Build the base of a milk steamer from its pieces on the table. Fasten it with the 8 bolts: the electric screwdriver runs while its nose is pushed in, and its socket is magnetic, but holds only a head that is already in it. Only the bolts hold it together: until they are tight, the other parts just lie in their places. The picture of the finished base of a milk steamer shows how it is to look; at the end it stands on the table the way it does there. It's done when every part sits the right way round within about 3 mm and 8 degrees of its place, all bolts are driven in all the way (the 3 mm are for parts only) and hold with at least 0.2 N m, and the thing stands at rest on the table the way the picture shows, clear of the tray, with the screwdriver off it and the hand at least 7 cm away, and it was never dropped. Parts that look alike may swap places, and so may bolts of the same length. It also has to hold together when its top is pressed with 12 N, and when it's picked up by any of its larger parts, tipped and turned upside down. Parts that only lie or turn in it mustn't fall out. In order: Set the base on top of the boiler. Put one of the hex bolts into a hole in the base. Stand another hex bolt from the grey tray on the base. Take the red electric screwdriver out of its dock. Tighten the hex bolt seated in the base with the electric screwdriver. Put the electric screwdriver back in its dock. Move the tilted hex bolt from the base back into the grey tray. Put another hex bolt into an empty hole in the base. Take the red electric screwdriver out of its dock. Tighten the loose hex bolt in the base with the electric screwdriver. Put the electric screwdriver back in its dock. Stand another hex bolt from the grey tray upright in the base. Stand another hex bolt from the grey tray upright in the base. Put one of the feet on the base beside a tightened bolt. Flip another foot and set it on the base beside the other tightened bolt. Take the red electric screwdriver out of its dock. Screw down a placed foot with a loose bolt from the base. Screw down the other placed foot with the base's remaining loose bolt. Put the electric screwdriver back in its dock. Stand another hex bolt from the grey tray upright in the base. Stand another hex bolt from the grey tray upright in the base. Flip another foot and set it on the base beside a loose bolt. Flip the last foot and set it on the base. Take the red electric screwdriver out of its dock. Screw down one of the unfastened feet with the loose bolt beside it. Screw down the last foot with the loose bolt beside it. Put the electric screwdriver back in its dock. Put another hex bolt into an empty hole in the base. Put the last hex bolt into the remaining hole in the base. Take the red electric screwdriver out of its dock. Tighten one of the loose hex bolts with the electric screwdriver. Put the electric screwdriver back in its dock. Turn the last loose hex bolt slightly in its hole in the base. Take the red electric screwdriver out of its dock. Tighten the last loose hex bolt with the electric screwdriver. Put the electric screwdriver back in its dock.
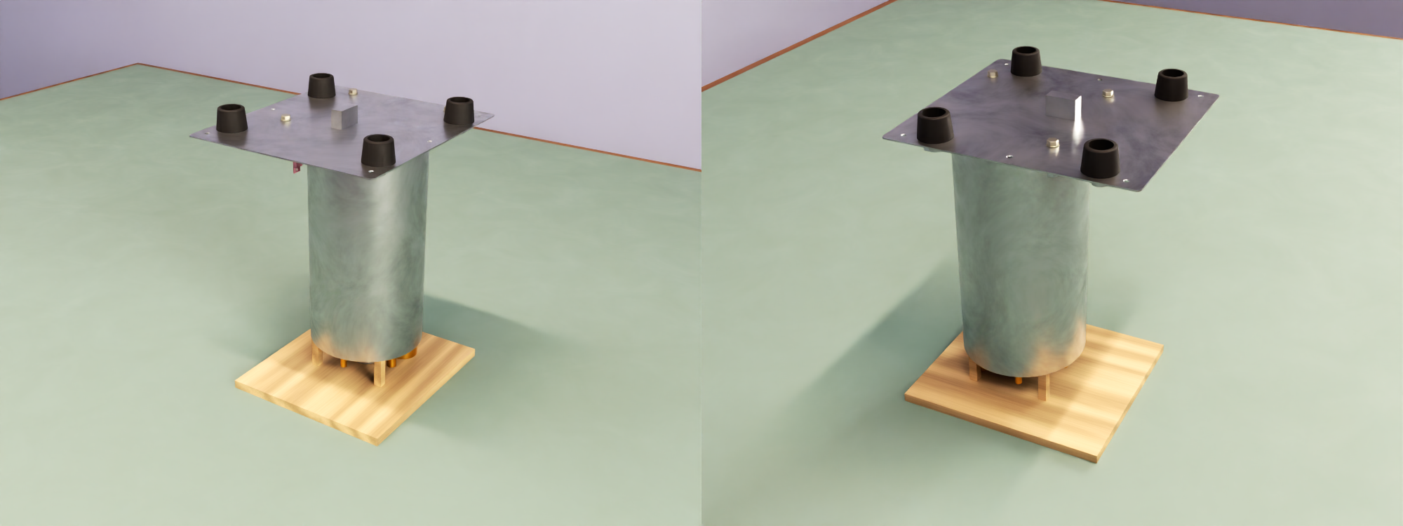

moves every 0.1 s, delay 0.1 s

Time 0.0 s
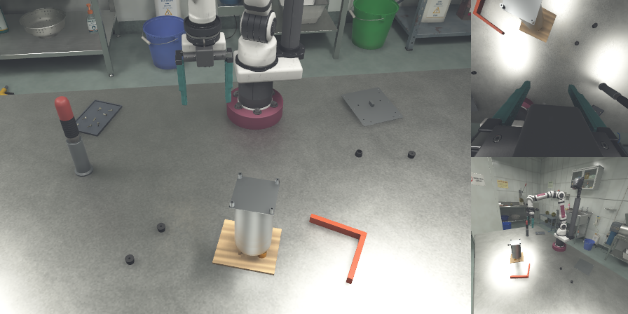C544 R481644448501600501401501488080

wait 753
R501493500
R502484500500500500460
R514484504500498500460
R531492510501495500460
R543502513501490500460
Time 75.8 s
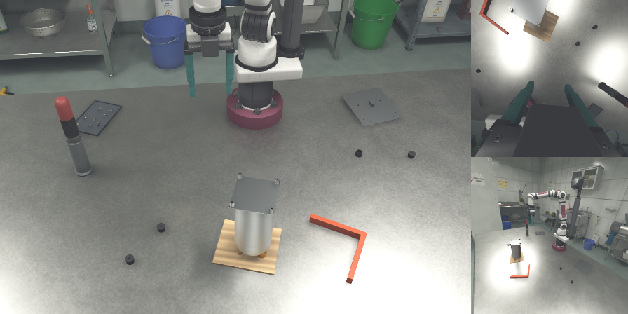C544 R485639449501600501401501486057

R547510514501484500500
R548515514502477499500
R548517514503471499500
R548518514503467499500
R547519514503464498500
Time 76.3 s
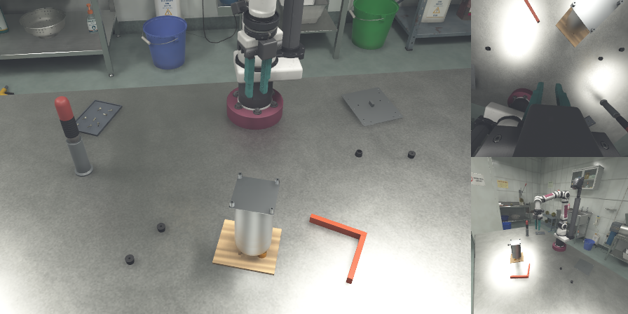C544 R508645455499600504414501450024

R546520515504463497500
R545520517504463497500
R545520519504463497500
R545520521504463497500
R543521522504463496500
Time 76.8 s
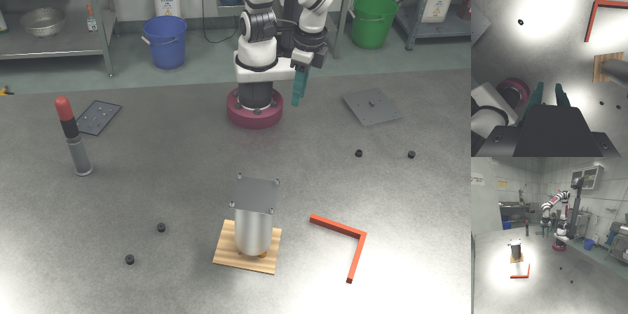C544 R530655461496599509464507407024

R541521524505463495500
R541521527505464495500
R540521529505464495500
R538520530505463495500
R536520532505463494500
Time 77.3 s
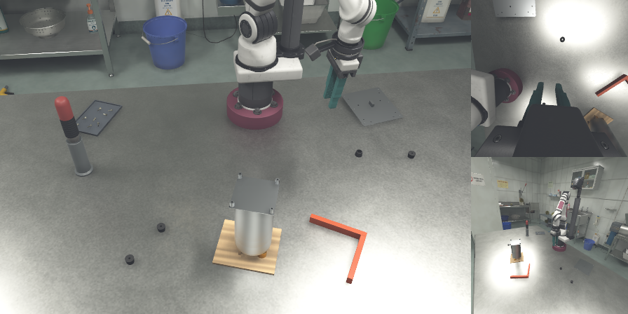C544 R552667471493599514530515406024

R535521534505464493500
R534521535506464493500
R533520537506464493500
R532519538506464493500
R530519539506464492500
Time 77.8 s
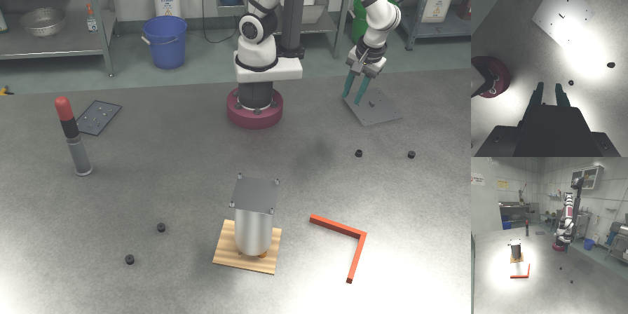C544 R573678487491598517583517447024

R528519539506464492500
R527520539506465492500
R528520539506466492500
R528521539506470492500
R528523539505475493500
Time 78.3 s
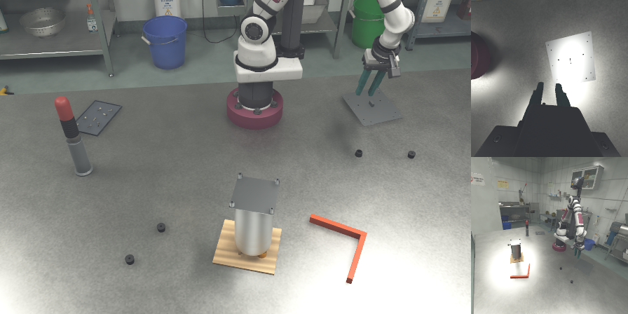C544 R591689508489597520599509509024

R526524537504482494500
R524526534503489496500
R517524524502495497500
R509521512501498498500
R504514503
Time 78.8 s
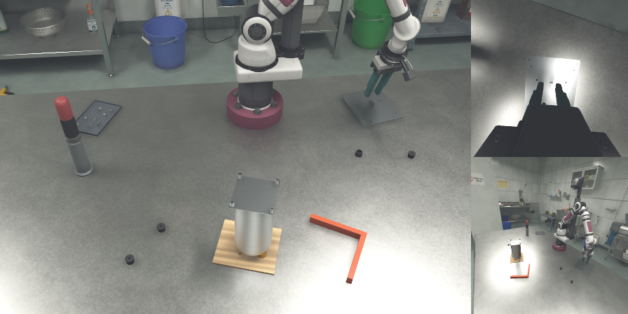C544 R604702524490597522594503533024

hold
R500501500
hold
hold
hold
hold
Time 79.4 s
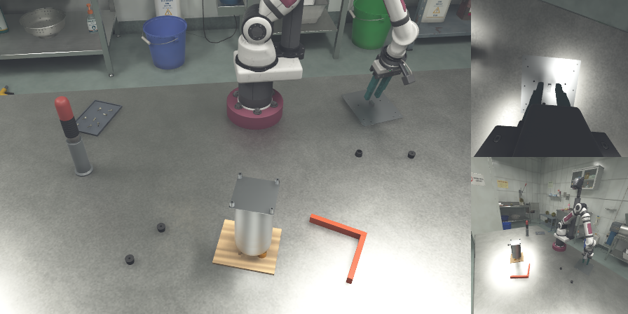C544 R604705525491597523594501533024

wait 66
R500501500
R501503497
R502506495501500501500
R502506495
hold
hold
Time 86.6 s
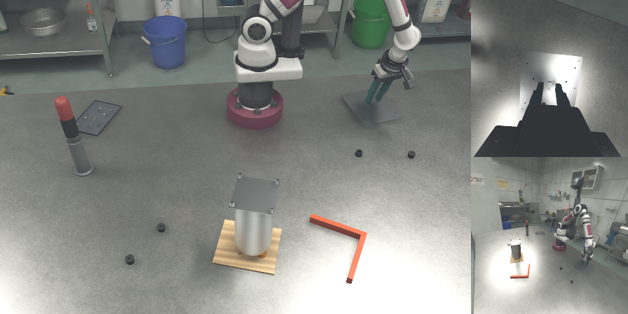C544 R605707523490597524594502533024

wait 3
R500502500
R500507500
R500510500
R500508500
hold
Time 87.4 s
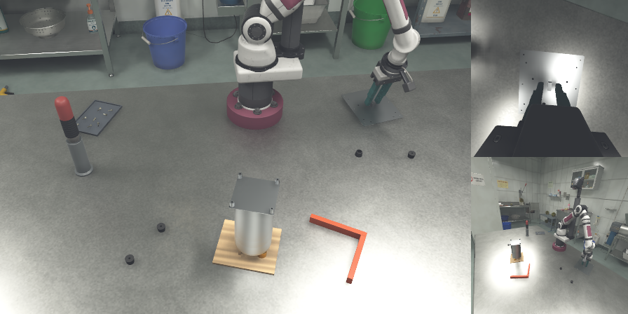C544 R605709523490597523594502533024

hold
hold
hold
R500500500500500500476
hold
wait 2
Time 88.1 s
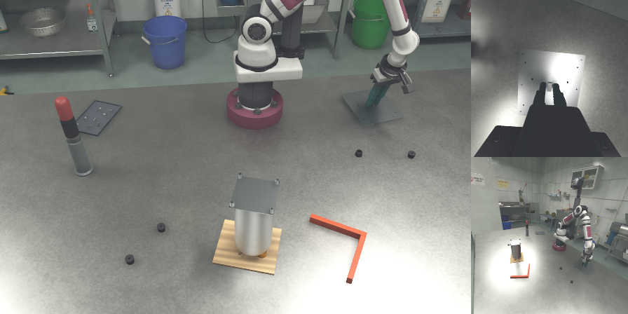C544 R605710523490597523594502533008

hold
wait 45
R500497500
R500488500
R499478498500501500500
R496467490500504500500
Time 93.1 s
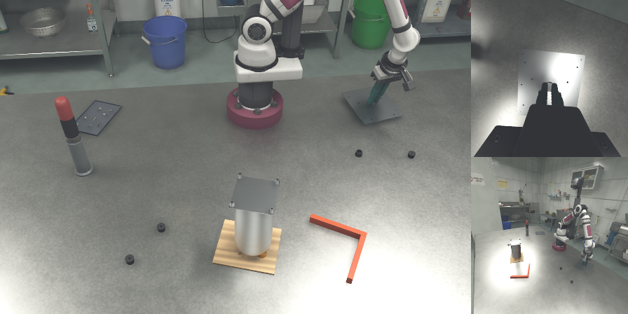C544 R605707523490597523594502533007

R491461481500509501500
R486461472500517501500
R483465467499526501500
R483470466499534501500
R483475467499539501500
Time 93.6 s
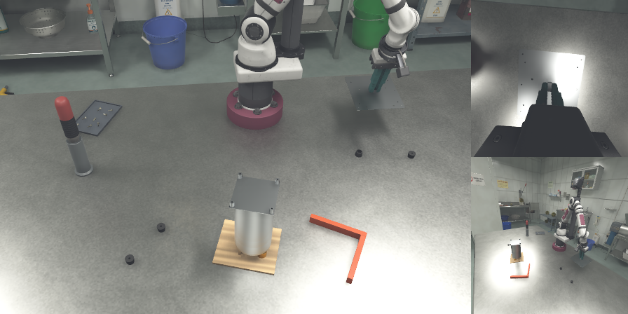C544 R597688509499597525600501502007

R484478469499541502500
R485480471499541502500
R485481471499541501500
R485481471499541501500
R484482471500542502500
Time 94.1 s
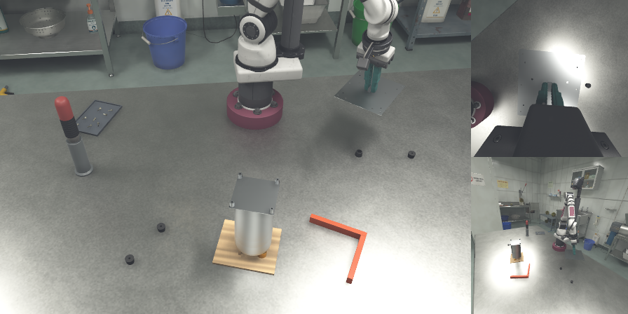C544 R585676494516597519574501433007

R484482471500542502500
R483483470499541502500
R483484470499541501500
R482485470500542501500
R481485471500542502500
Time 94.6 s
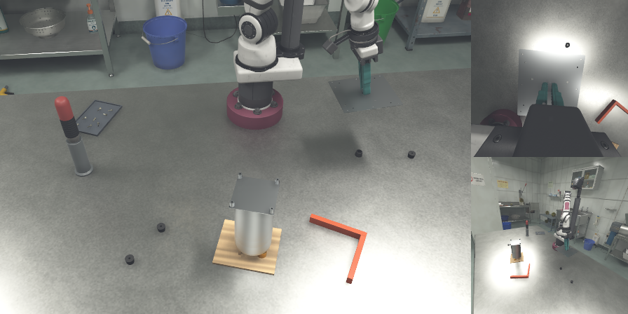C544 R573667482523597504508502400007

R480486471500542502500
R479487470500542501500
R478488471500542501500
R477489472500542502500
R477490472500541502500
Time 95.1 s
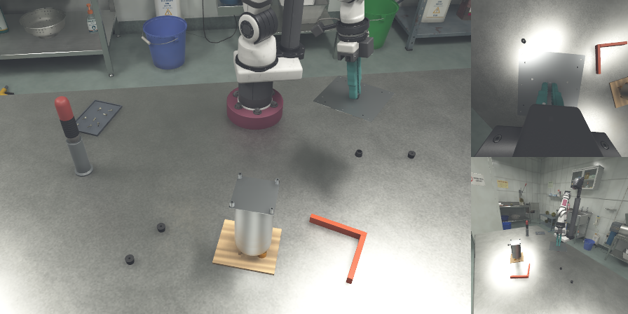C544 R563660471518598489436503423007

R476491472500541501500
R475492473500542501500
R475493473500542501500
R475494473500542501500
R474495473500542501500
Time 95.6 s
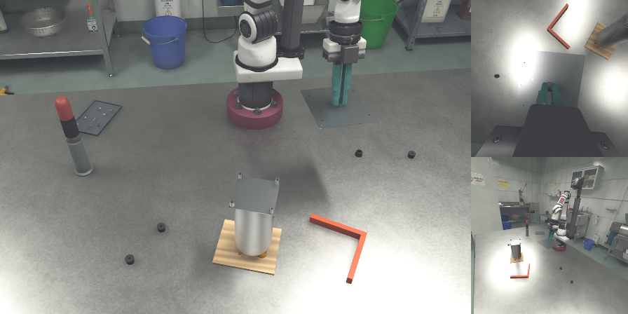C544 R553656459505598481401503489007

R473496474499541501500
R472497475499542500500
R471498475500542500500
R471498475500542500500
R470499475500541501500
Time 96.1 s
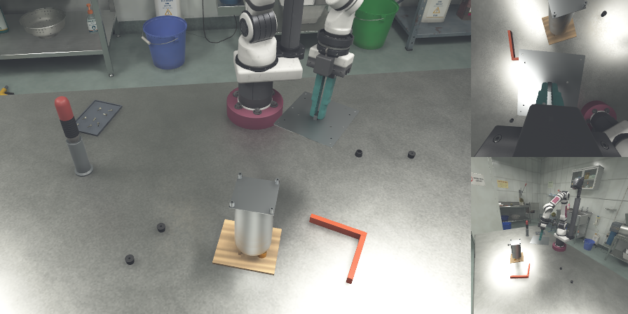C544 R543654445491598485421502561007

R470501475500541501500
R469501475499542500500
R472501477499538500500
R482500486499523501500
R493500494499508501500
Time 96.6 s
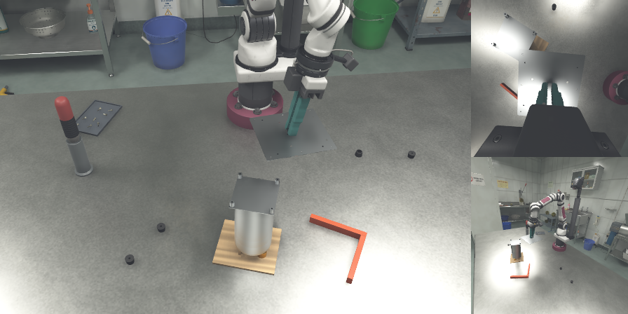C544 R531654430484599495480502598007

hold
hold
hold
R499500499500501500500
R487500490500512500500
R471501477500525499500
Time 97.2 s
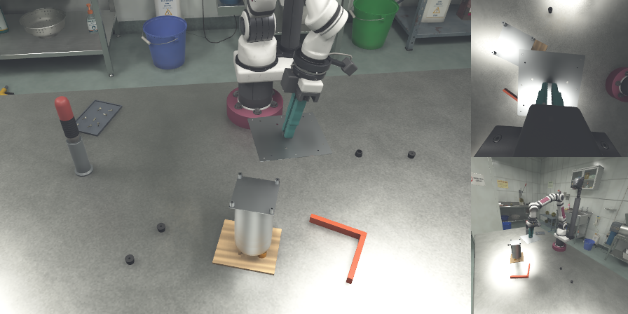C544 R530654429483598495485502599007

R462503471500526499500
R462505471499519501500
R472509478499511501500
R484511487
R493508494
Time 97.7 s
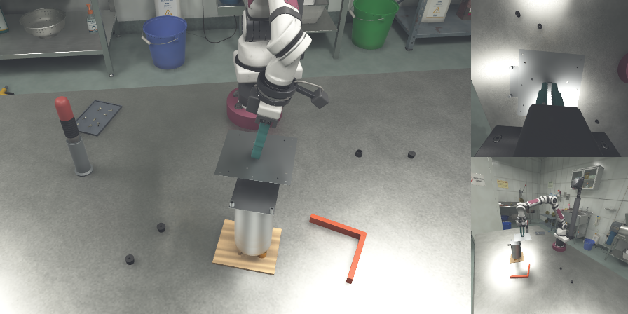C544 R514657414484599502519501598007

R498503498
hold
hold
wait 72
R499500496
R496501489
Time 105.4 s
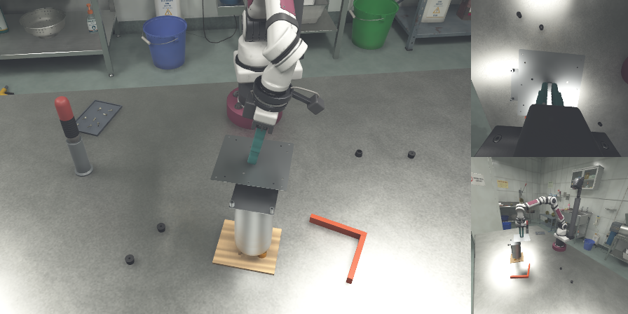C544 R513659413483599501519502598007

R494503481
R492504476500501501500
R491506476
R491509482
R493509489
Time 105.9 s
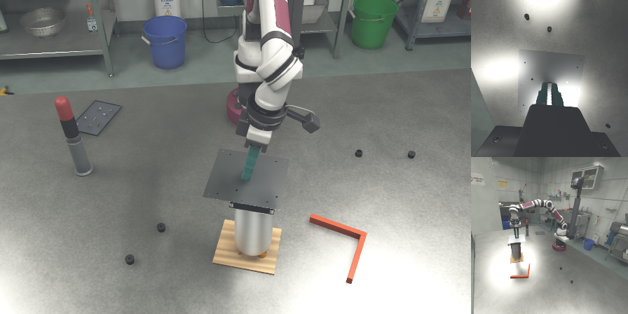C544 R509661402483598502520501598007

R496506494
R499503497499500500500
R500501499
hold
hold
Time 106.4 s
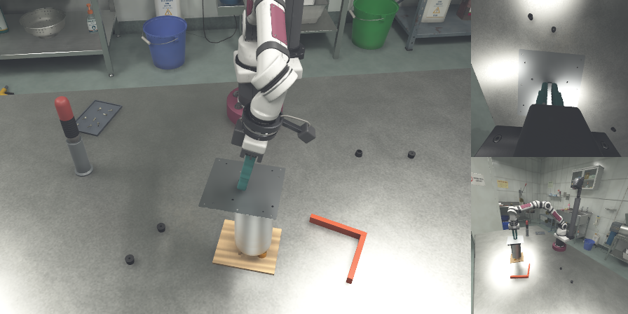C544 R508664400483598501520502598007

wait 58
R499499499
hold
R499500499
hold
hold
hold
hold
hold
hold
hold
hold
hold
hold
hold
hold
hold
hold
hold
hold
hold
R500500501
hold
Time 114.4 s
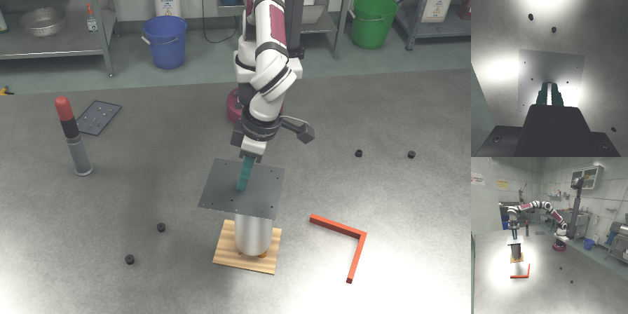C544 R507664400483598501520502598007

hold
hold
hold
hold
hold
hold
R500499500
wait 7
R500500500
R500503500
R500505500
hold
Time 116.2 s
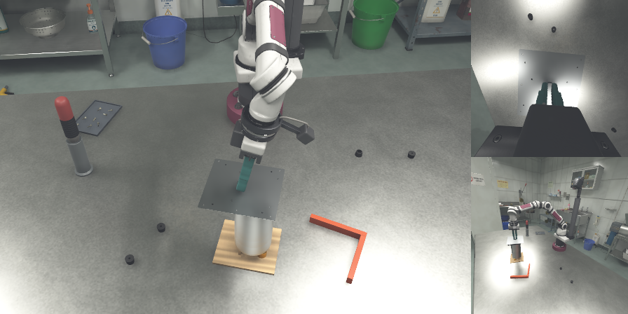C544 R507665400483598501520502598007

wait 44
R500500500
R500498500
R500497500
hold
hold
hold
hold
hold
hold
hold
hold
hold
hold
hold
hold
hold
hold
hold
hold
R500500499
hold
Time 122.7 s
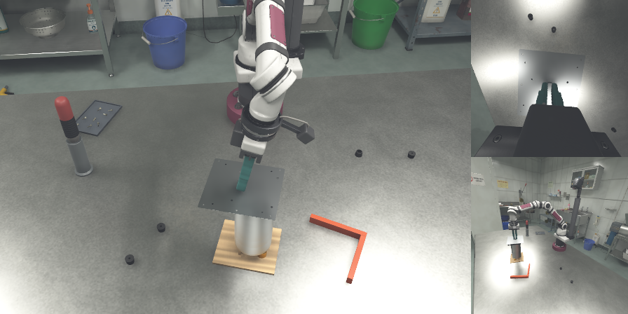C544 R507664400483598501520502598007

hold
R500499500
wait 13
R500500500
R500501500
R500502500
hold
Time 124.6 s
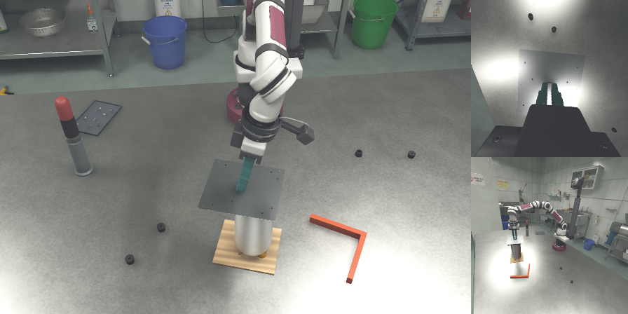C544 R507665400483598501520502598007

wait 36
R500500500500500500514
R500500500500500500511
hold
hold
hold
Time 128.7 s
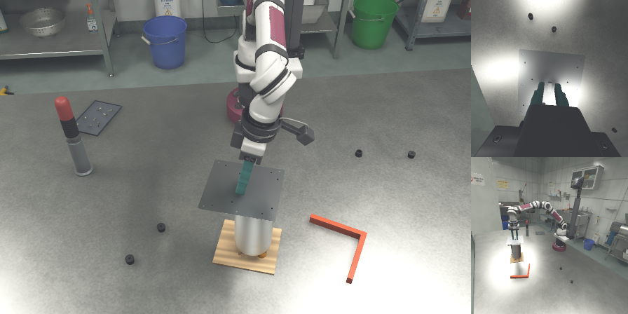C544 R507665400483598501520502598018

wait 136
R499493501
R497484503500500500492
R487482512
R473485523500502500500
R465489531499504499500
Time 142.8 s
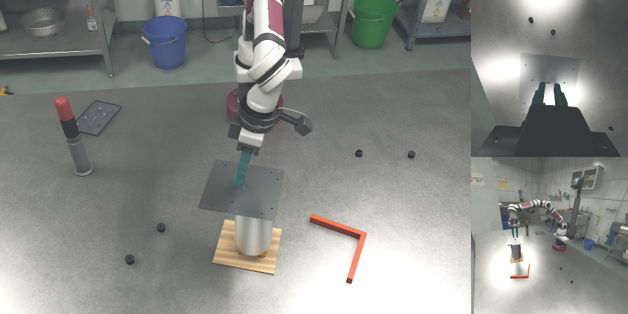C544 R505660402483598501520503598018

R462492535499505499500
R461496535498507499500
R460498535498509498500
R459499535498510498500
R459500536497510498500
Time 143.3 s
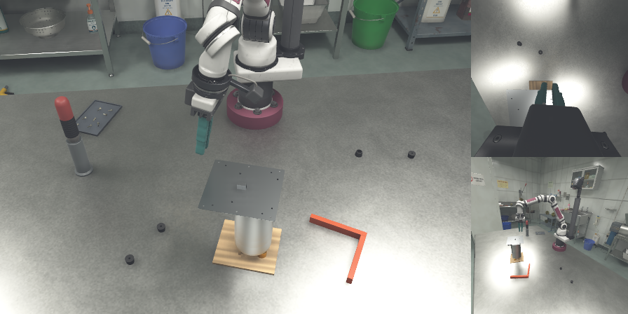C544 R485656418486599498530506595010

R459502536497510498500
R459504535498510498500
R460506535498511498500
R461507535498511498500
R461510535498510498500
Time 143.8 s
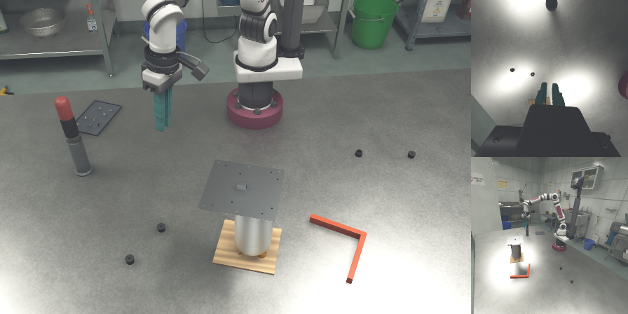C544 R463657435490599494548510587010

R461511535498510497500
R461513534498511497500
R462516534498511498500
R462518534498510498500
R462519533498510497500
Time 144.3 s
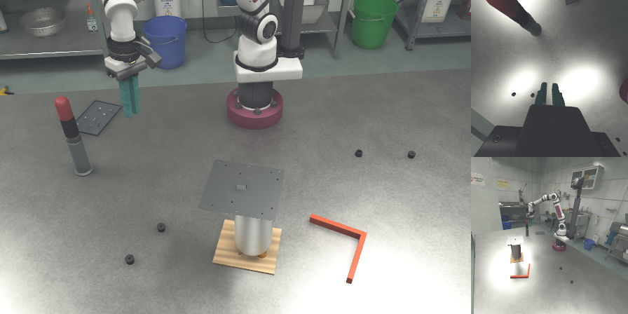C544 R442663452495599490564511576010

R463521532499511497500
R463523532499511497500
R464524531498510498500
R465525530498510498500
R465527530499511497500
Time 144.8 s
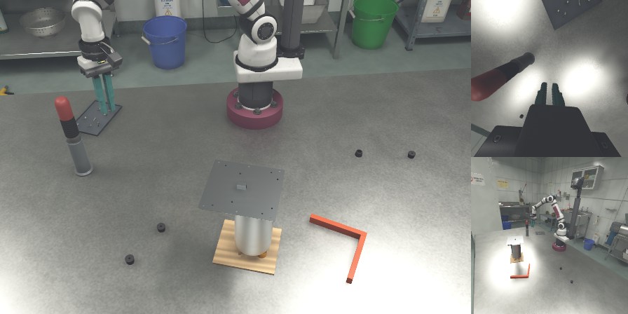C544 R422673468500599486578509562010

R465528531499511497500
R465528531499510497500
R465528530499510497500
R465529530499509497500
R465529530499507498500
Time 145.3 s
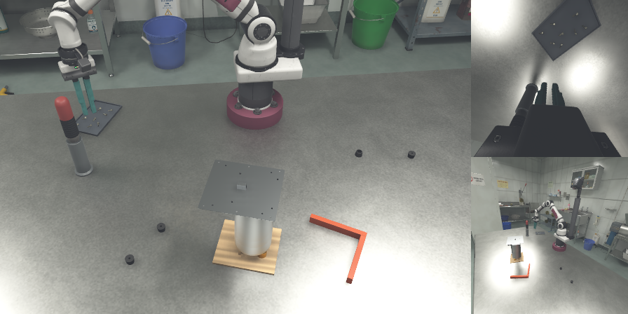C544 R403687483505598483588504547010

R468530529499505499500
R471532526500504500500
R479529518
R489523510
R495515504
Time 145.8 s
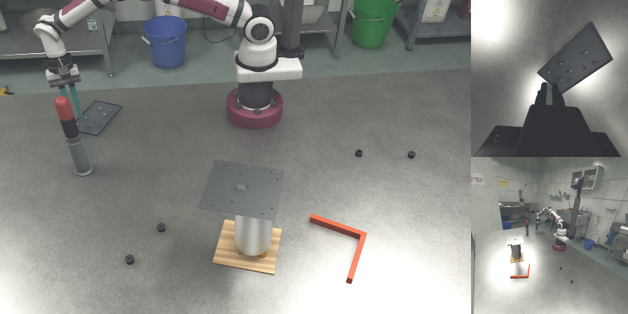C544 R387702496507598481592501539010

hold
hold
hold
hold
hold
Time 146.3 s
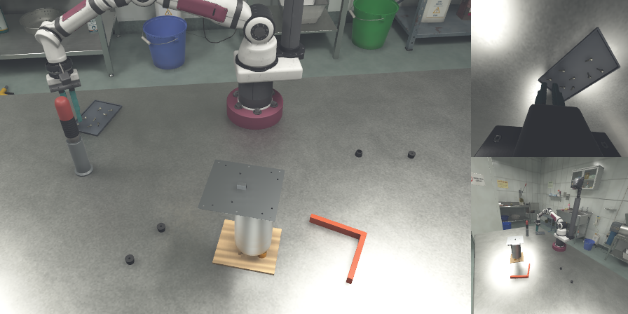C544 R386706497506598481592502539010

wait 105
R502498502500499500500
R507494506500496500500
R512492511500488501500
R516492515500476501500
R518494517500467501500
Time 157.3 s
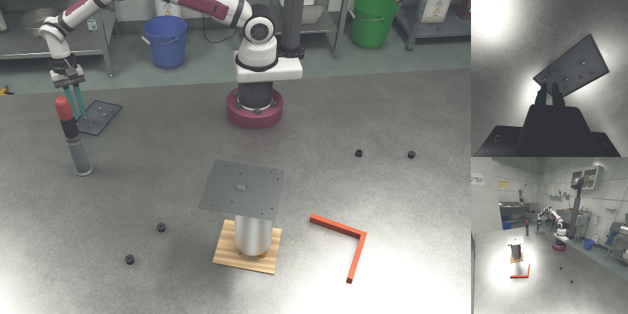C544 R391703502508598483583503555010

R520495518500463501500
R520496518499461501500
R520496518498461500500
R520497518498461499500
R520499518498461499500
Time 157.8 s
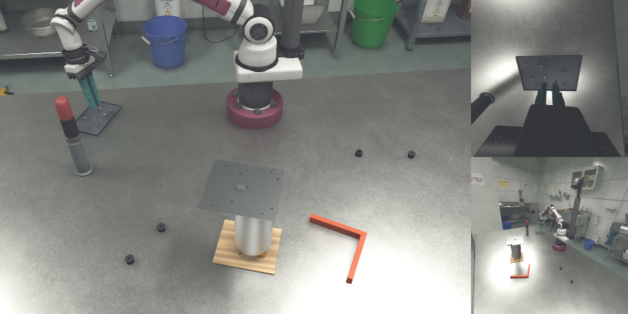C544 R402701514515598487535507593010

R519503517498465499500
R516510514498474498500
R511513509499483499500
R505511504
R501507501
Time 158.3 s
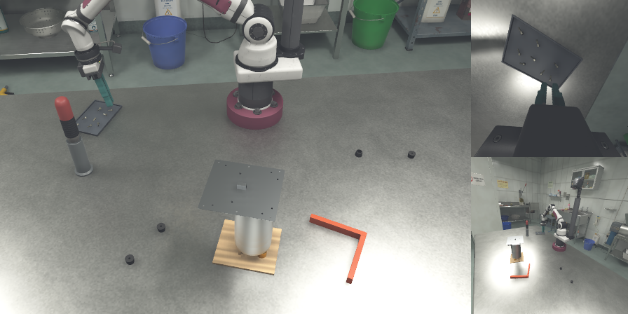C544 R409705523520598493488510599010

hold
R500501500
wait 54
R501501500
R502506500
R502509499499499500500
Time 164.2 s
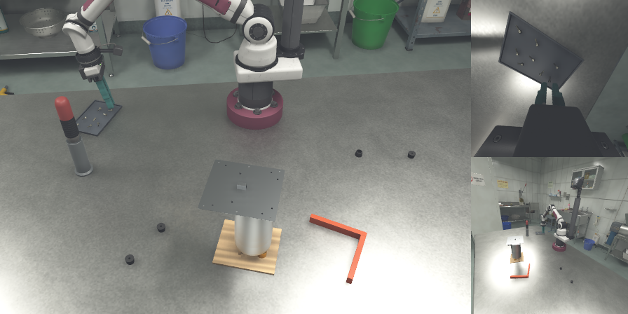C544 R409707524521598493488510599010

R501507499
R501502500
hold
hold
hold
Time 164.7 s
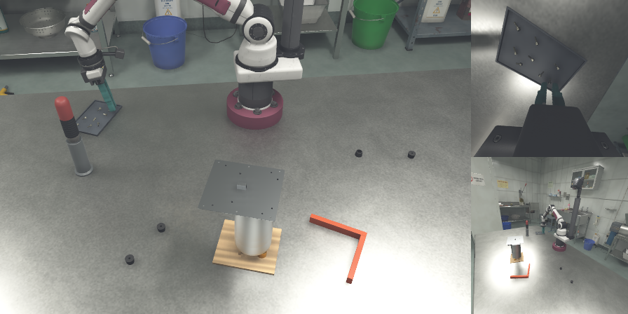C544 R410709523521598492487510599010

hold
R500502500
R500505500
R500506500
hold
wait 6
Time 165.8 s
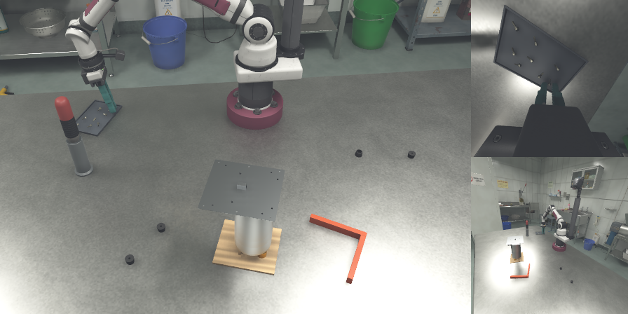C544 R410710523521598492487510599010

hold
hold
hold
hold
hold
hold
hold
hold
R499502500500500500490
hold
hold
R500502499
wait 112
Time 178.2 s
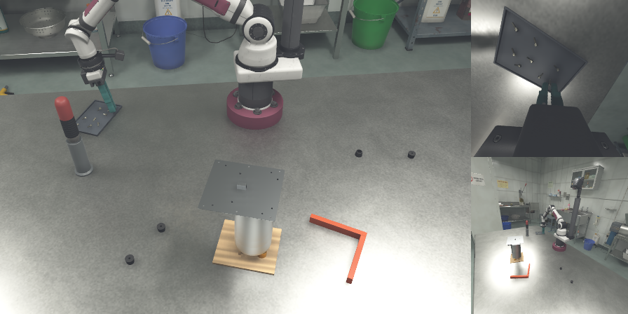C544 R410710523521598492487510599006

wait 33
R501499500
R501490499
R504480496
R514473486501497498500
R524472476503492497500
R530474469505486495500
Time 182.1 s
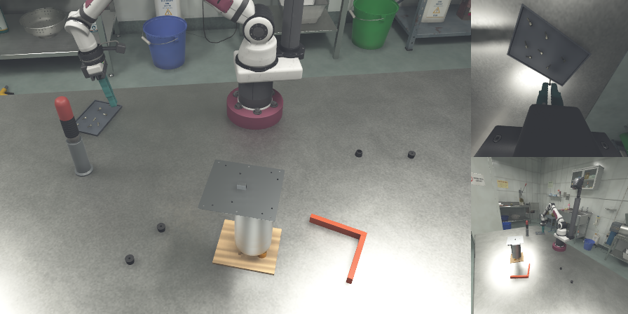C544 R414701520521598494484509598006

R533478466508480493500
R534481465511473492500
R534483466513468491500
R534485466515465491500
R533486466516464492500
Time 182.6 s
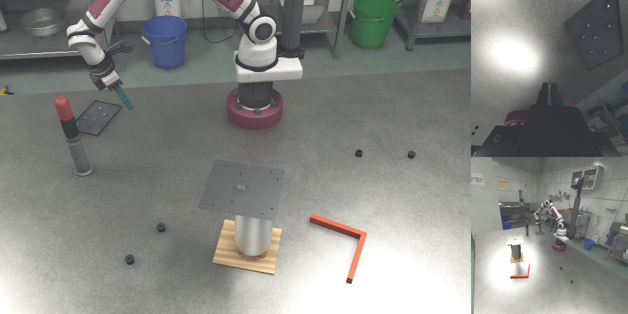C544 R429689504528593525442495582006

R533486467516464494500
R532486468516465496500
R532487467516464497500
R532487467517464498500
R532487468517464500500
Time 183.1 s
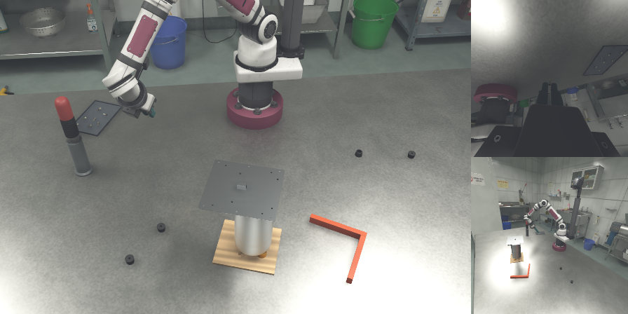C544 R443680487503578563405483525006

R532486467516464502500
R533486467516464503500
R533487466515463504500
R533487466515462506500
R533486466514462507500
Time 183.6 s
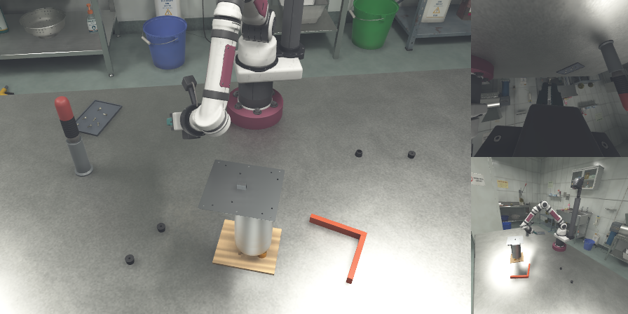C544 R458672468451555567413480454006

R533485466512462508500
R533485466511462509500
R533486466510462511500
R533486467509462511500
R532486466508461511500
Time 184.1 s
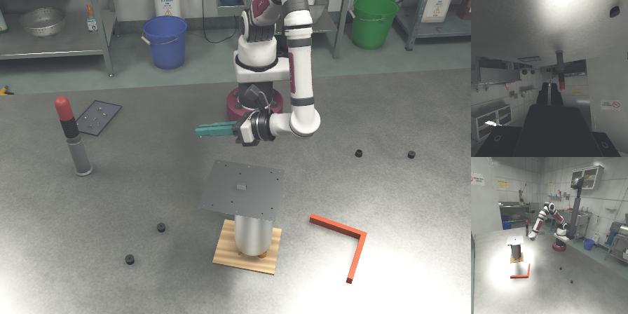C544 R476663447409531526468484407006

R532486465506461512500
R533486465504461512500
R533486465504461511500
R534486464503460511500
R535487464501462511500
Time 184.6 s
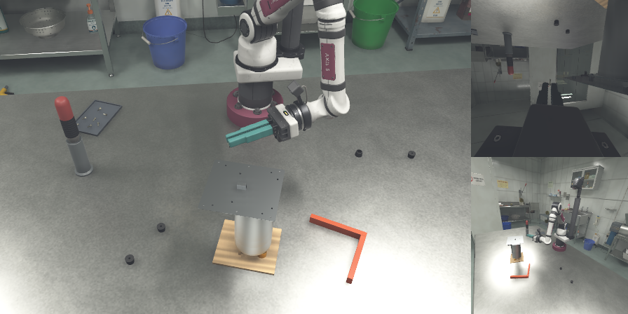C544 R497654426412510453546495412006

R536487464500467509500
R536488464500473507500
R535491464499480504500
R531495468499487503500
R521503478500493502500
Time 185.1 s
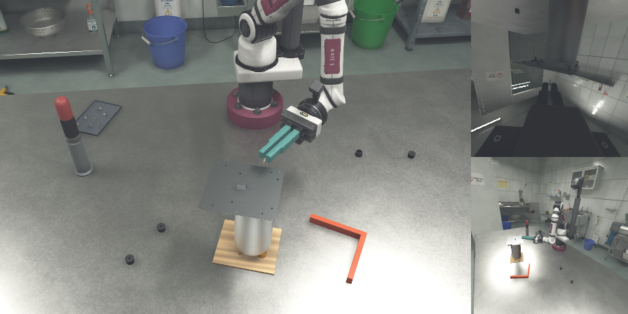C544 R515649409437501422578501437006

R511509489
R504507496
hold
hold
hold
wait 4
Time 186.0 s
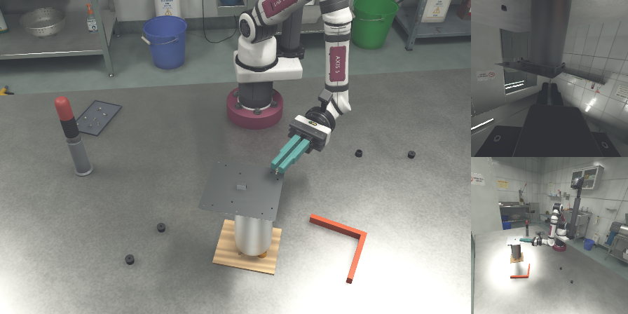C544 R520652405440501420580502440006

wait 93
R500501500
R501503498
R502506496
R502507497
hold
hold
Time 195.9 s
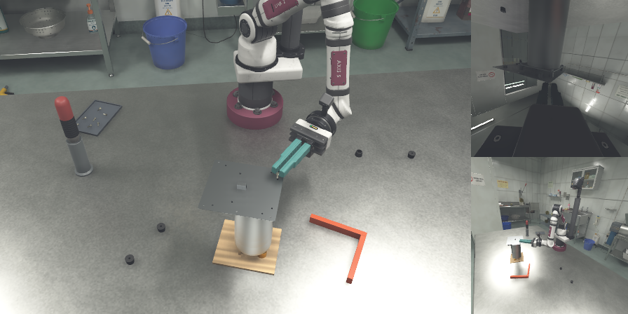C544 R520654404440501420580502440006

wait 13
R500500499
hold
R500500499
hold
hold
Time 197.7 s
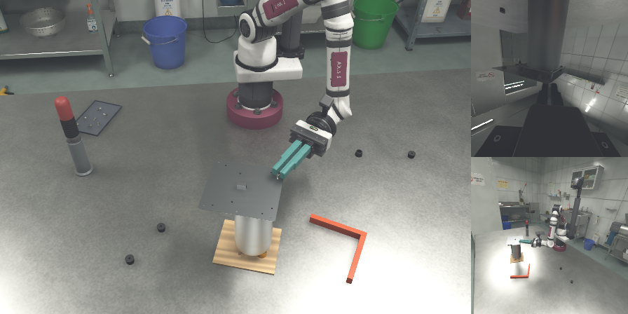C544 R520654404440501420580502440006

hold
hold
hold
hold
hold
hold
hold
hold
hold
hold
hold
hold
hold
hold
hold
R500500501
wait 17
R500502500
R500505500
R500506500500500501500
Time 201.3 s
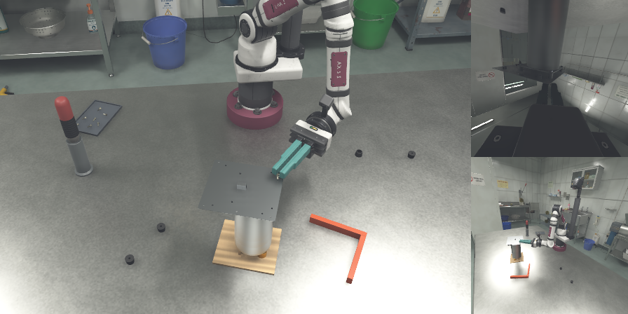C544 R520654404440501420580502440006

R500504500
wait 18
R500500500
hold
hold
R500500500500500500515
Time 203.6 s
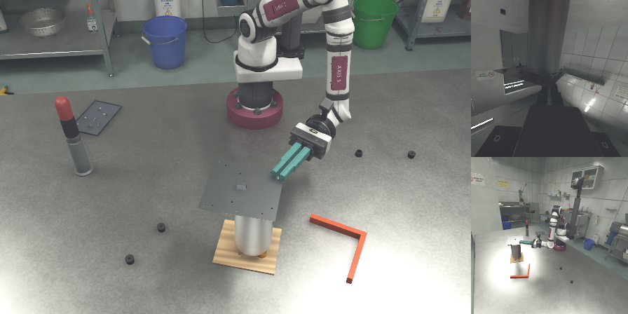C544 R520656404440500420580503440006

R500500500500500500509
hold
hold
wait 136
R499493501
R497484502500500500495
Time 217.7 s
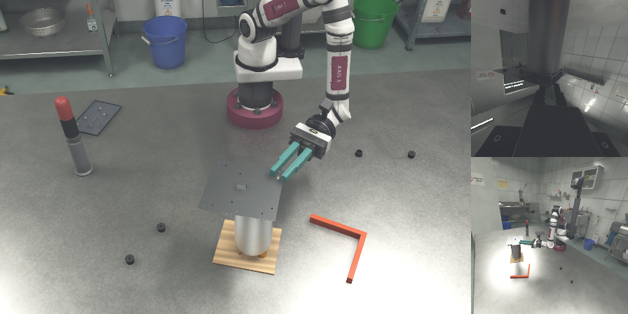C544 R520655404440500420580503440015

R487481511500502500500
R474482522501505500500
R466486530502511499500
R462491534502517498500
R459495535503525497500
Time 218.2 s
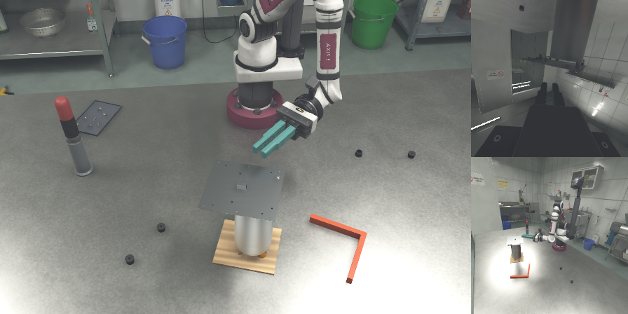C544 R509647414432503426574503432010

R458497536505531496500
R459499536505535493500
R459500536505537491500
R460502536505537489500
R461504536503537488500
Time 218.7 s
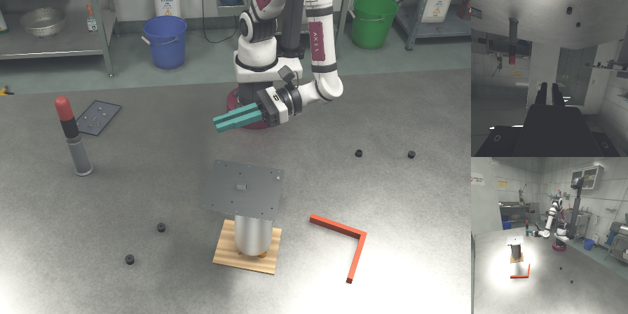C544 R484646432404517476525505403010

R461505536501536487500
R461506535500536487500
R460508535498535486500
R461511534496534486500
R461513534494533486500
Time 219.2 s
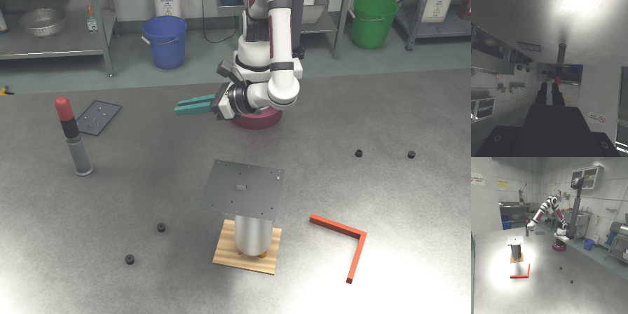C544 R460650452417541536463507407010

R462514534492532487500
R462515533490530488500
R464517531488529489500
R465518530487528490500
R466519530485528491500
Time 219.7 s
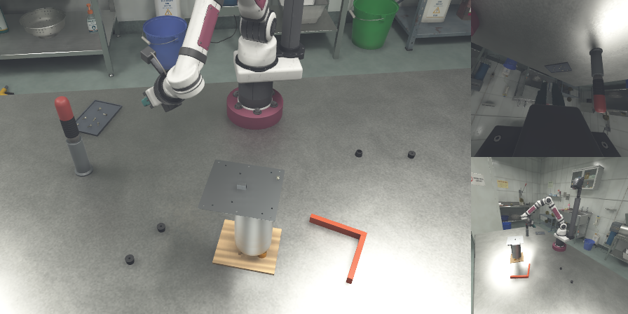C544 R440659472460566563420508440010

R466522529484527493500
R465524529484527495500
R466524529483526497500
R466525529482526499500
R466526528481526501500
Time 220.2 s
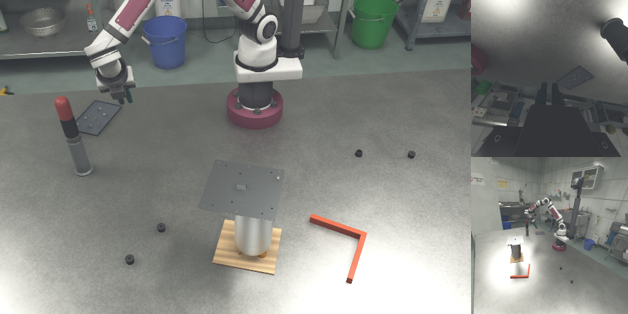C544 R423673490499586551402508484010

R466526528481526503500
R466527528482525505500
R466527528483524507500
R466528529486521507500
R466530529489518507500
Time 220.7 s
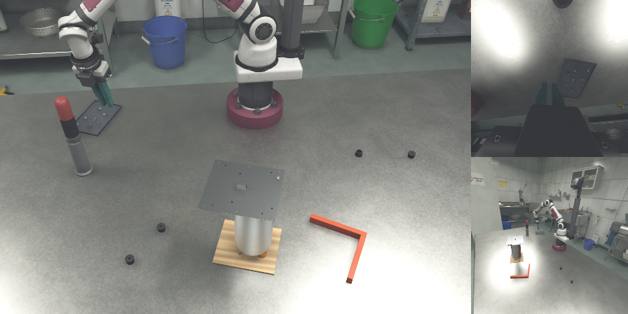C544 R408689506510598517404505528010

R468531528492513506500
R470532526494509505500
R479529519497505504500
R489524510
R495515504
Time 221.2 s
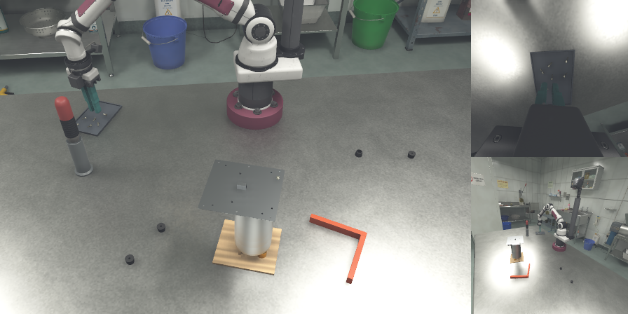C544 R395705518505600505410503545010

hold
R500501500
hold
hold
hold
hold
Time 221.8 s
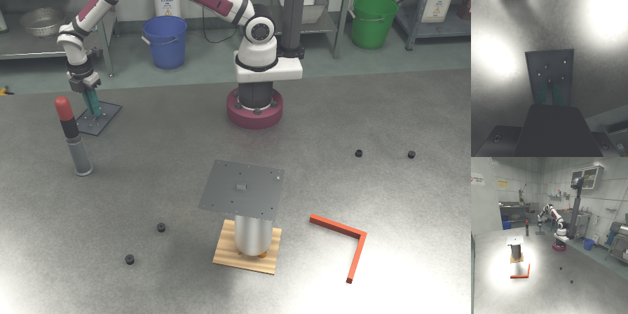C544 R395708518504600505410501544010

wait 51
R500502500
R500507500
R500512500
R500510499
R500505499
R500501500
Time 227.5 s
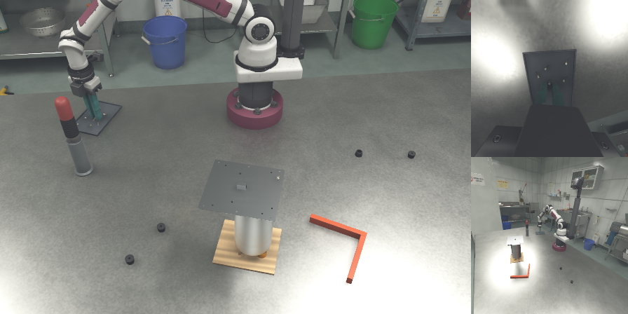C544 R395711518504600505410502544010

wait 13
R500501500500500500490
hold
hold
hold
hold
hold
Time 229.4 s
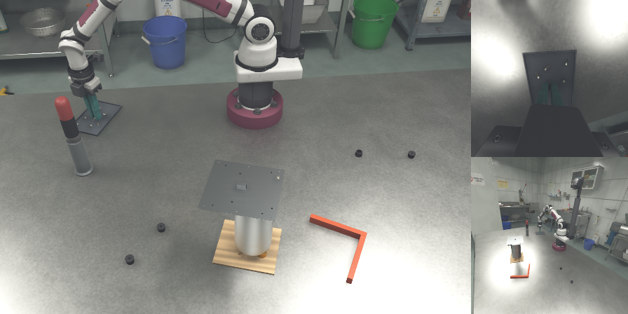C544 R395711518504600505410501544006

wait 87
R501493500
R502482499
R508472491500499500500
R516467482502497499500
R524466475504493498500
R528468471506489497500
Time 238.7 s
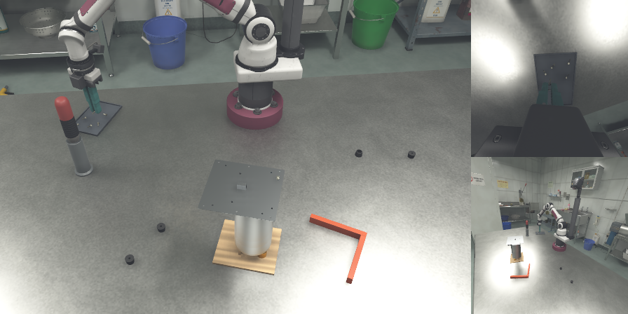C544 R398701514503600506410500543006

R530471469509485496500
R530472470511482496500
R530474470513479497500
R531474469515476498500
R531475468515475500500
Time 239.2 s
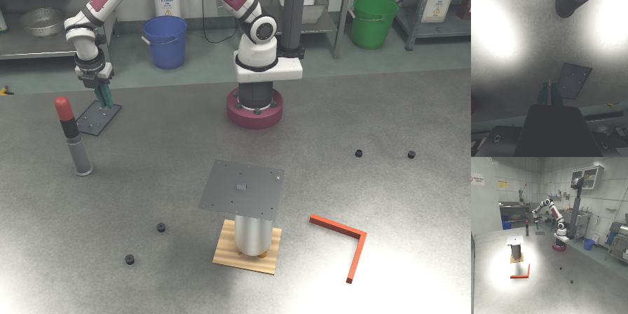C544 R412684499502597524401499515006

R530475468515475501500
R530476468515475502500
R530476468515475504500
R531477467514474505500
R531478467513474506500
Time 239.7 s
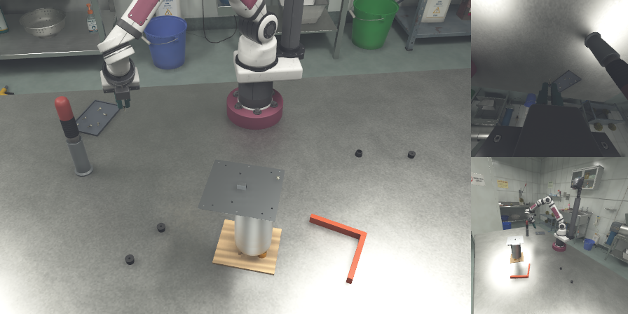C544 R426669480480586547405496468006

R532480466512473507500
R532481466511473508500
R533482465510472509500
R534484465509472510500
R535486464508471512500
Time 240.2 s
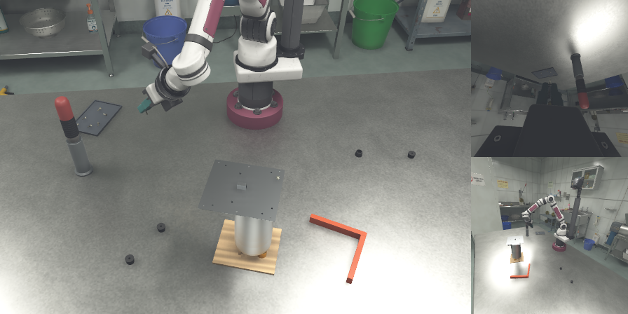C544 R442657460444570545433495425006

R535487462507471512500
R535488461505470512500
R535490461504469512500
R535492461502469512500
R536493461501469512500
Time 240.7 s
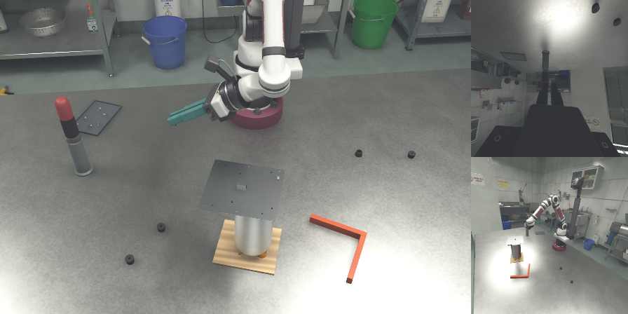C544 R462649438414549512483495402006

R536495460500468511500
R536497460499467511500
R536498461498466510500
R537499460497466510500
R537501460496467508500
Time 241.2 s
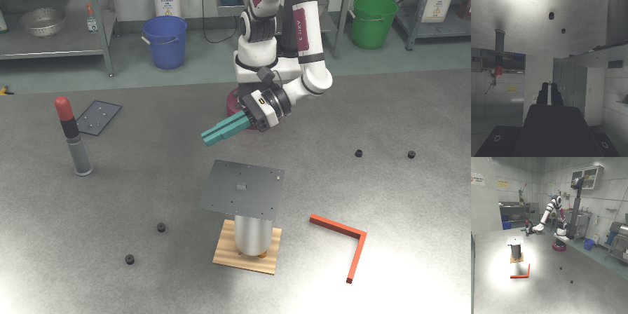C544 R483646416413530460541497409006

R537502461496468507500
R538502461496472505500
R538504461497477504500
R536506462498483503500
R534507465498488502500
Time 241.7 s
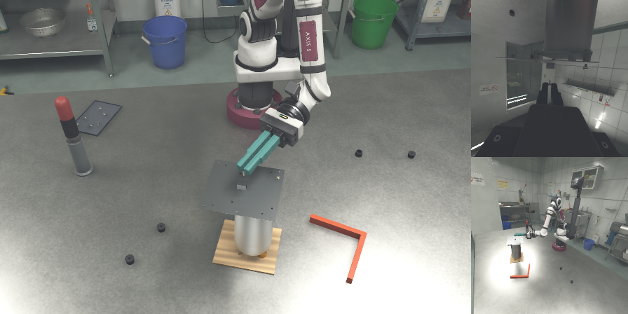C544 R504647396441517421580500440006

R525510475499493501500
R513514486
R505511494
hold
hold
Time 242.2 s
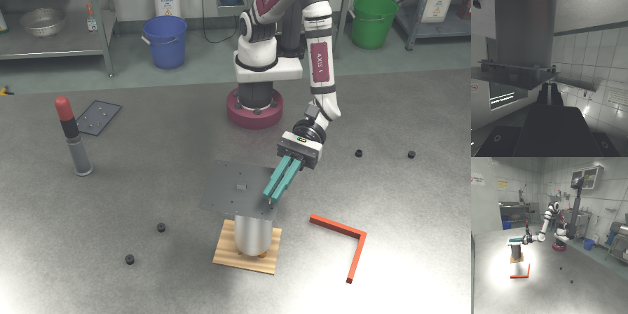C544 R515652385449514415586500449006

hold
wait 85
R501501500
R502503499
R502505498
R502505498
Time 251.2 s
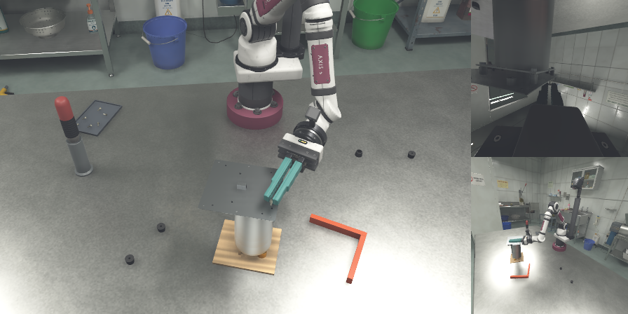C544 R515653384450515415586500449006

hold
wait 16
R500501500
R500505500
R500507500500500501500
R500505500
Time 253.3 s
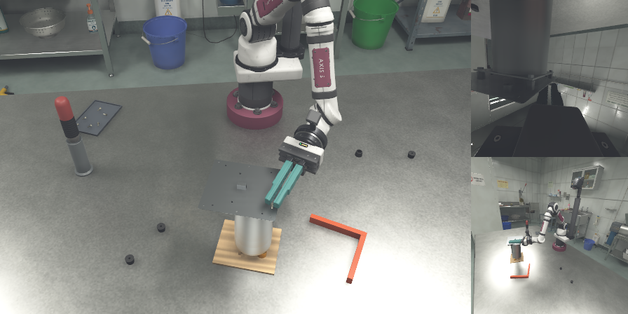C544 R516655384450515415586500449006

hold
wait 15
R500500500
hold
hold
hold
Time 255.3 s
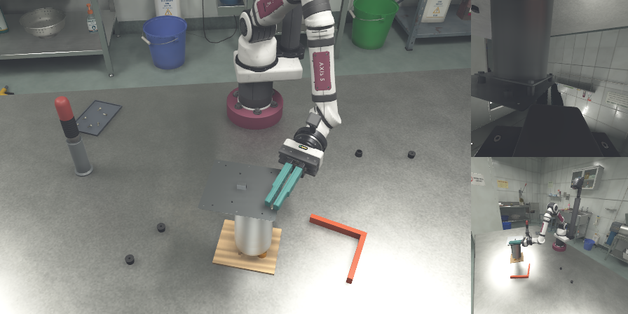C544 R516656384450514415586501449006

hold
R500500500500500500515
R500500500500500500509
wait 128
R500499500
R500492500
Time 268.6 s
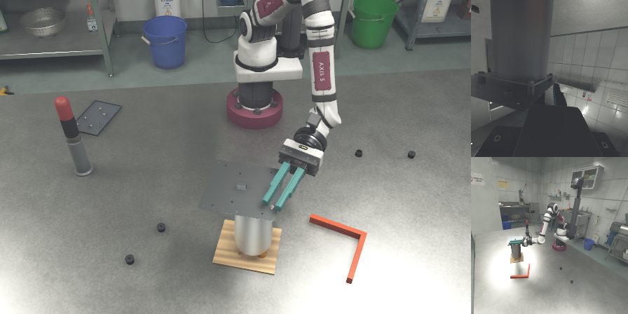C544 R516656384450514415586501449015

R499482501500500500540
R491472506500502499540
R480467513499506498540
R468472521499514494537
R460482526498522490500
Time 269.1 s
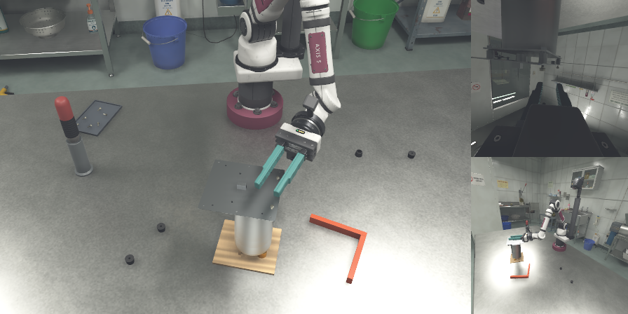C544 R512645387447515417584499446035

R457490528496529486500
R458495528495535484500
R460498528494537482500
R461500527492538481500
R461501527490538481500
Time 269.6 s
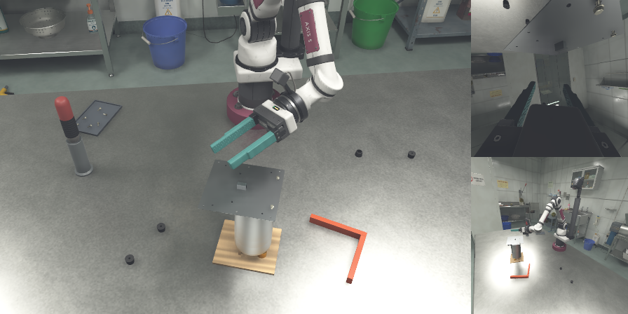C544 R488640402417529451543477413058

R461501527489537481500
R461501527487536482500
R461502526486536483500
R461502526484536484500
R462501526483536485500
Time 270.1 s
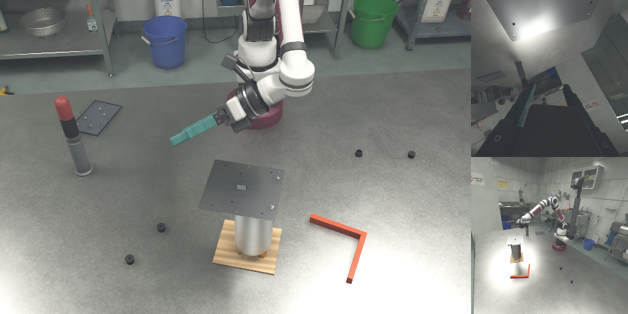C544 R465641418416554500471455416058

R462502527481535485500
R463503527480534486500
R463502527479534488500
R463502527479534489500
R462503527478533490500
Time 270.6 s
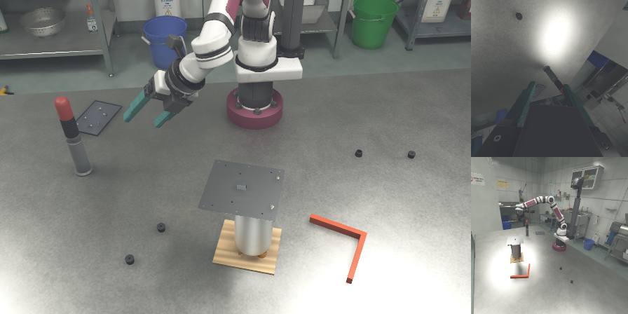C544 R446644435444580522418450471058

R461503527477533492500
R462503527476533493500
R462503526475533494500
R463504526475532496500
R463506526476532498500
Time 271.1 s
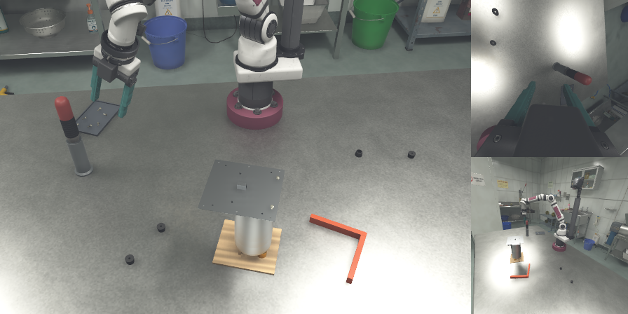C544 R429649450470595509415469544058

R461509526477529499500
R458512527479525499500
R460518523485519500500
R465526517491512501500
R476527508496506501500
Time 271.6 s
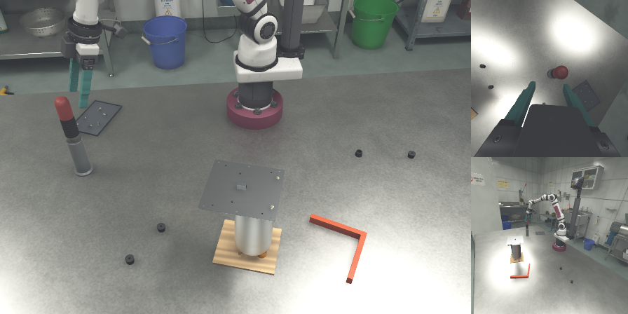C544 R410657462473595485448499585058

R487522501
R495514498
hold
hold
hold
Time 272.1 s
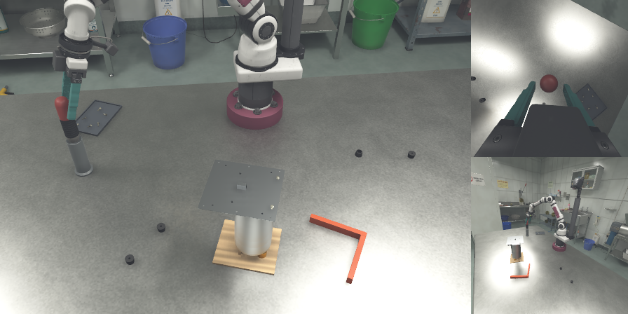C544 R403666463472594483452502588058

hold
hold
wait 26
R499503499
R496514497
R492530494
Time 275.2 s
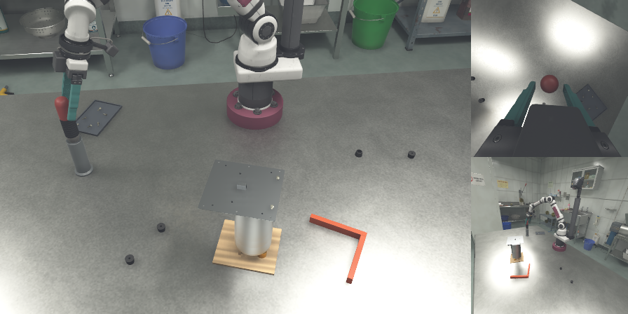C544 R403667463471594483452501588058

R491533494499500500500
R495521497
hold
R500501500
hold
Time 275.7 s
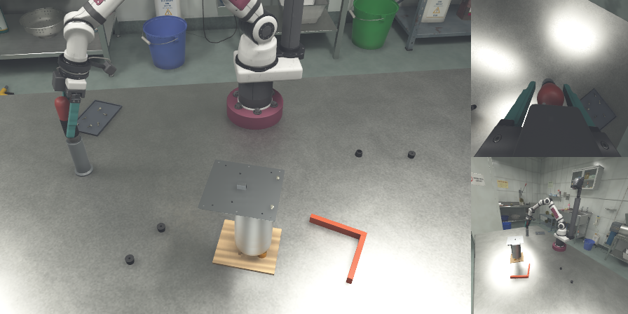C544 R400678461472594482452502588058

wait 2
R500500500500500500460
R500500500500500500460
R500500500500500500460
R500500500500500500460
R500500500500500500490
R500500500500500500490
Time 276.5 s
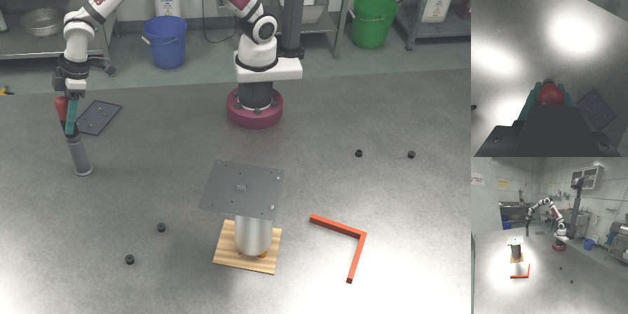C544 R400678461472594482452502588033

R500500500500500500490
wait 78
R500499500
R500491500
R499479500
R499463500
R500453500
R500447500
R501446499
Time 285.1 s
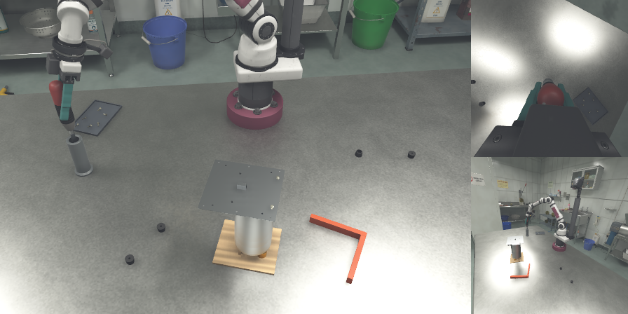C544 R400664461472594483452502588033

R509451495
R520457490500499500500
R532468485500496500500
R542478480500493500500
R548485479500489500500
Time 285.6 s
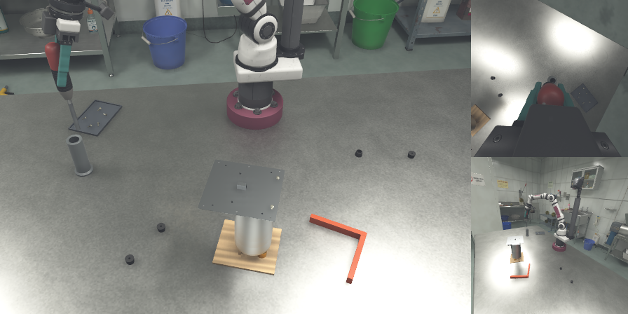C544 R408641457472594482450502587033

R550487479500486499500
R550489478500485499500
R550490478500484499500
R550491478500484499500
R550491478500483499500
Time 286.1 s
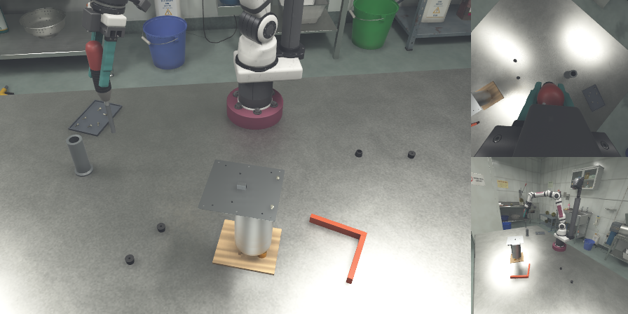C544 R433634447476594476431501572033

R551491478500483499500
R551491479499483499500
R550491478499484499500
R550492478500484499500
R551491478500484499500
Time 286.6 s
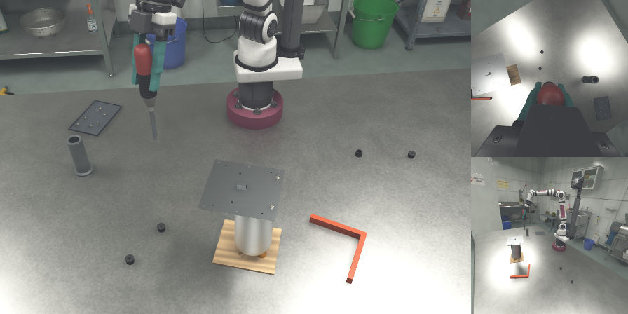C544 R458630437484594470413501549033

R550491478499483499500
R550491478499483499500
R550491478500484499500
R550492478500484499500
R550492477499484499500
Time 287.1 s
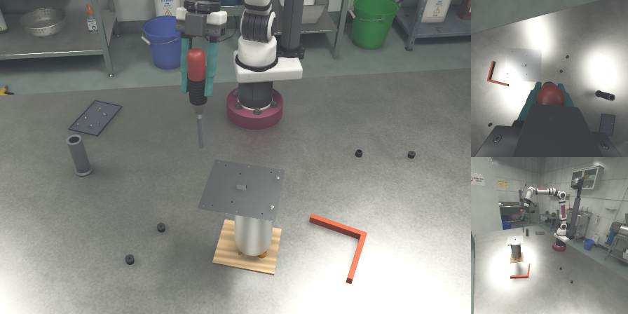C544 R483626426493594468403501522033

R549492477499485499500
R550493478499486499500
R548495479499489500500
R545497480499493500500
R534502485499496499500
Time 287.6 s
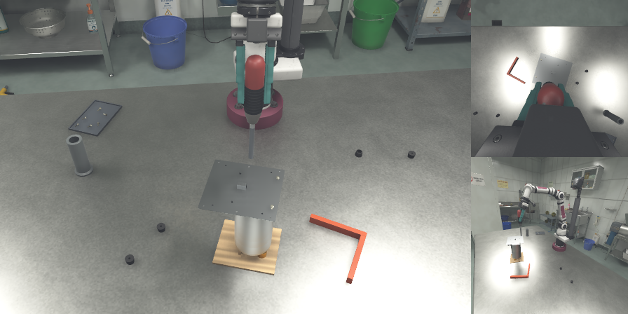C544 R507622414501594467400500498033

R520507491
R510506496500499499500
hold
hold
hold
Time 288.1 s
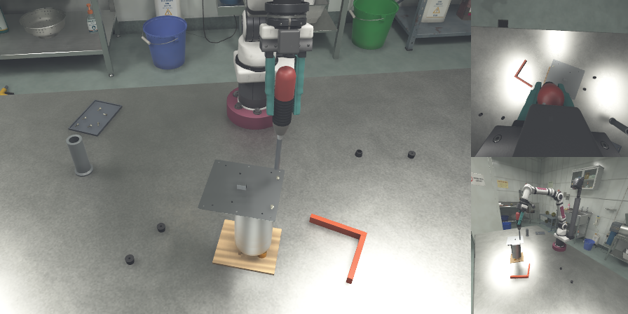C544 R517624410503594467400501494033

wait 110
R500500500
R501506499
R503512498
R503512498
R502506499
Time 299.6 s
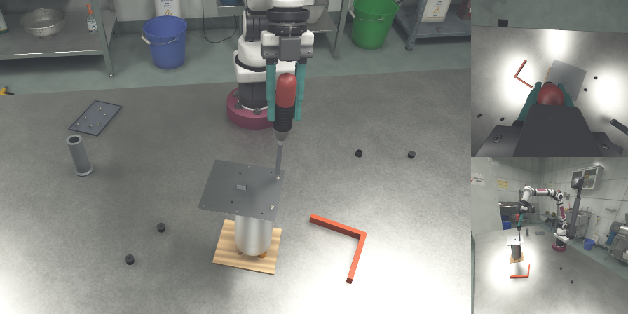C544 R518628409503594467400501494033

hold
R500499500
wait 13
R500500500
R500502500
hold
hold
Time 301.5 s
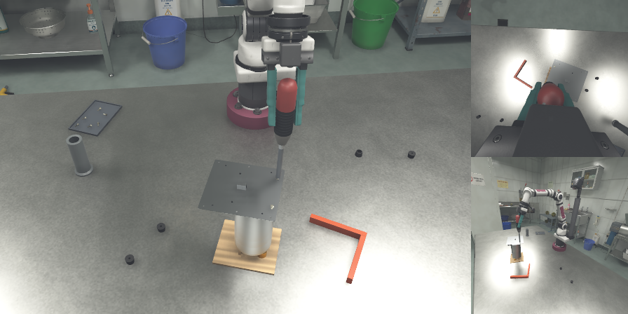C544 R518629409503594467400501494033

hold
hold
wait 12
R500501500
R500505500
R500508500
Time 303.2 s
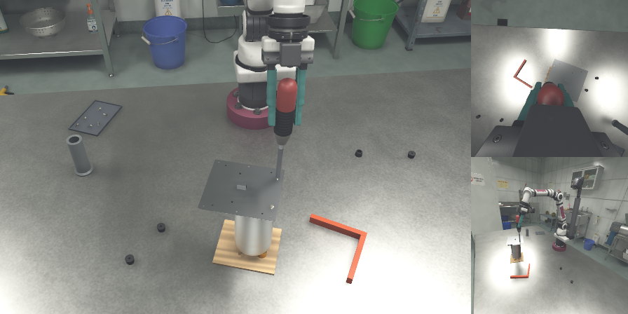C544 R518630409503594467400501494033

R500507500
hold
hold
hold
hold
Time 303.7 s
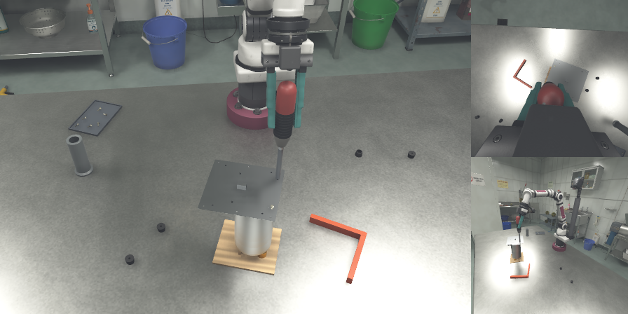C544 R518631409503594467400501494033

hold
hold
hold
hold
hold
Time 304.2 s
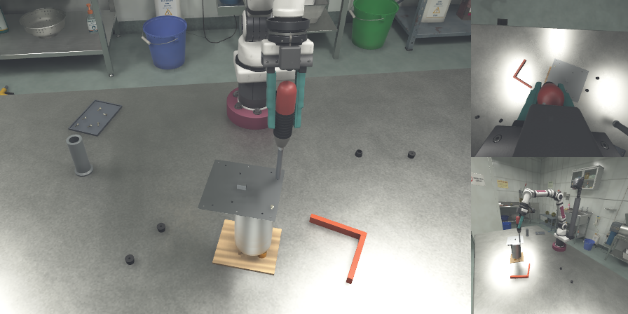C544 R518631409503594467400501494033

hold
R500504500
hold
hold
hold
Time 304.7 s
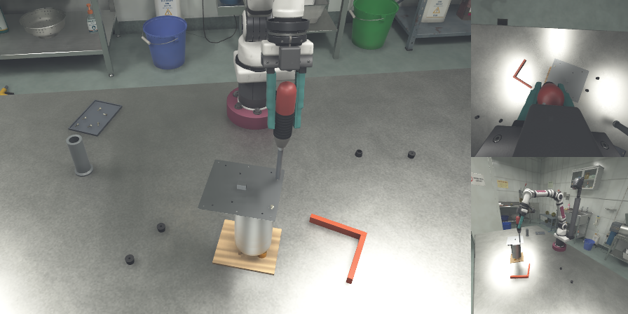C544 R518631409503594467400501494033

R500504499
hold
hold
hold
hold
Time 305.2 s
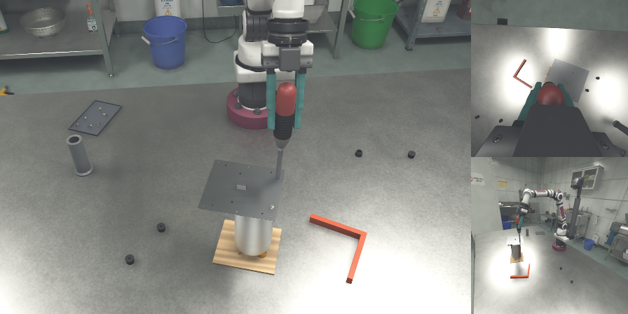C544 R518632409503594467400501494033

R501504500
hold
hold
R500504500
hold
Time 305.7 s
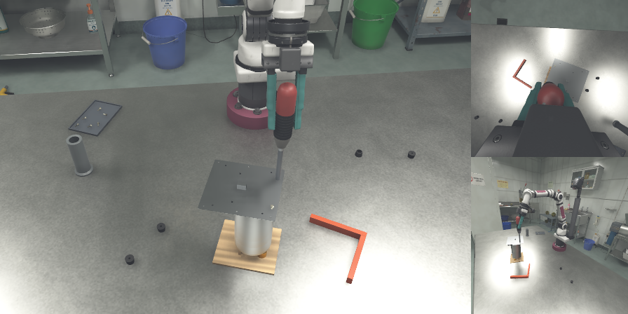C544 R518632409503594467400501494033

hold
hold
hold
hold
hold
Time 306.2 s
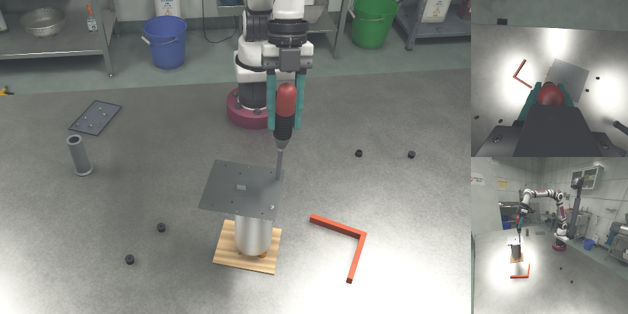C544 R518632409503594467400501494033

hold
hold
hold
R500504500
hold
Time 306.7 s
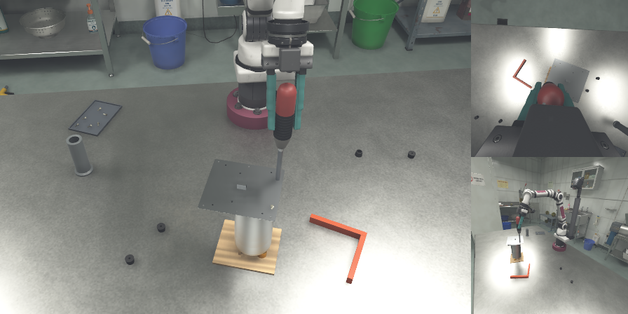C544 R518632409503594467400501494033

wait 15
R500502500
R501497500
R501494501500500500500
R501496501
hold
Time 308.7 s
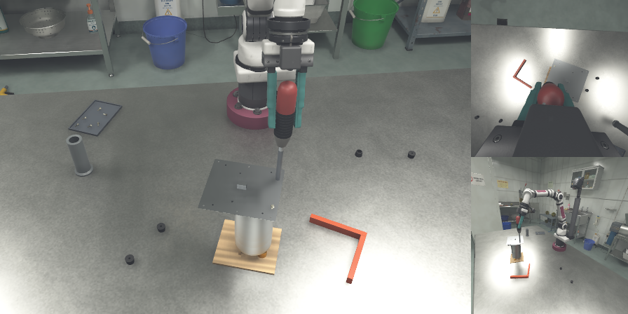C544 R518631409503594466400501494033

hold
hold
hold
hold
hold
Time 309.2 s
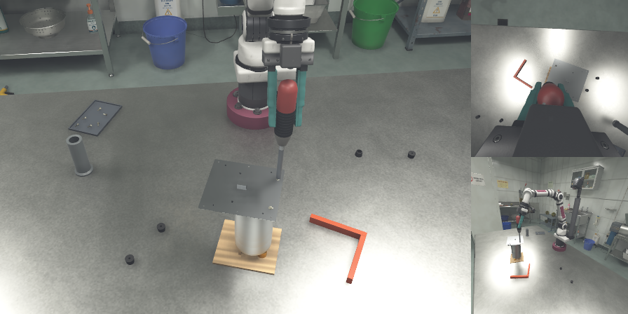C544 R519630409503594467400501494033

hold
hold
hold
hold
hold
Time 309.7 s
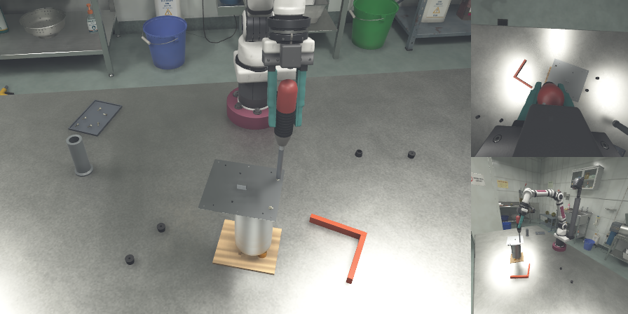C544 R519630409503594467400501494033

hold
hold
hold
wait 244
R498495501
R493488503
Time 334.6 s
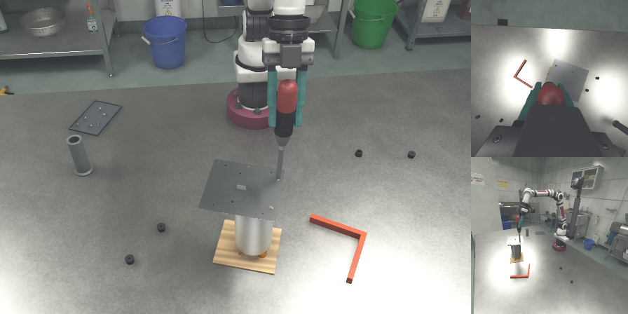C544 R519630409503594467400501494033

R483484507500501500500
R469485512500503500500
R457487517500506500500
R451488520500509501500
R450489520501512501500
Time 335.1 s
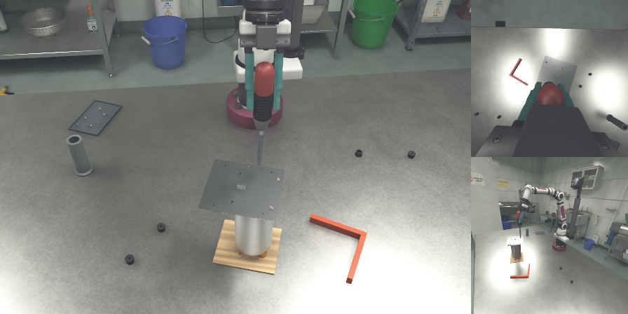C544 R506624414503594466400502498033

R450491520501514501500
R450492521501515500500
R449494521501515501500
R448495520501516501500
R449498520500516501500
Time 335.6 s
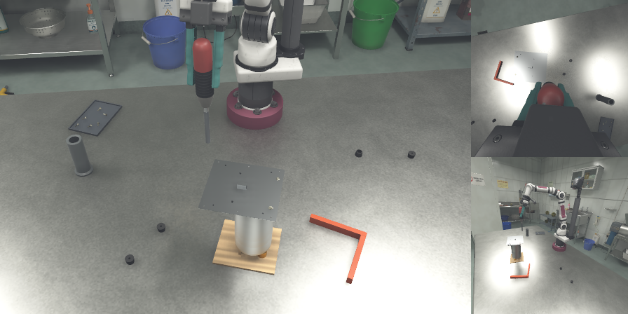C544 R481619425495594467402502522033

R450501521500516501500
R450503522501516501500
R450506523501516501500
R450508523501515501500
R451509523501515500500
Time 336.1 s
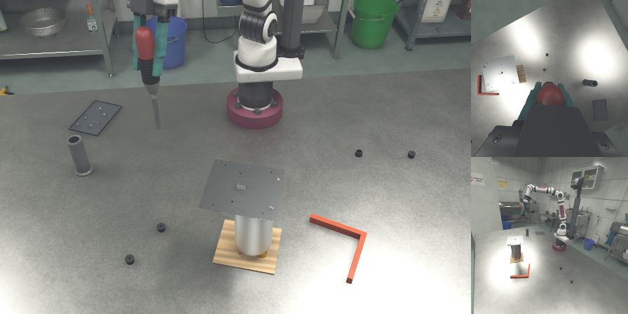C544 R453621437485594471414502551033

R451511523500516500500
R452513523500516501500
R453515523501516501500
R453516523501516501500
R453517523500516501500
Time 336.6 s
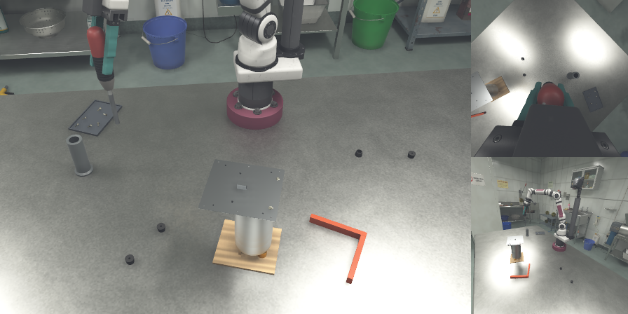C544 R431627447479595476429502571033

R452518523500515501500
R453519522500513501500
R456523521500510501500
R460529519500507501500
R470537514501504500500
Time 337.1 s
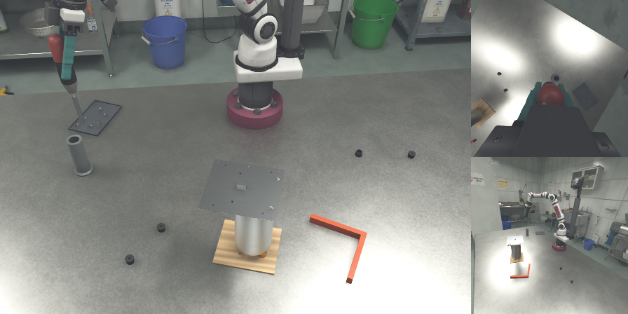C544 R406639458473595482450502586033

R484546507
R495551502500501501500
R500551500
R502544500
R502532500
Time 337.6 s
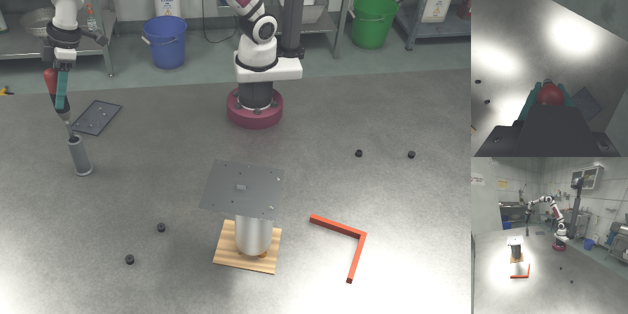C544 R400662461472594483452502588033

R501520500
R501509500
hold
hold
hold
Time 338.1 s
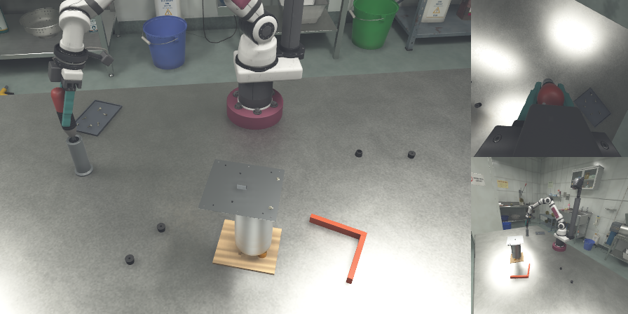C544 R400671461472594483452502588033

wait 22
R500501500
R500509500
R500517500
R501516500
hold
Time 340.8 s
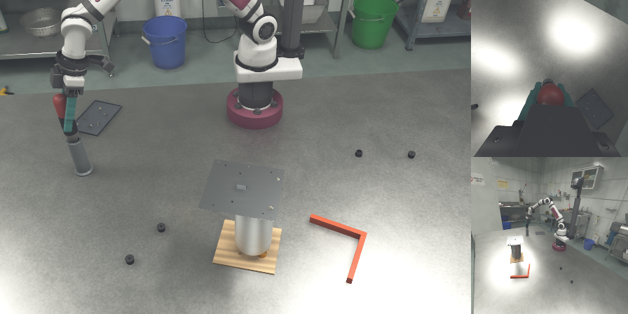C544 R400677461472595483452502588033

hold
R500499500
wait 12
R500500500500500500525
hold
hold
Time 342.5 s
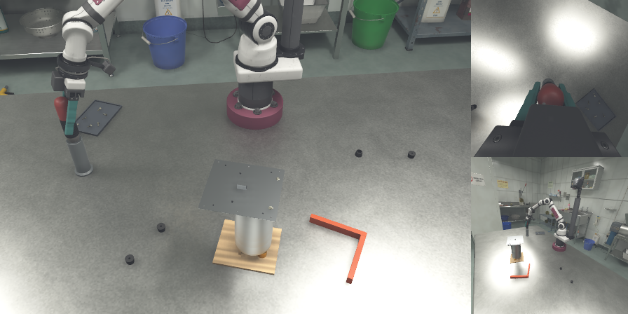C544 R400678461472595483452502588045

hold
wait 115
R501498501
R503489502
R505478503
R508464504
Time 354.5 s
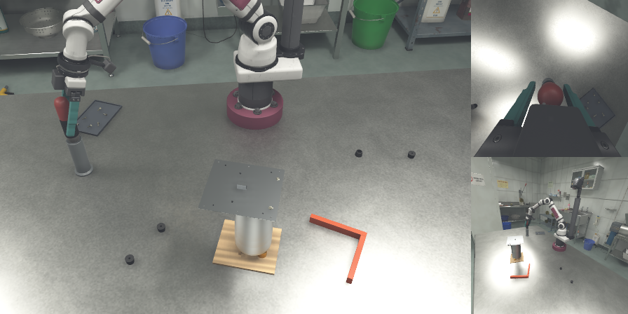C544 R401676461472595483452502588058

R512455505
R517451507
R523454508501500498460
R534466506502499497460
R543479499502499497460
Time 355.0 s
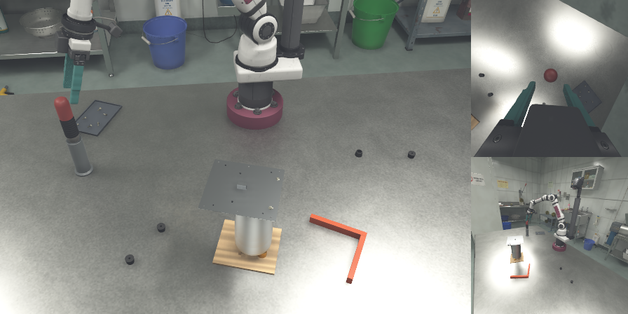C544 R408653465472595483452502588058

R546491486502499496462
R545498473502499496500
R542500465503499495500
R540501462503499495500
R539501460502499495500
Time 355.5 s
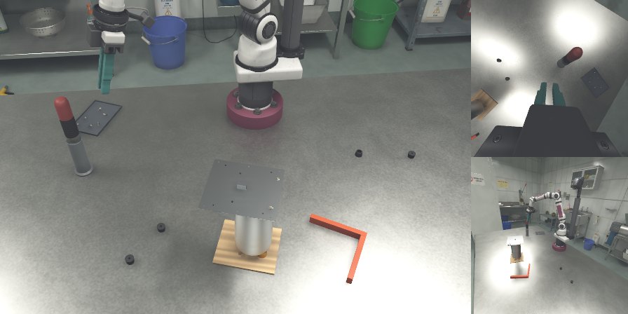C544 R431647456477596487451500587012

R538500459501499495500
R537500457501499495500
R536501456501499496500
R536501456501499496500
R536501457501499495500
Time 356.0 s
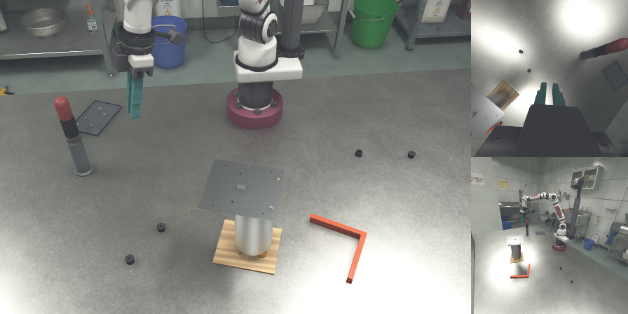C544 R451647434484598491450500586012

R537501458501498495500
R538502458501498496500
R539503459501499496500
R540504461501499496500
R541504463501499496500
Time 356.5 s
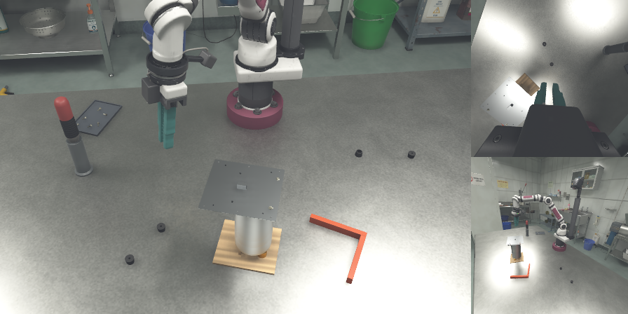C544 R471647413491599495448500586012

R543506465501499495500
R546508469501499495500
R548510473501499496500
R550512479500499496500
R552515484500499497500
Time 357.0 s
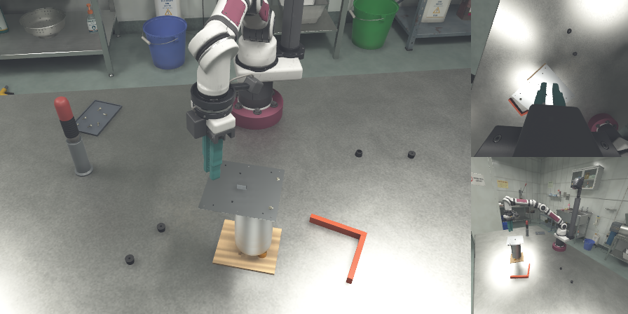C544 R495649397498600498447500585012

R550517487500499498500
R543519490500499498500
R528520493
R514517496
R505510498
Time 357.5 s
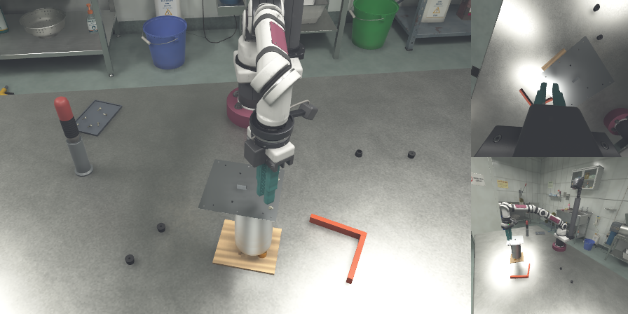C544 R517658391501600499446501584012

hold
hold
hold
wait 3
R500501500
hold
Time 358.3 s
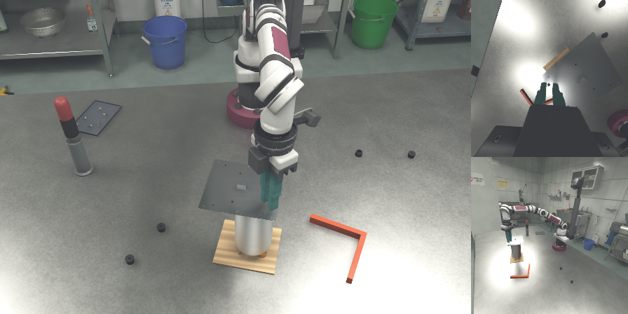C544 R518661391502600499446502584012

R500500500
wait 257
R500502499500499500500
R500505499500498501500
R500504499500498501500
hold
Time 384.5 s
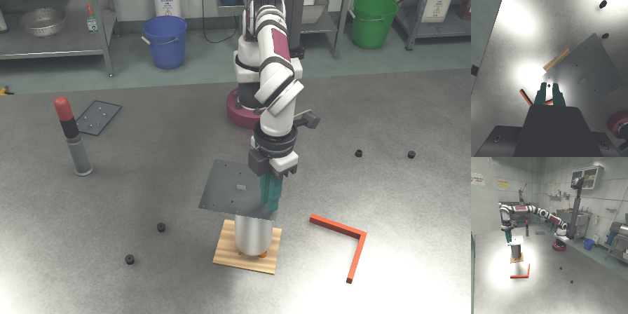C544 R518662390501600499445501583012

hold
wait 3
R500502500
R500505500
R500506500
R500504500
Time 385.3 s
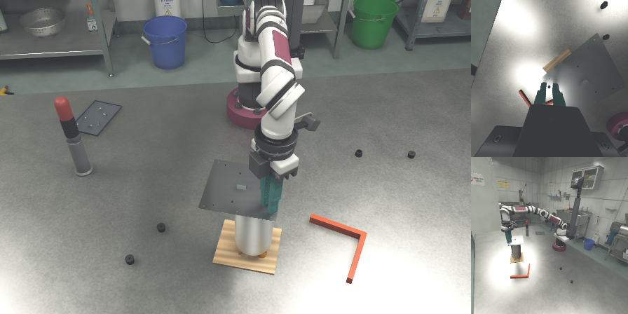C544 R518663390501600499444501583012

hold
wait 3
R500500500500500500488
hold
hold
hold
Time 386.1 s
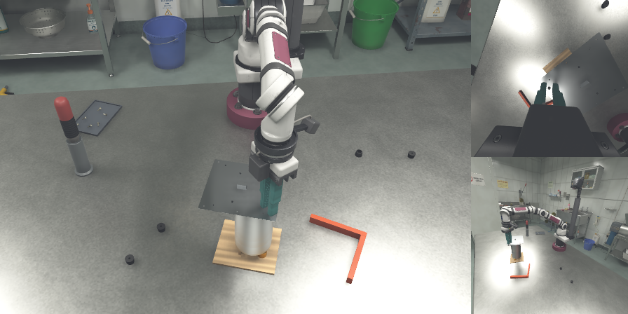C544 R518664390501600499444501583006

hold
hold
hold
hold
hold
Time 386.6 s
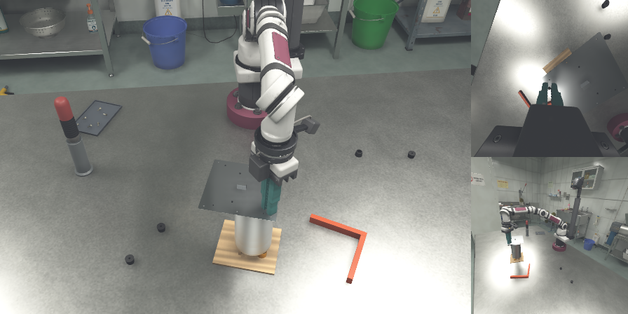C544 R518665390501600499444501583007

hold
hold
hold
hold
hold
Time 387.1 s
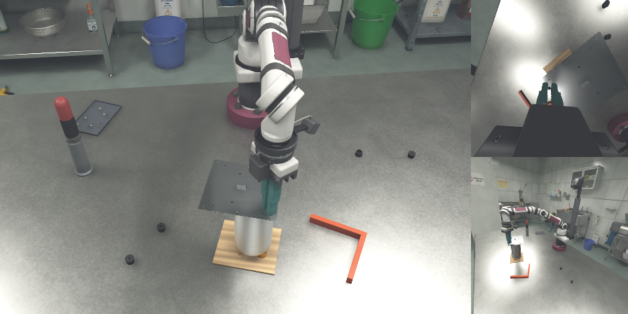C544 R518665390501600499444501583007

hold
hold
hold
hold
hold
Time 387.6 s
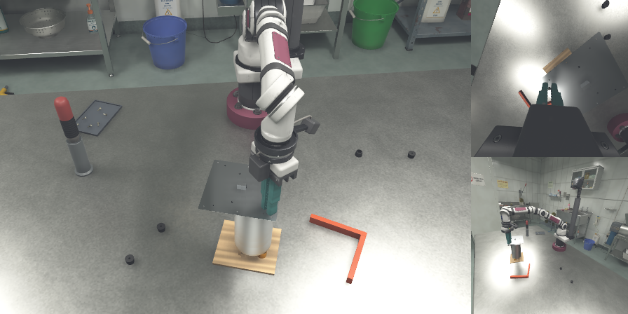C544 R518665390501600499444501583006

hold
hold
hold
R500499500501499500500
R500499500501495500500
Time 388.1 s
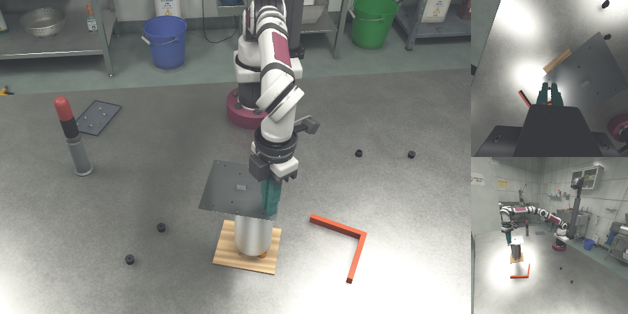C544 R518665390501600499444502583006

R500500500500489500500
R500500499499487500500
R500500500500491500500
hold
hold
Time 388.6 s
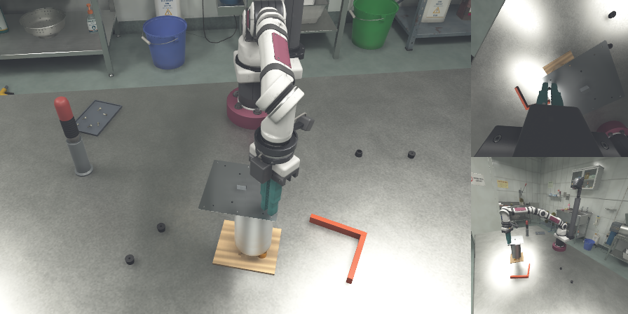C544 R518664391501600499432501573006

hold
hold
hold
hold
hold
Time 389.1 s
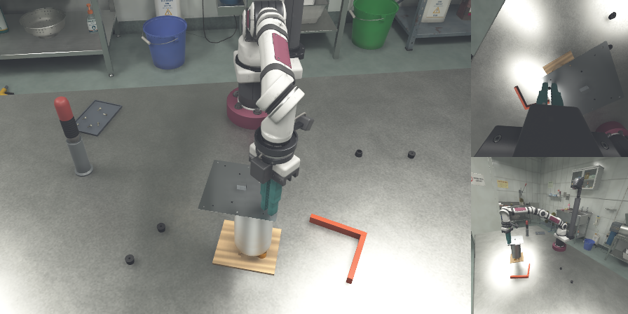C544 R518665391501600499432501573007

hold
R500500499
hold
R500500500500500501500
hold
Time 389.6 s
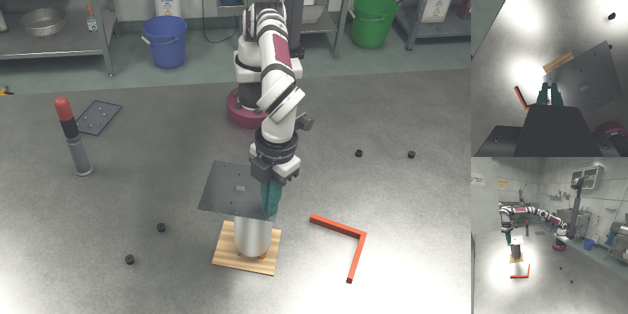C544 R518664390501600499432501573006

hold
hold
hold
R499499501
hold
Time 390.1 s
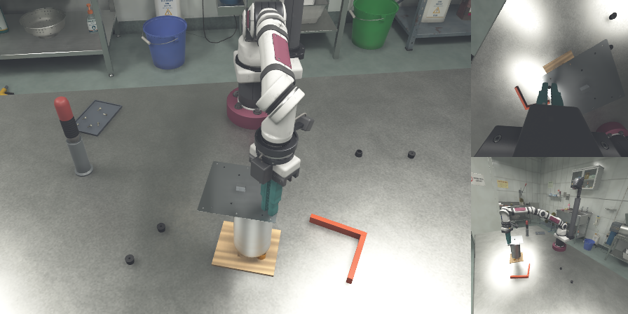C544 R518665390501600499432501573006

hold
hold
hold
hold
hold
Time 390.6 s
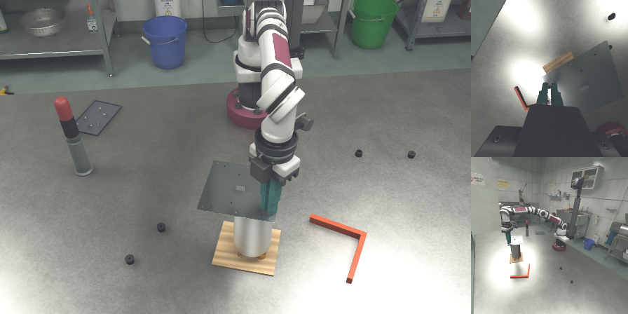C544 R518664390500600499432501573006

hold
R500500501500503500500
R500500501500509500500
R499500501500513500500
R499499501501511500500
hold
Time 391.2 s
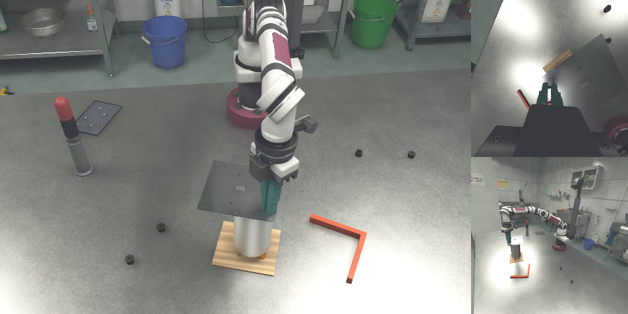C544 R518664390500600499442501581006

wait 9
R500501501
hold
hold
hold
hold
R500501501500501500500
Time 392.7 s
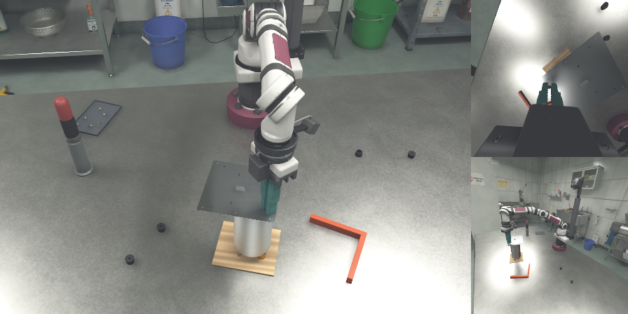C544 R518664390500600499444501583006

R499500501500506500500
R499500502501512500500
R499500501501513500500
R499500501
R499500501500502500500
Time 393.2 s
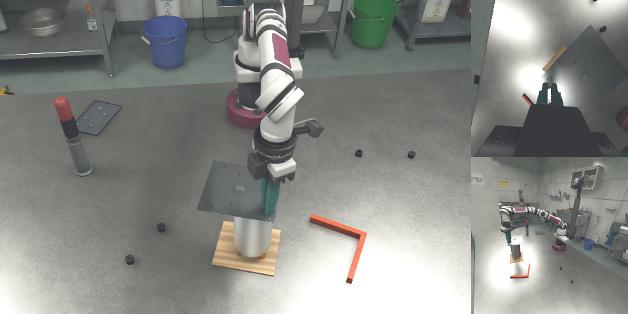C544 R518664389500600499457501590006

hold
hold
hold
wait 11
R500500500500497500500
R500500499500491500500
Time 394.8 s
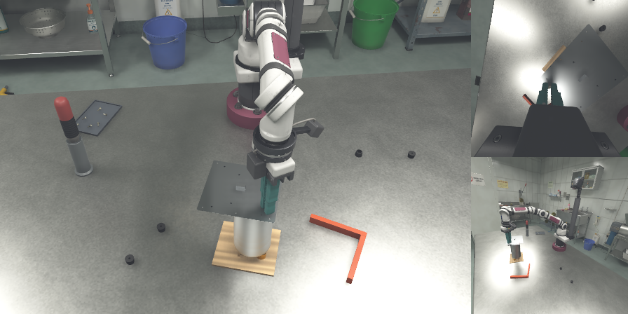C544 R518664390500600499457501590006

R500500499500487500500
R500500499500489500500
hold
hold
hold
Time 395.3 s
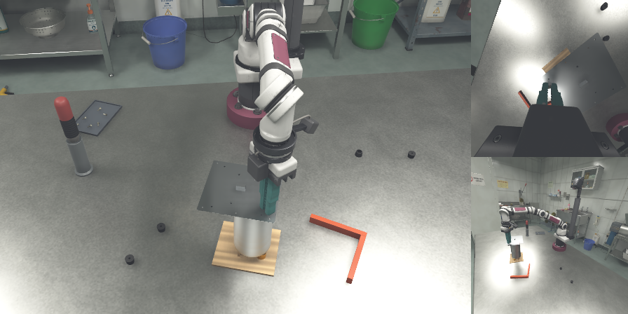C544 R518664390500600499444501583006

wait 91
R500499500
R499498499
R497498498
hold
R499499499
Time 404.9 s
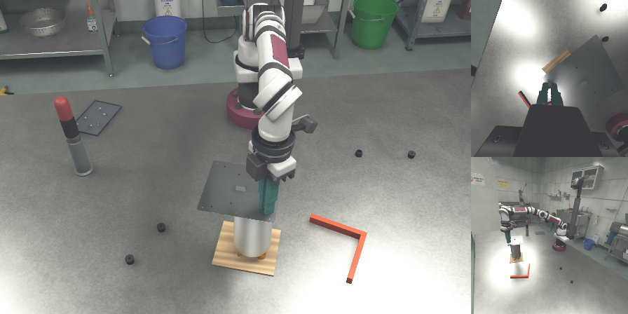C544 R517663389500600499444501583006

R500499500
hold
hold
hold
hold
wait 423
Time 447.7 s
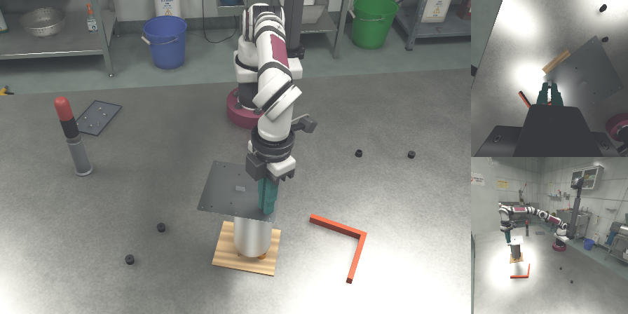C544 R517663389500600499444501583006

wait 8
R499499501
R496494504
R490490509
R481489519501502500500
R473490528501504500500
R468492534502506499500
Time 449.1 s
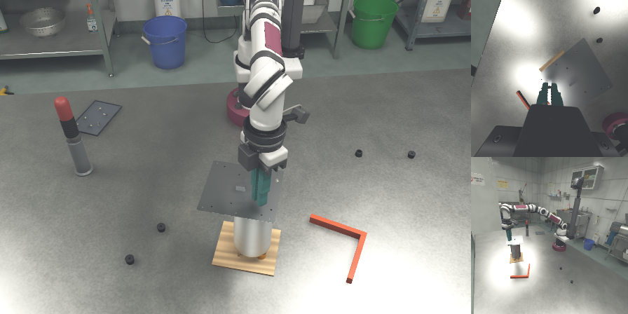C544 R512660393501600499445501583006

R465492538503509498500
R464493540503513497500
R463493540503515497500
R463494540504516497500
R463494540503516496500
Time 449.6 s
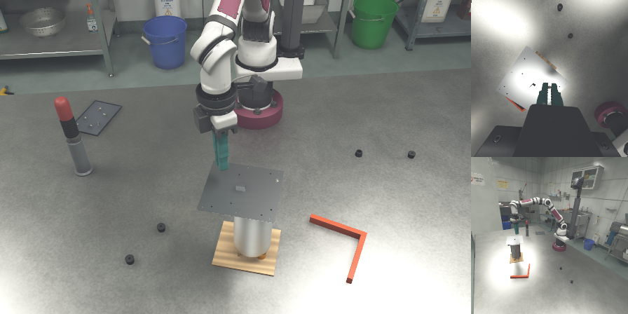C544 R495655412505600500461502592006

R463495539503517496500
R463497539503517496500
R463499539502517496500
R463501538501517496500
R463503538501517497500
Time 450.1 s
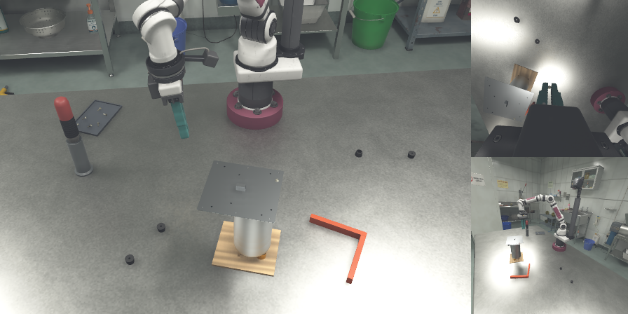C544 R476653431514599500491501600006

R463505538501518497500
R463508538501518496500
R464511537500518496500
R465514537500518497500
R466516536499518497500
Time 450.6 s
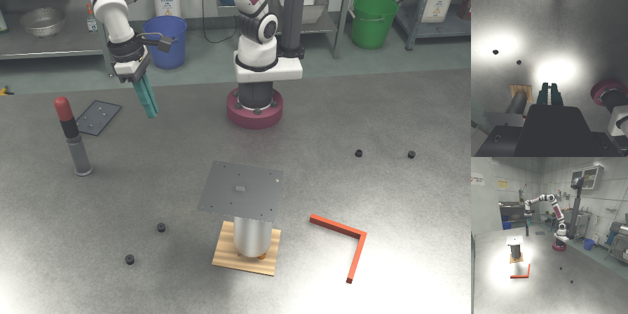C544 R457656448521597494524501597006

R465518536499518497500
R465519535499519497500
R466522535499519498500
R467524534498519498500
R467525533498519498500
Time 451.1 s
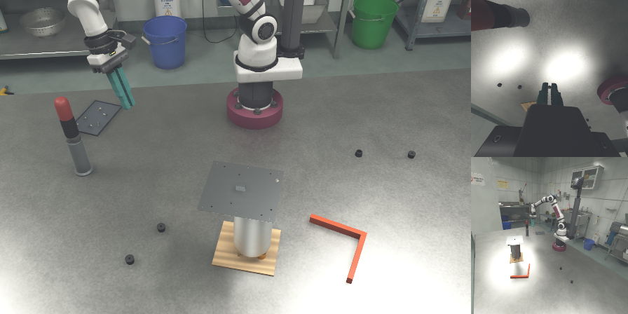C544 R438665465524596483555501584006

R468526533498518499500
R468528534499516499500
R468529534499513499500
R467529533499509500500
R468529533500506501500
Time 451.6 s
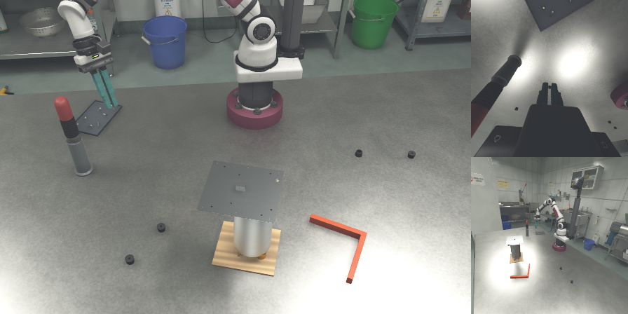C544 R420679481522593472577501563006

R468529533
R468530532
R469532532
R472534530
R477534525
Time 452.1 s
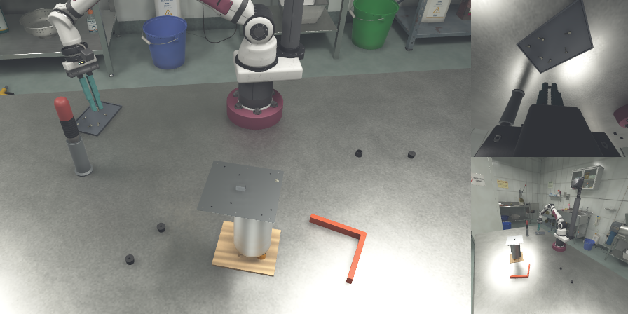C544 R404694498521593470581501559006

R483530518
R491522509
R496514503
R498509500
R499506500
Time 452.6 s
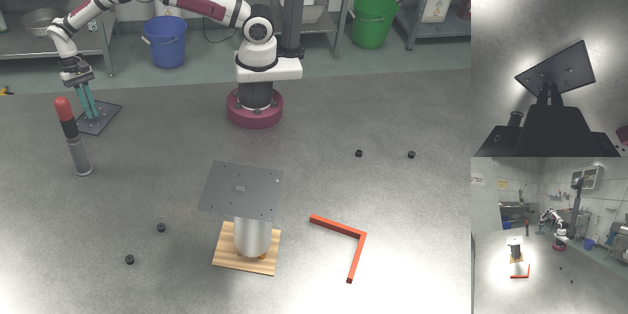C544 R396707506520594471581501559006

hold
R500501500
hold
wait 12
R500500500500500500515
R500500500500500500506
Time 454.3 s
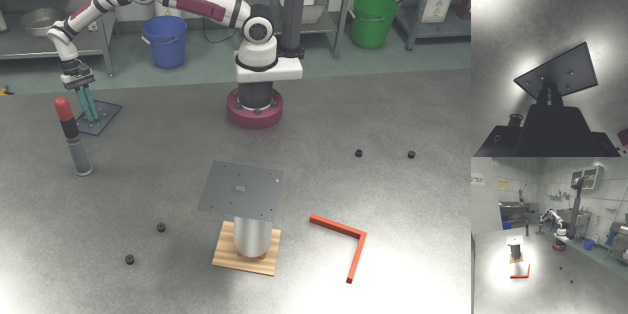C544 R396709505520594471581501559006

hold
hold
hold
hold
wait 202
R500498500
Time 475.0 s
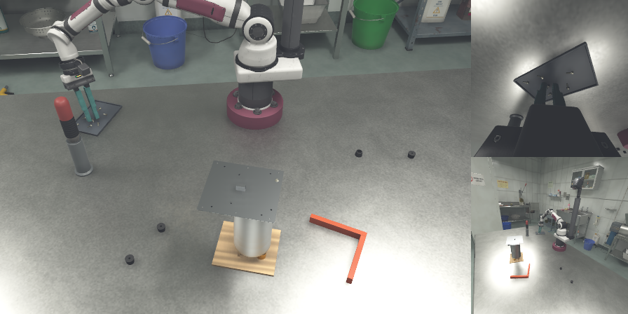C544 R396709505520594471581501559012

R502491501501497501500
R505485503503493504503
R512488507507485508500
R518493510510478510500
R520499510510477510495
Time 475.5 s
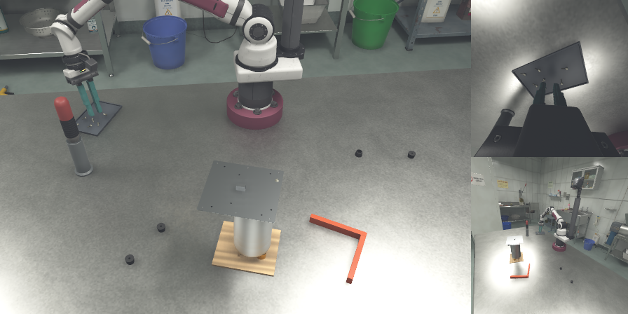C544 R400705508515597480570504571015

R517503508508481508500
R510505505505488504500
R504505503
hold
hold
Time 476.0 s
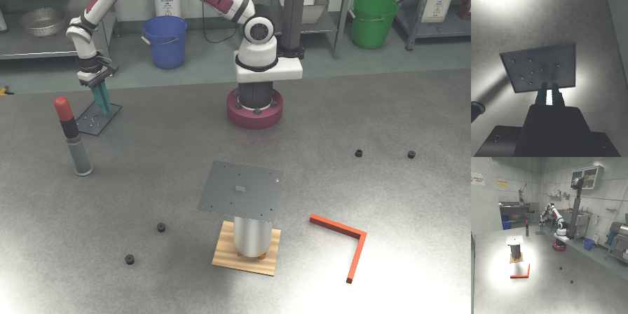C544 R407707513508599492551502586010

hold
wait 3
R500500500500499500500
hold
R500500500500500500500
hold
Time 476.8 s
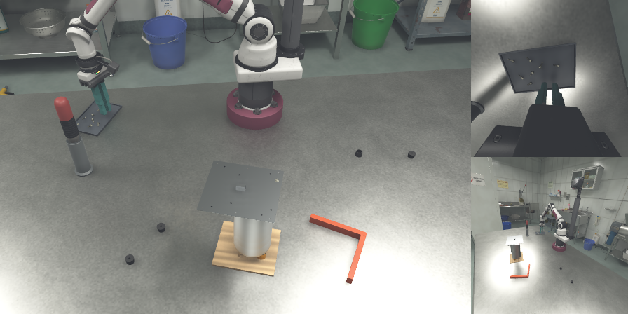C544 R407707513509599493551502586010

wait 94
R498498498500498500500
R494495496499493501500
R489495494499484503500
R486497493498474504500
R486499493498467505500
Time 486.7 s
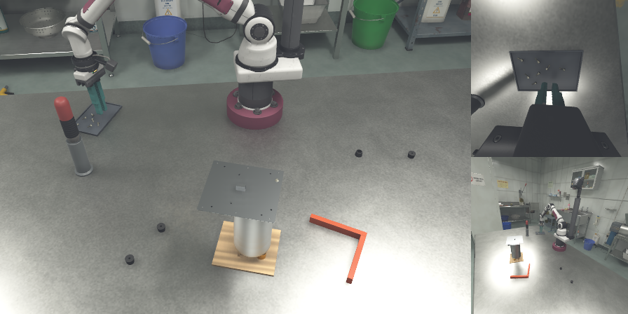C544 R404706512507599493536504593010

R486499493498463506500
R485499493499462506500
R485500493499462506500
R485501492500462507500
R485501492500462507500
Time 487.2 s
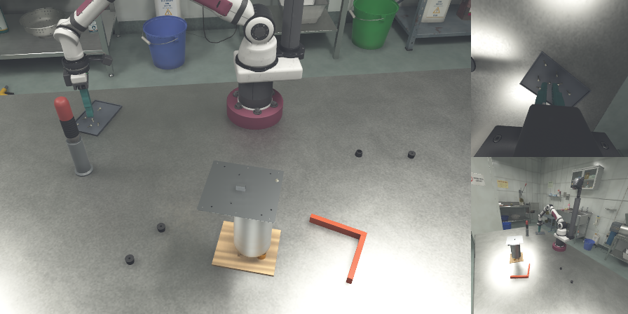C544 R395706512502600493468507595010

R485501493500466506500
R486501494501472504500
R489502495501480503500
R494505496500490502500
R497505498500497501500
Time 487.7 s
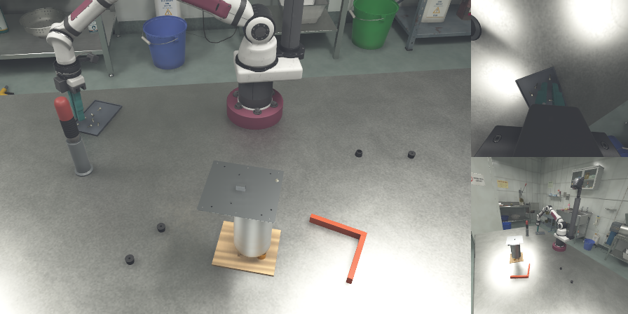C544 R386708510498600495425502567010

hold
hold
hold
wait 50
R500505499
R499511499
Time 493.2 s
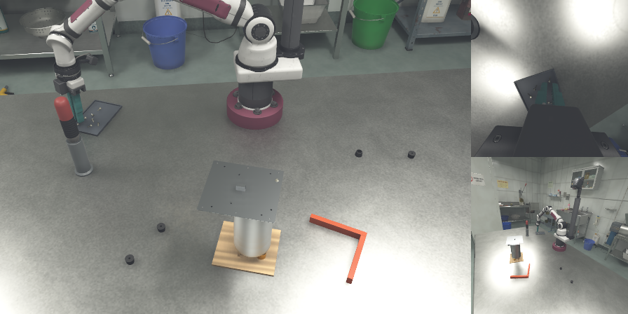C544 R386709510497600495425501566010

R499512499
hold
R500503500
hold
hold
hold
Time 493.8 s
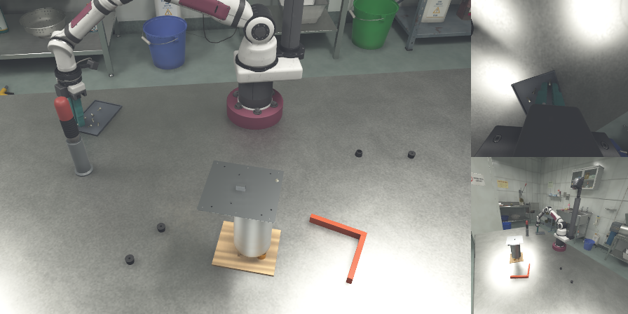C544 R386712510497600494425502566009

hold
hold
hold
hold
hold
hold
hold
hold
hold
hold
R500501500500500500491
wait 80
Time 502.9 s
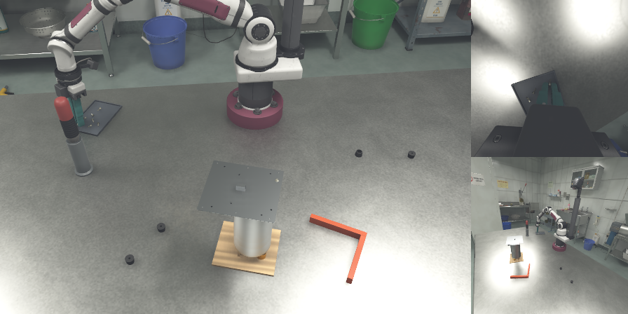C544 R385712510497600495425502566006

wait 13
R500497500
R500488499
R504477496500499500500
R514468488501497500500
R523465480503495499500
R529466474505491498500
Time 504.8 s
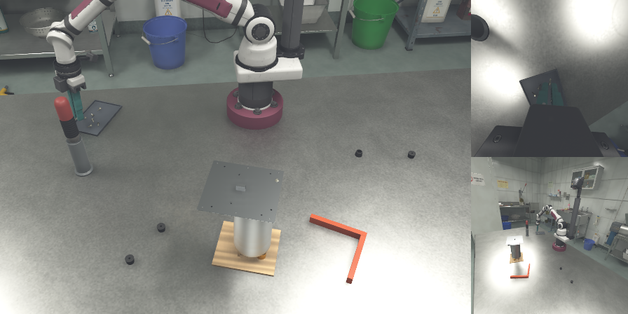C544 R388703508496600495423501564006

R532469471507486497500
R533472470510481497500
R533474470512477497500
R533474469514475498500
R533475469514473499500
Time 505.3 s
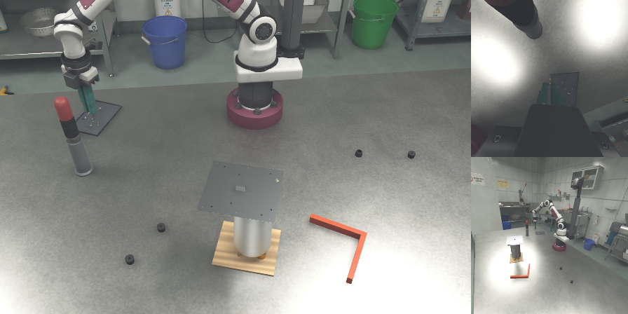C544 R403686493498600510408494540006

R533476470514473501500
R533476470515473502500
R534477470515472502500
R535477469514472503500
R535477469513472504500
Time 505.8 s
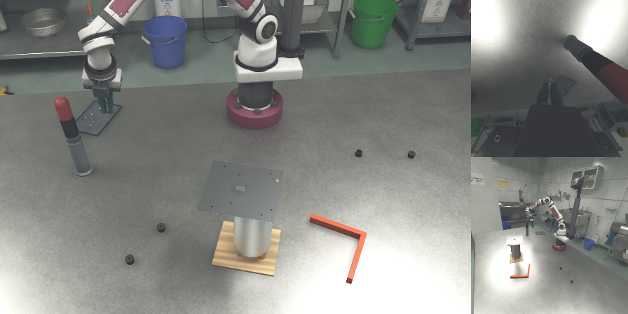C544 R418672477483593532402487488006

R535477468513472505500
R535479468512472506500
R535481468512471507500
R535483467511471509500
R536485466510471509500
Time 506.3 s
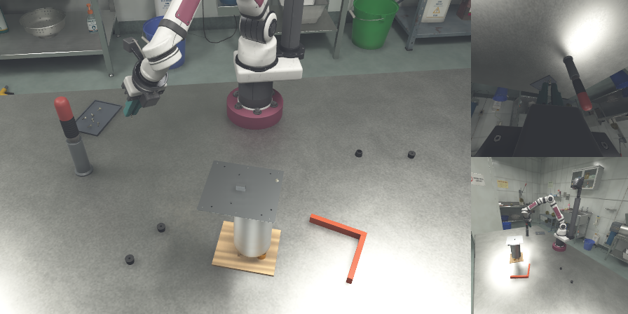C544 R434659458454581536423485438006

R537487465509470510500
R538488464508470510500
R539489463507469511500
R539491463506469511500
R539494462505469512500
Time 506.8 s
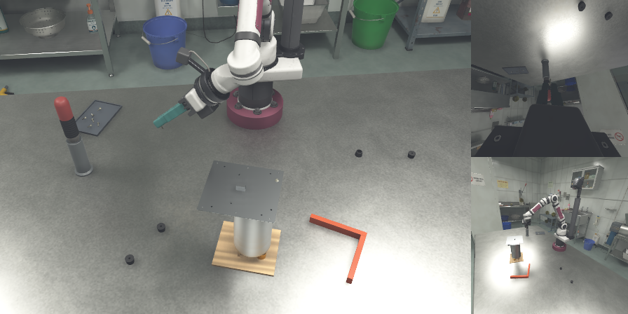C544 R454650437425564515470487405006

R539496462504469512500
R539497463503468512500
R540499463502467512500
R540500462501467512500
R540500462500468512500
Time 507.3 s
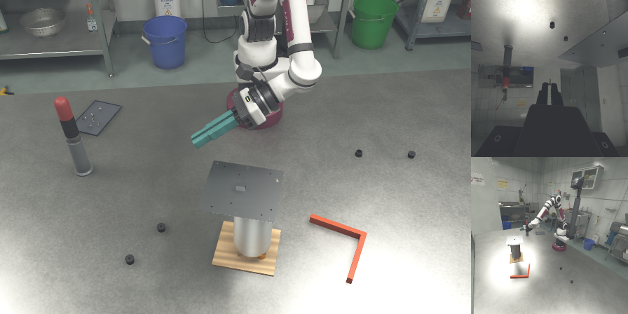C544 R477647415415545471529493404006

R540501463499469511500
R540502463499471509500
R541503463499475507500
R540503464499481506500
R537505465499487504500
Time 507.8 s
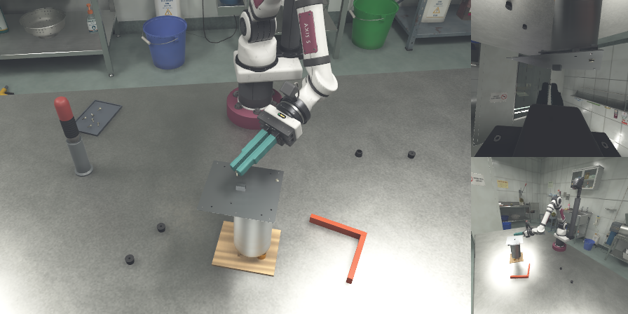C544 R502648394436529429574503433006

R532509470499491502500
R521513481
R510513491499497500500
R504507497
hold
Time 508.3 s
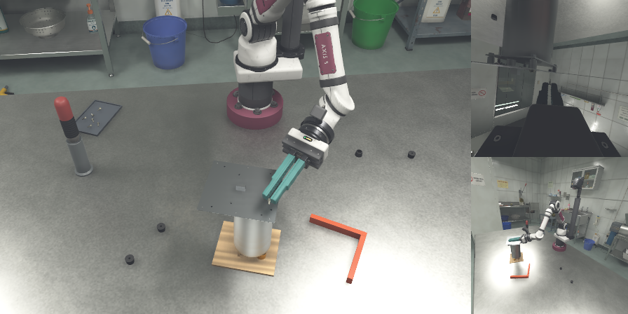C544 R514653383443526422581505442006

R500500500
hold
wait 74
R500501500
R501503499
R502505498
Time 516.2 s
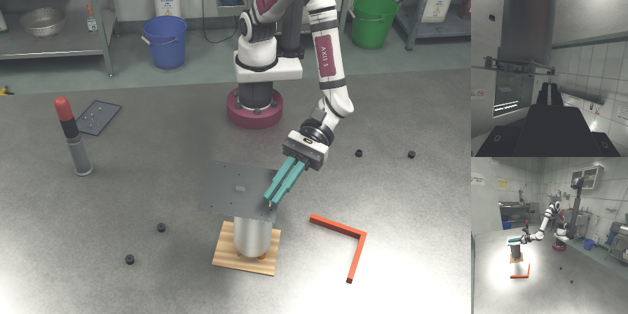C544 R514653383443526422581504442006

R502504498
hold
hold
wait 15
R500502500501500500500
R500504500502500501500
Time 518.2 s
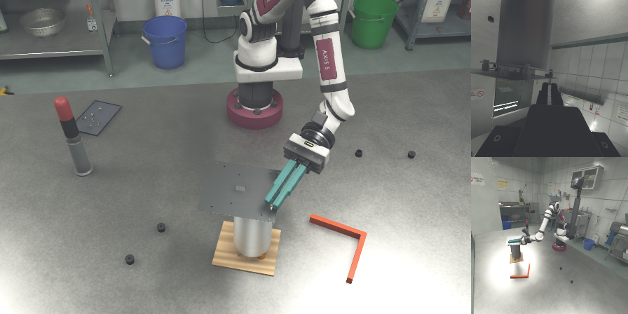C544 R515654383443526422581504442006

R500504500
hold
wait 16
R500501500
R500503500500500499500
hold
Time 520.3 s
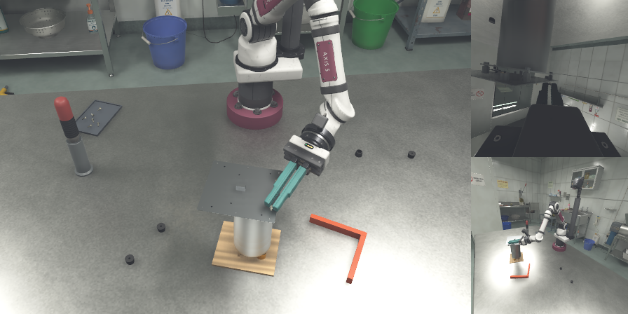C544 R515656382443527423581506442006

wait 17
R500500500
hold
hold
hold
R500500500500500500514
R500500500500500500509
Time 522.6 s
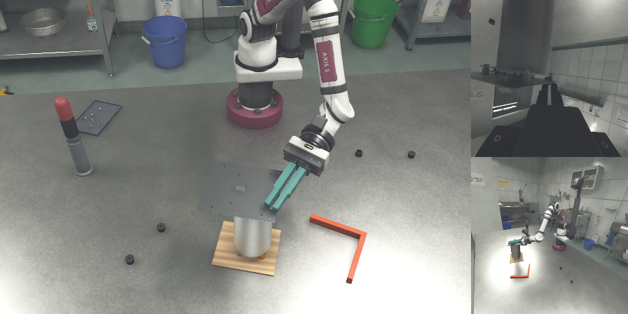C544 R515656382443528423581505442006

hold
hold
hold
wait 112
R500493500
R500483500
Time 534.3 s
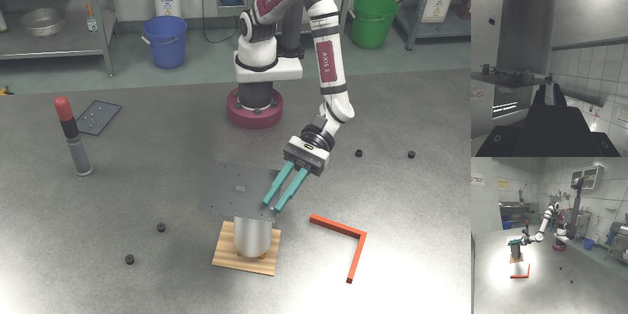C544 R515656382443528423581506442015

R493475504500502499500
R483469511500504498540
R471472519499510494540
R463480525497518490540
R458488528496526486536
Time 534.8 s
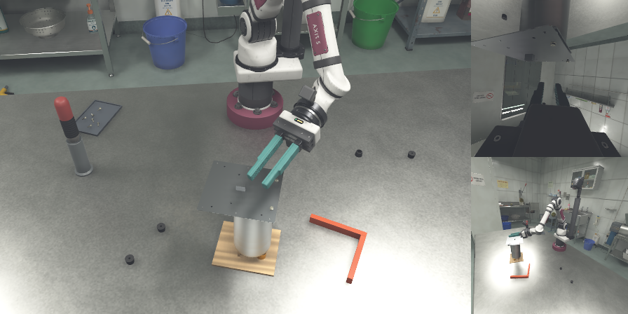C544 R506643388437531428575500434029

R458494529494532483500
R459497528492536481500
R460499527491537481500
R461500527490536481500
R462500527488536482500
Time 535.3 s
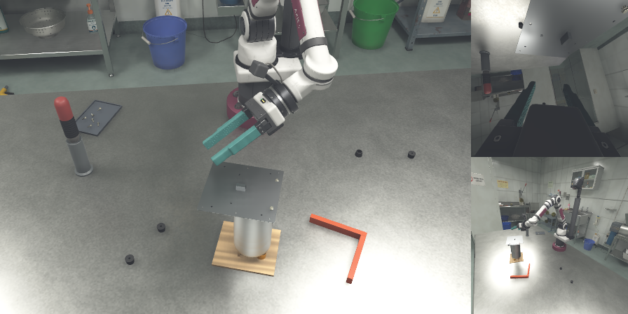C544 R481640404419549467522472406058

R461501528487537482500
R461501527486536483500
R461501527485536484500
R462502527484536485500
R462502527483535487500
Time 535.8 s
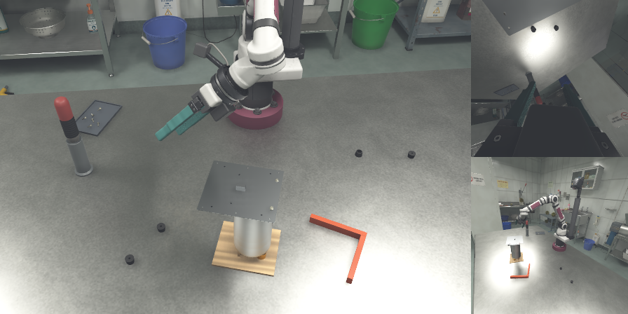C544 R459642422430571502451454426058

R462502528482535488500
R463502528481535488500
R463503527480536489500
R462503527480535490500
R463503527480535492500
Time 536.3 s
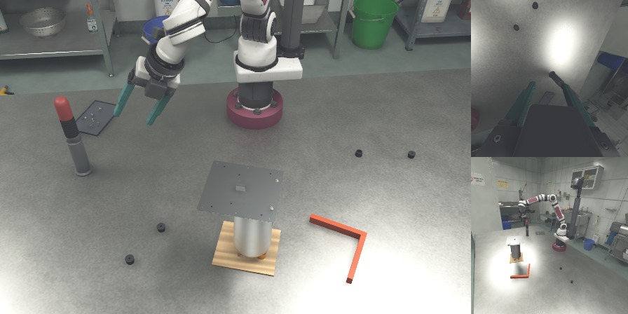C544 R441646439455588512411456489058

R463503528479535493500
R463503528478535494500
R462504528478534494500
R461505527478533495500
R460508527480531497500
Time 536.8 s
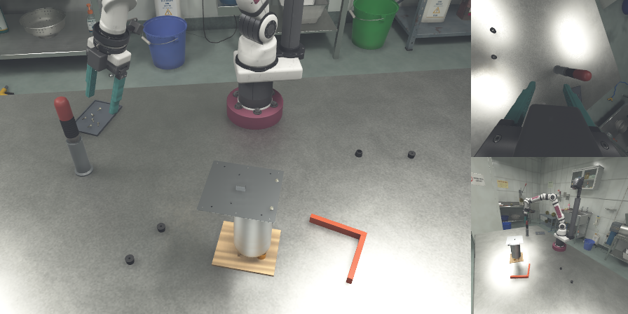C544 R425650454472596497422479559058

R459511527482528498500
R460518523486521499500
R465525517491513500500
R474527509496507501500
R485523502499503501500
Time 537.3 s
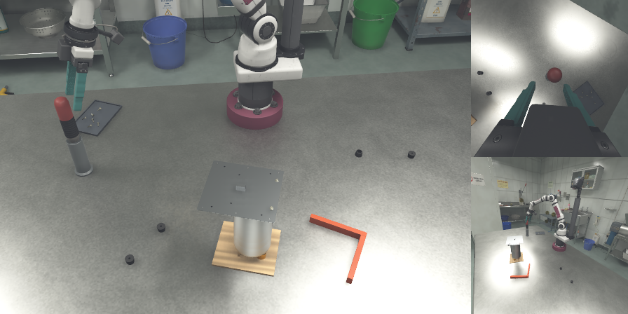C544 R407661463472595483451502587058

R494515498
hold
R500502499
hold
hold
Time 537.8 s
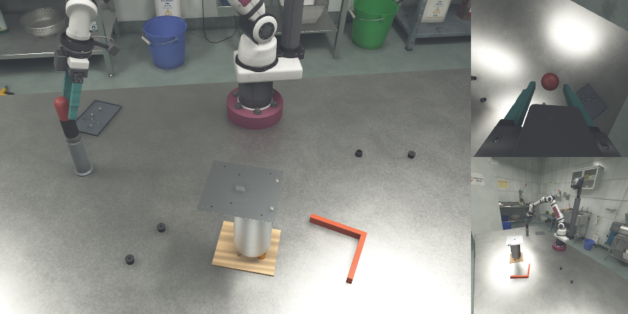C544 R404666463472594483452502588058

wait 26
R498507499
R492522496
R488533494
R490529495
R495515497
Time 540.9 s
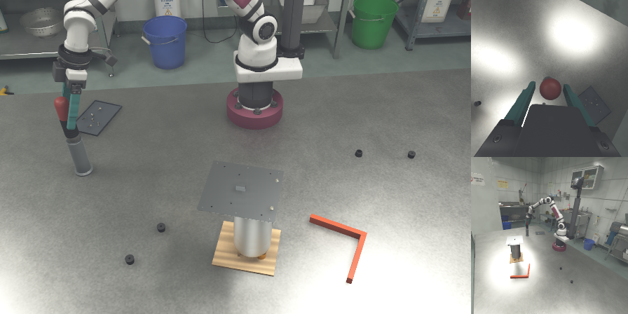C544 R401676461472595483452501588058

hold
hold
hold
hold
R500500500500500500460
R500500500500500500460
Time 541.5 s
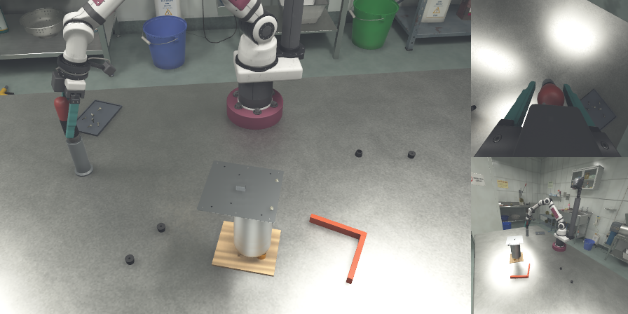C544 R400678461471594483452501588058

R500500500500500500460
R500500500500500500462
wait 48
R500499500
R500491500
R501480500
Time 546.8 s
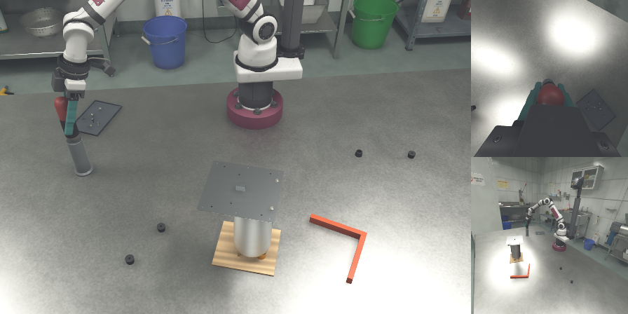C544 R400678461472594483452501588033

R501465500
R500454500
R499448500
R500447499
R507451495
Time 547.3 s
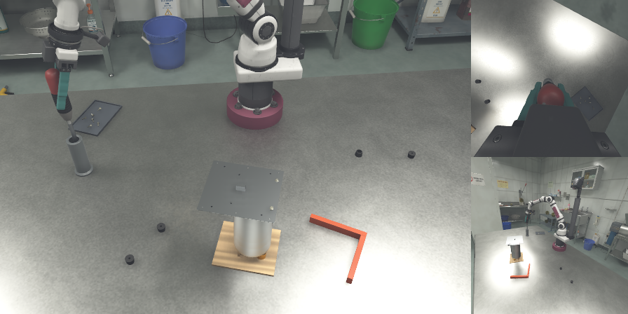C544 R400656461472594483452501588033

R515456489
R526467482500498501500
R536477477500496500500
R542484474499494500500
R544488473499491499500
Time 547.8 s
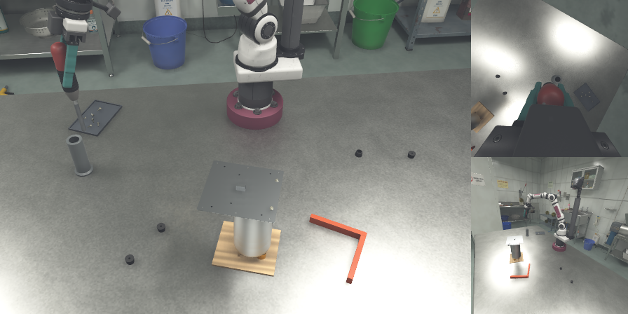C544 R413639453471594482449501586033

R544490472500487499500
R544491472500485499500
R546491472499485499500
R546491471499485499500
R545492472500485500500
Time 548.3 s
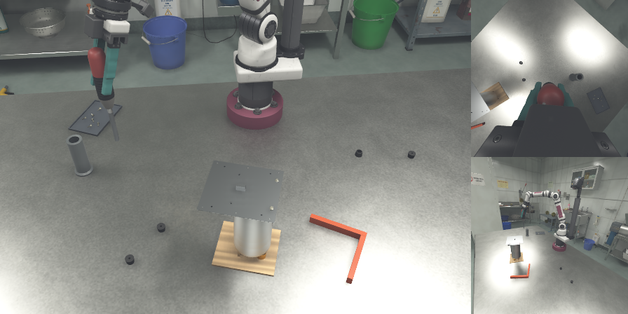C544 R436634439477594475430501572033

R545491472500484500500
R545492473499484499500
R544492472499485499500
R543491472499485500500
R544491472500484500500
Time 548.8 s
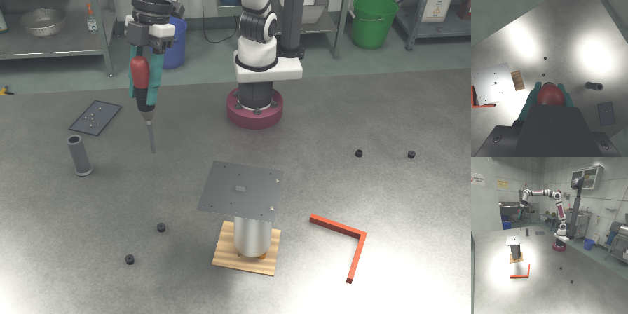C544 R458630425484594470413501550033

R545491472500484499500
R545491472499484499500
R545492472499484499500
R545492472499485499500
R546492472499485499500
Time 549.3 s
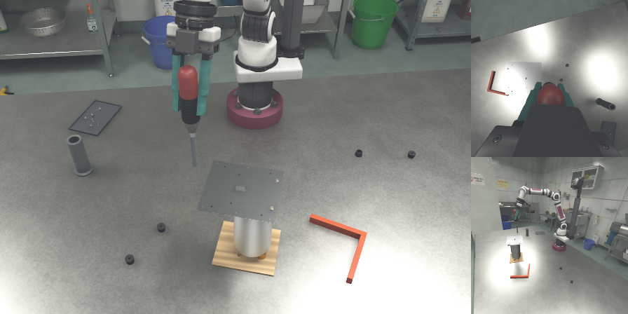C544 R480626411493594467403501524033

R546492472499485499500
R545493472499486500500
R545494472499489500500
R544496472499492499500
R540498474499495499500
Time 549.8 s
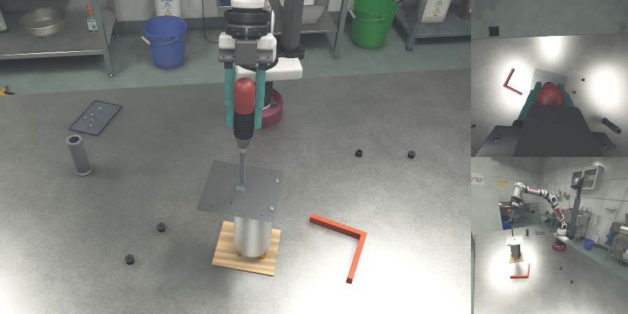C544 R503622397501594467400501501033

R529503481
R517507488
R507505494
hold
hold
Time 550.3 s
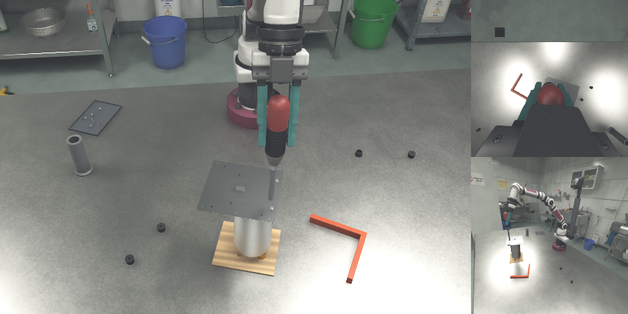C544 R514625390502594466400502498033

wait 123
R500500500
R501505500
R501512499
R501513498
R501507499
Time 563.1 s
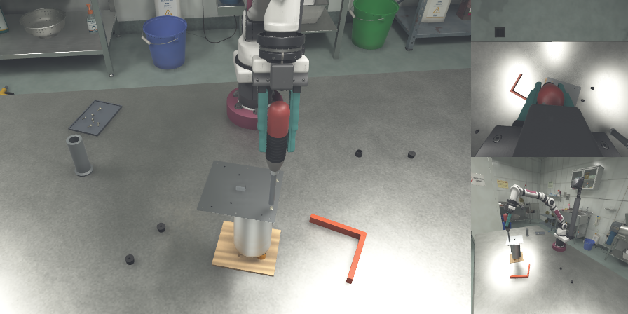C544 R514628389502594466400502498033

hold
hold
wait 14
R500501500
R500502500
hold
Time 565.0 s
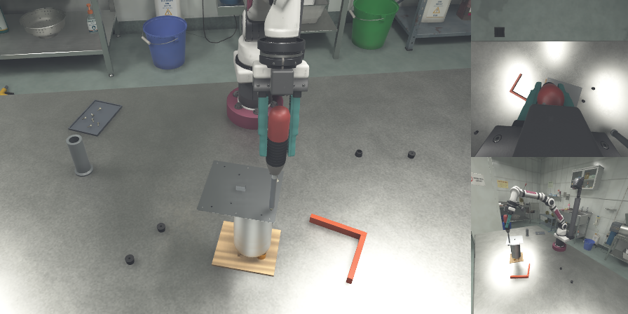C544 R514629389502594466400502498033

hold
hold
hold
hold
hold
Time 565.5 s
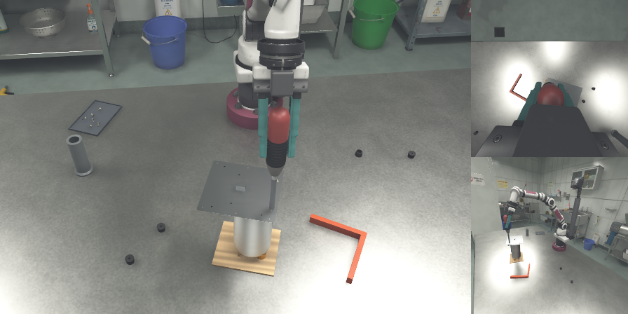C544 R514630389502594466400502498033

hold
hold
hold
hold
hold
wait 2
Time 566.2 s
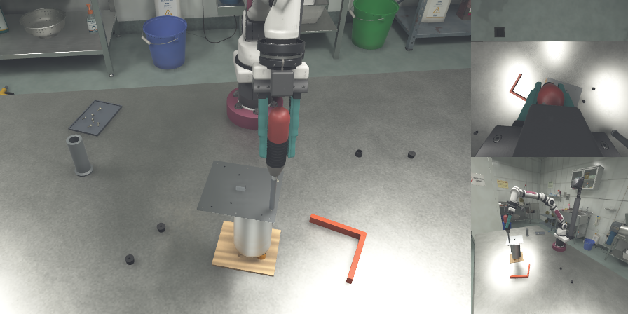C544 R514630389502594466400502498033

hold
hold
hold
hold
R500499501
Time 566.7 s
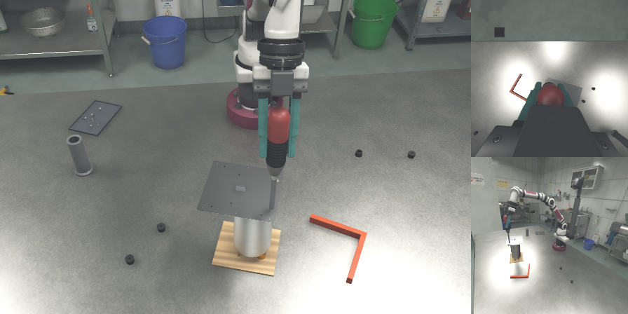C544 R514630389502594466400502498033

hold
hold
hold
hold
hold
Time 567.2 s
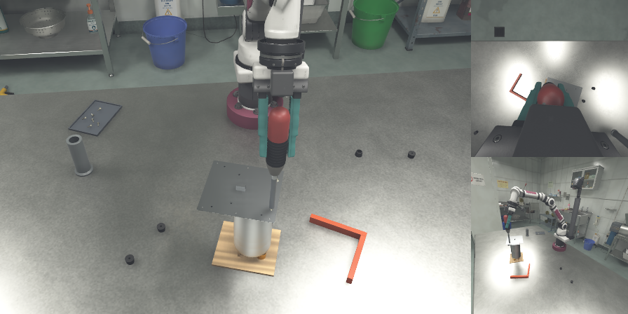C544 R514630389502594466400502498033

hold
hold
hold
hold
hold
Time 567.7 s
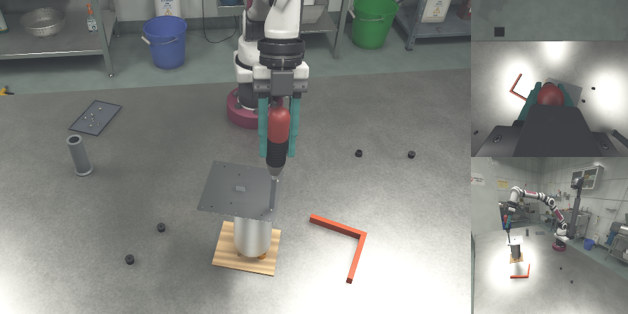C544 R514630389502594466400502498033

hold
hold
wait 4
R500500500
R500504500
R500507500
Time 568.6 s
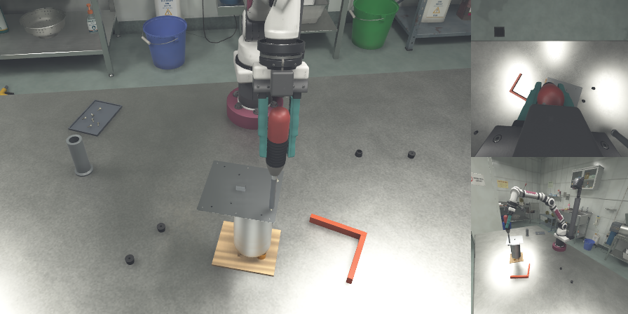C544 R514630389502594466400502498033

R500506501
hold
hold
hold
hold
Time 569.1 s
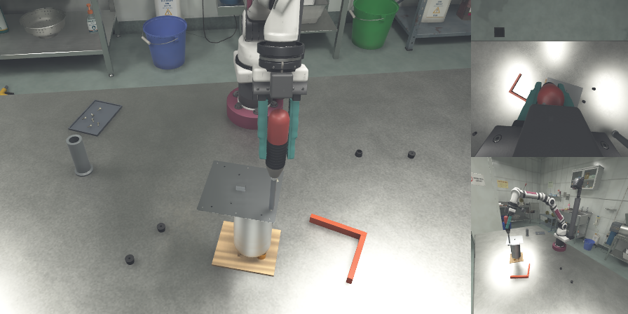C544 R514631389502594465400502498033

hold
hold
R500504499
hold
hold
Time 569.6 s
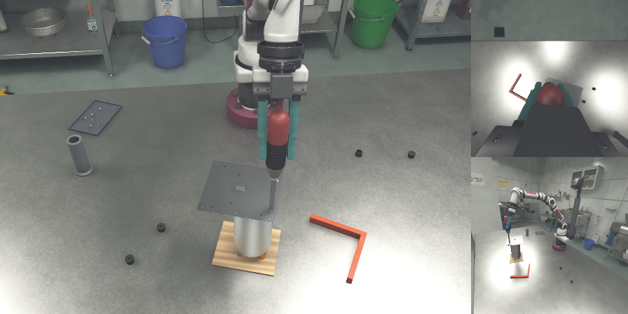C544 R514631389502594466400502498033

hold
hold
R500504500
hold
hold
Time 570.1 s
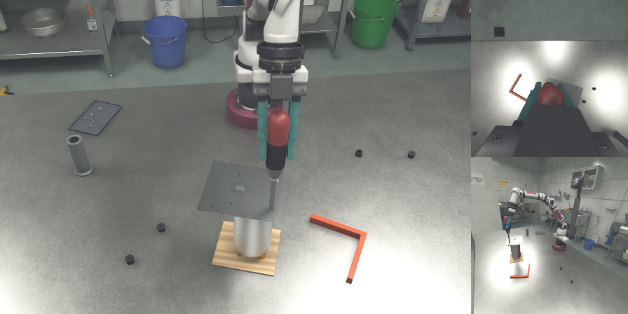C544 R514632389503594466400502498033

hold
R500504500
hold
hold
hold
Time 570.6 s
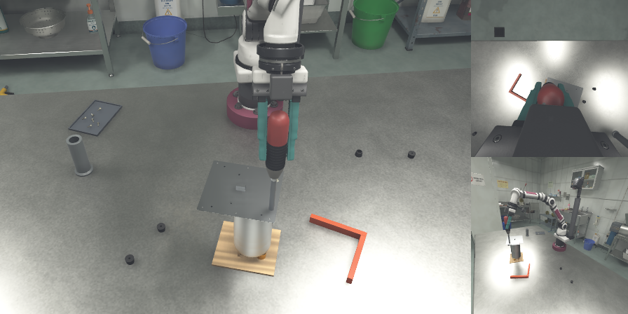C544 R514632389503594466400502498033

R500504499
hold
hold
R500504500
hold
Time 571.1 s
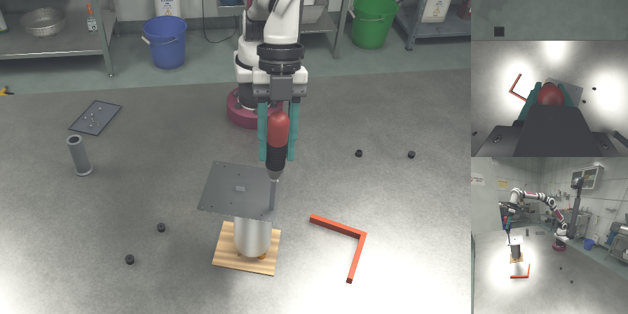C544 R514632389503594466400502498033

hold
hold
R500504500
hold
hold
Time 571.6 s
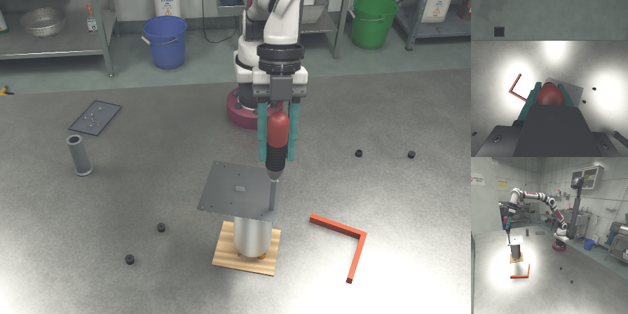C544 R514632389503594466400502498033

hold
hold
hold
hold
hold
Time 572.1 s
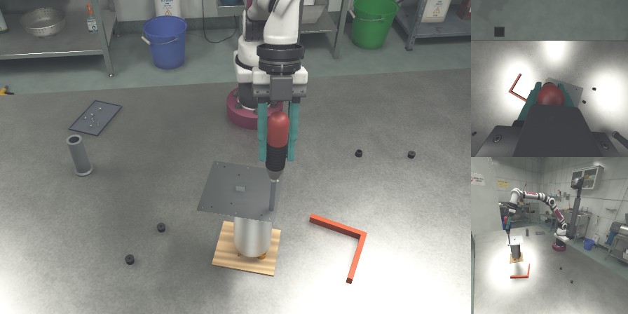C544 R514632389503594466400502498033

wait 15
R500502500
R500499500
R501495499500500500500
R501495499
R500496500
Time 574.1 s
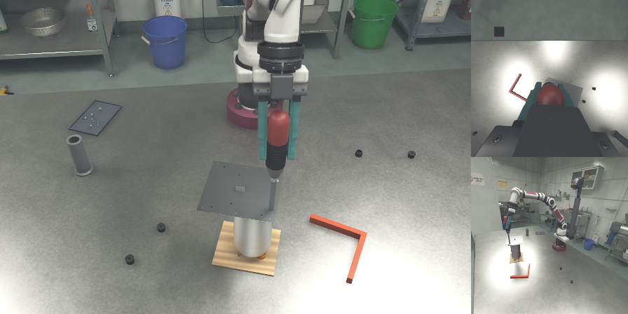C544 R514631389502594466400502498033

hold
hold
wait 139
R499496501
R494490502
R484485504500501500500
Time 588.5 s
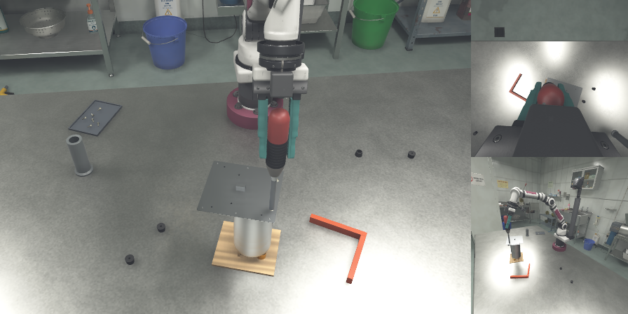C544 R514630389503594466400502498033

R469485508500502500500
R457487512500504500500
R451490515500507500500
R450491516500510501500
R450492516501512501500
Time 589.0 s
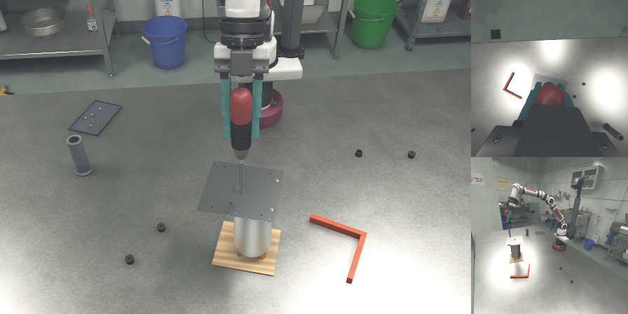C544 R497623394501594465400503504033

R449492515501513501500
R448493516501514500500
R448495517501514500500
R449496519501514501500
R450497521500514501500
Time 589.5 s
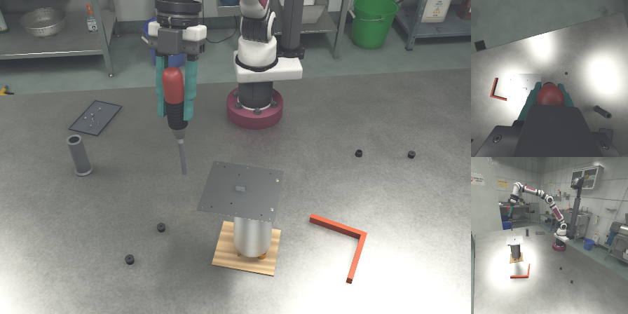C544 R471620402494594467404503527033

R451499524500514501500
R453501526501514500500
R455503528501514500500
R455505530501514501500
R456507532501514501500
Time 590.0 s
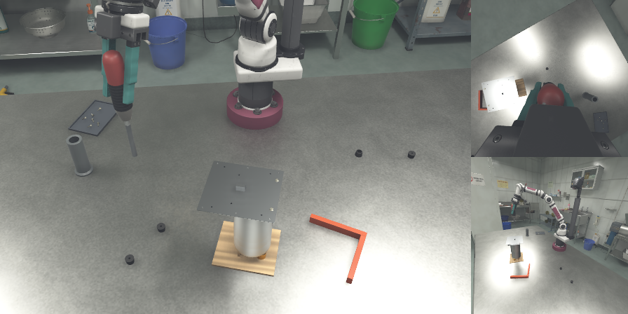C544 R447620415486594470413503550033

R459510533501514500500
R461512535501514500500
R463513536501514501500
R464514536501514501500
R465515537501514500500
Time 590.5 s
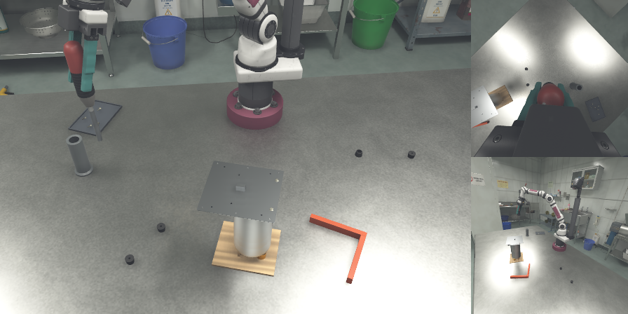C544 R426626432478594475429502570033

R466516538501514500500
R466517538501513500500
R466519538500511500500
R468523536500509500500
R472529532501506500500
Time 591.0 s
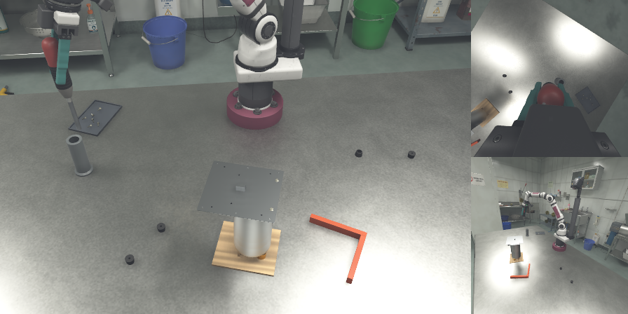C544 R408635450474595481447502585033

R479536525501503501500
R489545513
R497549504500501500500
R501550500
R502545500
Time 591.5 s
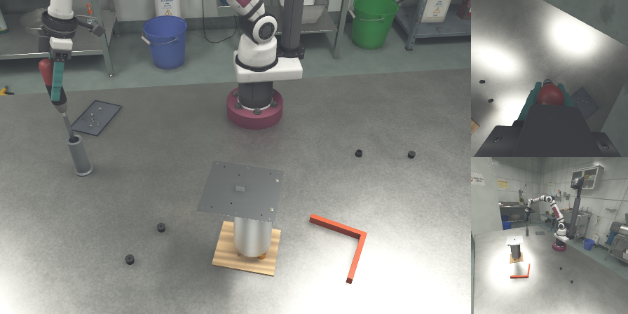C544 R399656460472594483452502588033

R502533499
R501521499
R501509499
R501502500
hold
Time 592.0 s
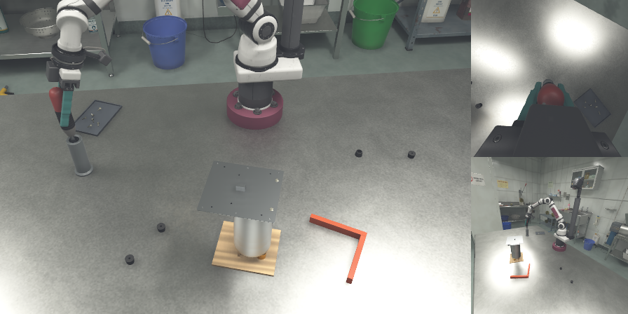C544 R399671460472595483452502588033

hold
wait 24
R500505500
R500514500
R500518501
R500513501
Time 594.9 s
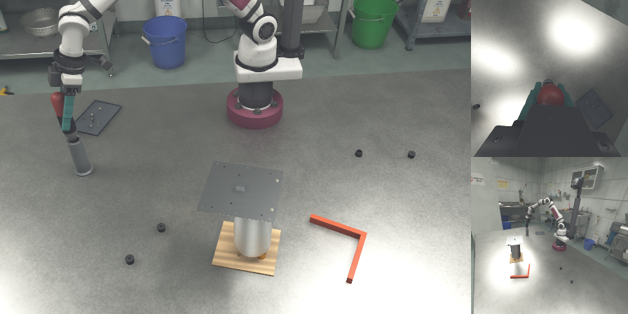C544 R399675460472595483452502588033

hold
hold
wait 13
R499500499500500501525
hold
hold
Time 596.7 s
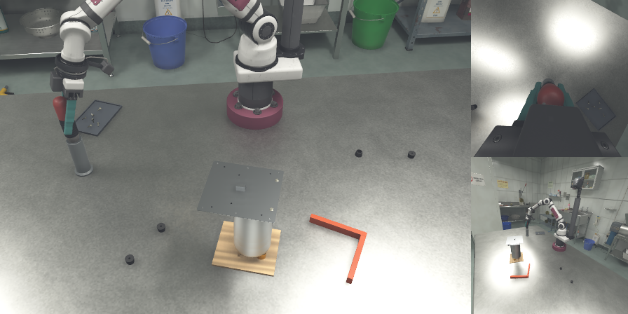C544 R400678461473595483452502588036

hold
hold
hold
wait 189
R502495501
R504485502
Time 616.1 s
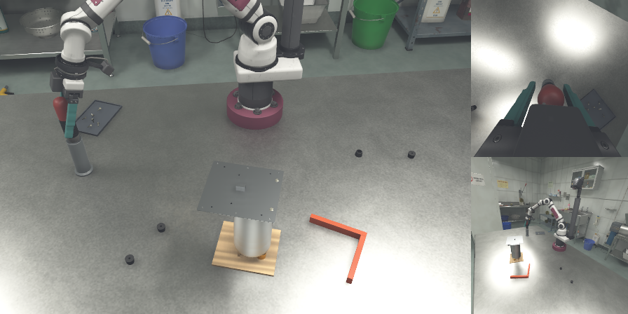C544 R399677460472595483452502588058

R506473503
R509461504
R511454506501499499500
R511451506502498498460
R509456509503496497460
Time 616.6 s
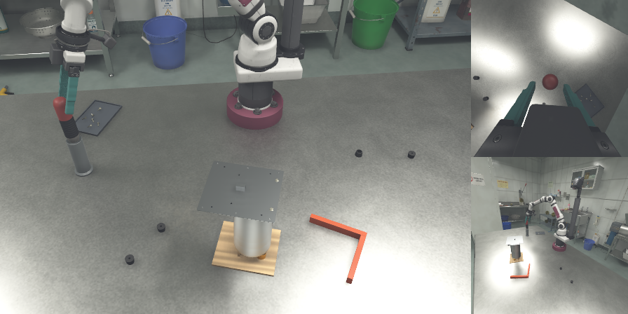C544 R404659463473595483451501587058

R506465514505495496460
R502486524507494495470
R498511534507493494500
R496527540507492493500
R496532541507492493500
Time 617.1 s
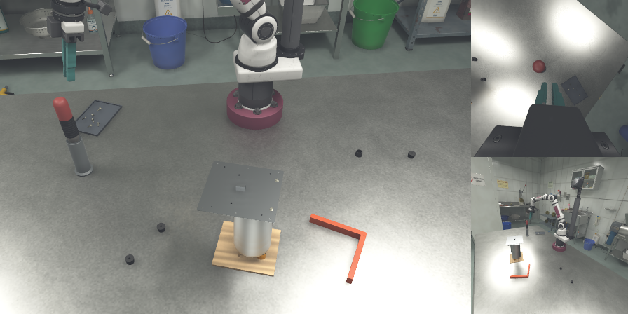C544 R405651476482598490442497581010

R496534540507493494500
R496534540507493494500
R495534540507492494500
R495534539507492494500
R495534539507492494500
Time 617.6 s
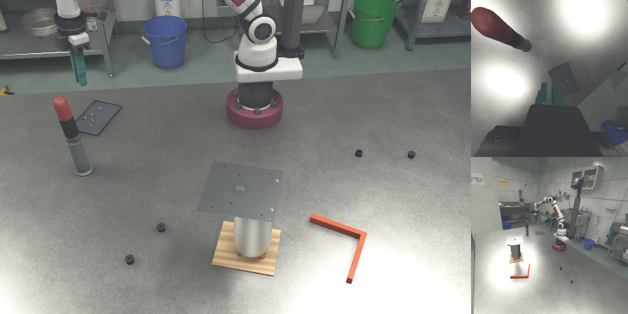C544 R402668498494600500430496572010

R495534539506492493500
R495533539506493493500
R495534539506493494500
R496535538505493494500
R496536538505493494500
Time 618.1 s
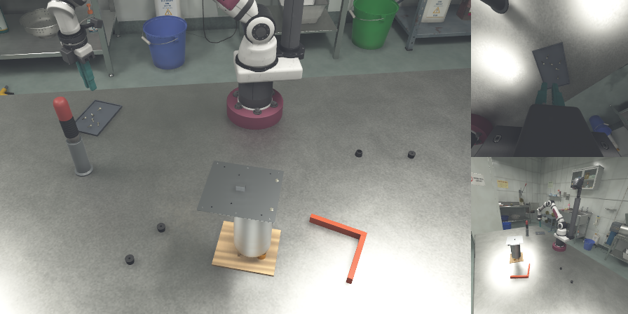C544 R398685519506599510421499561010

R496538531504494495500
R498540520503496497500
R499536509
R499527503
R499516501
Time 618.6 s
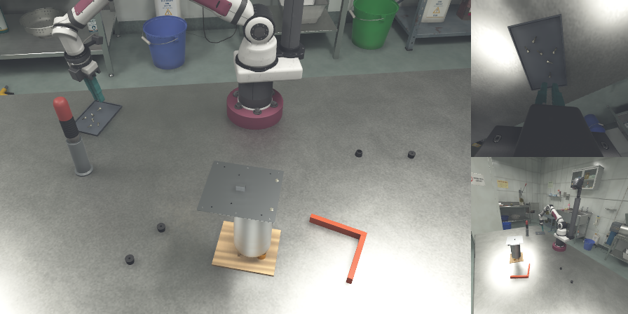C544 R396704530512598515416502555010

R500506500500500500500
hold
hold
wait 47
R500502500
R500508499
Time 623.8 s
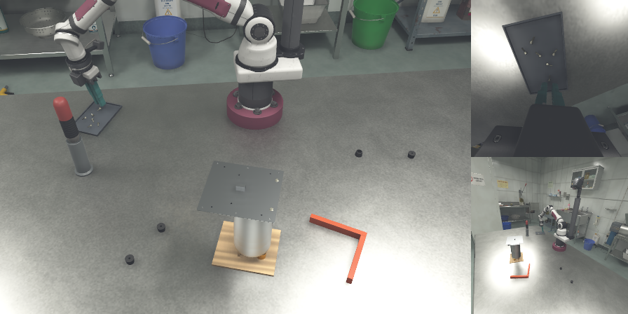C544 R396707530512598515416502555010

R500512499500499500500
R500509499
R500504499
hold
R500501500
hold
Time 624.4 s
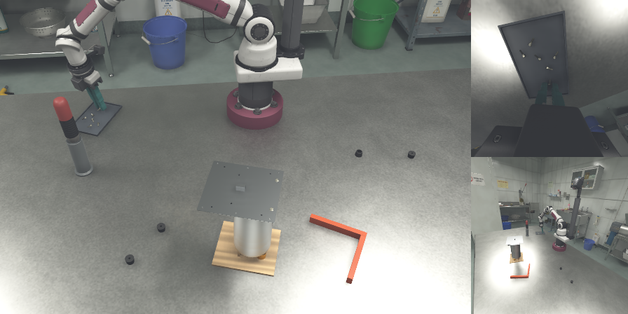C544 R396710530512598516416502554010

hold
hold
hold
hold
hold
hold
hold
hold
hold
hold
hold
R500501500500500500491
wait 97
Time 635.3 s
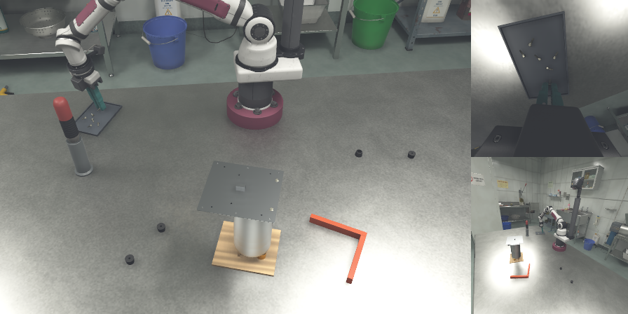C544 R396710530512598516416502554006

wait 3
R500499500
R501491500
R503481497
R510474488499502500500
R519471478498504499500
R527473470496508498500
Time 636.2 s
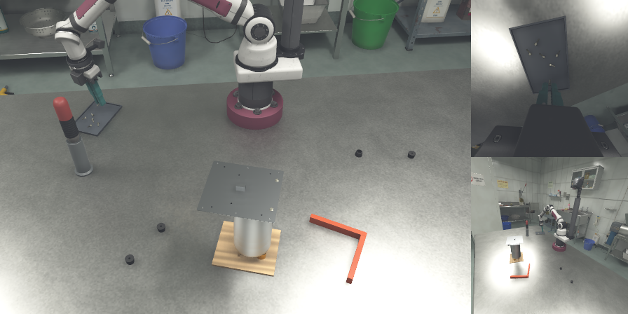C544 R398704528511598515417501555006

R531477465493512496500
R533480463490516494500
R534481463488520493500
R533482463488522492500
R533483462488524490500
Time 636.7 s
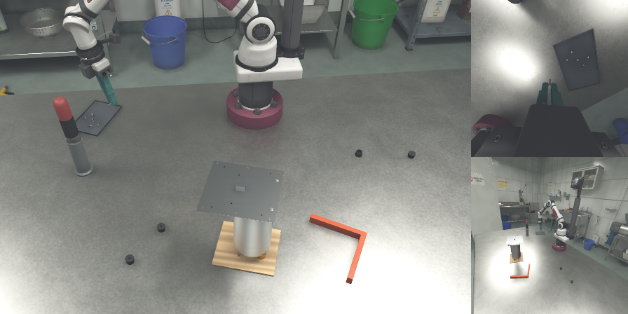C544 R416692510519598499432514572006

R533484462488524488500
R533485463488524487500
R533485463488523486500
R533485463488522485500
R533485463489522484500
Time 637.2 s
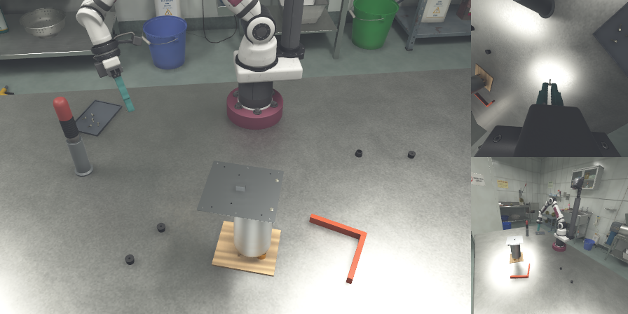C544 R435684489530590469473539588006

R532485463490521482500
R533484462490520481500
R533483462490520480500
R533483462491519479500
R533483462491517478500
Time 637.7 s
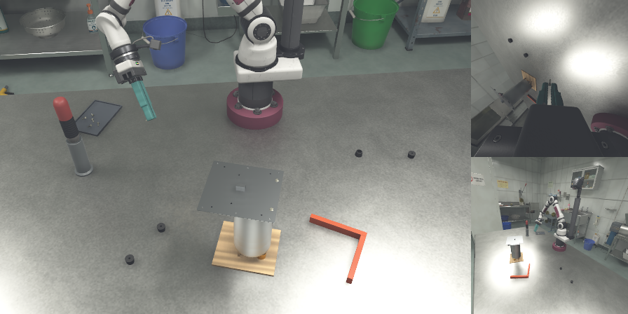C544 R453674467539572442521554581006

R533484463491516477500
R533484464491515477500
R533484463492514476500
R532484462492513475500
R533484462492512474500
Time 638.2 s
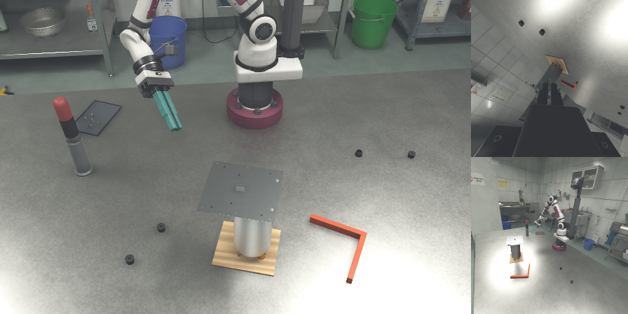C544 R471664446543545422563547562006

R533484463492511474500
R533485463492509474500
R532485462492507475500
R532486462493505478500
R533487463494504482500
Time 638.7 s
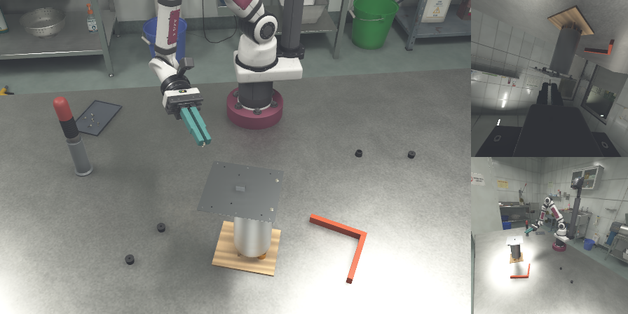C544 R486654426542515411588517544006

R532490465496503488500
R529494468497501492500
R520502478
R510508489500501498500
R503507496
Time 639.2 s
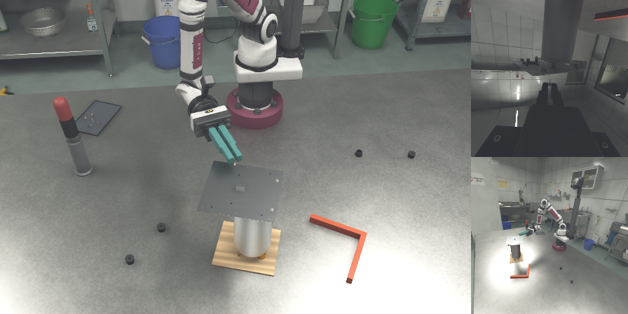C544 R501650410541501409591501541006

R501503499500500500500
hold
hold
hold
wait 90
R501501499
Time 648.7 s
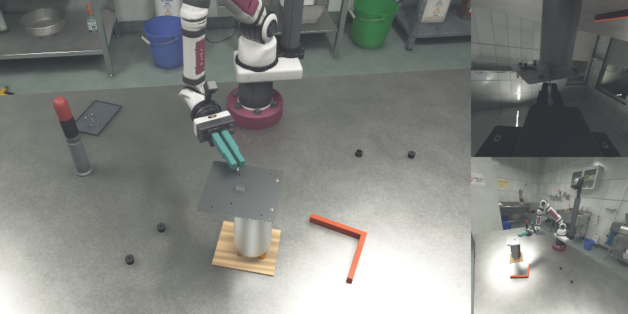C544 R501652409540501408592501540006

R501504499
R501506499
R501505499
R501503499
hold
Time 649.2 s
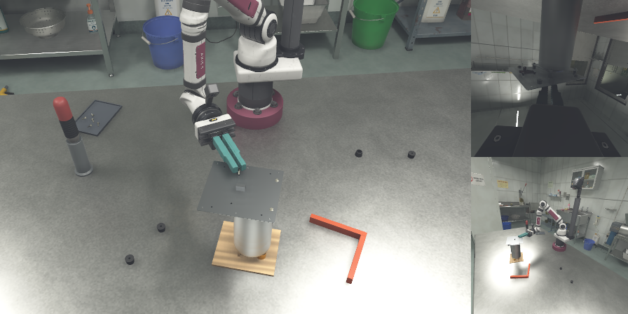C544 R502654408540501408592501540006

R500500500
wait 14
R500503500
R500507500499500501500
R500507500
hold
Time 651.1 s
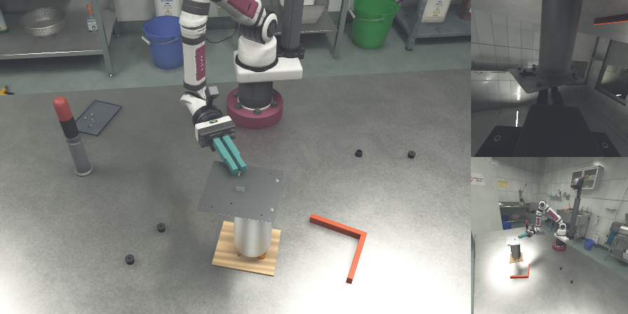C544 R502655408540500408592502540006

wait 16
R500500500500500500500
hold
hold
hold
R500500500500500500514
R500500500500500500509
hold
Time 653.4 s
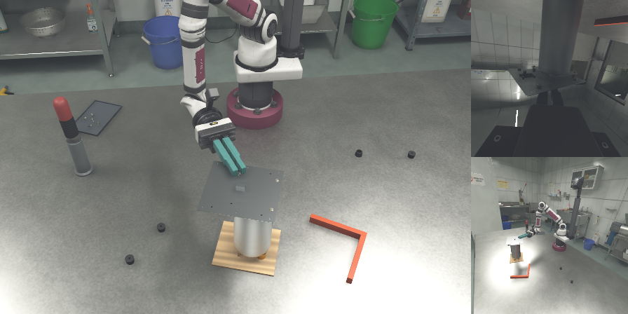C544 R502656408540500408592502540010

hold
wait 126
R499494501
R498485503500500500495
R488485511501500502500
R473493523502499504500
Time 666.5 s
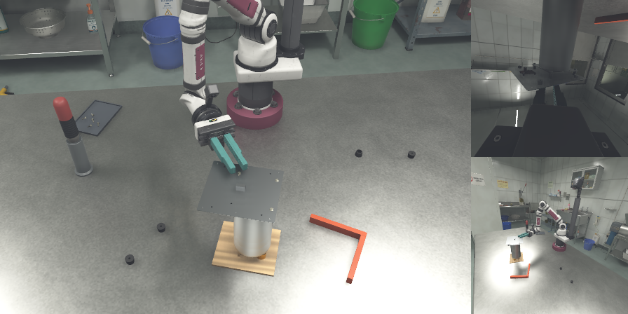C544 R501652409540500408592502540015

R463503532503498508500
R461510535505497512500
R462514535508496517500
R461516535510494522500
R461518535511492524500
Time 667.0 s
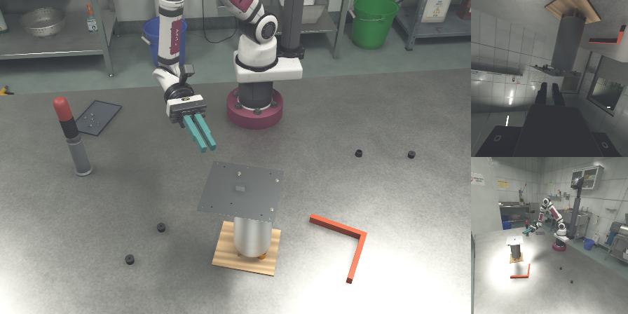C544 R485655424542514411588515544010

R461519534511490524500
R461518534511489524500
R460518535512488524500
R461518535512487523500
R461517534512486522500
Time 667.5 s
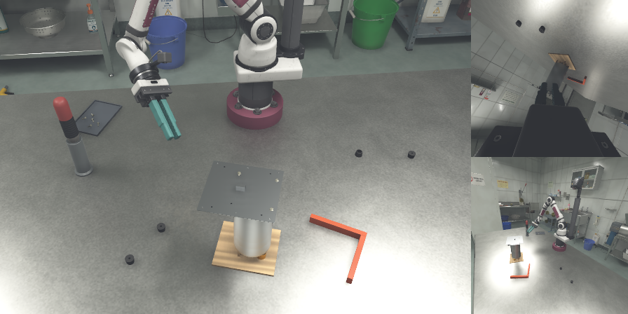C544 R466666442544548424566539564010

R461518534512485521500
R461519535512483520500
R463518535513482519500
R463518534513482518500
R462519534513481517500
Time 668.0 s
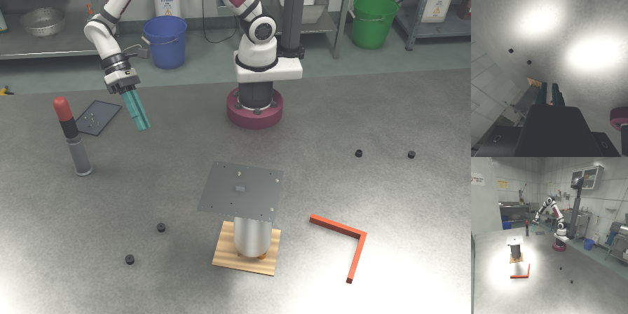C544 R447677462539577449529542586010

R461519535513480516500
R461519535514479515500
R460519535515479513500
R460519535515479512500
R461519535515478511500
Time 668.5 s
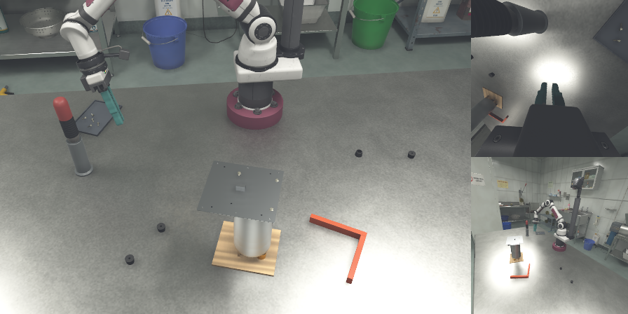C544 R426687481529594482486523596010

R461519534515480510500
R462520533513483508500
R463522533510486505500
R466523531508490504500
R475523523505494503500
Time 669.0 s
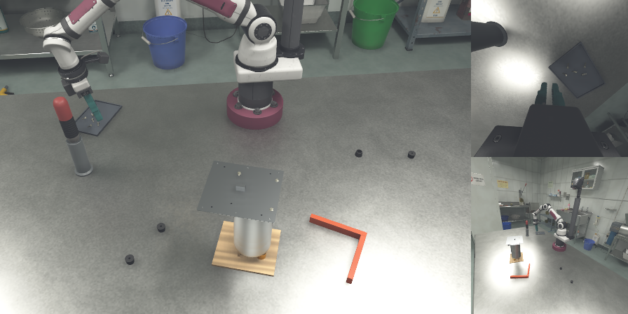C544 R405698501517598511453498588010

R486521513
R494515505
R497507501
hold
R500501500
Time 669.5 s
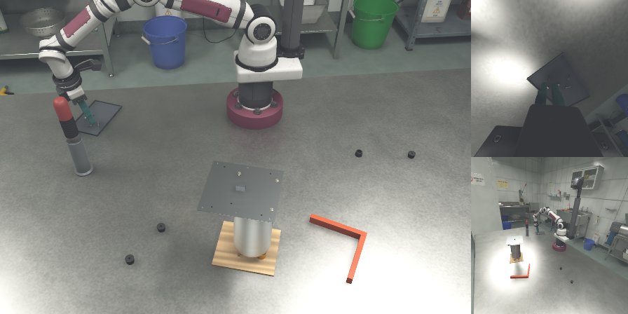C544 R397706507514598516449494586010

hold
hold
hold
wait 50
R500504500
R500510500
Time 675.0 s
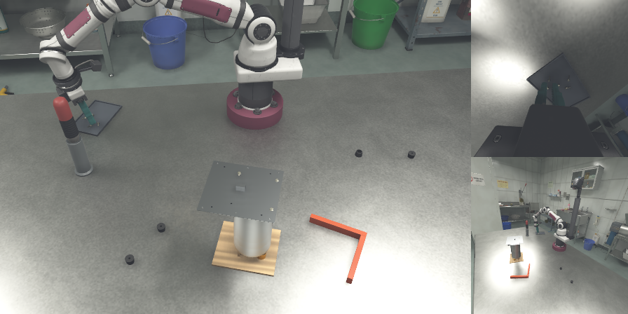C544 R397707507514598516449493586010

R500512500
R500507500
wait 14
R500501500500500500490
hold
hold
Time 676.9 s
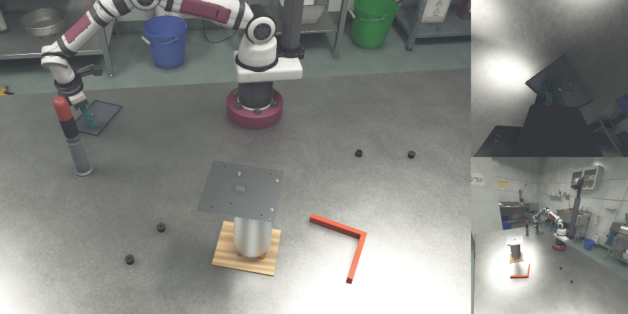C544 R397710507514598516449493586010

hold
hold
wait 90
R500495500
R500485499
R505475494
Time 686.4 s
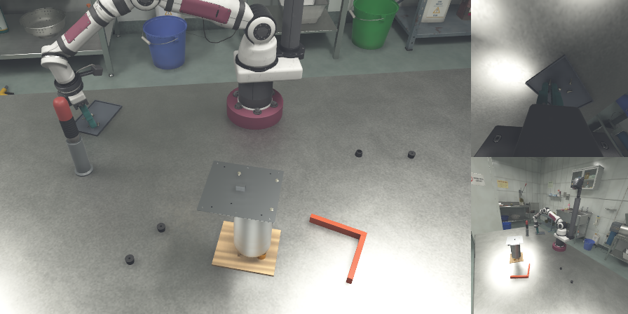C544 R397709507514598516449493586006

R514467485500501498500
R521465477498503496500
R526465473497506494500
R528467469496508492500
R530468467495510489500
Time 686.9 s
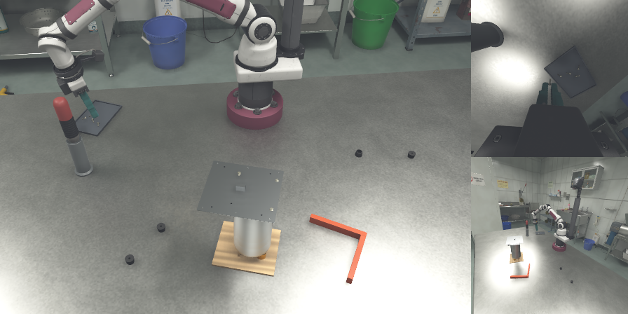C544 R407691497519597512454498589006

R530469467494511487500
R530471466493512486500
R530472466493512485500
R530472466493512484500
R530472466494512484500
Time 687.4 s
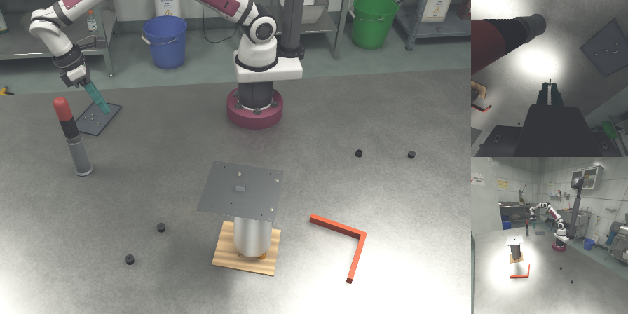C544 R421676481539592498472514595006

R531473465495512484500
R531475465495511484500
R532476464495511483500
R533478463496511483500
R534480463496511483500
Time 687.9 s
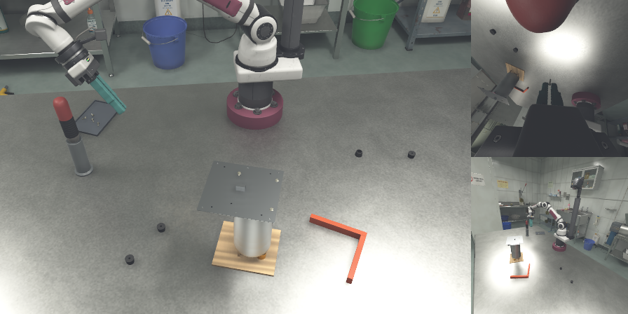C544 R438661462560578481497526596006

R534482462496510483500
R533483462497510483500
R534486461497510482500
R534488460497509482500
R534491460497509482500
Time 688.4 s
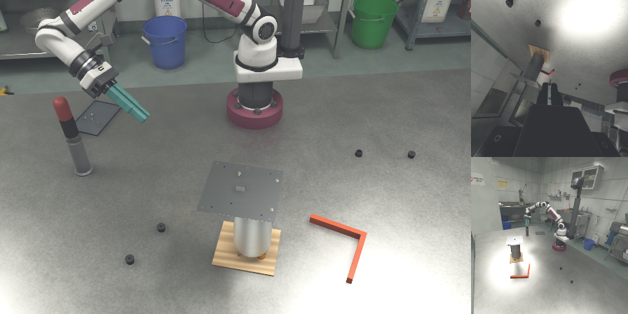C544 R455651441575556465523527593006

R535493460498508482500
R536496461498508482500
R535498461498508481500
R535499460498507481500
R535499460498506482500
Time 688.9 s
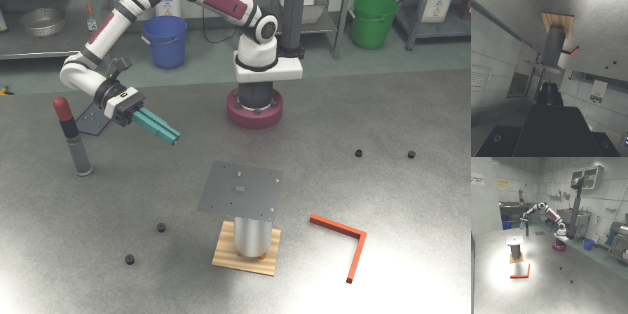C544 R473647420584528453543519588006

R534501461499506484500
R534502461499505486500
R534504461499504489500
R532507463499503493500
R525510471499502496500
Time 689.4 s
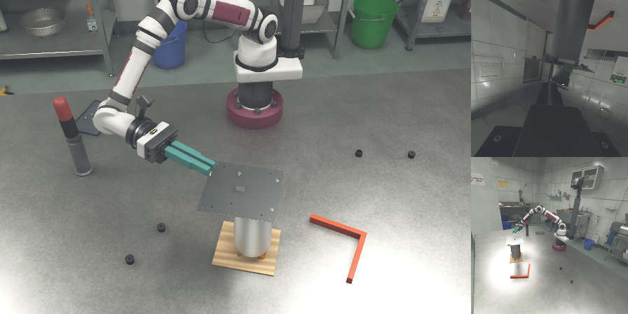C544 R491647399584505447553507584006

R515514483
R506512493
hold
R500502499
hold
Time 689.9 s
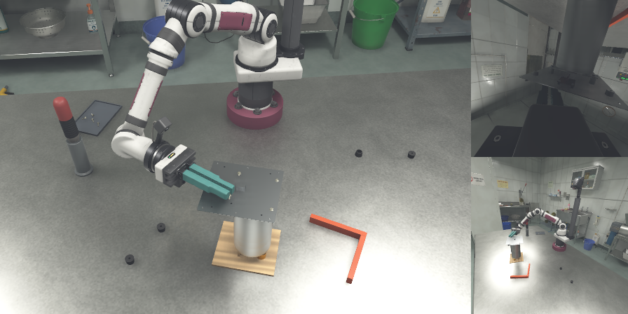C544 R498652391584501445555506583006

hold
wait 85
R501501500
R502503499
R503506498
hold
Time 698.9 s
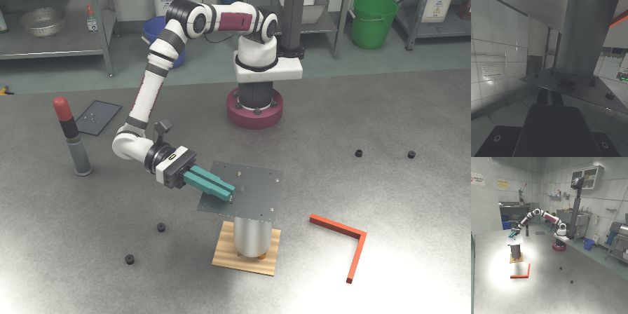C544 R498653391584501445555506583006

hold
hold
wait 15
R500502500
R500504500
R500505500499500500500
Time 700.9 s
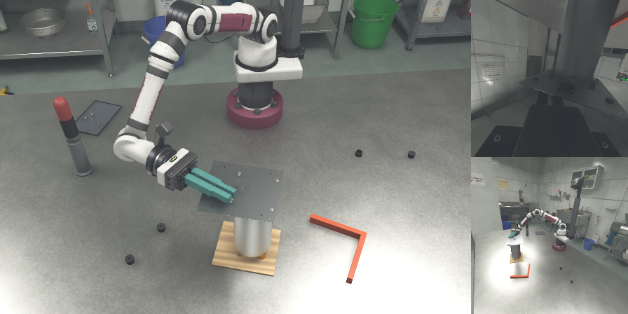C544 R499654391584501445555506583006

hold
hold
hold
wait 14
R500501500
R500502500499500499500
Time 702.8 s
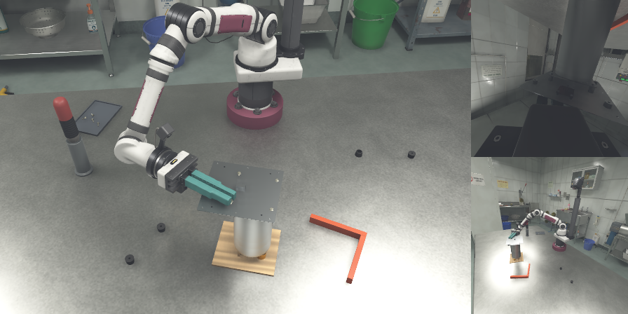C544 R499655391584501445555507583006

R500502500
hold
R500501500
hold
hold
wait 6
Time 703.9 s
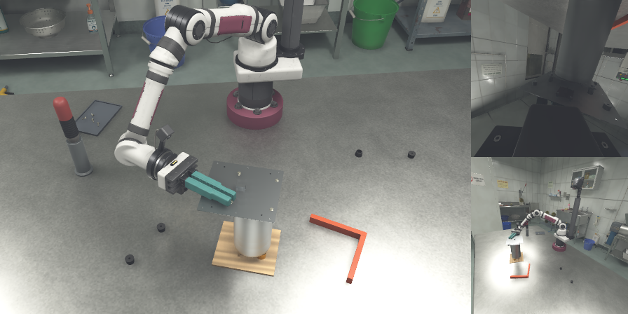C544 R498656391584499445555507583006

hold
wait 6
R500500500500500500500
hold
hold
hold
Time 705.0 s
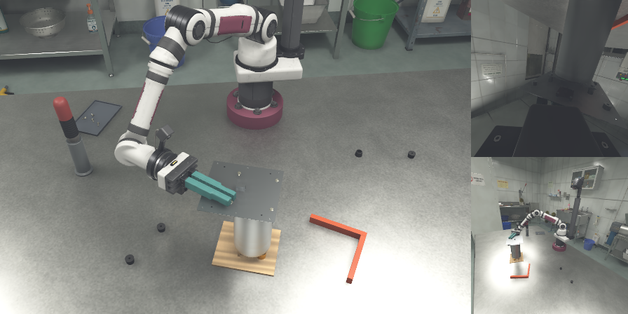C544 R498656391584499445555507583006

R500500500500500500514
R500500500500500500509
hold
hold
hold
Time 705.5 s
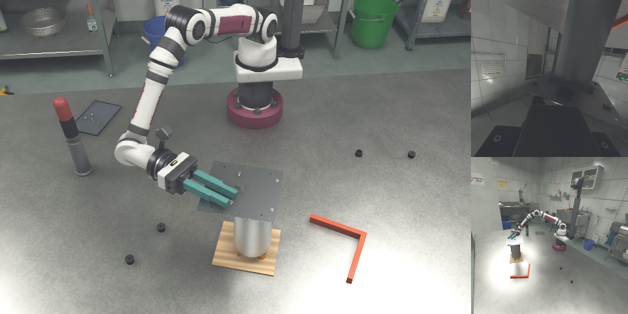C544 R498656391584499445555507583015

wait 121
R500497500
R501489501
R504481505500499500514
R515480516501497503500
R527483527502493506500
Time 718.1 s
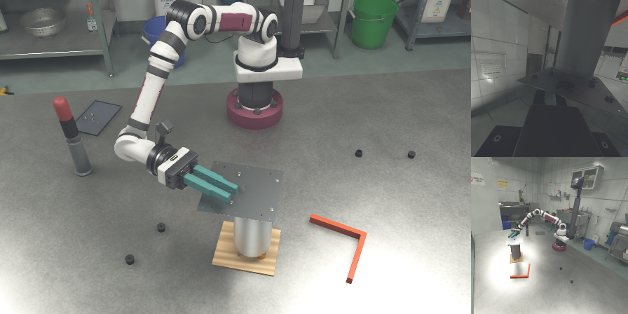C544 R500650392584500446554507584016

R534488533502486511500
R536493536502479515500
R538497537502472520500
R538499537500468523500
R537502537498466524500
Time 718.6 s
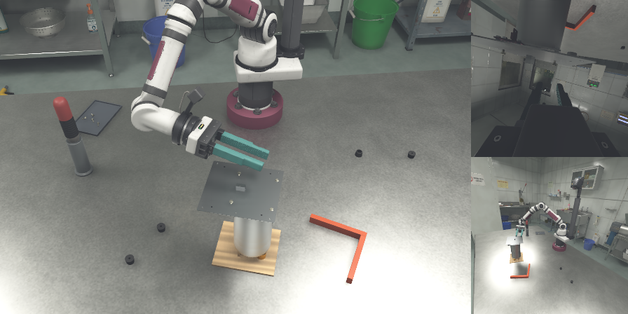C544 R517646409593521470527514595029

R535505536496466523500
R535509535493465522500
R535512535491464521500
R534515534489464520500
R532518533488464518500
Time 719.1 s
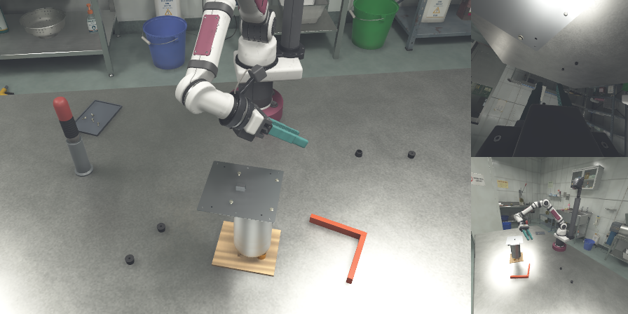C544 R537651430578559520461522589029

R531520532487464516500
R531521531486464514500
R530523530485463511500
R529525528484463509500
R528526527484463507500
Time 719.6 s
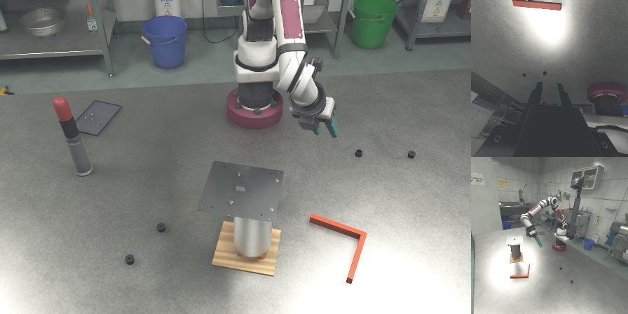C544 R551664449536584540410520539029

R527527526484463506500
R526529526484463504500
R526529525484463501500
R526529525484462499500
R526530525485463498500
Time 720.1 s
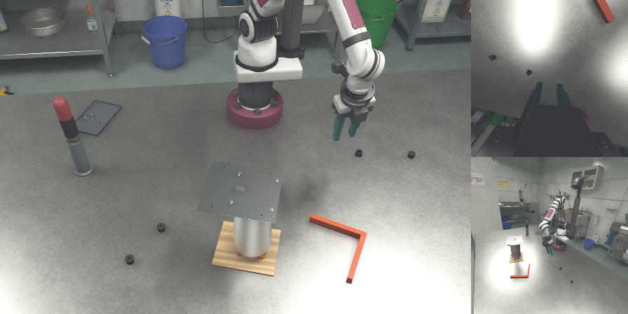C544 R562680463504597525406512468029

R527531526487466497500
R529533526489470497500
R527534525493478497500
R522533522496485497500
R513527514498493497500
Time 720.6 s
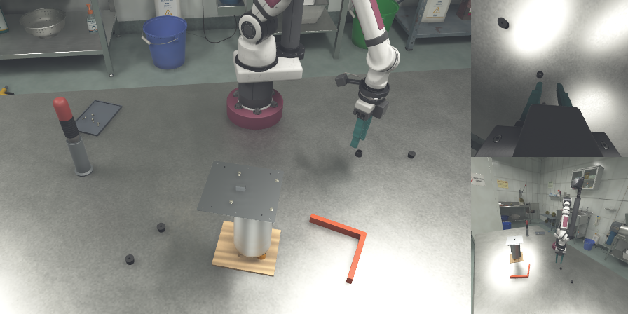C544 R574698474498600504440502420029

R506520506
R502511502
hold
hold
hold
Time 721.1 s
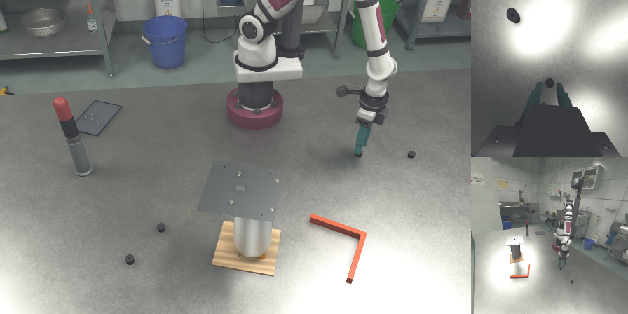C544 R577707477500600502445502417029

hold
hold
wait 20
R500502500
R500508500
R500513499
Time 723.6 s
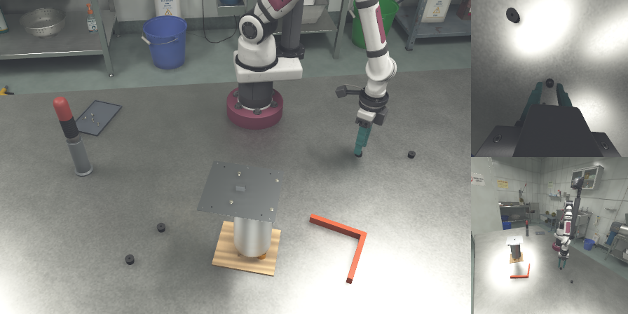C544 R577708477500600502445502417029

R500512499500499500500
hold
R500501500500500500500
hold
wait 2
R500500500500500500471
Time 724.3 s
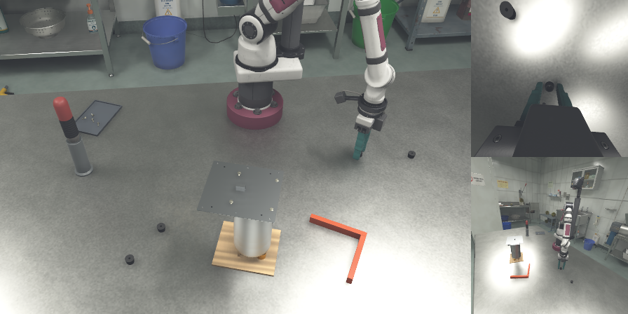C544 R577712477500600502445502417029

hold
hold
hold
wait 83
R500499500
R499492500
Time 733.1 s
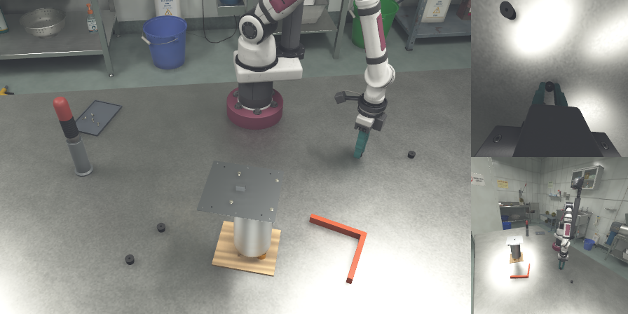C544 R577712477500600502445502417017

R498482498
R490473490500502500500
R480468480500505501500
R472468473500509501500
R468469469500513501500
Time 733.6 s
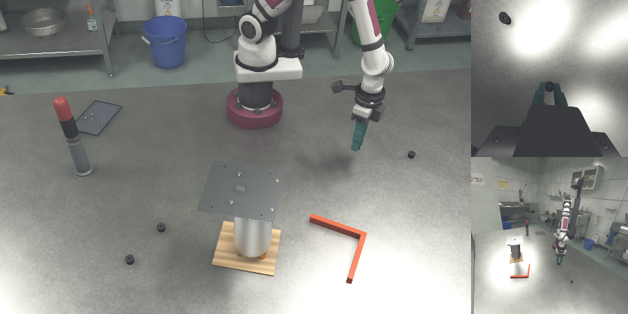C544 R571699472501600502441502419017

R466471467500516501500
R466474466499518502500
R466475466499518502500
R465475466500518501500
R464475465500518501500
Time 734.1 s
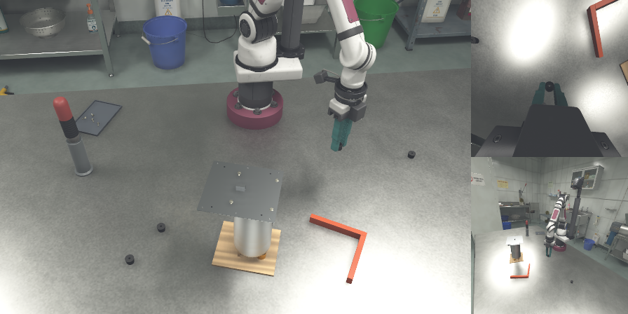C544 R555684456502600502420503440017

R464476465499519502500
R464477466499519502500
R464477466499518501500
R465477466500518501500
R465477465500518501500
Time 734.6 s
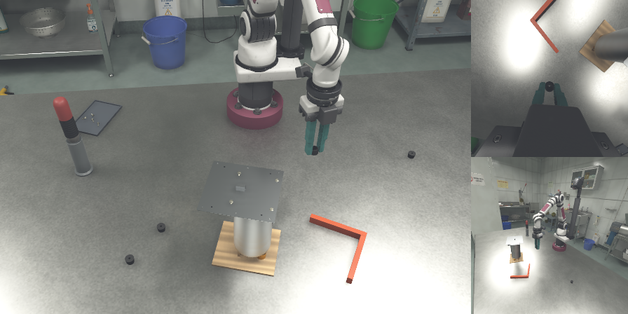C544 R537672439503600502405503470017

R464478464499518501500
R463479464499517501500
R463481465499513501500
R465484467499509501500
R475495475499506501500
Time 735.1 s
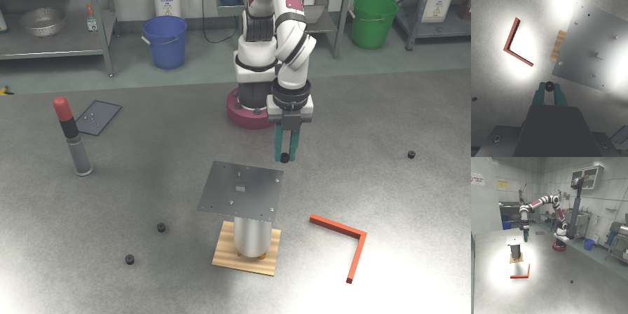C544 R520660421503600501400503498017

R486506486
R494508494
hold
hold
hold
hold
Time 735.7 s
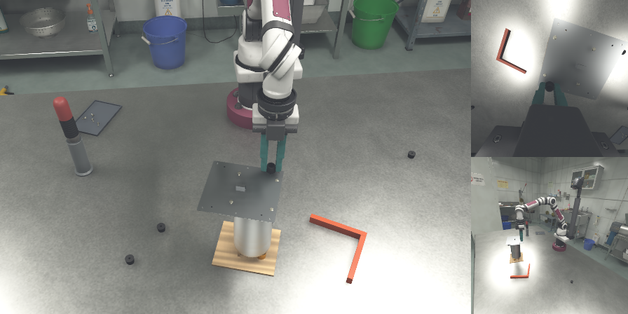C544 R515661416502600501400502502017

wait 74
R500503499
R499506499
R499505499
hold
hold
hold
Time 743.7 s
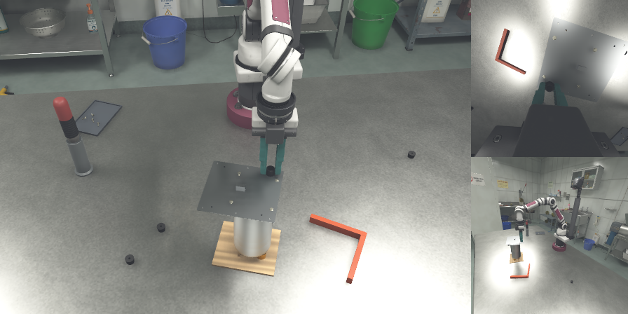C544 R515663415502600501400502502017

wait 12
R500501500
R500502500
R500502500
hold
R500501500
hold
hold
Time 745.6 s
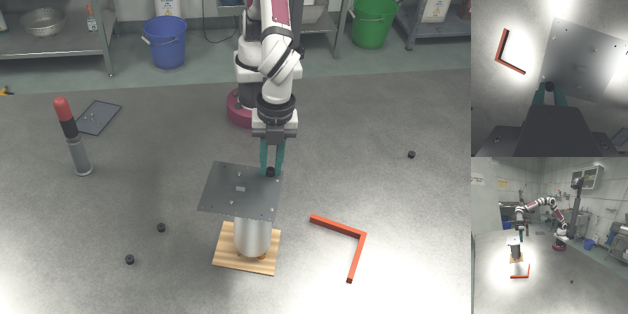C544 R515664415502600500400502502017

hold
hold
hold
hold
hold
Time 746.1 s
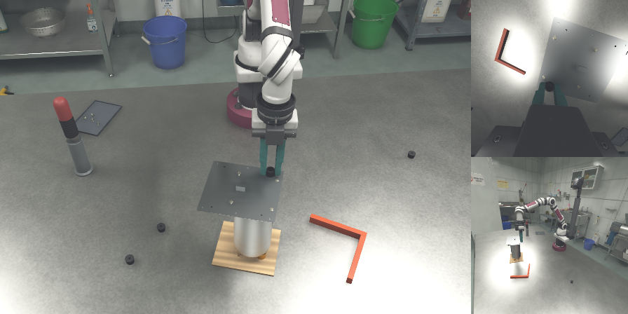C544 R515664415502600500400502502017

hold
hold
hold
hold
hold
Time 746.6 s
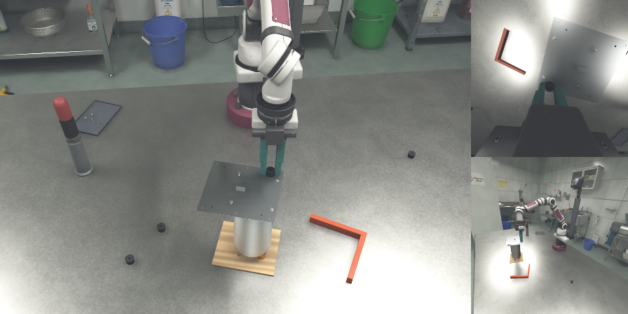C544 R515664415502600500400502502017

hold
hold
R500500500
R500500500500500500515
R500500500500500500507
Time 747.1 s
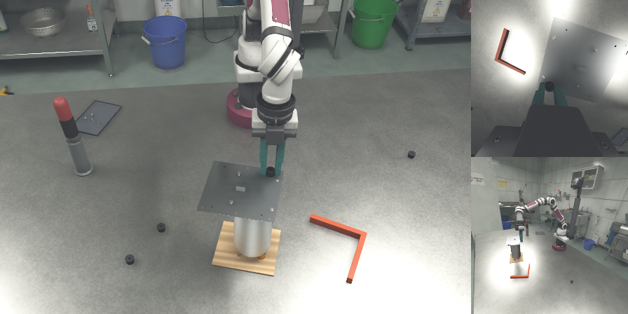C544 R515664415502600501400502502017

hold
hold
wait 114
R501496500
R502487501
R510481506500498500505
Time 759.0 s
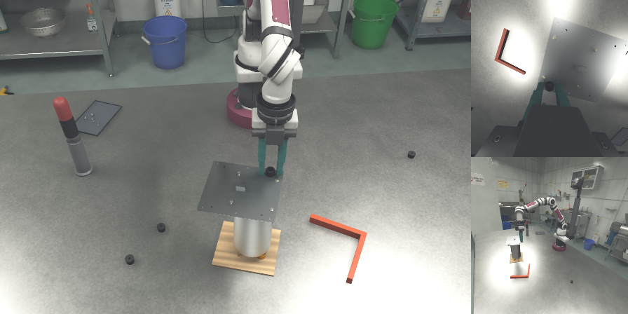C544 R515663415502600501400502502024

R525482515501494499500
R537487523503488498500
R542492527504481498500
R545496529505474496500
R545498528506468495500
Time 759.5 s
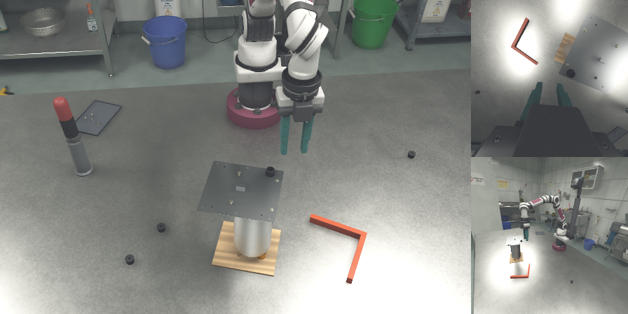C544 R528655424503600504401503485029

R545501528507464493500
R545504528507463492500
R545507528506463491500
R545511528506463490500
R544514527505463488500
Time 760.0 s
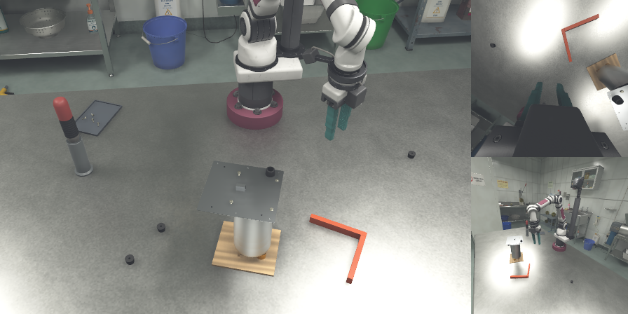C544 R548656436507598517431517430029

R543517526504464487500
R542520526504464486500
R541522526504464485500
R540525525503465484500
R540527524502466483500
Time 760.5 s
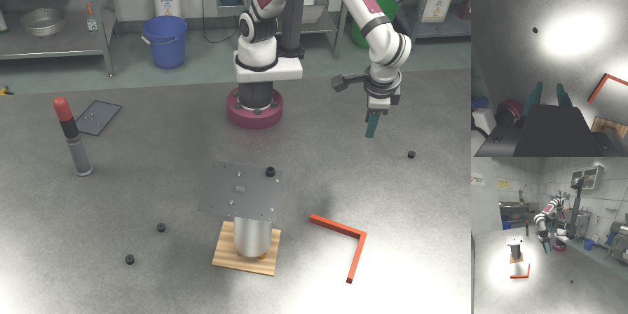C544 R570667447511594531494532406029

R539529524502466482500
R537530523501466481500
R536531522501467480500
R537532522500468479500
R537533522500470480500
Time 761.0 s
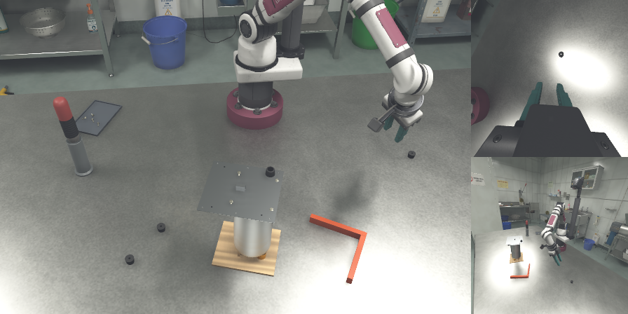C544 R592684457516588544560527424029

R536533521499473481500
R535534520499479484500
R532534518499486488500
R525531514500492492500
R514525508
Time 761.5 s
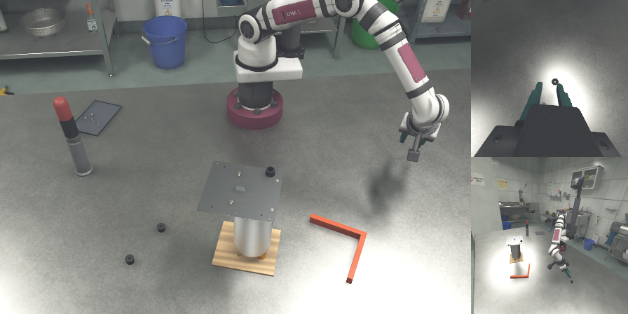C544 R613702467519583552591505459029

R506518503
R502509501
hold
hold
hold
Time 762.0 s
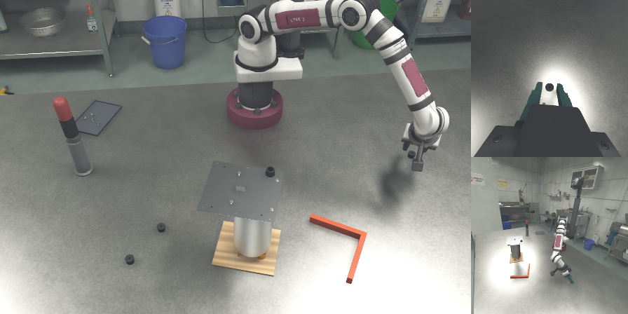C544 R617710469521582553592502461029

hold
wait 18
R500504500
R500511499
R500515498
R500511498
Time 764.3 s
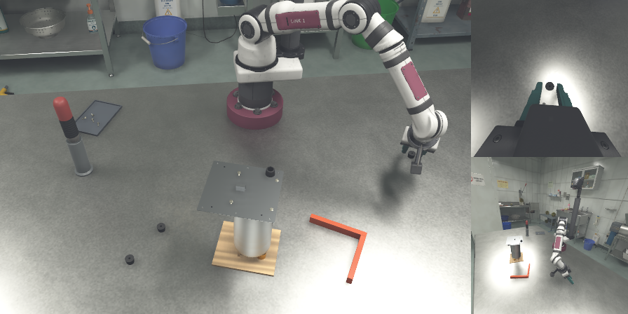C544 R617714469521582553592502461029

R500505500
R500501500
hold
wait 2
R500500500500500500471
hold
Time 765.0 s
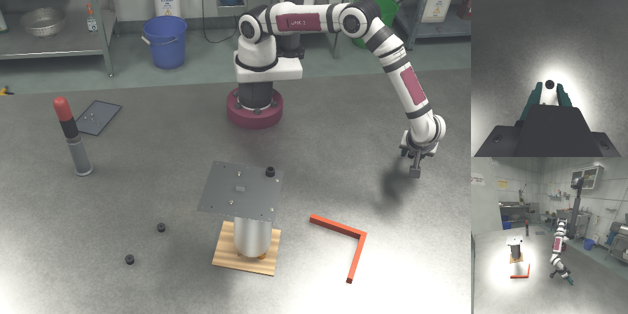C544 R617715469521582553592502461029

hold
hold
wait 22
R500498500499500500500
R500491500496500502500
R500486500489499505500
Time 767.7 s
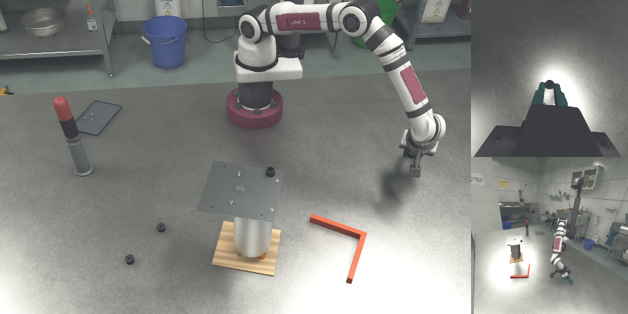C544 R617713468520584551592501461018

R500486500479499511500
R500487500471500514500
R499487501468500515500
R500488501468500515500
R500492500468500515500
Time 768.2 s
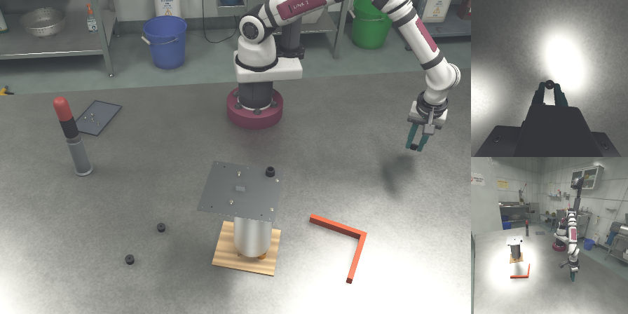C544 R617704468502599510592502460018

R500497499467500515500
R500505499466500515500
R500510499465500516500
R501512499465500515500
R502512499469500513500
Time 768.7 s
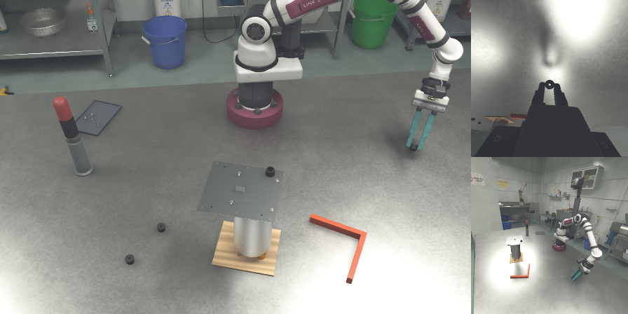C544 R617702468476585453591503458018

R501512500478499509500
R499511500487499505500
R499509500494500502500
R500506500
hold
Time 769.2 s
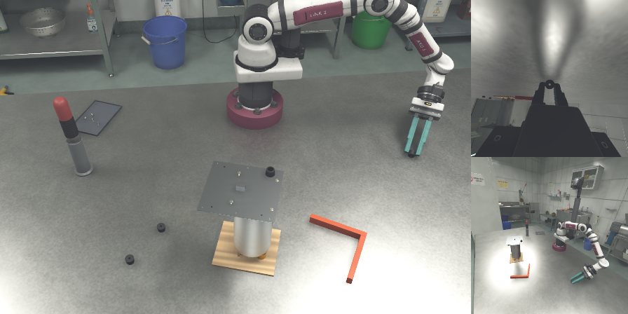C544 R617705469467564431591501458018

R500502500500500500515
R500502500500500500511
hold
hold
hold
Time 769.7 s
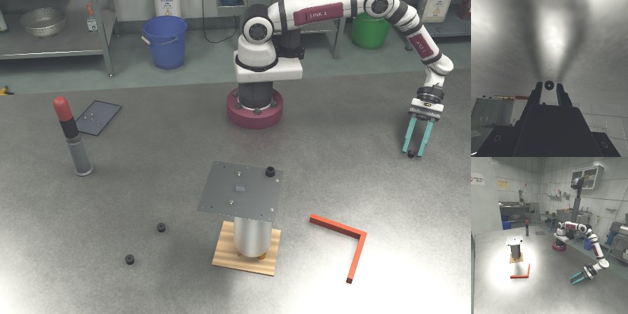C544 R617706469467564430591501458029

hold
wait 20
R500500500501500500500
R500500500505500498500
R500499500511500495500
R500499500519500491500
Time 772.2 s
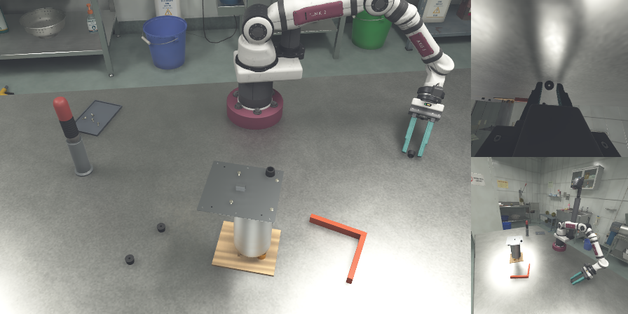C544 R617706469469568434591501458029

R500500499526500488500
R499500500531500486500
R500499500533500486500
R500498500531500486500
R500498500529501486500
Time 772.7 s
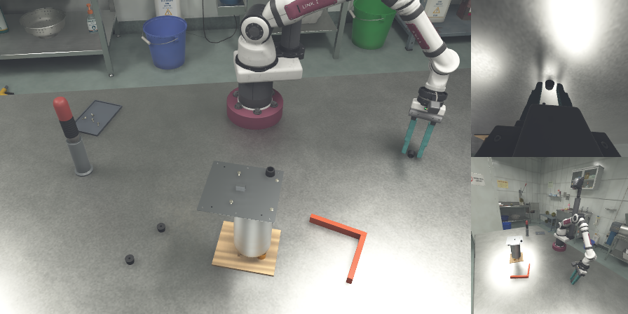C544 R617709467487596477591502459029

R500499499529501487500
R500500499529500487500
R501500500528500487500
R501500500527500488500
R501500500522500489500
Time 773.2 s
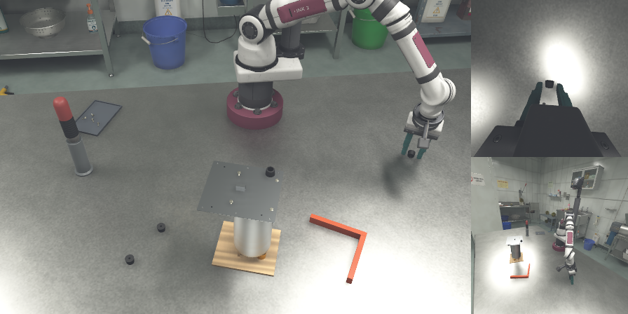C544 R617712467510596527591502460029

R500500500516500491500
R500500500509500495500
hold
R500501500501500500500
hold
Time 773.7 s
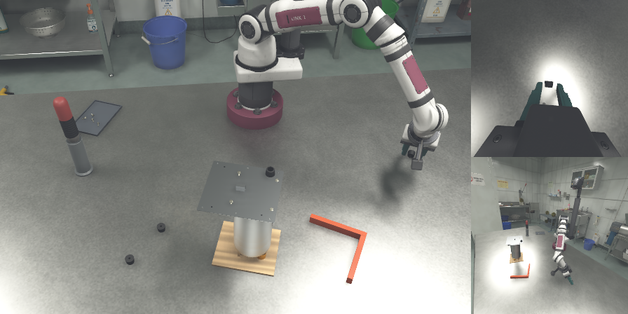C544 R617713468519587546592501460029

R500500500
hold
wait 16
R499503501
R499506501
R499505500
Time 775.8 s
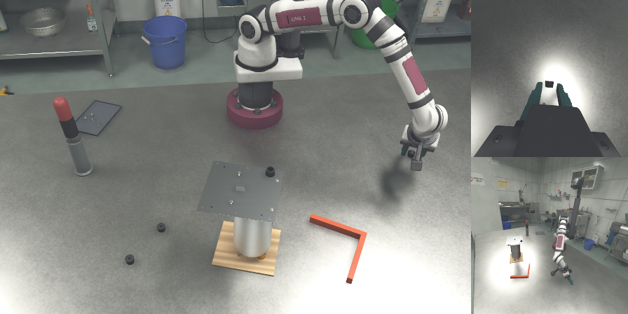C544 R617714468519587546592501460029

hold
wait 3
R500500500500501500471
hold
hold
hold
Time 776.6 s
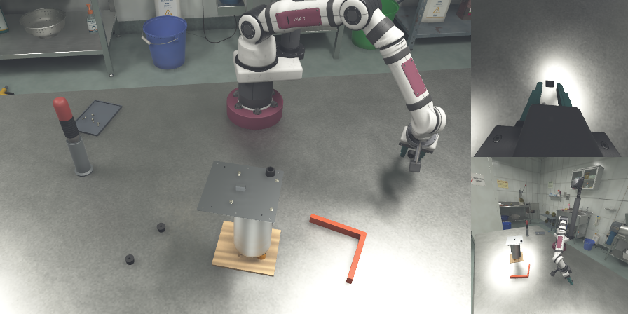C544 R616714468519587546591501459023

hold
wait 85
R499492499
R498482498
R490474490499500502500
R479472479498500504500
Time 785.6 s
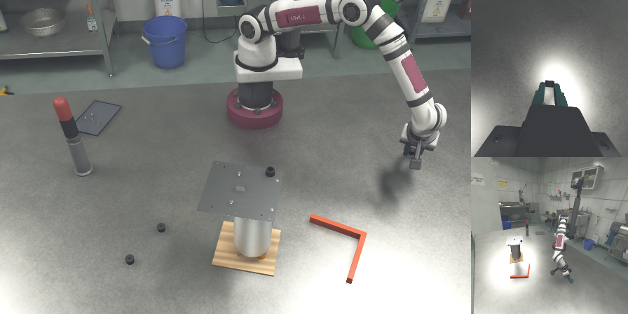C544 R616709467519587545591501459017

R471472471496500506500
R467475467493500509500
R465477465490501513500
R465479464487502516500
R464480464485503517500
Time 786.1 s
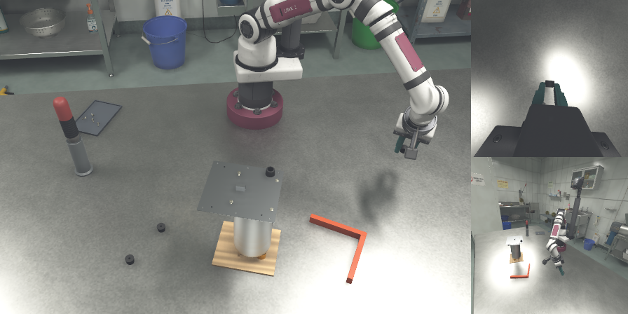C544 R601696452509593536590508457017

R464481464485503516500
R463482464484502516500
R462482465483502516500
R462482466483503516500
R461482465483503515500
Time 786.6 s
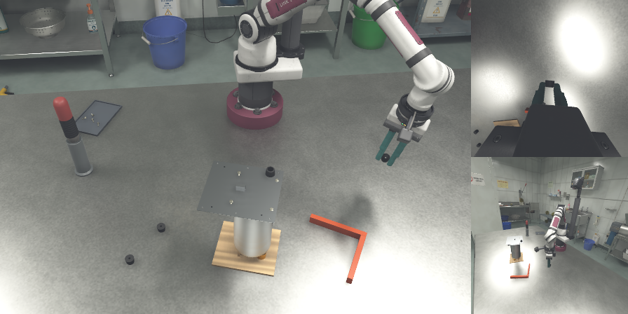C544 R581684433484598509584518449017

R460482465483503515500
R460482466482503514500
R460483467481502514500
R460483467481502514500
R459483468481502513500
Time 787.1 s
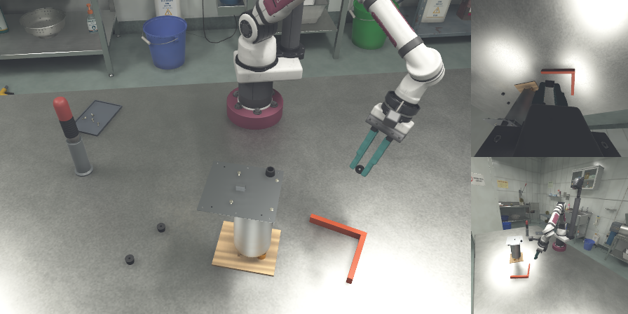C544 R561672415461590481576520438017

R458483468481502513500
R458483469481502512500
R458483470481501512500
R458483471480501512500
R458483471480501511500
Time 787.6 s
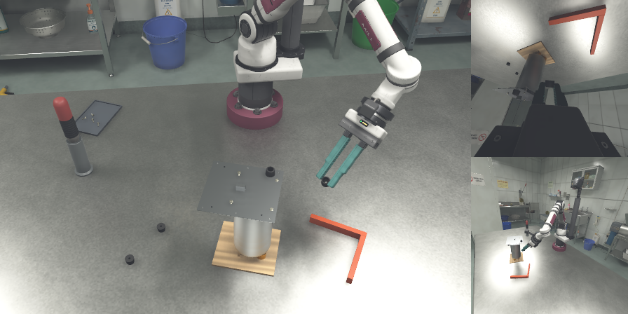C544 R539661400443569456570513430017

R458484470482500510500
R457485469485499509500
R457488470488500506500
R460492472492500504500
R471501480495499503500
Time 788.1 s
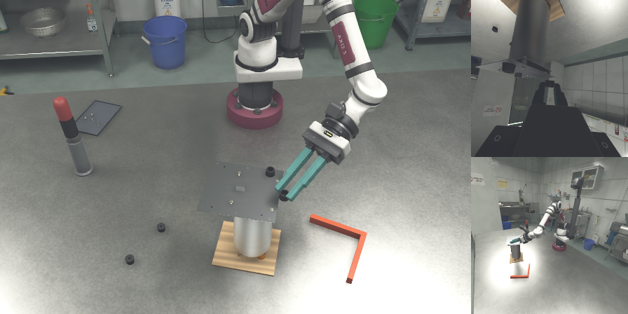C544 R517652385434545440568502427017

R484509489
R494509496
hold
R500501500
hold
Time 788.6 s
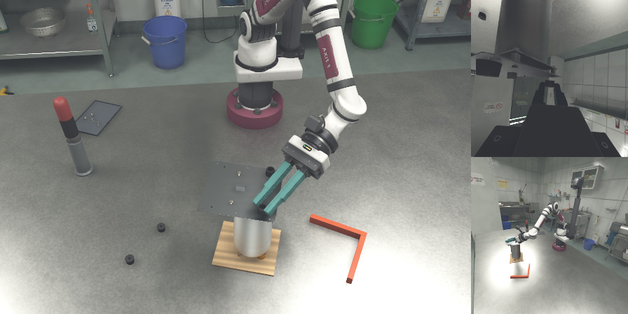C544 R509654379433540437569501427017

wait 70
R499502500
R499504499
R499504499
hold
hold
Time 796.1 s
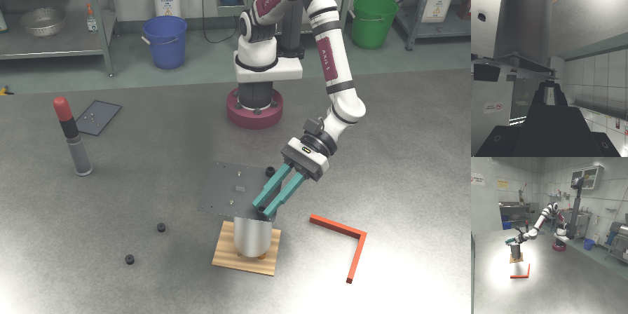C544 R509655379433540437569501427017

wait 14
R500502500
R500503500
hold
hold
hold
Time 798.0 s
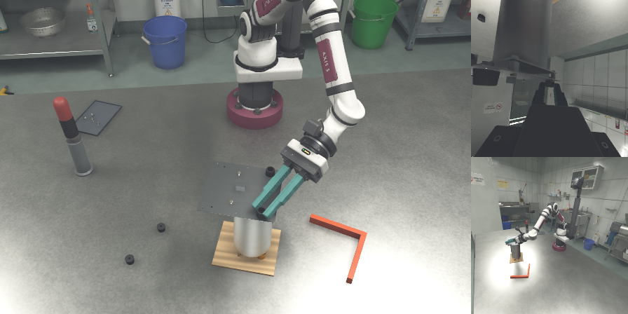C544 R509656379433540437569501427017

hold
hold
hold
hold
hold
hold
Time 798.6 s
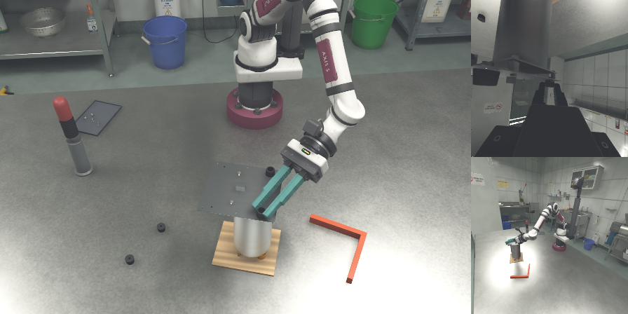C544 R509656379433540437569501427017

hold
hold
hold
hold
hold
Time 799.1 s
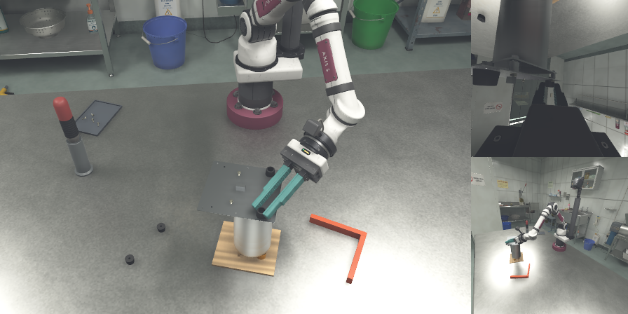C544 R509656379433540437569501427017

hold
hold
hold
R500500500500500500514
R500500500500500500507
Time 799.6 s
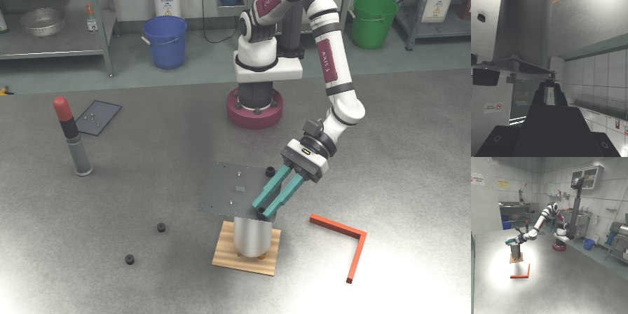C544 R509656379433540437569501427017

hold
hold
hold
hold
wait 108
R500496500
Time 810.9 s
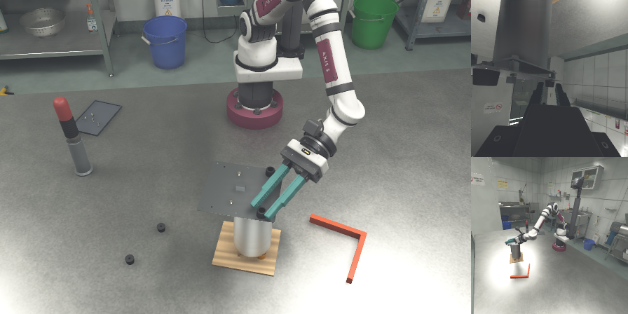C544 R509656379433540437569501427024

R500486500
R495477503500501499534
R483473513499504497500
R471475523499509494500
R463483529497516490500
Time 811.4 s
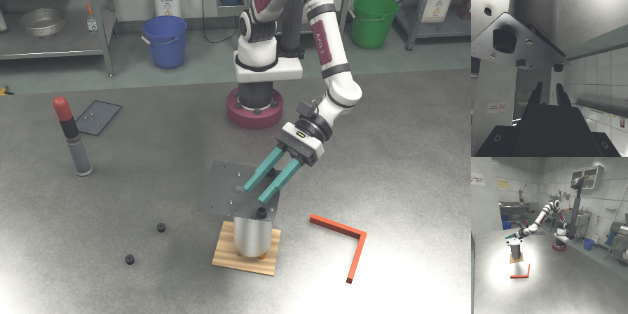C544 R502645384432543441564497424042

R458490532495524485500
R458495532493530481500
R459498532491534479500
R460500532489536479500
R461501532488536480500
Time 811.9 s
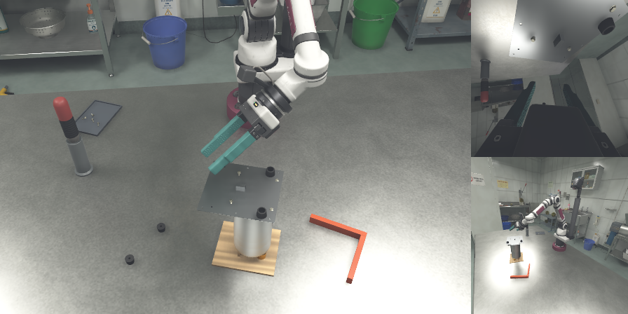C544 R479643401426560468519473406058

R461501532487536481500
R461502531486537481500
R461503531484537483500
R462503531483537485500
R462503531483537486500
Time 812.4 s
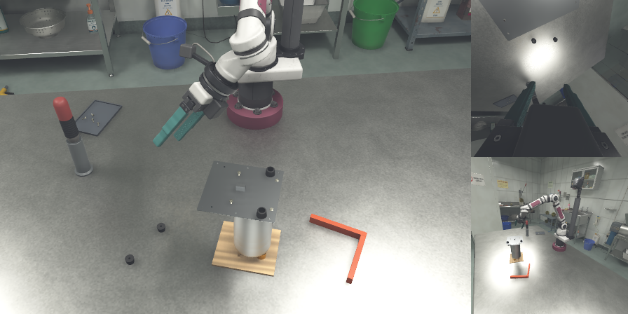C544 R458646421439579494448455427058

R462502530483536486500
R461502530482536488500
R462501531481537489500
R462502531481537490500
R462502530481537491500
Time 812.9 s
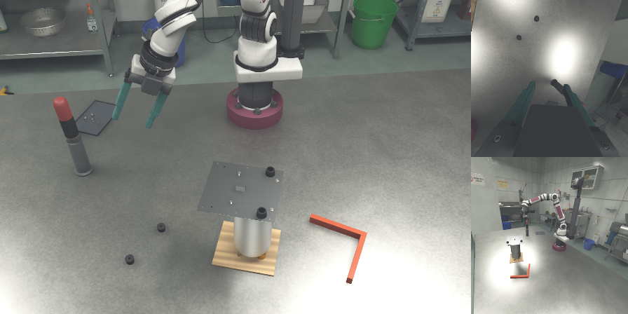C544 R440649439459591498409459492058

R462503530480537493500
R462504529480537494500
R462505529480537494500
R460506529480536495500
R458508529482532497500
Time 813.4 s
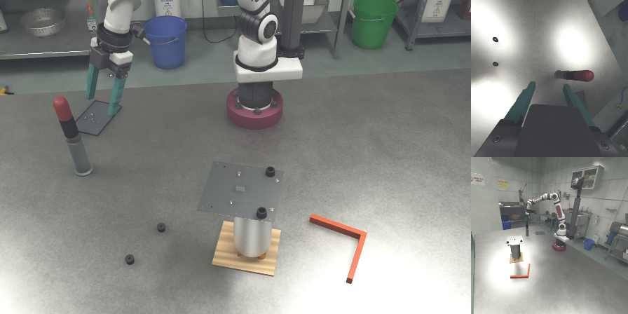C544 R424653454469594487424483563058

R458512527485527498500
R460519522489519499500
R467524515494511500500
R479524506498505501500
R489518500
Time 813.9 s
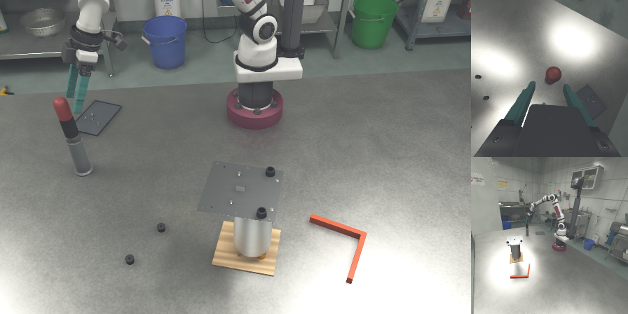C544 R406663463467592479451502587058

R496509498
R499503499
hold
hold
hold
hold
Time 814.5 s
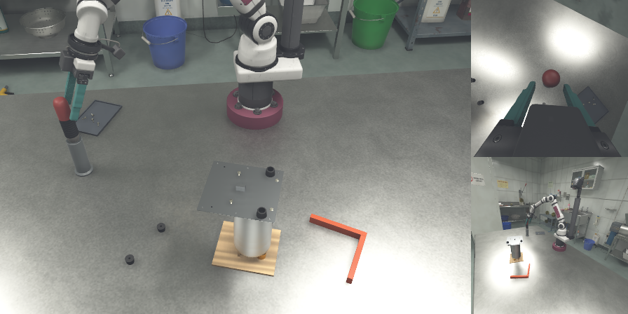C544 R404667463466592480452501588058

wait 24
R498505499
R492517496
R486529493
R486529493
R492518496
hold
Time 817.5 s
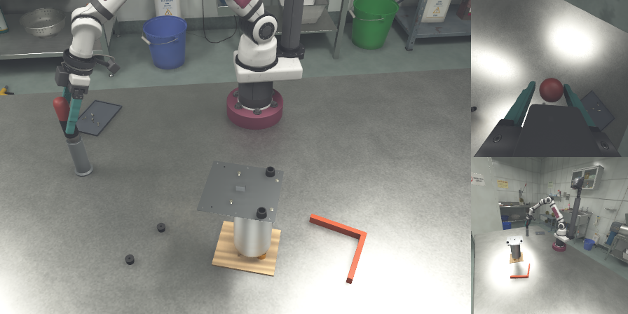C544 R400676460466592480452501588058

hold
R500500500
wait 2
R500500500500500500460
R500500500500500500460
R500500500500500500460
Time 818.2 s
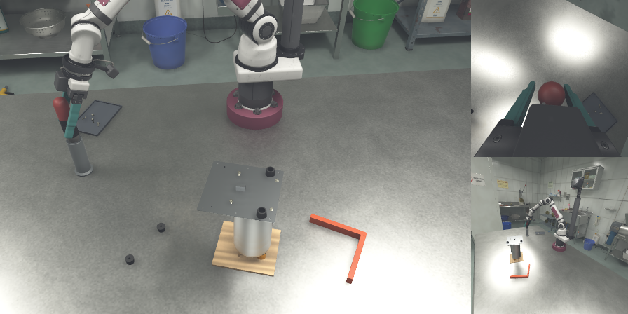C544 R399678460466592480452501588058

R500500500500500500460
R500500500500500500465
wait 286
R500499500
R500490500
R500479500
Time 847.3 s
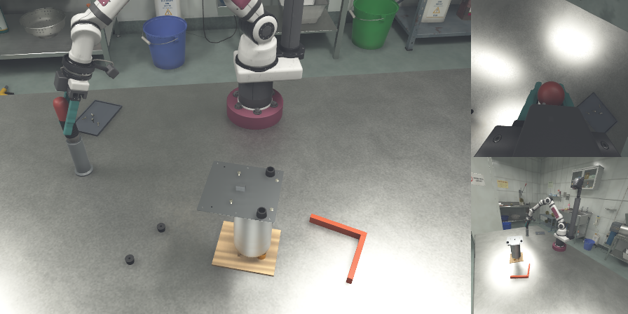C544 R399678460465592480452501588033

R499464500
R499454500
R499449500
R500448499
R507451496
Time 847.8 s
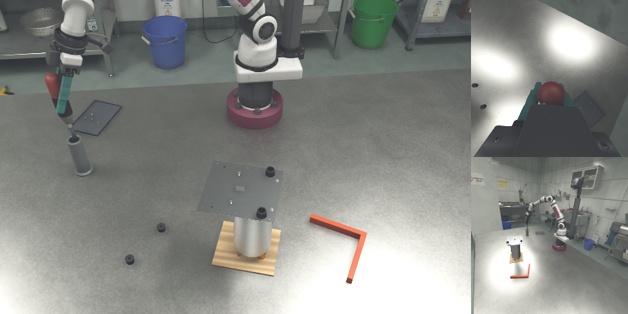C544 R399659460466592480452501588033

R516456491
R528466485499497500500
R538476481499494500500
R544483479500492500500
R546487478500490500500
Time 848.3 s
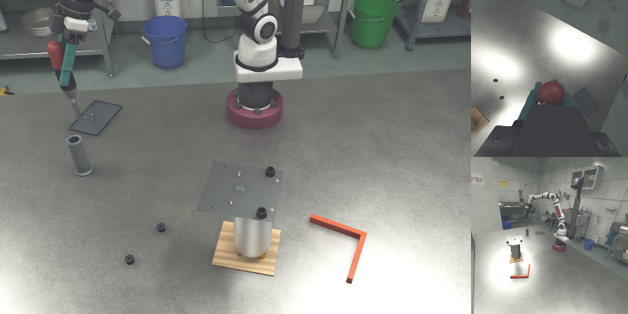C544 R410639455466591478448502586033

R546489477500489499500
R547489477499488499500
R547489477499488499500
R547489477500488500500
R547490477500488500500
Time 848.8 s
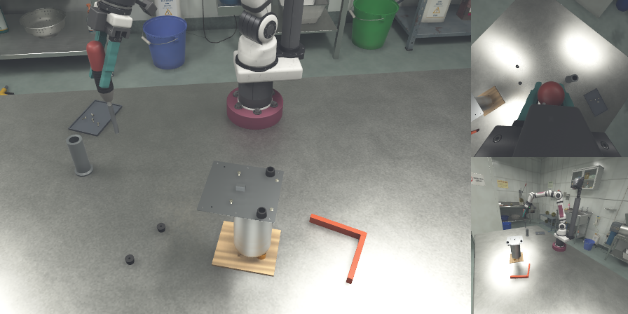C544 R434633444470591471433501574033

R547491478499488499500
R547490477499488499500
R547490477499488500500
R548490476499488499500
R547490476499488499500
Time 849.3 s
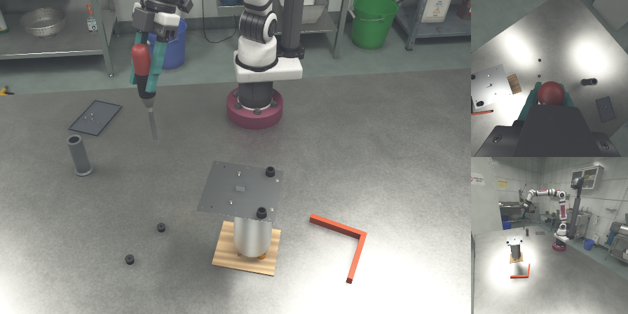C544 R458628433476591466419500558033

R547491476499488499500
R548491476499488500500
R548491477499488500500
R546492477499490499500
R544494478499492499500
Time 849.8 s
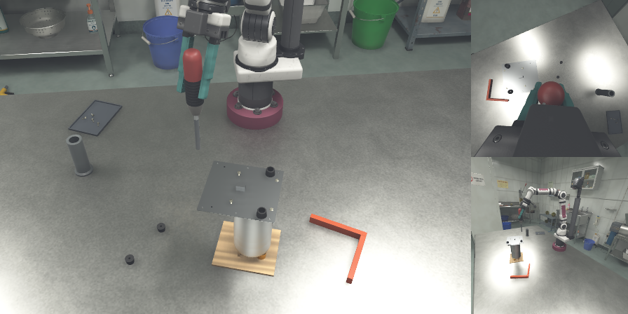C544 R482624421483591461408500540033

R541496480499494499500
R530502486
R517507492
R507506496
hold
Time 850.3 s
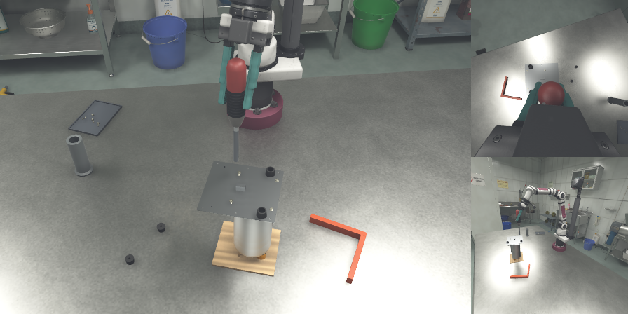C544 R499624413488590459405502532033

R501499500
hold
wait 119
R500501500500504500500
R501503501500508500500
R501505501499512500500
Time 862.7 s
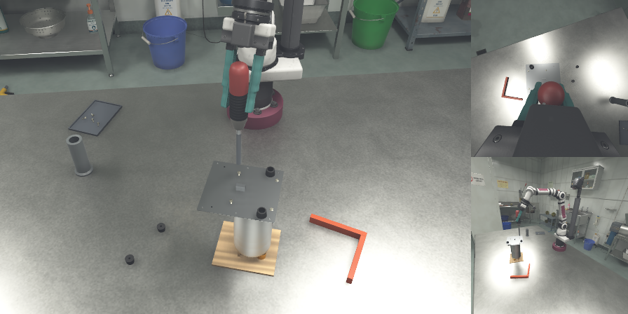C544 R499625412487590459406502534033

R501505501499515501500
R501504501500512501500
R501502501500508500500
R501502501500505499500
R500502501500503500500
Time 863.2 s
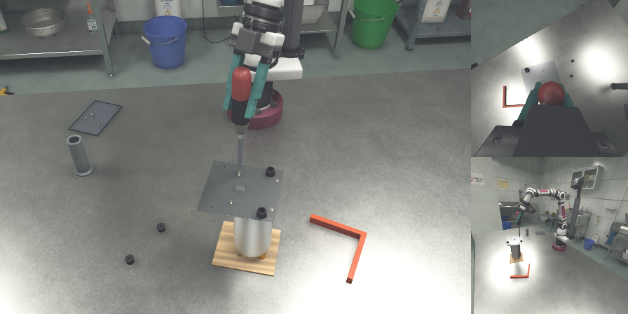C544 R501628413478590462416502554033

R500501500
hold
hold
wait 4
R500499500500501500500
hold
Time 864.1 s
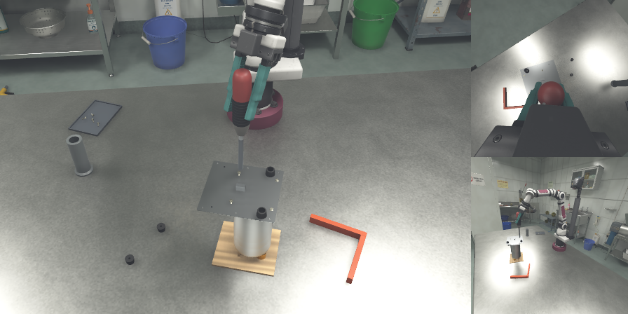C544 R501628413477590463417502555033

hold
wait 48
R499501500
R498503499
R498503499
R499501499
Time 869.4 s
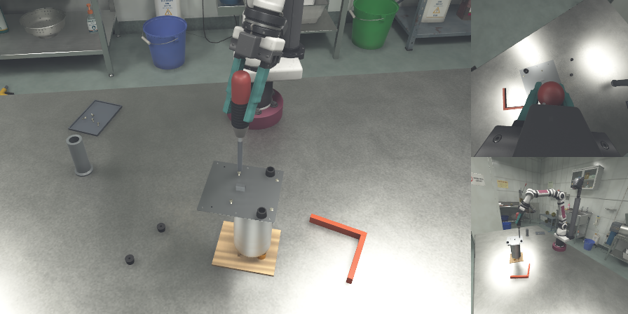C544 R501629412477590463417502556033

hold
hold
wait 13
R500501500
R500502500
hold
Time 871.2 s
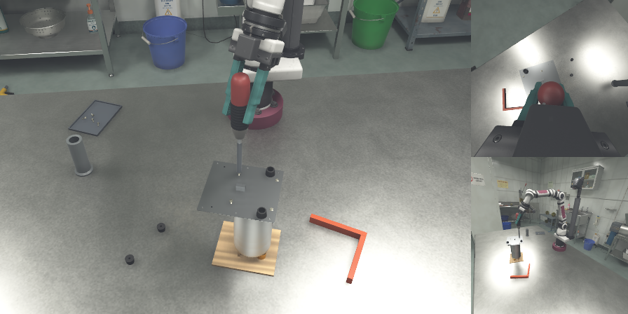C544 R501630412477590463417502556033

hold
hold
hold
hold
hold
hold
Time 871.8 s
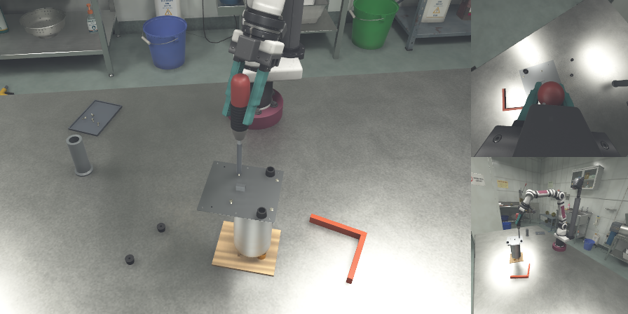C544 R501630412477590463417502556033

hold
R500499501501500500500
hold
hold
hold
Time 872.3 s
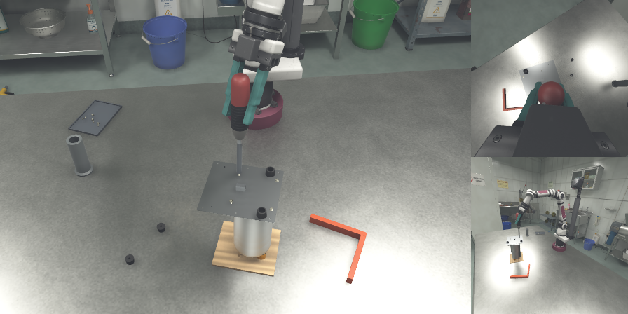C544 R501630412477590463417502556033

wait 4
R500500499
hold
R500499499
hold
hold
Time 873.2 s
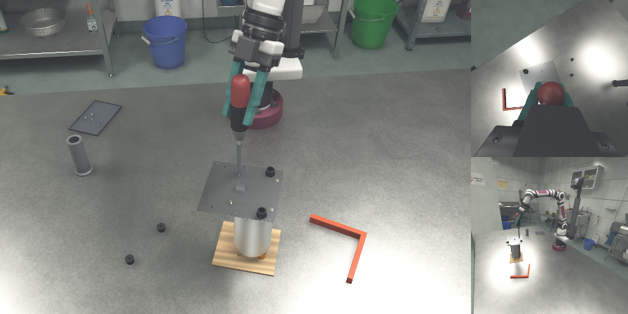C544 R501630412477590463417502556033

R500499500499500500500
hold
hold
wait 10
R500500500
R500501500
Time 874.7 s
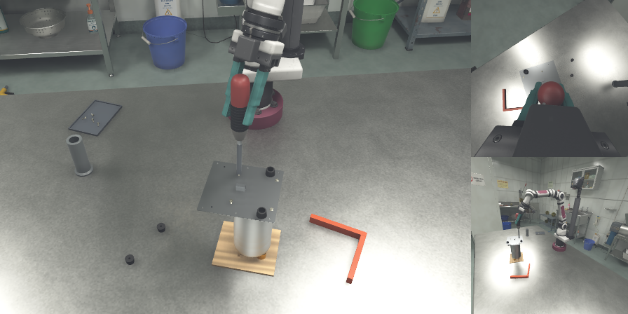C544 R501630411477590463417502556033

hold
hold
hold
hold
hold
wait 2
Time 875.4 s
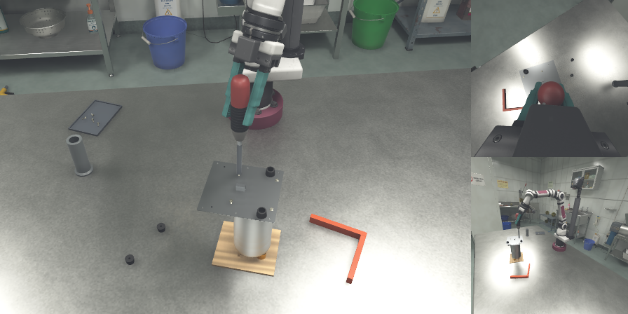C544 R501630411477590463417502556033

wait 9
R500497500
R500493500
R500492500
R500495500
hold
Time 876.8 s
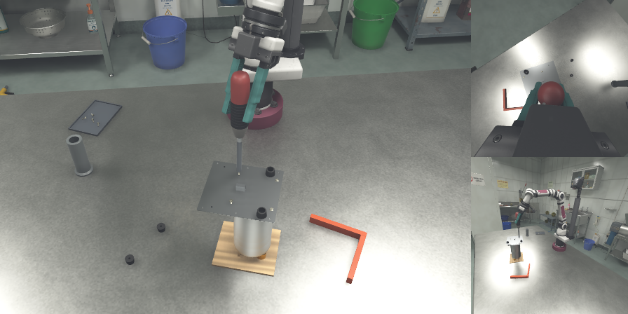C544 R501628411477590463417502556033

hold
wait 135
R501496500
R504489500500498500500
R511485500500493500500
R525485500500483500500
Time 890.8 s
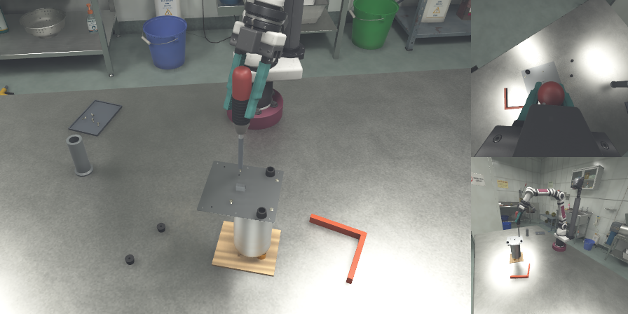C544 R502626412478590462416502554033

R534489500500477500500
R533495500500479500500
R524501500500484499500
R513504500
R504505500
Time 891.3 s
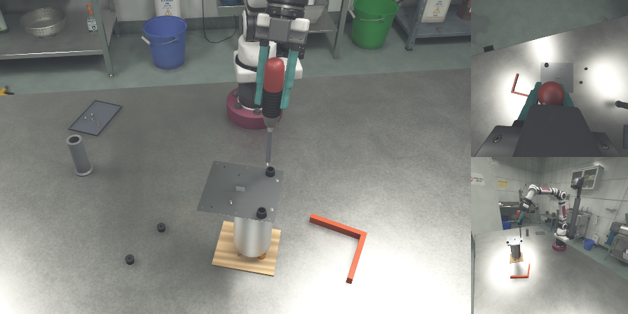C544 R514623412491590457403502524033

R501503500500499500500
hold
hold
hold
hold
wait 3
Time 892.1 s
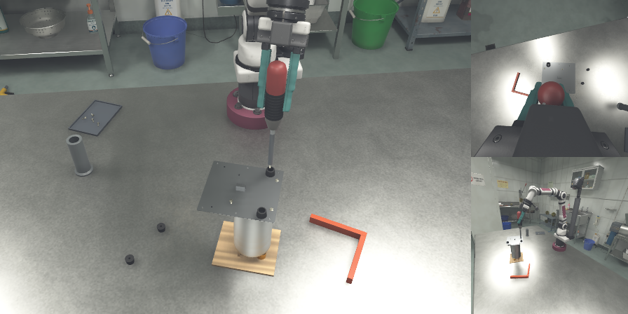C544 R515624412492590457403502523033

hold
hold
hold
hold
hold
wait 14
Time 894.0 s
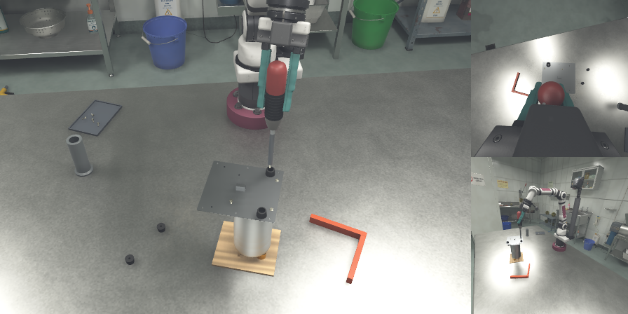C544 R515624412492590457403502523033

hold
hold
hold
hold
hold
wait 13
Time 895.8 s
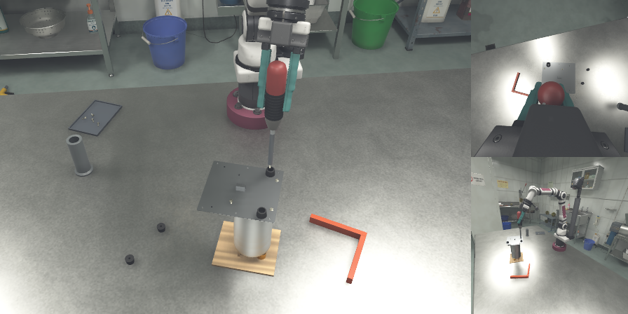C544 R515624412492590457403502523033

hold
hold
hold
hold
hold
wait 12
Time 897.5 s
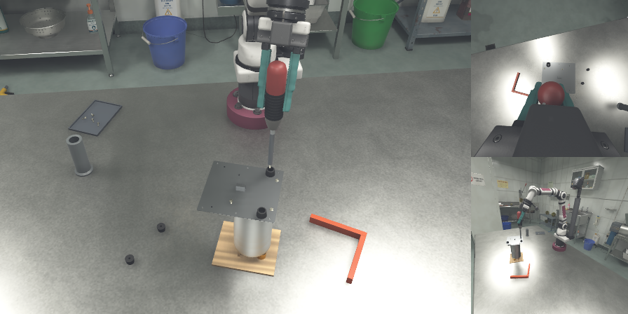C544 R515624412492590457403502523033

hold
hold
hold
hold
R500502501
R501507501
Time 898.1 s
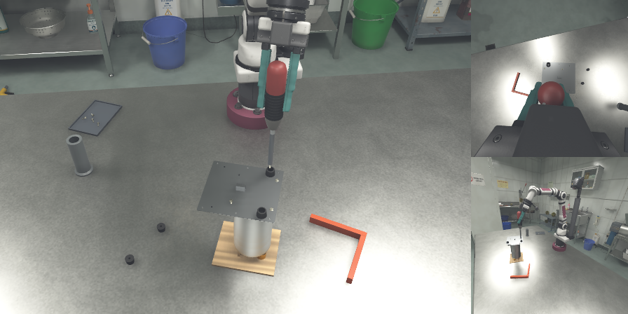C544 R515624412492590457403502523033

R502510502
R502508502
hold
hold
hold
hold
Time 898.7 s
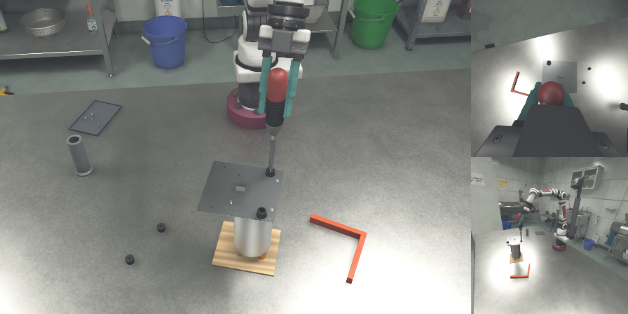C544 R515628412492590457403502523033

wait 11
R500502500
R500505500
R500506500
hold
hold
hold
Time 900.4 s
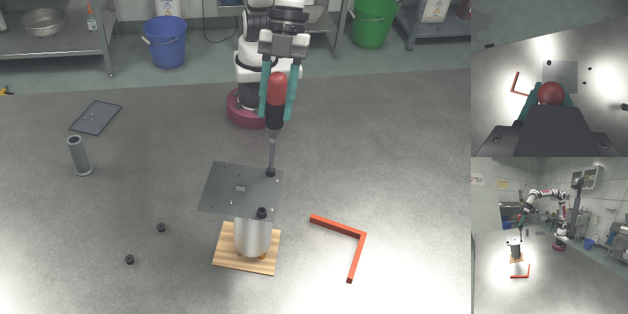C544 R515629412492590457403502523033

hold
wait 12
R500501501
hold
hold
R500500500
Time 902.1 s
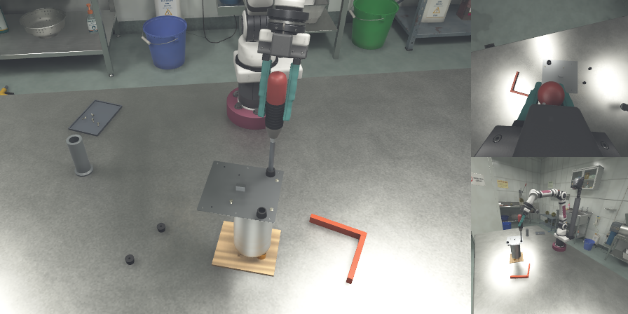C544 R515630413492590457403502523033

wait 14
R500502500
R500505500
R500506500
hold
hold
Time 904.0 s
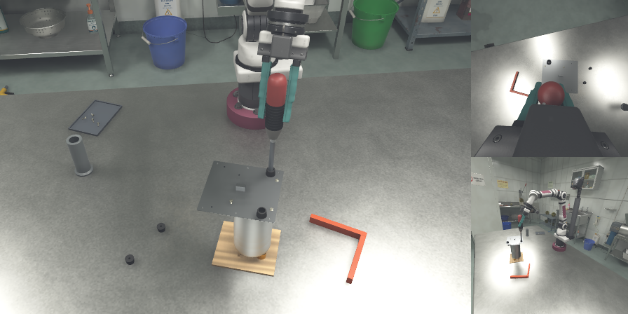C544 R515630413492590457403502523033

hold
hold
hold
R500504500
hold
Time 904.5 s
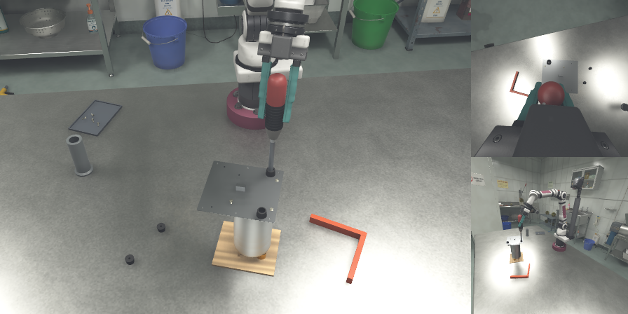C544 R515630413492590457403502523033

hold
hold
R500504500
hold
hold
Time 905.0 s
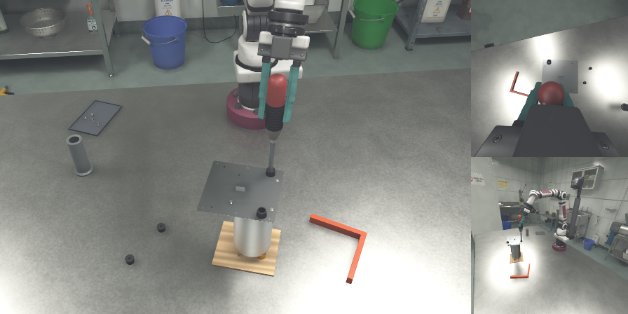C544 R515631413492590457403502523033

hold
hold
R500504500
hold
R500504500
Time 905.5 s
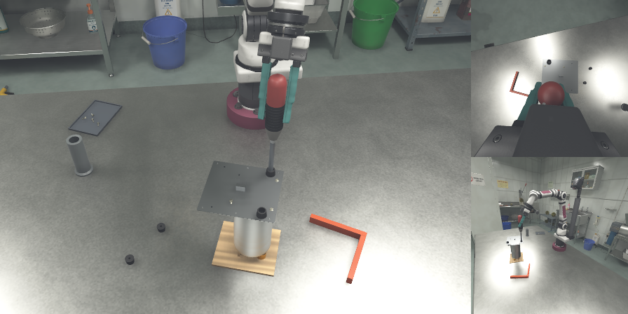C544 R515631413492590457403502523033

hold
R500504500
hold
R500504500
R500504500
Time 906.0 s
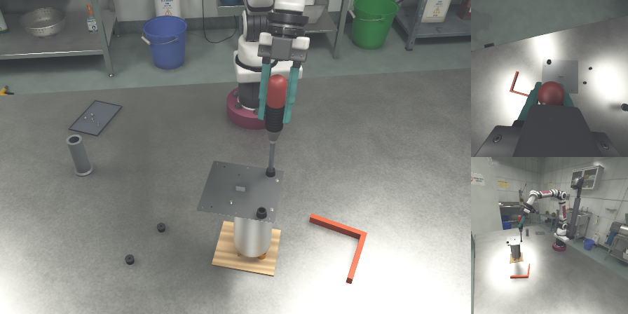C544 R515631413492590457403502523033

hold
R500504500
hold
R500504500
hold
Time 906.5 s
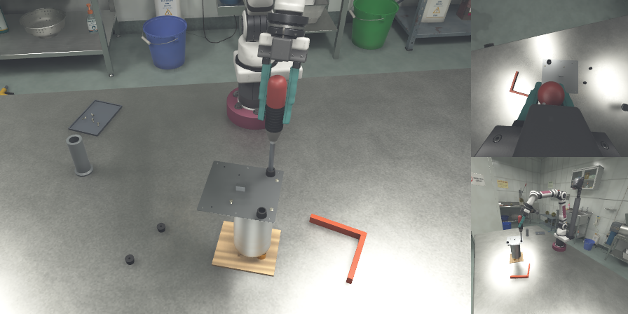C544 R515631413492590457403502523033

R500504500
hold
hold
hold
hold
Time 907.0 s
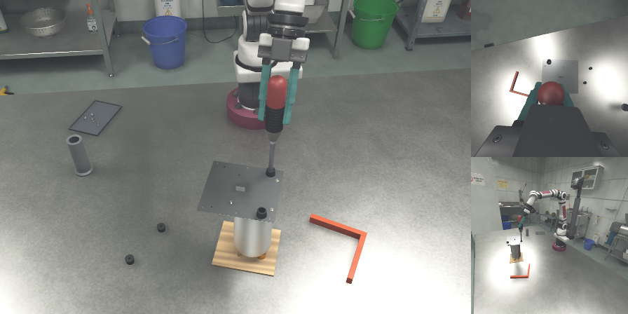C544 R515632413492590457403502523033

hold
hold
hold
hold
hold
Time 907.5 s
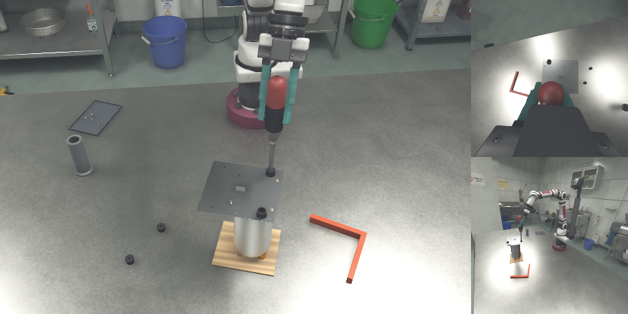C544 R515632412492590457403502523033

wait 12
R500502500
R500499500
R501495501500500500500
R501495501
hold
hold
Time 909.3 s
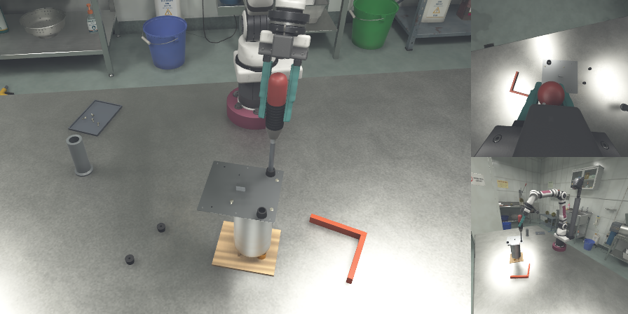C544 R516630413492590457403502523033

hold
hold
hold
R500497500
R499489500
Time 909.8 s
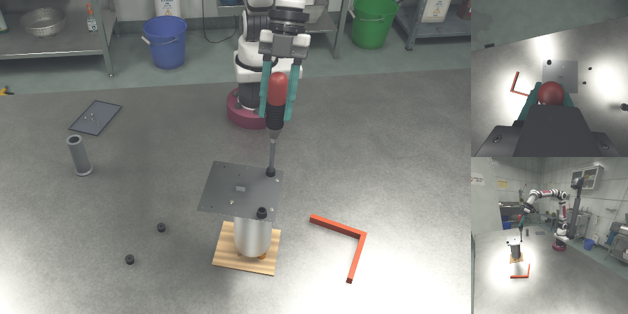C544 R516630413492590457403502523033

R499483500
R500486500
R500493499
hold
R500499500
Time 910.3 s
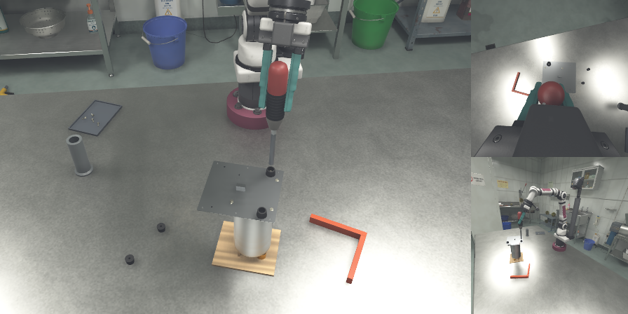C544 R515625412492590457403502523033

hold
hold
hold
hold
hold
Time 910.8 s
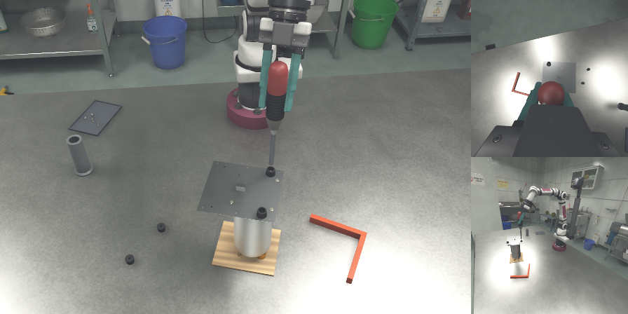C544 R515625412492590457403502523033

hold
hold
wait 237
R499499500
R495497496500502500500
R489495490500504500500
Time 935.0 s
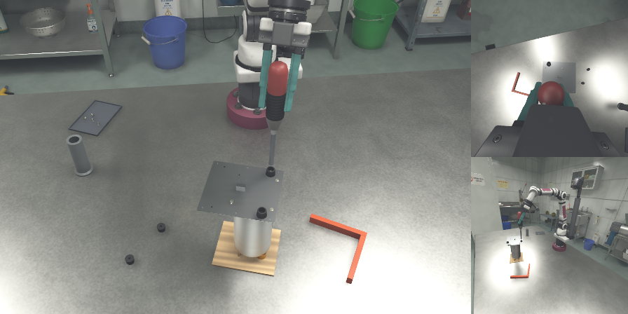C544 R515625412492590457403502523033

R480496482500512500500
R473497475500520501500
R470498471500524501500
R469500470499524500500
R473506475499519500500
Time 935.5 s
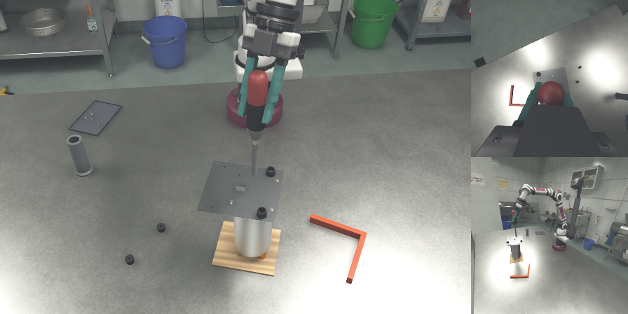C544 R504623400479590463414501551033

R481509482499513501500
R490508490
R497506497
R500503500
R500500500500500500500
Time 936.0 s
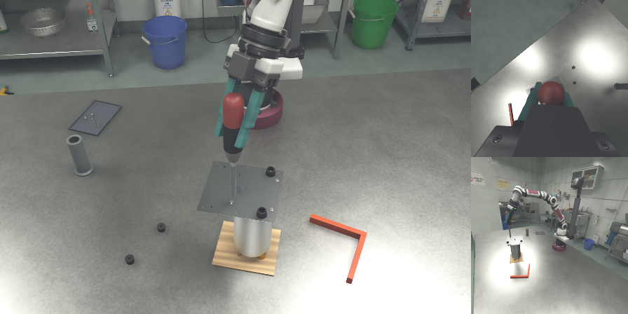C544 R498627393473590466423501564033

hold
hold
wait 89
R499502499
R498505498
R498506499
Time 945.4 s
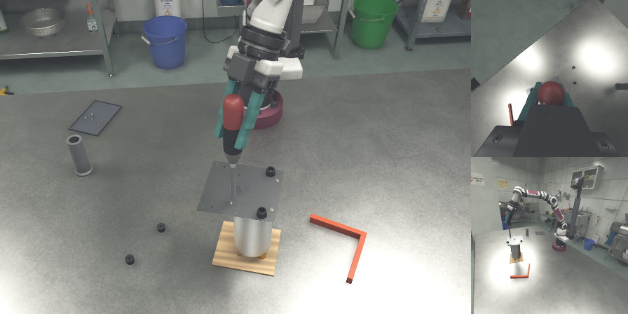C544 R498628393473590466423501564033

hold
hold
hold
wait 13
R500501500
R500502500
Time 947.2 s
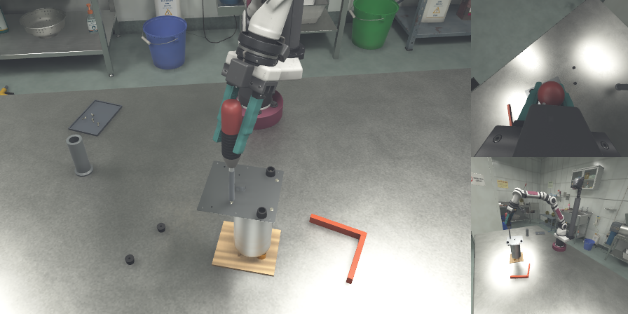C544 R497630393473590466423501564033

hold
hold
hold
hold
hold
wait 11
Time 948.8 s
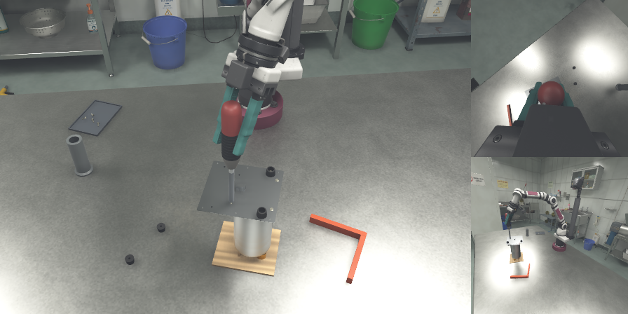C544 R497630393473590465423502564033

hold
R500499499
hold
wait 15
R500500500
hold
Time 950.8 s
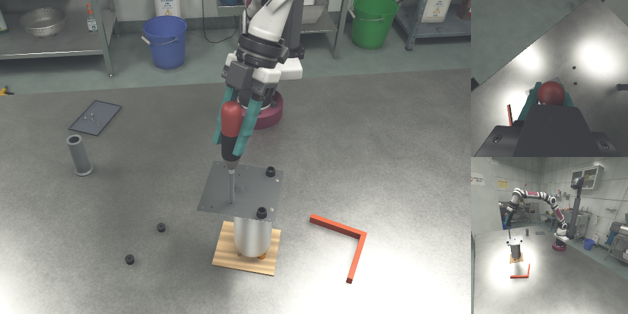C544 R497630392473590466423501564033

R500501500
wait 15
R500499500
R500495500
R500491500
R500492500
hold
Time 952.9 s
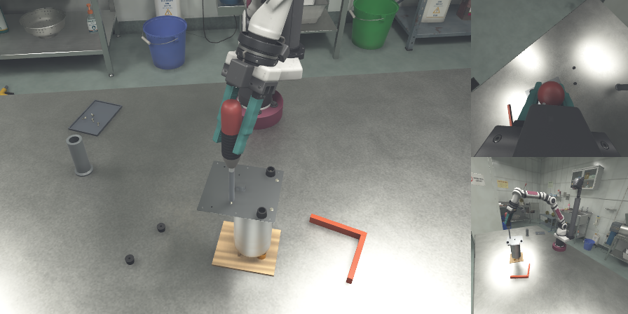C544 R497629393473590466423501564033

hold
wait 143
R501498500
R503491499500498500500
R508486497500494500500
R519485491499483500500
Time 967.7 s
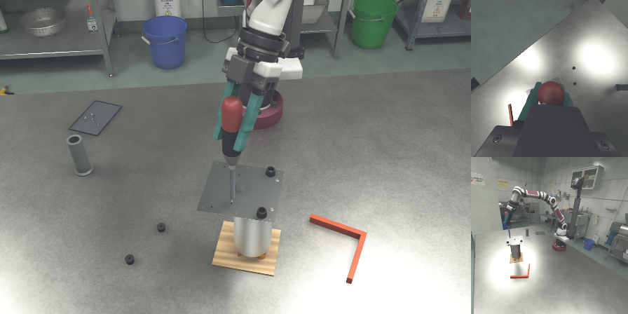C544 R498627392474590466422501563033

R529488486499474500500
R530494486499474500500
R525499489500480500500
R514503493500489500500
R505504497499496500500
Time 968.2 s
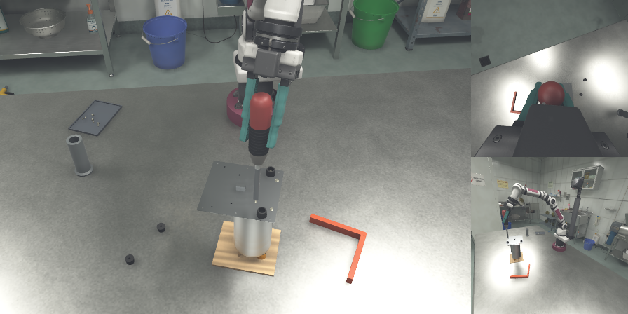C544 R509623387488590458405502531033

R501503500
hold
hold
hold
hold
hold
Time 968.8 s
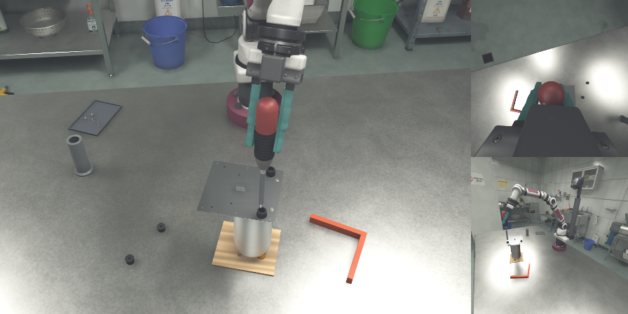C544 R510624386489590457404502528033

hold
hold
hold
hold
hold
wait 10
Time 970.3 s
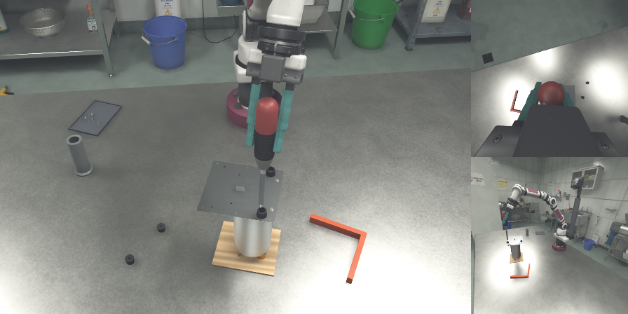C544 R510624386489590457404502528033

hold
hold
hold
hold
hold
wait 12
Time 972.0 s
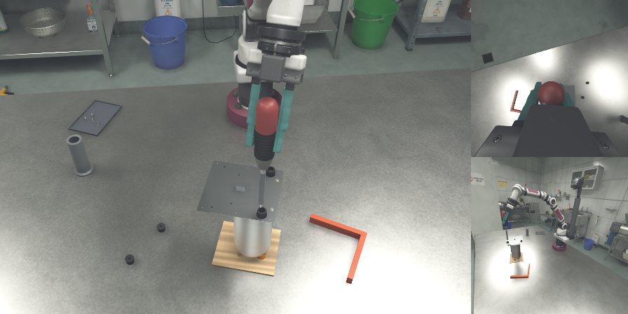C544 R510624386489590457404502528033

hold
hold
hold
hold
hold
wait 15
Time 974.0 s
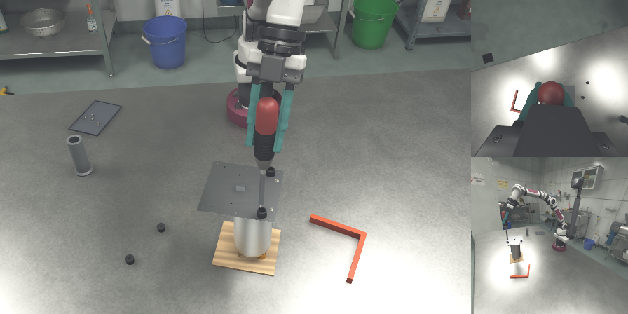C544 R510624386489590457404502528033

hold
R500500500
R501505499
R502510498
R502509499
R501504500
hold
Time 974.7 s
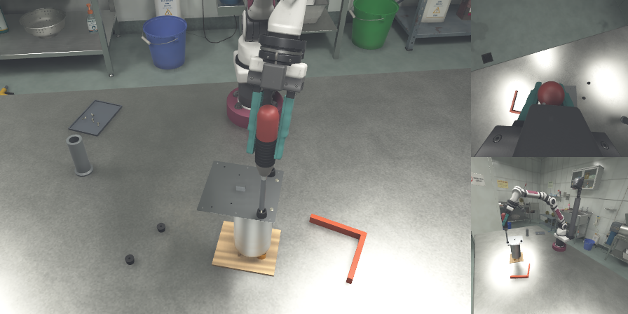C544 R510627386489590457404502528033

hold
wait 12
R500500500
R500504500
R500506500
R500504500
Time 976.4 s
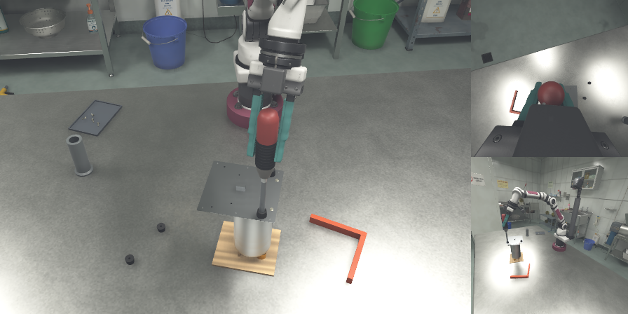C544 R510629386489590457404502528033

hold
hold
hold
hold
hold
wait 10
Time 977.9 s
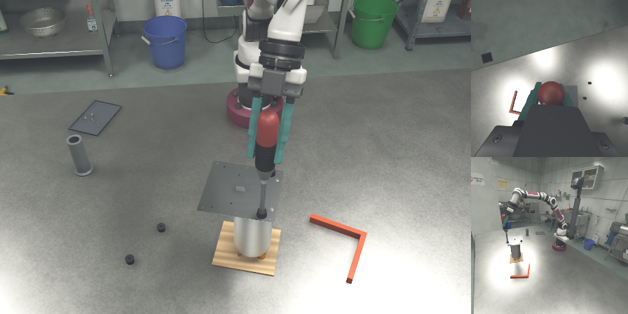C544 R510630386489590457404502528033

R500502500
R500504500
R500506500
hold
hold
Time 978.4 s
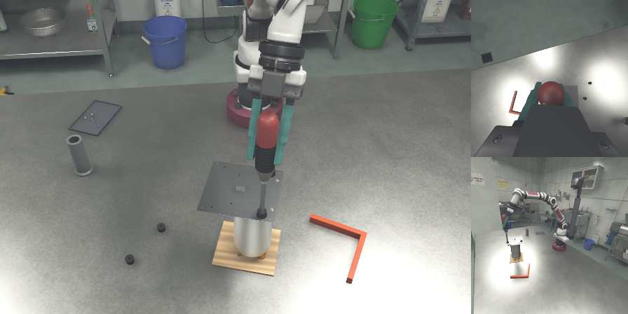C544 R510631386489590457404502528033

hold
hold
hold
hold
hold
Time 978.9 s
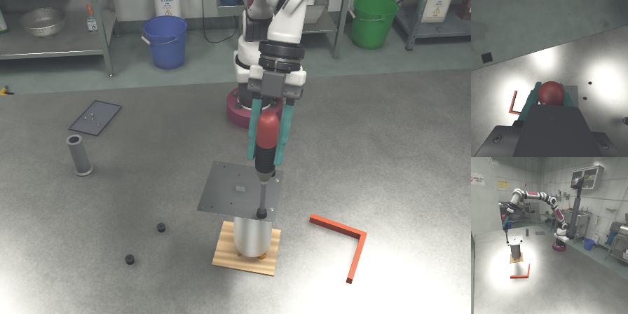C544 R510631386489590457404502528033

R500504500
hold
hold
hold
R500504500
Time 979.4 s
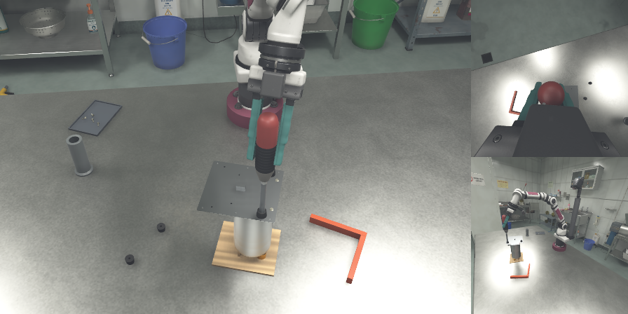C544 R510631386489589457404502528033

hold
hold
hold
R500504500
hold
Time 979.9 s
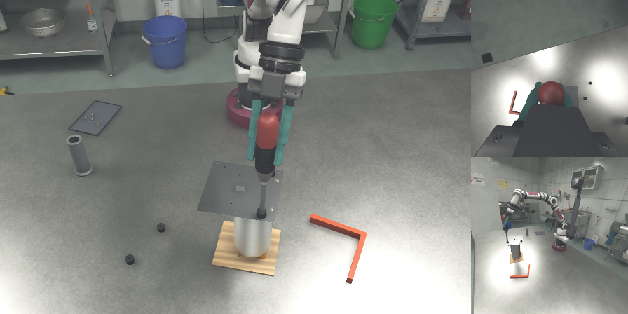C544 R510631386489589457404502528033

hold
R500504500
hold
hold
R500504500
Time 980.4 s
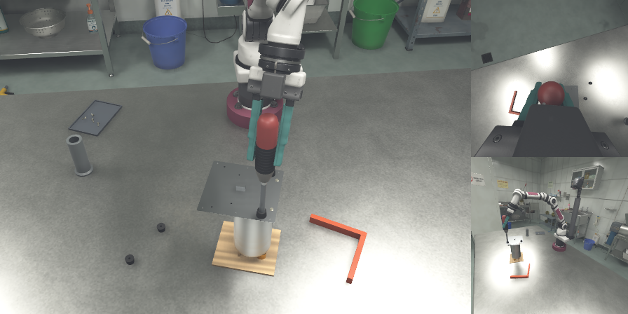C544 R510631386489589456404502527033

hold
hold
R500504500
hold
hold
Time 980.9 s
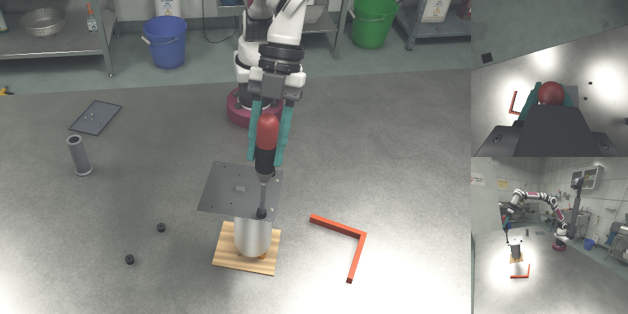C544 R510631386489589456404502527033

R500504500
hold
hold
hold
R500504500
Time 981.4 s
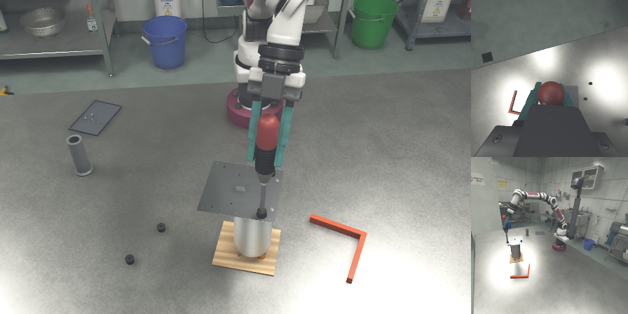C544 R510632386490589456404502527033

hold
hold
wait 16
R500501500
R500496499500500500500
R500495499
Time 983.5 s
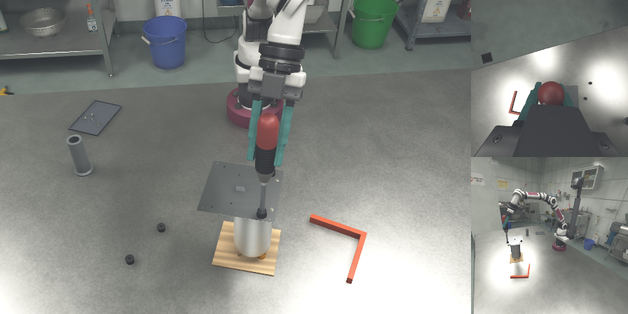C544 R510631386489589457404502527033

R500496499
R500496500
hold
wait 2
R500498500
R500493500
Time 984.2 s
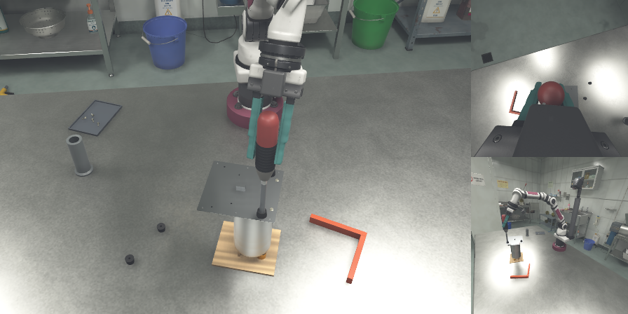C544 R510630386489590457404502527033

R500486500
R500484501
R500489501
hold
hold
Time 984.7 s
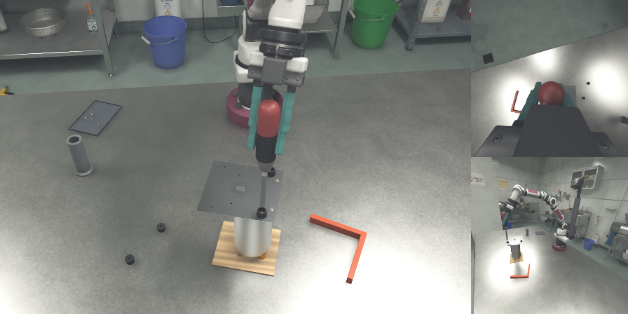C544 R510625386489589457404502528033

hold
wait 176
R498499502
R490497507
R481495514500501500500
R470496521500502500500
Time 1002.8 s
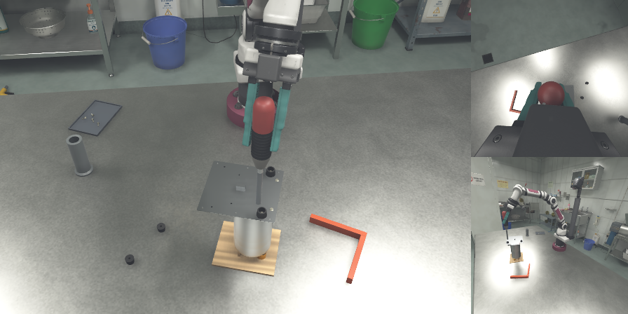C544 R508624388489589456404502527033

R461498527501504500500
R456499530501507500500
R455499531501509500500
R455499531501510501500
R456500531501511501500
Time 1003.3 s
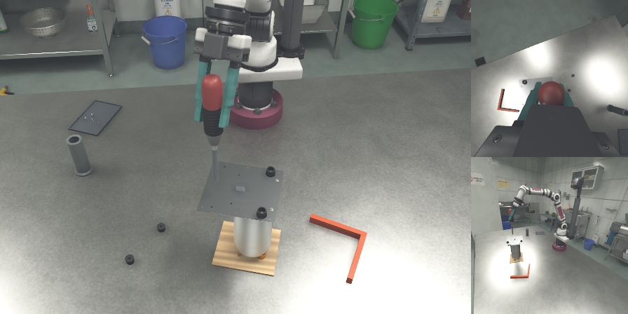C544 R487624402486589457407503537033

R456500531501511500500
R456501530501511500500
R455502531501511501500
R455502531501511501500
R456503530501511501500
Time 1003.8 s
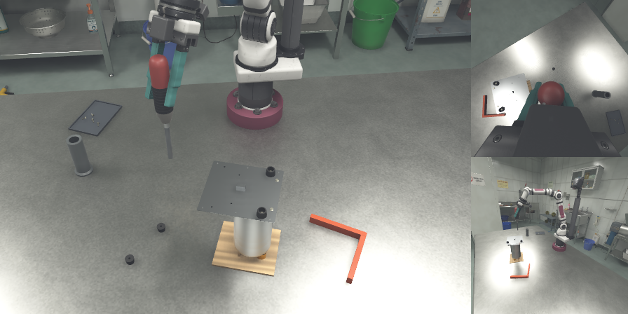C544 R464624418477589461416502554033

R456504530501511500500
R455506530501511500500
R455507530501512501500
R456508530501512501500
R455509531501511501500
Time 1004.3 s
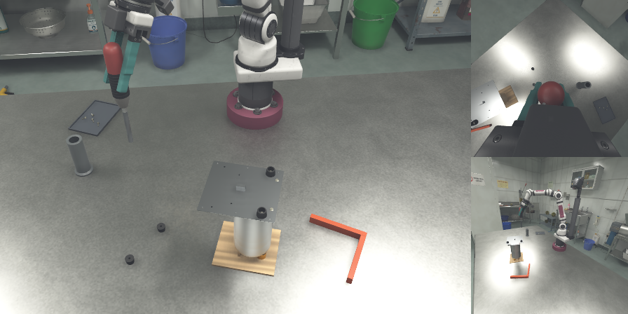C544 R439628434470590468430502571033

R455510530500511500500
R456510530500511500500
R456511530501511501500
R456512530501510501500
R457514529501509501500
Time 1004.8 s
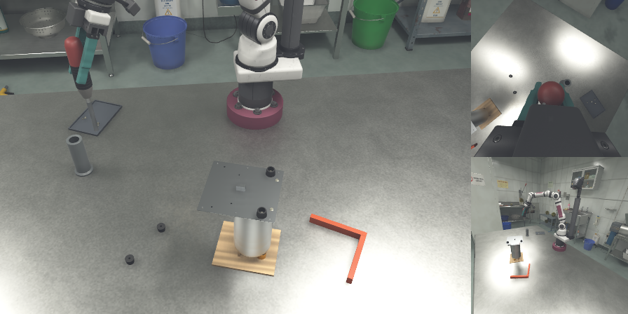C544 R418634448465590473443502582033

R459518528501508501500
R463524525500506501500
R471532520
R484543512
R494550505501501500500
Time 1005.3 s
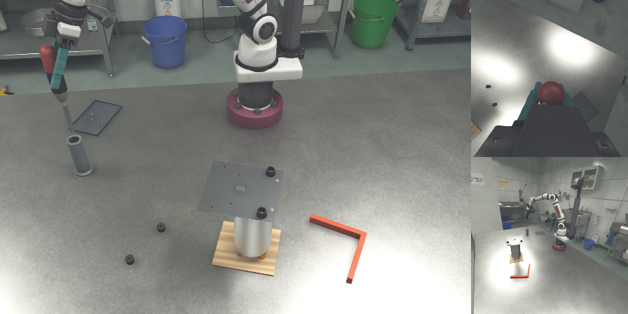C544 R400650460462590477451502587033

R500551501
R502545500
R501534500
R500521499
R500510499
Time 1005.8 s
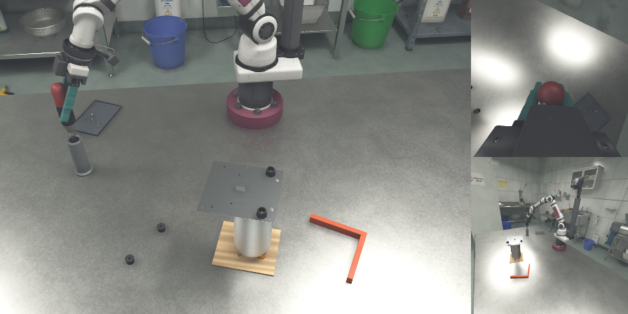C544 R399670461462590478452502588033

R501502500
hold
hold
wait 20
R500500500
R500507499
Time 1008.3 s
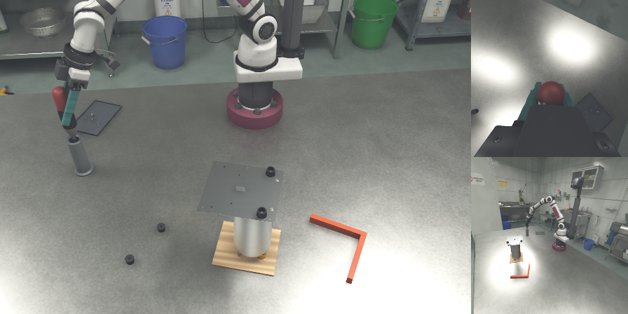C544 R399672461462590478452501588033

R500516499
R500518500
R500510500
hold
hold
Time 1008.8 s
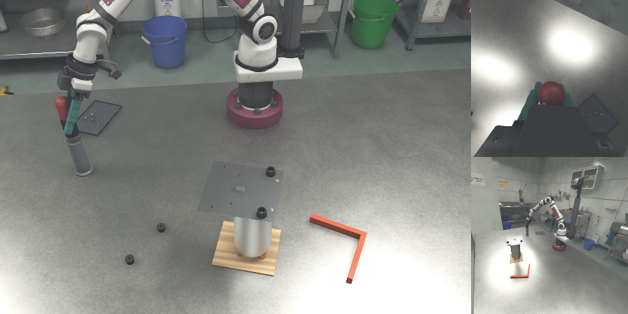C544 R399678460462590478452501588033

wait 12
R500500500500500500525
hold
hold
hold
hold
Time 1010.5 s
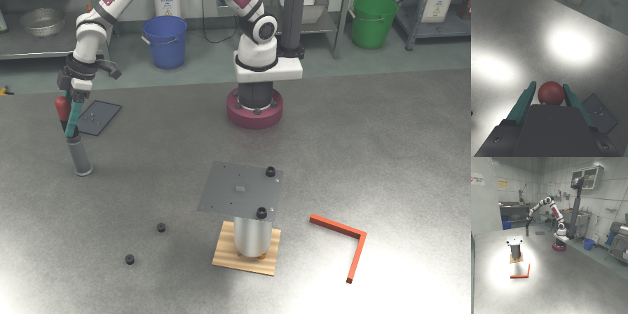C544 R399678460462590478452501588058

hold
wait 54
R502495501
R505486502
R509476505
R513464508501499500500
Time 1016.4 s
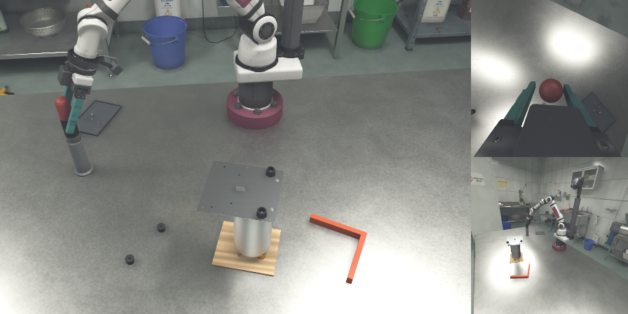C544 R401674461462590478452501588058

R514465517505494500500
R512479532511487500500
R507499542515480499460
R501518544519475498460
R497532542521472498460
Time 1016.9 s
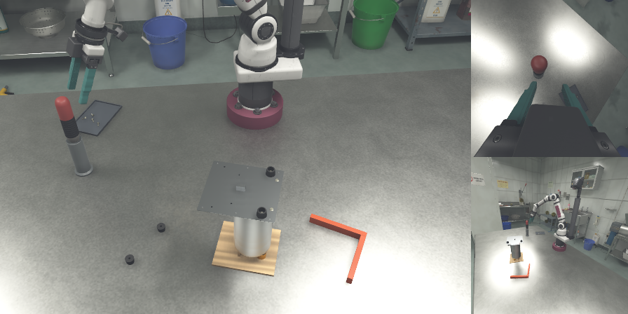C544 R405664477466593484434488574046

R495539539521471497472
R494541537520471496500
R494541536519471495500
R494542535519470494500
R493542534518470493500
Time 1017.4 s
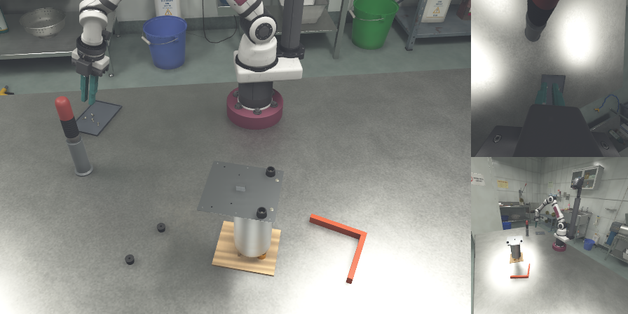C544 R399682498476597503406476523010

R493542533516473493500
R494542530512478494500
R496538523508485496500
R498530513505492498500
R499520506
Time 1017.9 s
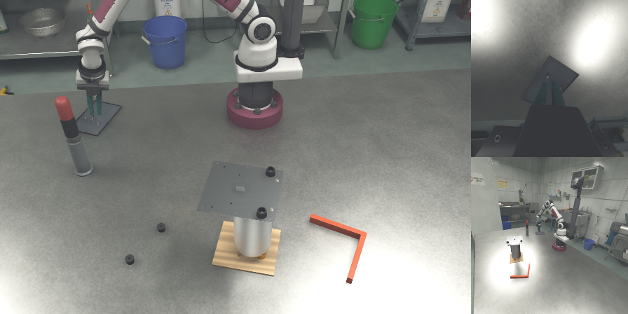C544 R394702512483597516403486480010

hold
R500502500
hold
hold
hold
hold
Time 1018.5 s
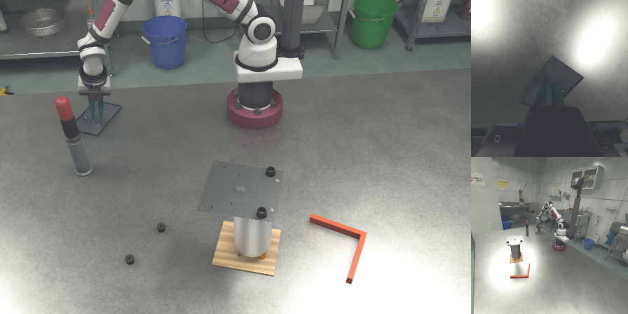C544 R394706512482597517403486479010

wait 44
R500503500
R500509500
R500513499
R500510499
hold
hold
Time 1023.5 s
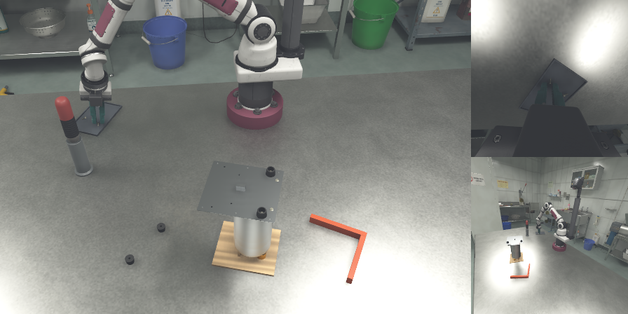C544 R394710512483597517403486479010

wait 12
R499501500499500500490
hold
hold
hold
hold
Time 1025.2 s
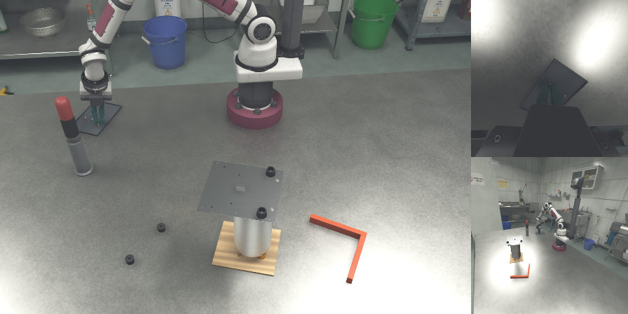C544 R394710512483597516403487479006

hold
R499500500
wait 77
R500492499
R502482498
R511474490499502499500
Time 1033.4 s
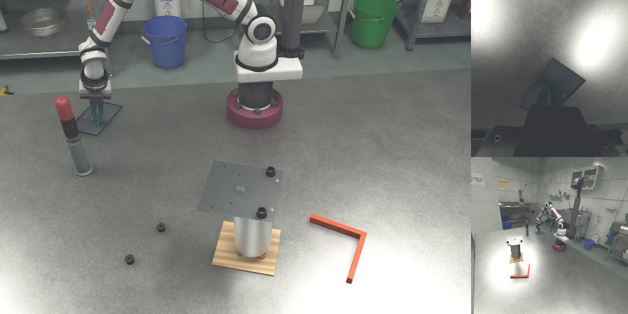C544 R394707512482597516403486479006

R521471480498505497500
R529472472494510494500
R534475467491515491500
R537478465489521487500
R538480465487526484500
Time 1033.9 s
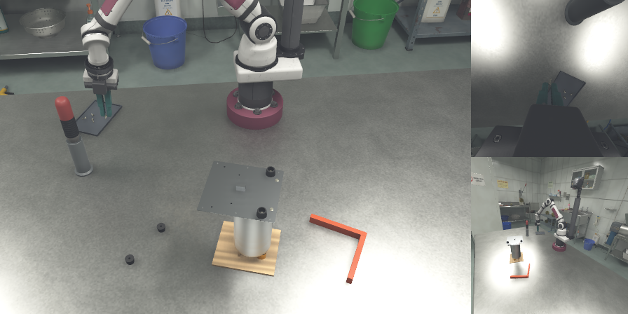C544 R408694500493599509400493497006

R538481464487529481500
R538482464488530479500
R538483464490530478500
R538483464492529477500
R537483463494528475500
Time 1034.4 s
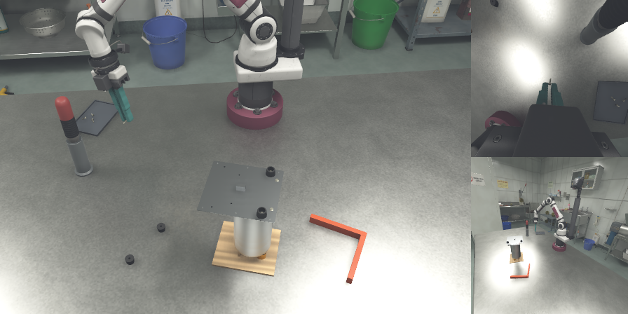C544 R432685481525596486416529546006

R537483463496527473500
R537482463498526472500
R538481463499525471500
R538482463501524470500
R538482464502522469500
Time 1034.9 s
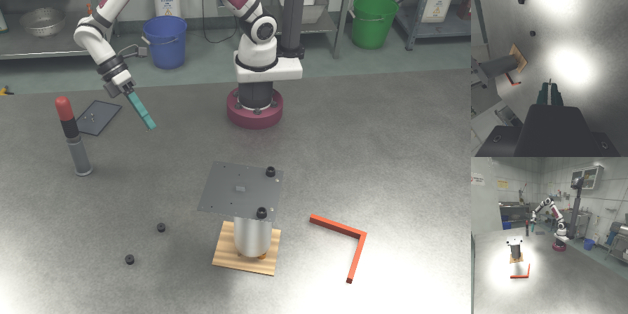C544 R454674461554576464468559574006

R538482464504520468500
R537482463505519467500
R537482463506517467500
R537482463507515466500
R537482463508512465500
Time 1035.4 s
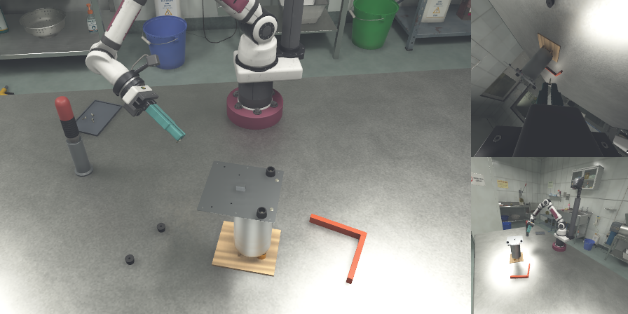C544 R474662440574543448528551582006

R537483463509510465500
R537484463508508468500
R537485464507505472500
R536487465506503479500
R535490466504502486500
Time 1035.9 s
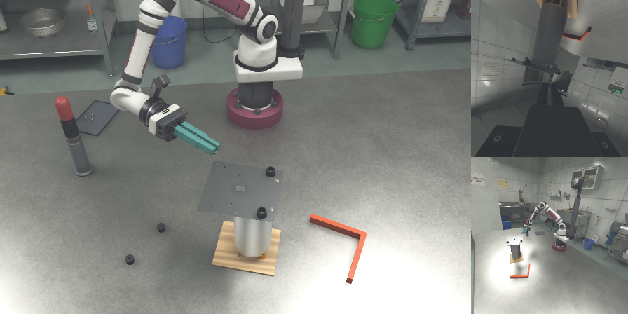C544 R492652419581509442557513581006

R525498475502502492500
R514507486
R506508494
R502504498
hold
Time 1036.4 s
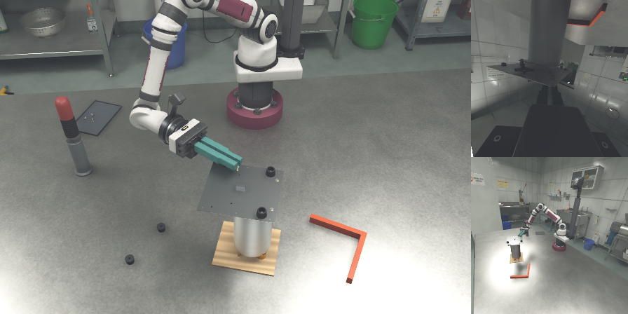C544 R501652410581502441559505581006

hold
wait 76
R500501500499500500500
R501503499497500500500
R501504499495500501500
R501503499
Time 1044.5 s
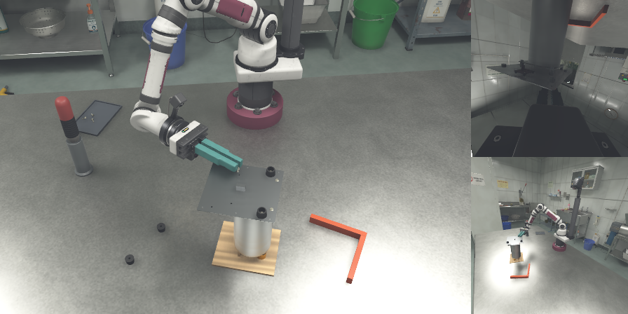C544 R502653410581501441559507580006

hold
hold
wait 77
R501501499
R502501499
hold
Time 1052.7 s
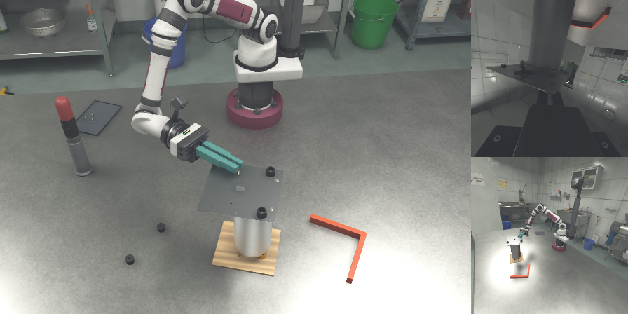C544 R502654410581500441559509580006

R500500500
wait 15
R500502500
R500506500500500501500
R500507500
R500504500
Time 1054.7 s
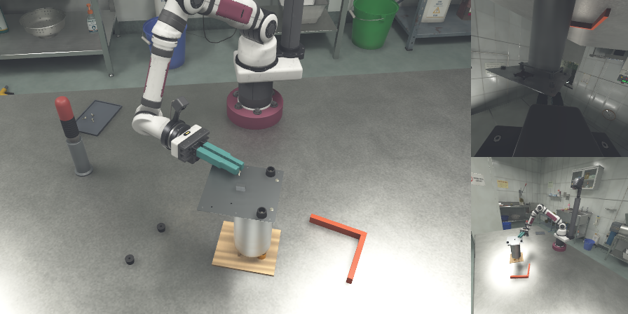C544 R502655410581500441559509580006

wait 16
R500500500
hold
hold
hold
R500500500500500500514
R500500500500500500509
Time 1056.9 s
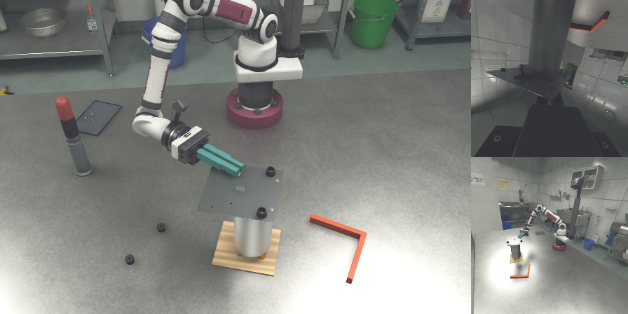C544 R502656410580501441559510580006

hold
hold
hold
hold
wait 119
R500496501
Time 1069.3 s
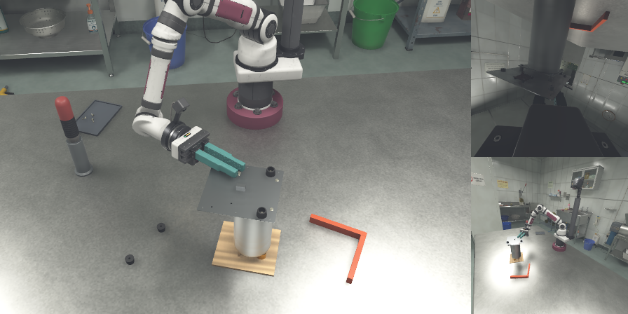C544 R502656410580501441559510580015

R498488502
R492484507500500501495
R480489519498500503500
R469498530497499507500
R464507534495498513500
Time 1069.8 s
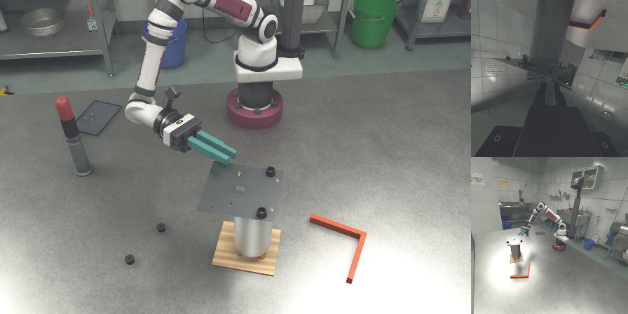C544 R496651415580503440559513580010

R463512535492497520500
R464514535490495526500
R464515535489493529500
R463517535489490531500
R463517536489488532500
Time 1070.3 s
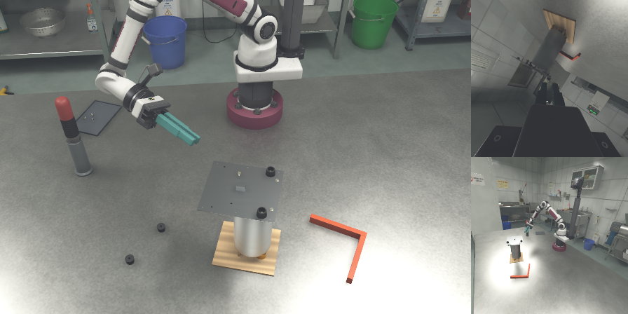C544 R479659435578526444540548578010

R463517536490487532500
R463517535490485532500
R463517534491483531500
R463517535492481530500
R463518535493479529500
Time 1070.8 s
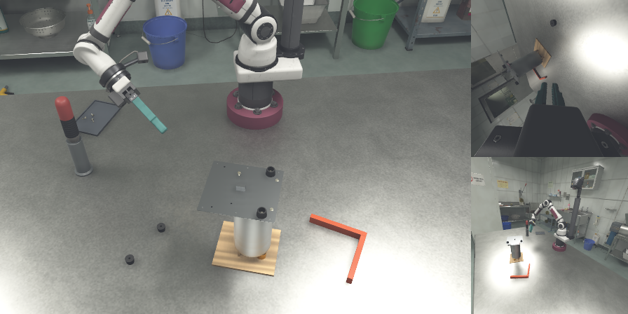C544 R459670455568558455486571569010

R463518535494478528500
R463517535495477527500
R464517535497475526500
R464517534498474525500
R463517534500473525500
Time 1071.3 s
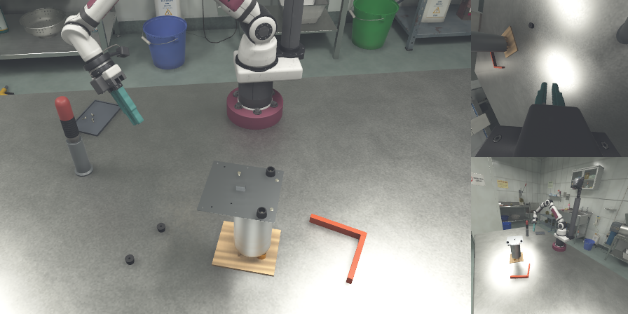C544 R438681475549583472430556543010

R463517534501472524500
R462517534502471522500
R462517535504470521500
R463517535506471520500
R463518535507470518500
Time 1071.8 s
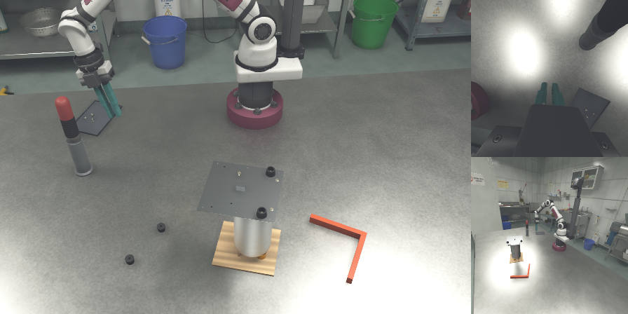C544 R414690493522597492403522498010

R463519535508472516500
R464519534508476513500
R465520533507481510500
R466523531506486508500
R473524526504492505500
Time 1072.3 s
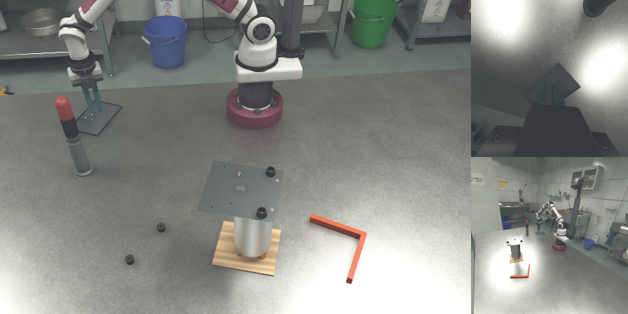C544 R391701511499600509410503457010

R484522515502496503500
R493517507
R498509502
hold
hold
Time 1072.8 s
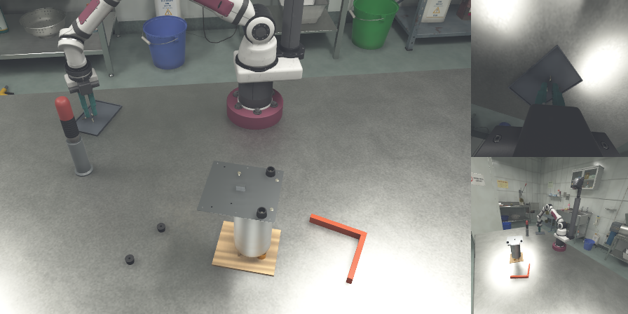C544 R387707515496599511411502454010

hold
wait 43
R500501500
R500506499
R500511499500499500500
R500511499
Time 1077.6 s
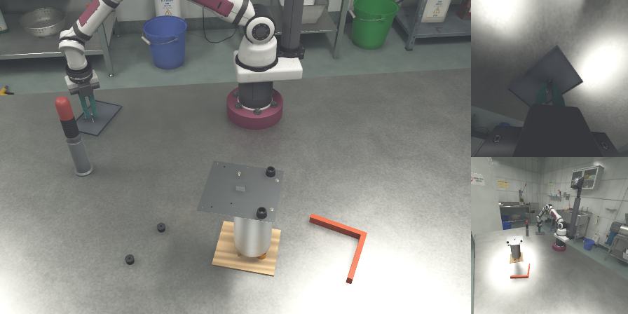C544 R387709515496599511411502453010

hold
hold
R500501500
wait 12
R500501500500500500490
hold
hold
hold
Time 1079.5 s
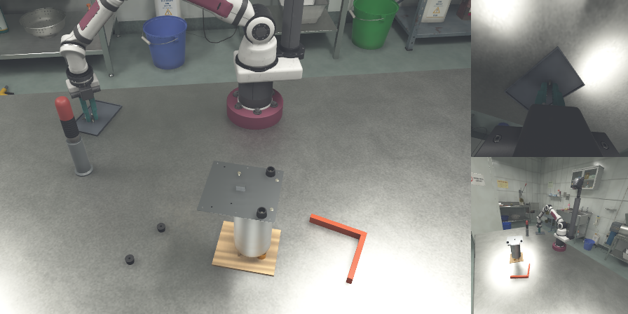C544 R387711515496599511412502453009

hold
hold
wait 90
R500496500
R501487499
R505476494499501499500
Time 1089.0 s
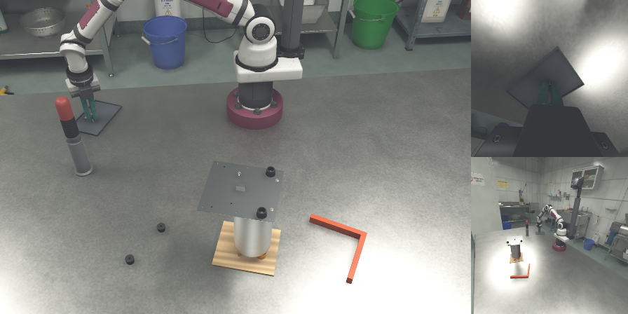C544 R387710515496599511412501453006

R513467485499503498500
R521464476498507497500
R527464470496511495500
R529466467495516491500
R530469466494521488500
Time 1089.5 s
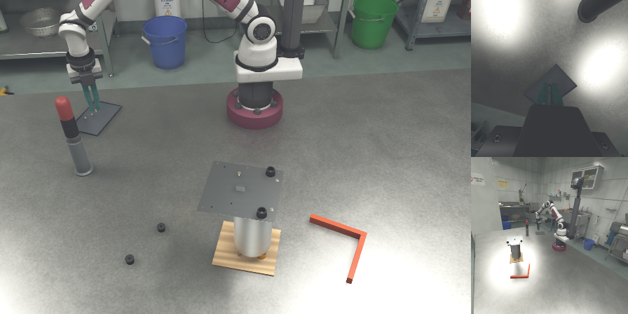C544 R397693505501600507407503464006

R530470465493525486500
R530471464494528484500
R530471463495528483500
R531472463496528482500
R532473463498528481500
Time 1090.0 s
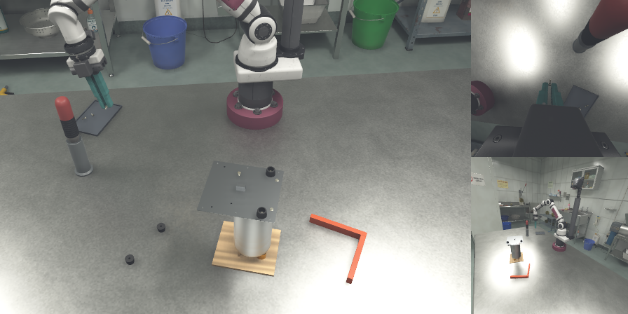C544 R416678487526596491404526509006

R533473463499527480500
R533475462500526479500
R532477462502526478500
R533479461503525477500
R534480460504524476500
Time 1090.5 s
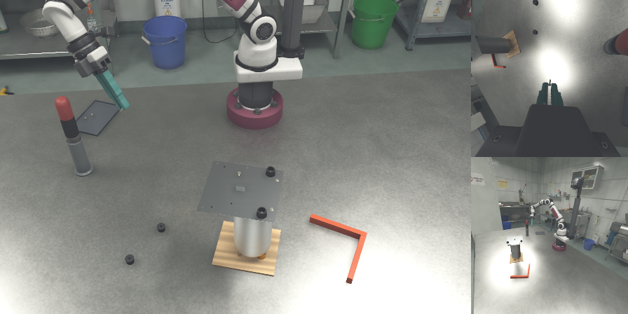C544 R436664467549583475434555551006

R534482460505523476500
R534484460506522475500
R535486460507520474500
R535488459508519474500
R535490459510518474500
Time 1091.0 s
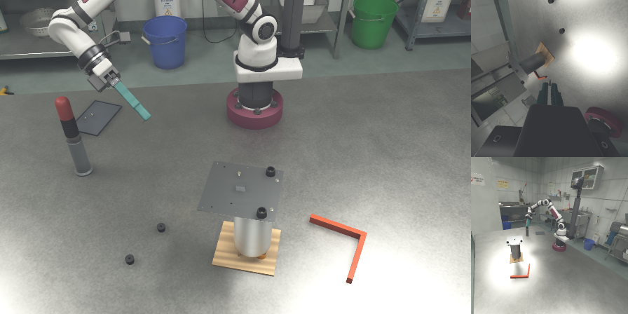C544 R456654445568561460486564575006

R535492459510517473500
R536494458511515472500
R536497458512513472500
R536499458512512472500
R536500458512511472500
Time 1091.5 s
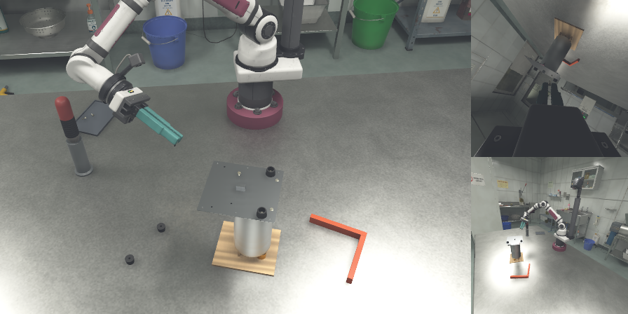C544 R475648421580535451534541585006

R536500458511509474500
R535502458510507478500
R534504459508505483500
R533506461505503488500
R527509468503502492500
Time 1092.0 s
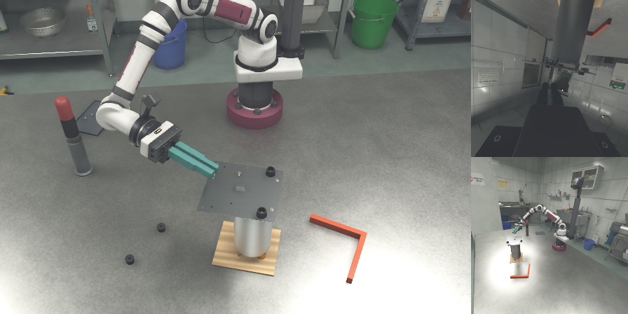C544 R493648398584512447553507585006

R516513480
R507513491
hold
R501502499
hold
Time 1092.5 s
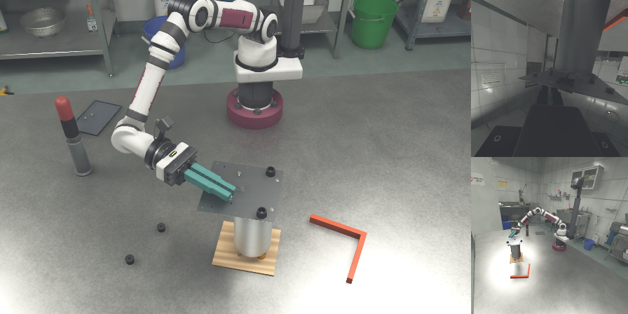C544 R499653391583509446554503584006

hold
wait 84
R500502499
R501504498
R501504499
hold
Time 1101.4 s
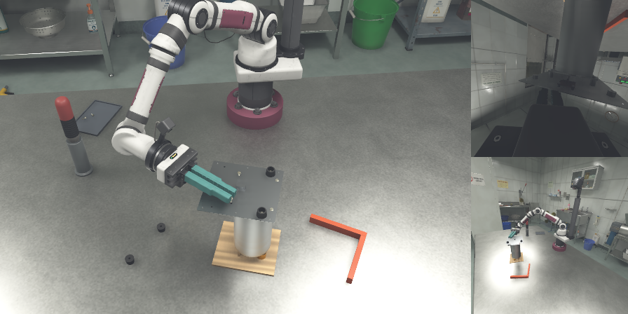C544 R499654390583509446554503584006

R500501500
hold
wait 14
R500502500
R500505500499500500500
hold
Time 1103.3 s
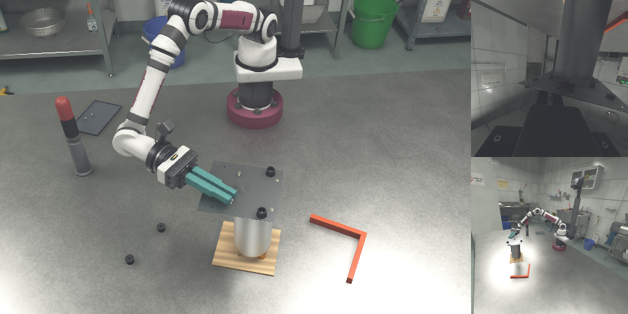C544 R499655390583509446554503584006

hold
R500500500
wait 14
R500501500
R500502500499500499500
R500502500499500498500
hold
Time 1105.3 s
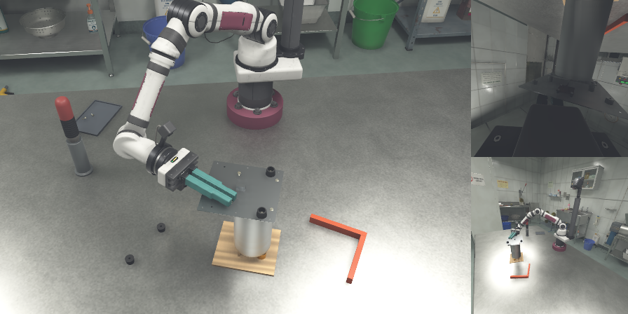C544 R499656390583508445554504584006

hold
hold
hold
hold
hold
hold
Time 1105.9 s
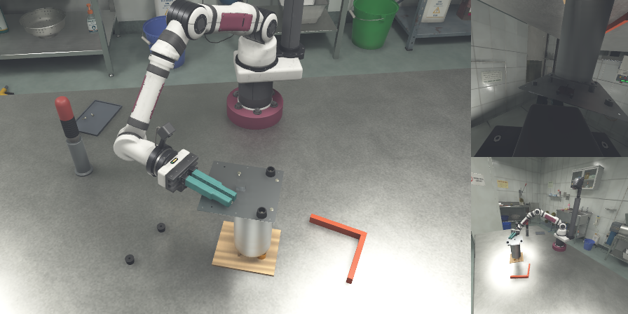C544 R499656390583507445555504584006

hold
hold
hold
hold
hold
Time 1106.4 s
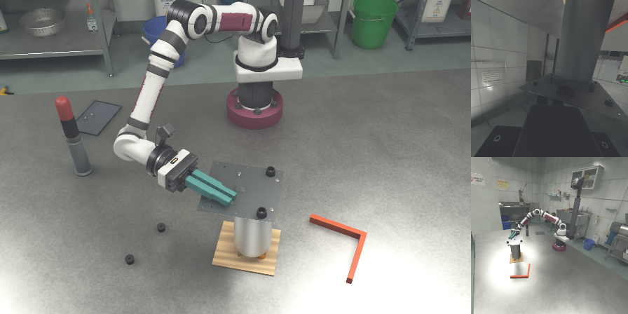C544 R499656390583507445555504584006

hold
hold
hold
hold
hold
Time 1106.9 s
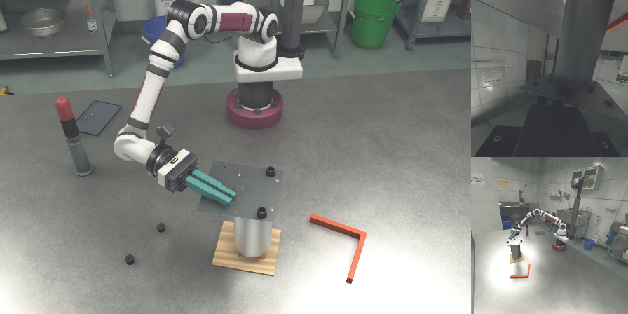C544 R499656390583506445555504584006

hold
R500500500
hold
hold
R500500500500500500515
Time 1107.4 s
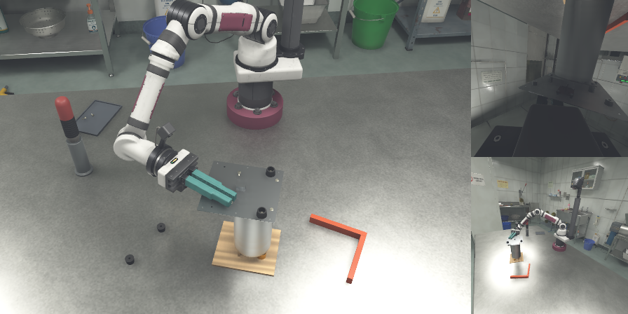C544 R499656390583507445555504584006

R500500500500500500509
hold
hold
hold
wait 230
R500496500
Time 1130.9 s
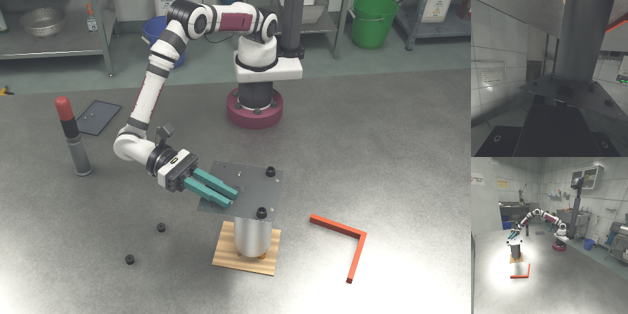C544 R499656390583507445555504584015

R500487500
R492479499498500503514
R476477498494500510500
R465482496489499518500
R461492495485498527500
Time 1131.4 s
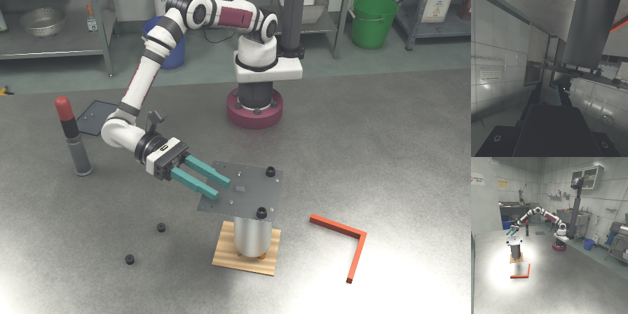C544 R493648390583512445553514583029

R462501496482497532500
R464509497481496535500
R468515498482494535500
R470520498483493536500
R472524499484492536500
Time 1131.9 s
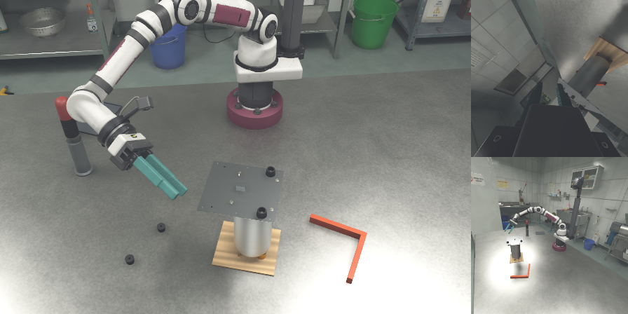C544 R476654390572540443522564573029

R474527500485490536500
R476528501486488536500
R477530502488487537500
R479531502489487537500
R480531501491486537500
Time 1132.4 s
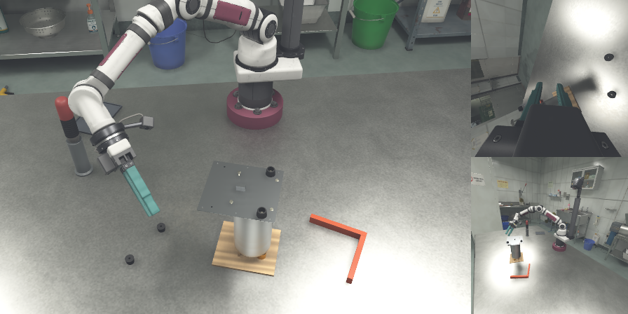C544 R463672391549565442460576551029

R481532502493485537500
R482532502494484537500
R482532502496483537500
R482534502498483537500
R482537503499484534500
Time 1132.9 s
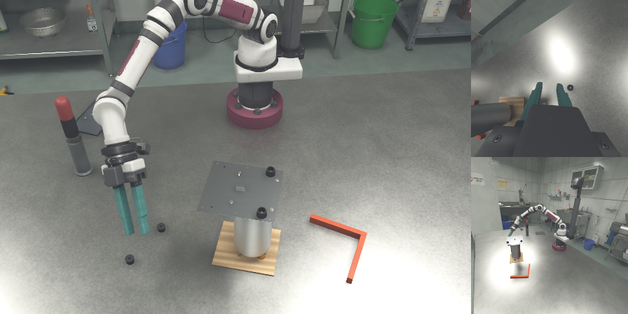C544 R449691392518580442409536522029

R482540503500487528500
R484537503501491519500
R491529502501496510500
R497519501
hold
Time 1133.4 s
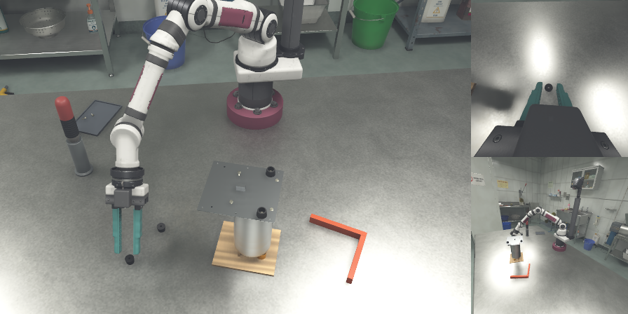C544 R440709393499582443400502505029

hold
hold
hold
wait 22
R500503500
R501509500
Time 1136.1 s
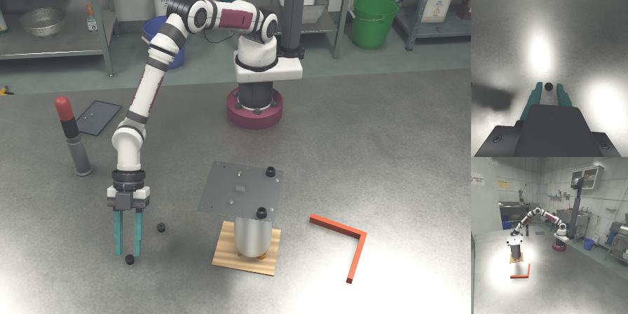C544 R440710393498582443400501505029

R501515501
R501513501
R500506500
hold
hold
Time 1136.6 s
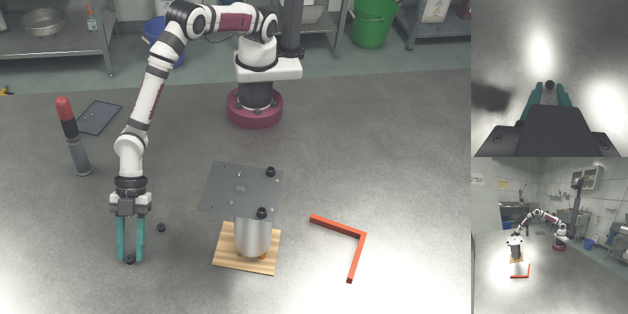C544 R440715393498582443400501505029

hold
hold
R500501500499500500471
hold
R500501500500500500500
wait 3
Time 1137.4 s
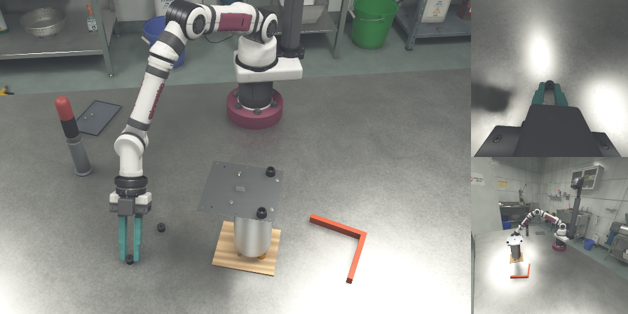C544 R440715393498582443400501505018

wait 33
R500496501
R500486503500501499500
R501481508500507493500
R503484516501517483500
R503490520501524476500
R503495520502528472500
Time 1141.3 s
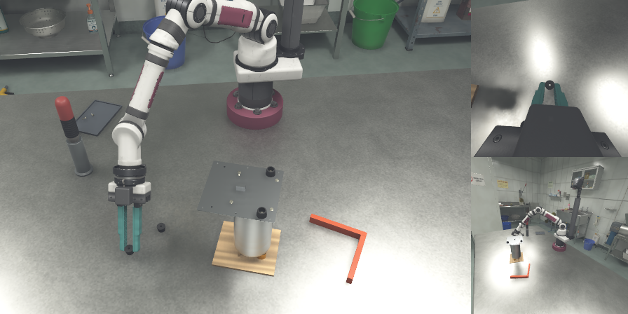C544 R442709397500582443402513517018

R503498518502529471500
R503498517503529471500
R503499517503529472500
R503500517503529472500
R503500517503529472500
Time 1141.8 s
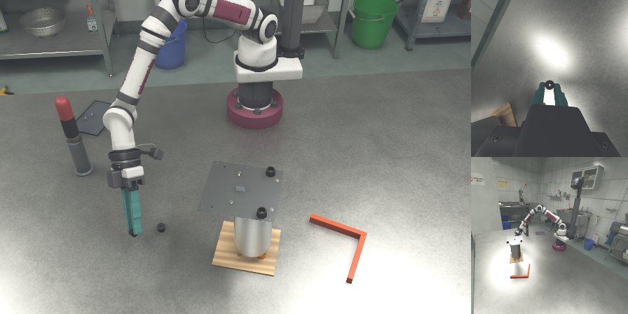C544 R447706405512581443442553562018

R503501517504529472500
R503501517504528472500
R503501517504528471500
R503501517505528471500
R503501517505528471500
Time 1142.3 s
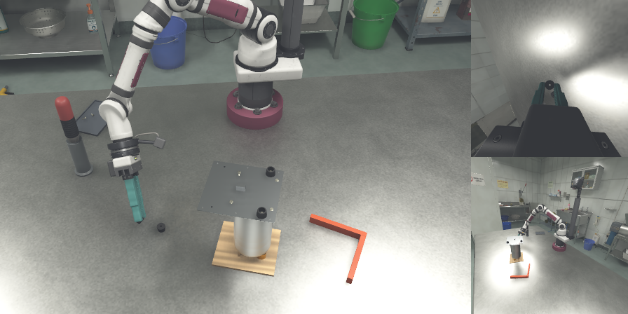C544 R450703412522576439513560579018

R503502516505527471500
R503503516506527471500
R503503517506527471500
R503504518505526471500
R502507517504521476500
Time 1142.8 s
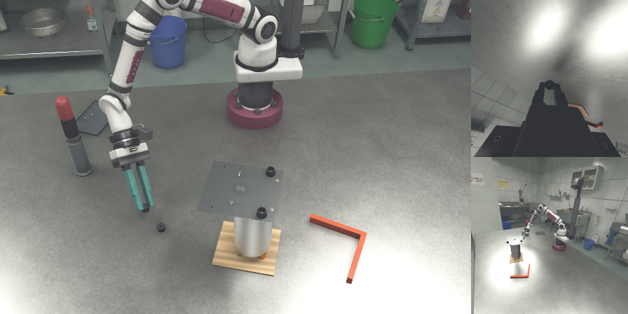C544 R451701418528569434576527560018

R502512514503514484500
R502513509502508491500
R501510504
R500506501
hold
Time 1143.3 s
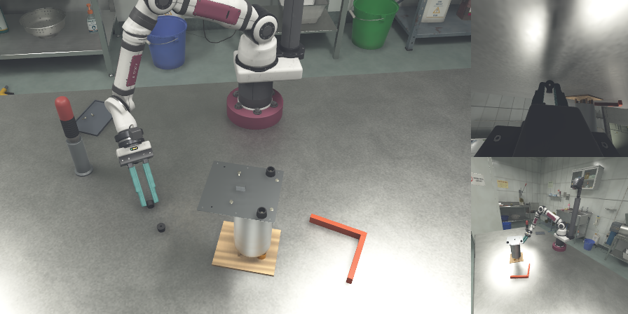C544 R450705423530564430592501540018

R500501500501500500515
R500501500501500500511
hold
hold
hold
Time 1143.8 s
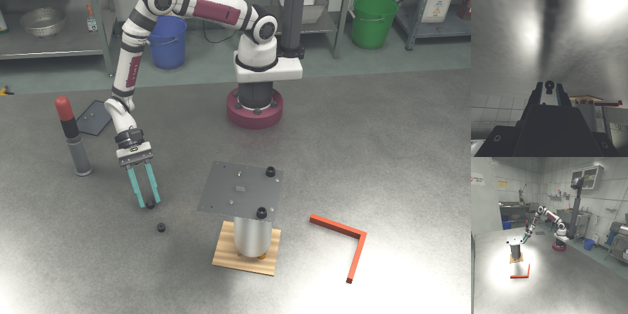C544 R450706423530565430592500540029

hold
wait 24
R500500500503500502500
R500500500509500504500
R501500500516500507500
R500500500521500509500
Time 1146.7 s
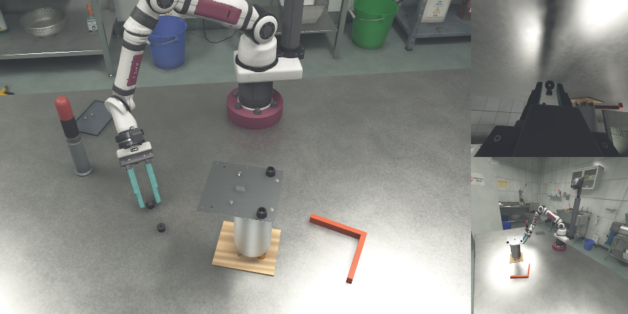C544 R450706423529569434591501541029

R500499500523500510500
R499499500522500510500
R499499500521500510500
R500499499520500509500
R500499499521500509500
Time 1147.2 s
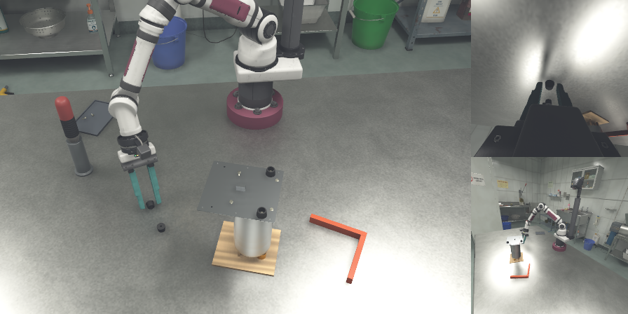C544 R451708422514593466591501541029

R500500500523500510500
R500501501526500512500
R499502501529500513500
R498501501530500514500
R499501501528501513500
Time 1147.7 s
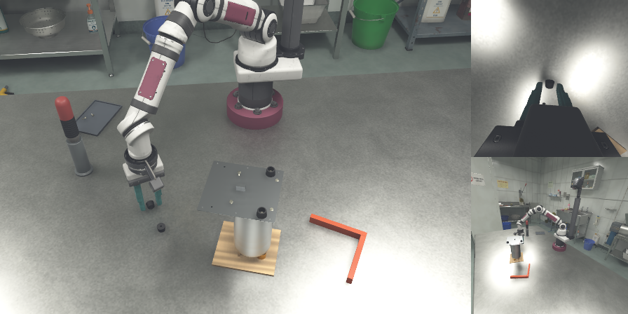C544 R451711421495599509590501543029

R500501501523501511500
R500502501516500508500
R501502501509500504500
hold
hold
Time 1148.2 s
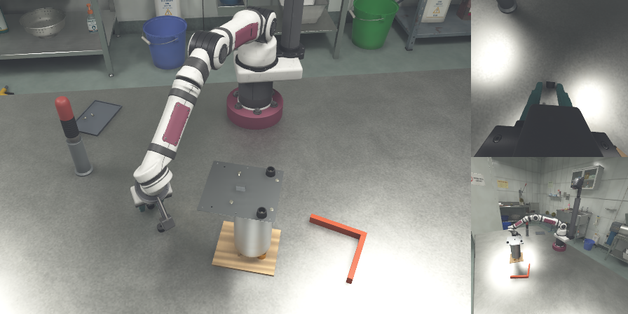C544 R450713422478588543591502542029

hold
hold
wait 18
R500503500
R501506499501501500500
R501505499
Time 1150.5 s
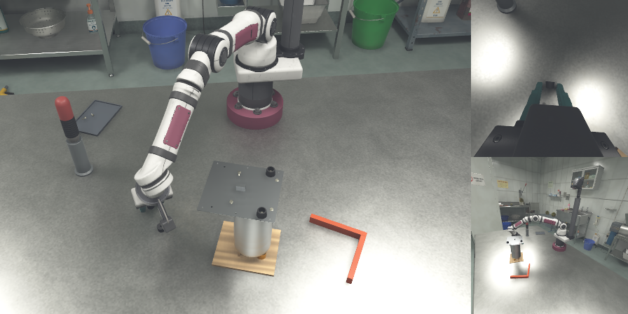C544 R450714422478587544591501542029

hold
R500502500499500500500
hold
hold
R500502500500500500471
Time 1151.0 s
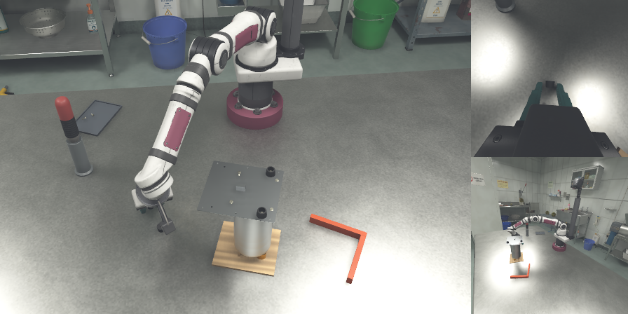C544 R450714422478587544591502541029

hold
hold
hold
hold
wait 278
R500494500
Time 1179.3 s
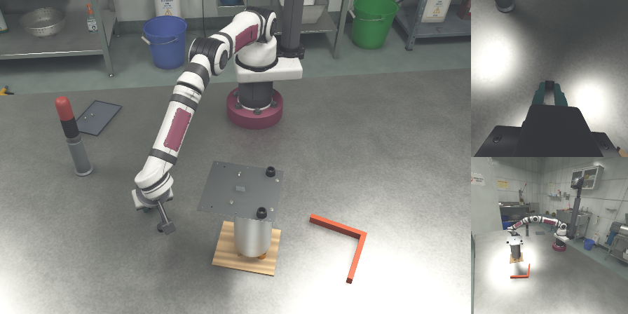C544 R450714422478587544591502541018

R501483500
R506468498496499496500
R512458496492499491500
R516453496485498484500
R519451496478497477500
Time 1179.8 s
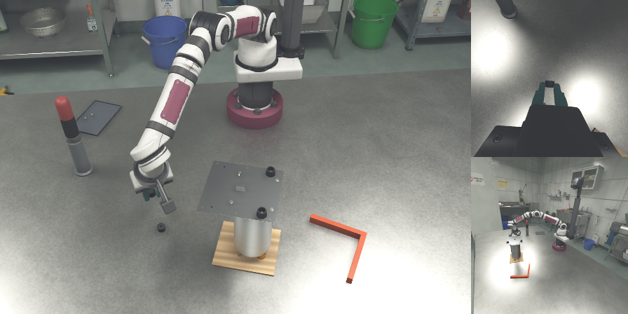C544 R454699420485592536590498543018

R521450495473496474500
R522450494471495474500
R523451493469495475500
R525452493468495476500
R529454492467495477500
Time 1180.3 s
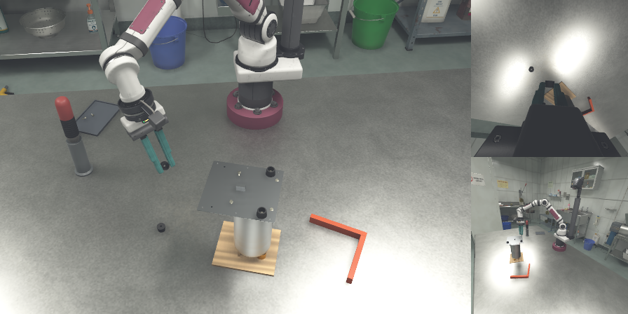C544 R466670418527595486581485556018

R533457490466496478500
R538465488465497479500
R543475488465497481500
R545489487470499485500
R543501487478500489500
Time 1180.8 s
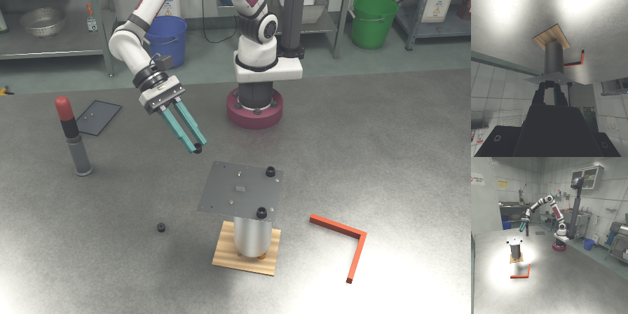C544 R486649415558556441573496568018

R530511492487500493500
R515517497
R505513499
R501505500500500500500
hold
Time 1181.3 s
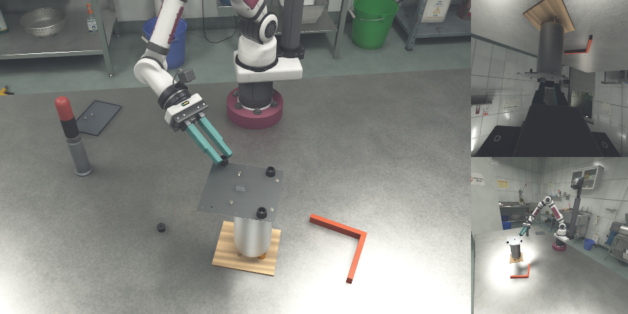C544 R496654412562541433573500568017

hold
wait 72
R501503499
R501506499
R501506499
hold
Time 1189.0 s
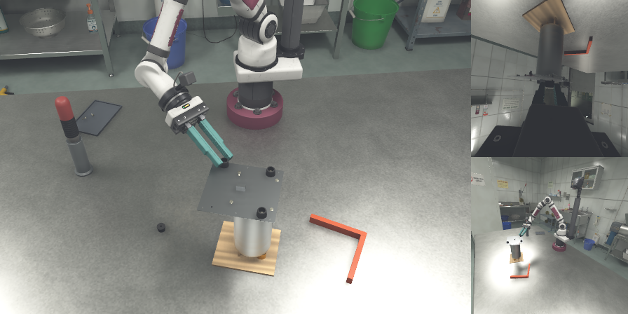C544 R496655412562541433573500568017

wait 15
R501500501
hold
R501500501
hold
hold
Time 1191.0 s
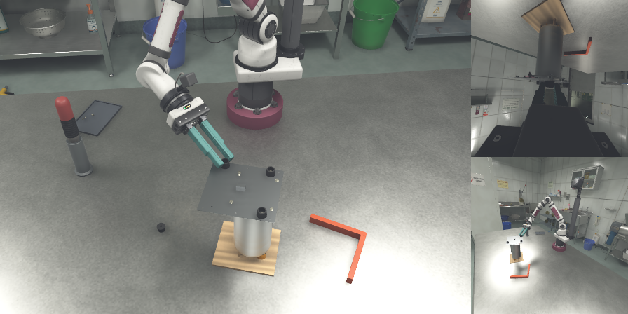C544 R497656413562541433573500568017

hold
hold
hold
hold
hold
hold
hold
hold
hold
hold
hold
hold
hold
R499500499
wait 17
R500501500
R500502500
R500502500
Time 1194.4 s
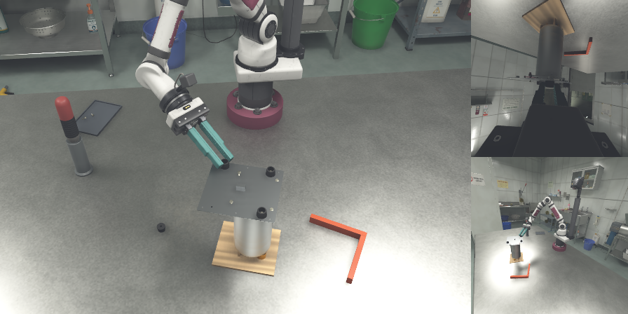C544 R497656412562541433573500568017

hold
hold
hold
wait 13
R500500500500500500515
R500500500500500500507
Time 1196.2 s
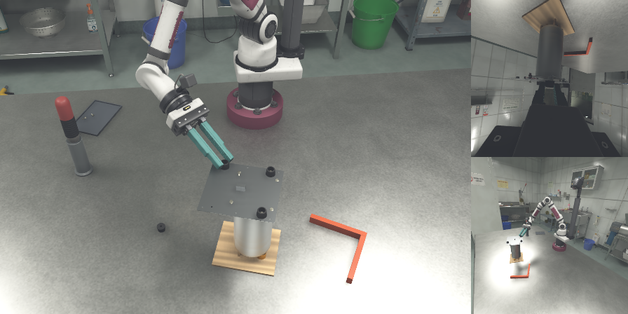C544 R496656412562541433573500568017

hold
hold
hold
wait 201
R500496500
R499487500
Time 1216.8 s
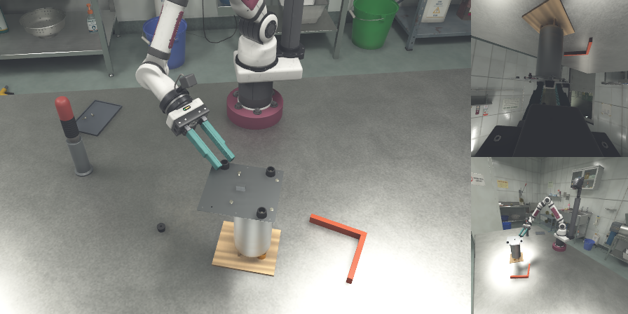C544 R497656412562541433573500568024

R492480499497498504505
R478480497492493514500
R468487495486488523500
R468498495483484529500
R472508496482482531500
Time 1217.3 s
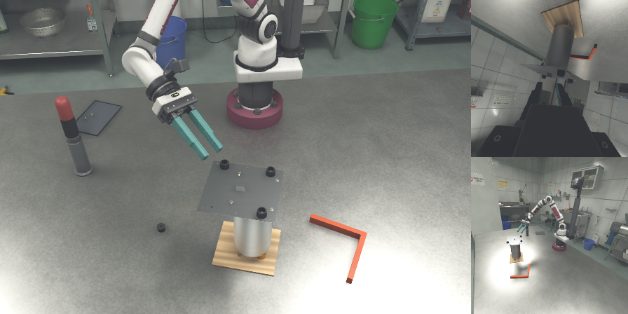C544 R489649412561545434564521574029

R477516497482481532500
R479521498482480532500
R482524499482479532500
R484525499483478532500
R485525499484478531500
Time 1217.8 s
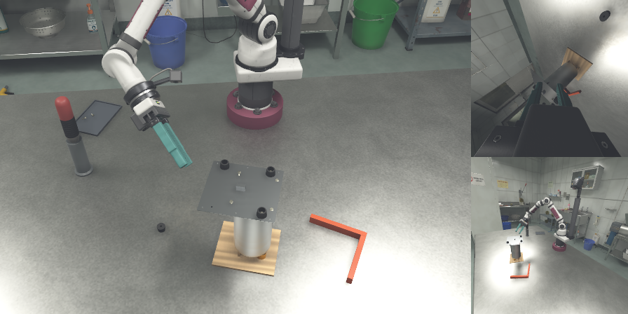C544 R478660413555556438508570571029

R486525499485477531500
R487526500485476531500
R488527500486475531500
R488527500487475531500
R488527500488474530500
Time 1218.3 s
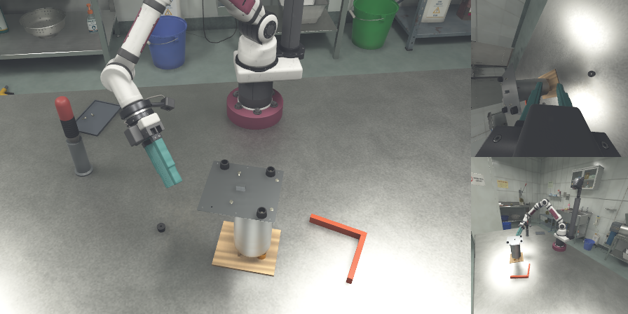C544 R469678415546568443441572537029

R489527500489473530500
R490527500489473529500
R489527501490472529500
R489529501491472528500
R488534500493474526500
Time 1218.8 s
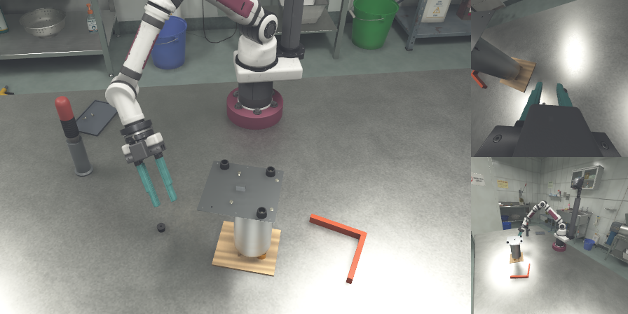C544 R459694415535577447406532484029

R489535500495480521500
R493528500497489512500
R496519500
R498509500500500501500
hold
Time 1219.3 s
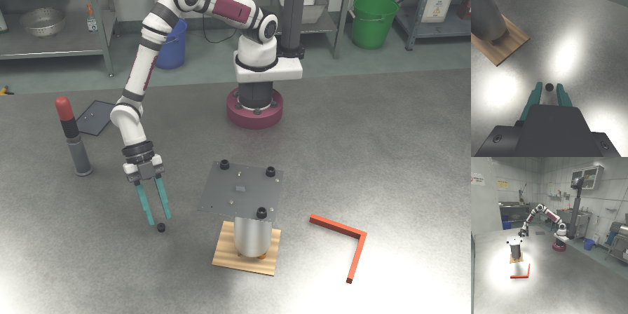C544 R452709413527582450411502454029

R500500500
hold
hold
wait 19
R500504500
R500511500
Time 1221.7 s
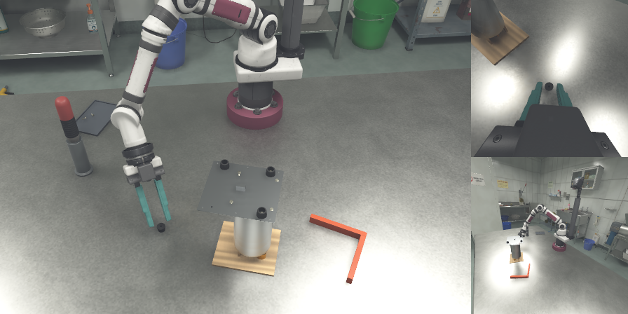C544 R452710414527582450411501455029

R500515501499500500500
R500511501
hold
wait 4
R500501500500500500471
hold
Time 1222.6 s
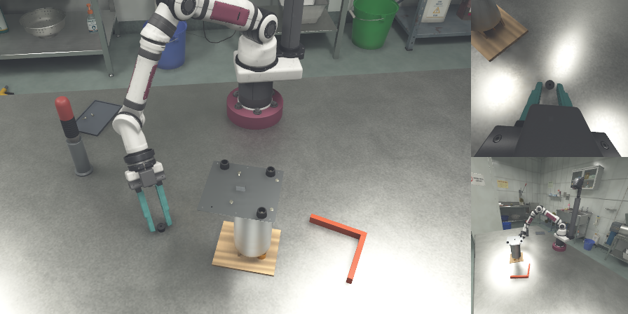C544 R452715414527582449411501455030

hold
hold
hold
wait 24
R499495500501501499500
R499486500501503498500
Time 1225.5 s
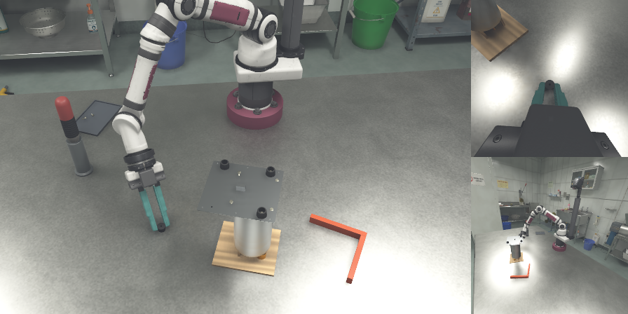C544 R452715414527582450411502455018

R499483502503510493500
R498486504506521485500
R497491506508528479500
R497494507508531477500
R497496507508532476500
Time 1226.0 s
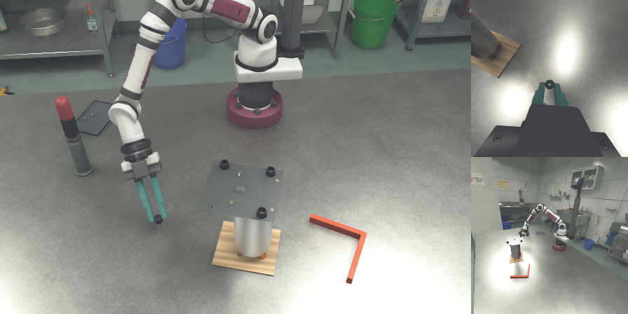C544 R453708416529581448404523482018

R497497507509532476500
R497499507510531476500
R496499507510530476500
R496499507509530476500
R496500508509530475500
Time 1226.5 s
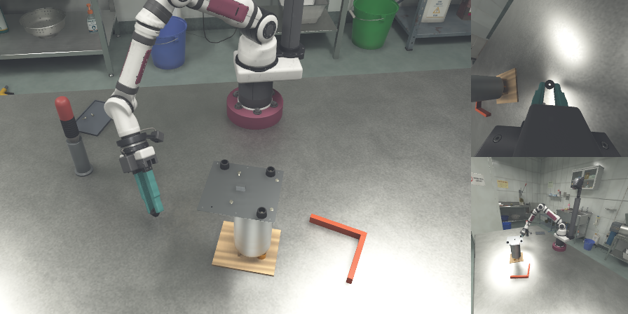C544 R455706420532576444430559540018

R496501508509530475500
R496501507510530475500
R496501507510531475500
R496501507509530474500
R496501508509529474500
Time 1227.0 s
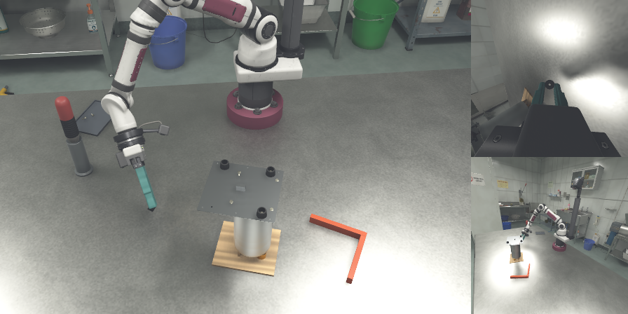C544 R456703422533572439494566575018

R496502508510529474500
R496502507510529474500
R497503507509529473500
R497504506509529473500
R496505506509528473500
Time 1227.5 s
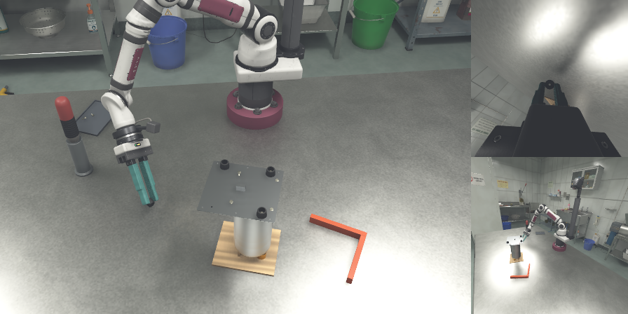C544 R453701423532567433562538568018

R497507505508523477500
R497510504506517483500
R499511503503511490500
R500508501501505496500
R500505500
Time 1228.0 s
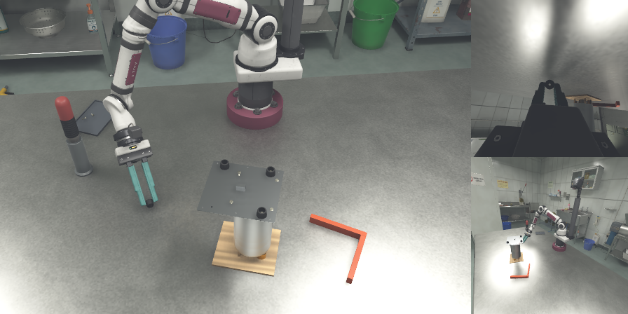C544 R450705423530564430591501540018

R500502500500500500515
R500501500500500500511
hold
hold
hold
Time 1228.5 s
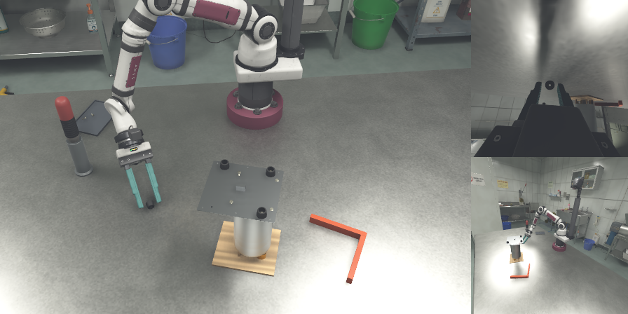C544 R450706423530564430592501540030

hold
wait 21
R500500500502500501500
R500500500508500504500
R500500500515500507500
R500500500520500509500
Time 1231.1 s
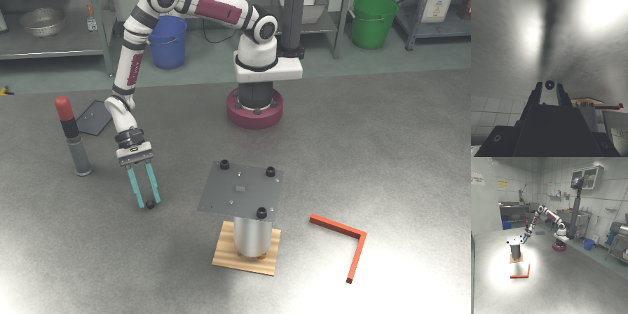C544 R450706423528571435591501540029

R500499500523500510500
R500499500523500510500
R500499500521500509500
R500500499521500509500
R500500499521500509500
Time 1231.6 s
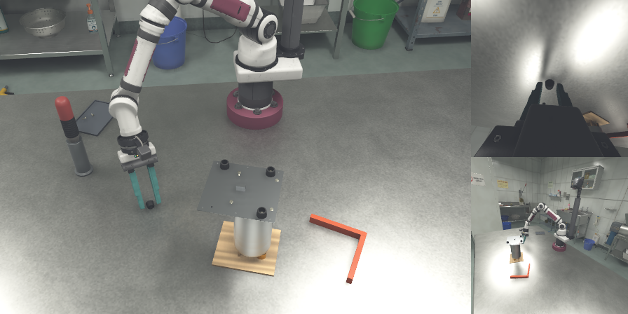C544 R450708422513594468591501541029

R500501500523500510500
R500501501525500511500
R499501501528500513500
R499501501530500514500
R499501501529500514500
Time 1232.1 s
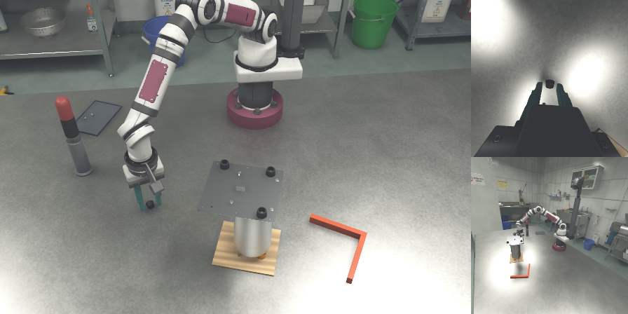C544 R450711421493599512591501542029

R500501501524501512500
R500501501517501508500
R500502501511500504500
R500502501505500502500
hold
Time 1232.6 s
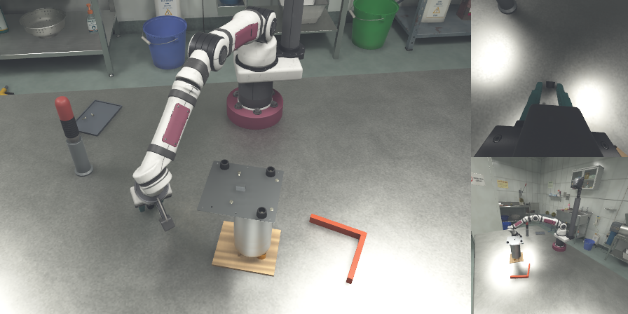C544 R450713422478587544591502542029

hold
hold
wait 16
R501502500
R501505500
R501505500
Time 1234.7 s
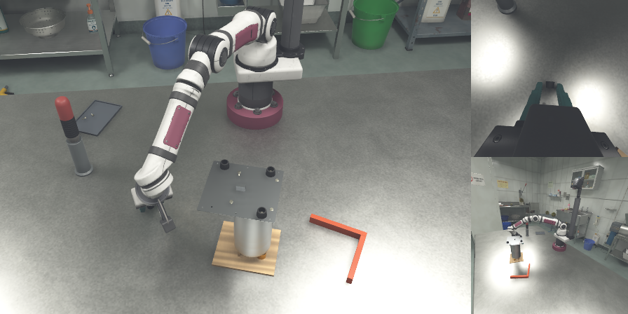C544 R450714422478587544591502542029

hold
hold
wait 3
R500502500500500500471
hold
hold
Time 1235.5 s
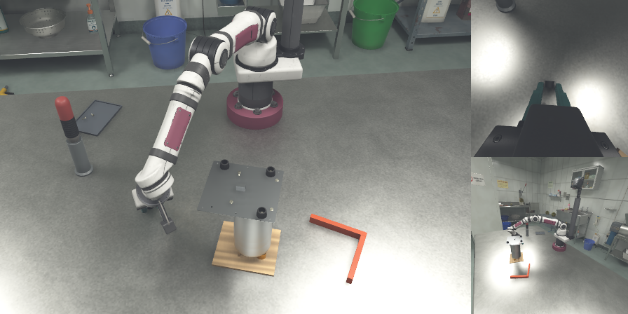C544 R450714422478587544591502542019

hold
hold
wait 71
R500496500
R500486500
R503473497497499498500
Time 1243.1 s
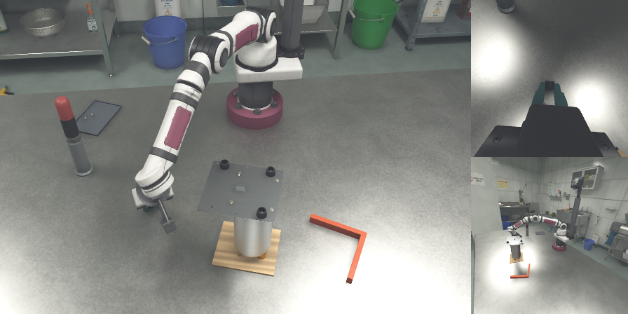C544 R450713422478587544591502542018

R508461492493499496500
R512455488486500492500
R515454486479500487500
R517454484473500484500
R517453482471500483500
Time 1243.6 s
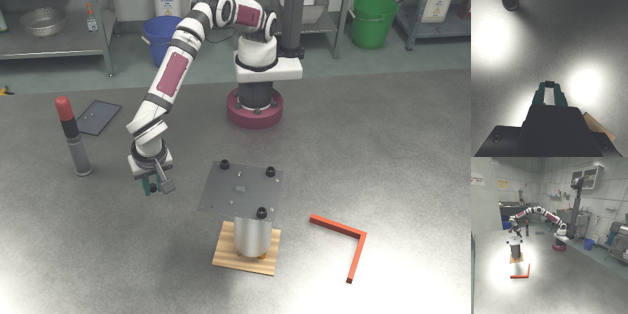C544 R456690416490598520590500544018

R518454481470499483500
R520455480469499483500
R521457478469499483500
R523459477468499484500
R526463474468499484500
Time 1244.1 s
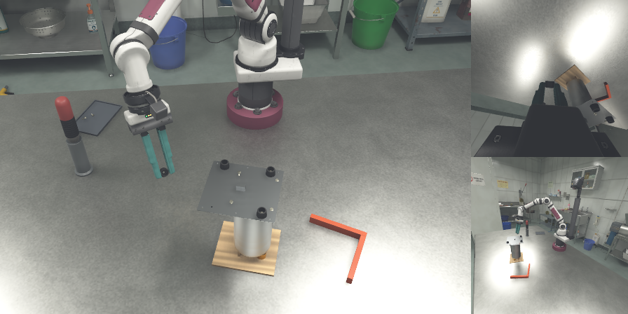C544 R467663406520592466589498546018

R528468472469500484500
R529477470470500485500
R531487468471500486500
R531497468475500489500
R531505468481500492500
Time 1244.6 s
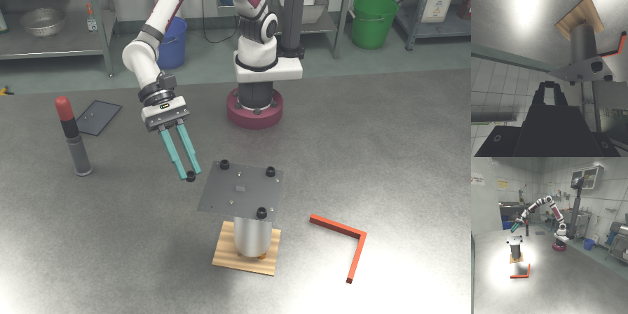C544 R482649392540555427588499547017

R524511475488501495500
R512515487494501497500
R503513496
R501507499
hold
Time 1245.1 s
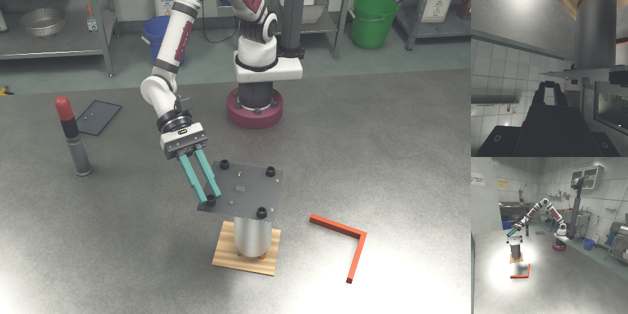C544 R490654385543540419588500547017

hold
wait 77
R501503500498500499500
R501505500495500498500
R500505500495500498500
hold
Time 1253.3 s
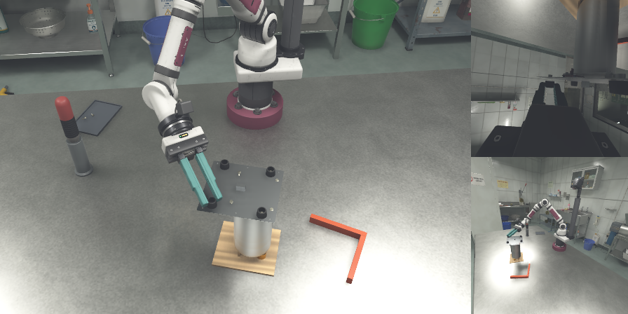C544 R490655385543536418588501547017

hold
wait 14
R500501500
R500503500
hold
hold
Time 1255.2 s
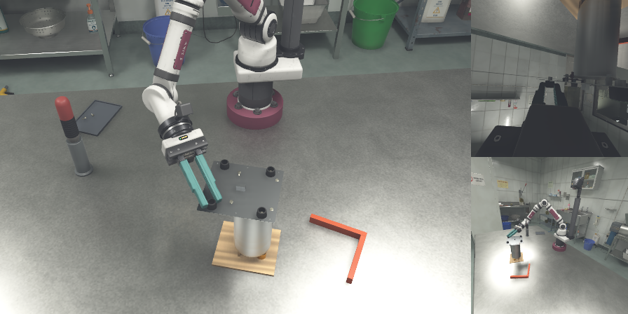C544 R490656385544535417588501547017

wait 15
R500500500500500500514
R500500500500500500507
hold
hold
hold
hold
hold
hold
hold
hold
hold
hold
hold
hold
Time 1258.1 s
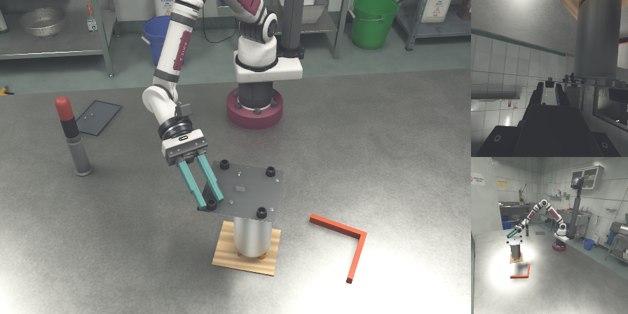C544 R490656385544535417588501547024

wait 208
R500494500
R500484500500500500534
R494475506500500502500
R485471515500499504500
R475474524501498509500
R468483531502497517500
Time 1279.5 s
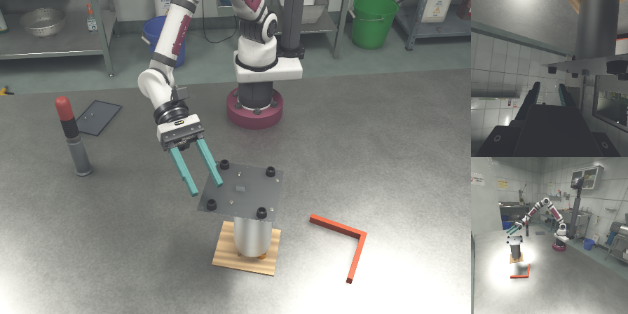C544 R487647388543536417588503547046

R464492535503496524500
R462498536504494529500
R462501537505491531500
R462502536507489532500
R462503536508488531500
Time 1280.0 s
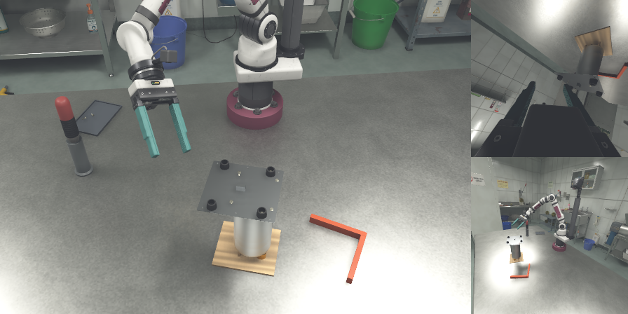C544 R471644406530556423574537556058

R462503536509488530500
R461503536511487529500
R461503536512485529500
R460503536514484528500
R459502535515483526500
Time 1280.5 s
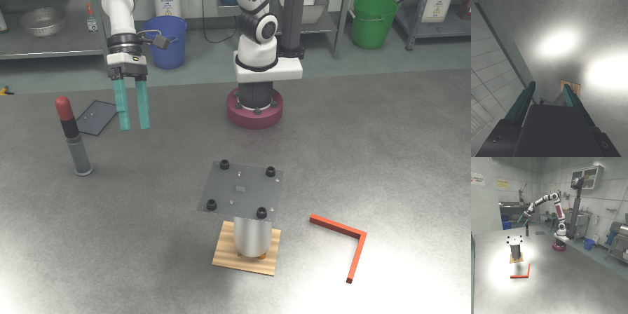C544 R452648426510578438532557576058

R459502535516483525500
R460503535517482524500
R459504535518481523500
R459504534519481521500
R458506533519482518500
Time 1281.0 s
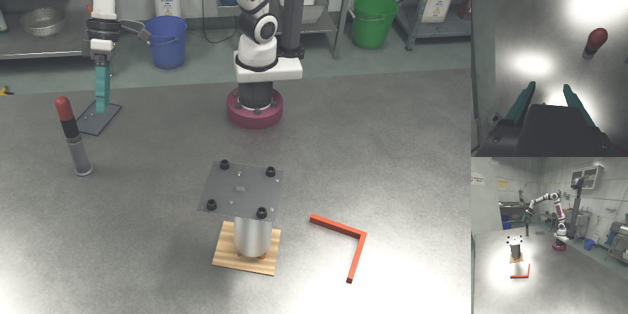C544 R430652446488591461482536591058

R458510532518484516500
R462517526514488512500
R466525517510492508500
R475527509506496504500
R486523502
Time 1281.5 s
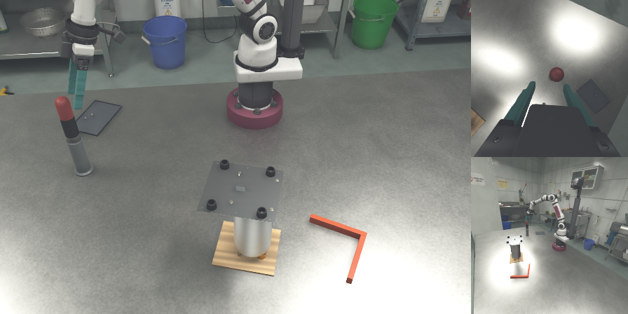C544 R406661463473594482452503588058

R494515499
R498507499
R499502500500500501500
hold
hold
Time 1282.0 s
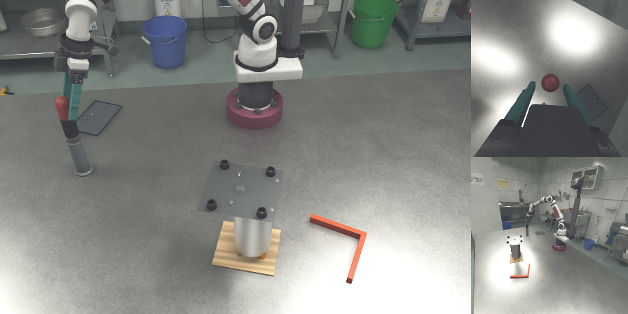C544 R404666463472594483452502588058

hold
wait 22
R497508498
R492523496
R489533494
R492527495
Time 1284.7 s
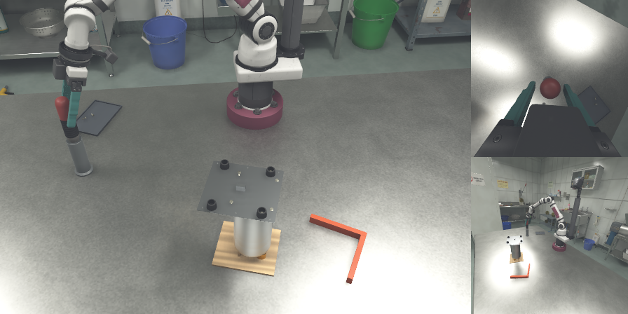C544 R402673462472594483452502588058

R496513498
hold
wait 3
R500500500500500500460
R500500500500500500460
R500500500500500500460
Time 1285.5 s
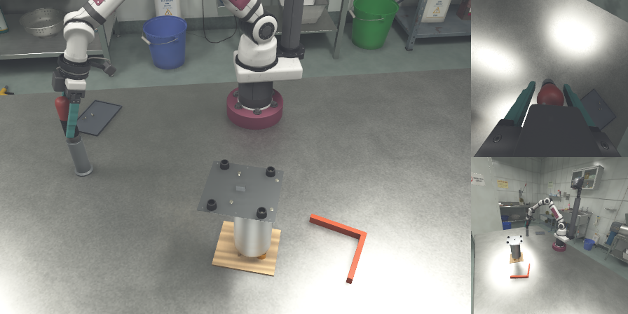C544 R400678461471594483452502588058

R500500500500500500460
R500500500500500500460
hold
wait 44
R500498500
R500489500
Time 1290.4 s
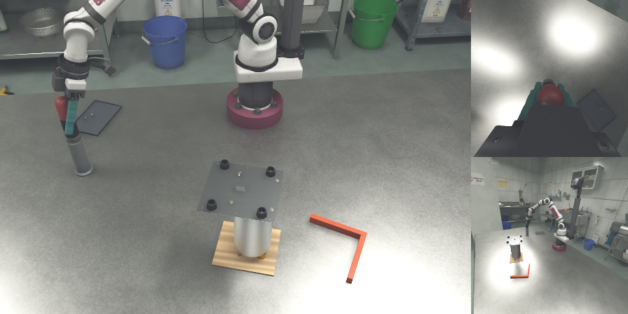C544 R400678461471594482452502588033

R500477500
R500463500
R499454500
R499449500
R502449499
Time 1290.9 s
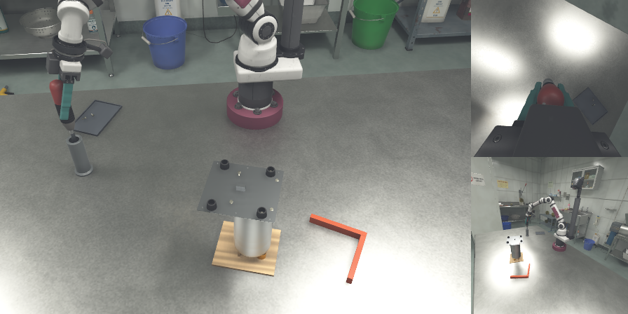C544 R400664461472594483452502588033

R508451496
R516457491500499500500
R528468486500497500500
R538478481500495500500
R544484478500492500500
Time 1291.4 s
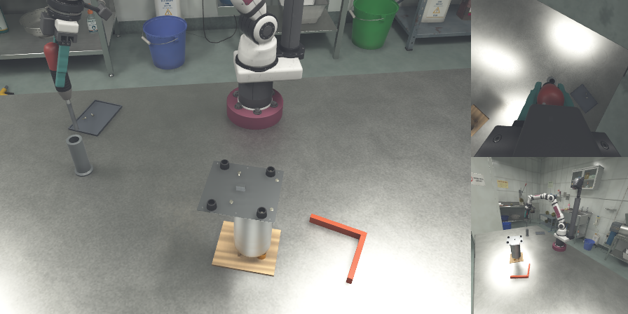C544 R407641458472594482451502587033

R546486477500491499500
R547487477500490499500
R546488477500489499500
R546489477500489499500
R547490477500489499500
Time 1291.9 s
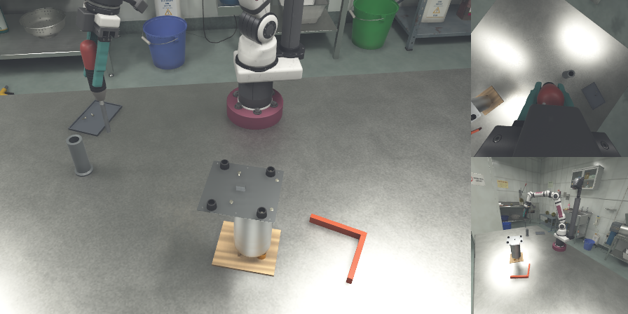C544 R430634447474594478437501578033

R547490477500489499500
R548490477500489499500
R547490477499489499500
R547491476499489499500
R547491476500489499500
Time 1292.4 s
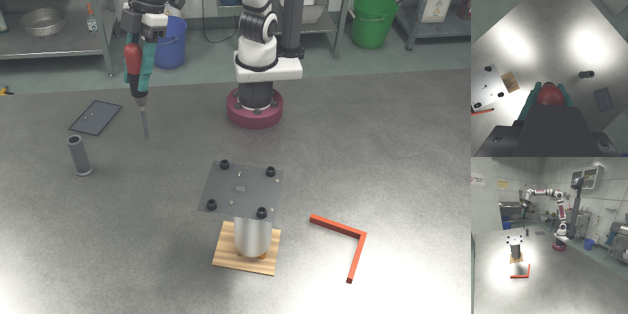C544 R454629435479594474423501564033

R547491477500489499500
R546491477500489499500
R546492477500489499500
R546492477499490499500
R547492477499491499500
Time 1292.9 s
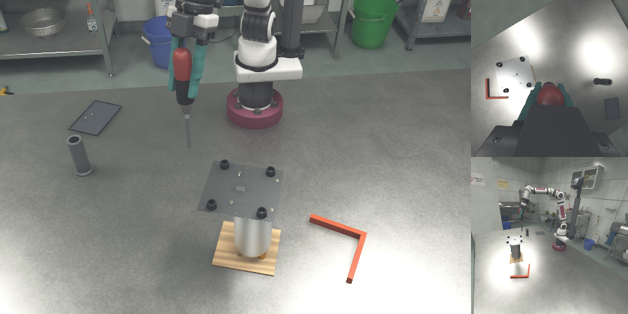C544 R478625424485595472412500548033

R545493478500493499500
R540497480500495499500
R528503486
R515506493
R507505497
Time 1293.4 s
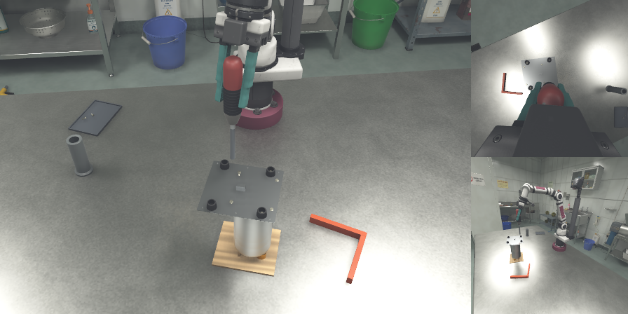C544 R498623414488595470408501539033

hold
hold
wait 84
R501505499
R501512498
R502514498
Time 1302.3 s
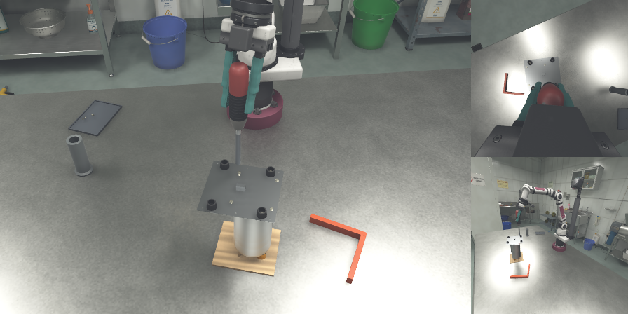C544 R500625413489595470408501539033

R502508499
hold
R500499500
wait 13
R500500500
R500501500
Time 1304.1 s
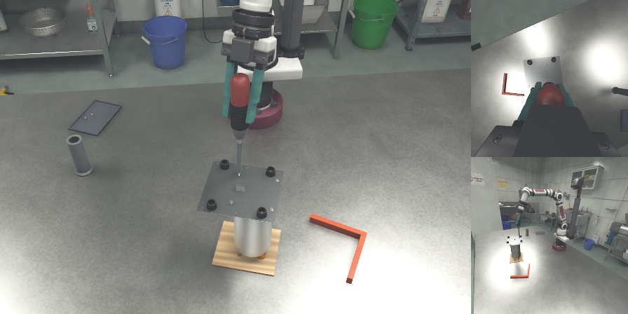C544 R500629412489595470408501539033

R500501500
hold
hold
hold
hold
hold
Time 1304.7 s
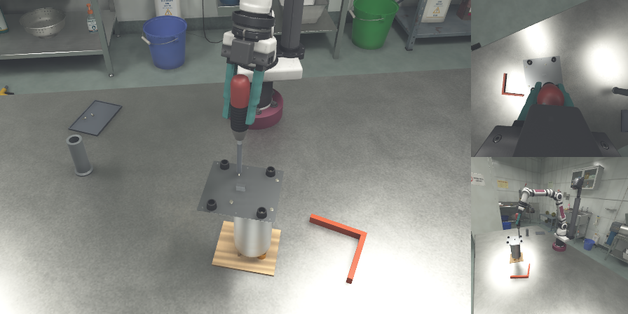C544 R500630412489595470408501539033

hold
hold
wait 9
R500499499
R500499498
hold
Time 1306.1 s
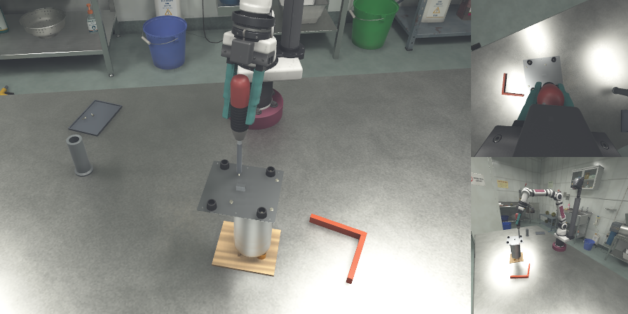C544 R500630412489595470408501539033

hold
R500500500
hold
R500499500
hold
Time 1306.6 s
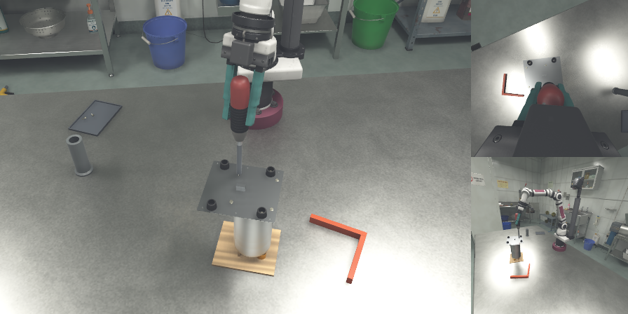C544 R500630412489595470408501539033

hold
hold
hold
hold
hold
hold
hold
hold
hold
hold
R500500500
hold
R500500500
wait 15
R500497500
R500493500
R500492500
R500495500
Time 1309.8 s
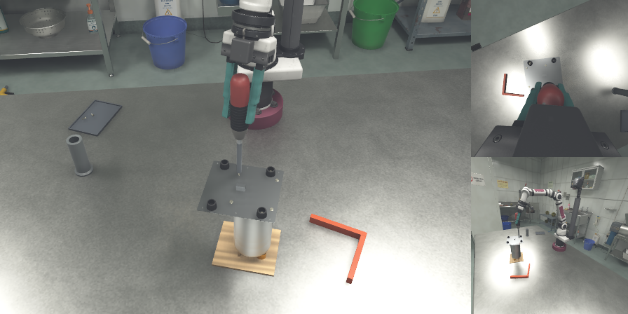C544 R500629412489595470408501539033

hold
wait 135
R500498501
R498491502500501500500
R494483505
R487483511499503500500
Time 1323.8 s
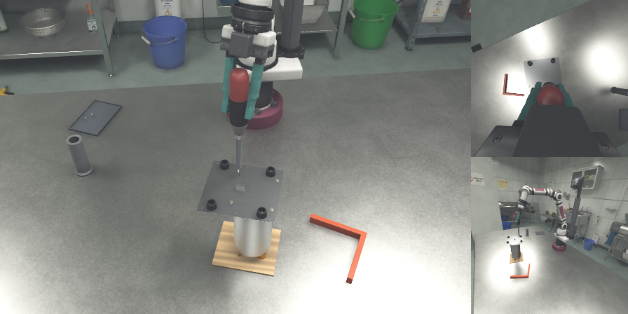C544 R500626412489595470408501539033

R481489516499504500500
R485498513500503501500
R493504506500502501500
R498504501
hold
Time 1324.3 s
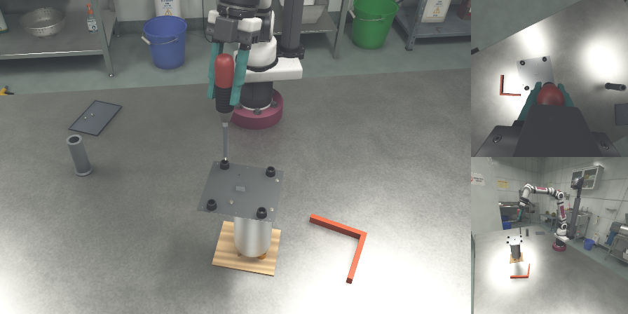C544 R494624417487594469410502543033

hold
hold
hold
hold
hold
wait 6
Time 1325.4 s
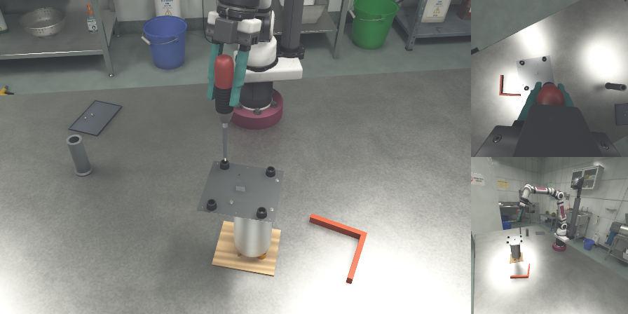C544 R494624417487594469410502544033

hold
hold
hold
hold
hold
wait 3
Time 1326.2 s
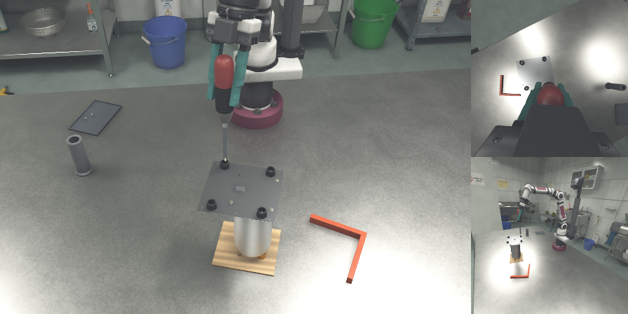C544 R494624417487594469410502544033

hold
hold
hold
hold
hold
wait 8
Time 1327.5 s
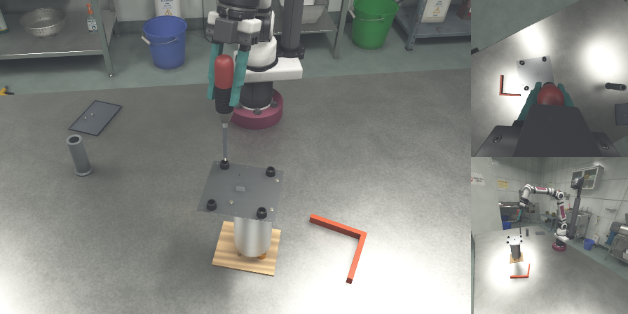C544 R494624417487594469410502544033

hold
hold
hold
hold
hold
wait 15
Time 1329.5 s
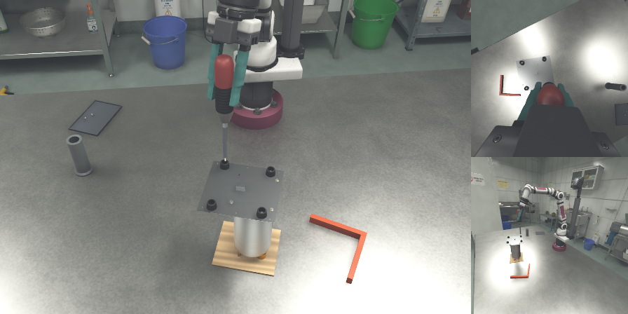C544 R494624417487594469410502544033

hold
hold
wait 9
R500501500
R499505501
R499509502
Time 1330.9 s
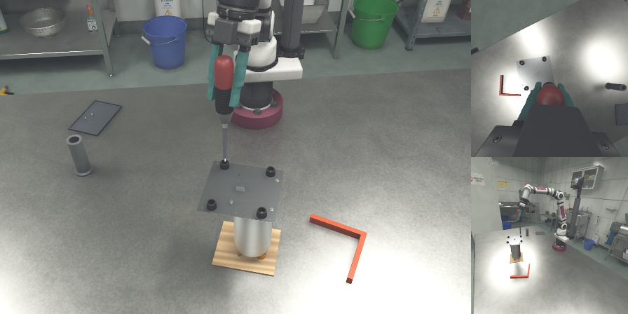C544 R493625417487594469410501543033

R499509503
hold
hold
hold
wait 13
R500502500
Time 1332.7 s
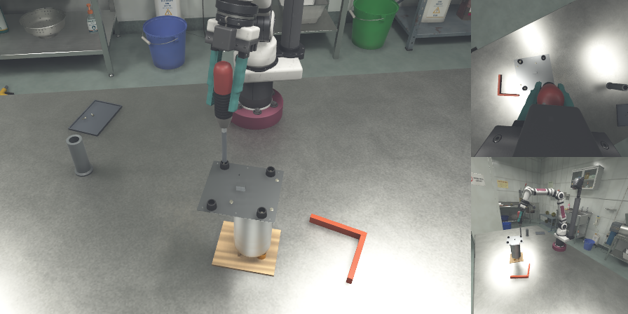C544 R493627418487594469410502543033

R500505500
R500506501
hold
hold
hold
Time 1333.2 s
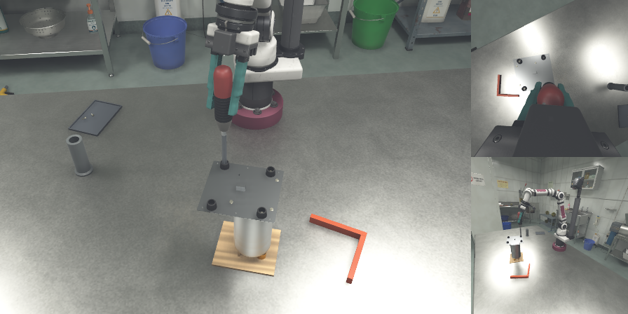C544 R493629418487594469410502543033

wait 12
R500500500
R500502500
R500505500
R500506500
hold
hold
hold
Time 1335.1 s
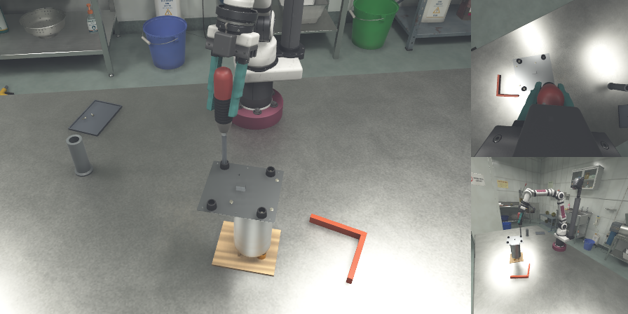C544 R493630418487594469410502544033

hold
hold
hold
hold
hold
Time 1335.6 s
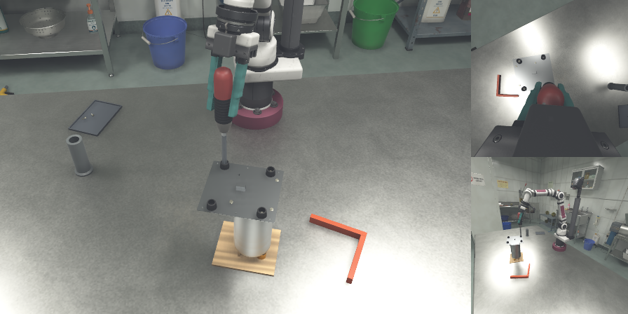C544 R493630418487594469410502544033

R500504500
hold
hold
hold
hold
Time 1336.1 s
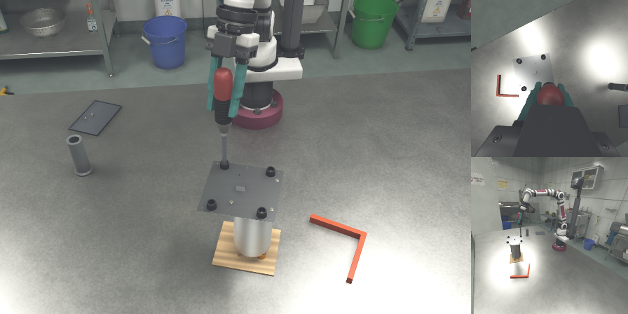C544 R493630418487594469410502543033

R500504500
hold
hold
hold
R500504500
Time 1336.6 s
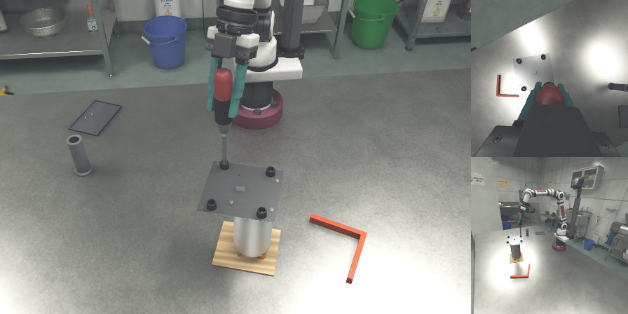C544 R493631418487594469410502543033

hold
hold
hold
R500504500
hold
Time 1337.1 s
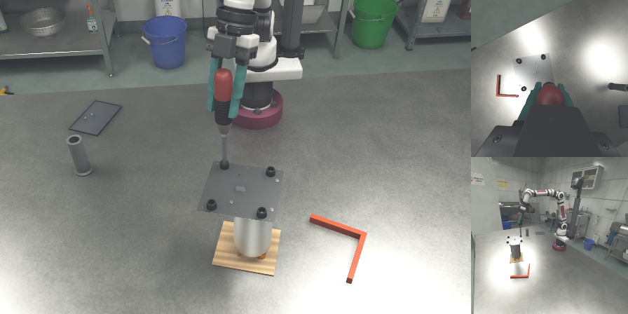C544 R493631418487594469410502543033

hold
hold
hold
R500504500
hold
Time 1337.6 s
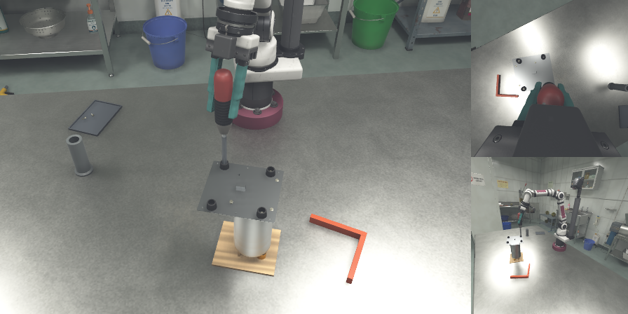C544 R493631418487594469410502543033

hold
hold
hold
hold
hold
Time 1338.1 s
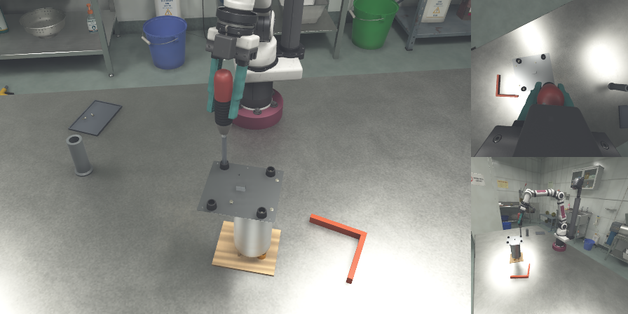C544 R493631418487594469410501543033

hold
hold
hold
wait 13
R500502500
R500498501
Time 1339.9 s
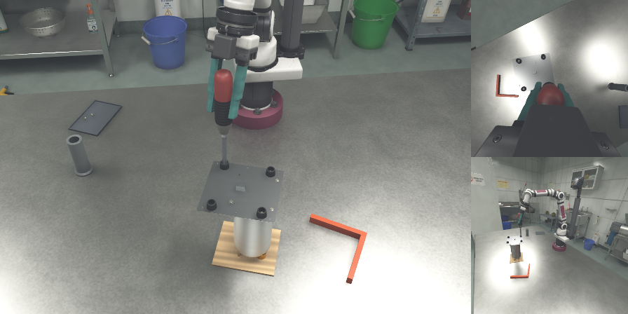C544 R493631418487594469410502543033

R500495501
R499495501
hold
hold
hold
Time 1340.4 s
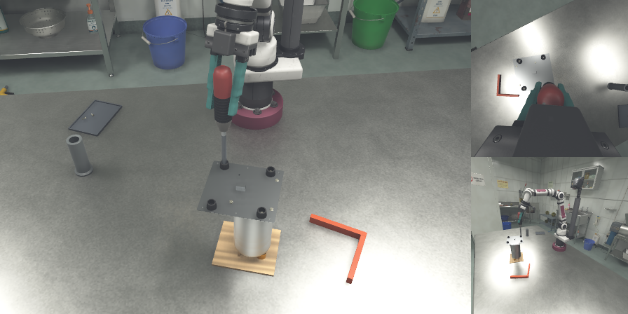C544 R493629418487594469410502543033

hold
hold
R501497500
R501489500
R501483500
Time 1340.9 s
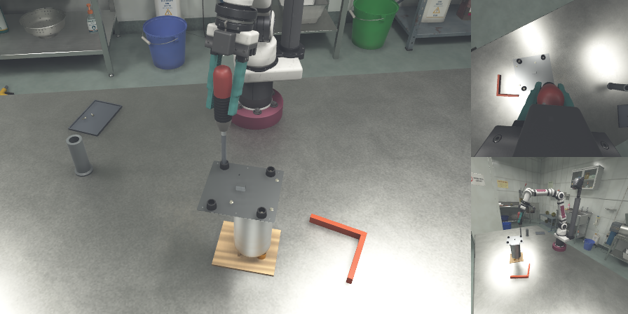C544 R493629418487594469410502543033

R500486499
hold
R500498500
hold
hold
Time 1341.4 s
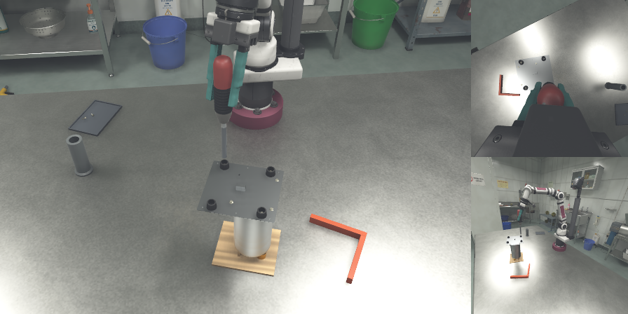C544 R493624418487594469410501544033

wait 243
R500499499
R501497493
R503495485
R505495474499501500500
R506497466499502500500
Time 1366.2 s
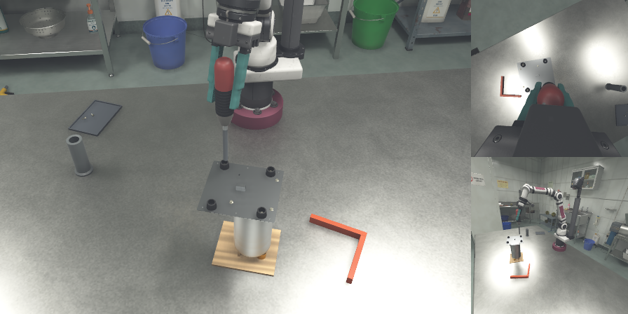C544 R494623414487594470410501544033

R506499462499502500500
R506501462499502500500
R505505469
R503509477
R502509488
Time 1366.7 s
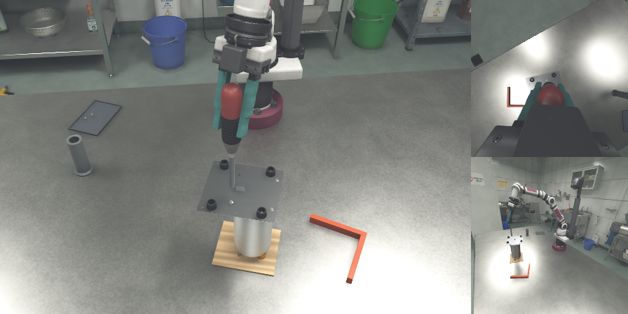C544 R497625396486595471412501547033

R501507496
hold
hold
hold
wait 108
R499501500
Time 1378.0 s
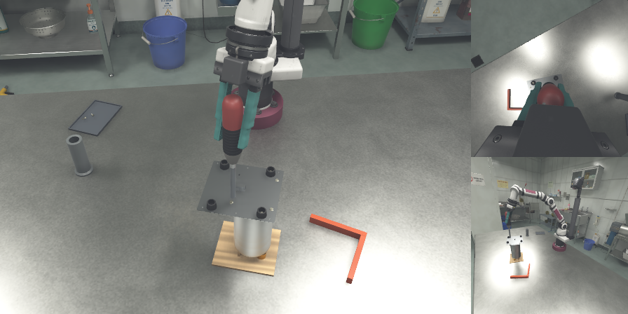C544 R498627394486594470412502547033

R498505499
R498506498
R499503499
hold
hold
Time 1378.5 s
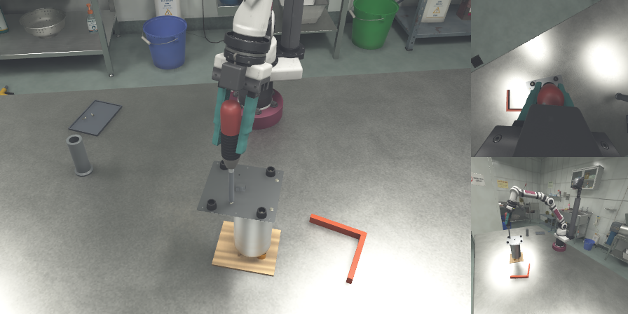C544 R497629393486594470412502547033

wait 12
R500500500
R500501500
R500501500
R500500500
hold
hold
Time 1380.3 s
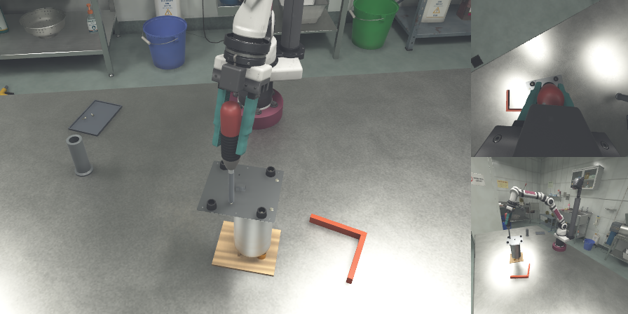C544 R497630393486594470412502547033

hold
hold
hold
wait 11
R500499501
hold
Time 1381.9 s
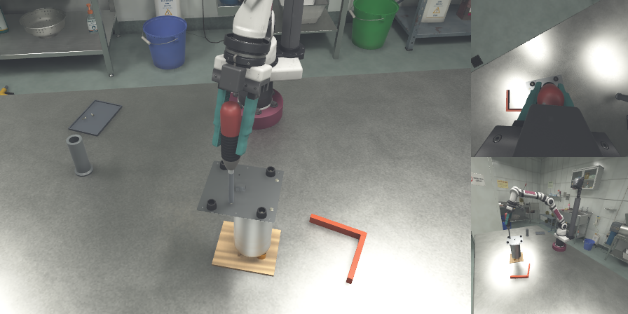C544 R497630393486594470412502547033

hold
hold
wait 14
R500501500
hold
hold
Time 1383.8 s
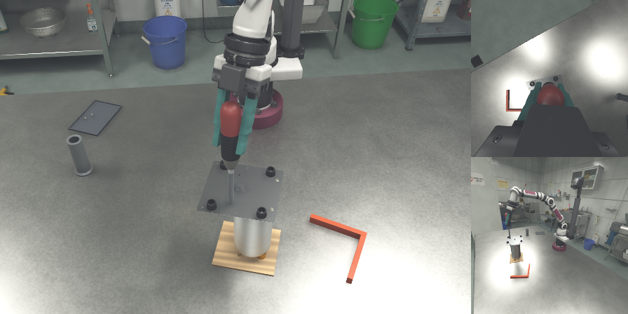C544 R497630393486594470412502547033

R500500500
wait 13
R500499500
R500495500
R500492500
R500493500
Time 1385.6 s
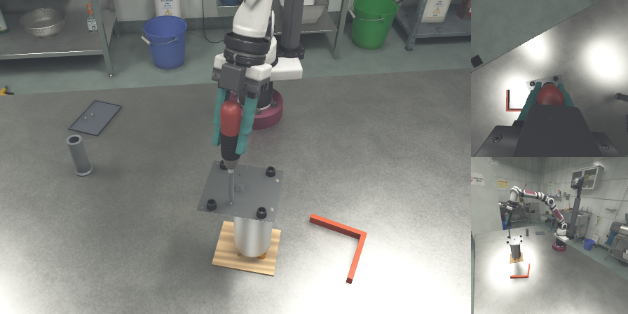C544 R497629393486594470412502547033

R500496500
hold
hold
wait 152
R500496500
R499490500
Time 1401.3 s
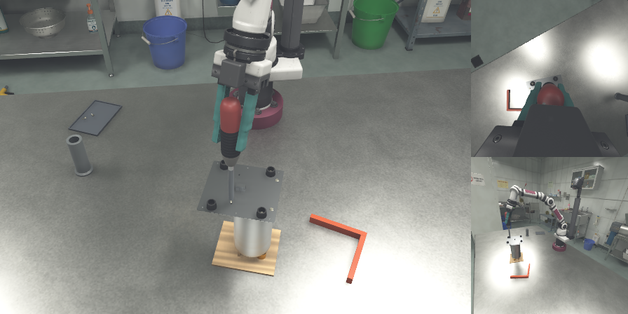C544 R497628393486594470412502547033

R492485499500499500500
R482484497500498500500
R479490496500497500500
R483498496
R490503498
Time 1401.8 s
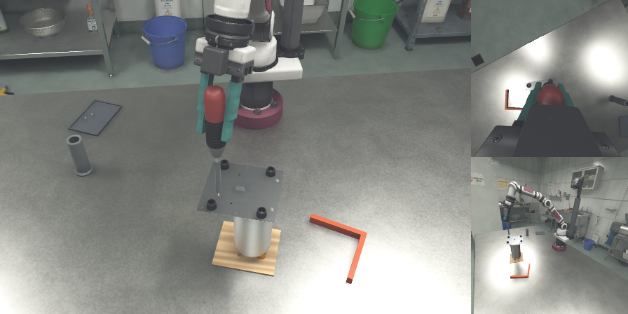C544 R490622392487594470410502544033

R496504499
R499502500
hold
hold
hold
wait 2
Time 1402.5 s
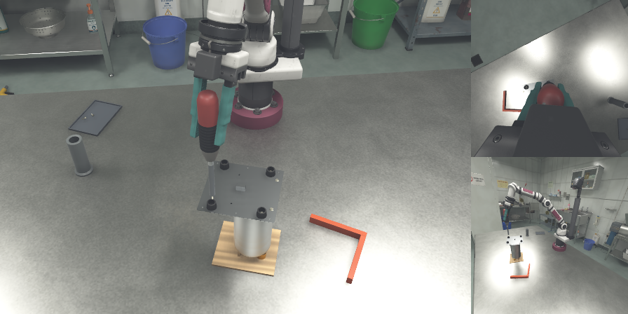C544 R488624392487594470410502544033

hold
hold
hold
hold
hold
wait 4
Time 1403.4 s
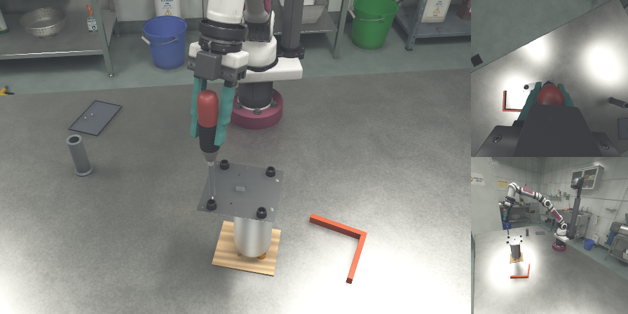C544 R488624392487594470410502544033

hold
hold
hold
hold
hold
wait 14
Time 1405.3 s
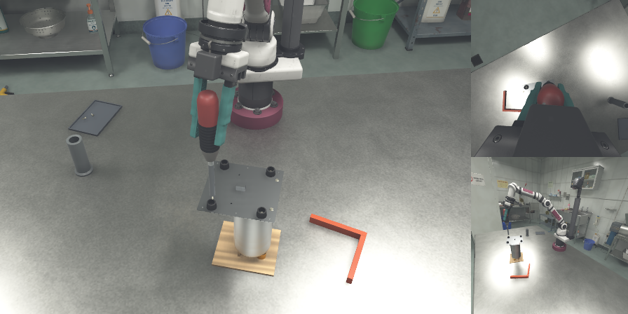C544 R488624392487594470410502544033

hold
hold
hold
hold
hold
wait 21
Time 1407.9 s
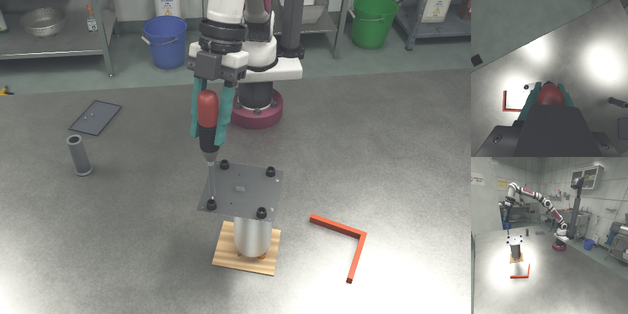C544 R488624392487594470410502544033

hold
hold
hold
hold
hold
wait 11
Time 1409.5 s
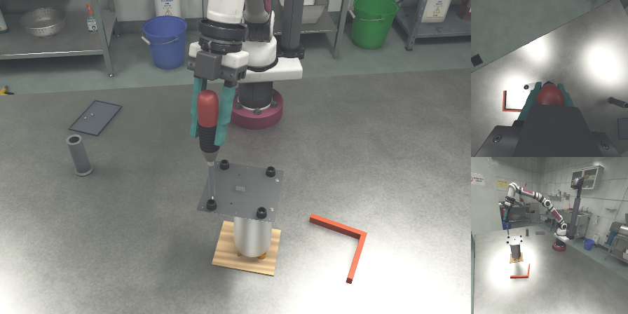C544 R488624392487594470410502544033

hold
hold
hold
hold
hold
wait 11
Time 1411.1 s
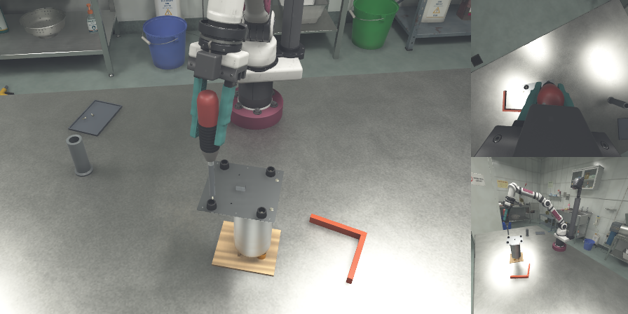C544 R488624392487594470410502544033

R500500500
R499504499
R499509498
R498509499
R499505500
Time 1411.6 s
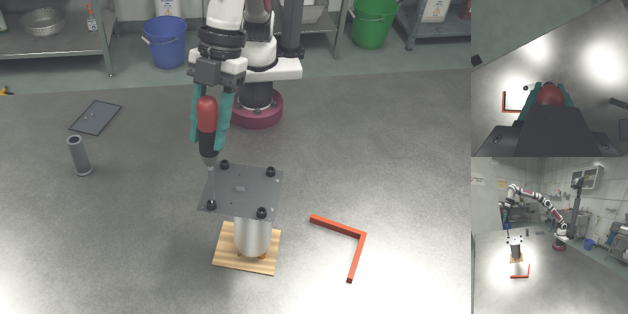C544 R488627391487594470410502544033

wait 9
R500499500
hold
hold
hold
hold
R500500500
R500502500
R500505500
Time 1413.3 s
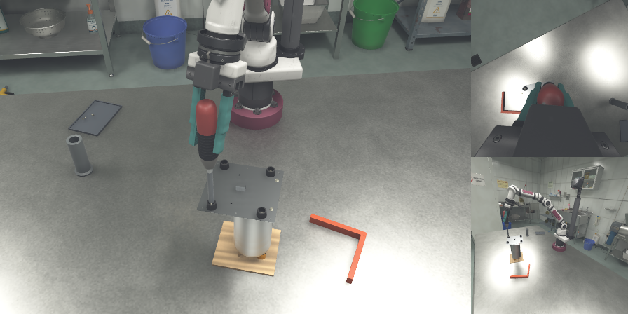C544 R488627391487594470410502544033

R500505500
hold
hold
hold
hold
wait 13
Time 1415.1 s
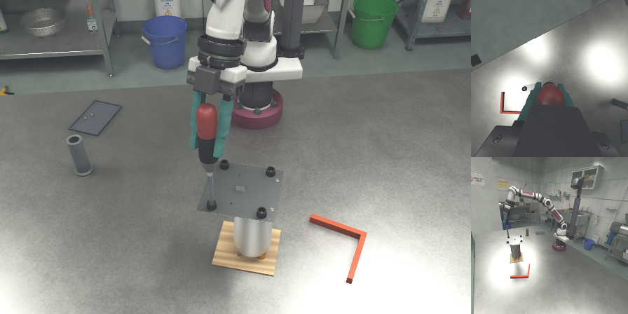C544 R488629391487594470410502544033

R501499501
hold
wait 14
R500500500
R500502500
R500504500
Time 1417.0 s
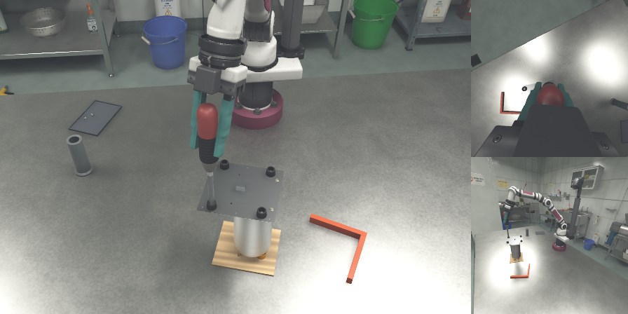C544 R488629391487594469410502544033

R500506500
hold
hold
hold
hold
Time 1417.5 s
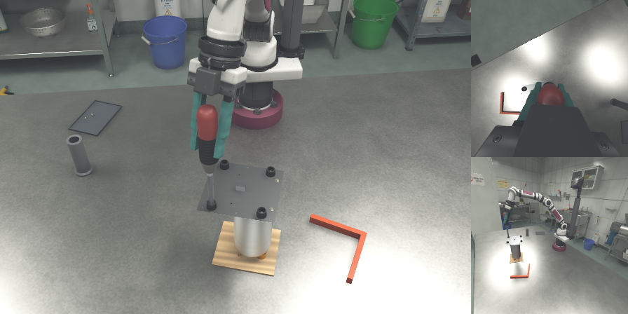C544 R488630391487594469410502544033

hold
hold
hold
R500504500
hold
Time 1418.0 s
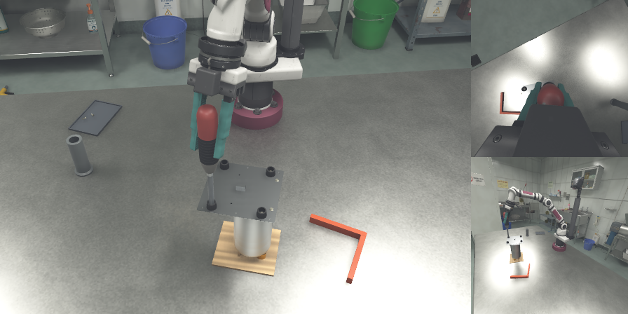C544 R488630391487594469410502544033

hold
hold
R500504500
hold
hold
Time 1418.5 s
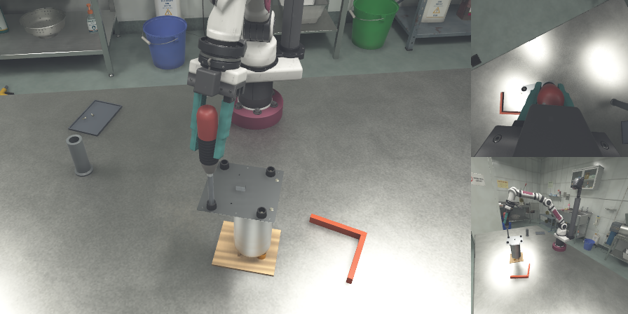C544 R488630391487594469410502544033

R500504500
hold
R501504500
hold
hold
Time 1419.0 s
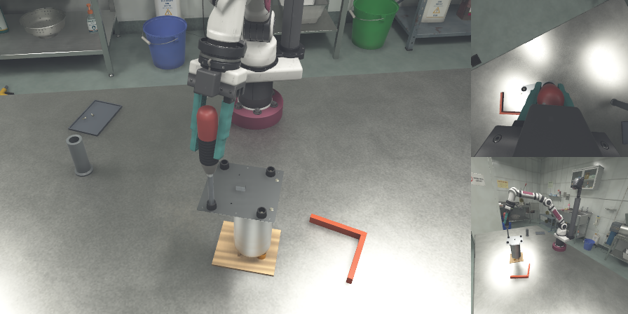C544 R488631391487594469410502544033

hold
R500504500
hold
R500504500
hold
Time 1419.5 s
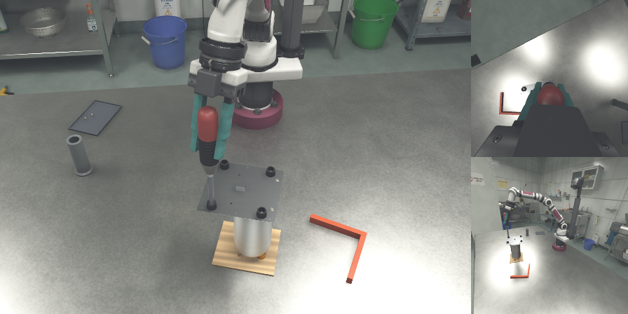C544 R488631391487594469410502544033

hold
R500504500
hold
hold
hold
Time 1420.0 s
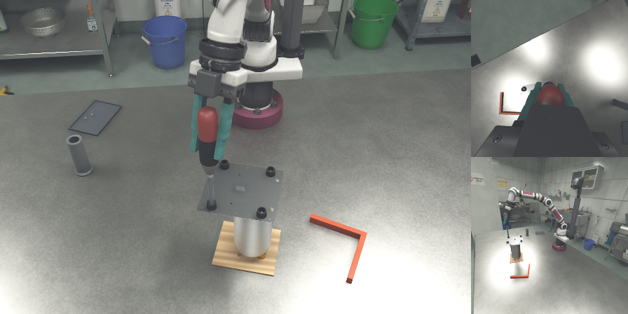C544 R488631391487594469410502544033

hold
hold
R500504500
hold
hold
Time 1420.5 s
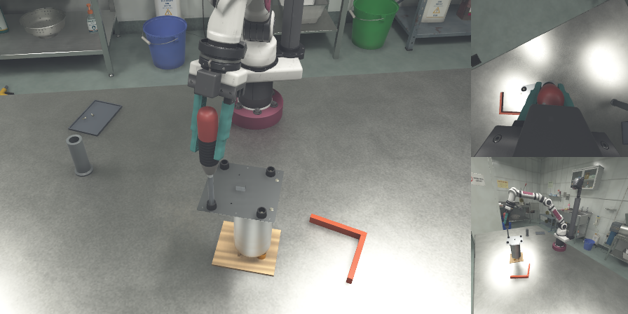C544 R488631391487594469410502544033

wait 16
R500500500
R500496500
R499495500
hold
hold
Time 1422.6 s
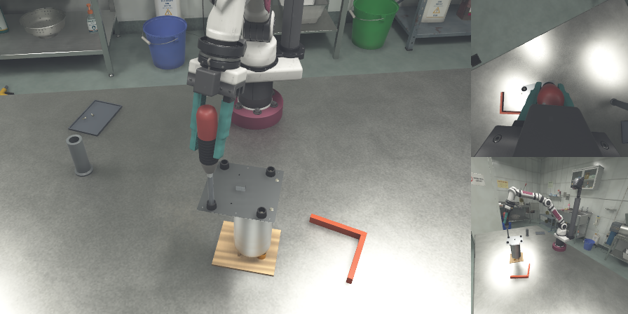C544 R488630391487594470410502544033

R500498500
hold
hold
hold
R501495500
R501487500
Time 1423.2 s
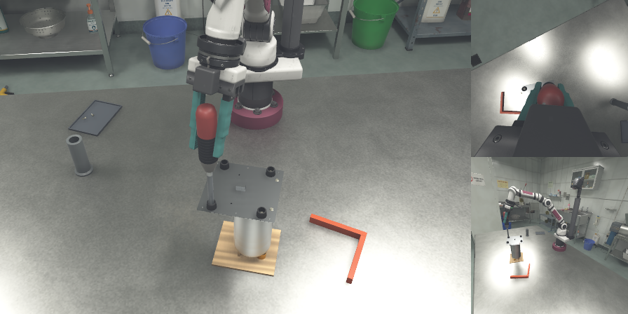C544 R488629391487594470410502544033

R501483500499500501500
R500488501
R500495501500500500500
hold
hold
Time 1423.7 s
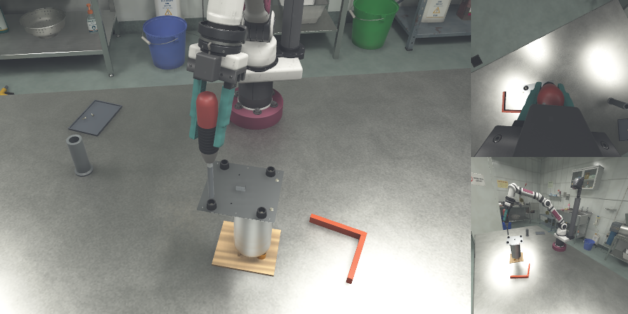C544 R488624391487594469410502544033

hold
hold
R500499500
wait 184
R495498504
R488496510
R477496519500501500500
R467497527500503500500
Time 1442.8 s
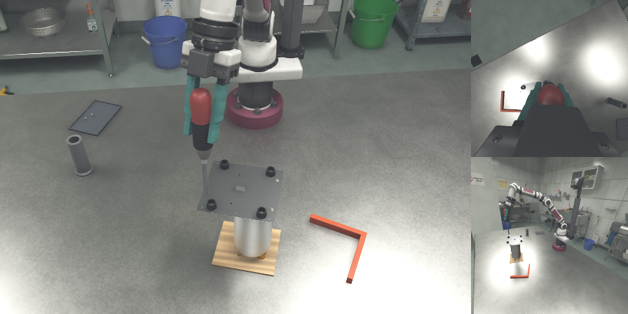C544 R484623394487594469410502544033

R461497532500506500500
R458498535501508501500
R457499536501510501500
R458500535501510500500
R458501534501510500500
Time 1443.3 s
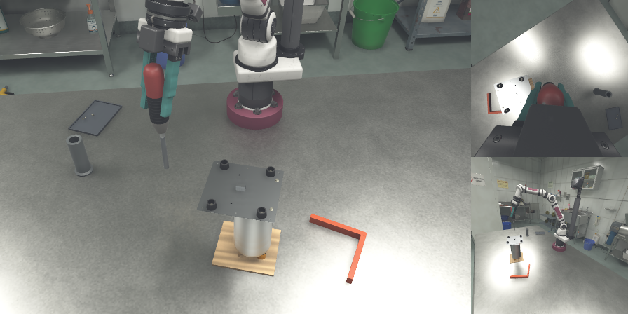C544 R463623411483594470416502555033

R458502534501510501500
R458503534501510501500
R458505534501510500500
R458506534501511500500
R459508534500511501500
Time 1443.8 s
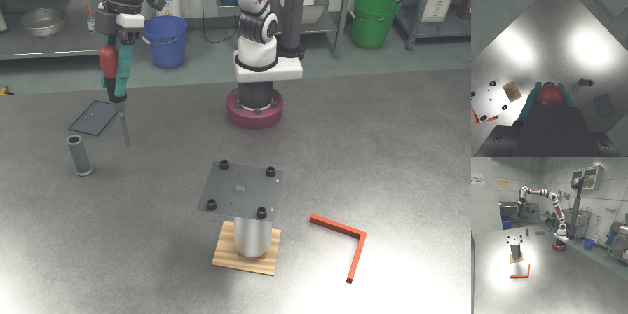C544 R442625428479594474427502569033

R459510534500510501500
R459511534501510500500
R459511533501510500500
R459512533501510501500
R459514533501510501500
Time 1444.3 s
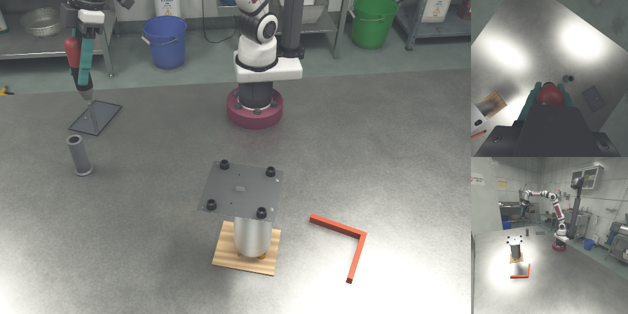C544 R421631445474594478441503581033

R460517533500509501500
R463522531500507501500
R466529527501505501500
R476538518
R489547508
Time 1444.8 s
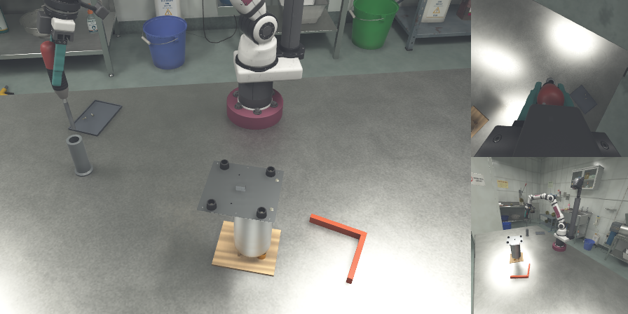C544 R402644460471594482452502588033

R498551502500501500500
R501550500
R501541499
R501529499
R501516499
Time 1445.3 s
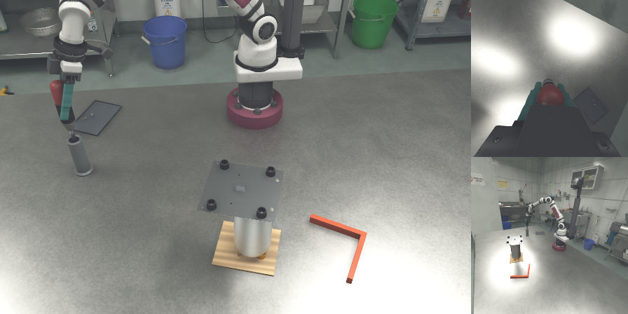C544 R400670461471594482453502588033

R501506499
hold
hold
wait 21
R500501500
R499508500
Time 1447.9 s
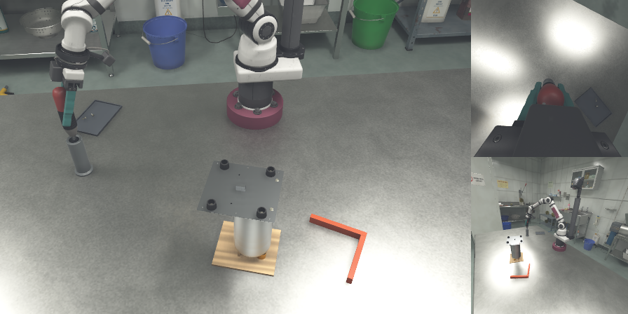C544 R400672461471594482453502588033

R499516500
R500517501
R500509501
hold
hold
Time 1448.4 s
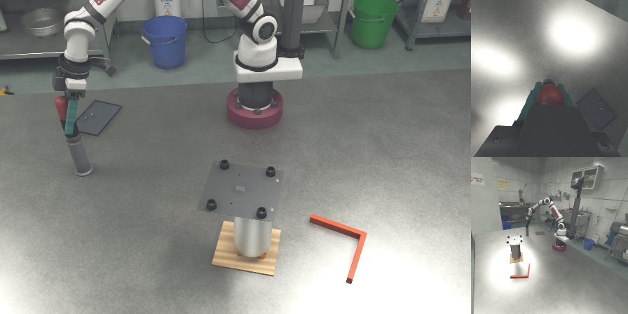C544 R400678461471594482453502588033

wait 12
R500500500500500500525
hold
hold
hold
hold
hold
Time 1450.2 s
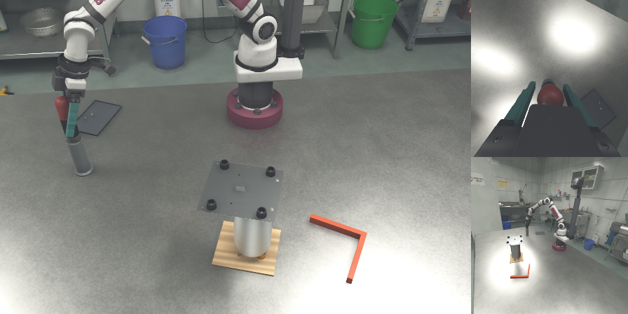C544 R400678461471594482453502588058

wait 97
R501499500
R503491501
R505481503
R508469505
R511462508
R514461515
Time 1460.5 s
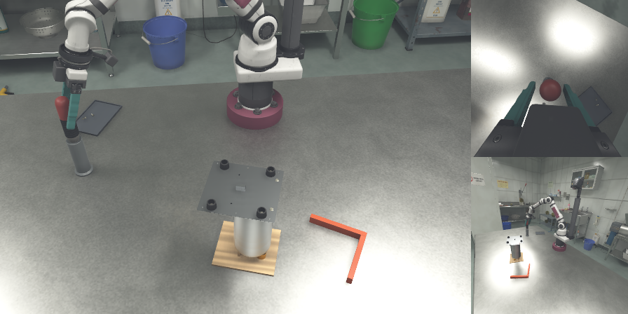C544 R402670462471594482453502588058

R516467524500501499460
R515487534499504497460
R513509541498509494460
R510525541496519490470
R506533539494527486500
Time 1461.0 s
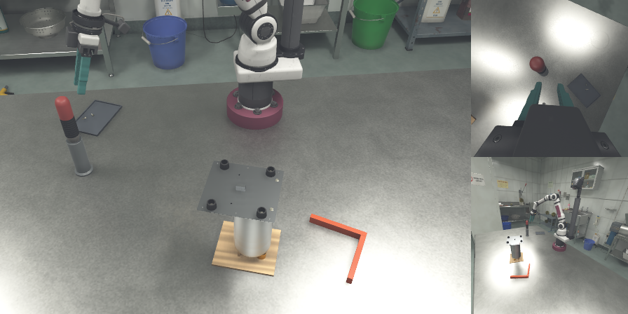C544 R410659476473595482458506591025

R502536537494532483500
R498536536495534483500
R493536534496534484500
R489535533498533484500
R485535531500533484500
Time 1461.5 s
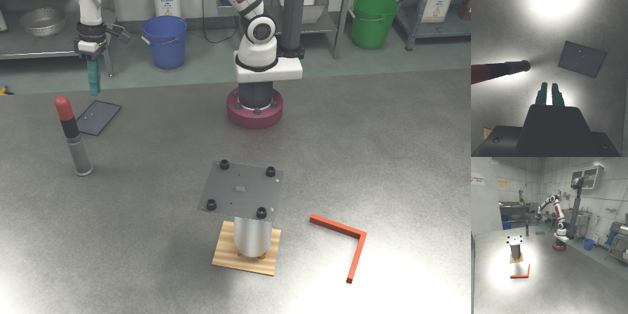C544 R411676492491598482517520596009

R481535530501533484500
R480536528502531485500
R480536527503528487500
R481536524502520492500
R484536519502511496500
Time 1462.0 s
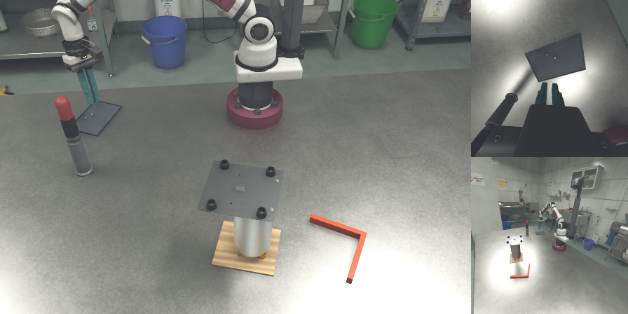C544 R401693504510598483571505570009

R489530512501505499500
R495521505
R498511502
hold
hold
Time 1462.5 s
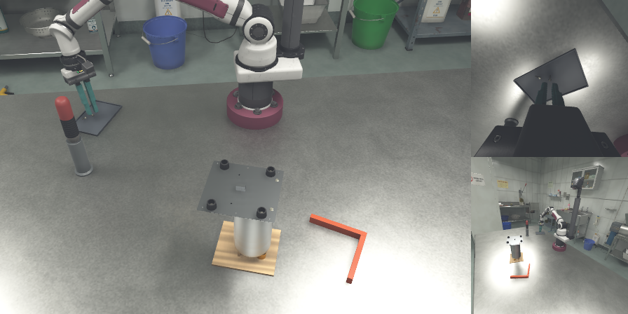C544 R396706509512598483578501562009

hold
hold
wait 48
R500505500
R501511500
R501512500501500500500
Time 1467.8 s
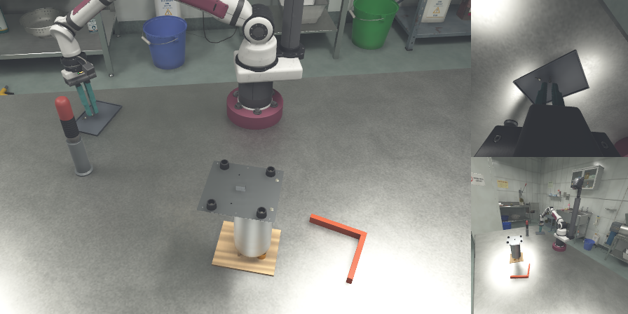C544 R396708509512598483578501563009

R500507500
hold
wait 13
R500501500500500500491
hold
hold
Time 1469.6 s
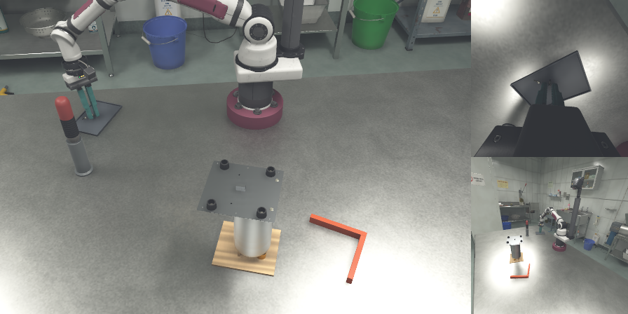C544 R396710509512598484578501563008

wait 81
R500499500
R501490500
R503478497500499500500
R511467489501496499500
R519462482503491497500
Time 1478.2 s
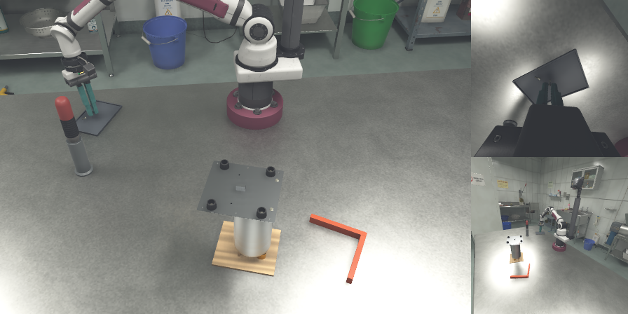C544 R396706509511598484578501563006

R525462476506483494500
R527464473509475492500
R527468473512468491500
R527470474514463490500
R526472475515462490500
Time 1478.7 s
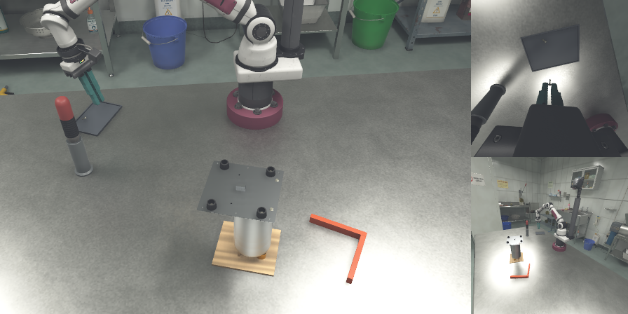C544 R410687499522598503550486585006

R525474476516462490500
R524474476516462491500
R524474475516462491500
R525475475517461492500
R525476476518462493500
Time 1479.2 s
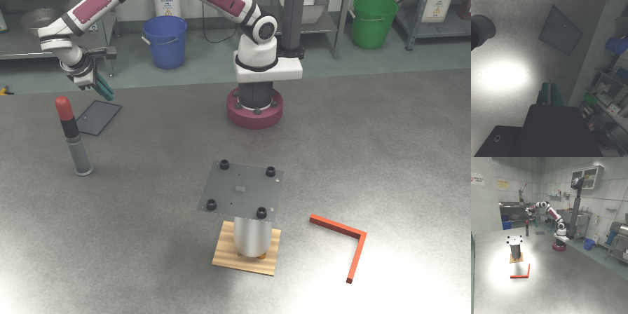C544 R423671490518587546481457588006

R526476475518462493500
R526477474518462494500
R527478473518462495500
R527479472518463496500
R528481472519463497500
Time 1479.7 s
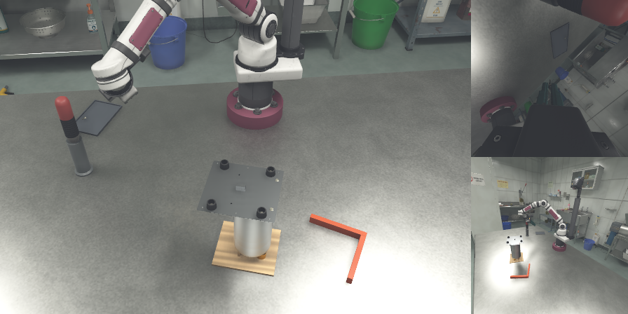C544 R434657478481566573429440537006

R529484472519463499500
R529486472519463500500
R530487471519464501500
R530489470519464502500
R530491470519463503500
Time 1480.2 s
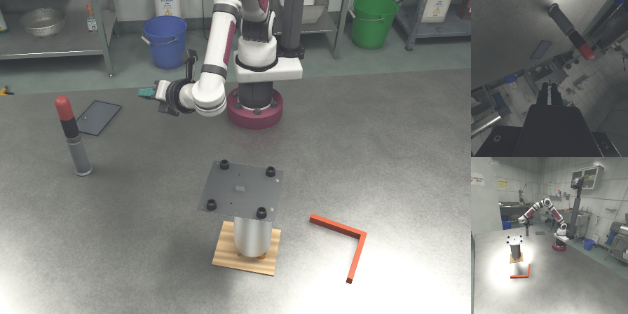C544 R447647463433541562429440462006

R531492469518463504500
R531494469517463505500
R531497469517463507500
R531500469516463508500
R531502468515463509500
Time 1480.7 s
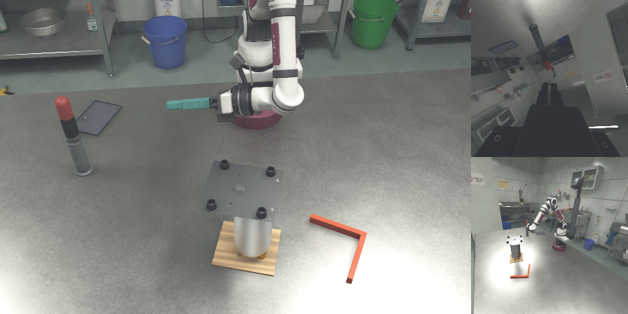C544 R462642444403519512481458411006

R531504468514462510500
R531505467514462511500
R533506466512462511500
R536508464510465510500
R537510463508470509500
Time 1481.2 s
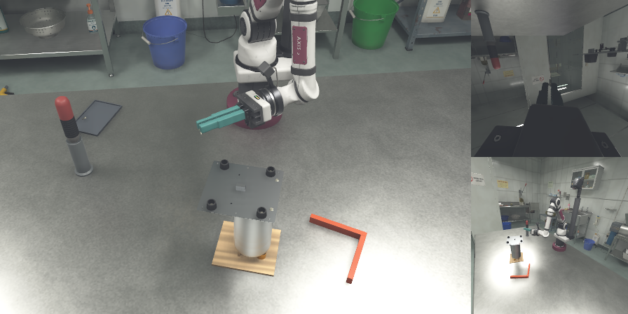C544 R481644425414504449550485414006

R536512463505478507500
R532513468503486505500
R521515478502492502500
R510515489
R503510496
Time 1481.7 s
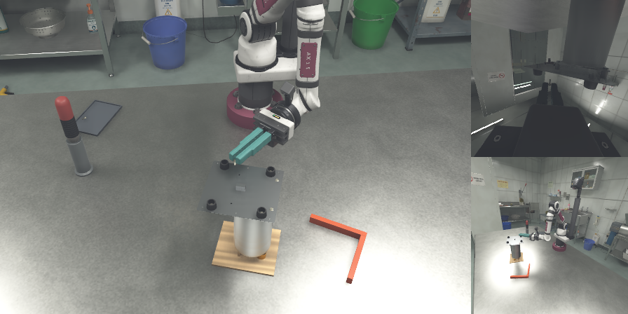C544 R499650408436501423577499436006

hold
hold
hold
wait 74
R501501499
R502504499
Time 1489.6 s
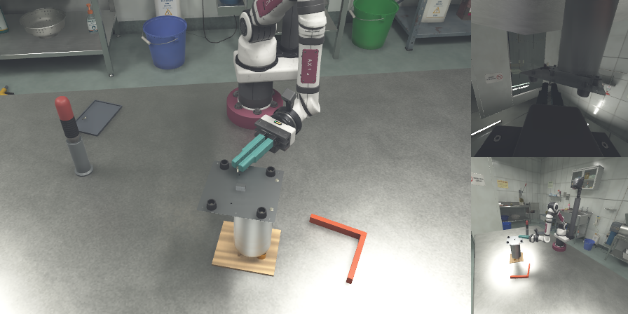C544 R500652407437501423577499437006

R502505499
hold
hold
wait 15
R500501500
R500504500
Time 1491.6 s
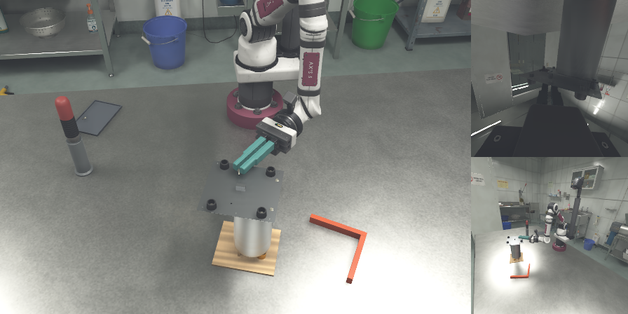C544 R500654407437501423577499437006

R500507500500500501500
R500506500
hold
R500501500
hold
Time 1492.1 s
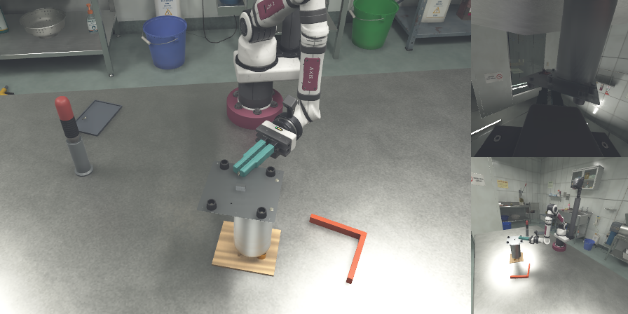C544 R501656407437500423577500437006

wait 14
R500500500
R500500500500500500500
hold
hold
R500500500500500500515
R500500500500500500509
hold
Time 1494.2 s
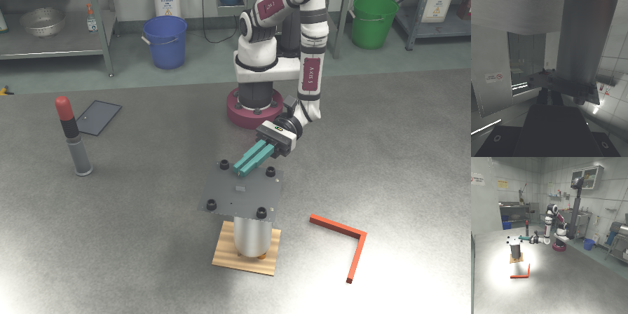C544 R501656407437500423577500437009

hold
hold
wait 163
R500499500
R499491501
R496482504500501500495
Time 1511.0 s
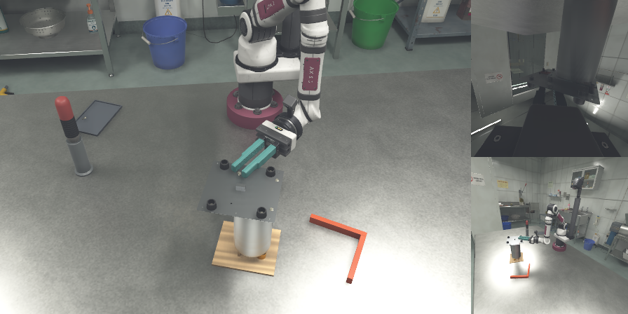C544 R501655407437500423577500437015

R485480514500503500500
R472483526501507499500
R464488533501515498500
R461492536501523497500
R460496536501531496500
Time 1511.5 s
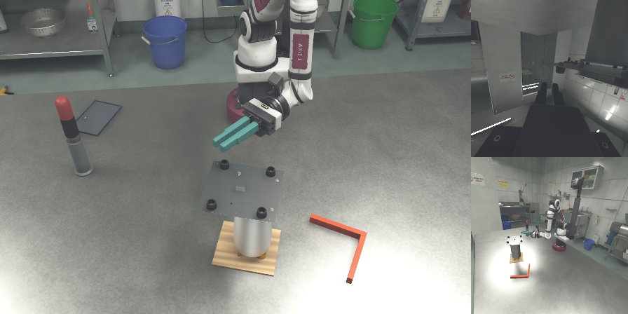C544 R488647418426503433567499426010

R460498537501537493500
R461499537501540491500
R462500537500541489500
R462502537498542488500
R463504537497541487500
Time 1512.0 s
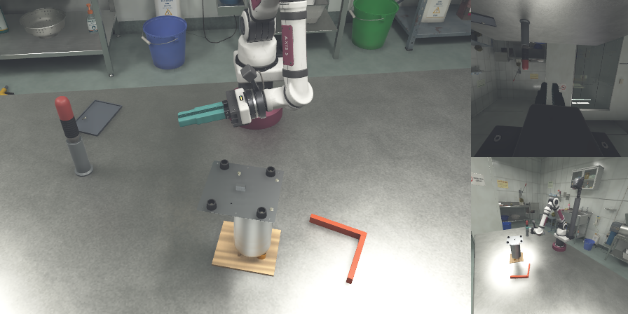C544 R465646437402518494505495400010

R463507537494540486500
R463510537492539486500
R463513537490538486500
R463515536488537487500
R463517534486537488500
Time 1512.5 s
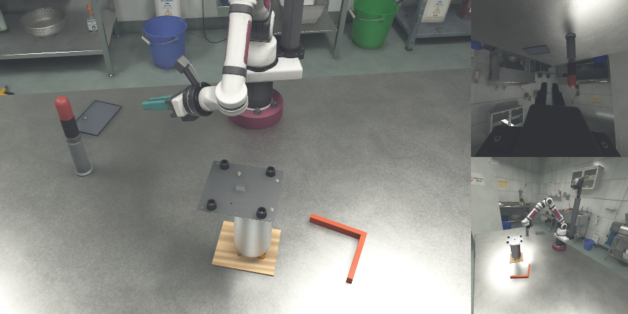C544 R443651459429545554437491423010

R464518533484535490500
R466519532482534492500
R466520530481533493500
R467522530480532495500
R467524531479531497500
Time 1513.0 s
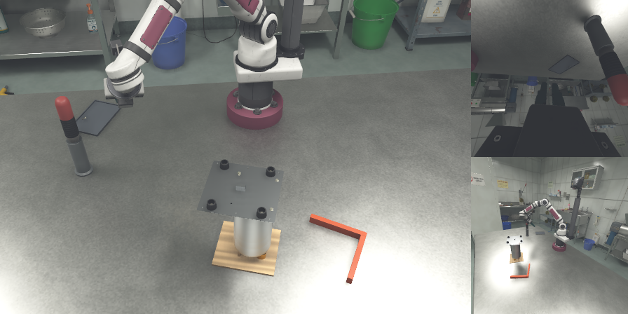C544 R425663479480574565402491480010

R467525531479531500500
R468526530478531502500
R469527530478531504500
R468528530478531506500
R468529529478531509500
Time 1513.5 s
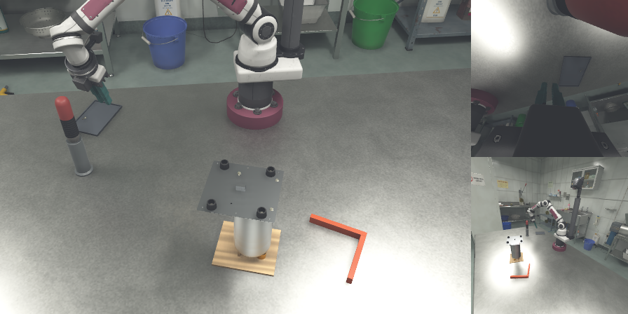C544 R411679496509594533408494540010

R467529530479530511500
R467530531483527511500
R467531531486522511500
R469532529491516509500
R472532526494511506500
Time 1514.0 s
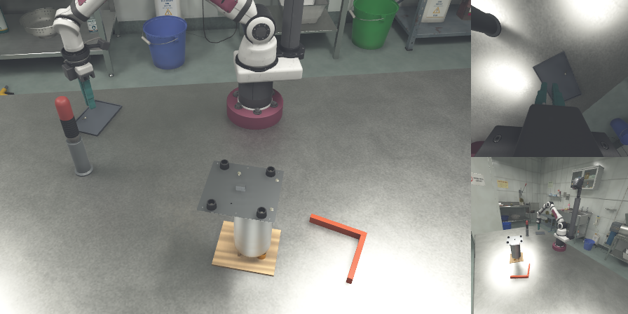C544 R397697511501600499437501578010

R481529517497506504500
R491523508
R497513503
R499505501
hold
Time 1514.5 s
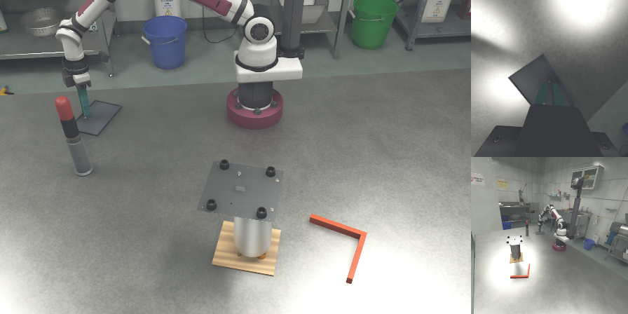C544 R390708517496600495443502582010

hold
hold
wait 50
R500504500
R500510500
R500512500
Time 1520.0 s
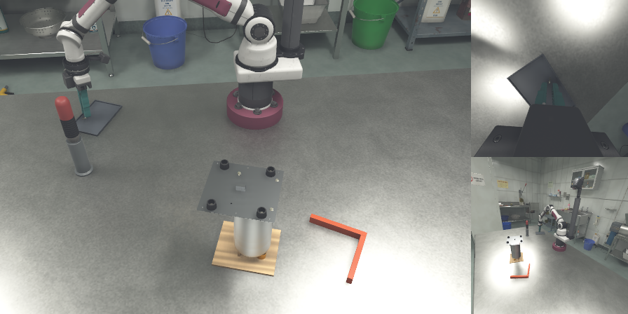C544 R390710517496600495443501582010

R500507500
R500502500
R500501500
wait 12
R500501500500500500490
hold
hold
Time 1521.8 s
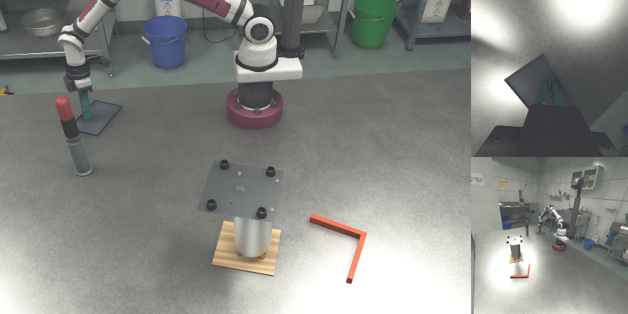C544 R390712517496600495443502582007

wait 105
R500499500
R500491499
R502480496
R510473485499501499500
R517471472498503498500
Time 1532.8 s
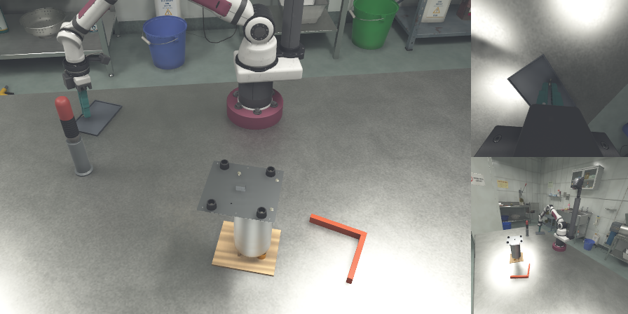C544 R391708516496600495443501582006

R522474462496505497500
R525477458494507495500
R527480456491509492500
R527482455490511490500
R527484454489512489500
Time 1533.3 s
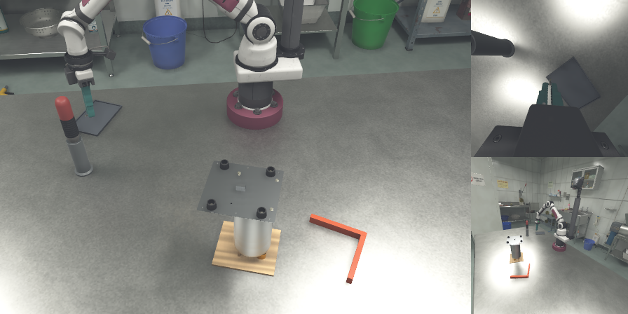C544 R403695497501599488453511588006

R527484454489512488500
R528484454489513487500
R529484455490513486500
R531484455491512485500
R532484456491512484500
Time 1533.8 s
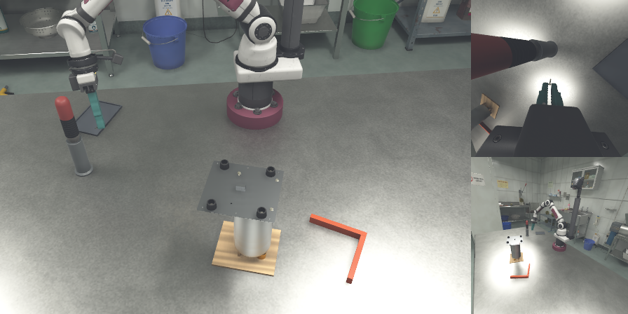C544 R419686472516594469479534592006

R532484457491512484500
R532484458492511483500
R533484458493510482500
R534484459494510482500
R535484461495510481500
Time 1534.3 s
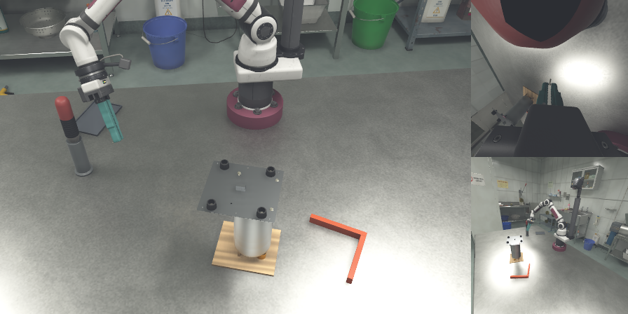C544 R436676448534582453509547588006

R536484462495510480500
R536485463496509480500
R537485463496508480500
R539485465497508479500
R541485466498508479500
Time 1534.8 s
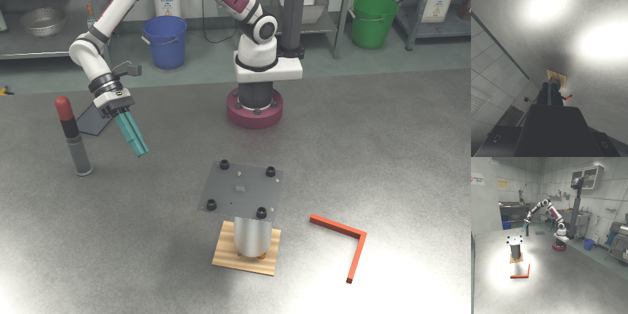C544 R455666428550564441540543581006

R541485466499507479500
R541485466499506478500
R541485466499505478500
R541485466500505479500
R541486466501504482500
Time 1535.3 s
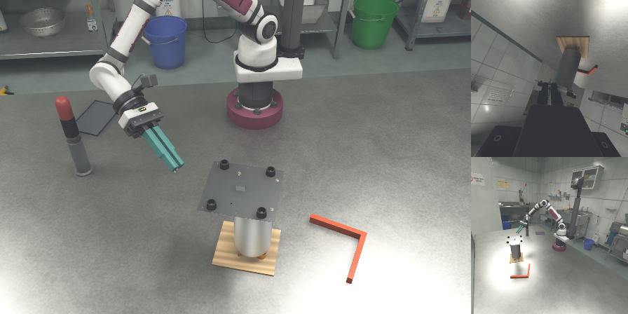C544 R476657409563542434562524575006

R541487466500503485500
R540490467500502489500
R537493470500502493500
R525501479500501496500
R513508489
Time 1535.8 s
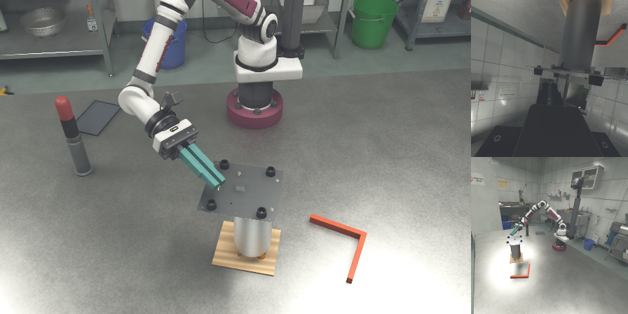C544 R496650392568528432569507572006

R505508495
hold
hold
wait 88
R501501500
R502503500
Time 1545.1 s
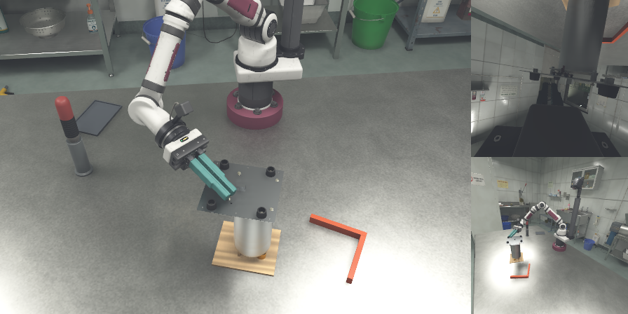C544 R499653389568527432570506572006

R502505499
R501504499
hold
hold
R500500500
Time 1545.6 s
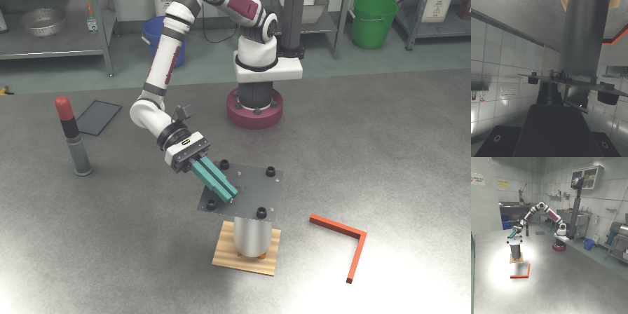C544 R500654389568527432570506572006

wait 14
R500502500
R500504500501500499500
R500504500501500498500
hold
R500501500
hold
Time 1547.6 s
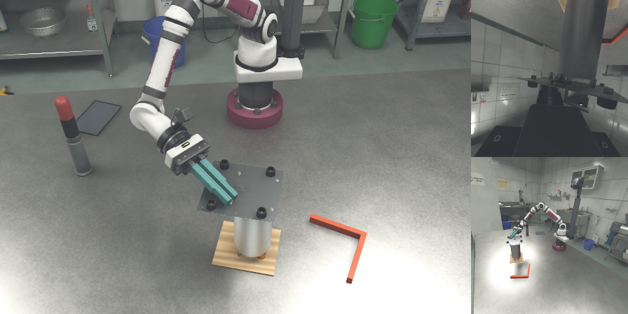C544 R500656389568526432570504572006

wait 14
R500501500
R500502500499500499500
R500502500
hold
hold
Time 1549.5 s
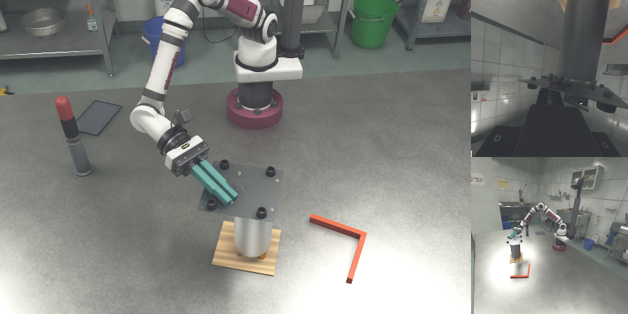C544 R500656389569525432570504572006

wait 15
R500500500500500500500
hold
hold
hold
R500500500500500500514
R500500500500500500505
hold
hold
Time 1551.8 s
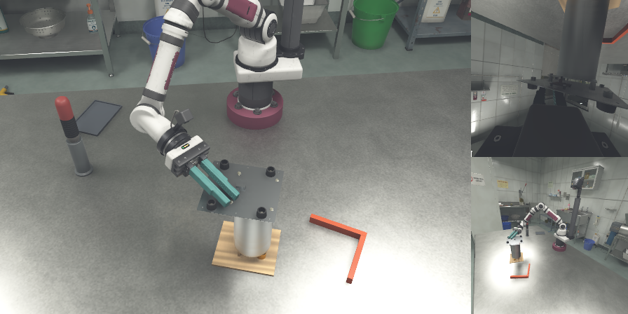C544 R500656389569525432570504572019

hold
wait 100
R500496500
R500492500
R500494500
R500498500
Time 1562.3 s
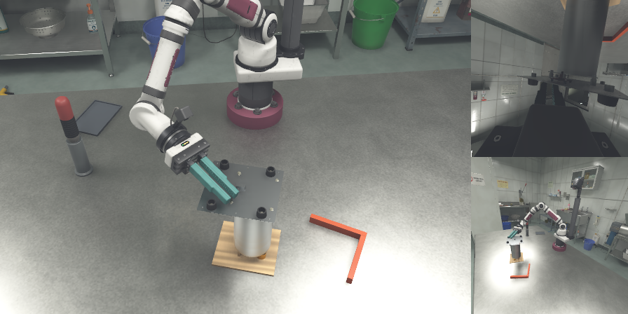C544 R500654389569525432570504572011

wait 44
R500499500
R500490500
R499480501500500500540
R489475509500500502540
R476474519499500506540
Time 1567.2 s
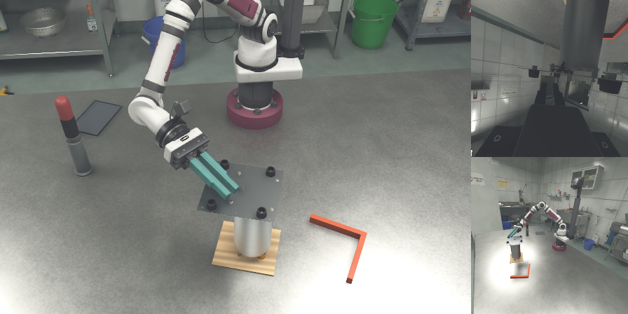C544 R500650389569525432570504572011

R466480527499500512540
R461488531499499519529
R459496534500498525500
R458500534500497529500
R458502534501495531500
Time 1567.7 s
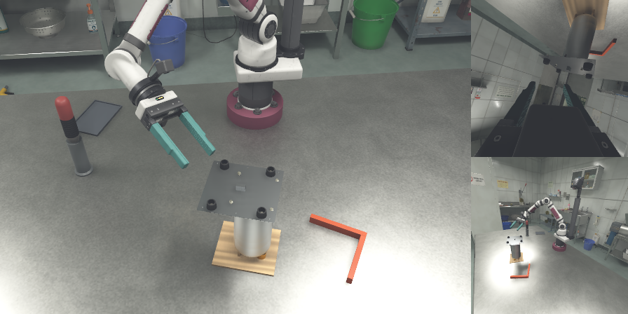C544 R483642403560541431566524572059

R457502534502493531500
R457503534504492531500
R457503534505492531500
R457503535506490530500
R457502535508489529500
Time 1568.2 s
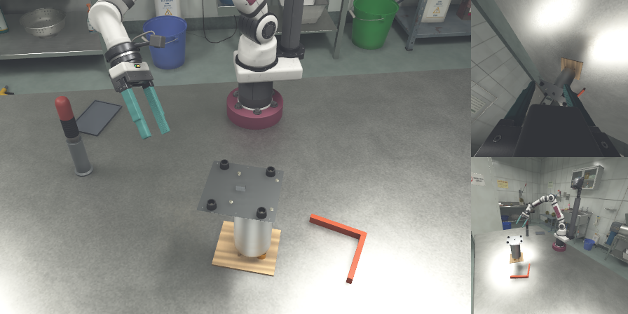C544 R463646421536570439535551579059

R456502534509489529500
R456503534510488528500
R456503534512487527500
R457503533513486526500
R457504533515486525500
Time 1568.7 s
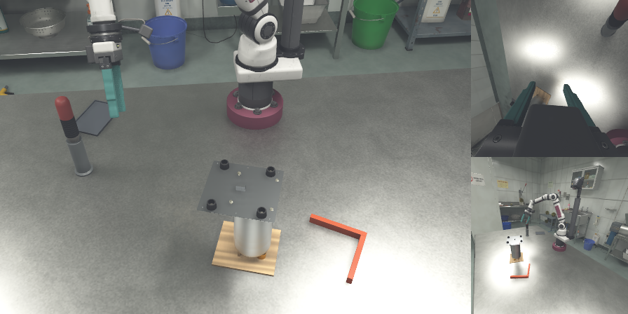C544 R440650440507589455491545589059

R456505533516486525500
R456507532516487522500
R456511530515489518500
R459519524511492513500
R465527516507495508500
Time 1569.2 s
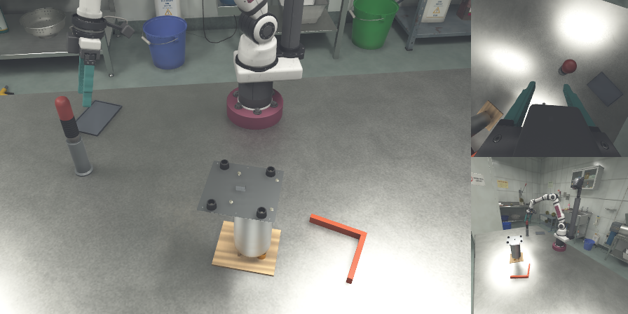C544 R415654459478595477457511589059

R477527508504498504500
R488522501
R495513499501500501500
R498505499
hold
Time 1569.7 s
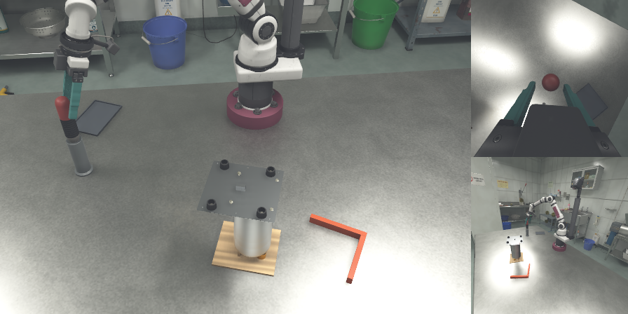C544 R404666463472594483452502588059

hold
hold
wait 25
R499503500
R495514498
R490529495
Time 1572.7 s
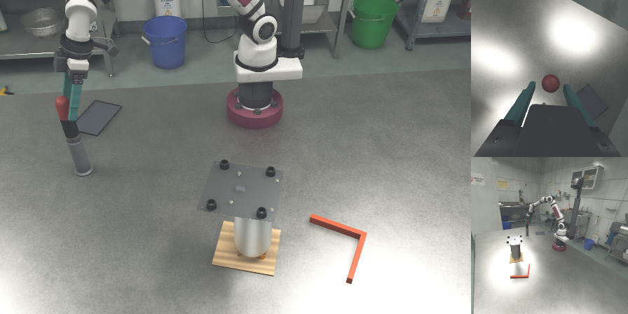C544 R403667463472594483452502588059

R489533495
R493522497500500501500
hold
hold
hold
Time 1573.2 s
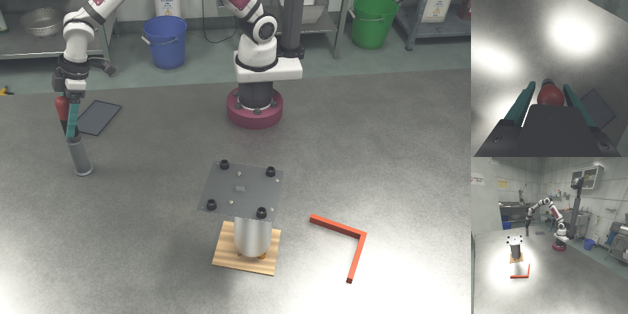C544 R400678461471594483452501588059

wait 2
R500500500500500500460
R500500500500500500460
R500500500500500500460
R500500500500500500460
R500500500500500500467
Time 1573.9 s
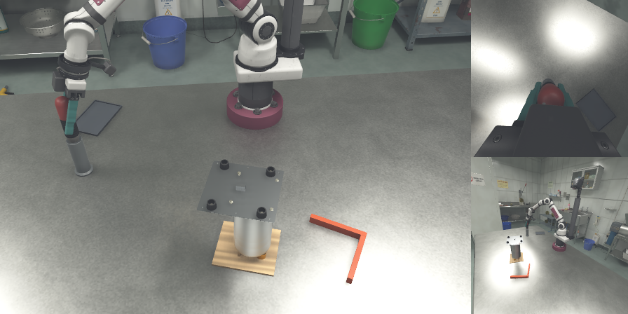C544 R400678461471594483452501588033

hold
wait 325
R500492500
R500482500
R500467500
R500456500
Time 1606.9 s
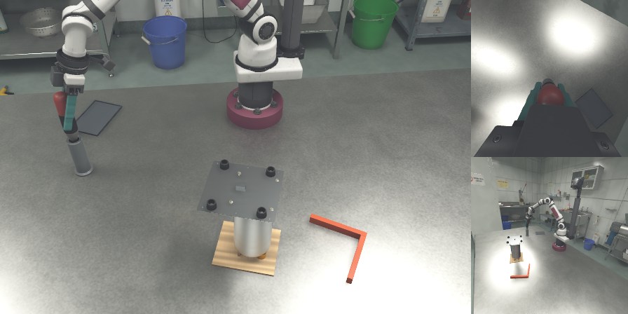C544 R400673461471594483452501588033

R499449500
R499447500
R506450497
R514455492500499500500
R526465486500496500500
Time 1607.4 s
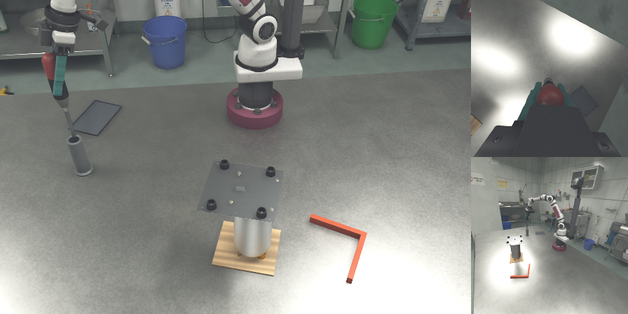C544 R402647460471594483452501588033

R536475481500494500500
R543483478500491500500
R546486477500487499500
R547488478499485499500
R547489478499485499500
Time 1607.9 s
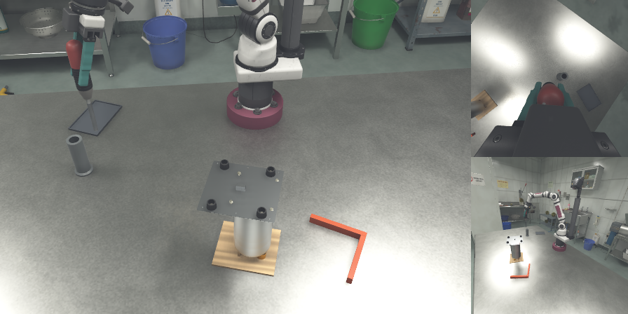C544 R422636451474594479438501579033

R548490477500485499500
R547490477500485499500
R547490477500485499500
R546490476500485499500
R547490476500484499500
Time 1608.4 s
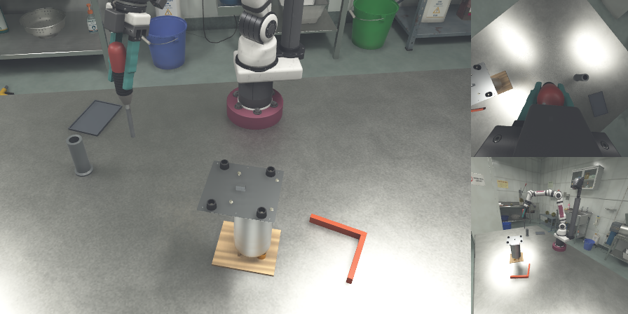C544 R445631440480594473420501560033

R547490477500484499500
R547491477500485499500
R547491477500485499500
R548491476499484498500
R548491476499484499500
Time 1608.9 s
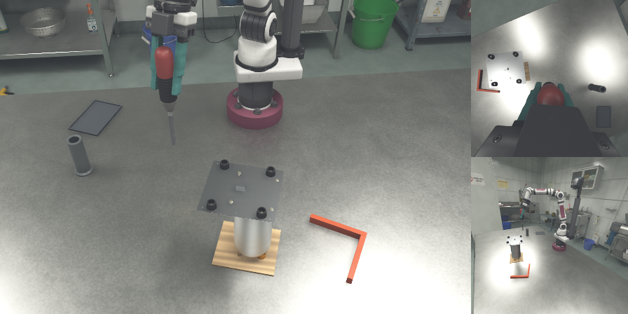C544 R469626428489595470407500536033

R547491477500486499500
R547492477500487499500
R546493477499489499500
R544495479499492499500
R532500485
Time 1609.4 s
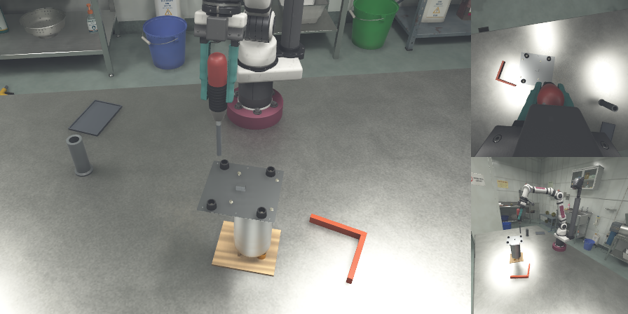C544 R492622416496595468401501514033

R519507491
R508506495
R503502498
hold
R500499501500499500500
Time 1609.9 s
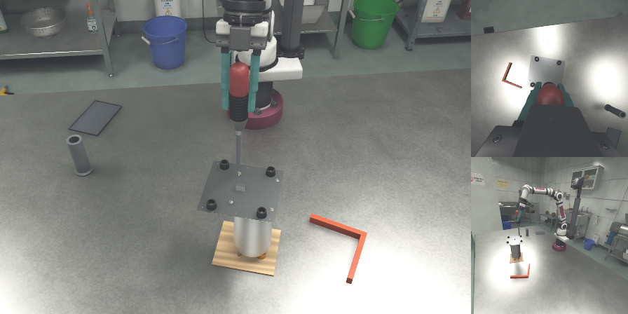C544 R499624413498595468401502512033

hold
R500499500
hold
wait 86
R501504499
R501510498
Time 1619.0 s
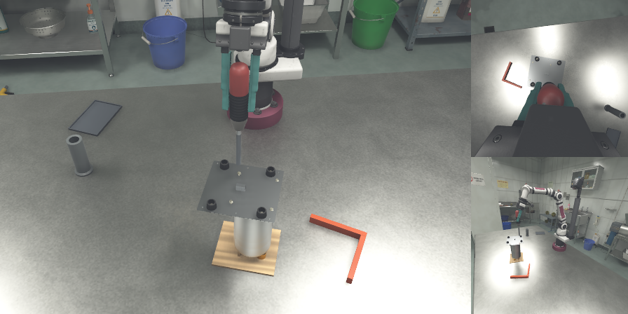C544 R499625413498595467401502511033

R501513498
R501509499
hold
hold
hold
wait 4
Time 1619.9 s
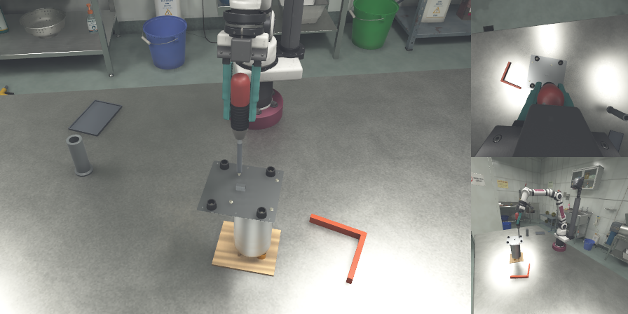C544 R499629412498595468401502511033

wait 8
R500500500
R500501500
R500501500
hold
hold
hold
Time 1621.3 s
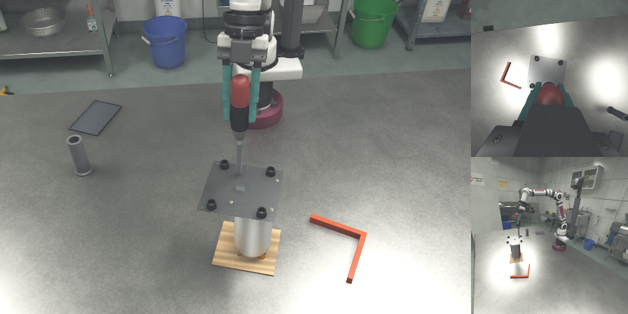C544 R499630412498595468401502511033

hold
hold
hold
hold
hold
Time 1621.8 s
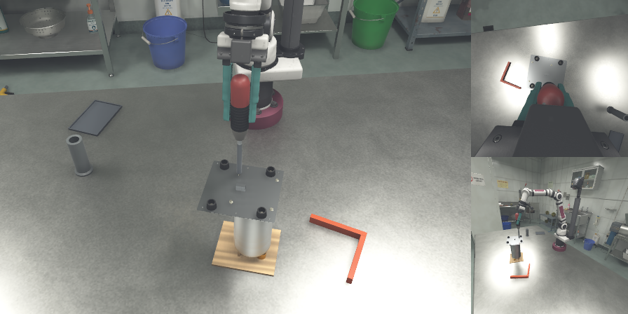C544 R499630412498595468401502511033

hold
hold
hold
hold
hold
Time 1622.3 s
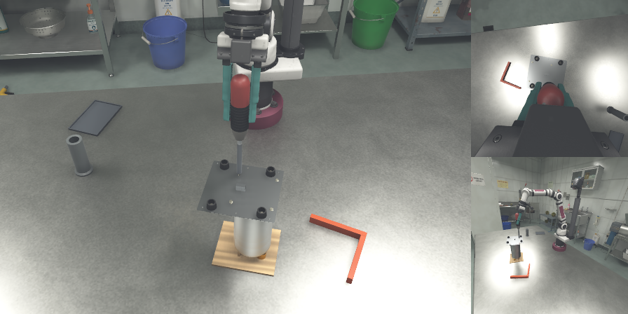C544 R499630412498595468401502511033

hold
hold
R500500500
R500503500
R500507500
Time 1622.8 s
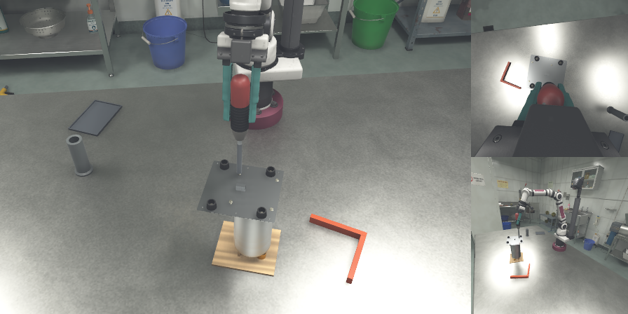C544 R499630412498595467401502511033

R500507500
hold
hold
hold
hold
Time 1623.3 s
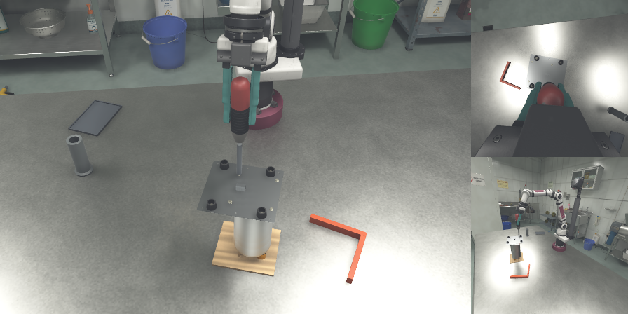C544 R499631412498595467401502511033

hold
hold
hold
hold
hold
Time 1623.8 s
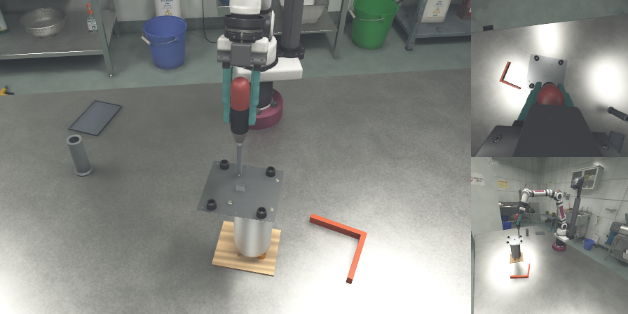C544 R499631412498595467401502511033

R500504500
hold
hold
hold
R500504500
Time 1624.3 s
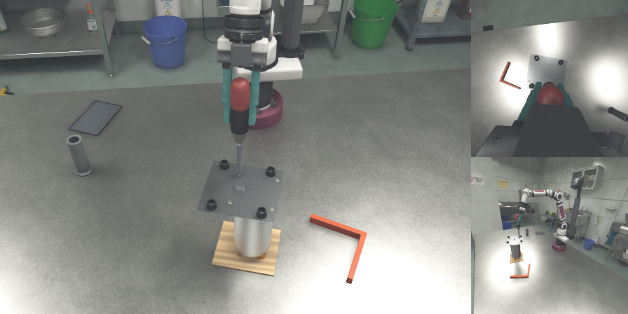C544 R499631412498594467401502511033

hold
R500504500
hold
hold
R500504500
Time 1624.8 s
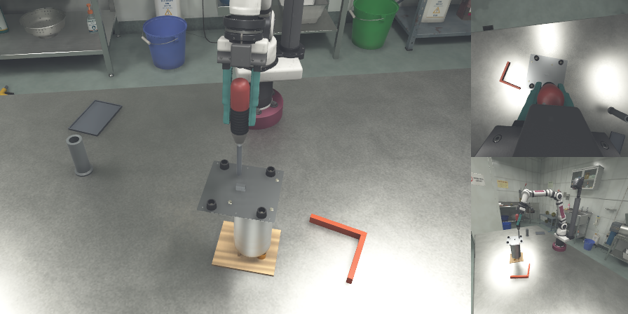C544 R499632412498594467401502511033

hold
hold
R500504500
hold
hold
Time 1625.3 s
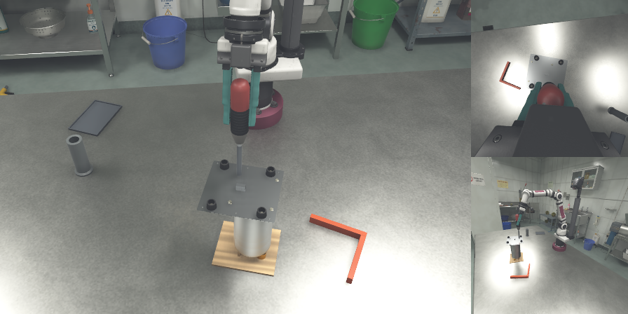C544 R499632412498594467401502511033

hold
R500504500
hold
hold
hold
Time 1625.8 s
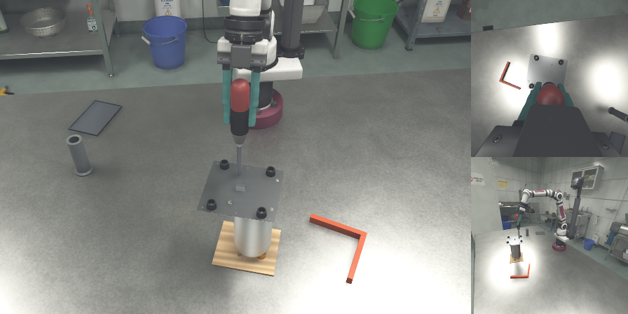C544 R499632412498594467401502511033

hold
hold
hold
hold
hold
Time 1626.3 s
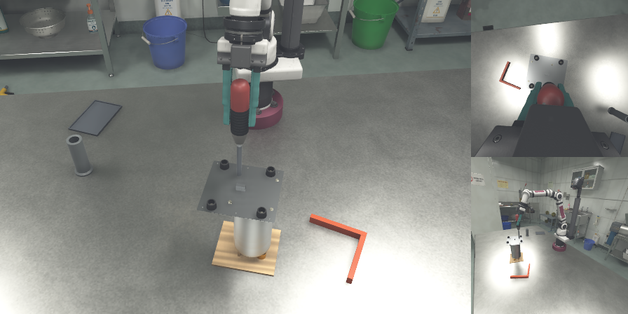C544 R499632412498594467401502511033

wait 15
R500503500
R500499500
R500495501500500500500
R500495501
hold
hold
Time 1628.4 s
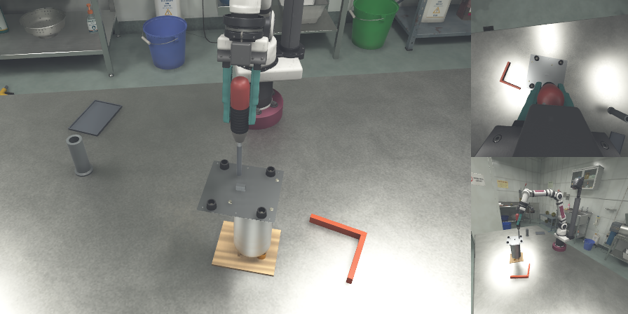C544 R499631412498594467401502511033

hold
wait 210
R499493500
R499483500
R499475494
R497471486500501500500
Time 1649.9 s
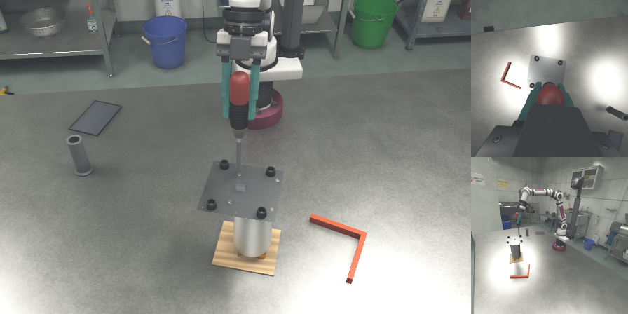C544 R499627412498594467401502511033

R495476476
R493486467500501500500
R492497465
R492506467
R495514478
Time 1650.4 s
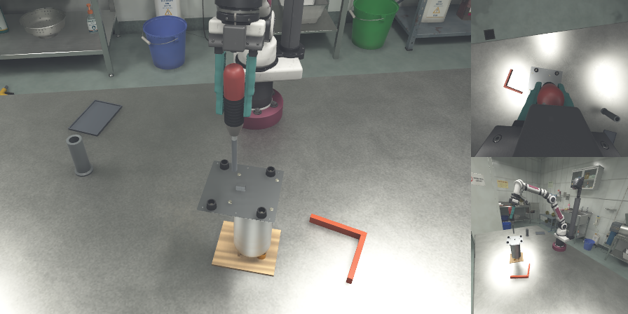C544 R497618399498595469401502512033

R498521490
R500518498
R500511500
R500505501
hold
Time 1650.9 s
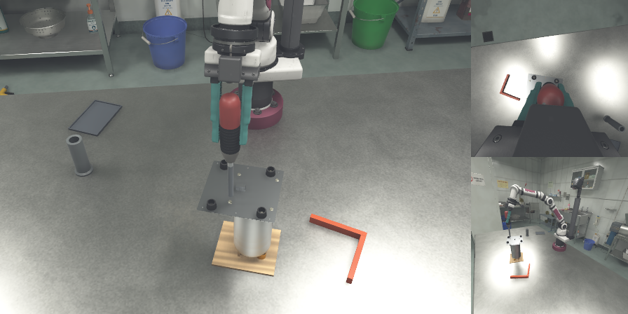C544 R495626393498595468401502512033

hold
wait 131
R500500500
R499503499
R499506498
R499505498
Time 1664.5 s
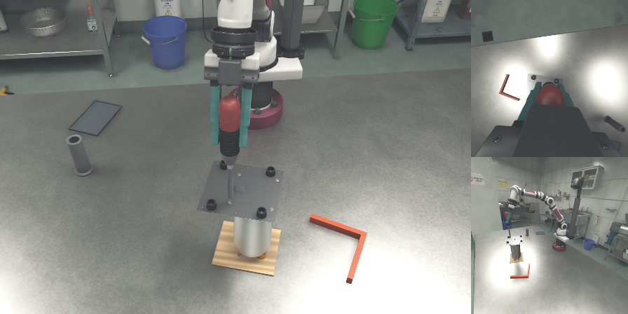C544 R495628393498595468401502512033

hold
hold
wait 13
R500500500
R500501500
R500501500
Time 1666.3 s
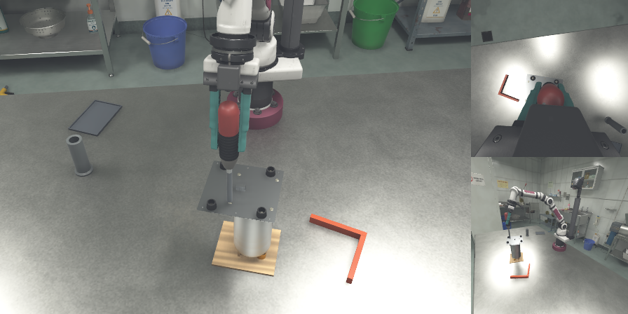C544 R495629393498595468401502512033

hold
hold
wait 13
R501500501
R502500501
R502500501
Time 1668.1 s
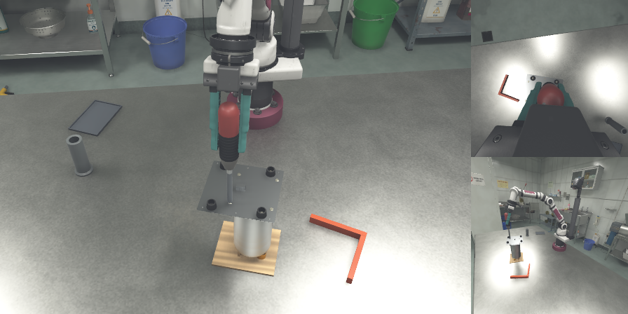C544 R495630393498595468401502512033

hold
hold
R501499500
hold
hold
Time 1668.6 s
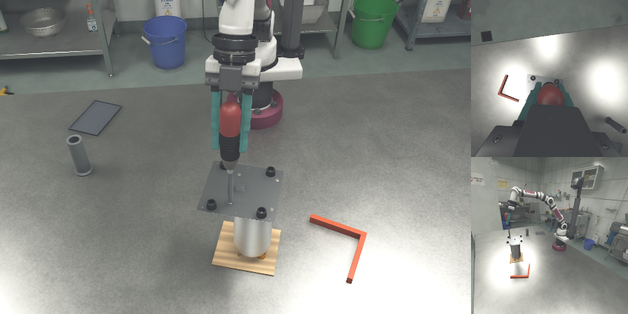C544 R496630393497595468401501512033

hold
hold
hold
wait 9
R501499500
hold
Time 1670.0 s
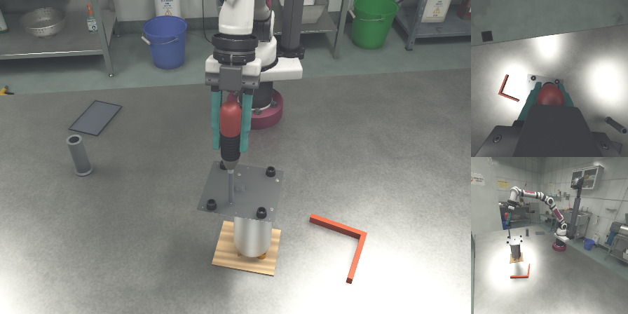C544 R496630393498595468401502512033

hold
hold
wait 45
R500496500
R500493500
R500492500
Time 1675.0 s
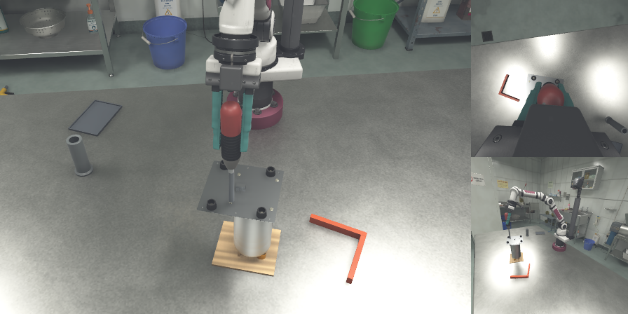C544 R496629393498595468401502512033

hold
hold
hold
hold
hold
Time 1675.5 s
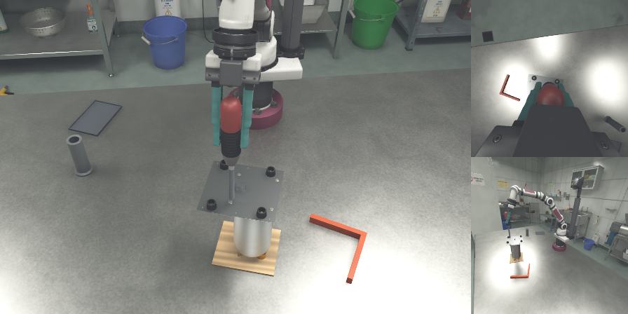C544 R496627393498595468401502512033

hold
hold
hold
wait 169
R497495503
R492490506
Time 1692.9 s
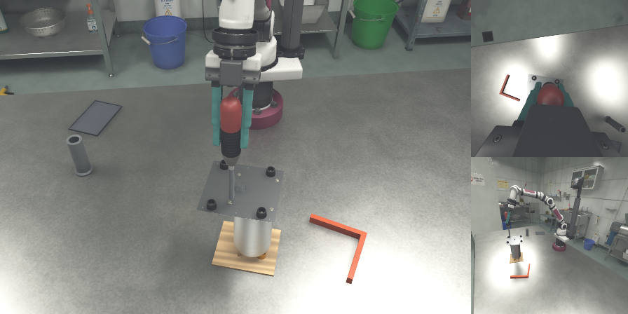C544 R496627393498595468401502512033

R481490513500502500500
R469495522500504500500
R462499528500506500500
R459503530501509500500
R458505531501512500500
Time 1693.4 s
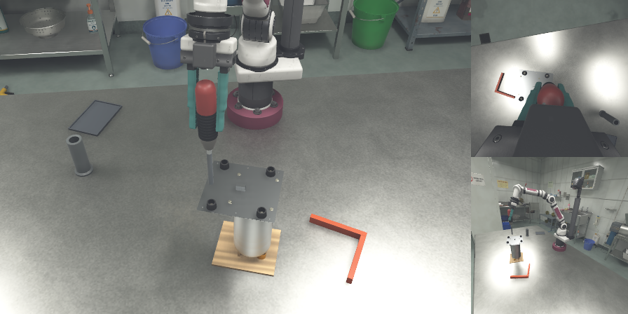C544 R484625401496594467401502517033

R457506532501514501500
R458507532501514501500
R457507532501514501500
R457506532501514500500
R457505531501515500500
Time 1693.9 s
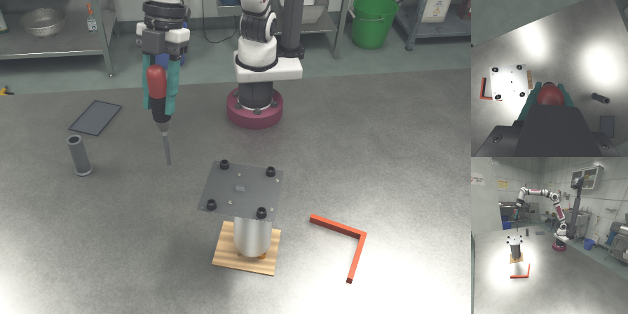C544 R462628417489594469408502539033

R457506530501515501500
R457506530501514501500
R457506531500514500500
R457506531500515500500
R457507531501515501500
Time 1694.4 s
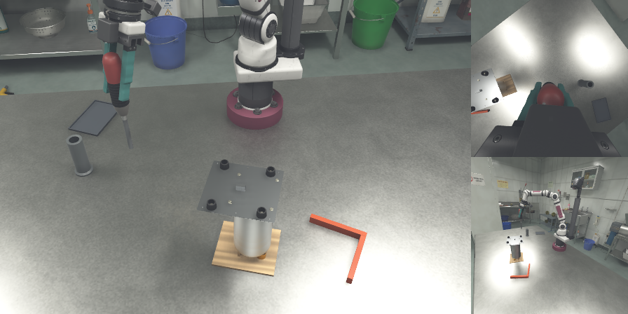C544 R441632433482595473421502561033

R456506531501514501500
R456506531500514501500
R457506530500514501500
R457509530501514501500
R457510531501512501500
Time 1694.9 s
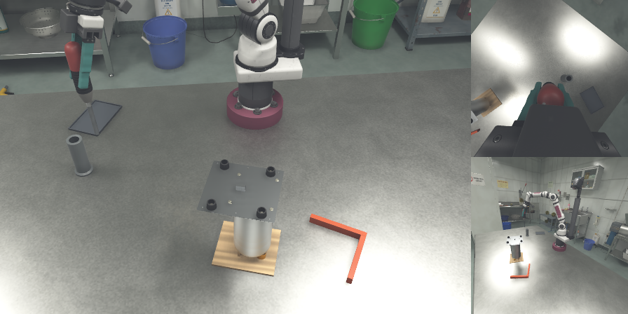C544 R419635448475595479439502579033

R460517528500509501500
R466525523500506500500
R477535515
R490545507500502501500
R498550502
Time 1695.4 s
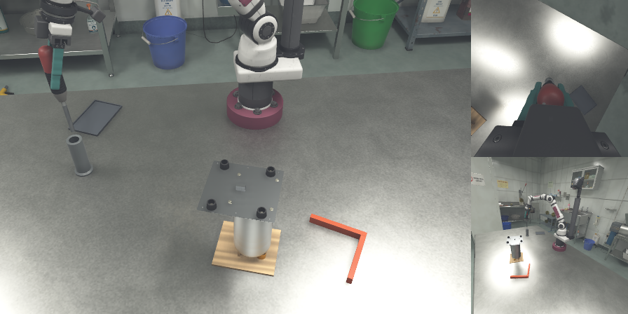C544 R401647460473595483451502587033

R501549500
R501540499
R501528499
R501516500
R501506500
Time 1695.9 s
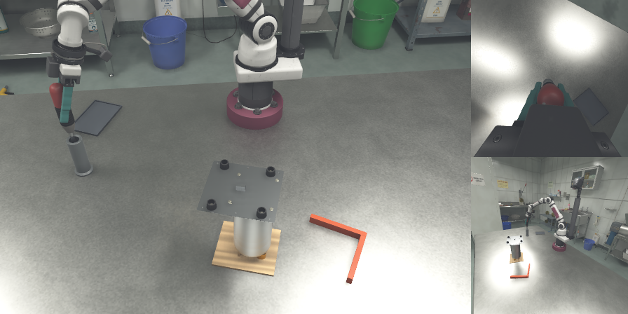C544 R400670461472594483452502588033

hold
hold
R500499500
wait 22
R500505500
R500514501
R501518501
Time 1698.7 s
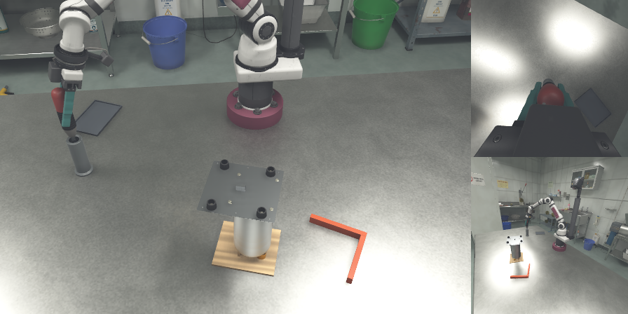C544 R400672460472594483452502588033

R501511501
R500504500
R500500500
hold
hold
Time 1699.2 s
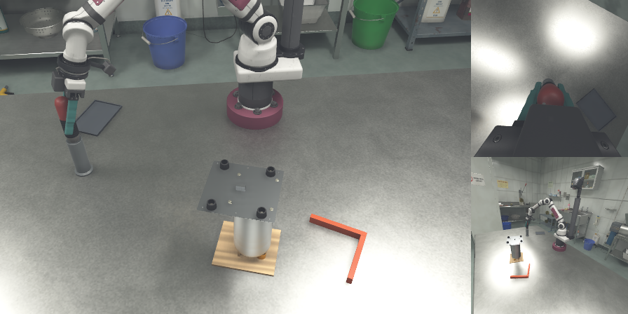C544 R400678461472594483452502588033

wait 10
R500500500500500500525
hold
hold
hold
hold
hold
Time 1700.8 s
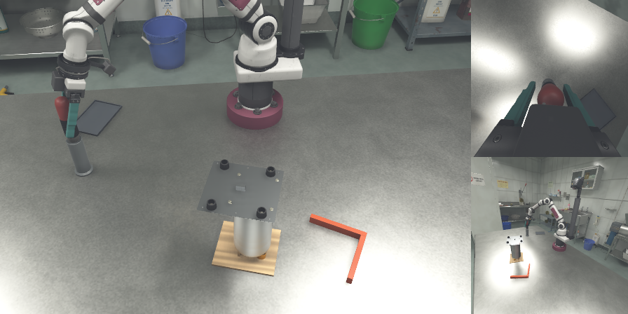C544 R400678461472594483452502588058

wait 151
R500499500
R502492501
R505481503
R509468504
R512457505
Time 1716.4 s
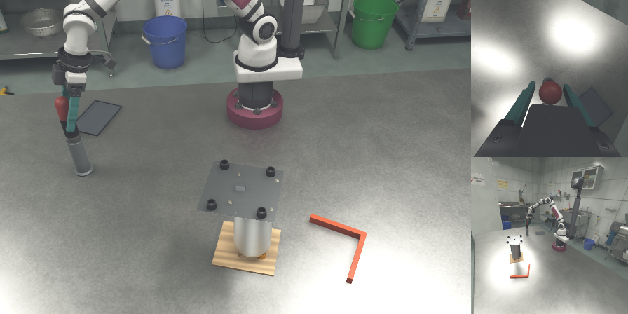C544 R402672462472594483452502588058

R518453503500501498500
R525454500501502497460
R534463493501503495460
R542474486501504493460
R547486480501504491460
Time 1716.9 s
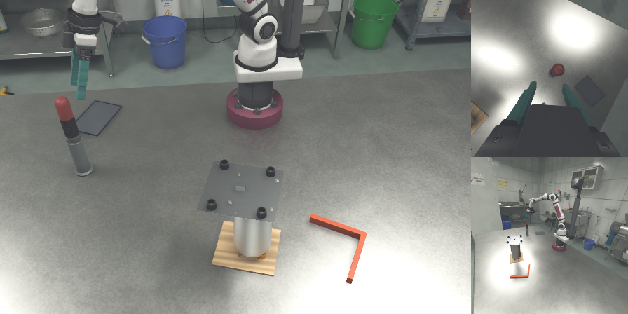C544 R415650461475596484455503589047

R549495475501505490472
R549499472502505490500
R548501471502505490500
R546501469502505491500
R546501467501505491500
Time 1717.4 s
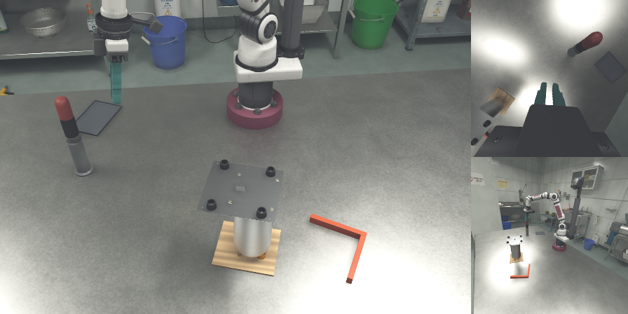C544 R441647447489599489465506593012

R545501465501505490500
R544501465502506490500
R543501465502506490500
R543501464502505491500
R543503463502505491500
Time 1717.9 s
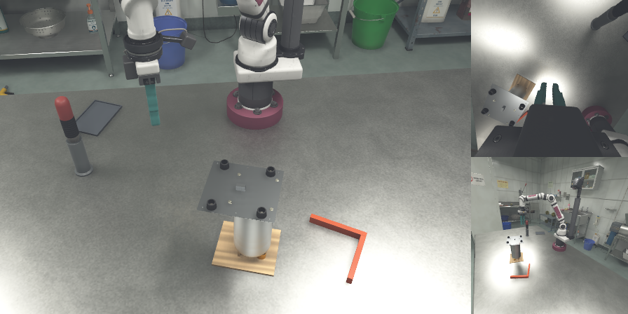C544 R465646429503600494476507597012

R542504463502506491500
R541506463502506491500
R540508462502505491500
R539511461502505491500
R538513460502505492500
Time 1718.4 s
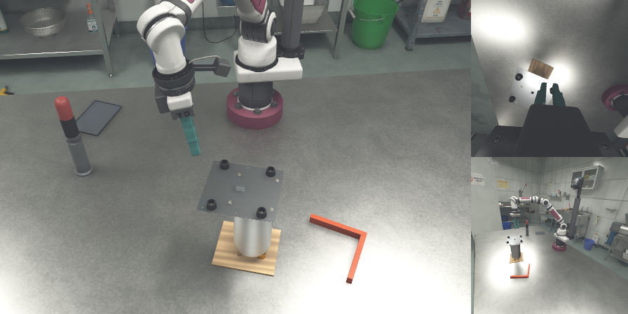C544 R487648409518598499486503599012

R536516462501504494500
R532518465501502496500
R522519475500501498500
R512520485
R505513493
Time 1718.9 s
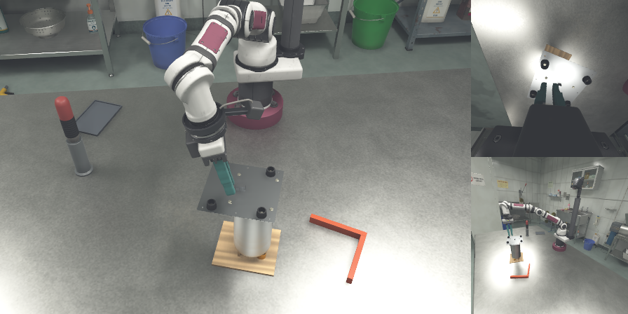C544 R503656393524597502491501600012

R501505497
hold
R500500499
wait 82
R500502500
R500507500500501499500
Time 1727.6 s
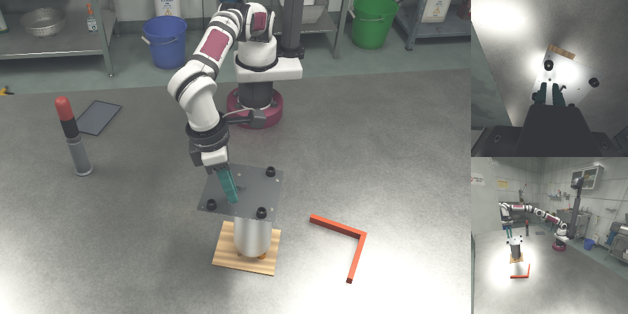C544 R503659392525597501491502600012

R500511500
R500510500
hold
hold
hold
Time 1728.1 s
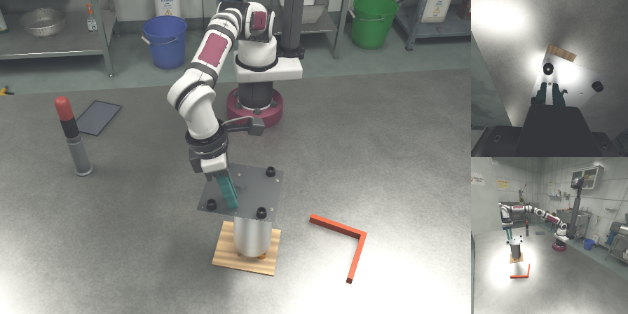C544 R503662392526597501492502600012

hold
hold
hold
hold
hold
hold
hold
hold
hold
hold
hold
hold
R500500500500500500488
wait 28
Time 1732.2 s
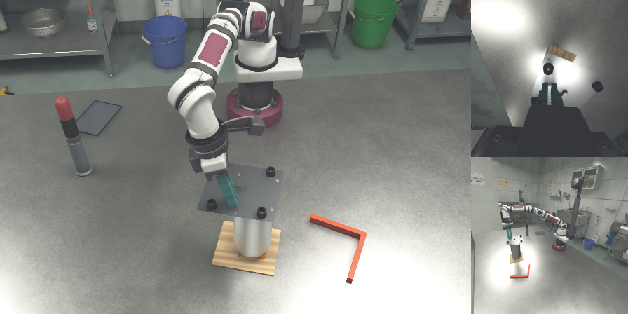C544 R503662392526597500492502600006

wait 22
R499498500
R498496500
R498494500
hold
R499498500
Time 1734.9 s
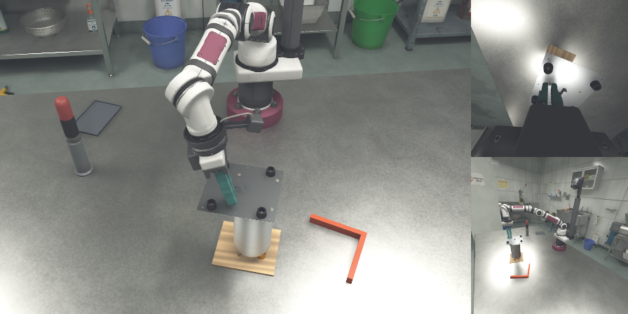C544 R503660392526597500492502600006

hold
hold
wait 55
R500500500500498501500
R501498500498492504500
R501497500496485508500
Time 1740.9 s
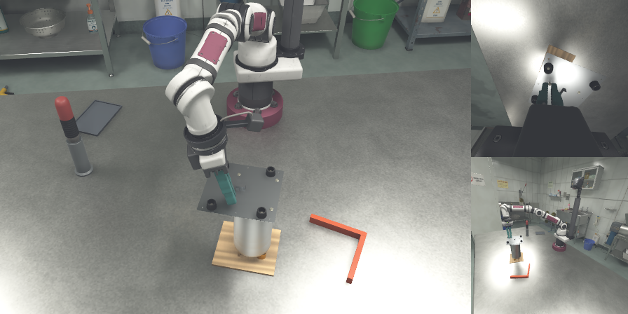C544 R502660392524597501489502599006

R500497500495477512500
R500497501495472514500
R501497501496475512500
R501498501497482509500
R500499501498489505500
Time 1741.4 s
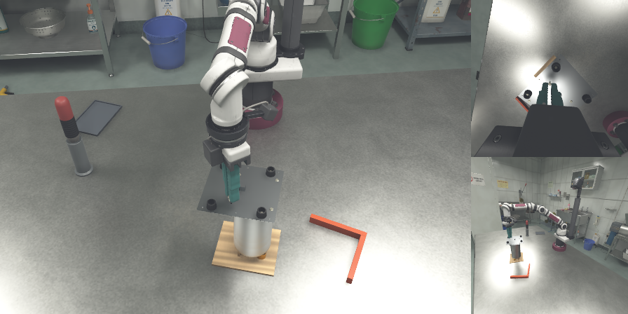C544 R502660394504600498450504586006

R500500500499493503500
R500500500499496502500
R500500500499496502500
R500500500500496501500
R500501500500496501500
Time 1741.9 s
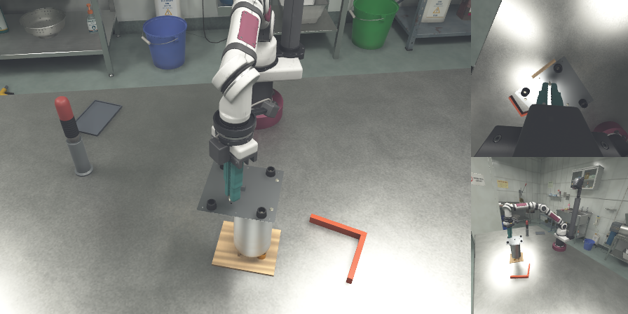C544 R501660395499600496439503580006

R500501500499497502500
R500501500499497502500
R500501500500496502500
R500501501500497501500
hold
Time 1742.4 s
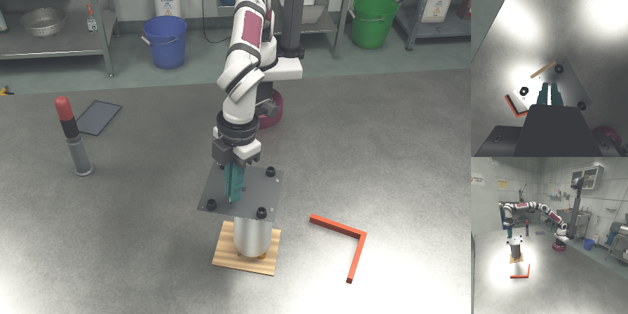C544 R501661395497600495434501575006

R500500500
hold
hold
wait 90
R500502501
R501504502
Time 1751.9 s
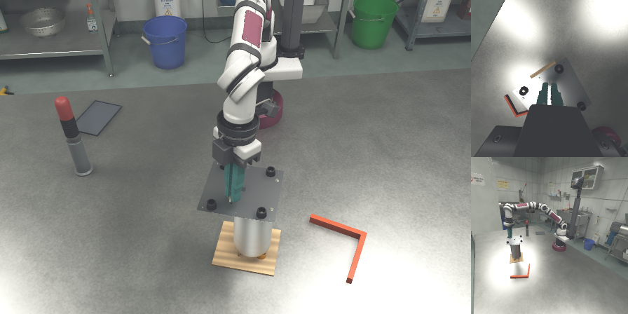C544 R501661395497600495434502575006

R502505502
hold
hold
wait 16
R500503500499500499500
R500506500498500498500
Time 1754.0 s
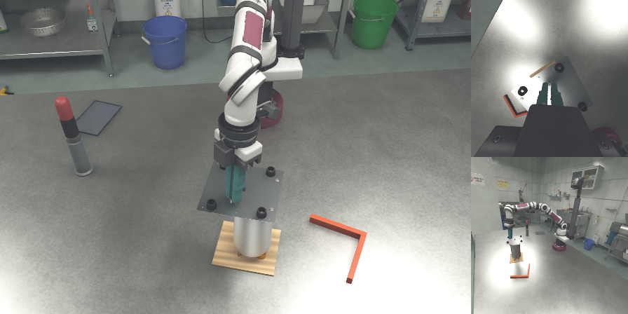C544 R501663396497600495434502575006

R500505500498500498500
R500502500
hold
hold
hold
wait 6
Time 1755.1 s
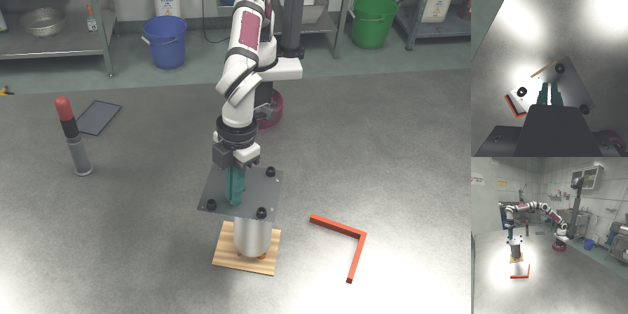C544 R501665396499600493434505575006

hold
hold
hold
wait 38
R500500500500500500514
R500500500500500500505
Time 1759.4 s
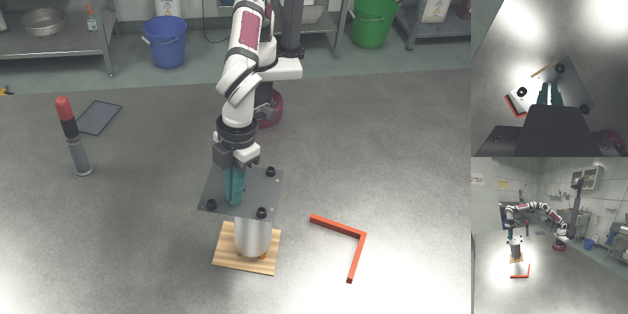C544 R501665396499600493434505575006

hold
hold
hold
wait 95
R500497500
R500494500
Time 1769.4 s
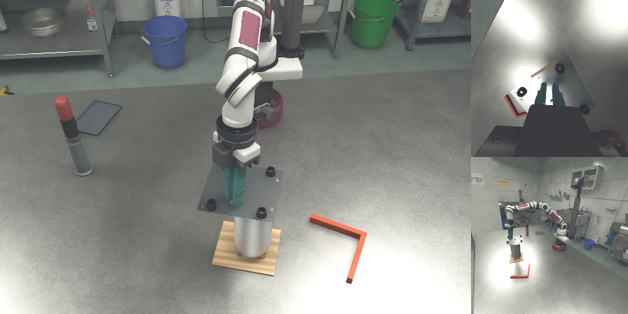C544 R501665396499600493434505575011

R500493500
hold
hold
hold
hold
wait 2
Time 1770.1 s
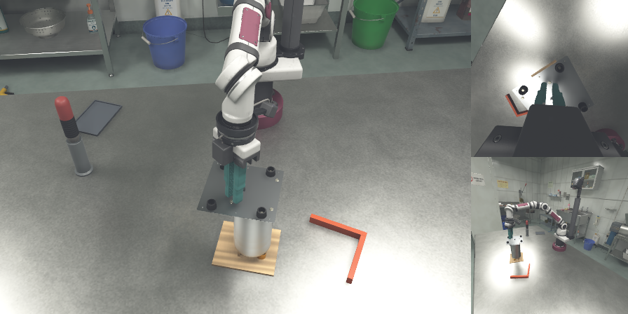C544 R501662396499600493434505575011

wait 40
R500492500
R499482501500500500540
R490476507500500500540
R479474516500501501540
R469479525500501502528
R462487531499502502500
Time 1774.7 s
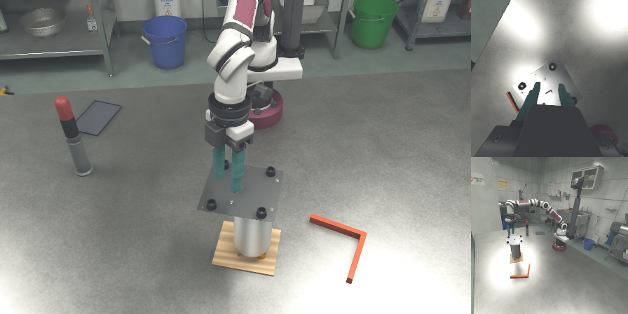C544 R497653399498600492434505575044

R458494533499503503500
R457497534499503504500
R457499534500503504500
R458501534500504504500
R457502534499504505500
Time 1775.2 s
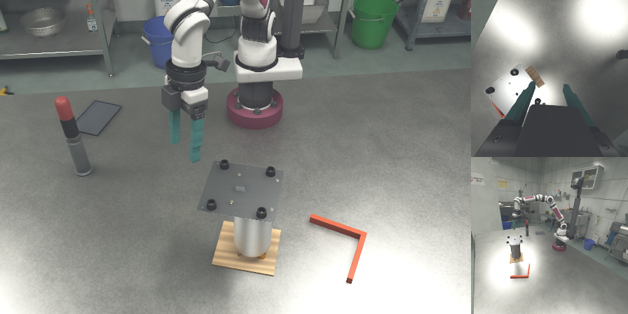C544 R475650415493599489438504578058

R457502534499504505500
R457502534499504505500
R457502534499504505500
R457502534499503504500
R456502533499503504500
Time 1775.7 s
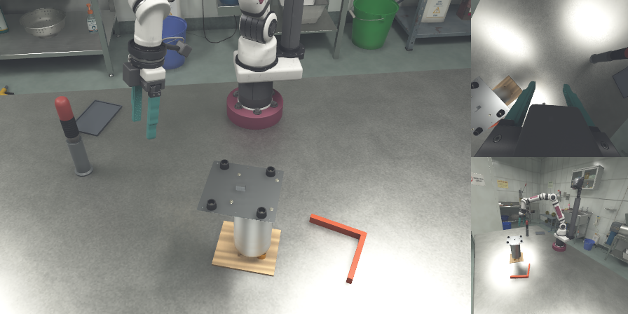C544 R453651432485598486443503582058

R455502533499504505500
R456501533499504505500
R456502533499504505500
R456503532498504505500
R456505532498503504500
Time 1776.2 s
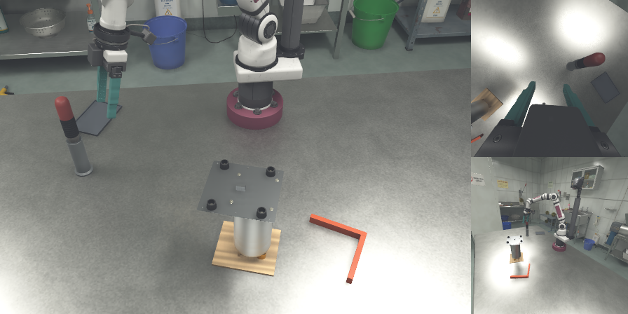C544 R429652449478596484448502585058

R457509531499503504500
R460517525499503503500
R464525518500502503500
R474526509500501502500
R486522502
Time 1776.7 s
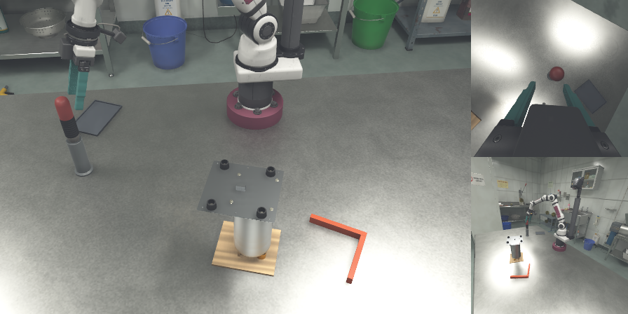C544 R408660463473595483452502588058

R494514499
R498506499
hold
hold
hold
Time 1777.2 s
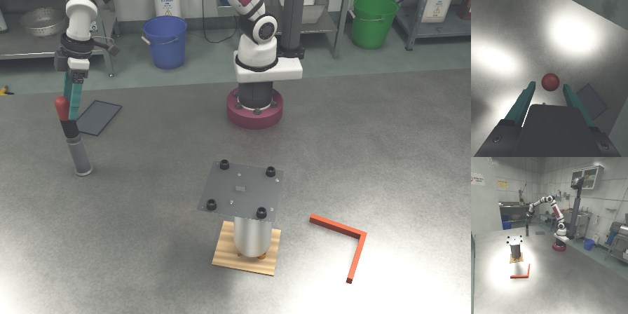C544 R404666463472594483452502588058

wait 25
R499502500
R495512498
R490527495
R489533494
R492523496
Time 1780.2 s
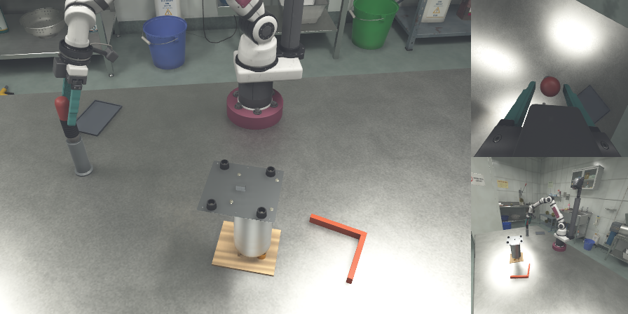C544 R402672462472594483452502588058

R497509498
hold
R500500500
hold
hold
R500500500500500500460
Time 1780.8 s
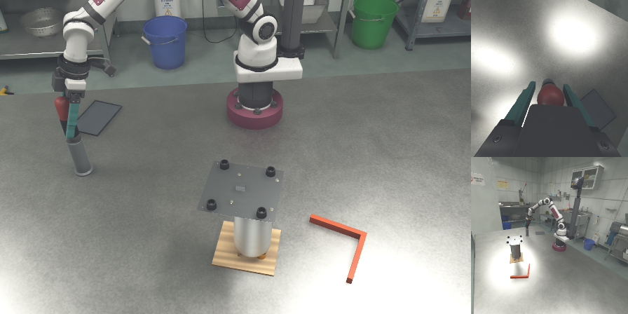C544 R400678461472594483452502588058

R500500500500500500460
R500500500500500500460
R500500500500500500460
R500500500500500500490
R500500500500500500490
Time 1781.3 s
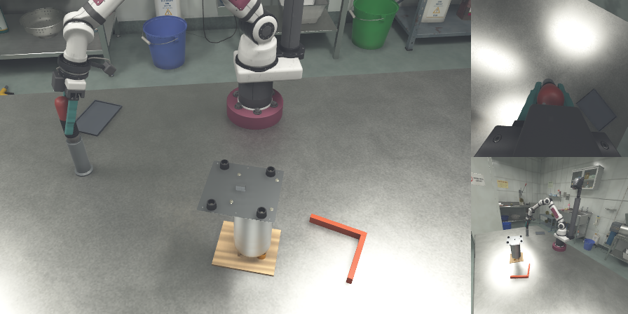C544 R400678461472594483452502588033

R500500500500500500490
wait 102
R500496500
R500486500
R500473500
R500459500
R500450499
R500446499
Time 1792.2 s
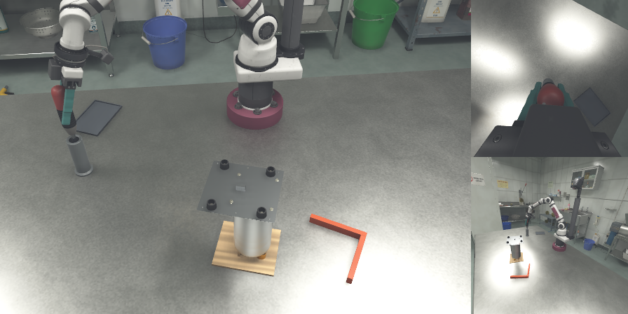C544 R400668461472594483452502588033

R503447497
R512452492500499501500
R522461484500497501500
R532471477500495500500
R539480472500492499500
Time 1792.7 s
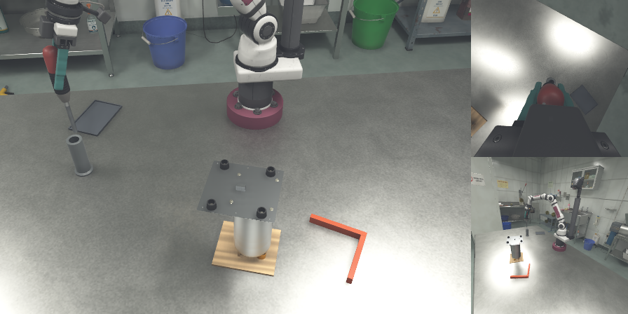C544 R405643458471594482451501587033

R543485470500489499500
R544488469499486499500
R544489469499485499500
R544490469500485500500
R544490469500485500500
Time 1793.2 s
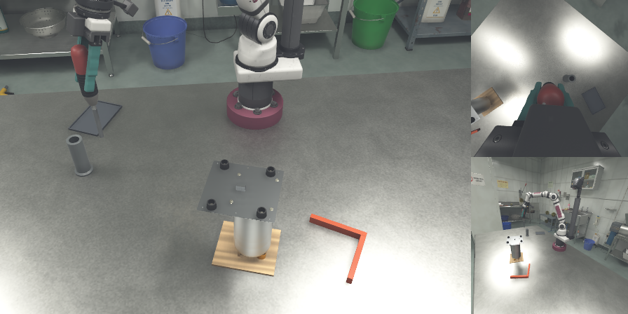C544 R426635443476594477434501575033

R544490468500485499500
R543490468500485499500
R544491468499485499500
R545491469499485499500
R545490469499485499500
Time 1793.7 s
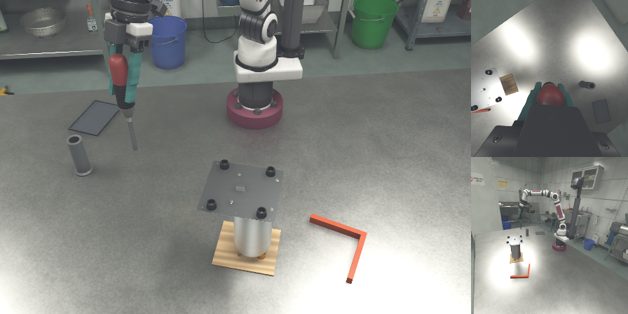C544 R448630427483594472417501555033

R544490469500485499500
R544490469499485499500
R545490469499485499500
R545491469499486500500
R545492468499486500500
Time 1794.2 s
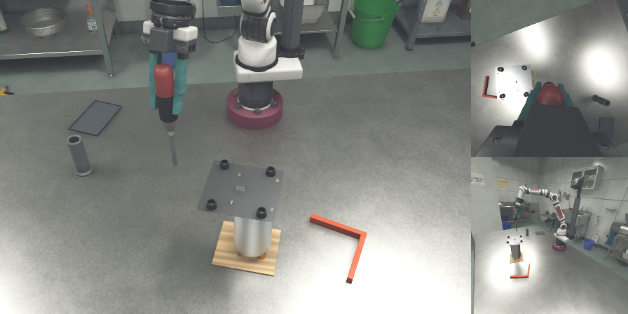C544 R470625412491595469405501531033

R544493469499488499500
R543494470499491499500
R537498473499494499500
R525504482
R514507490
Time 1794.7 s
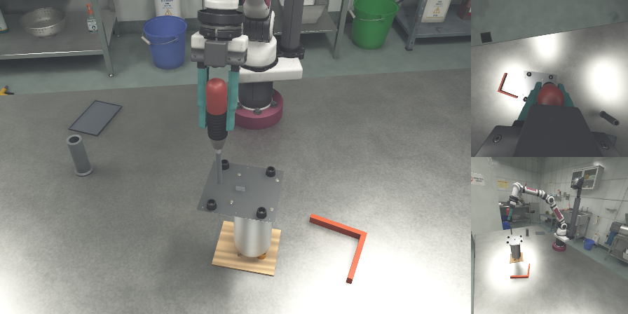C544 R492623396497595468401502513033

hold
hold
R500499500
hold
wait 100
R500502500
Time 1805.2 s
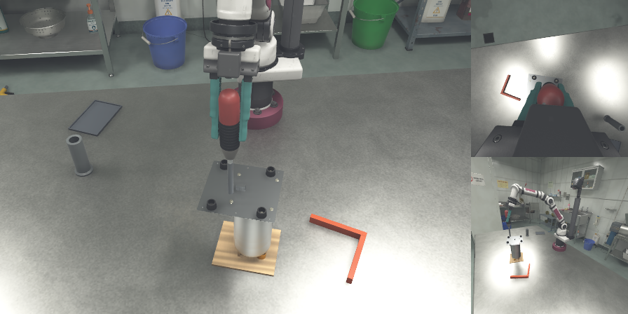C544 R495625394498594467401502513033

R501510499
R501513498
R501509499
hold
hold
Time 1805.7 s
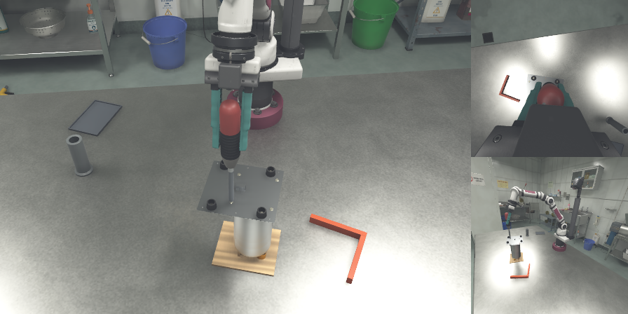C544 R496629393498594467401502513033

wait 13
R500500500
R500501500
R500501500
hold
hold
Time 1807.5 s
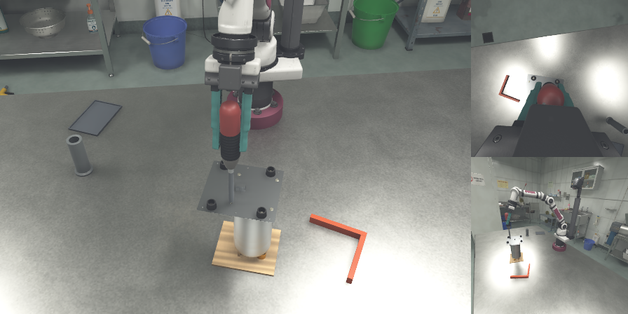C544 R496630393498594467401502513033

hold
hold
hold
hold
hold
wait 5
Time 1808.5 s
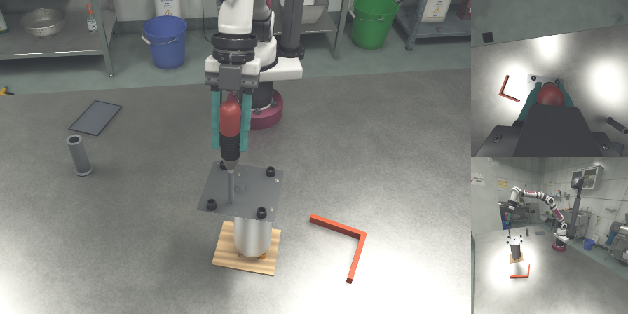C544 R496630393498594467401502513033

hold
hold
hold
hold
hold
hold
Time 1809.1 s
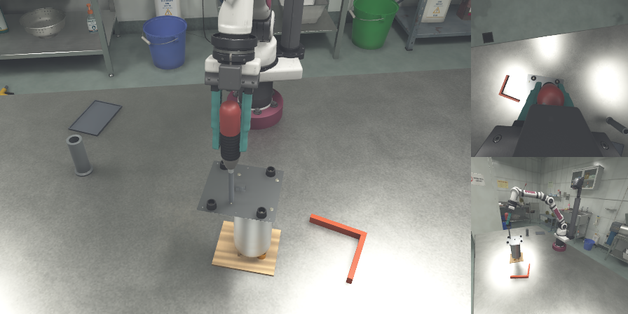C544 R496630393498594467401502513033

hold
hold
hold
hold
hold
hold
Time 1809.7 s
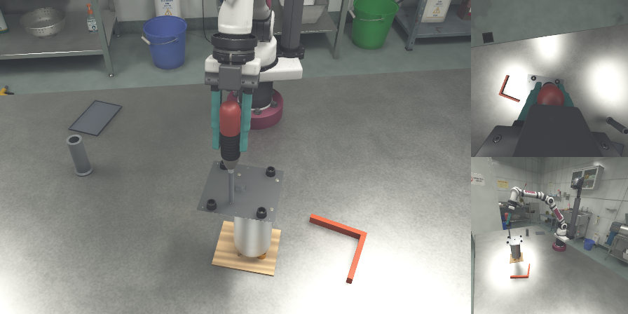C544 R496630393498594467401502513033

hold
hold
hold
hold
hold
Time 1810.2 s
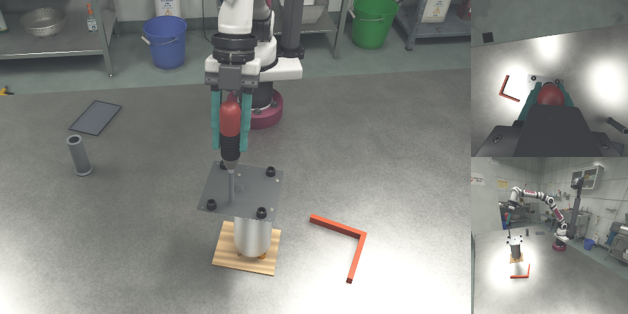C544 R496630393498594467401502513033

hold
hold
hold
hold
hold
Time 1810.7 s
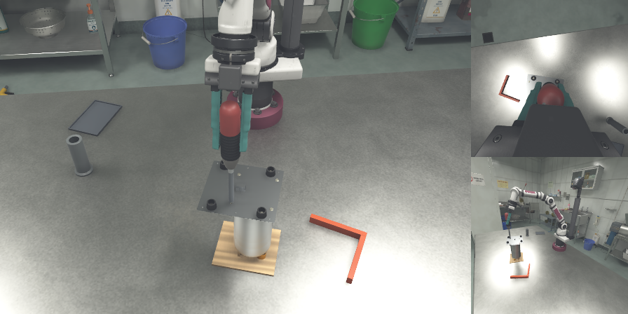C544 R496630393498594467401502513033

hold
hold
hold
hold
hold
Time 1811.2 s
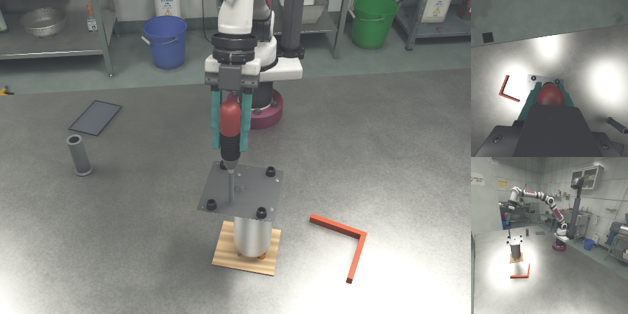C544 R496630393498594467401502513033

hold
hold
hold
hold
hold
hold
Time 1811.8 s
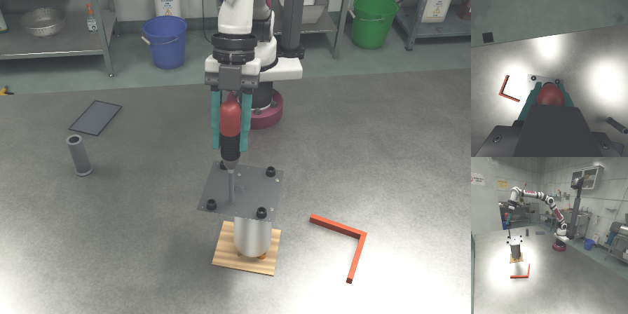C544 R496630393498594467401502513033

hold
R500501500
R500504500
R500507500
R500506500
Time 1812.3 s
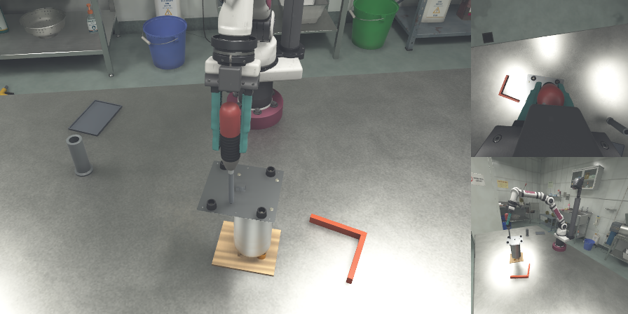C544 R496630393498594467401502513033

hold
hold
R500504500
hold
hold
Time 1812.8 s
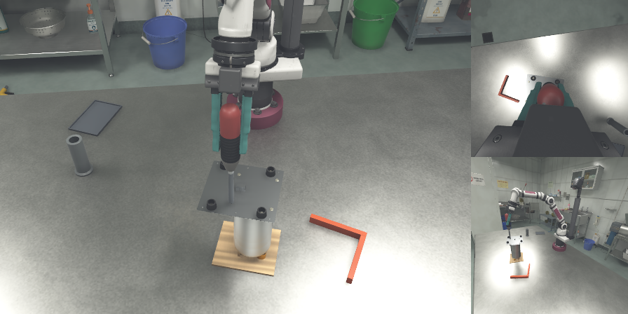C544 R496631393498594467401502513033

hold
hold
hold
hold
R500504500
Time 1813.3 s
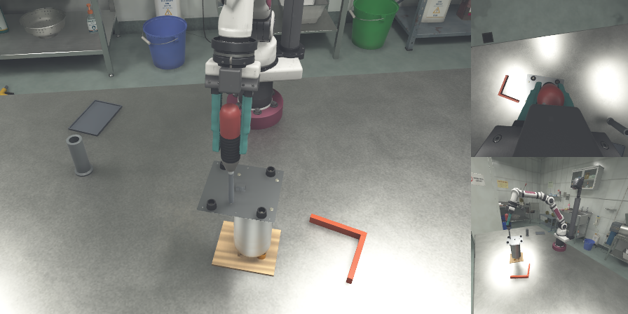C544 R496631393498594467401502513033

hold
hold
R500504500
hold
hold
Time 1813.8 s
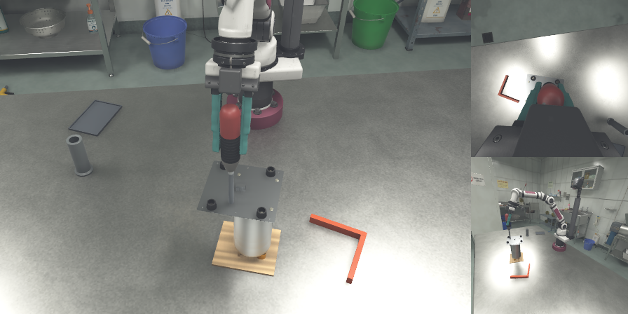C544 R496632393498594467401502513033

R500504499
hold
R500504500
R500504500
hold
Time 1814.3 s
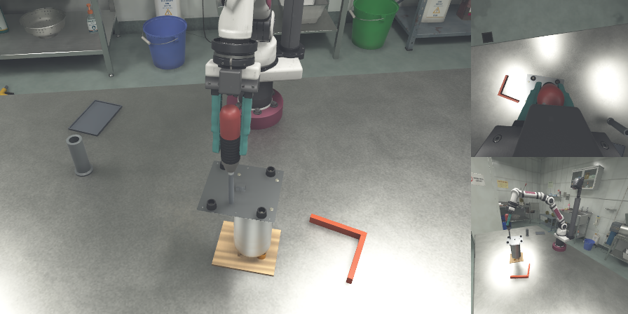C544 R496632393498594467401502513033

hold
R500504500
hold
R500504500
hold
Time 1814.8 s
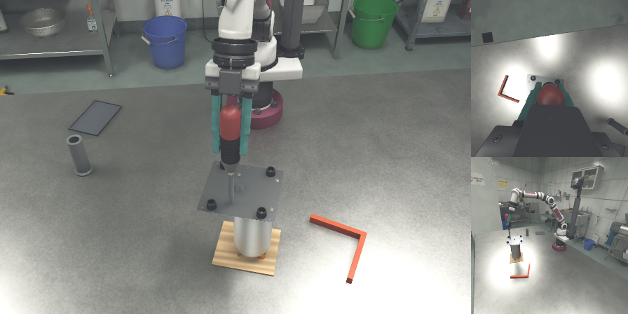C544 R496632393498594467401502513033

R500505500
hold
hold
hold
hold
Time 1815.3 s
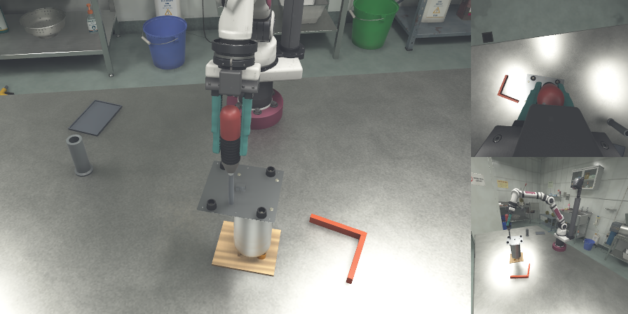C544 R496632393498594466401502511033

hold
hold
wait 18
R500500500
R499496500
R499496500500500500500
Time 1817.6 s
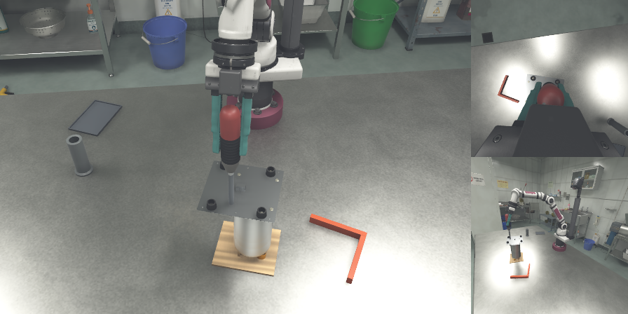C544 R496632393498594467401502513033

R499497500
hold
R500497500
hold
hold
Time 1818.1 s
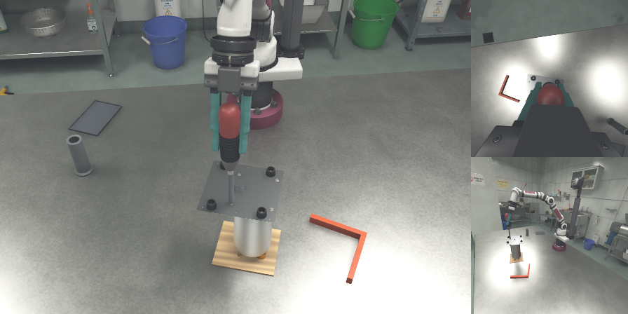C544 R495631393498594467401502513033

hold
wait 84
R499497501
R496491503
R489484507
R477483516500502500500
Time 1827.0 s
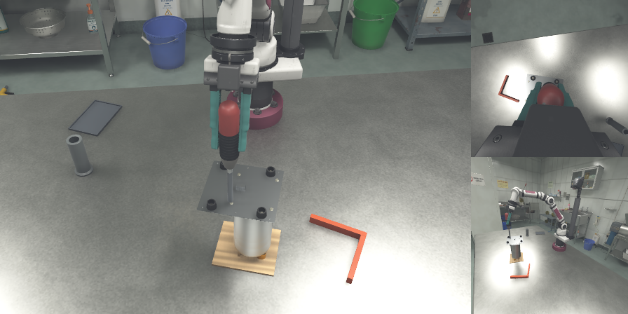C544 R495629394498594467401502513033

R466486525500505500500
R459488529500508500500
R456489531501510501500
R455491532501513501500
R456492532501514501500
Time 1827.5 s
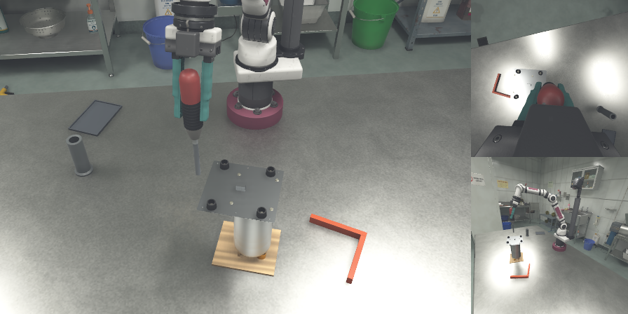C544 R477622406495594467403503523033

R456493532501514501500
R456495532501514501500
R456498532501514500500
R456501531500514500500
R456504531500515501500
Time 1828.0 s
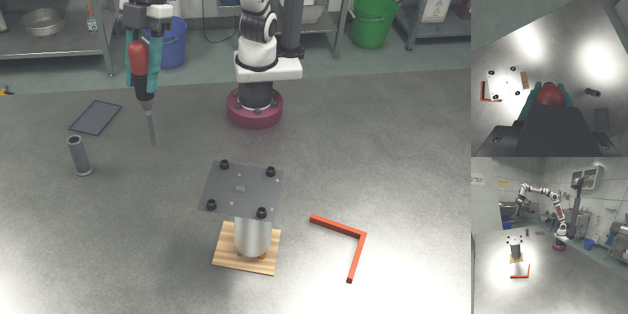C544 R455620422487594469411503546033

R456506532501515501500
R455508532501514501500
R456511531501514501500
R457514531501514501500
R458516531501514501500
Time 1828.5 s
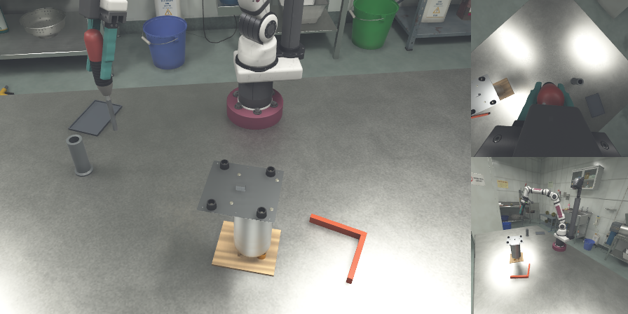C544 R433624438479594474426502567033

R458518530501515500500
R458519529500514500500
R459521529500513501500
R461524528501511501500
R465529525501508501500
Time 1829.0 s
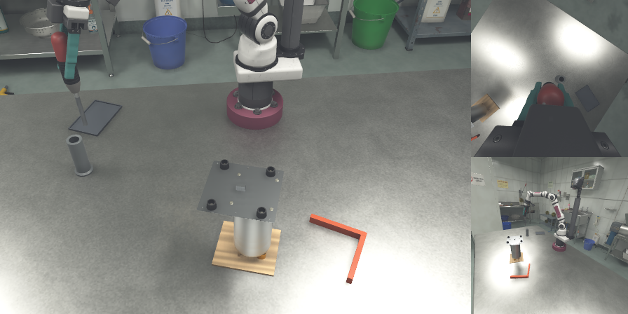C544 R412634453474594480445503583033

R471535521500505501500
R483544512
R494550503
R500551500
R502547500
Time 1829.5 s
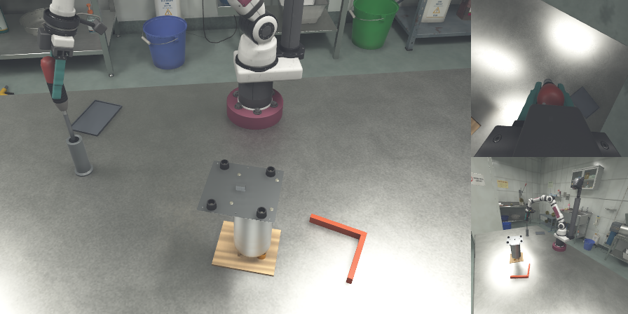C544 R400655461472594482452502588033

R502536501
R501523500
R501511500
hold
hold
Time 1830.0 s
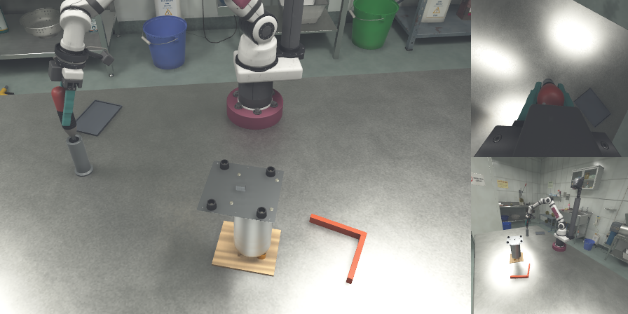C544 R400671461471594483452502588033

hold
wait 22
R500500500
R500506500
R500515500
R499518500
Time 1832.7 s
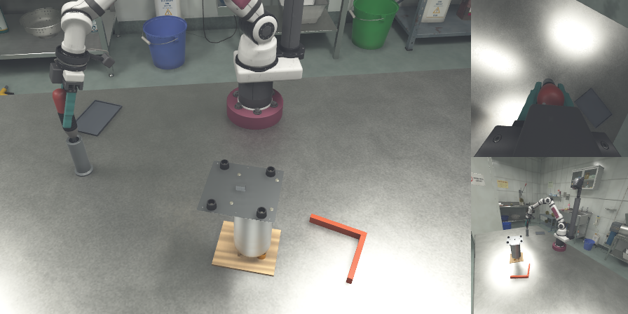C544 R400673461472594482452502588033

R500511501
hold
hold
R500499500
hold
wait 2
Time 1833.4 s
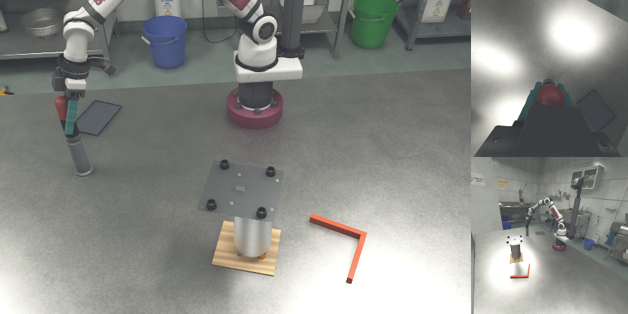C544 R400678461472594482452502588033

hold
hold
hold
hold
hold
hold
hold
hold
R500500500500500500525
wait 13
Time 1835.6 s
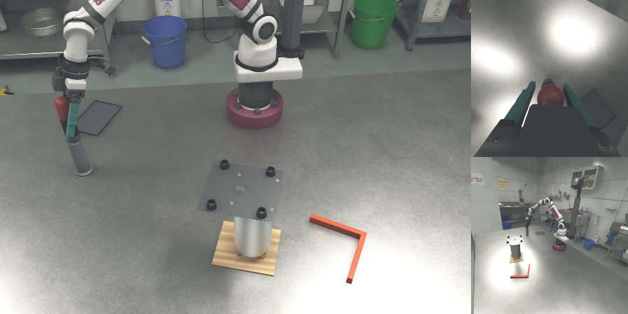C544 R400678461472594482452502588058

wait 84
R502495501
R504487502
R507475504
R510463505
R512457506
R512457506
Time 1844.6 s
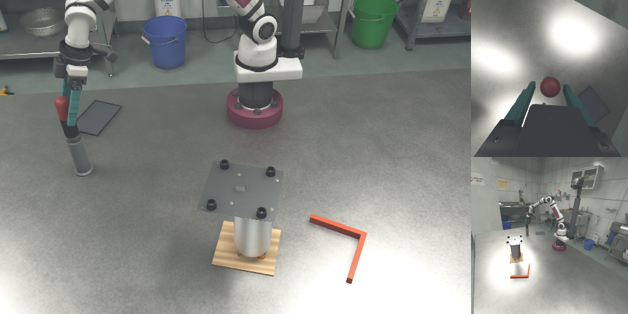C544 R403668462471594482452502588058

R510463506
R507473504
R505484502
hold
hold
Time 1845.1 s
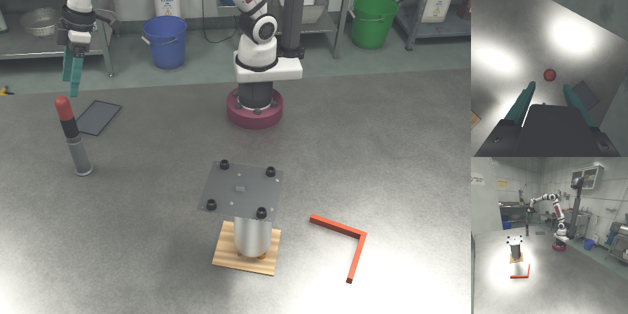C544 R408651465471594482452502588058

hold
hold
hold
hold
hold
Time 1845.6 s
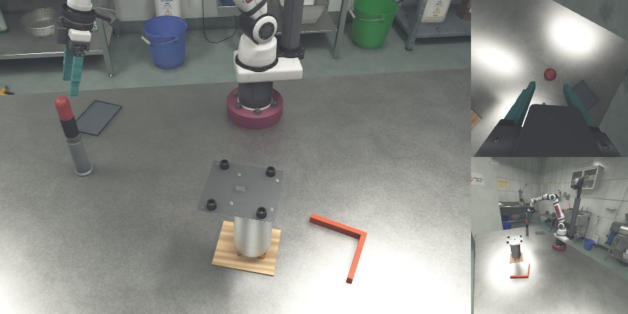C544 R408651465472594483452502588058

hold
hold
hold
hold
hold
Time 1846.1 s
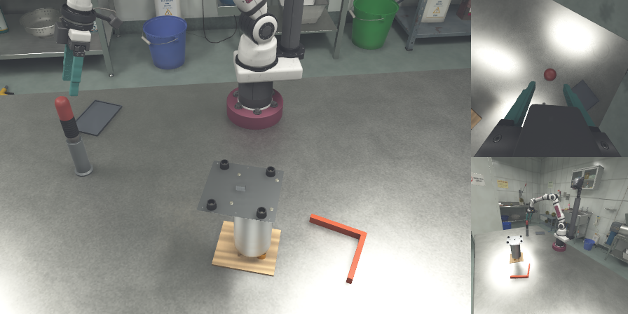C544 R408651465472594483452502588058

done
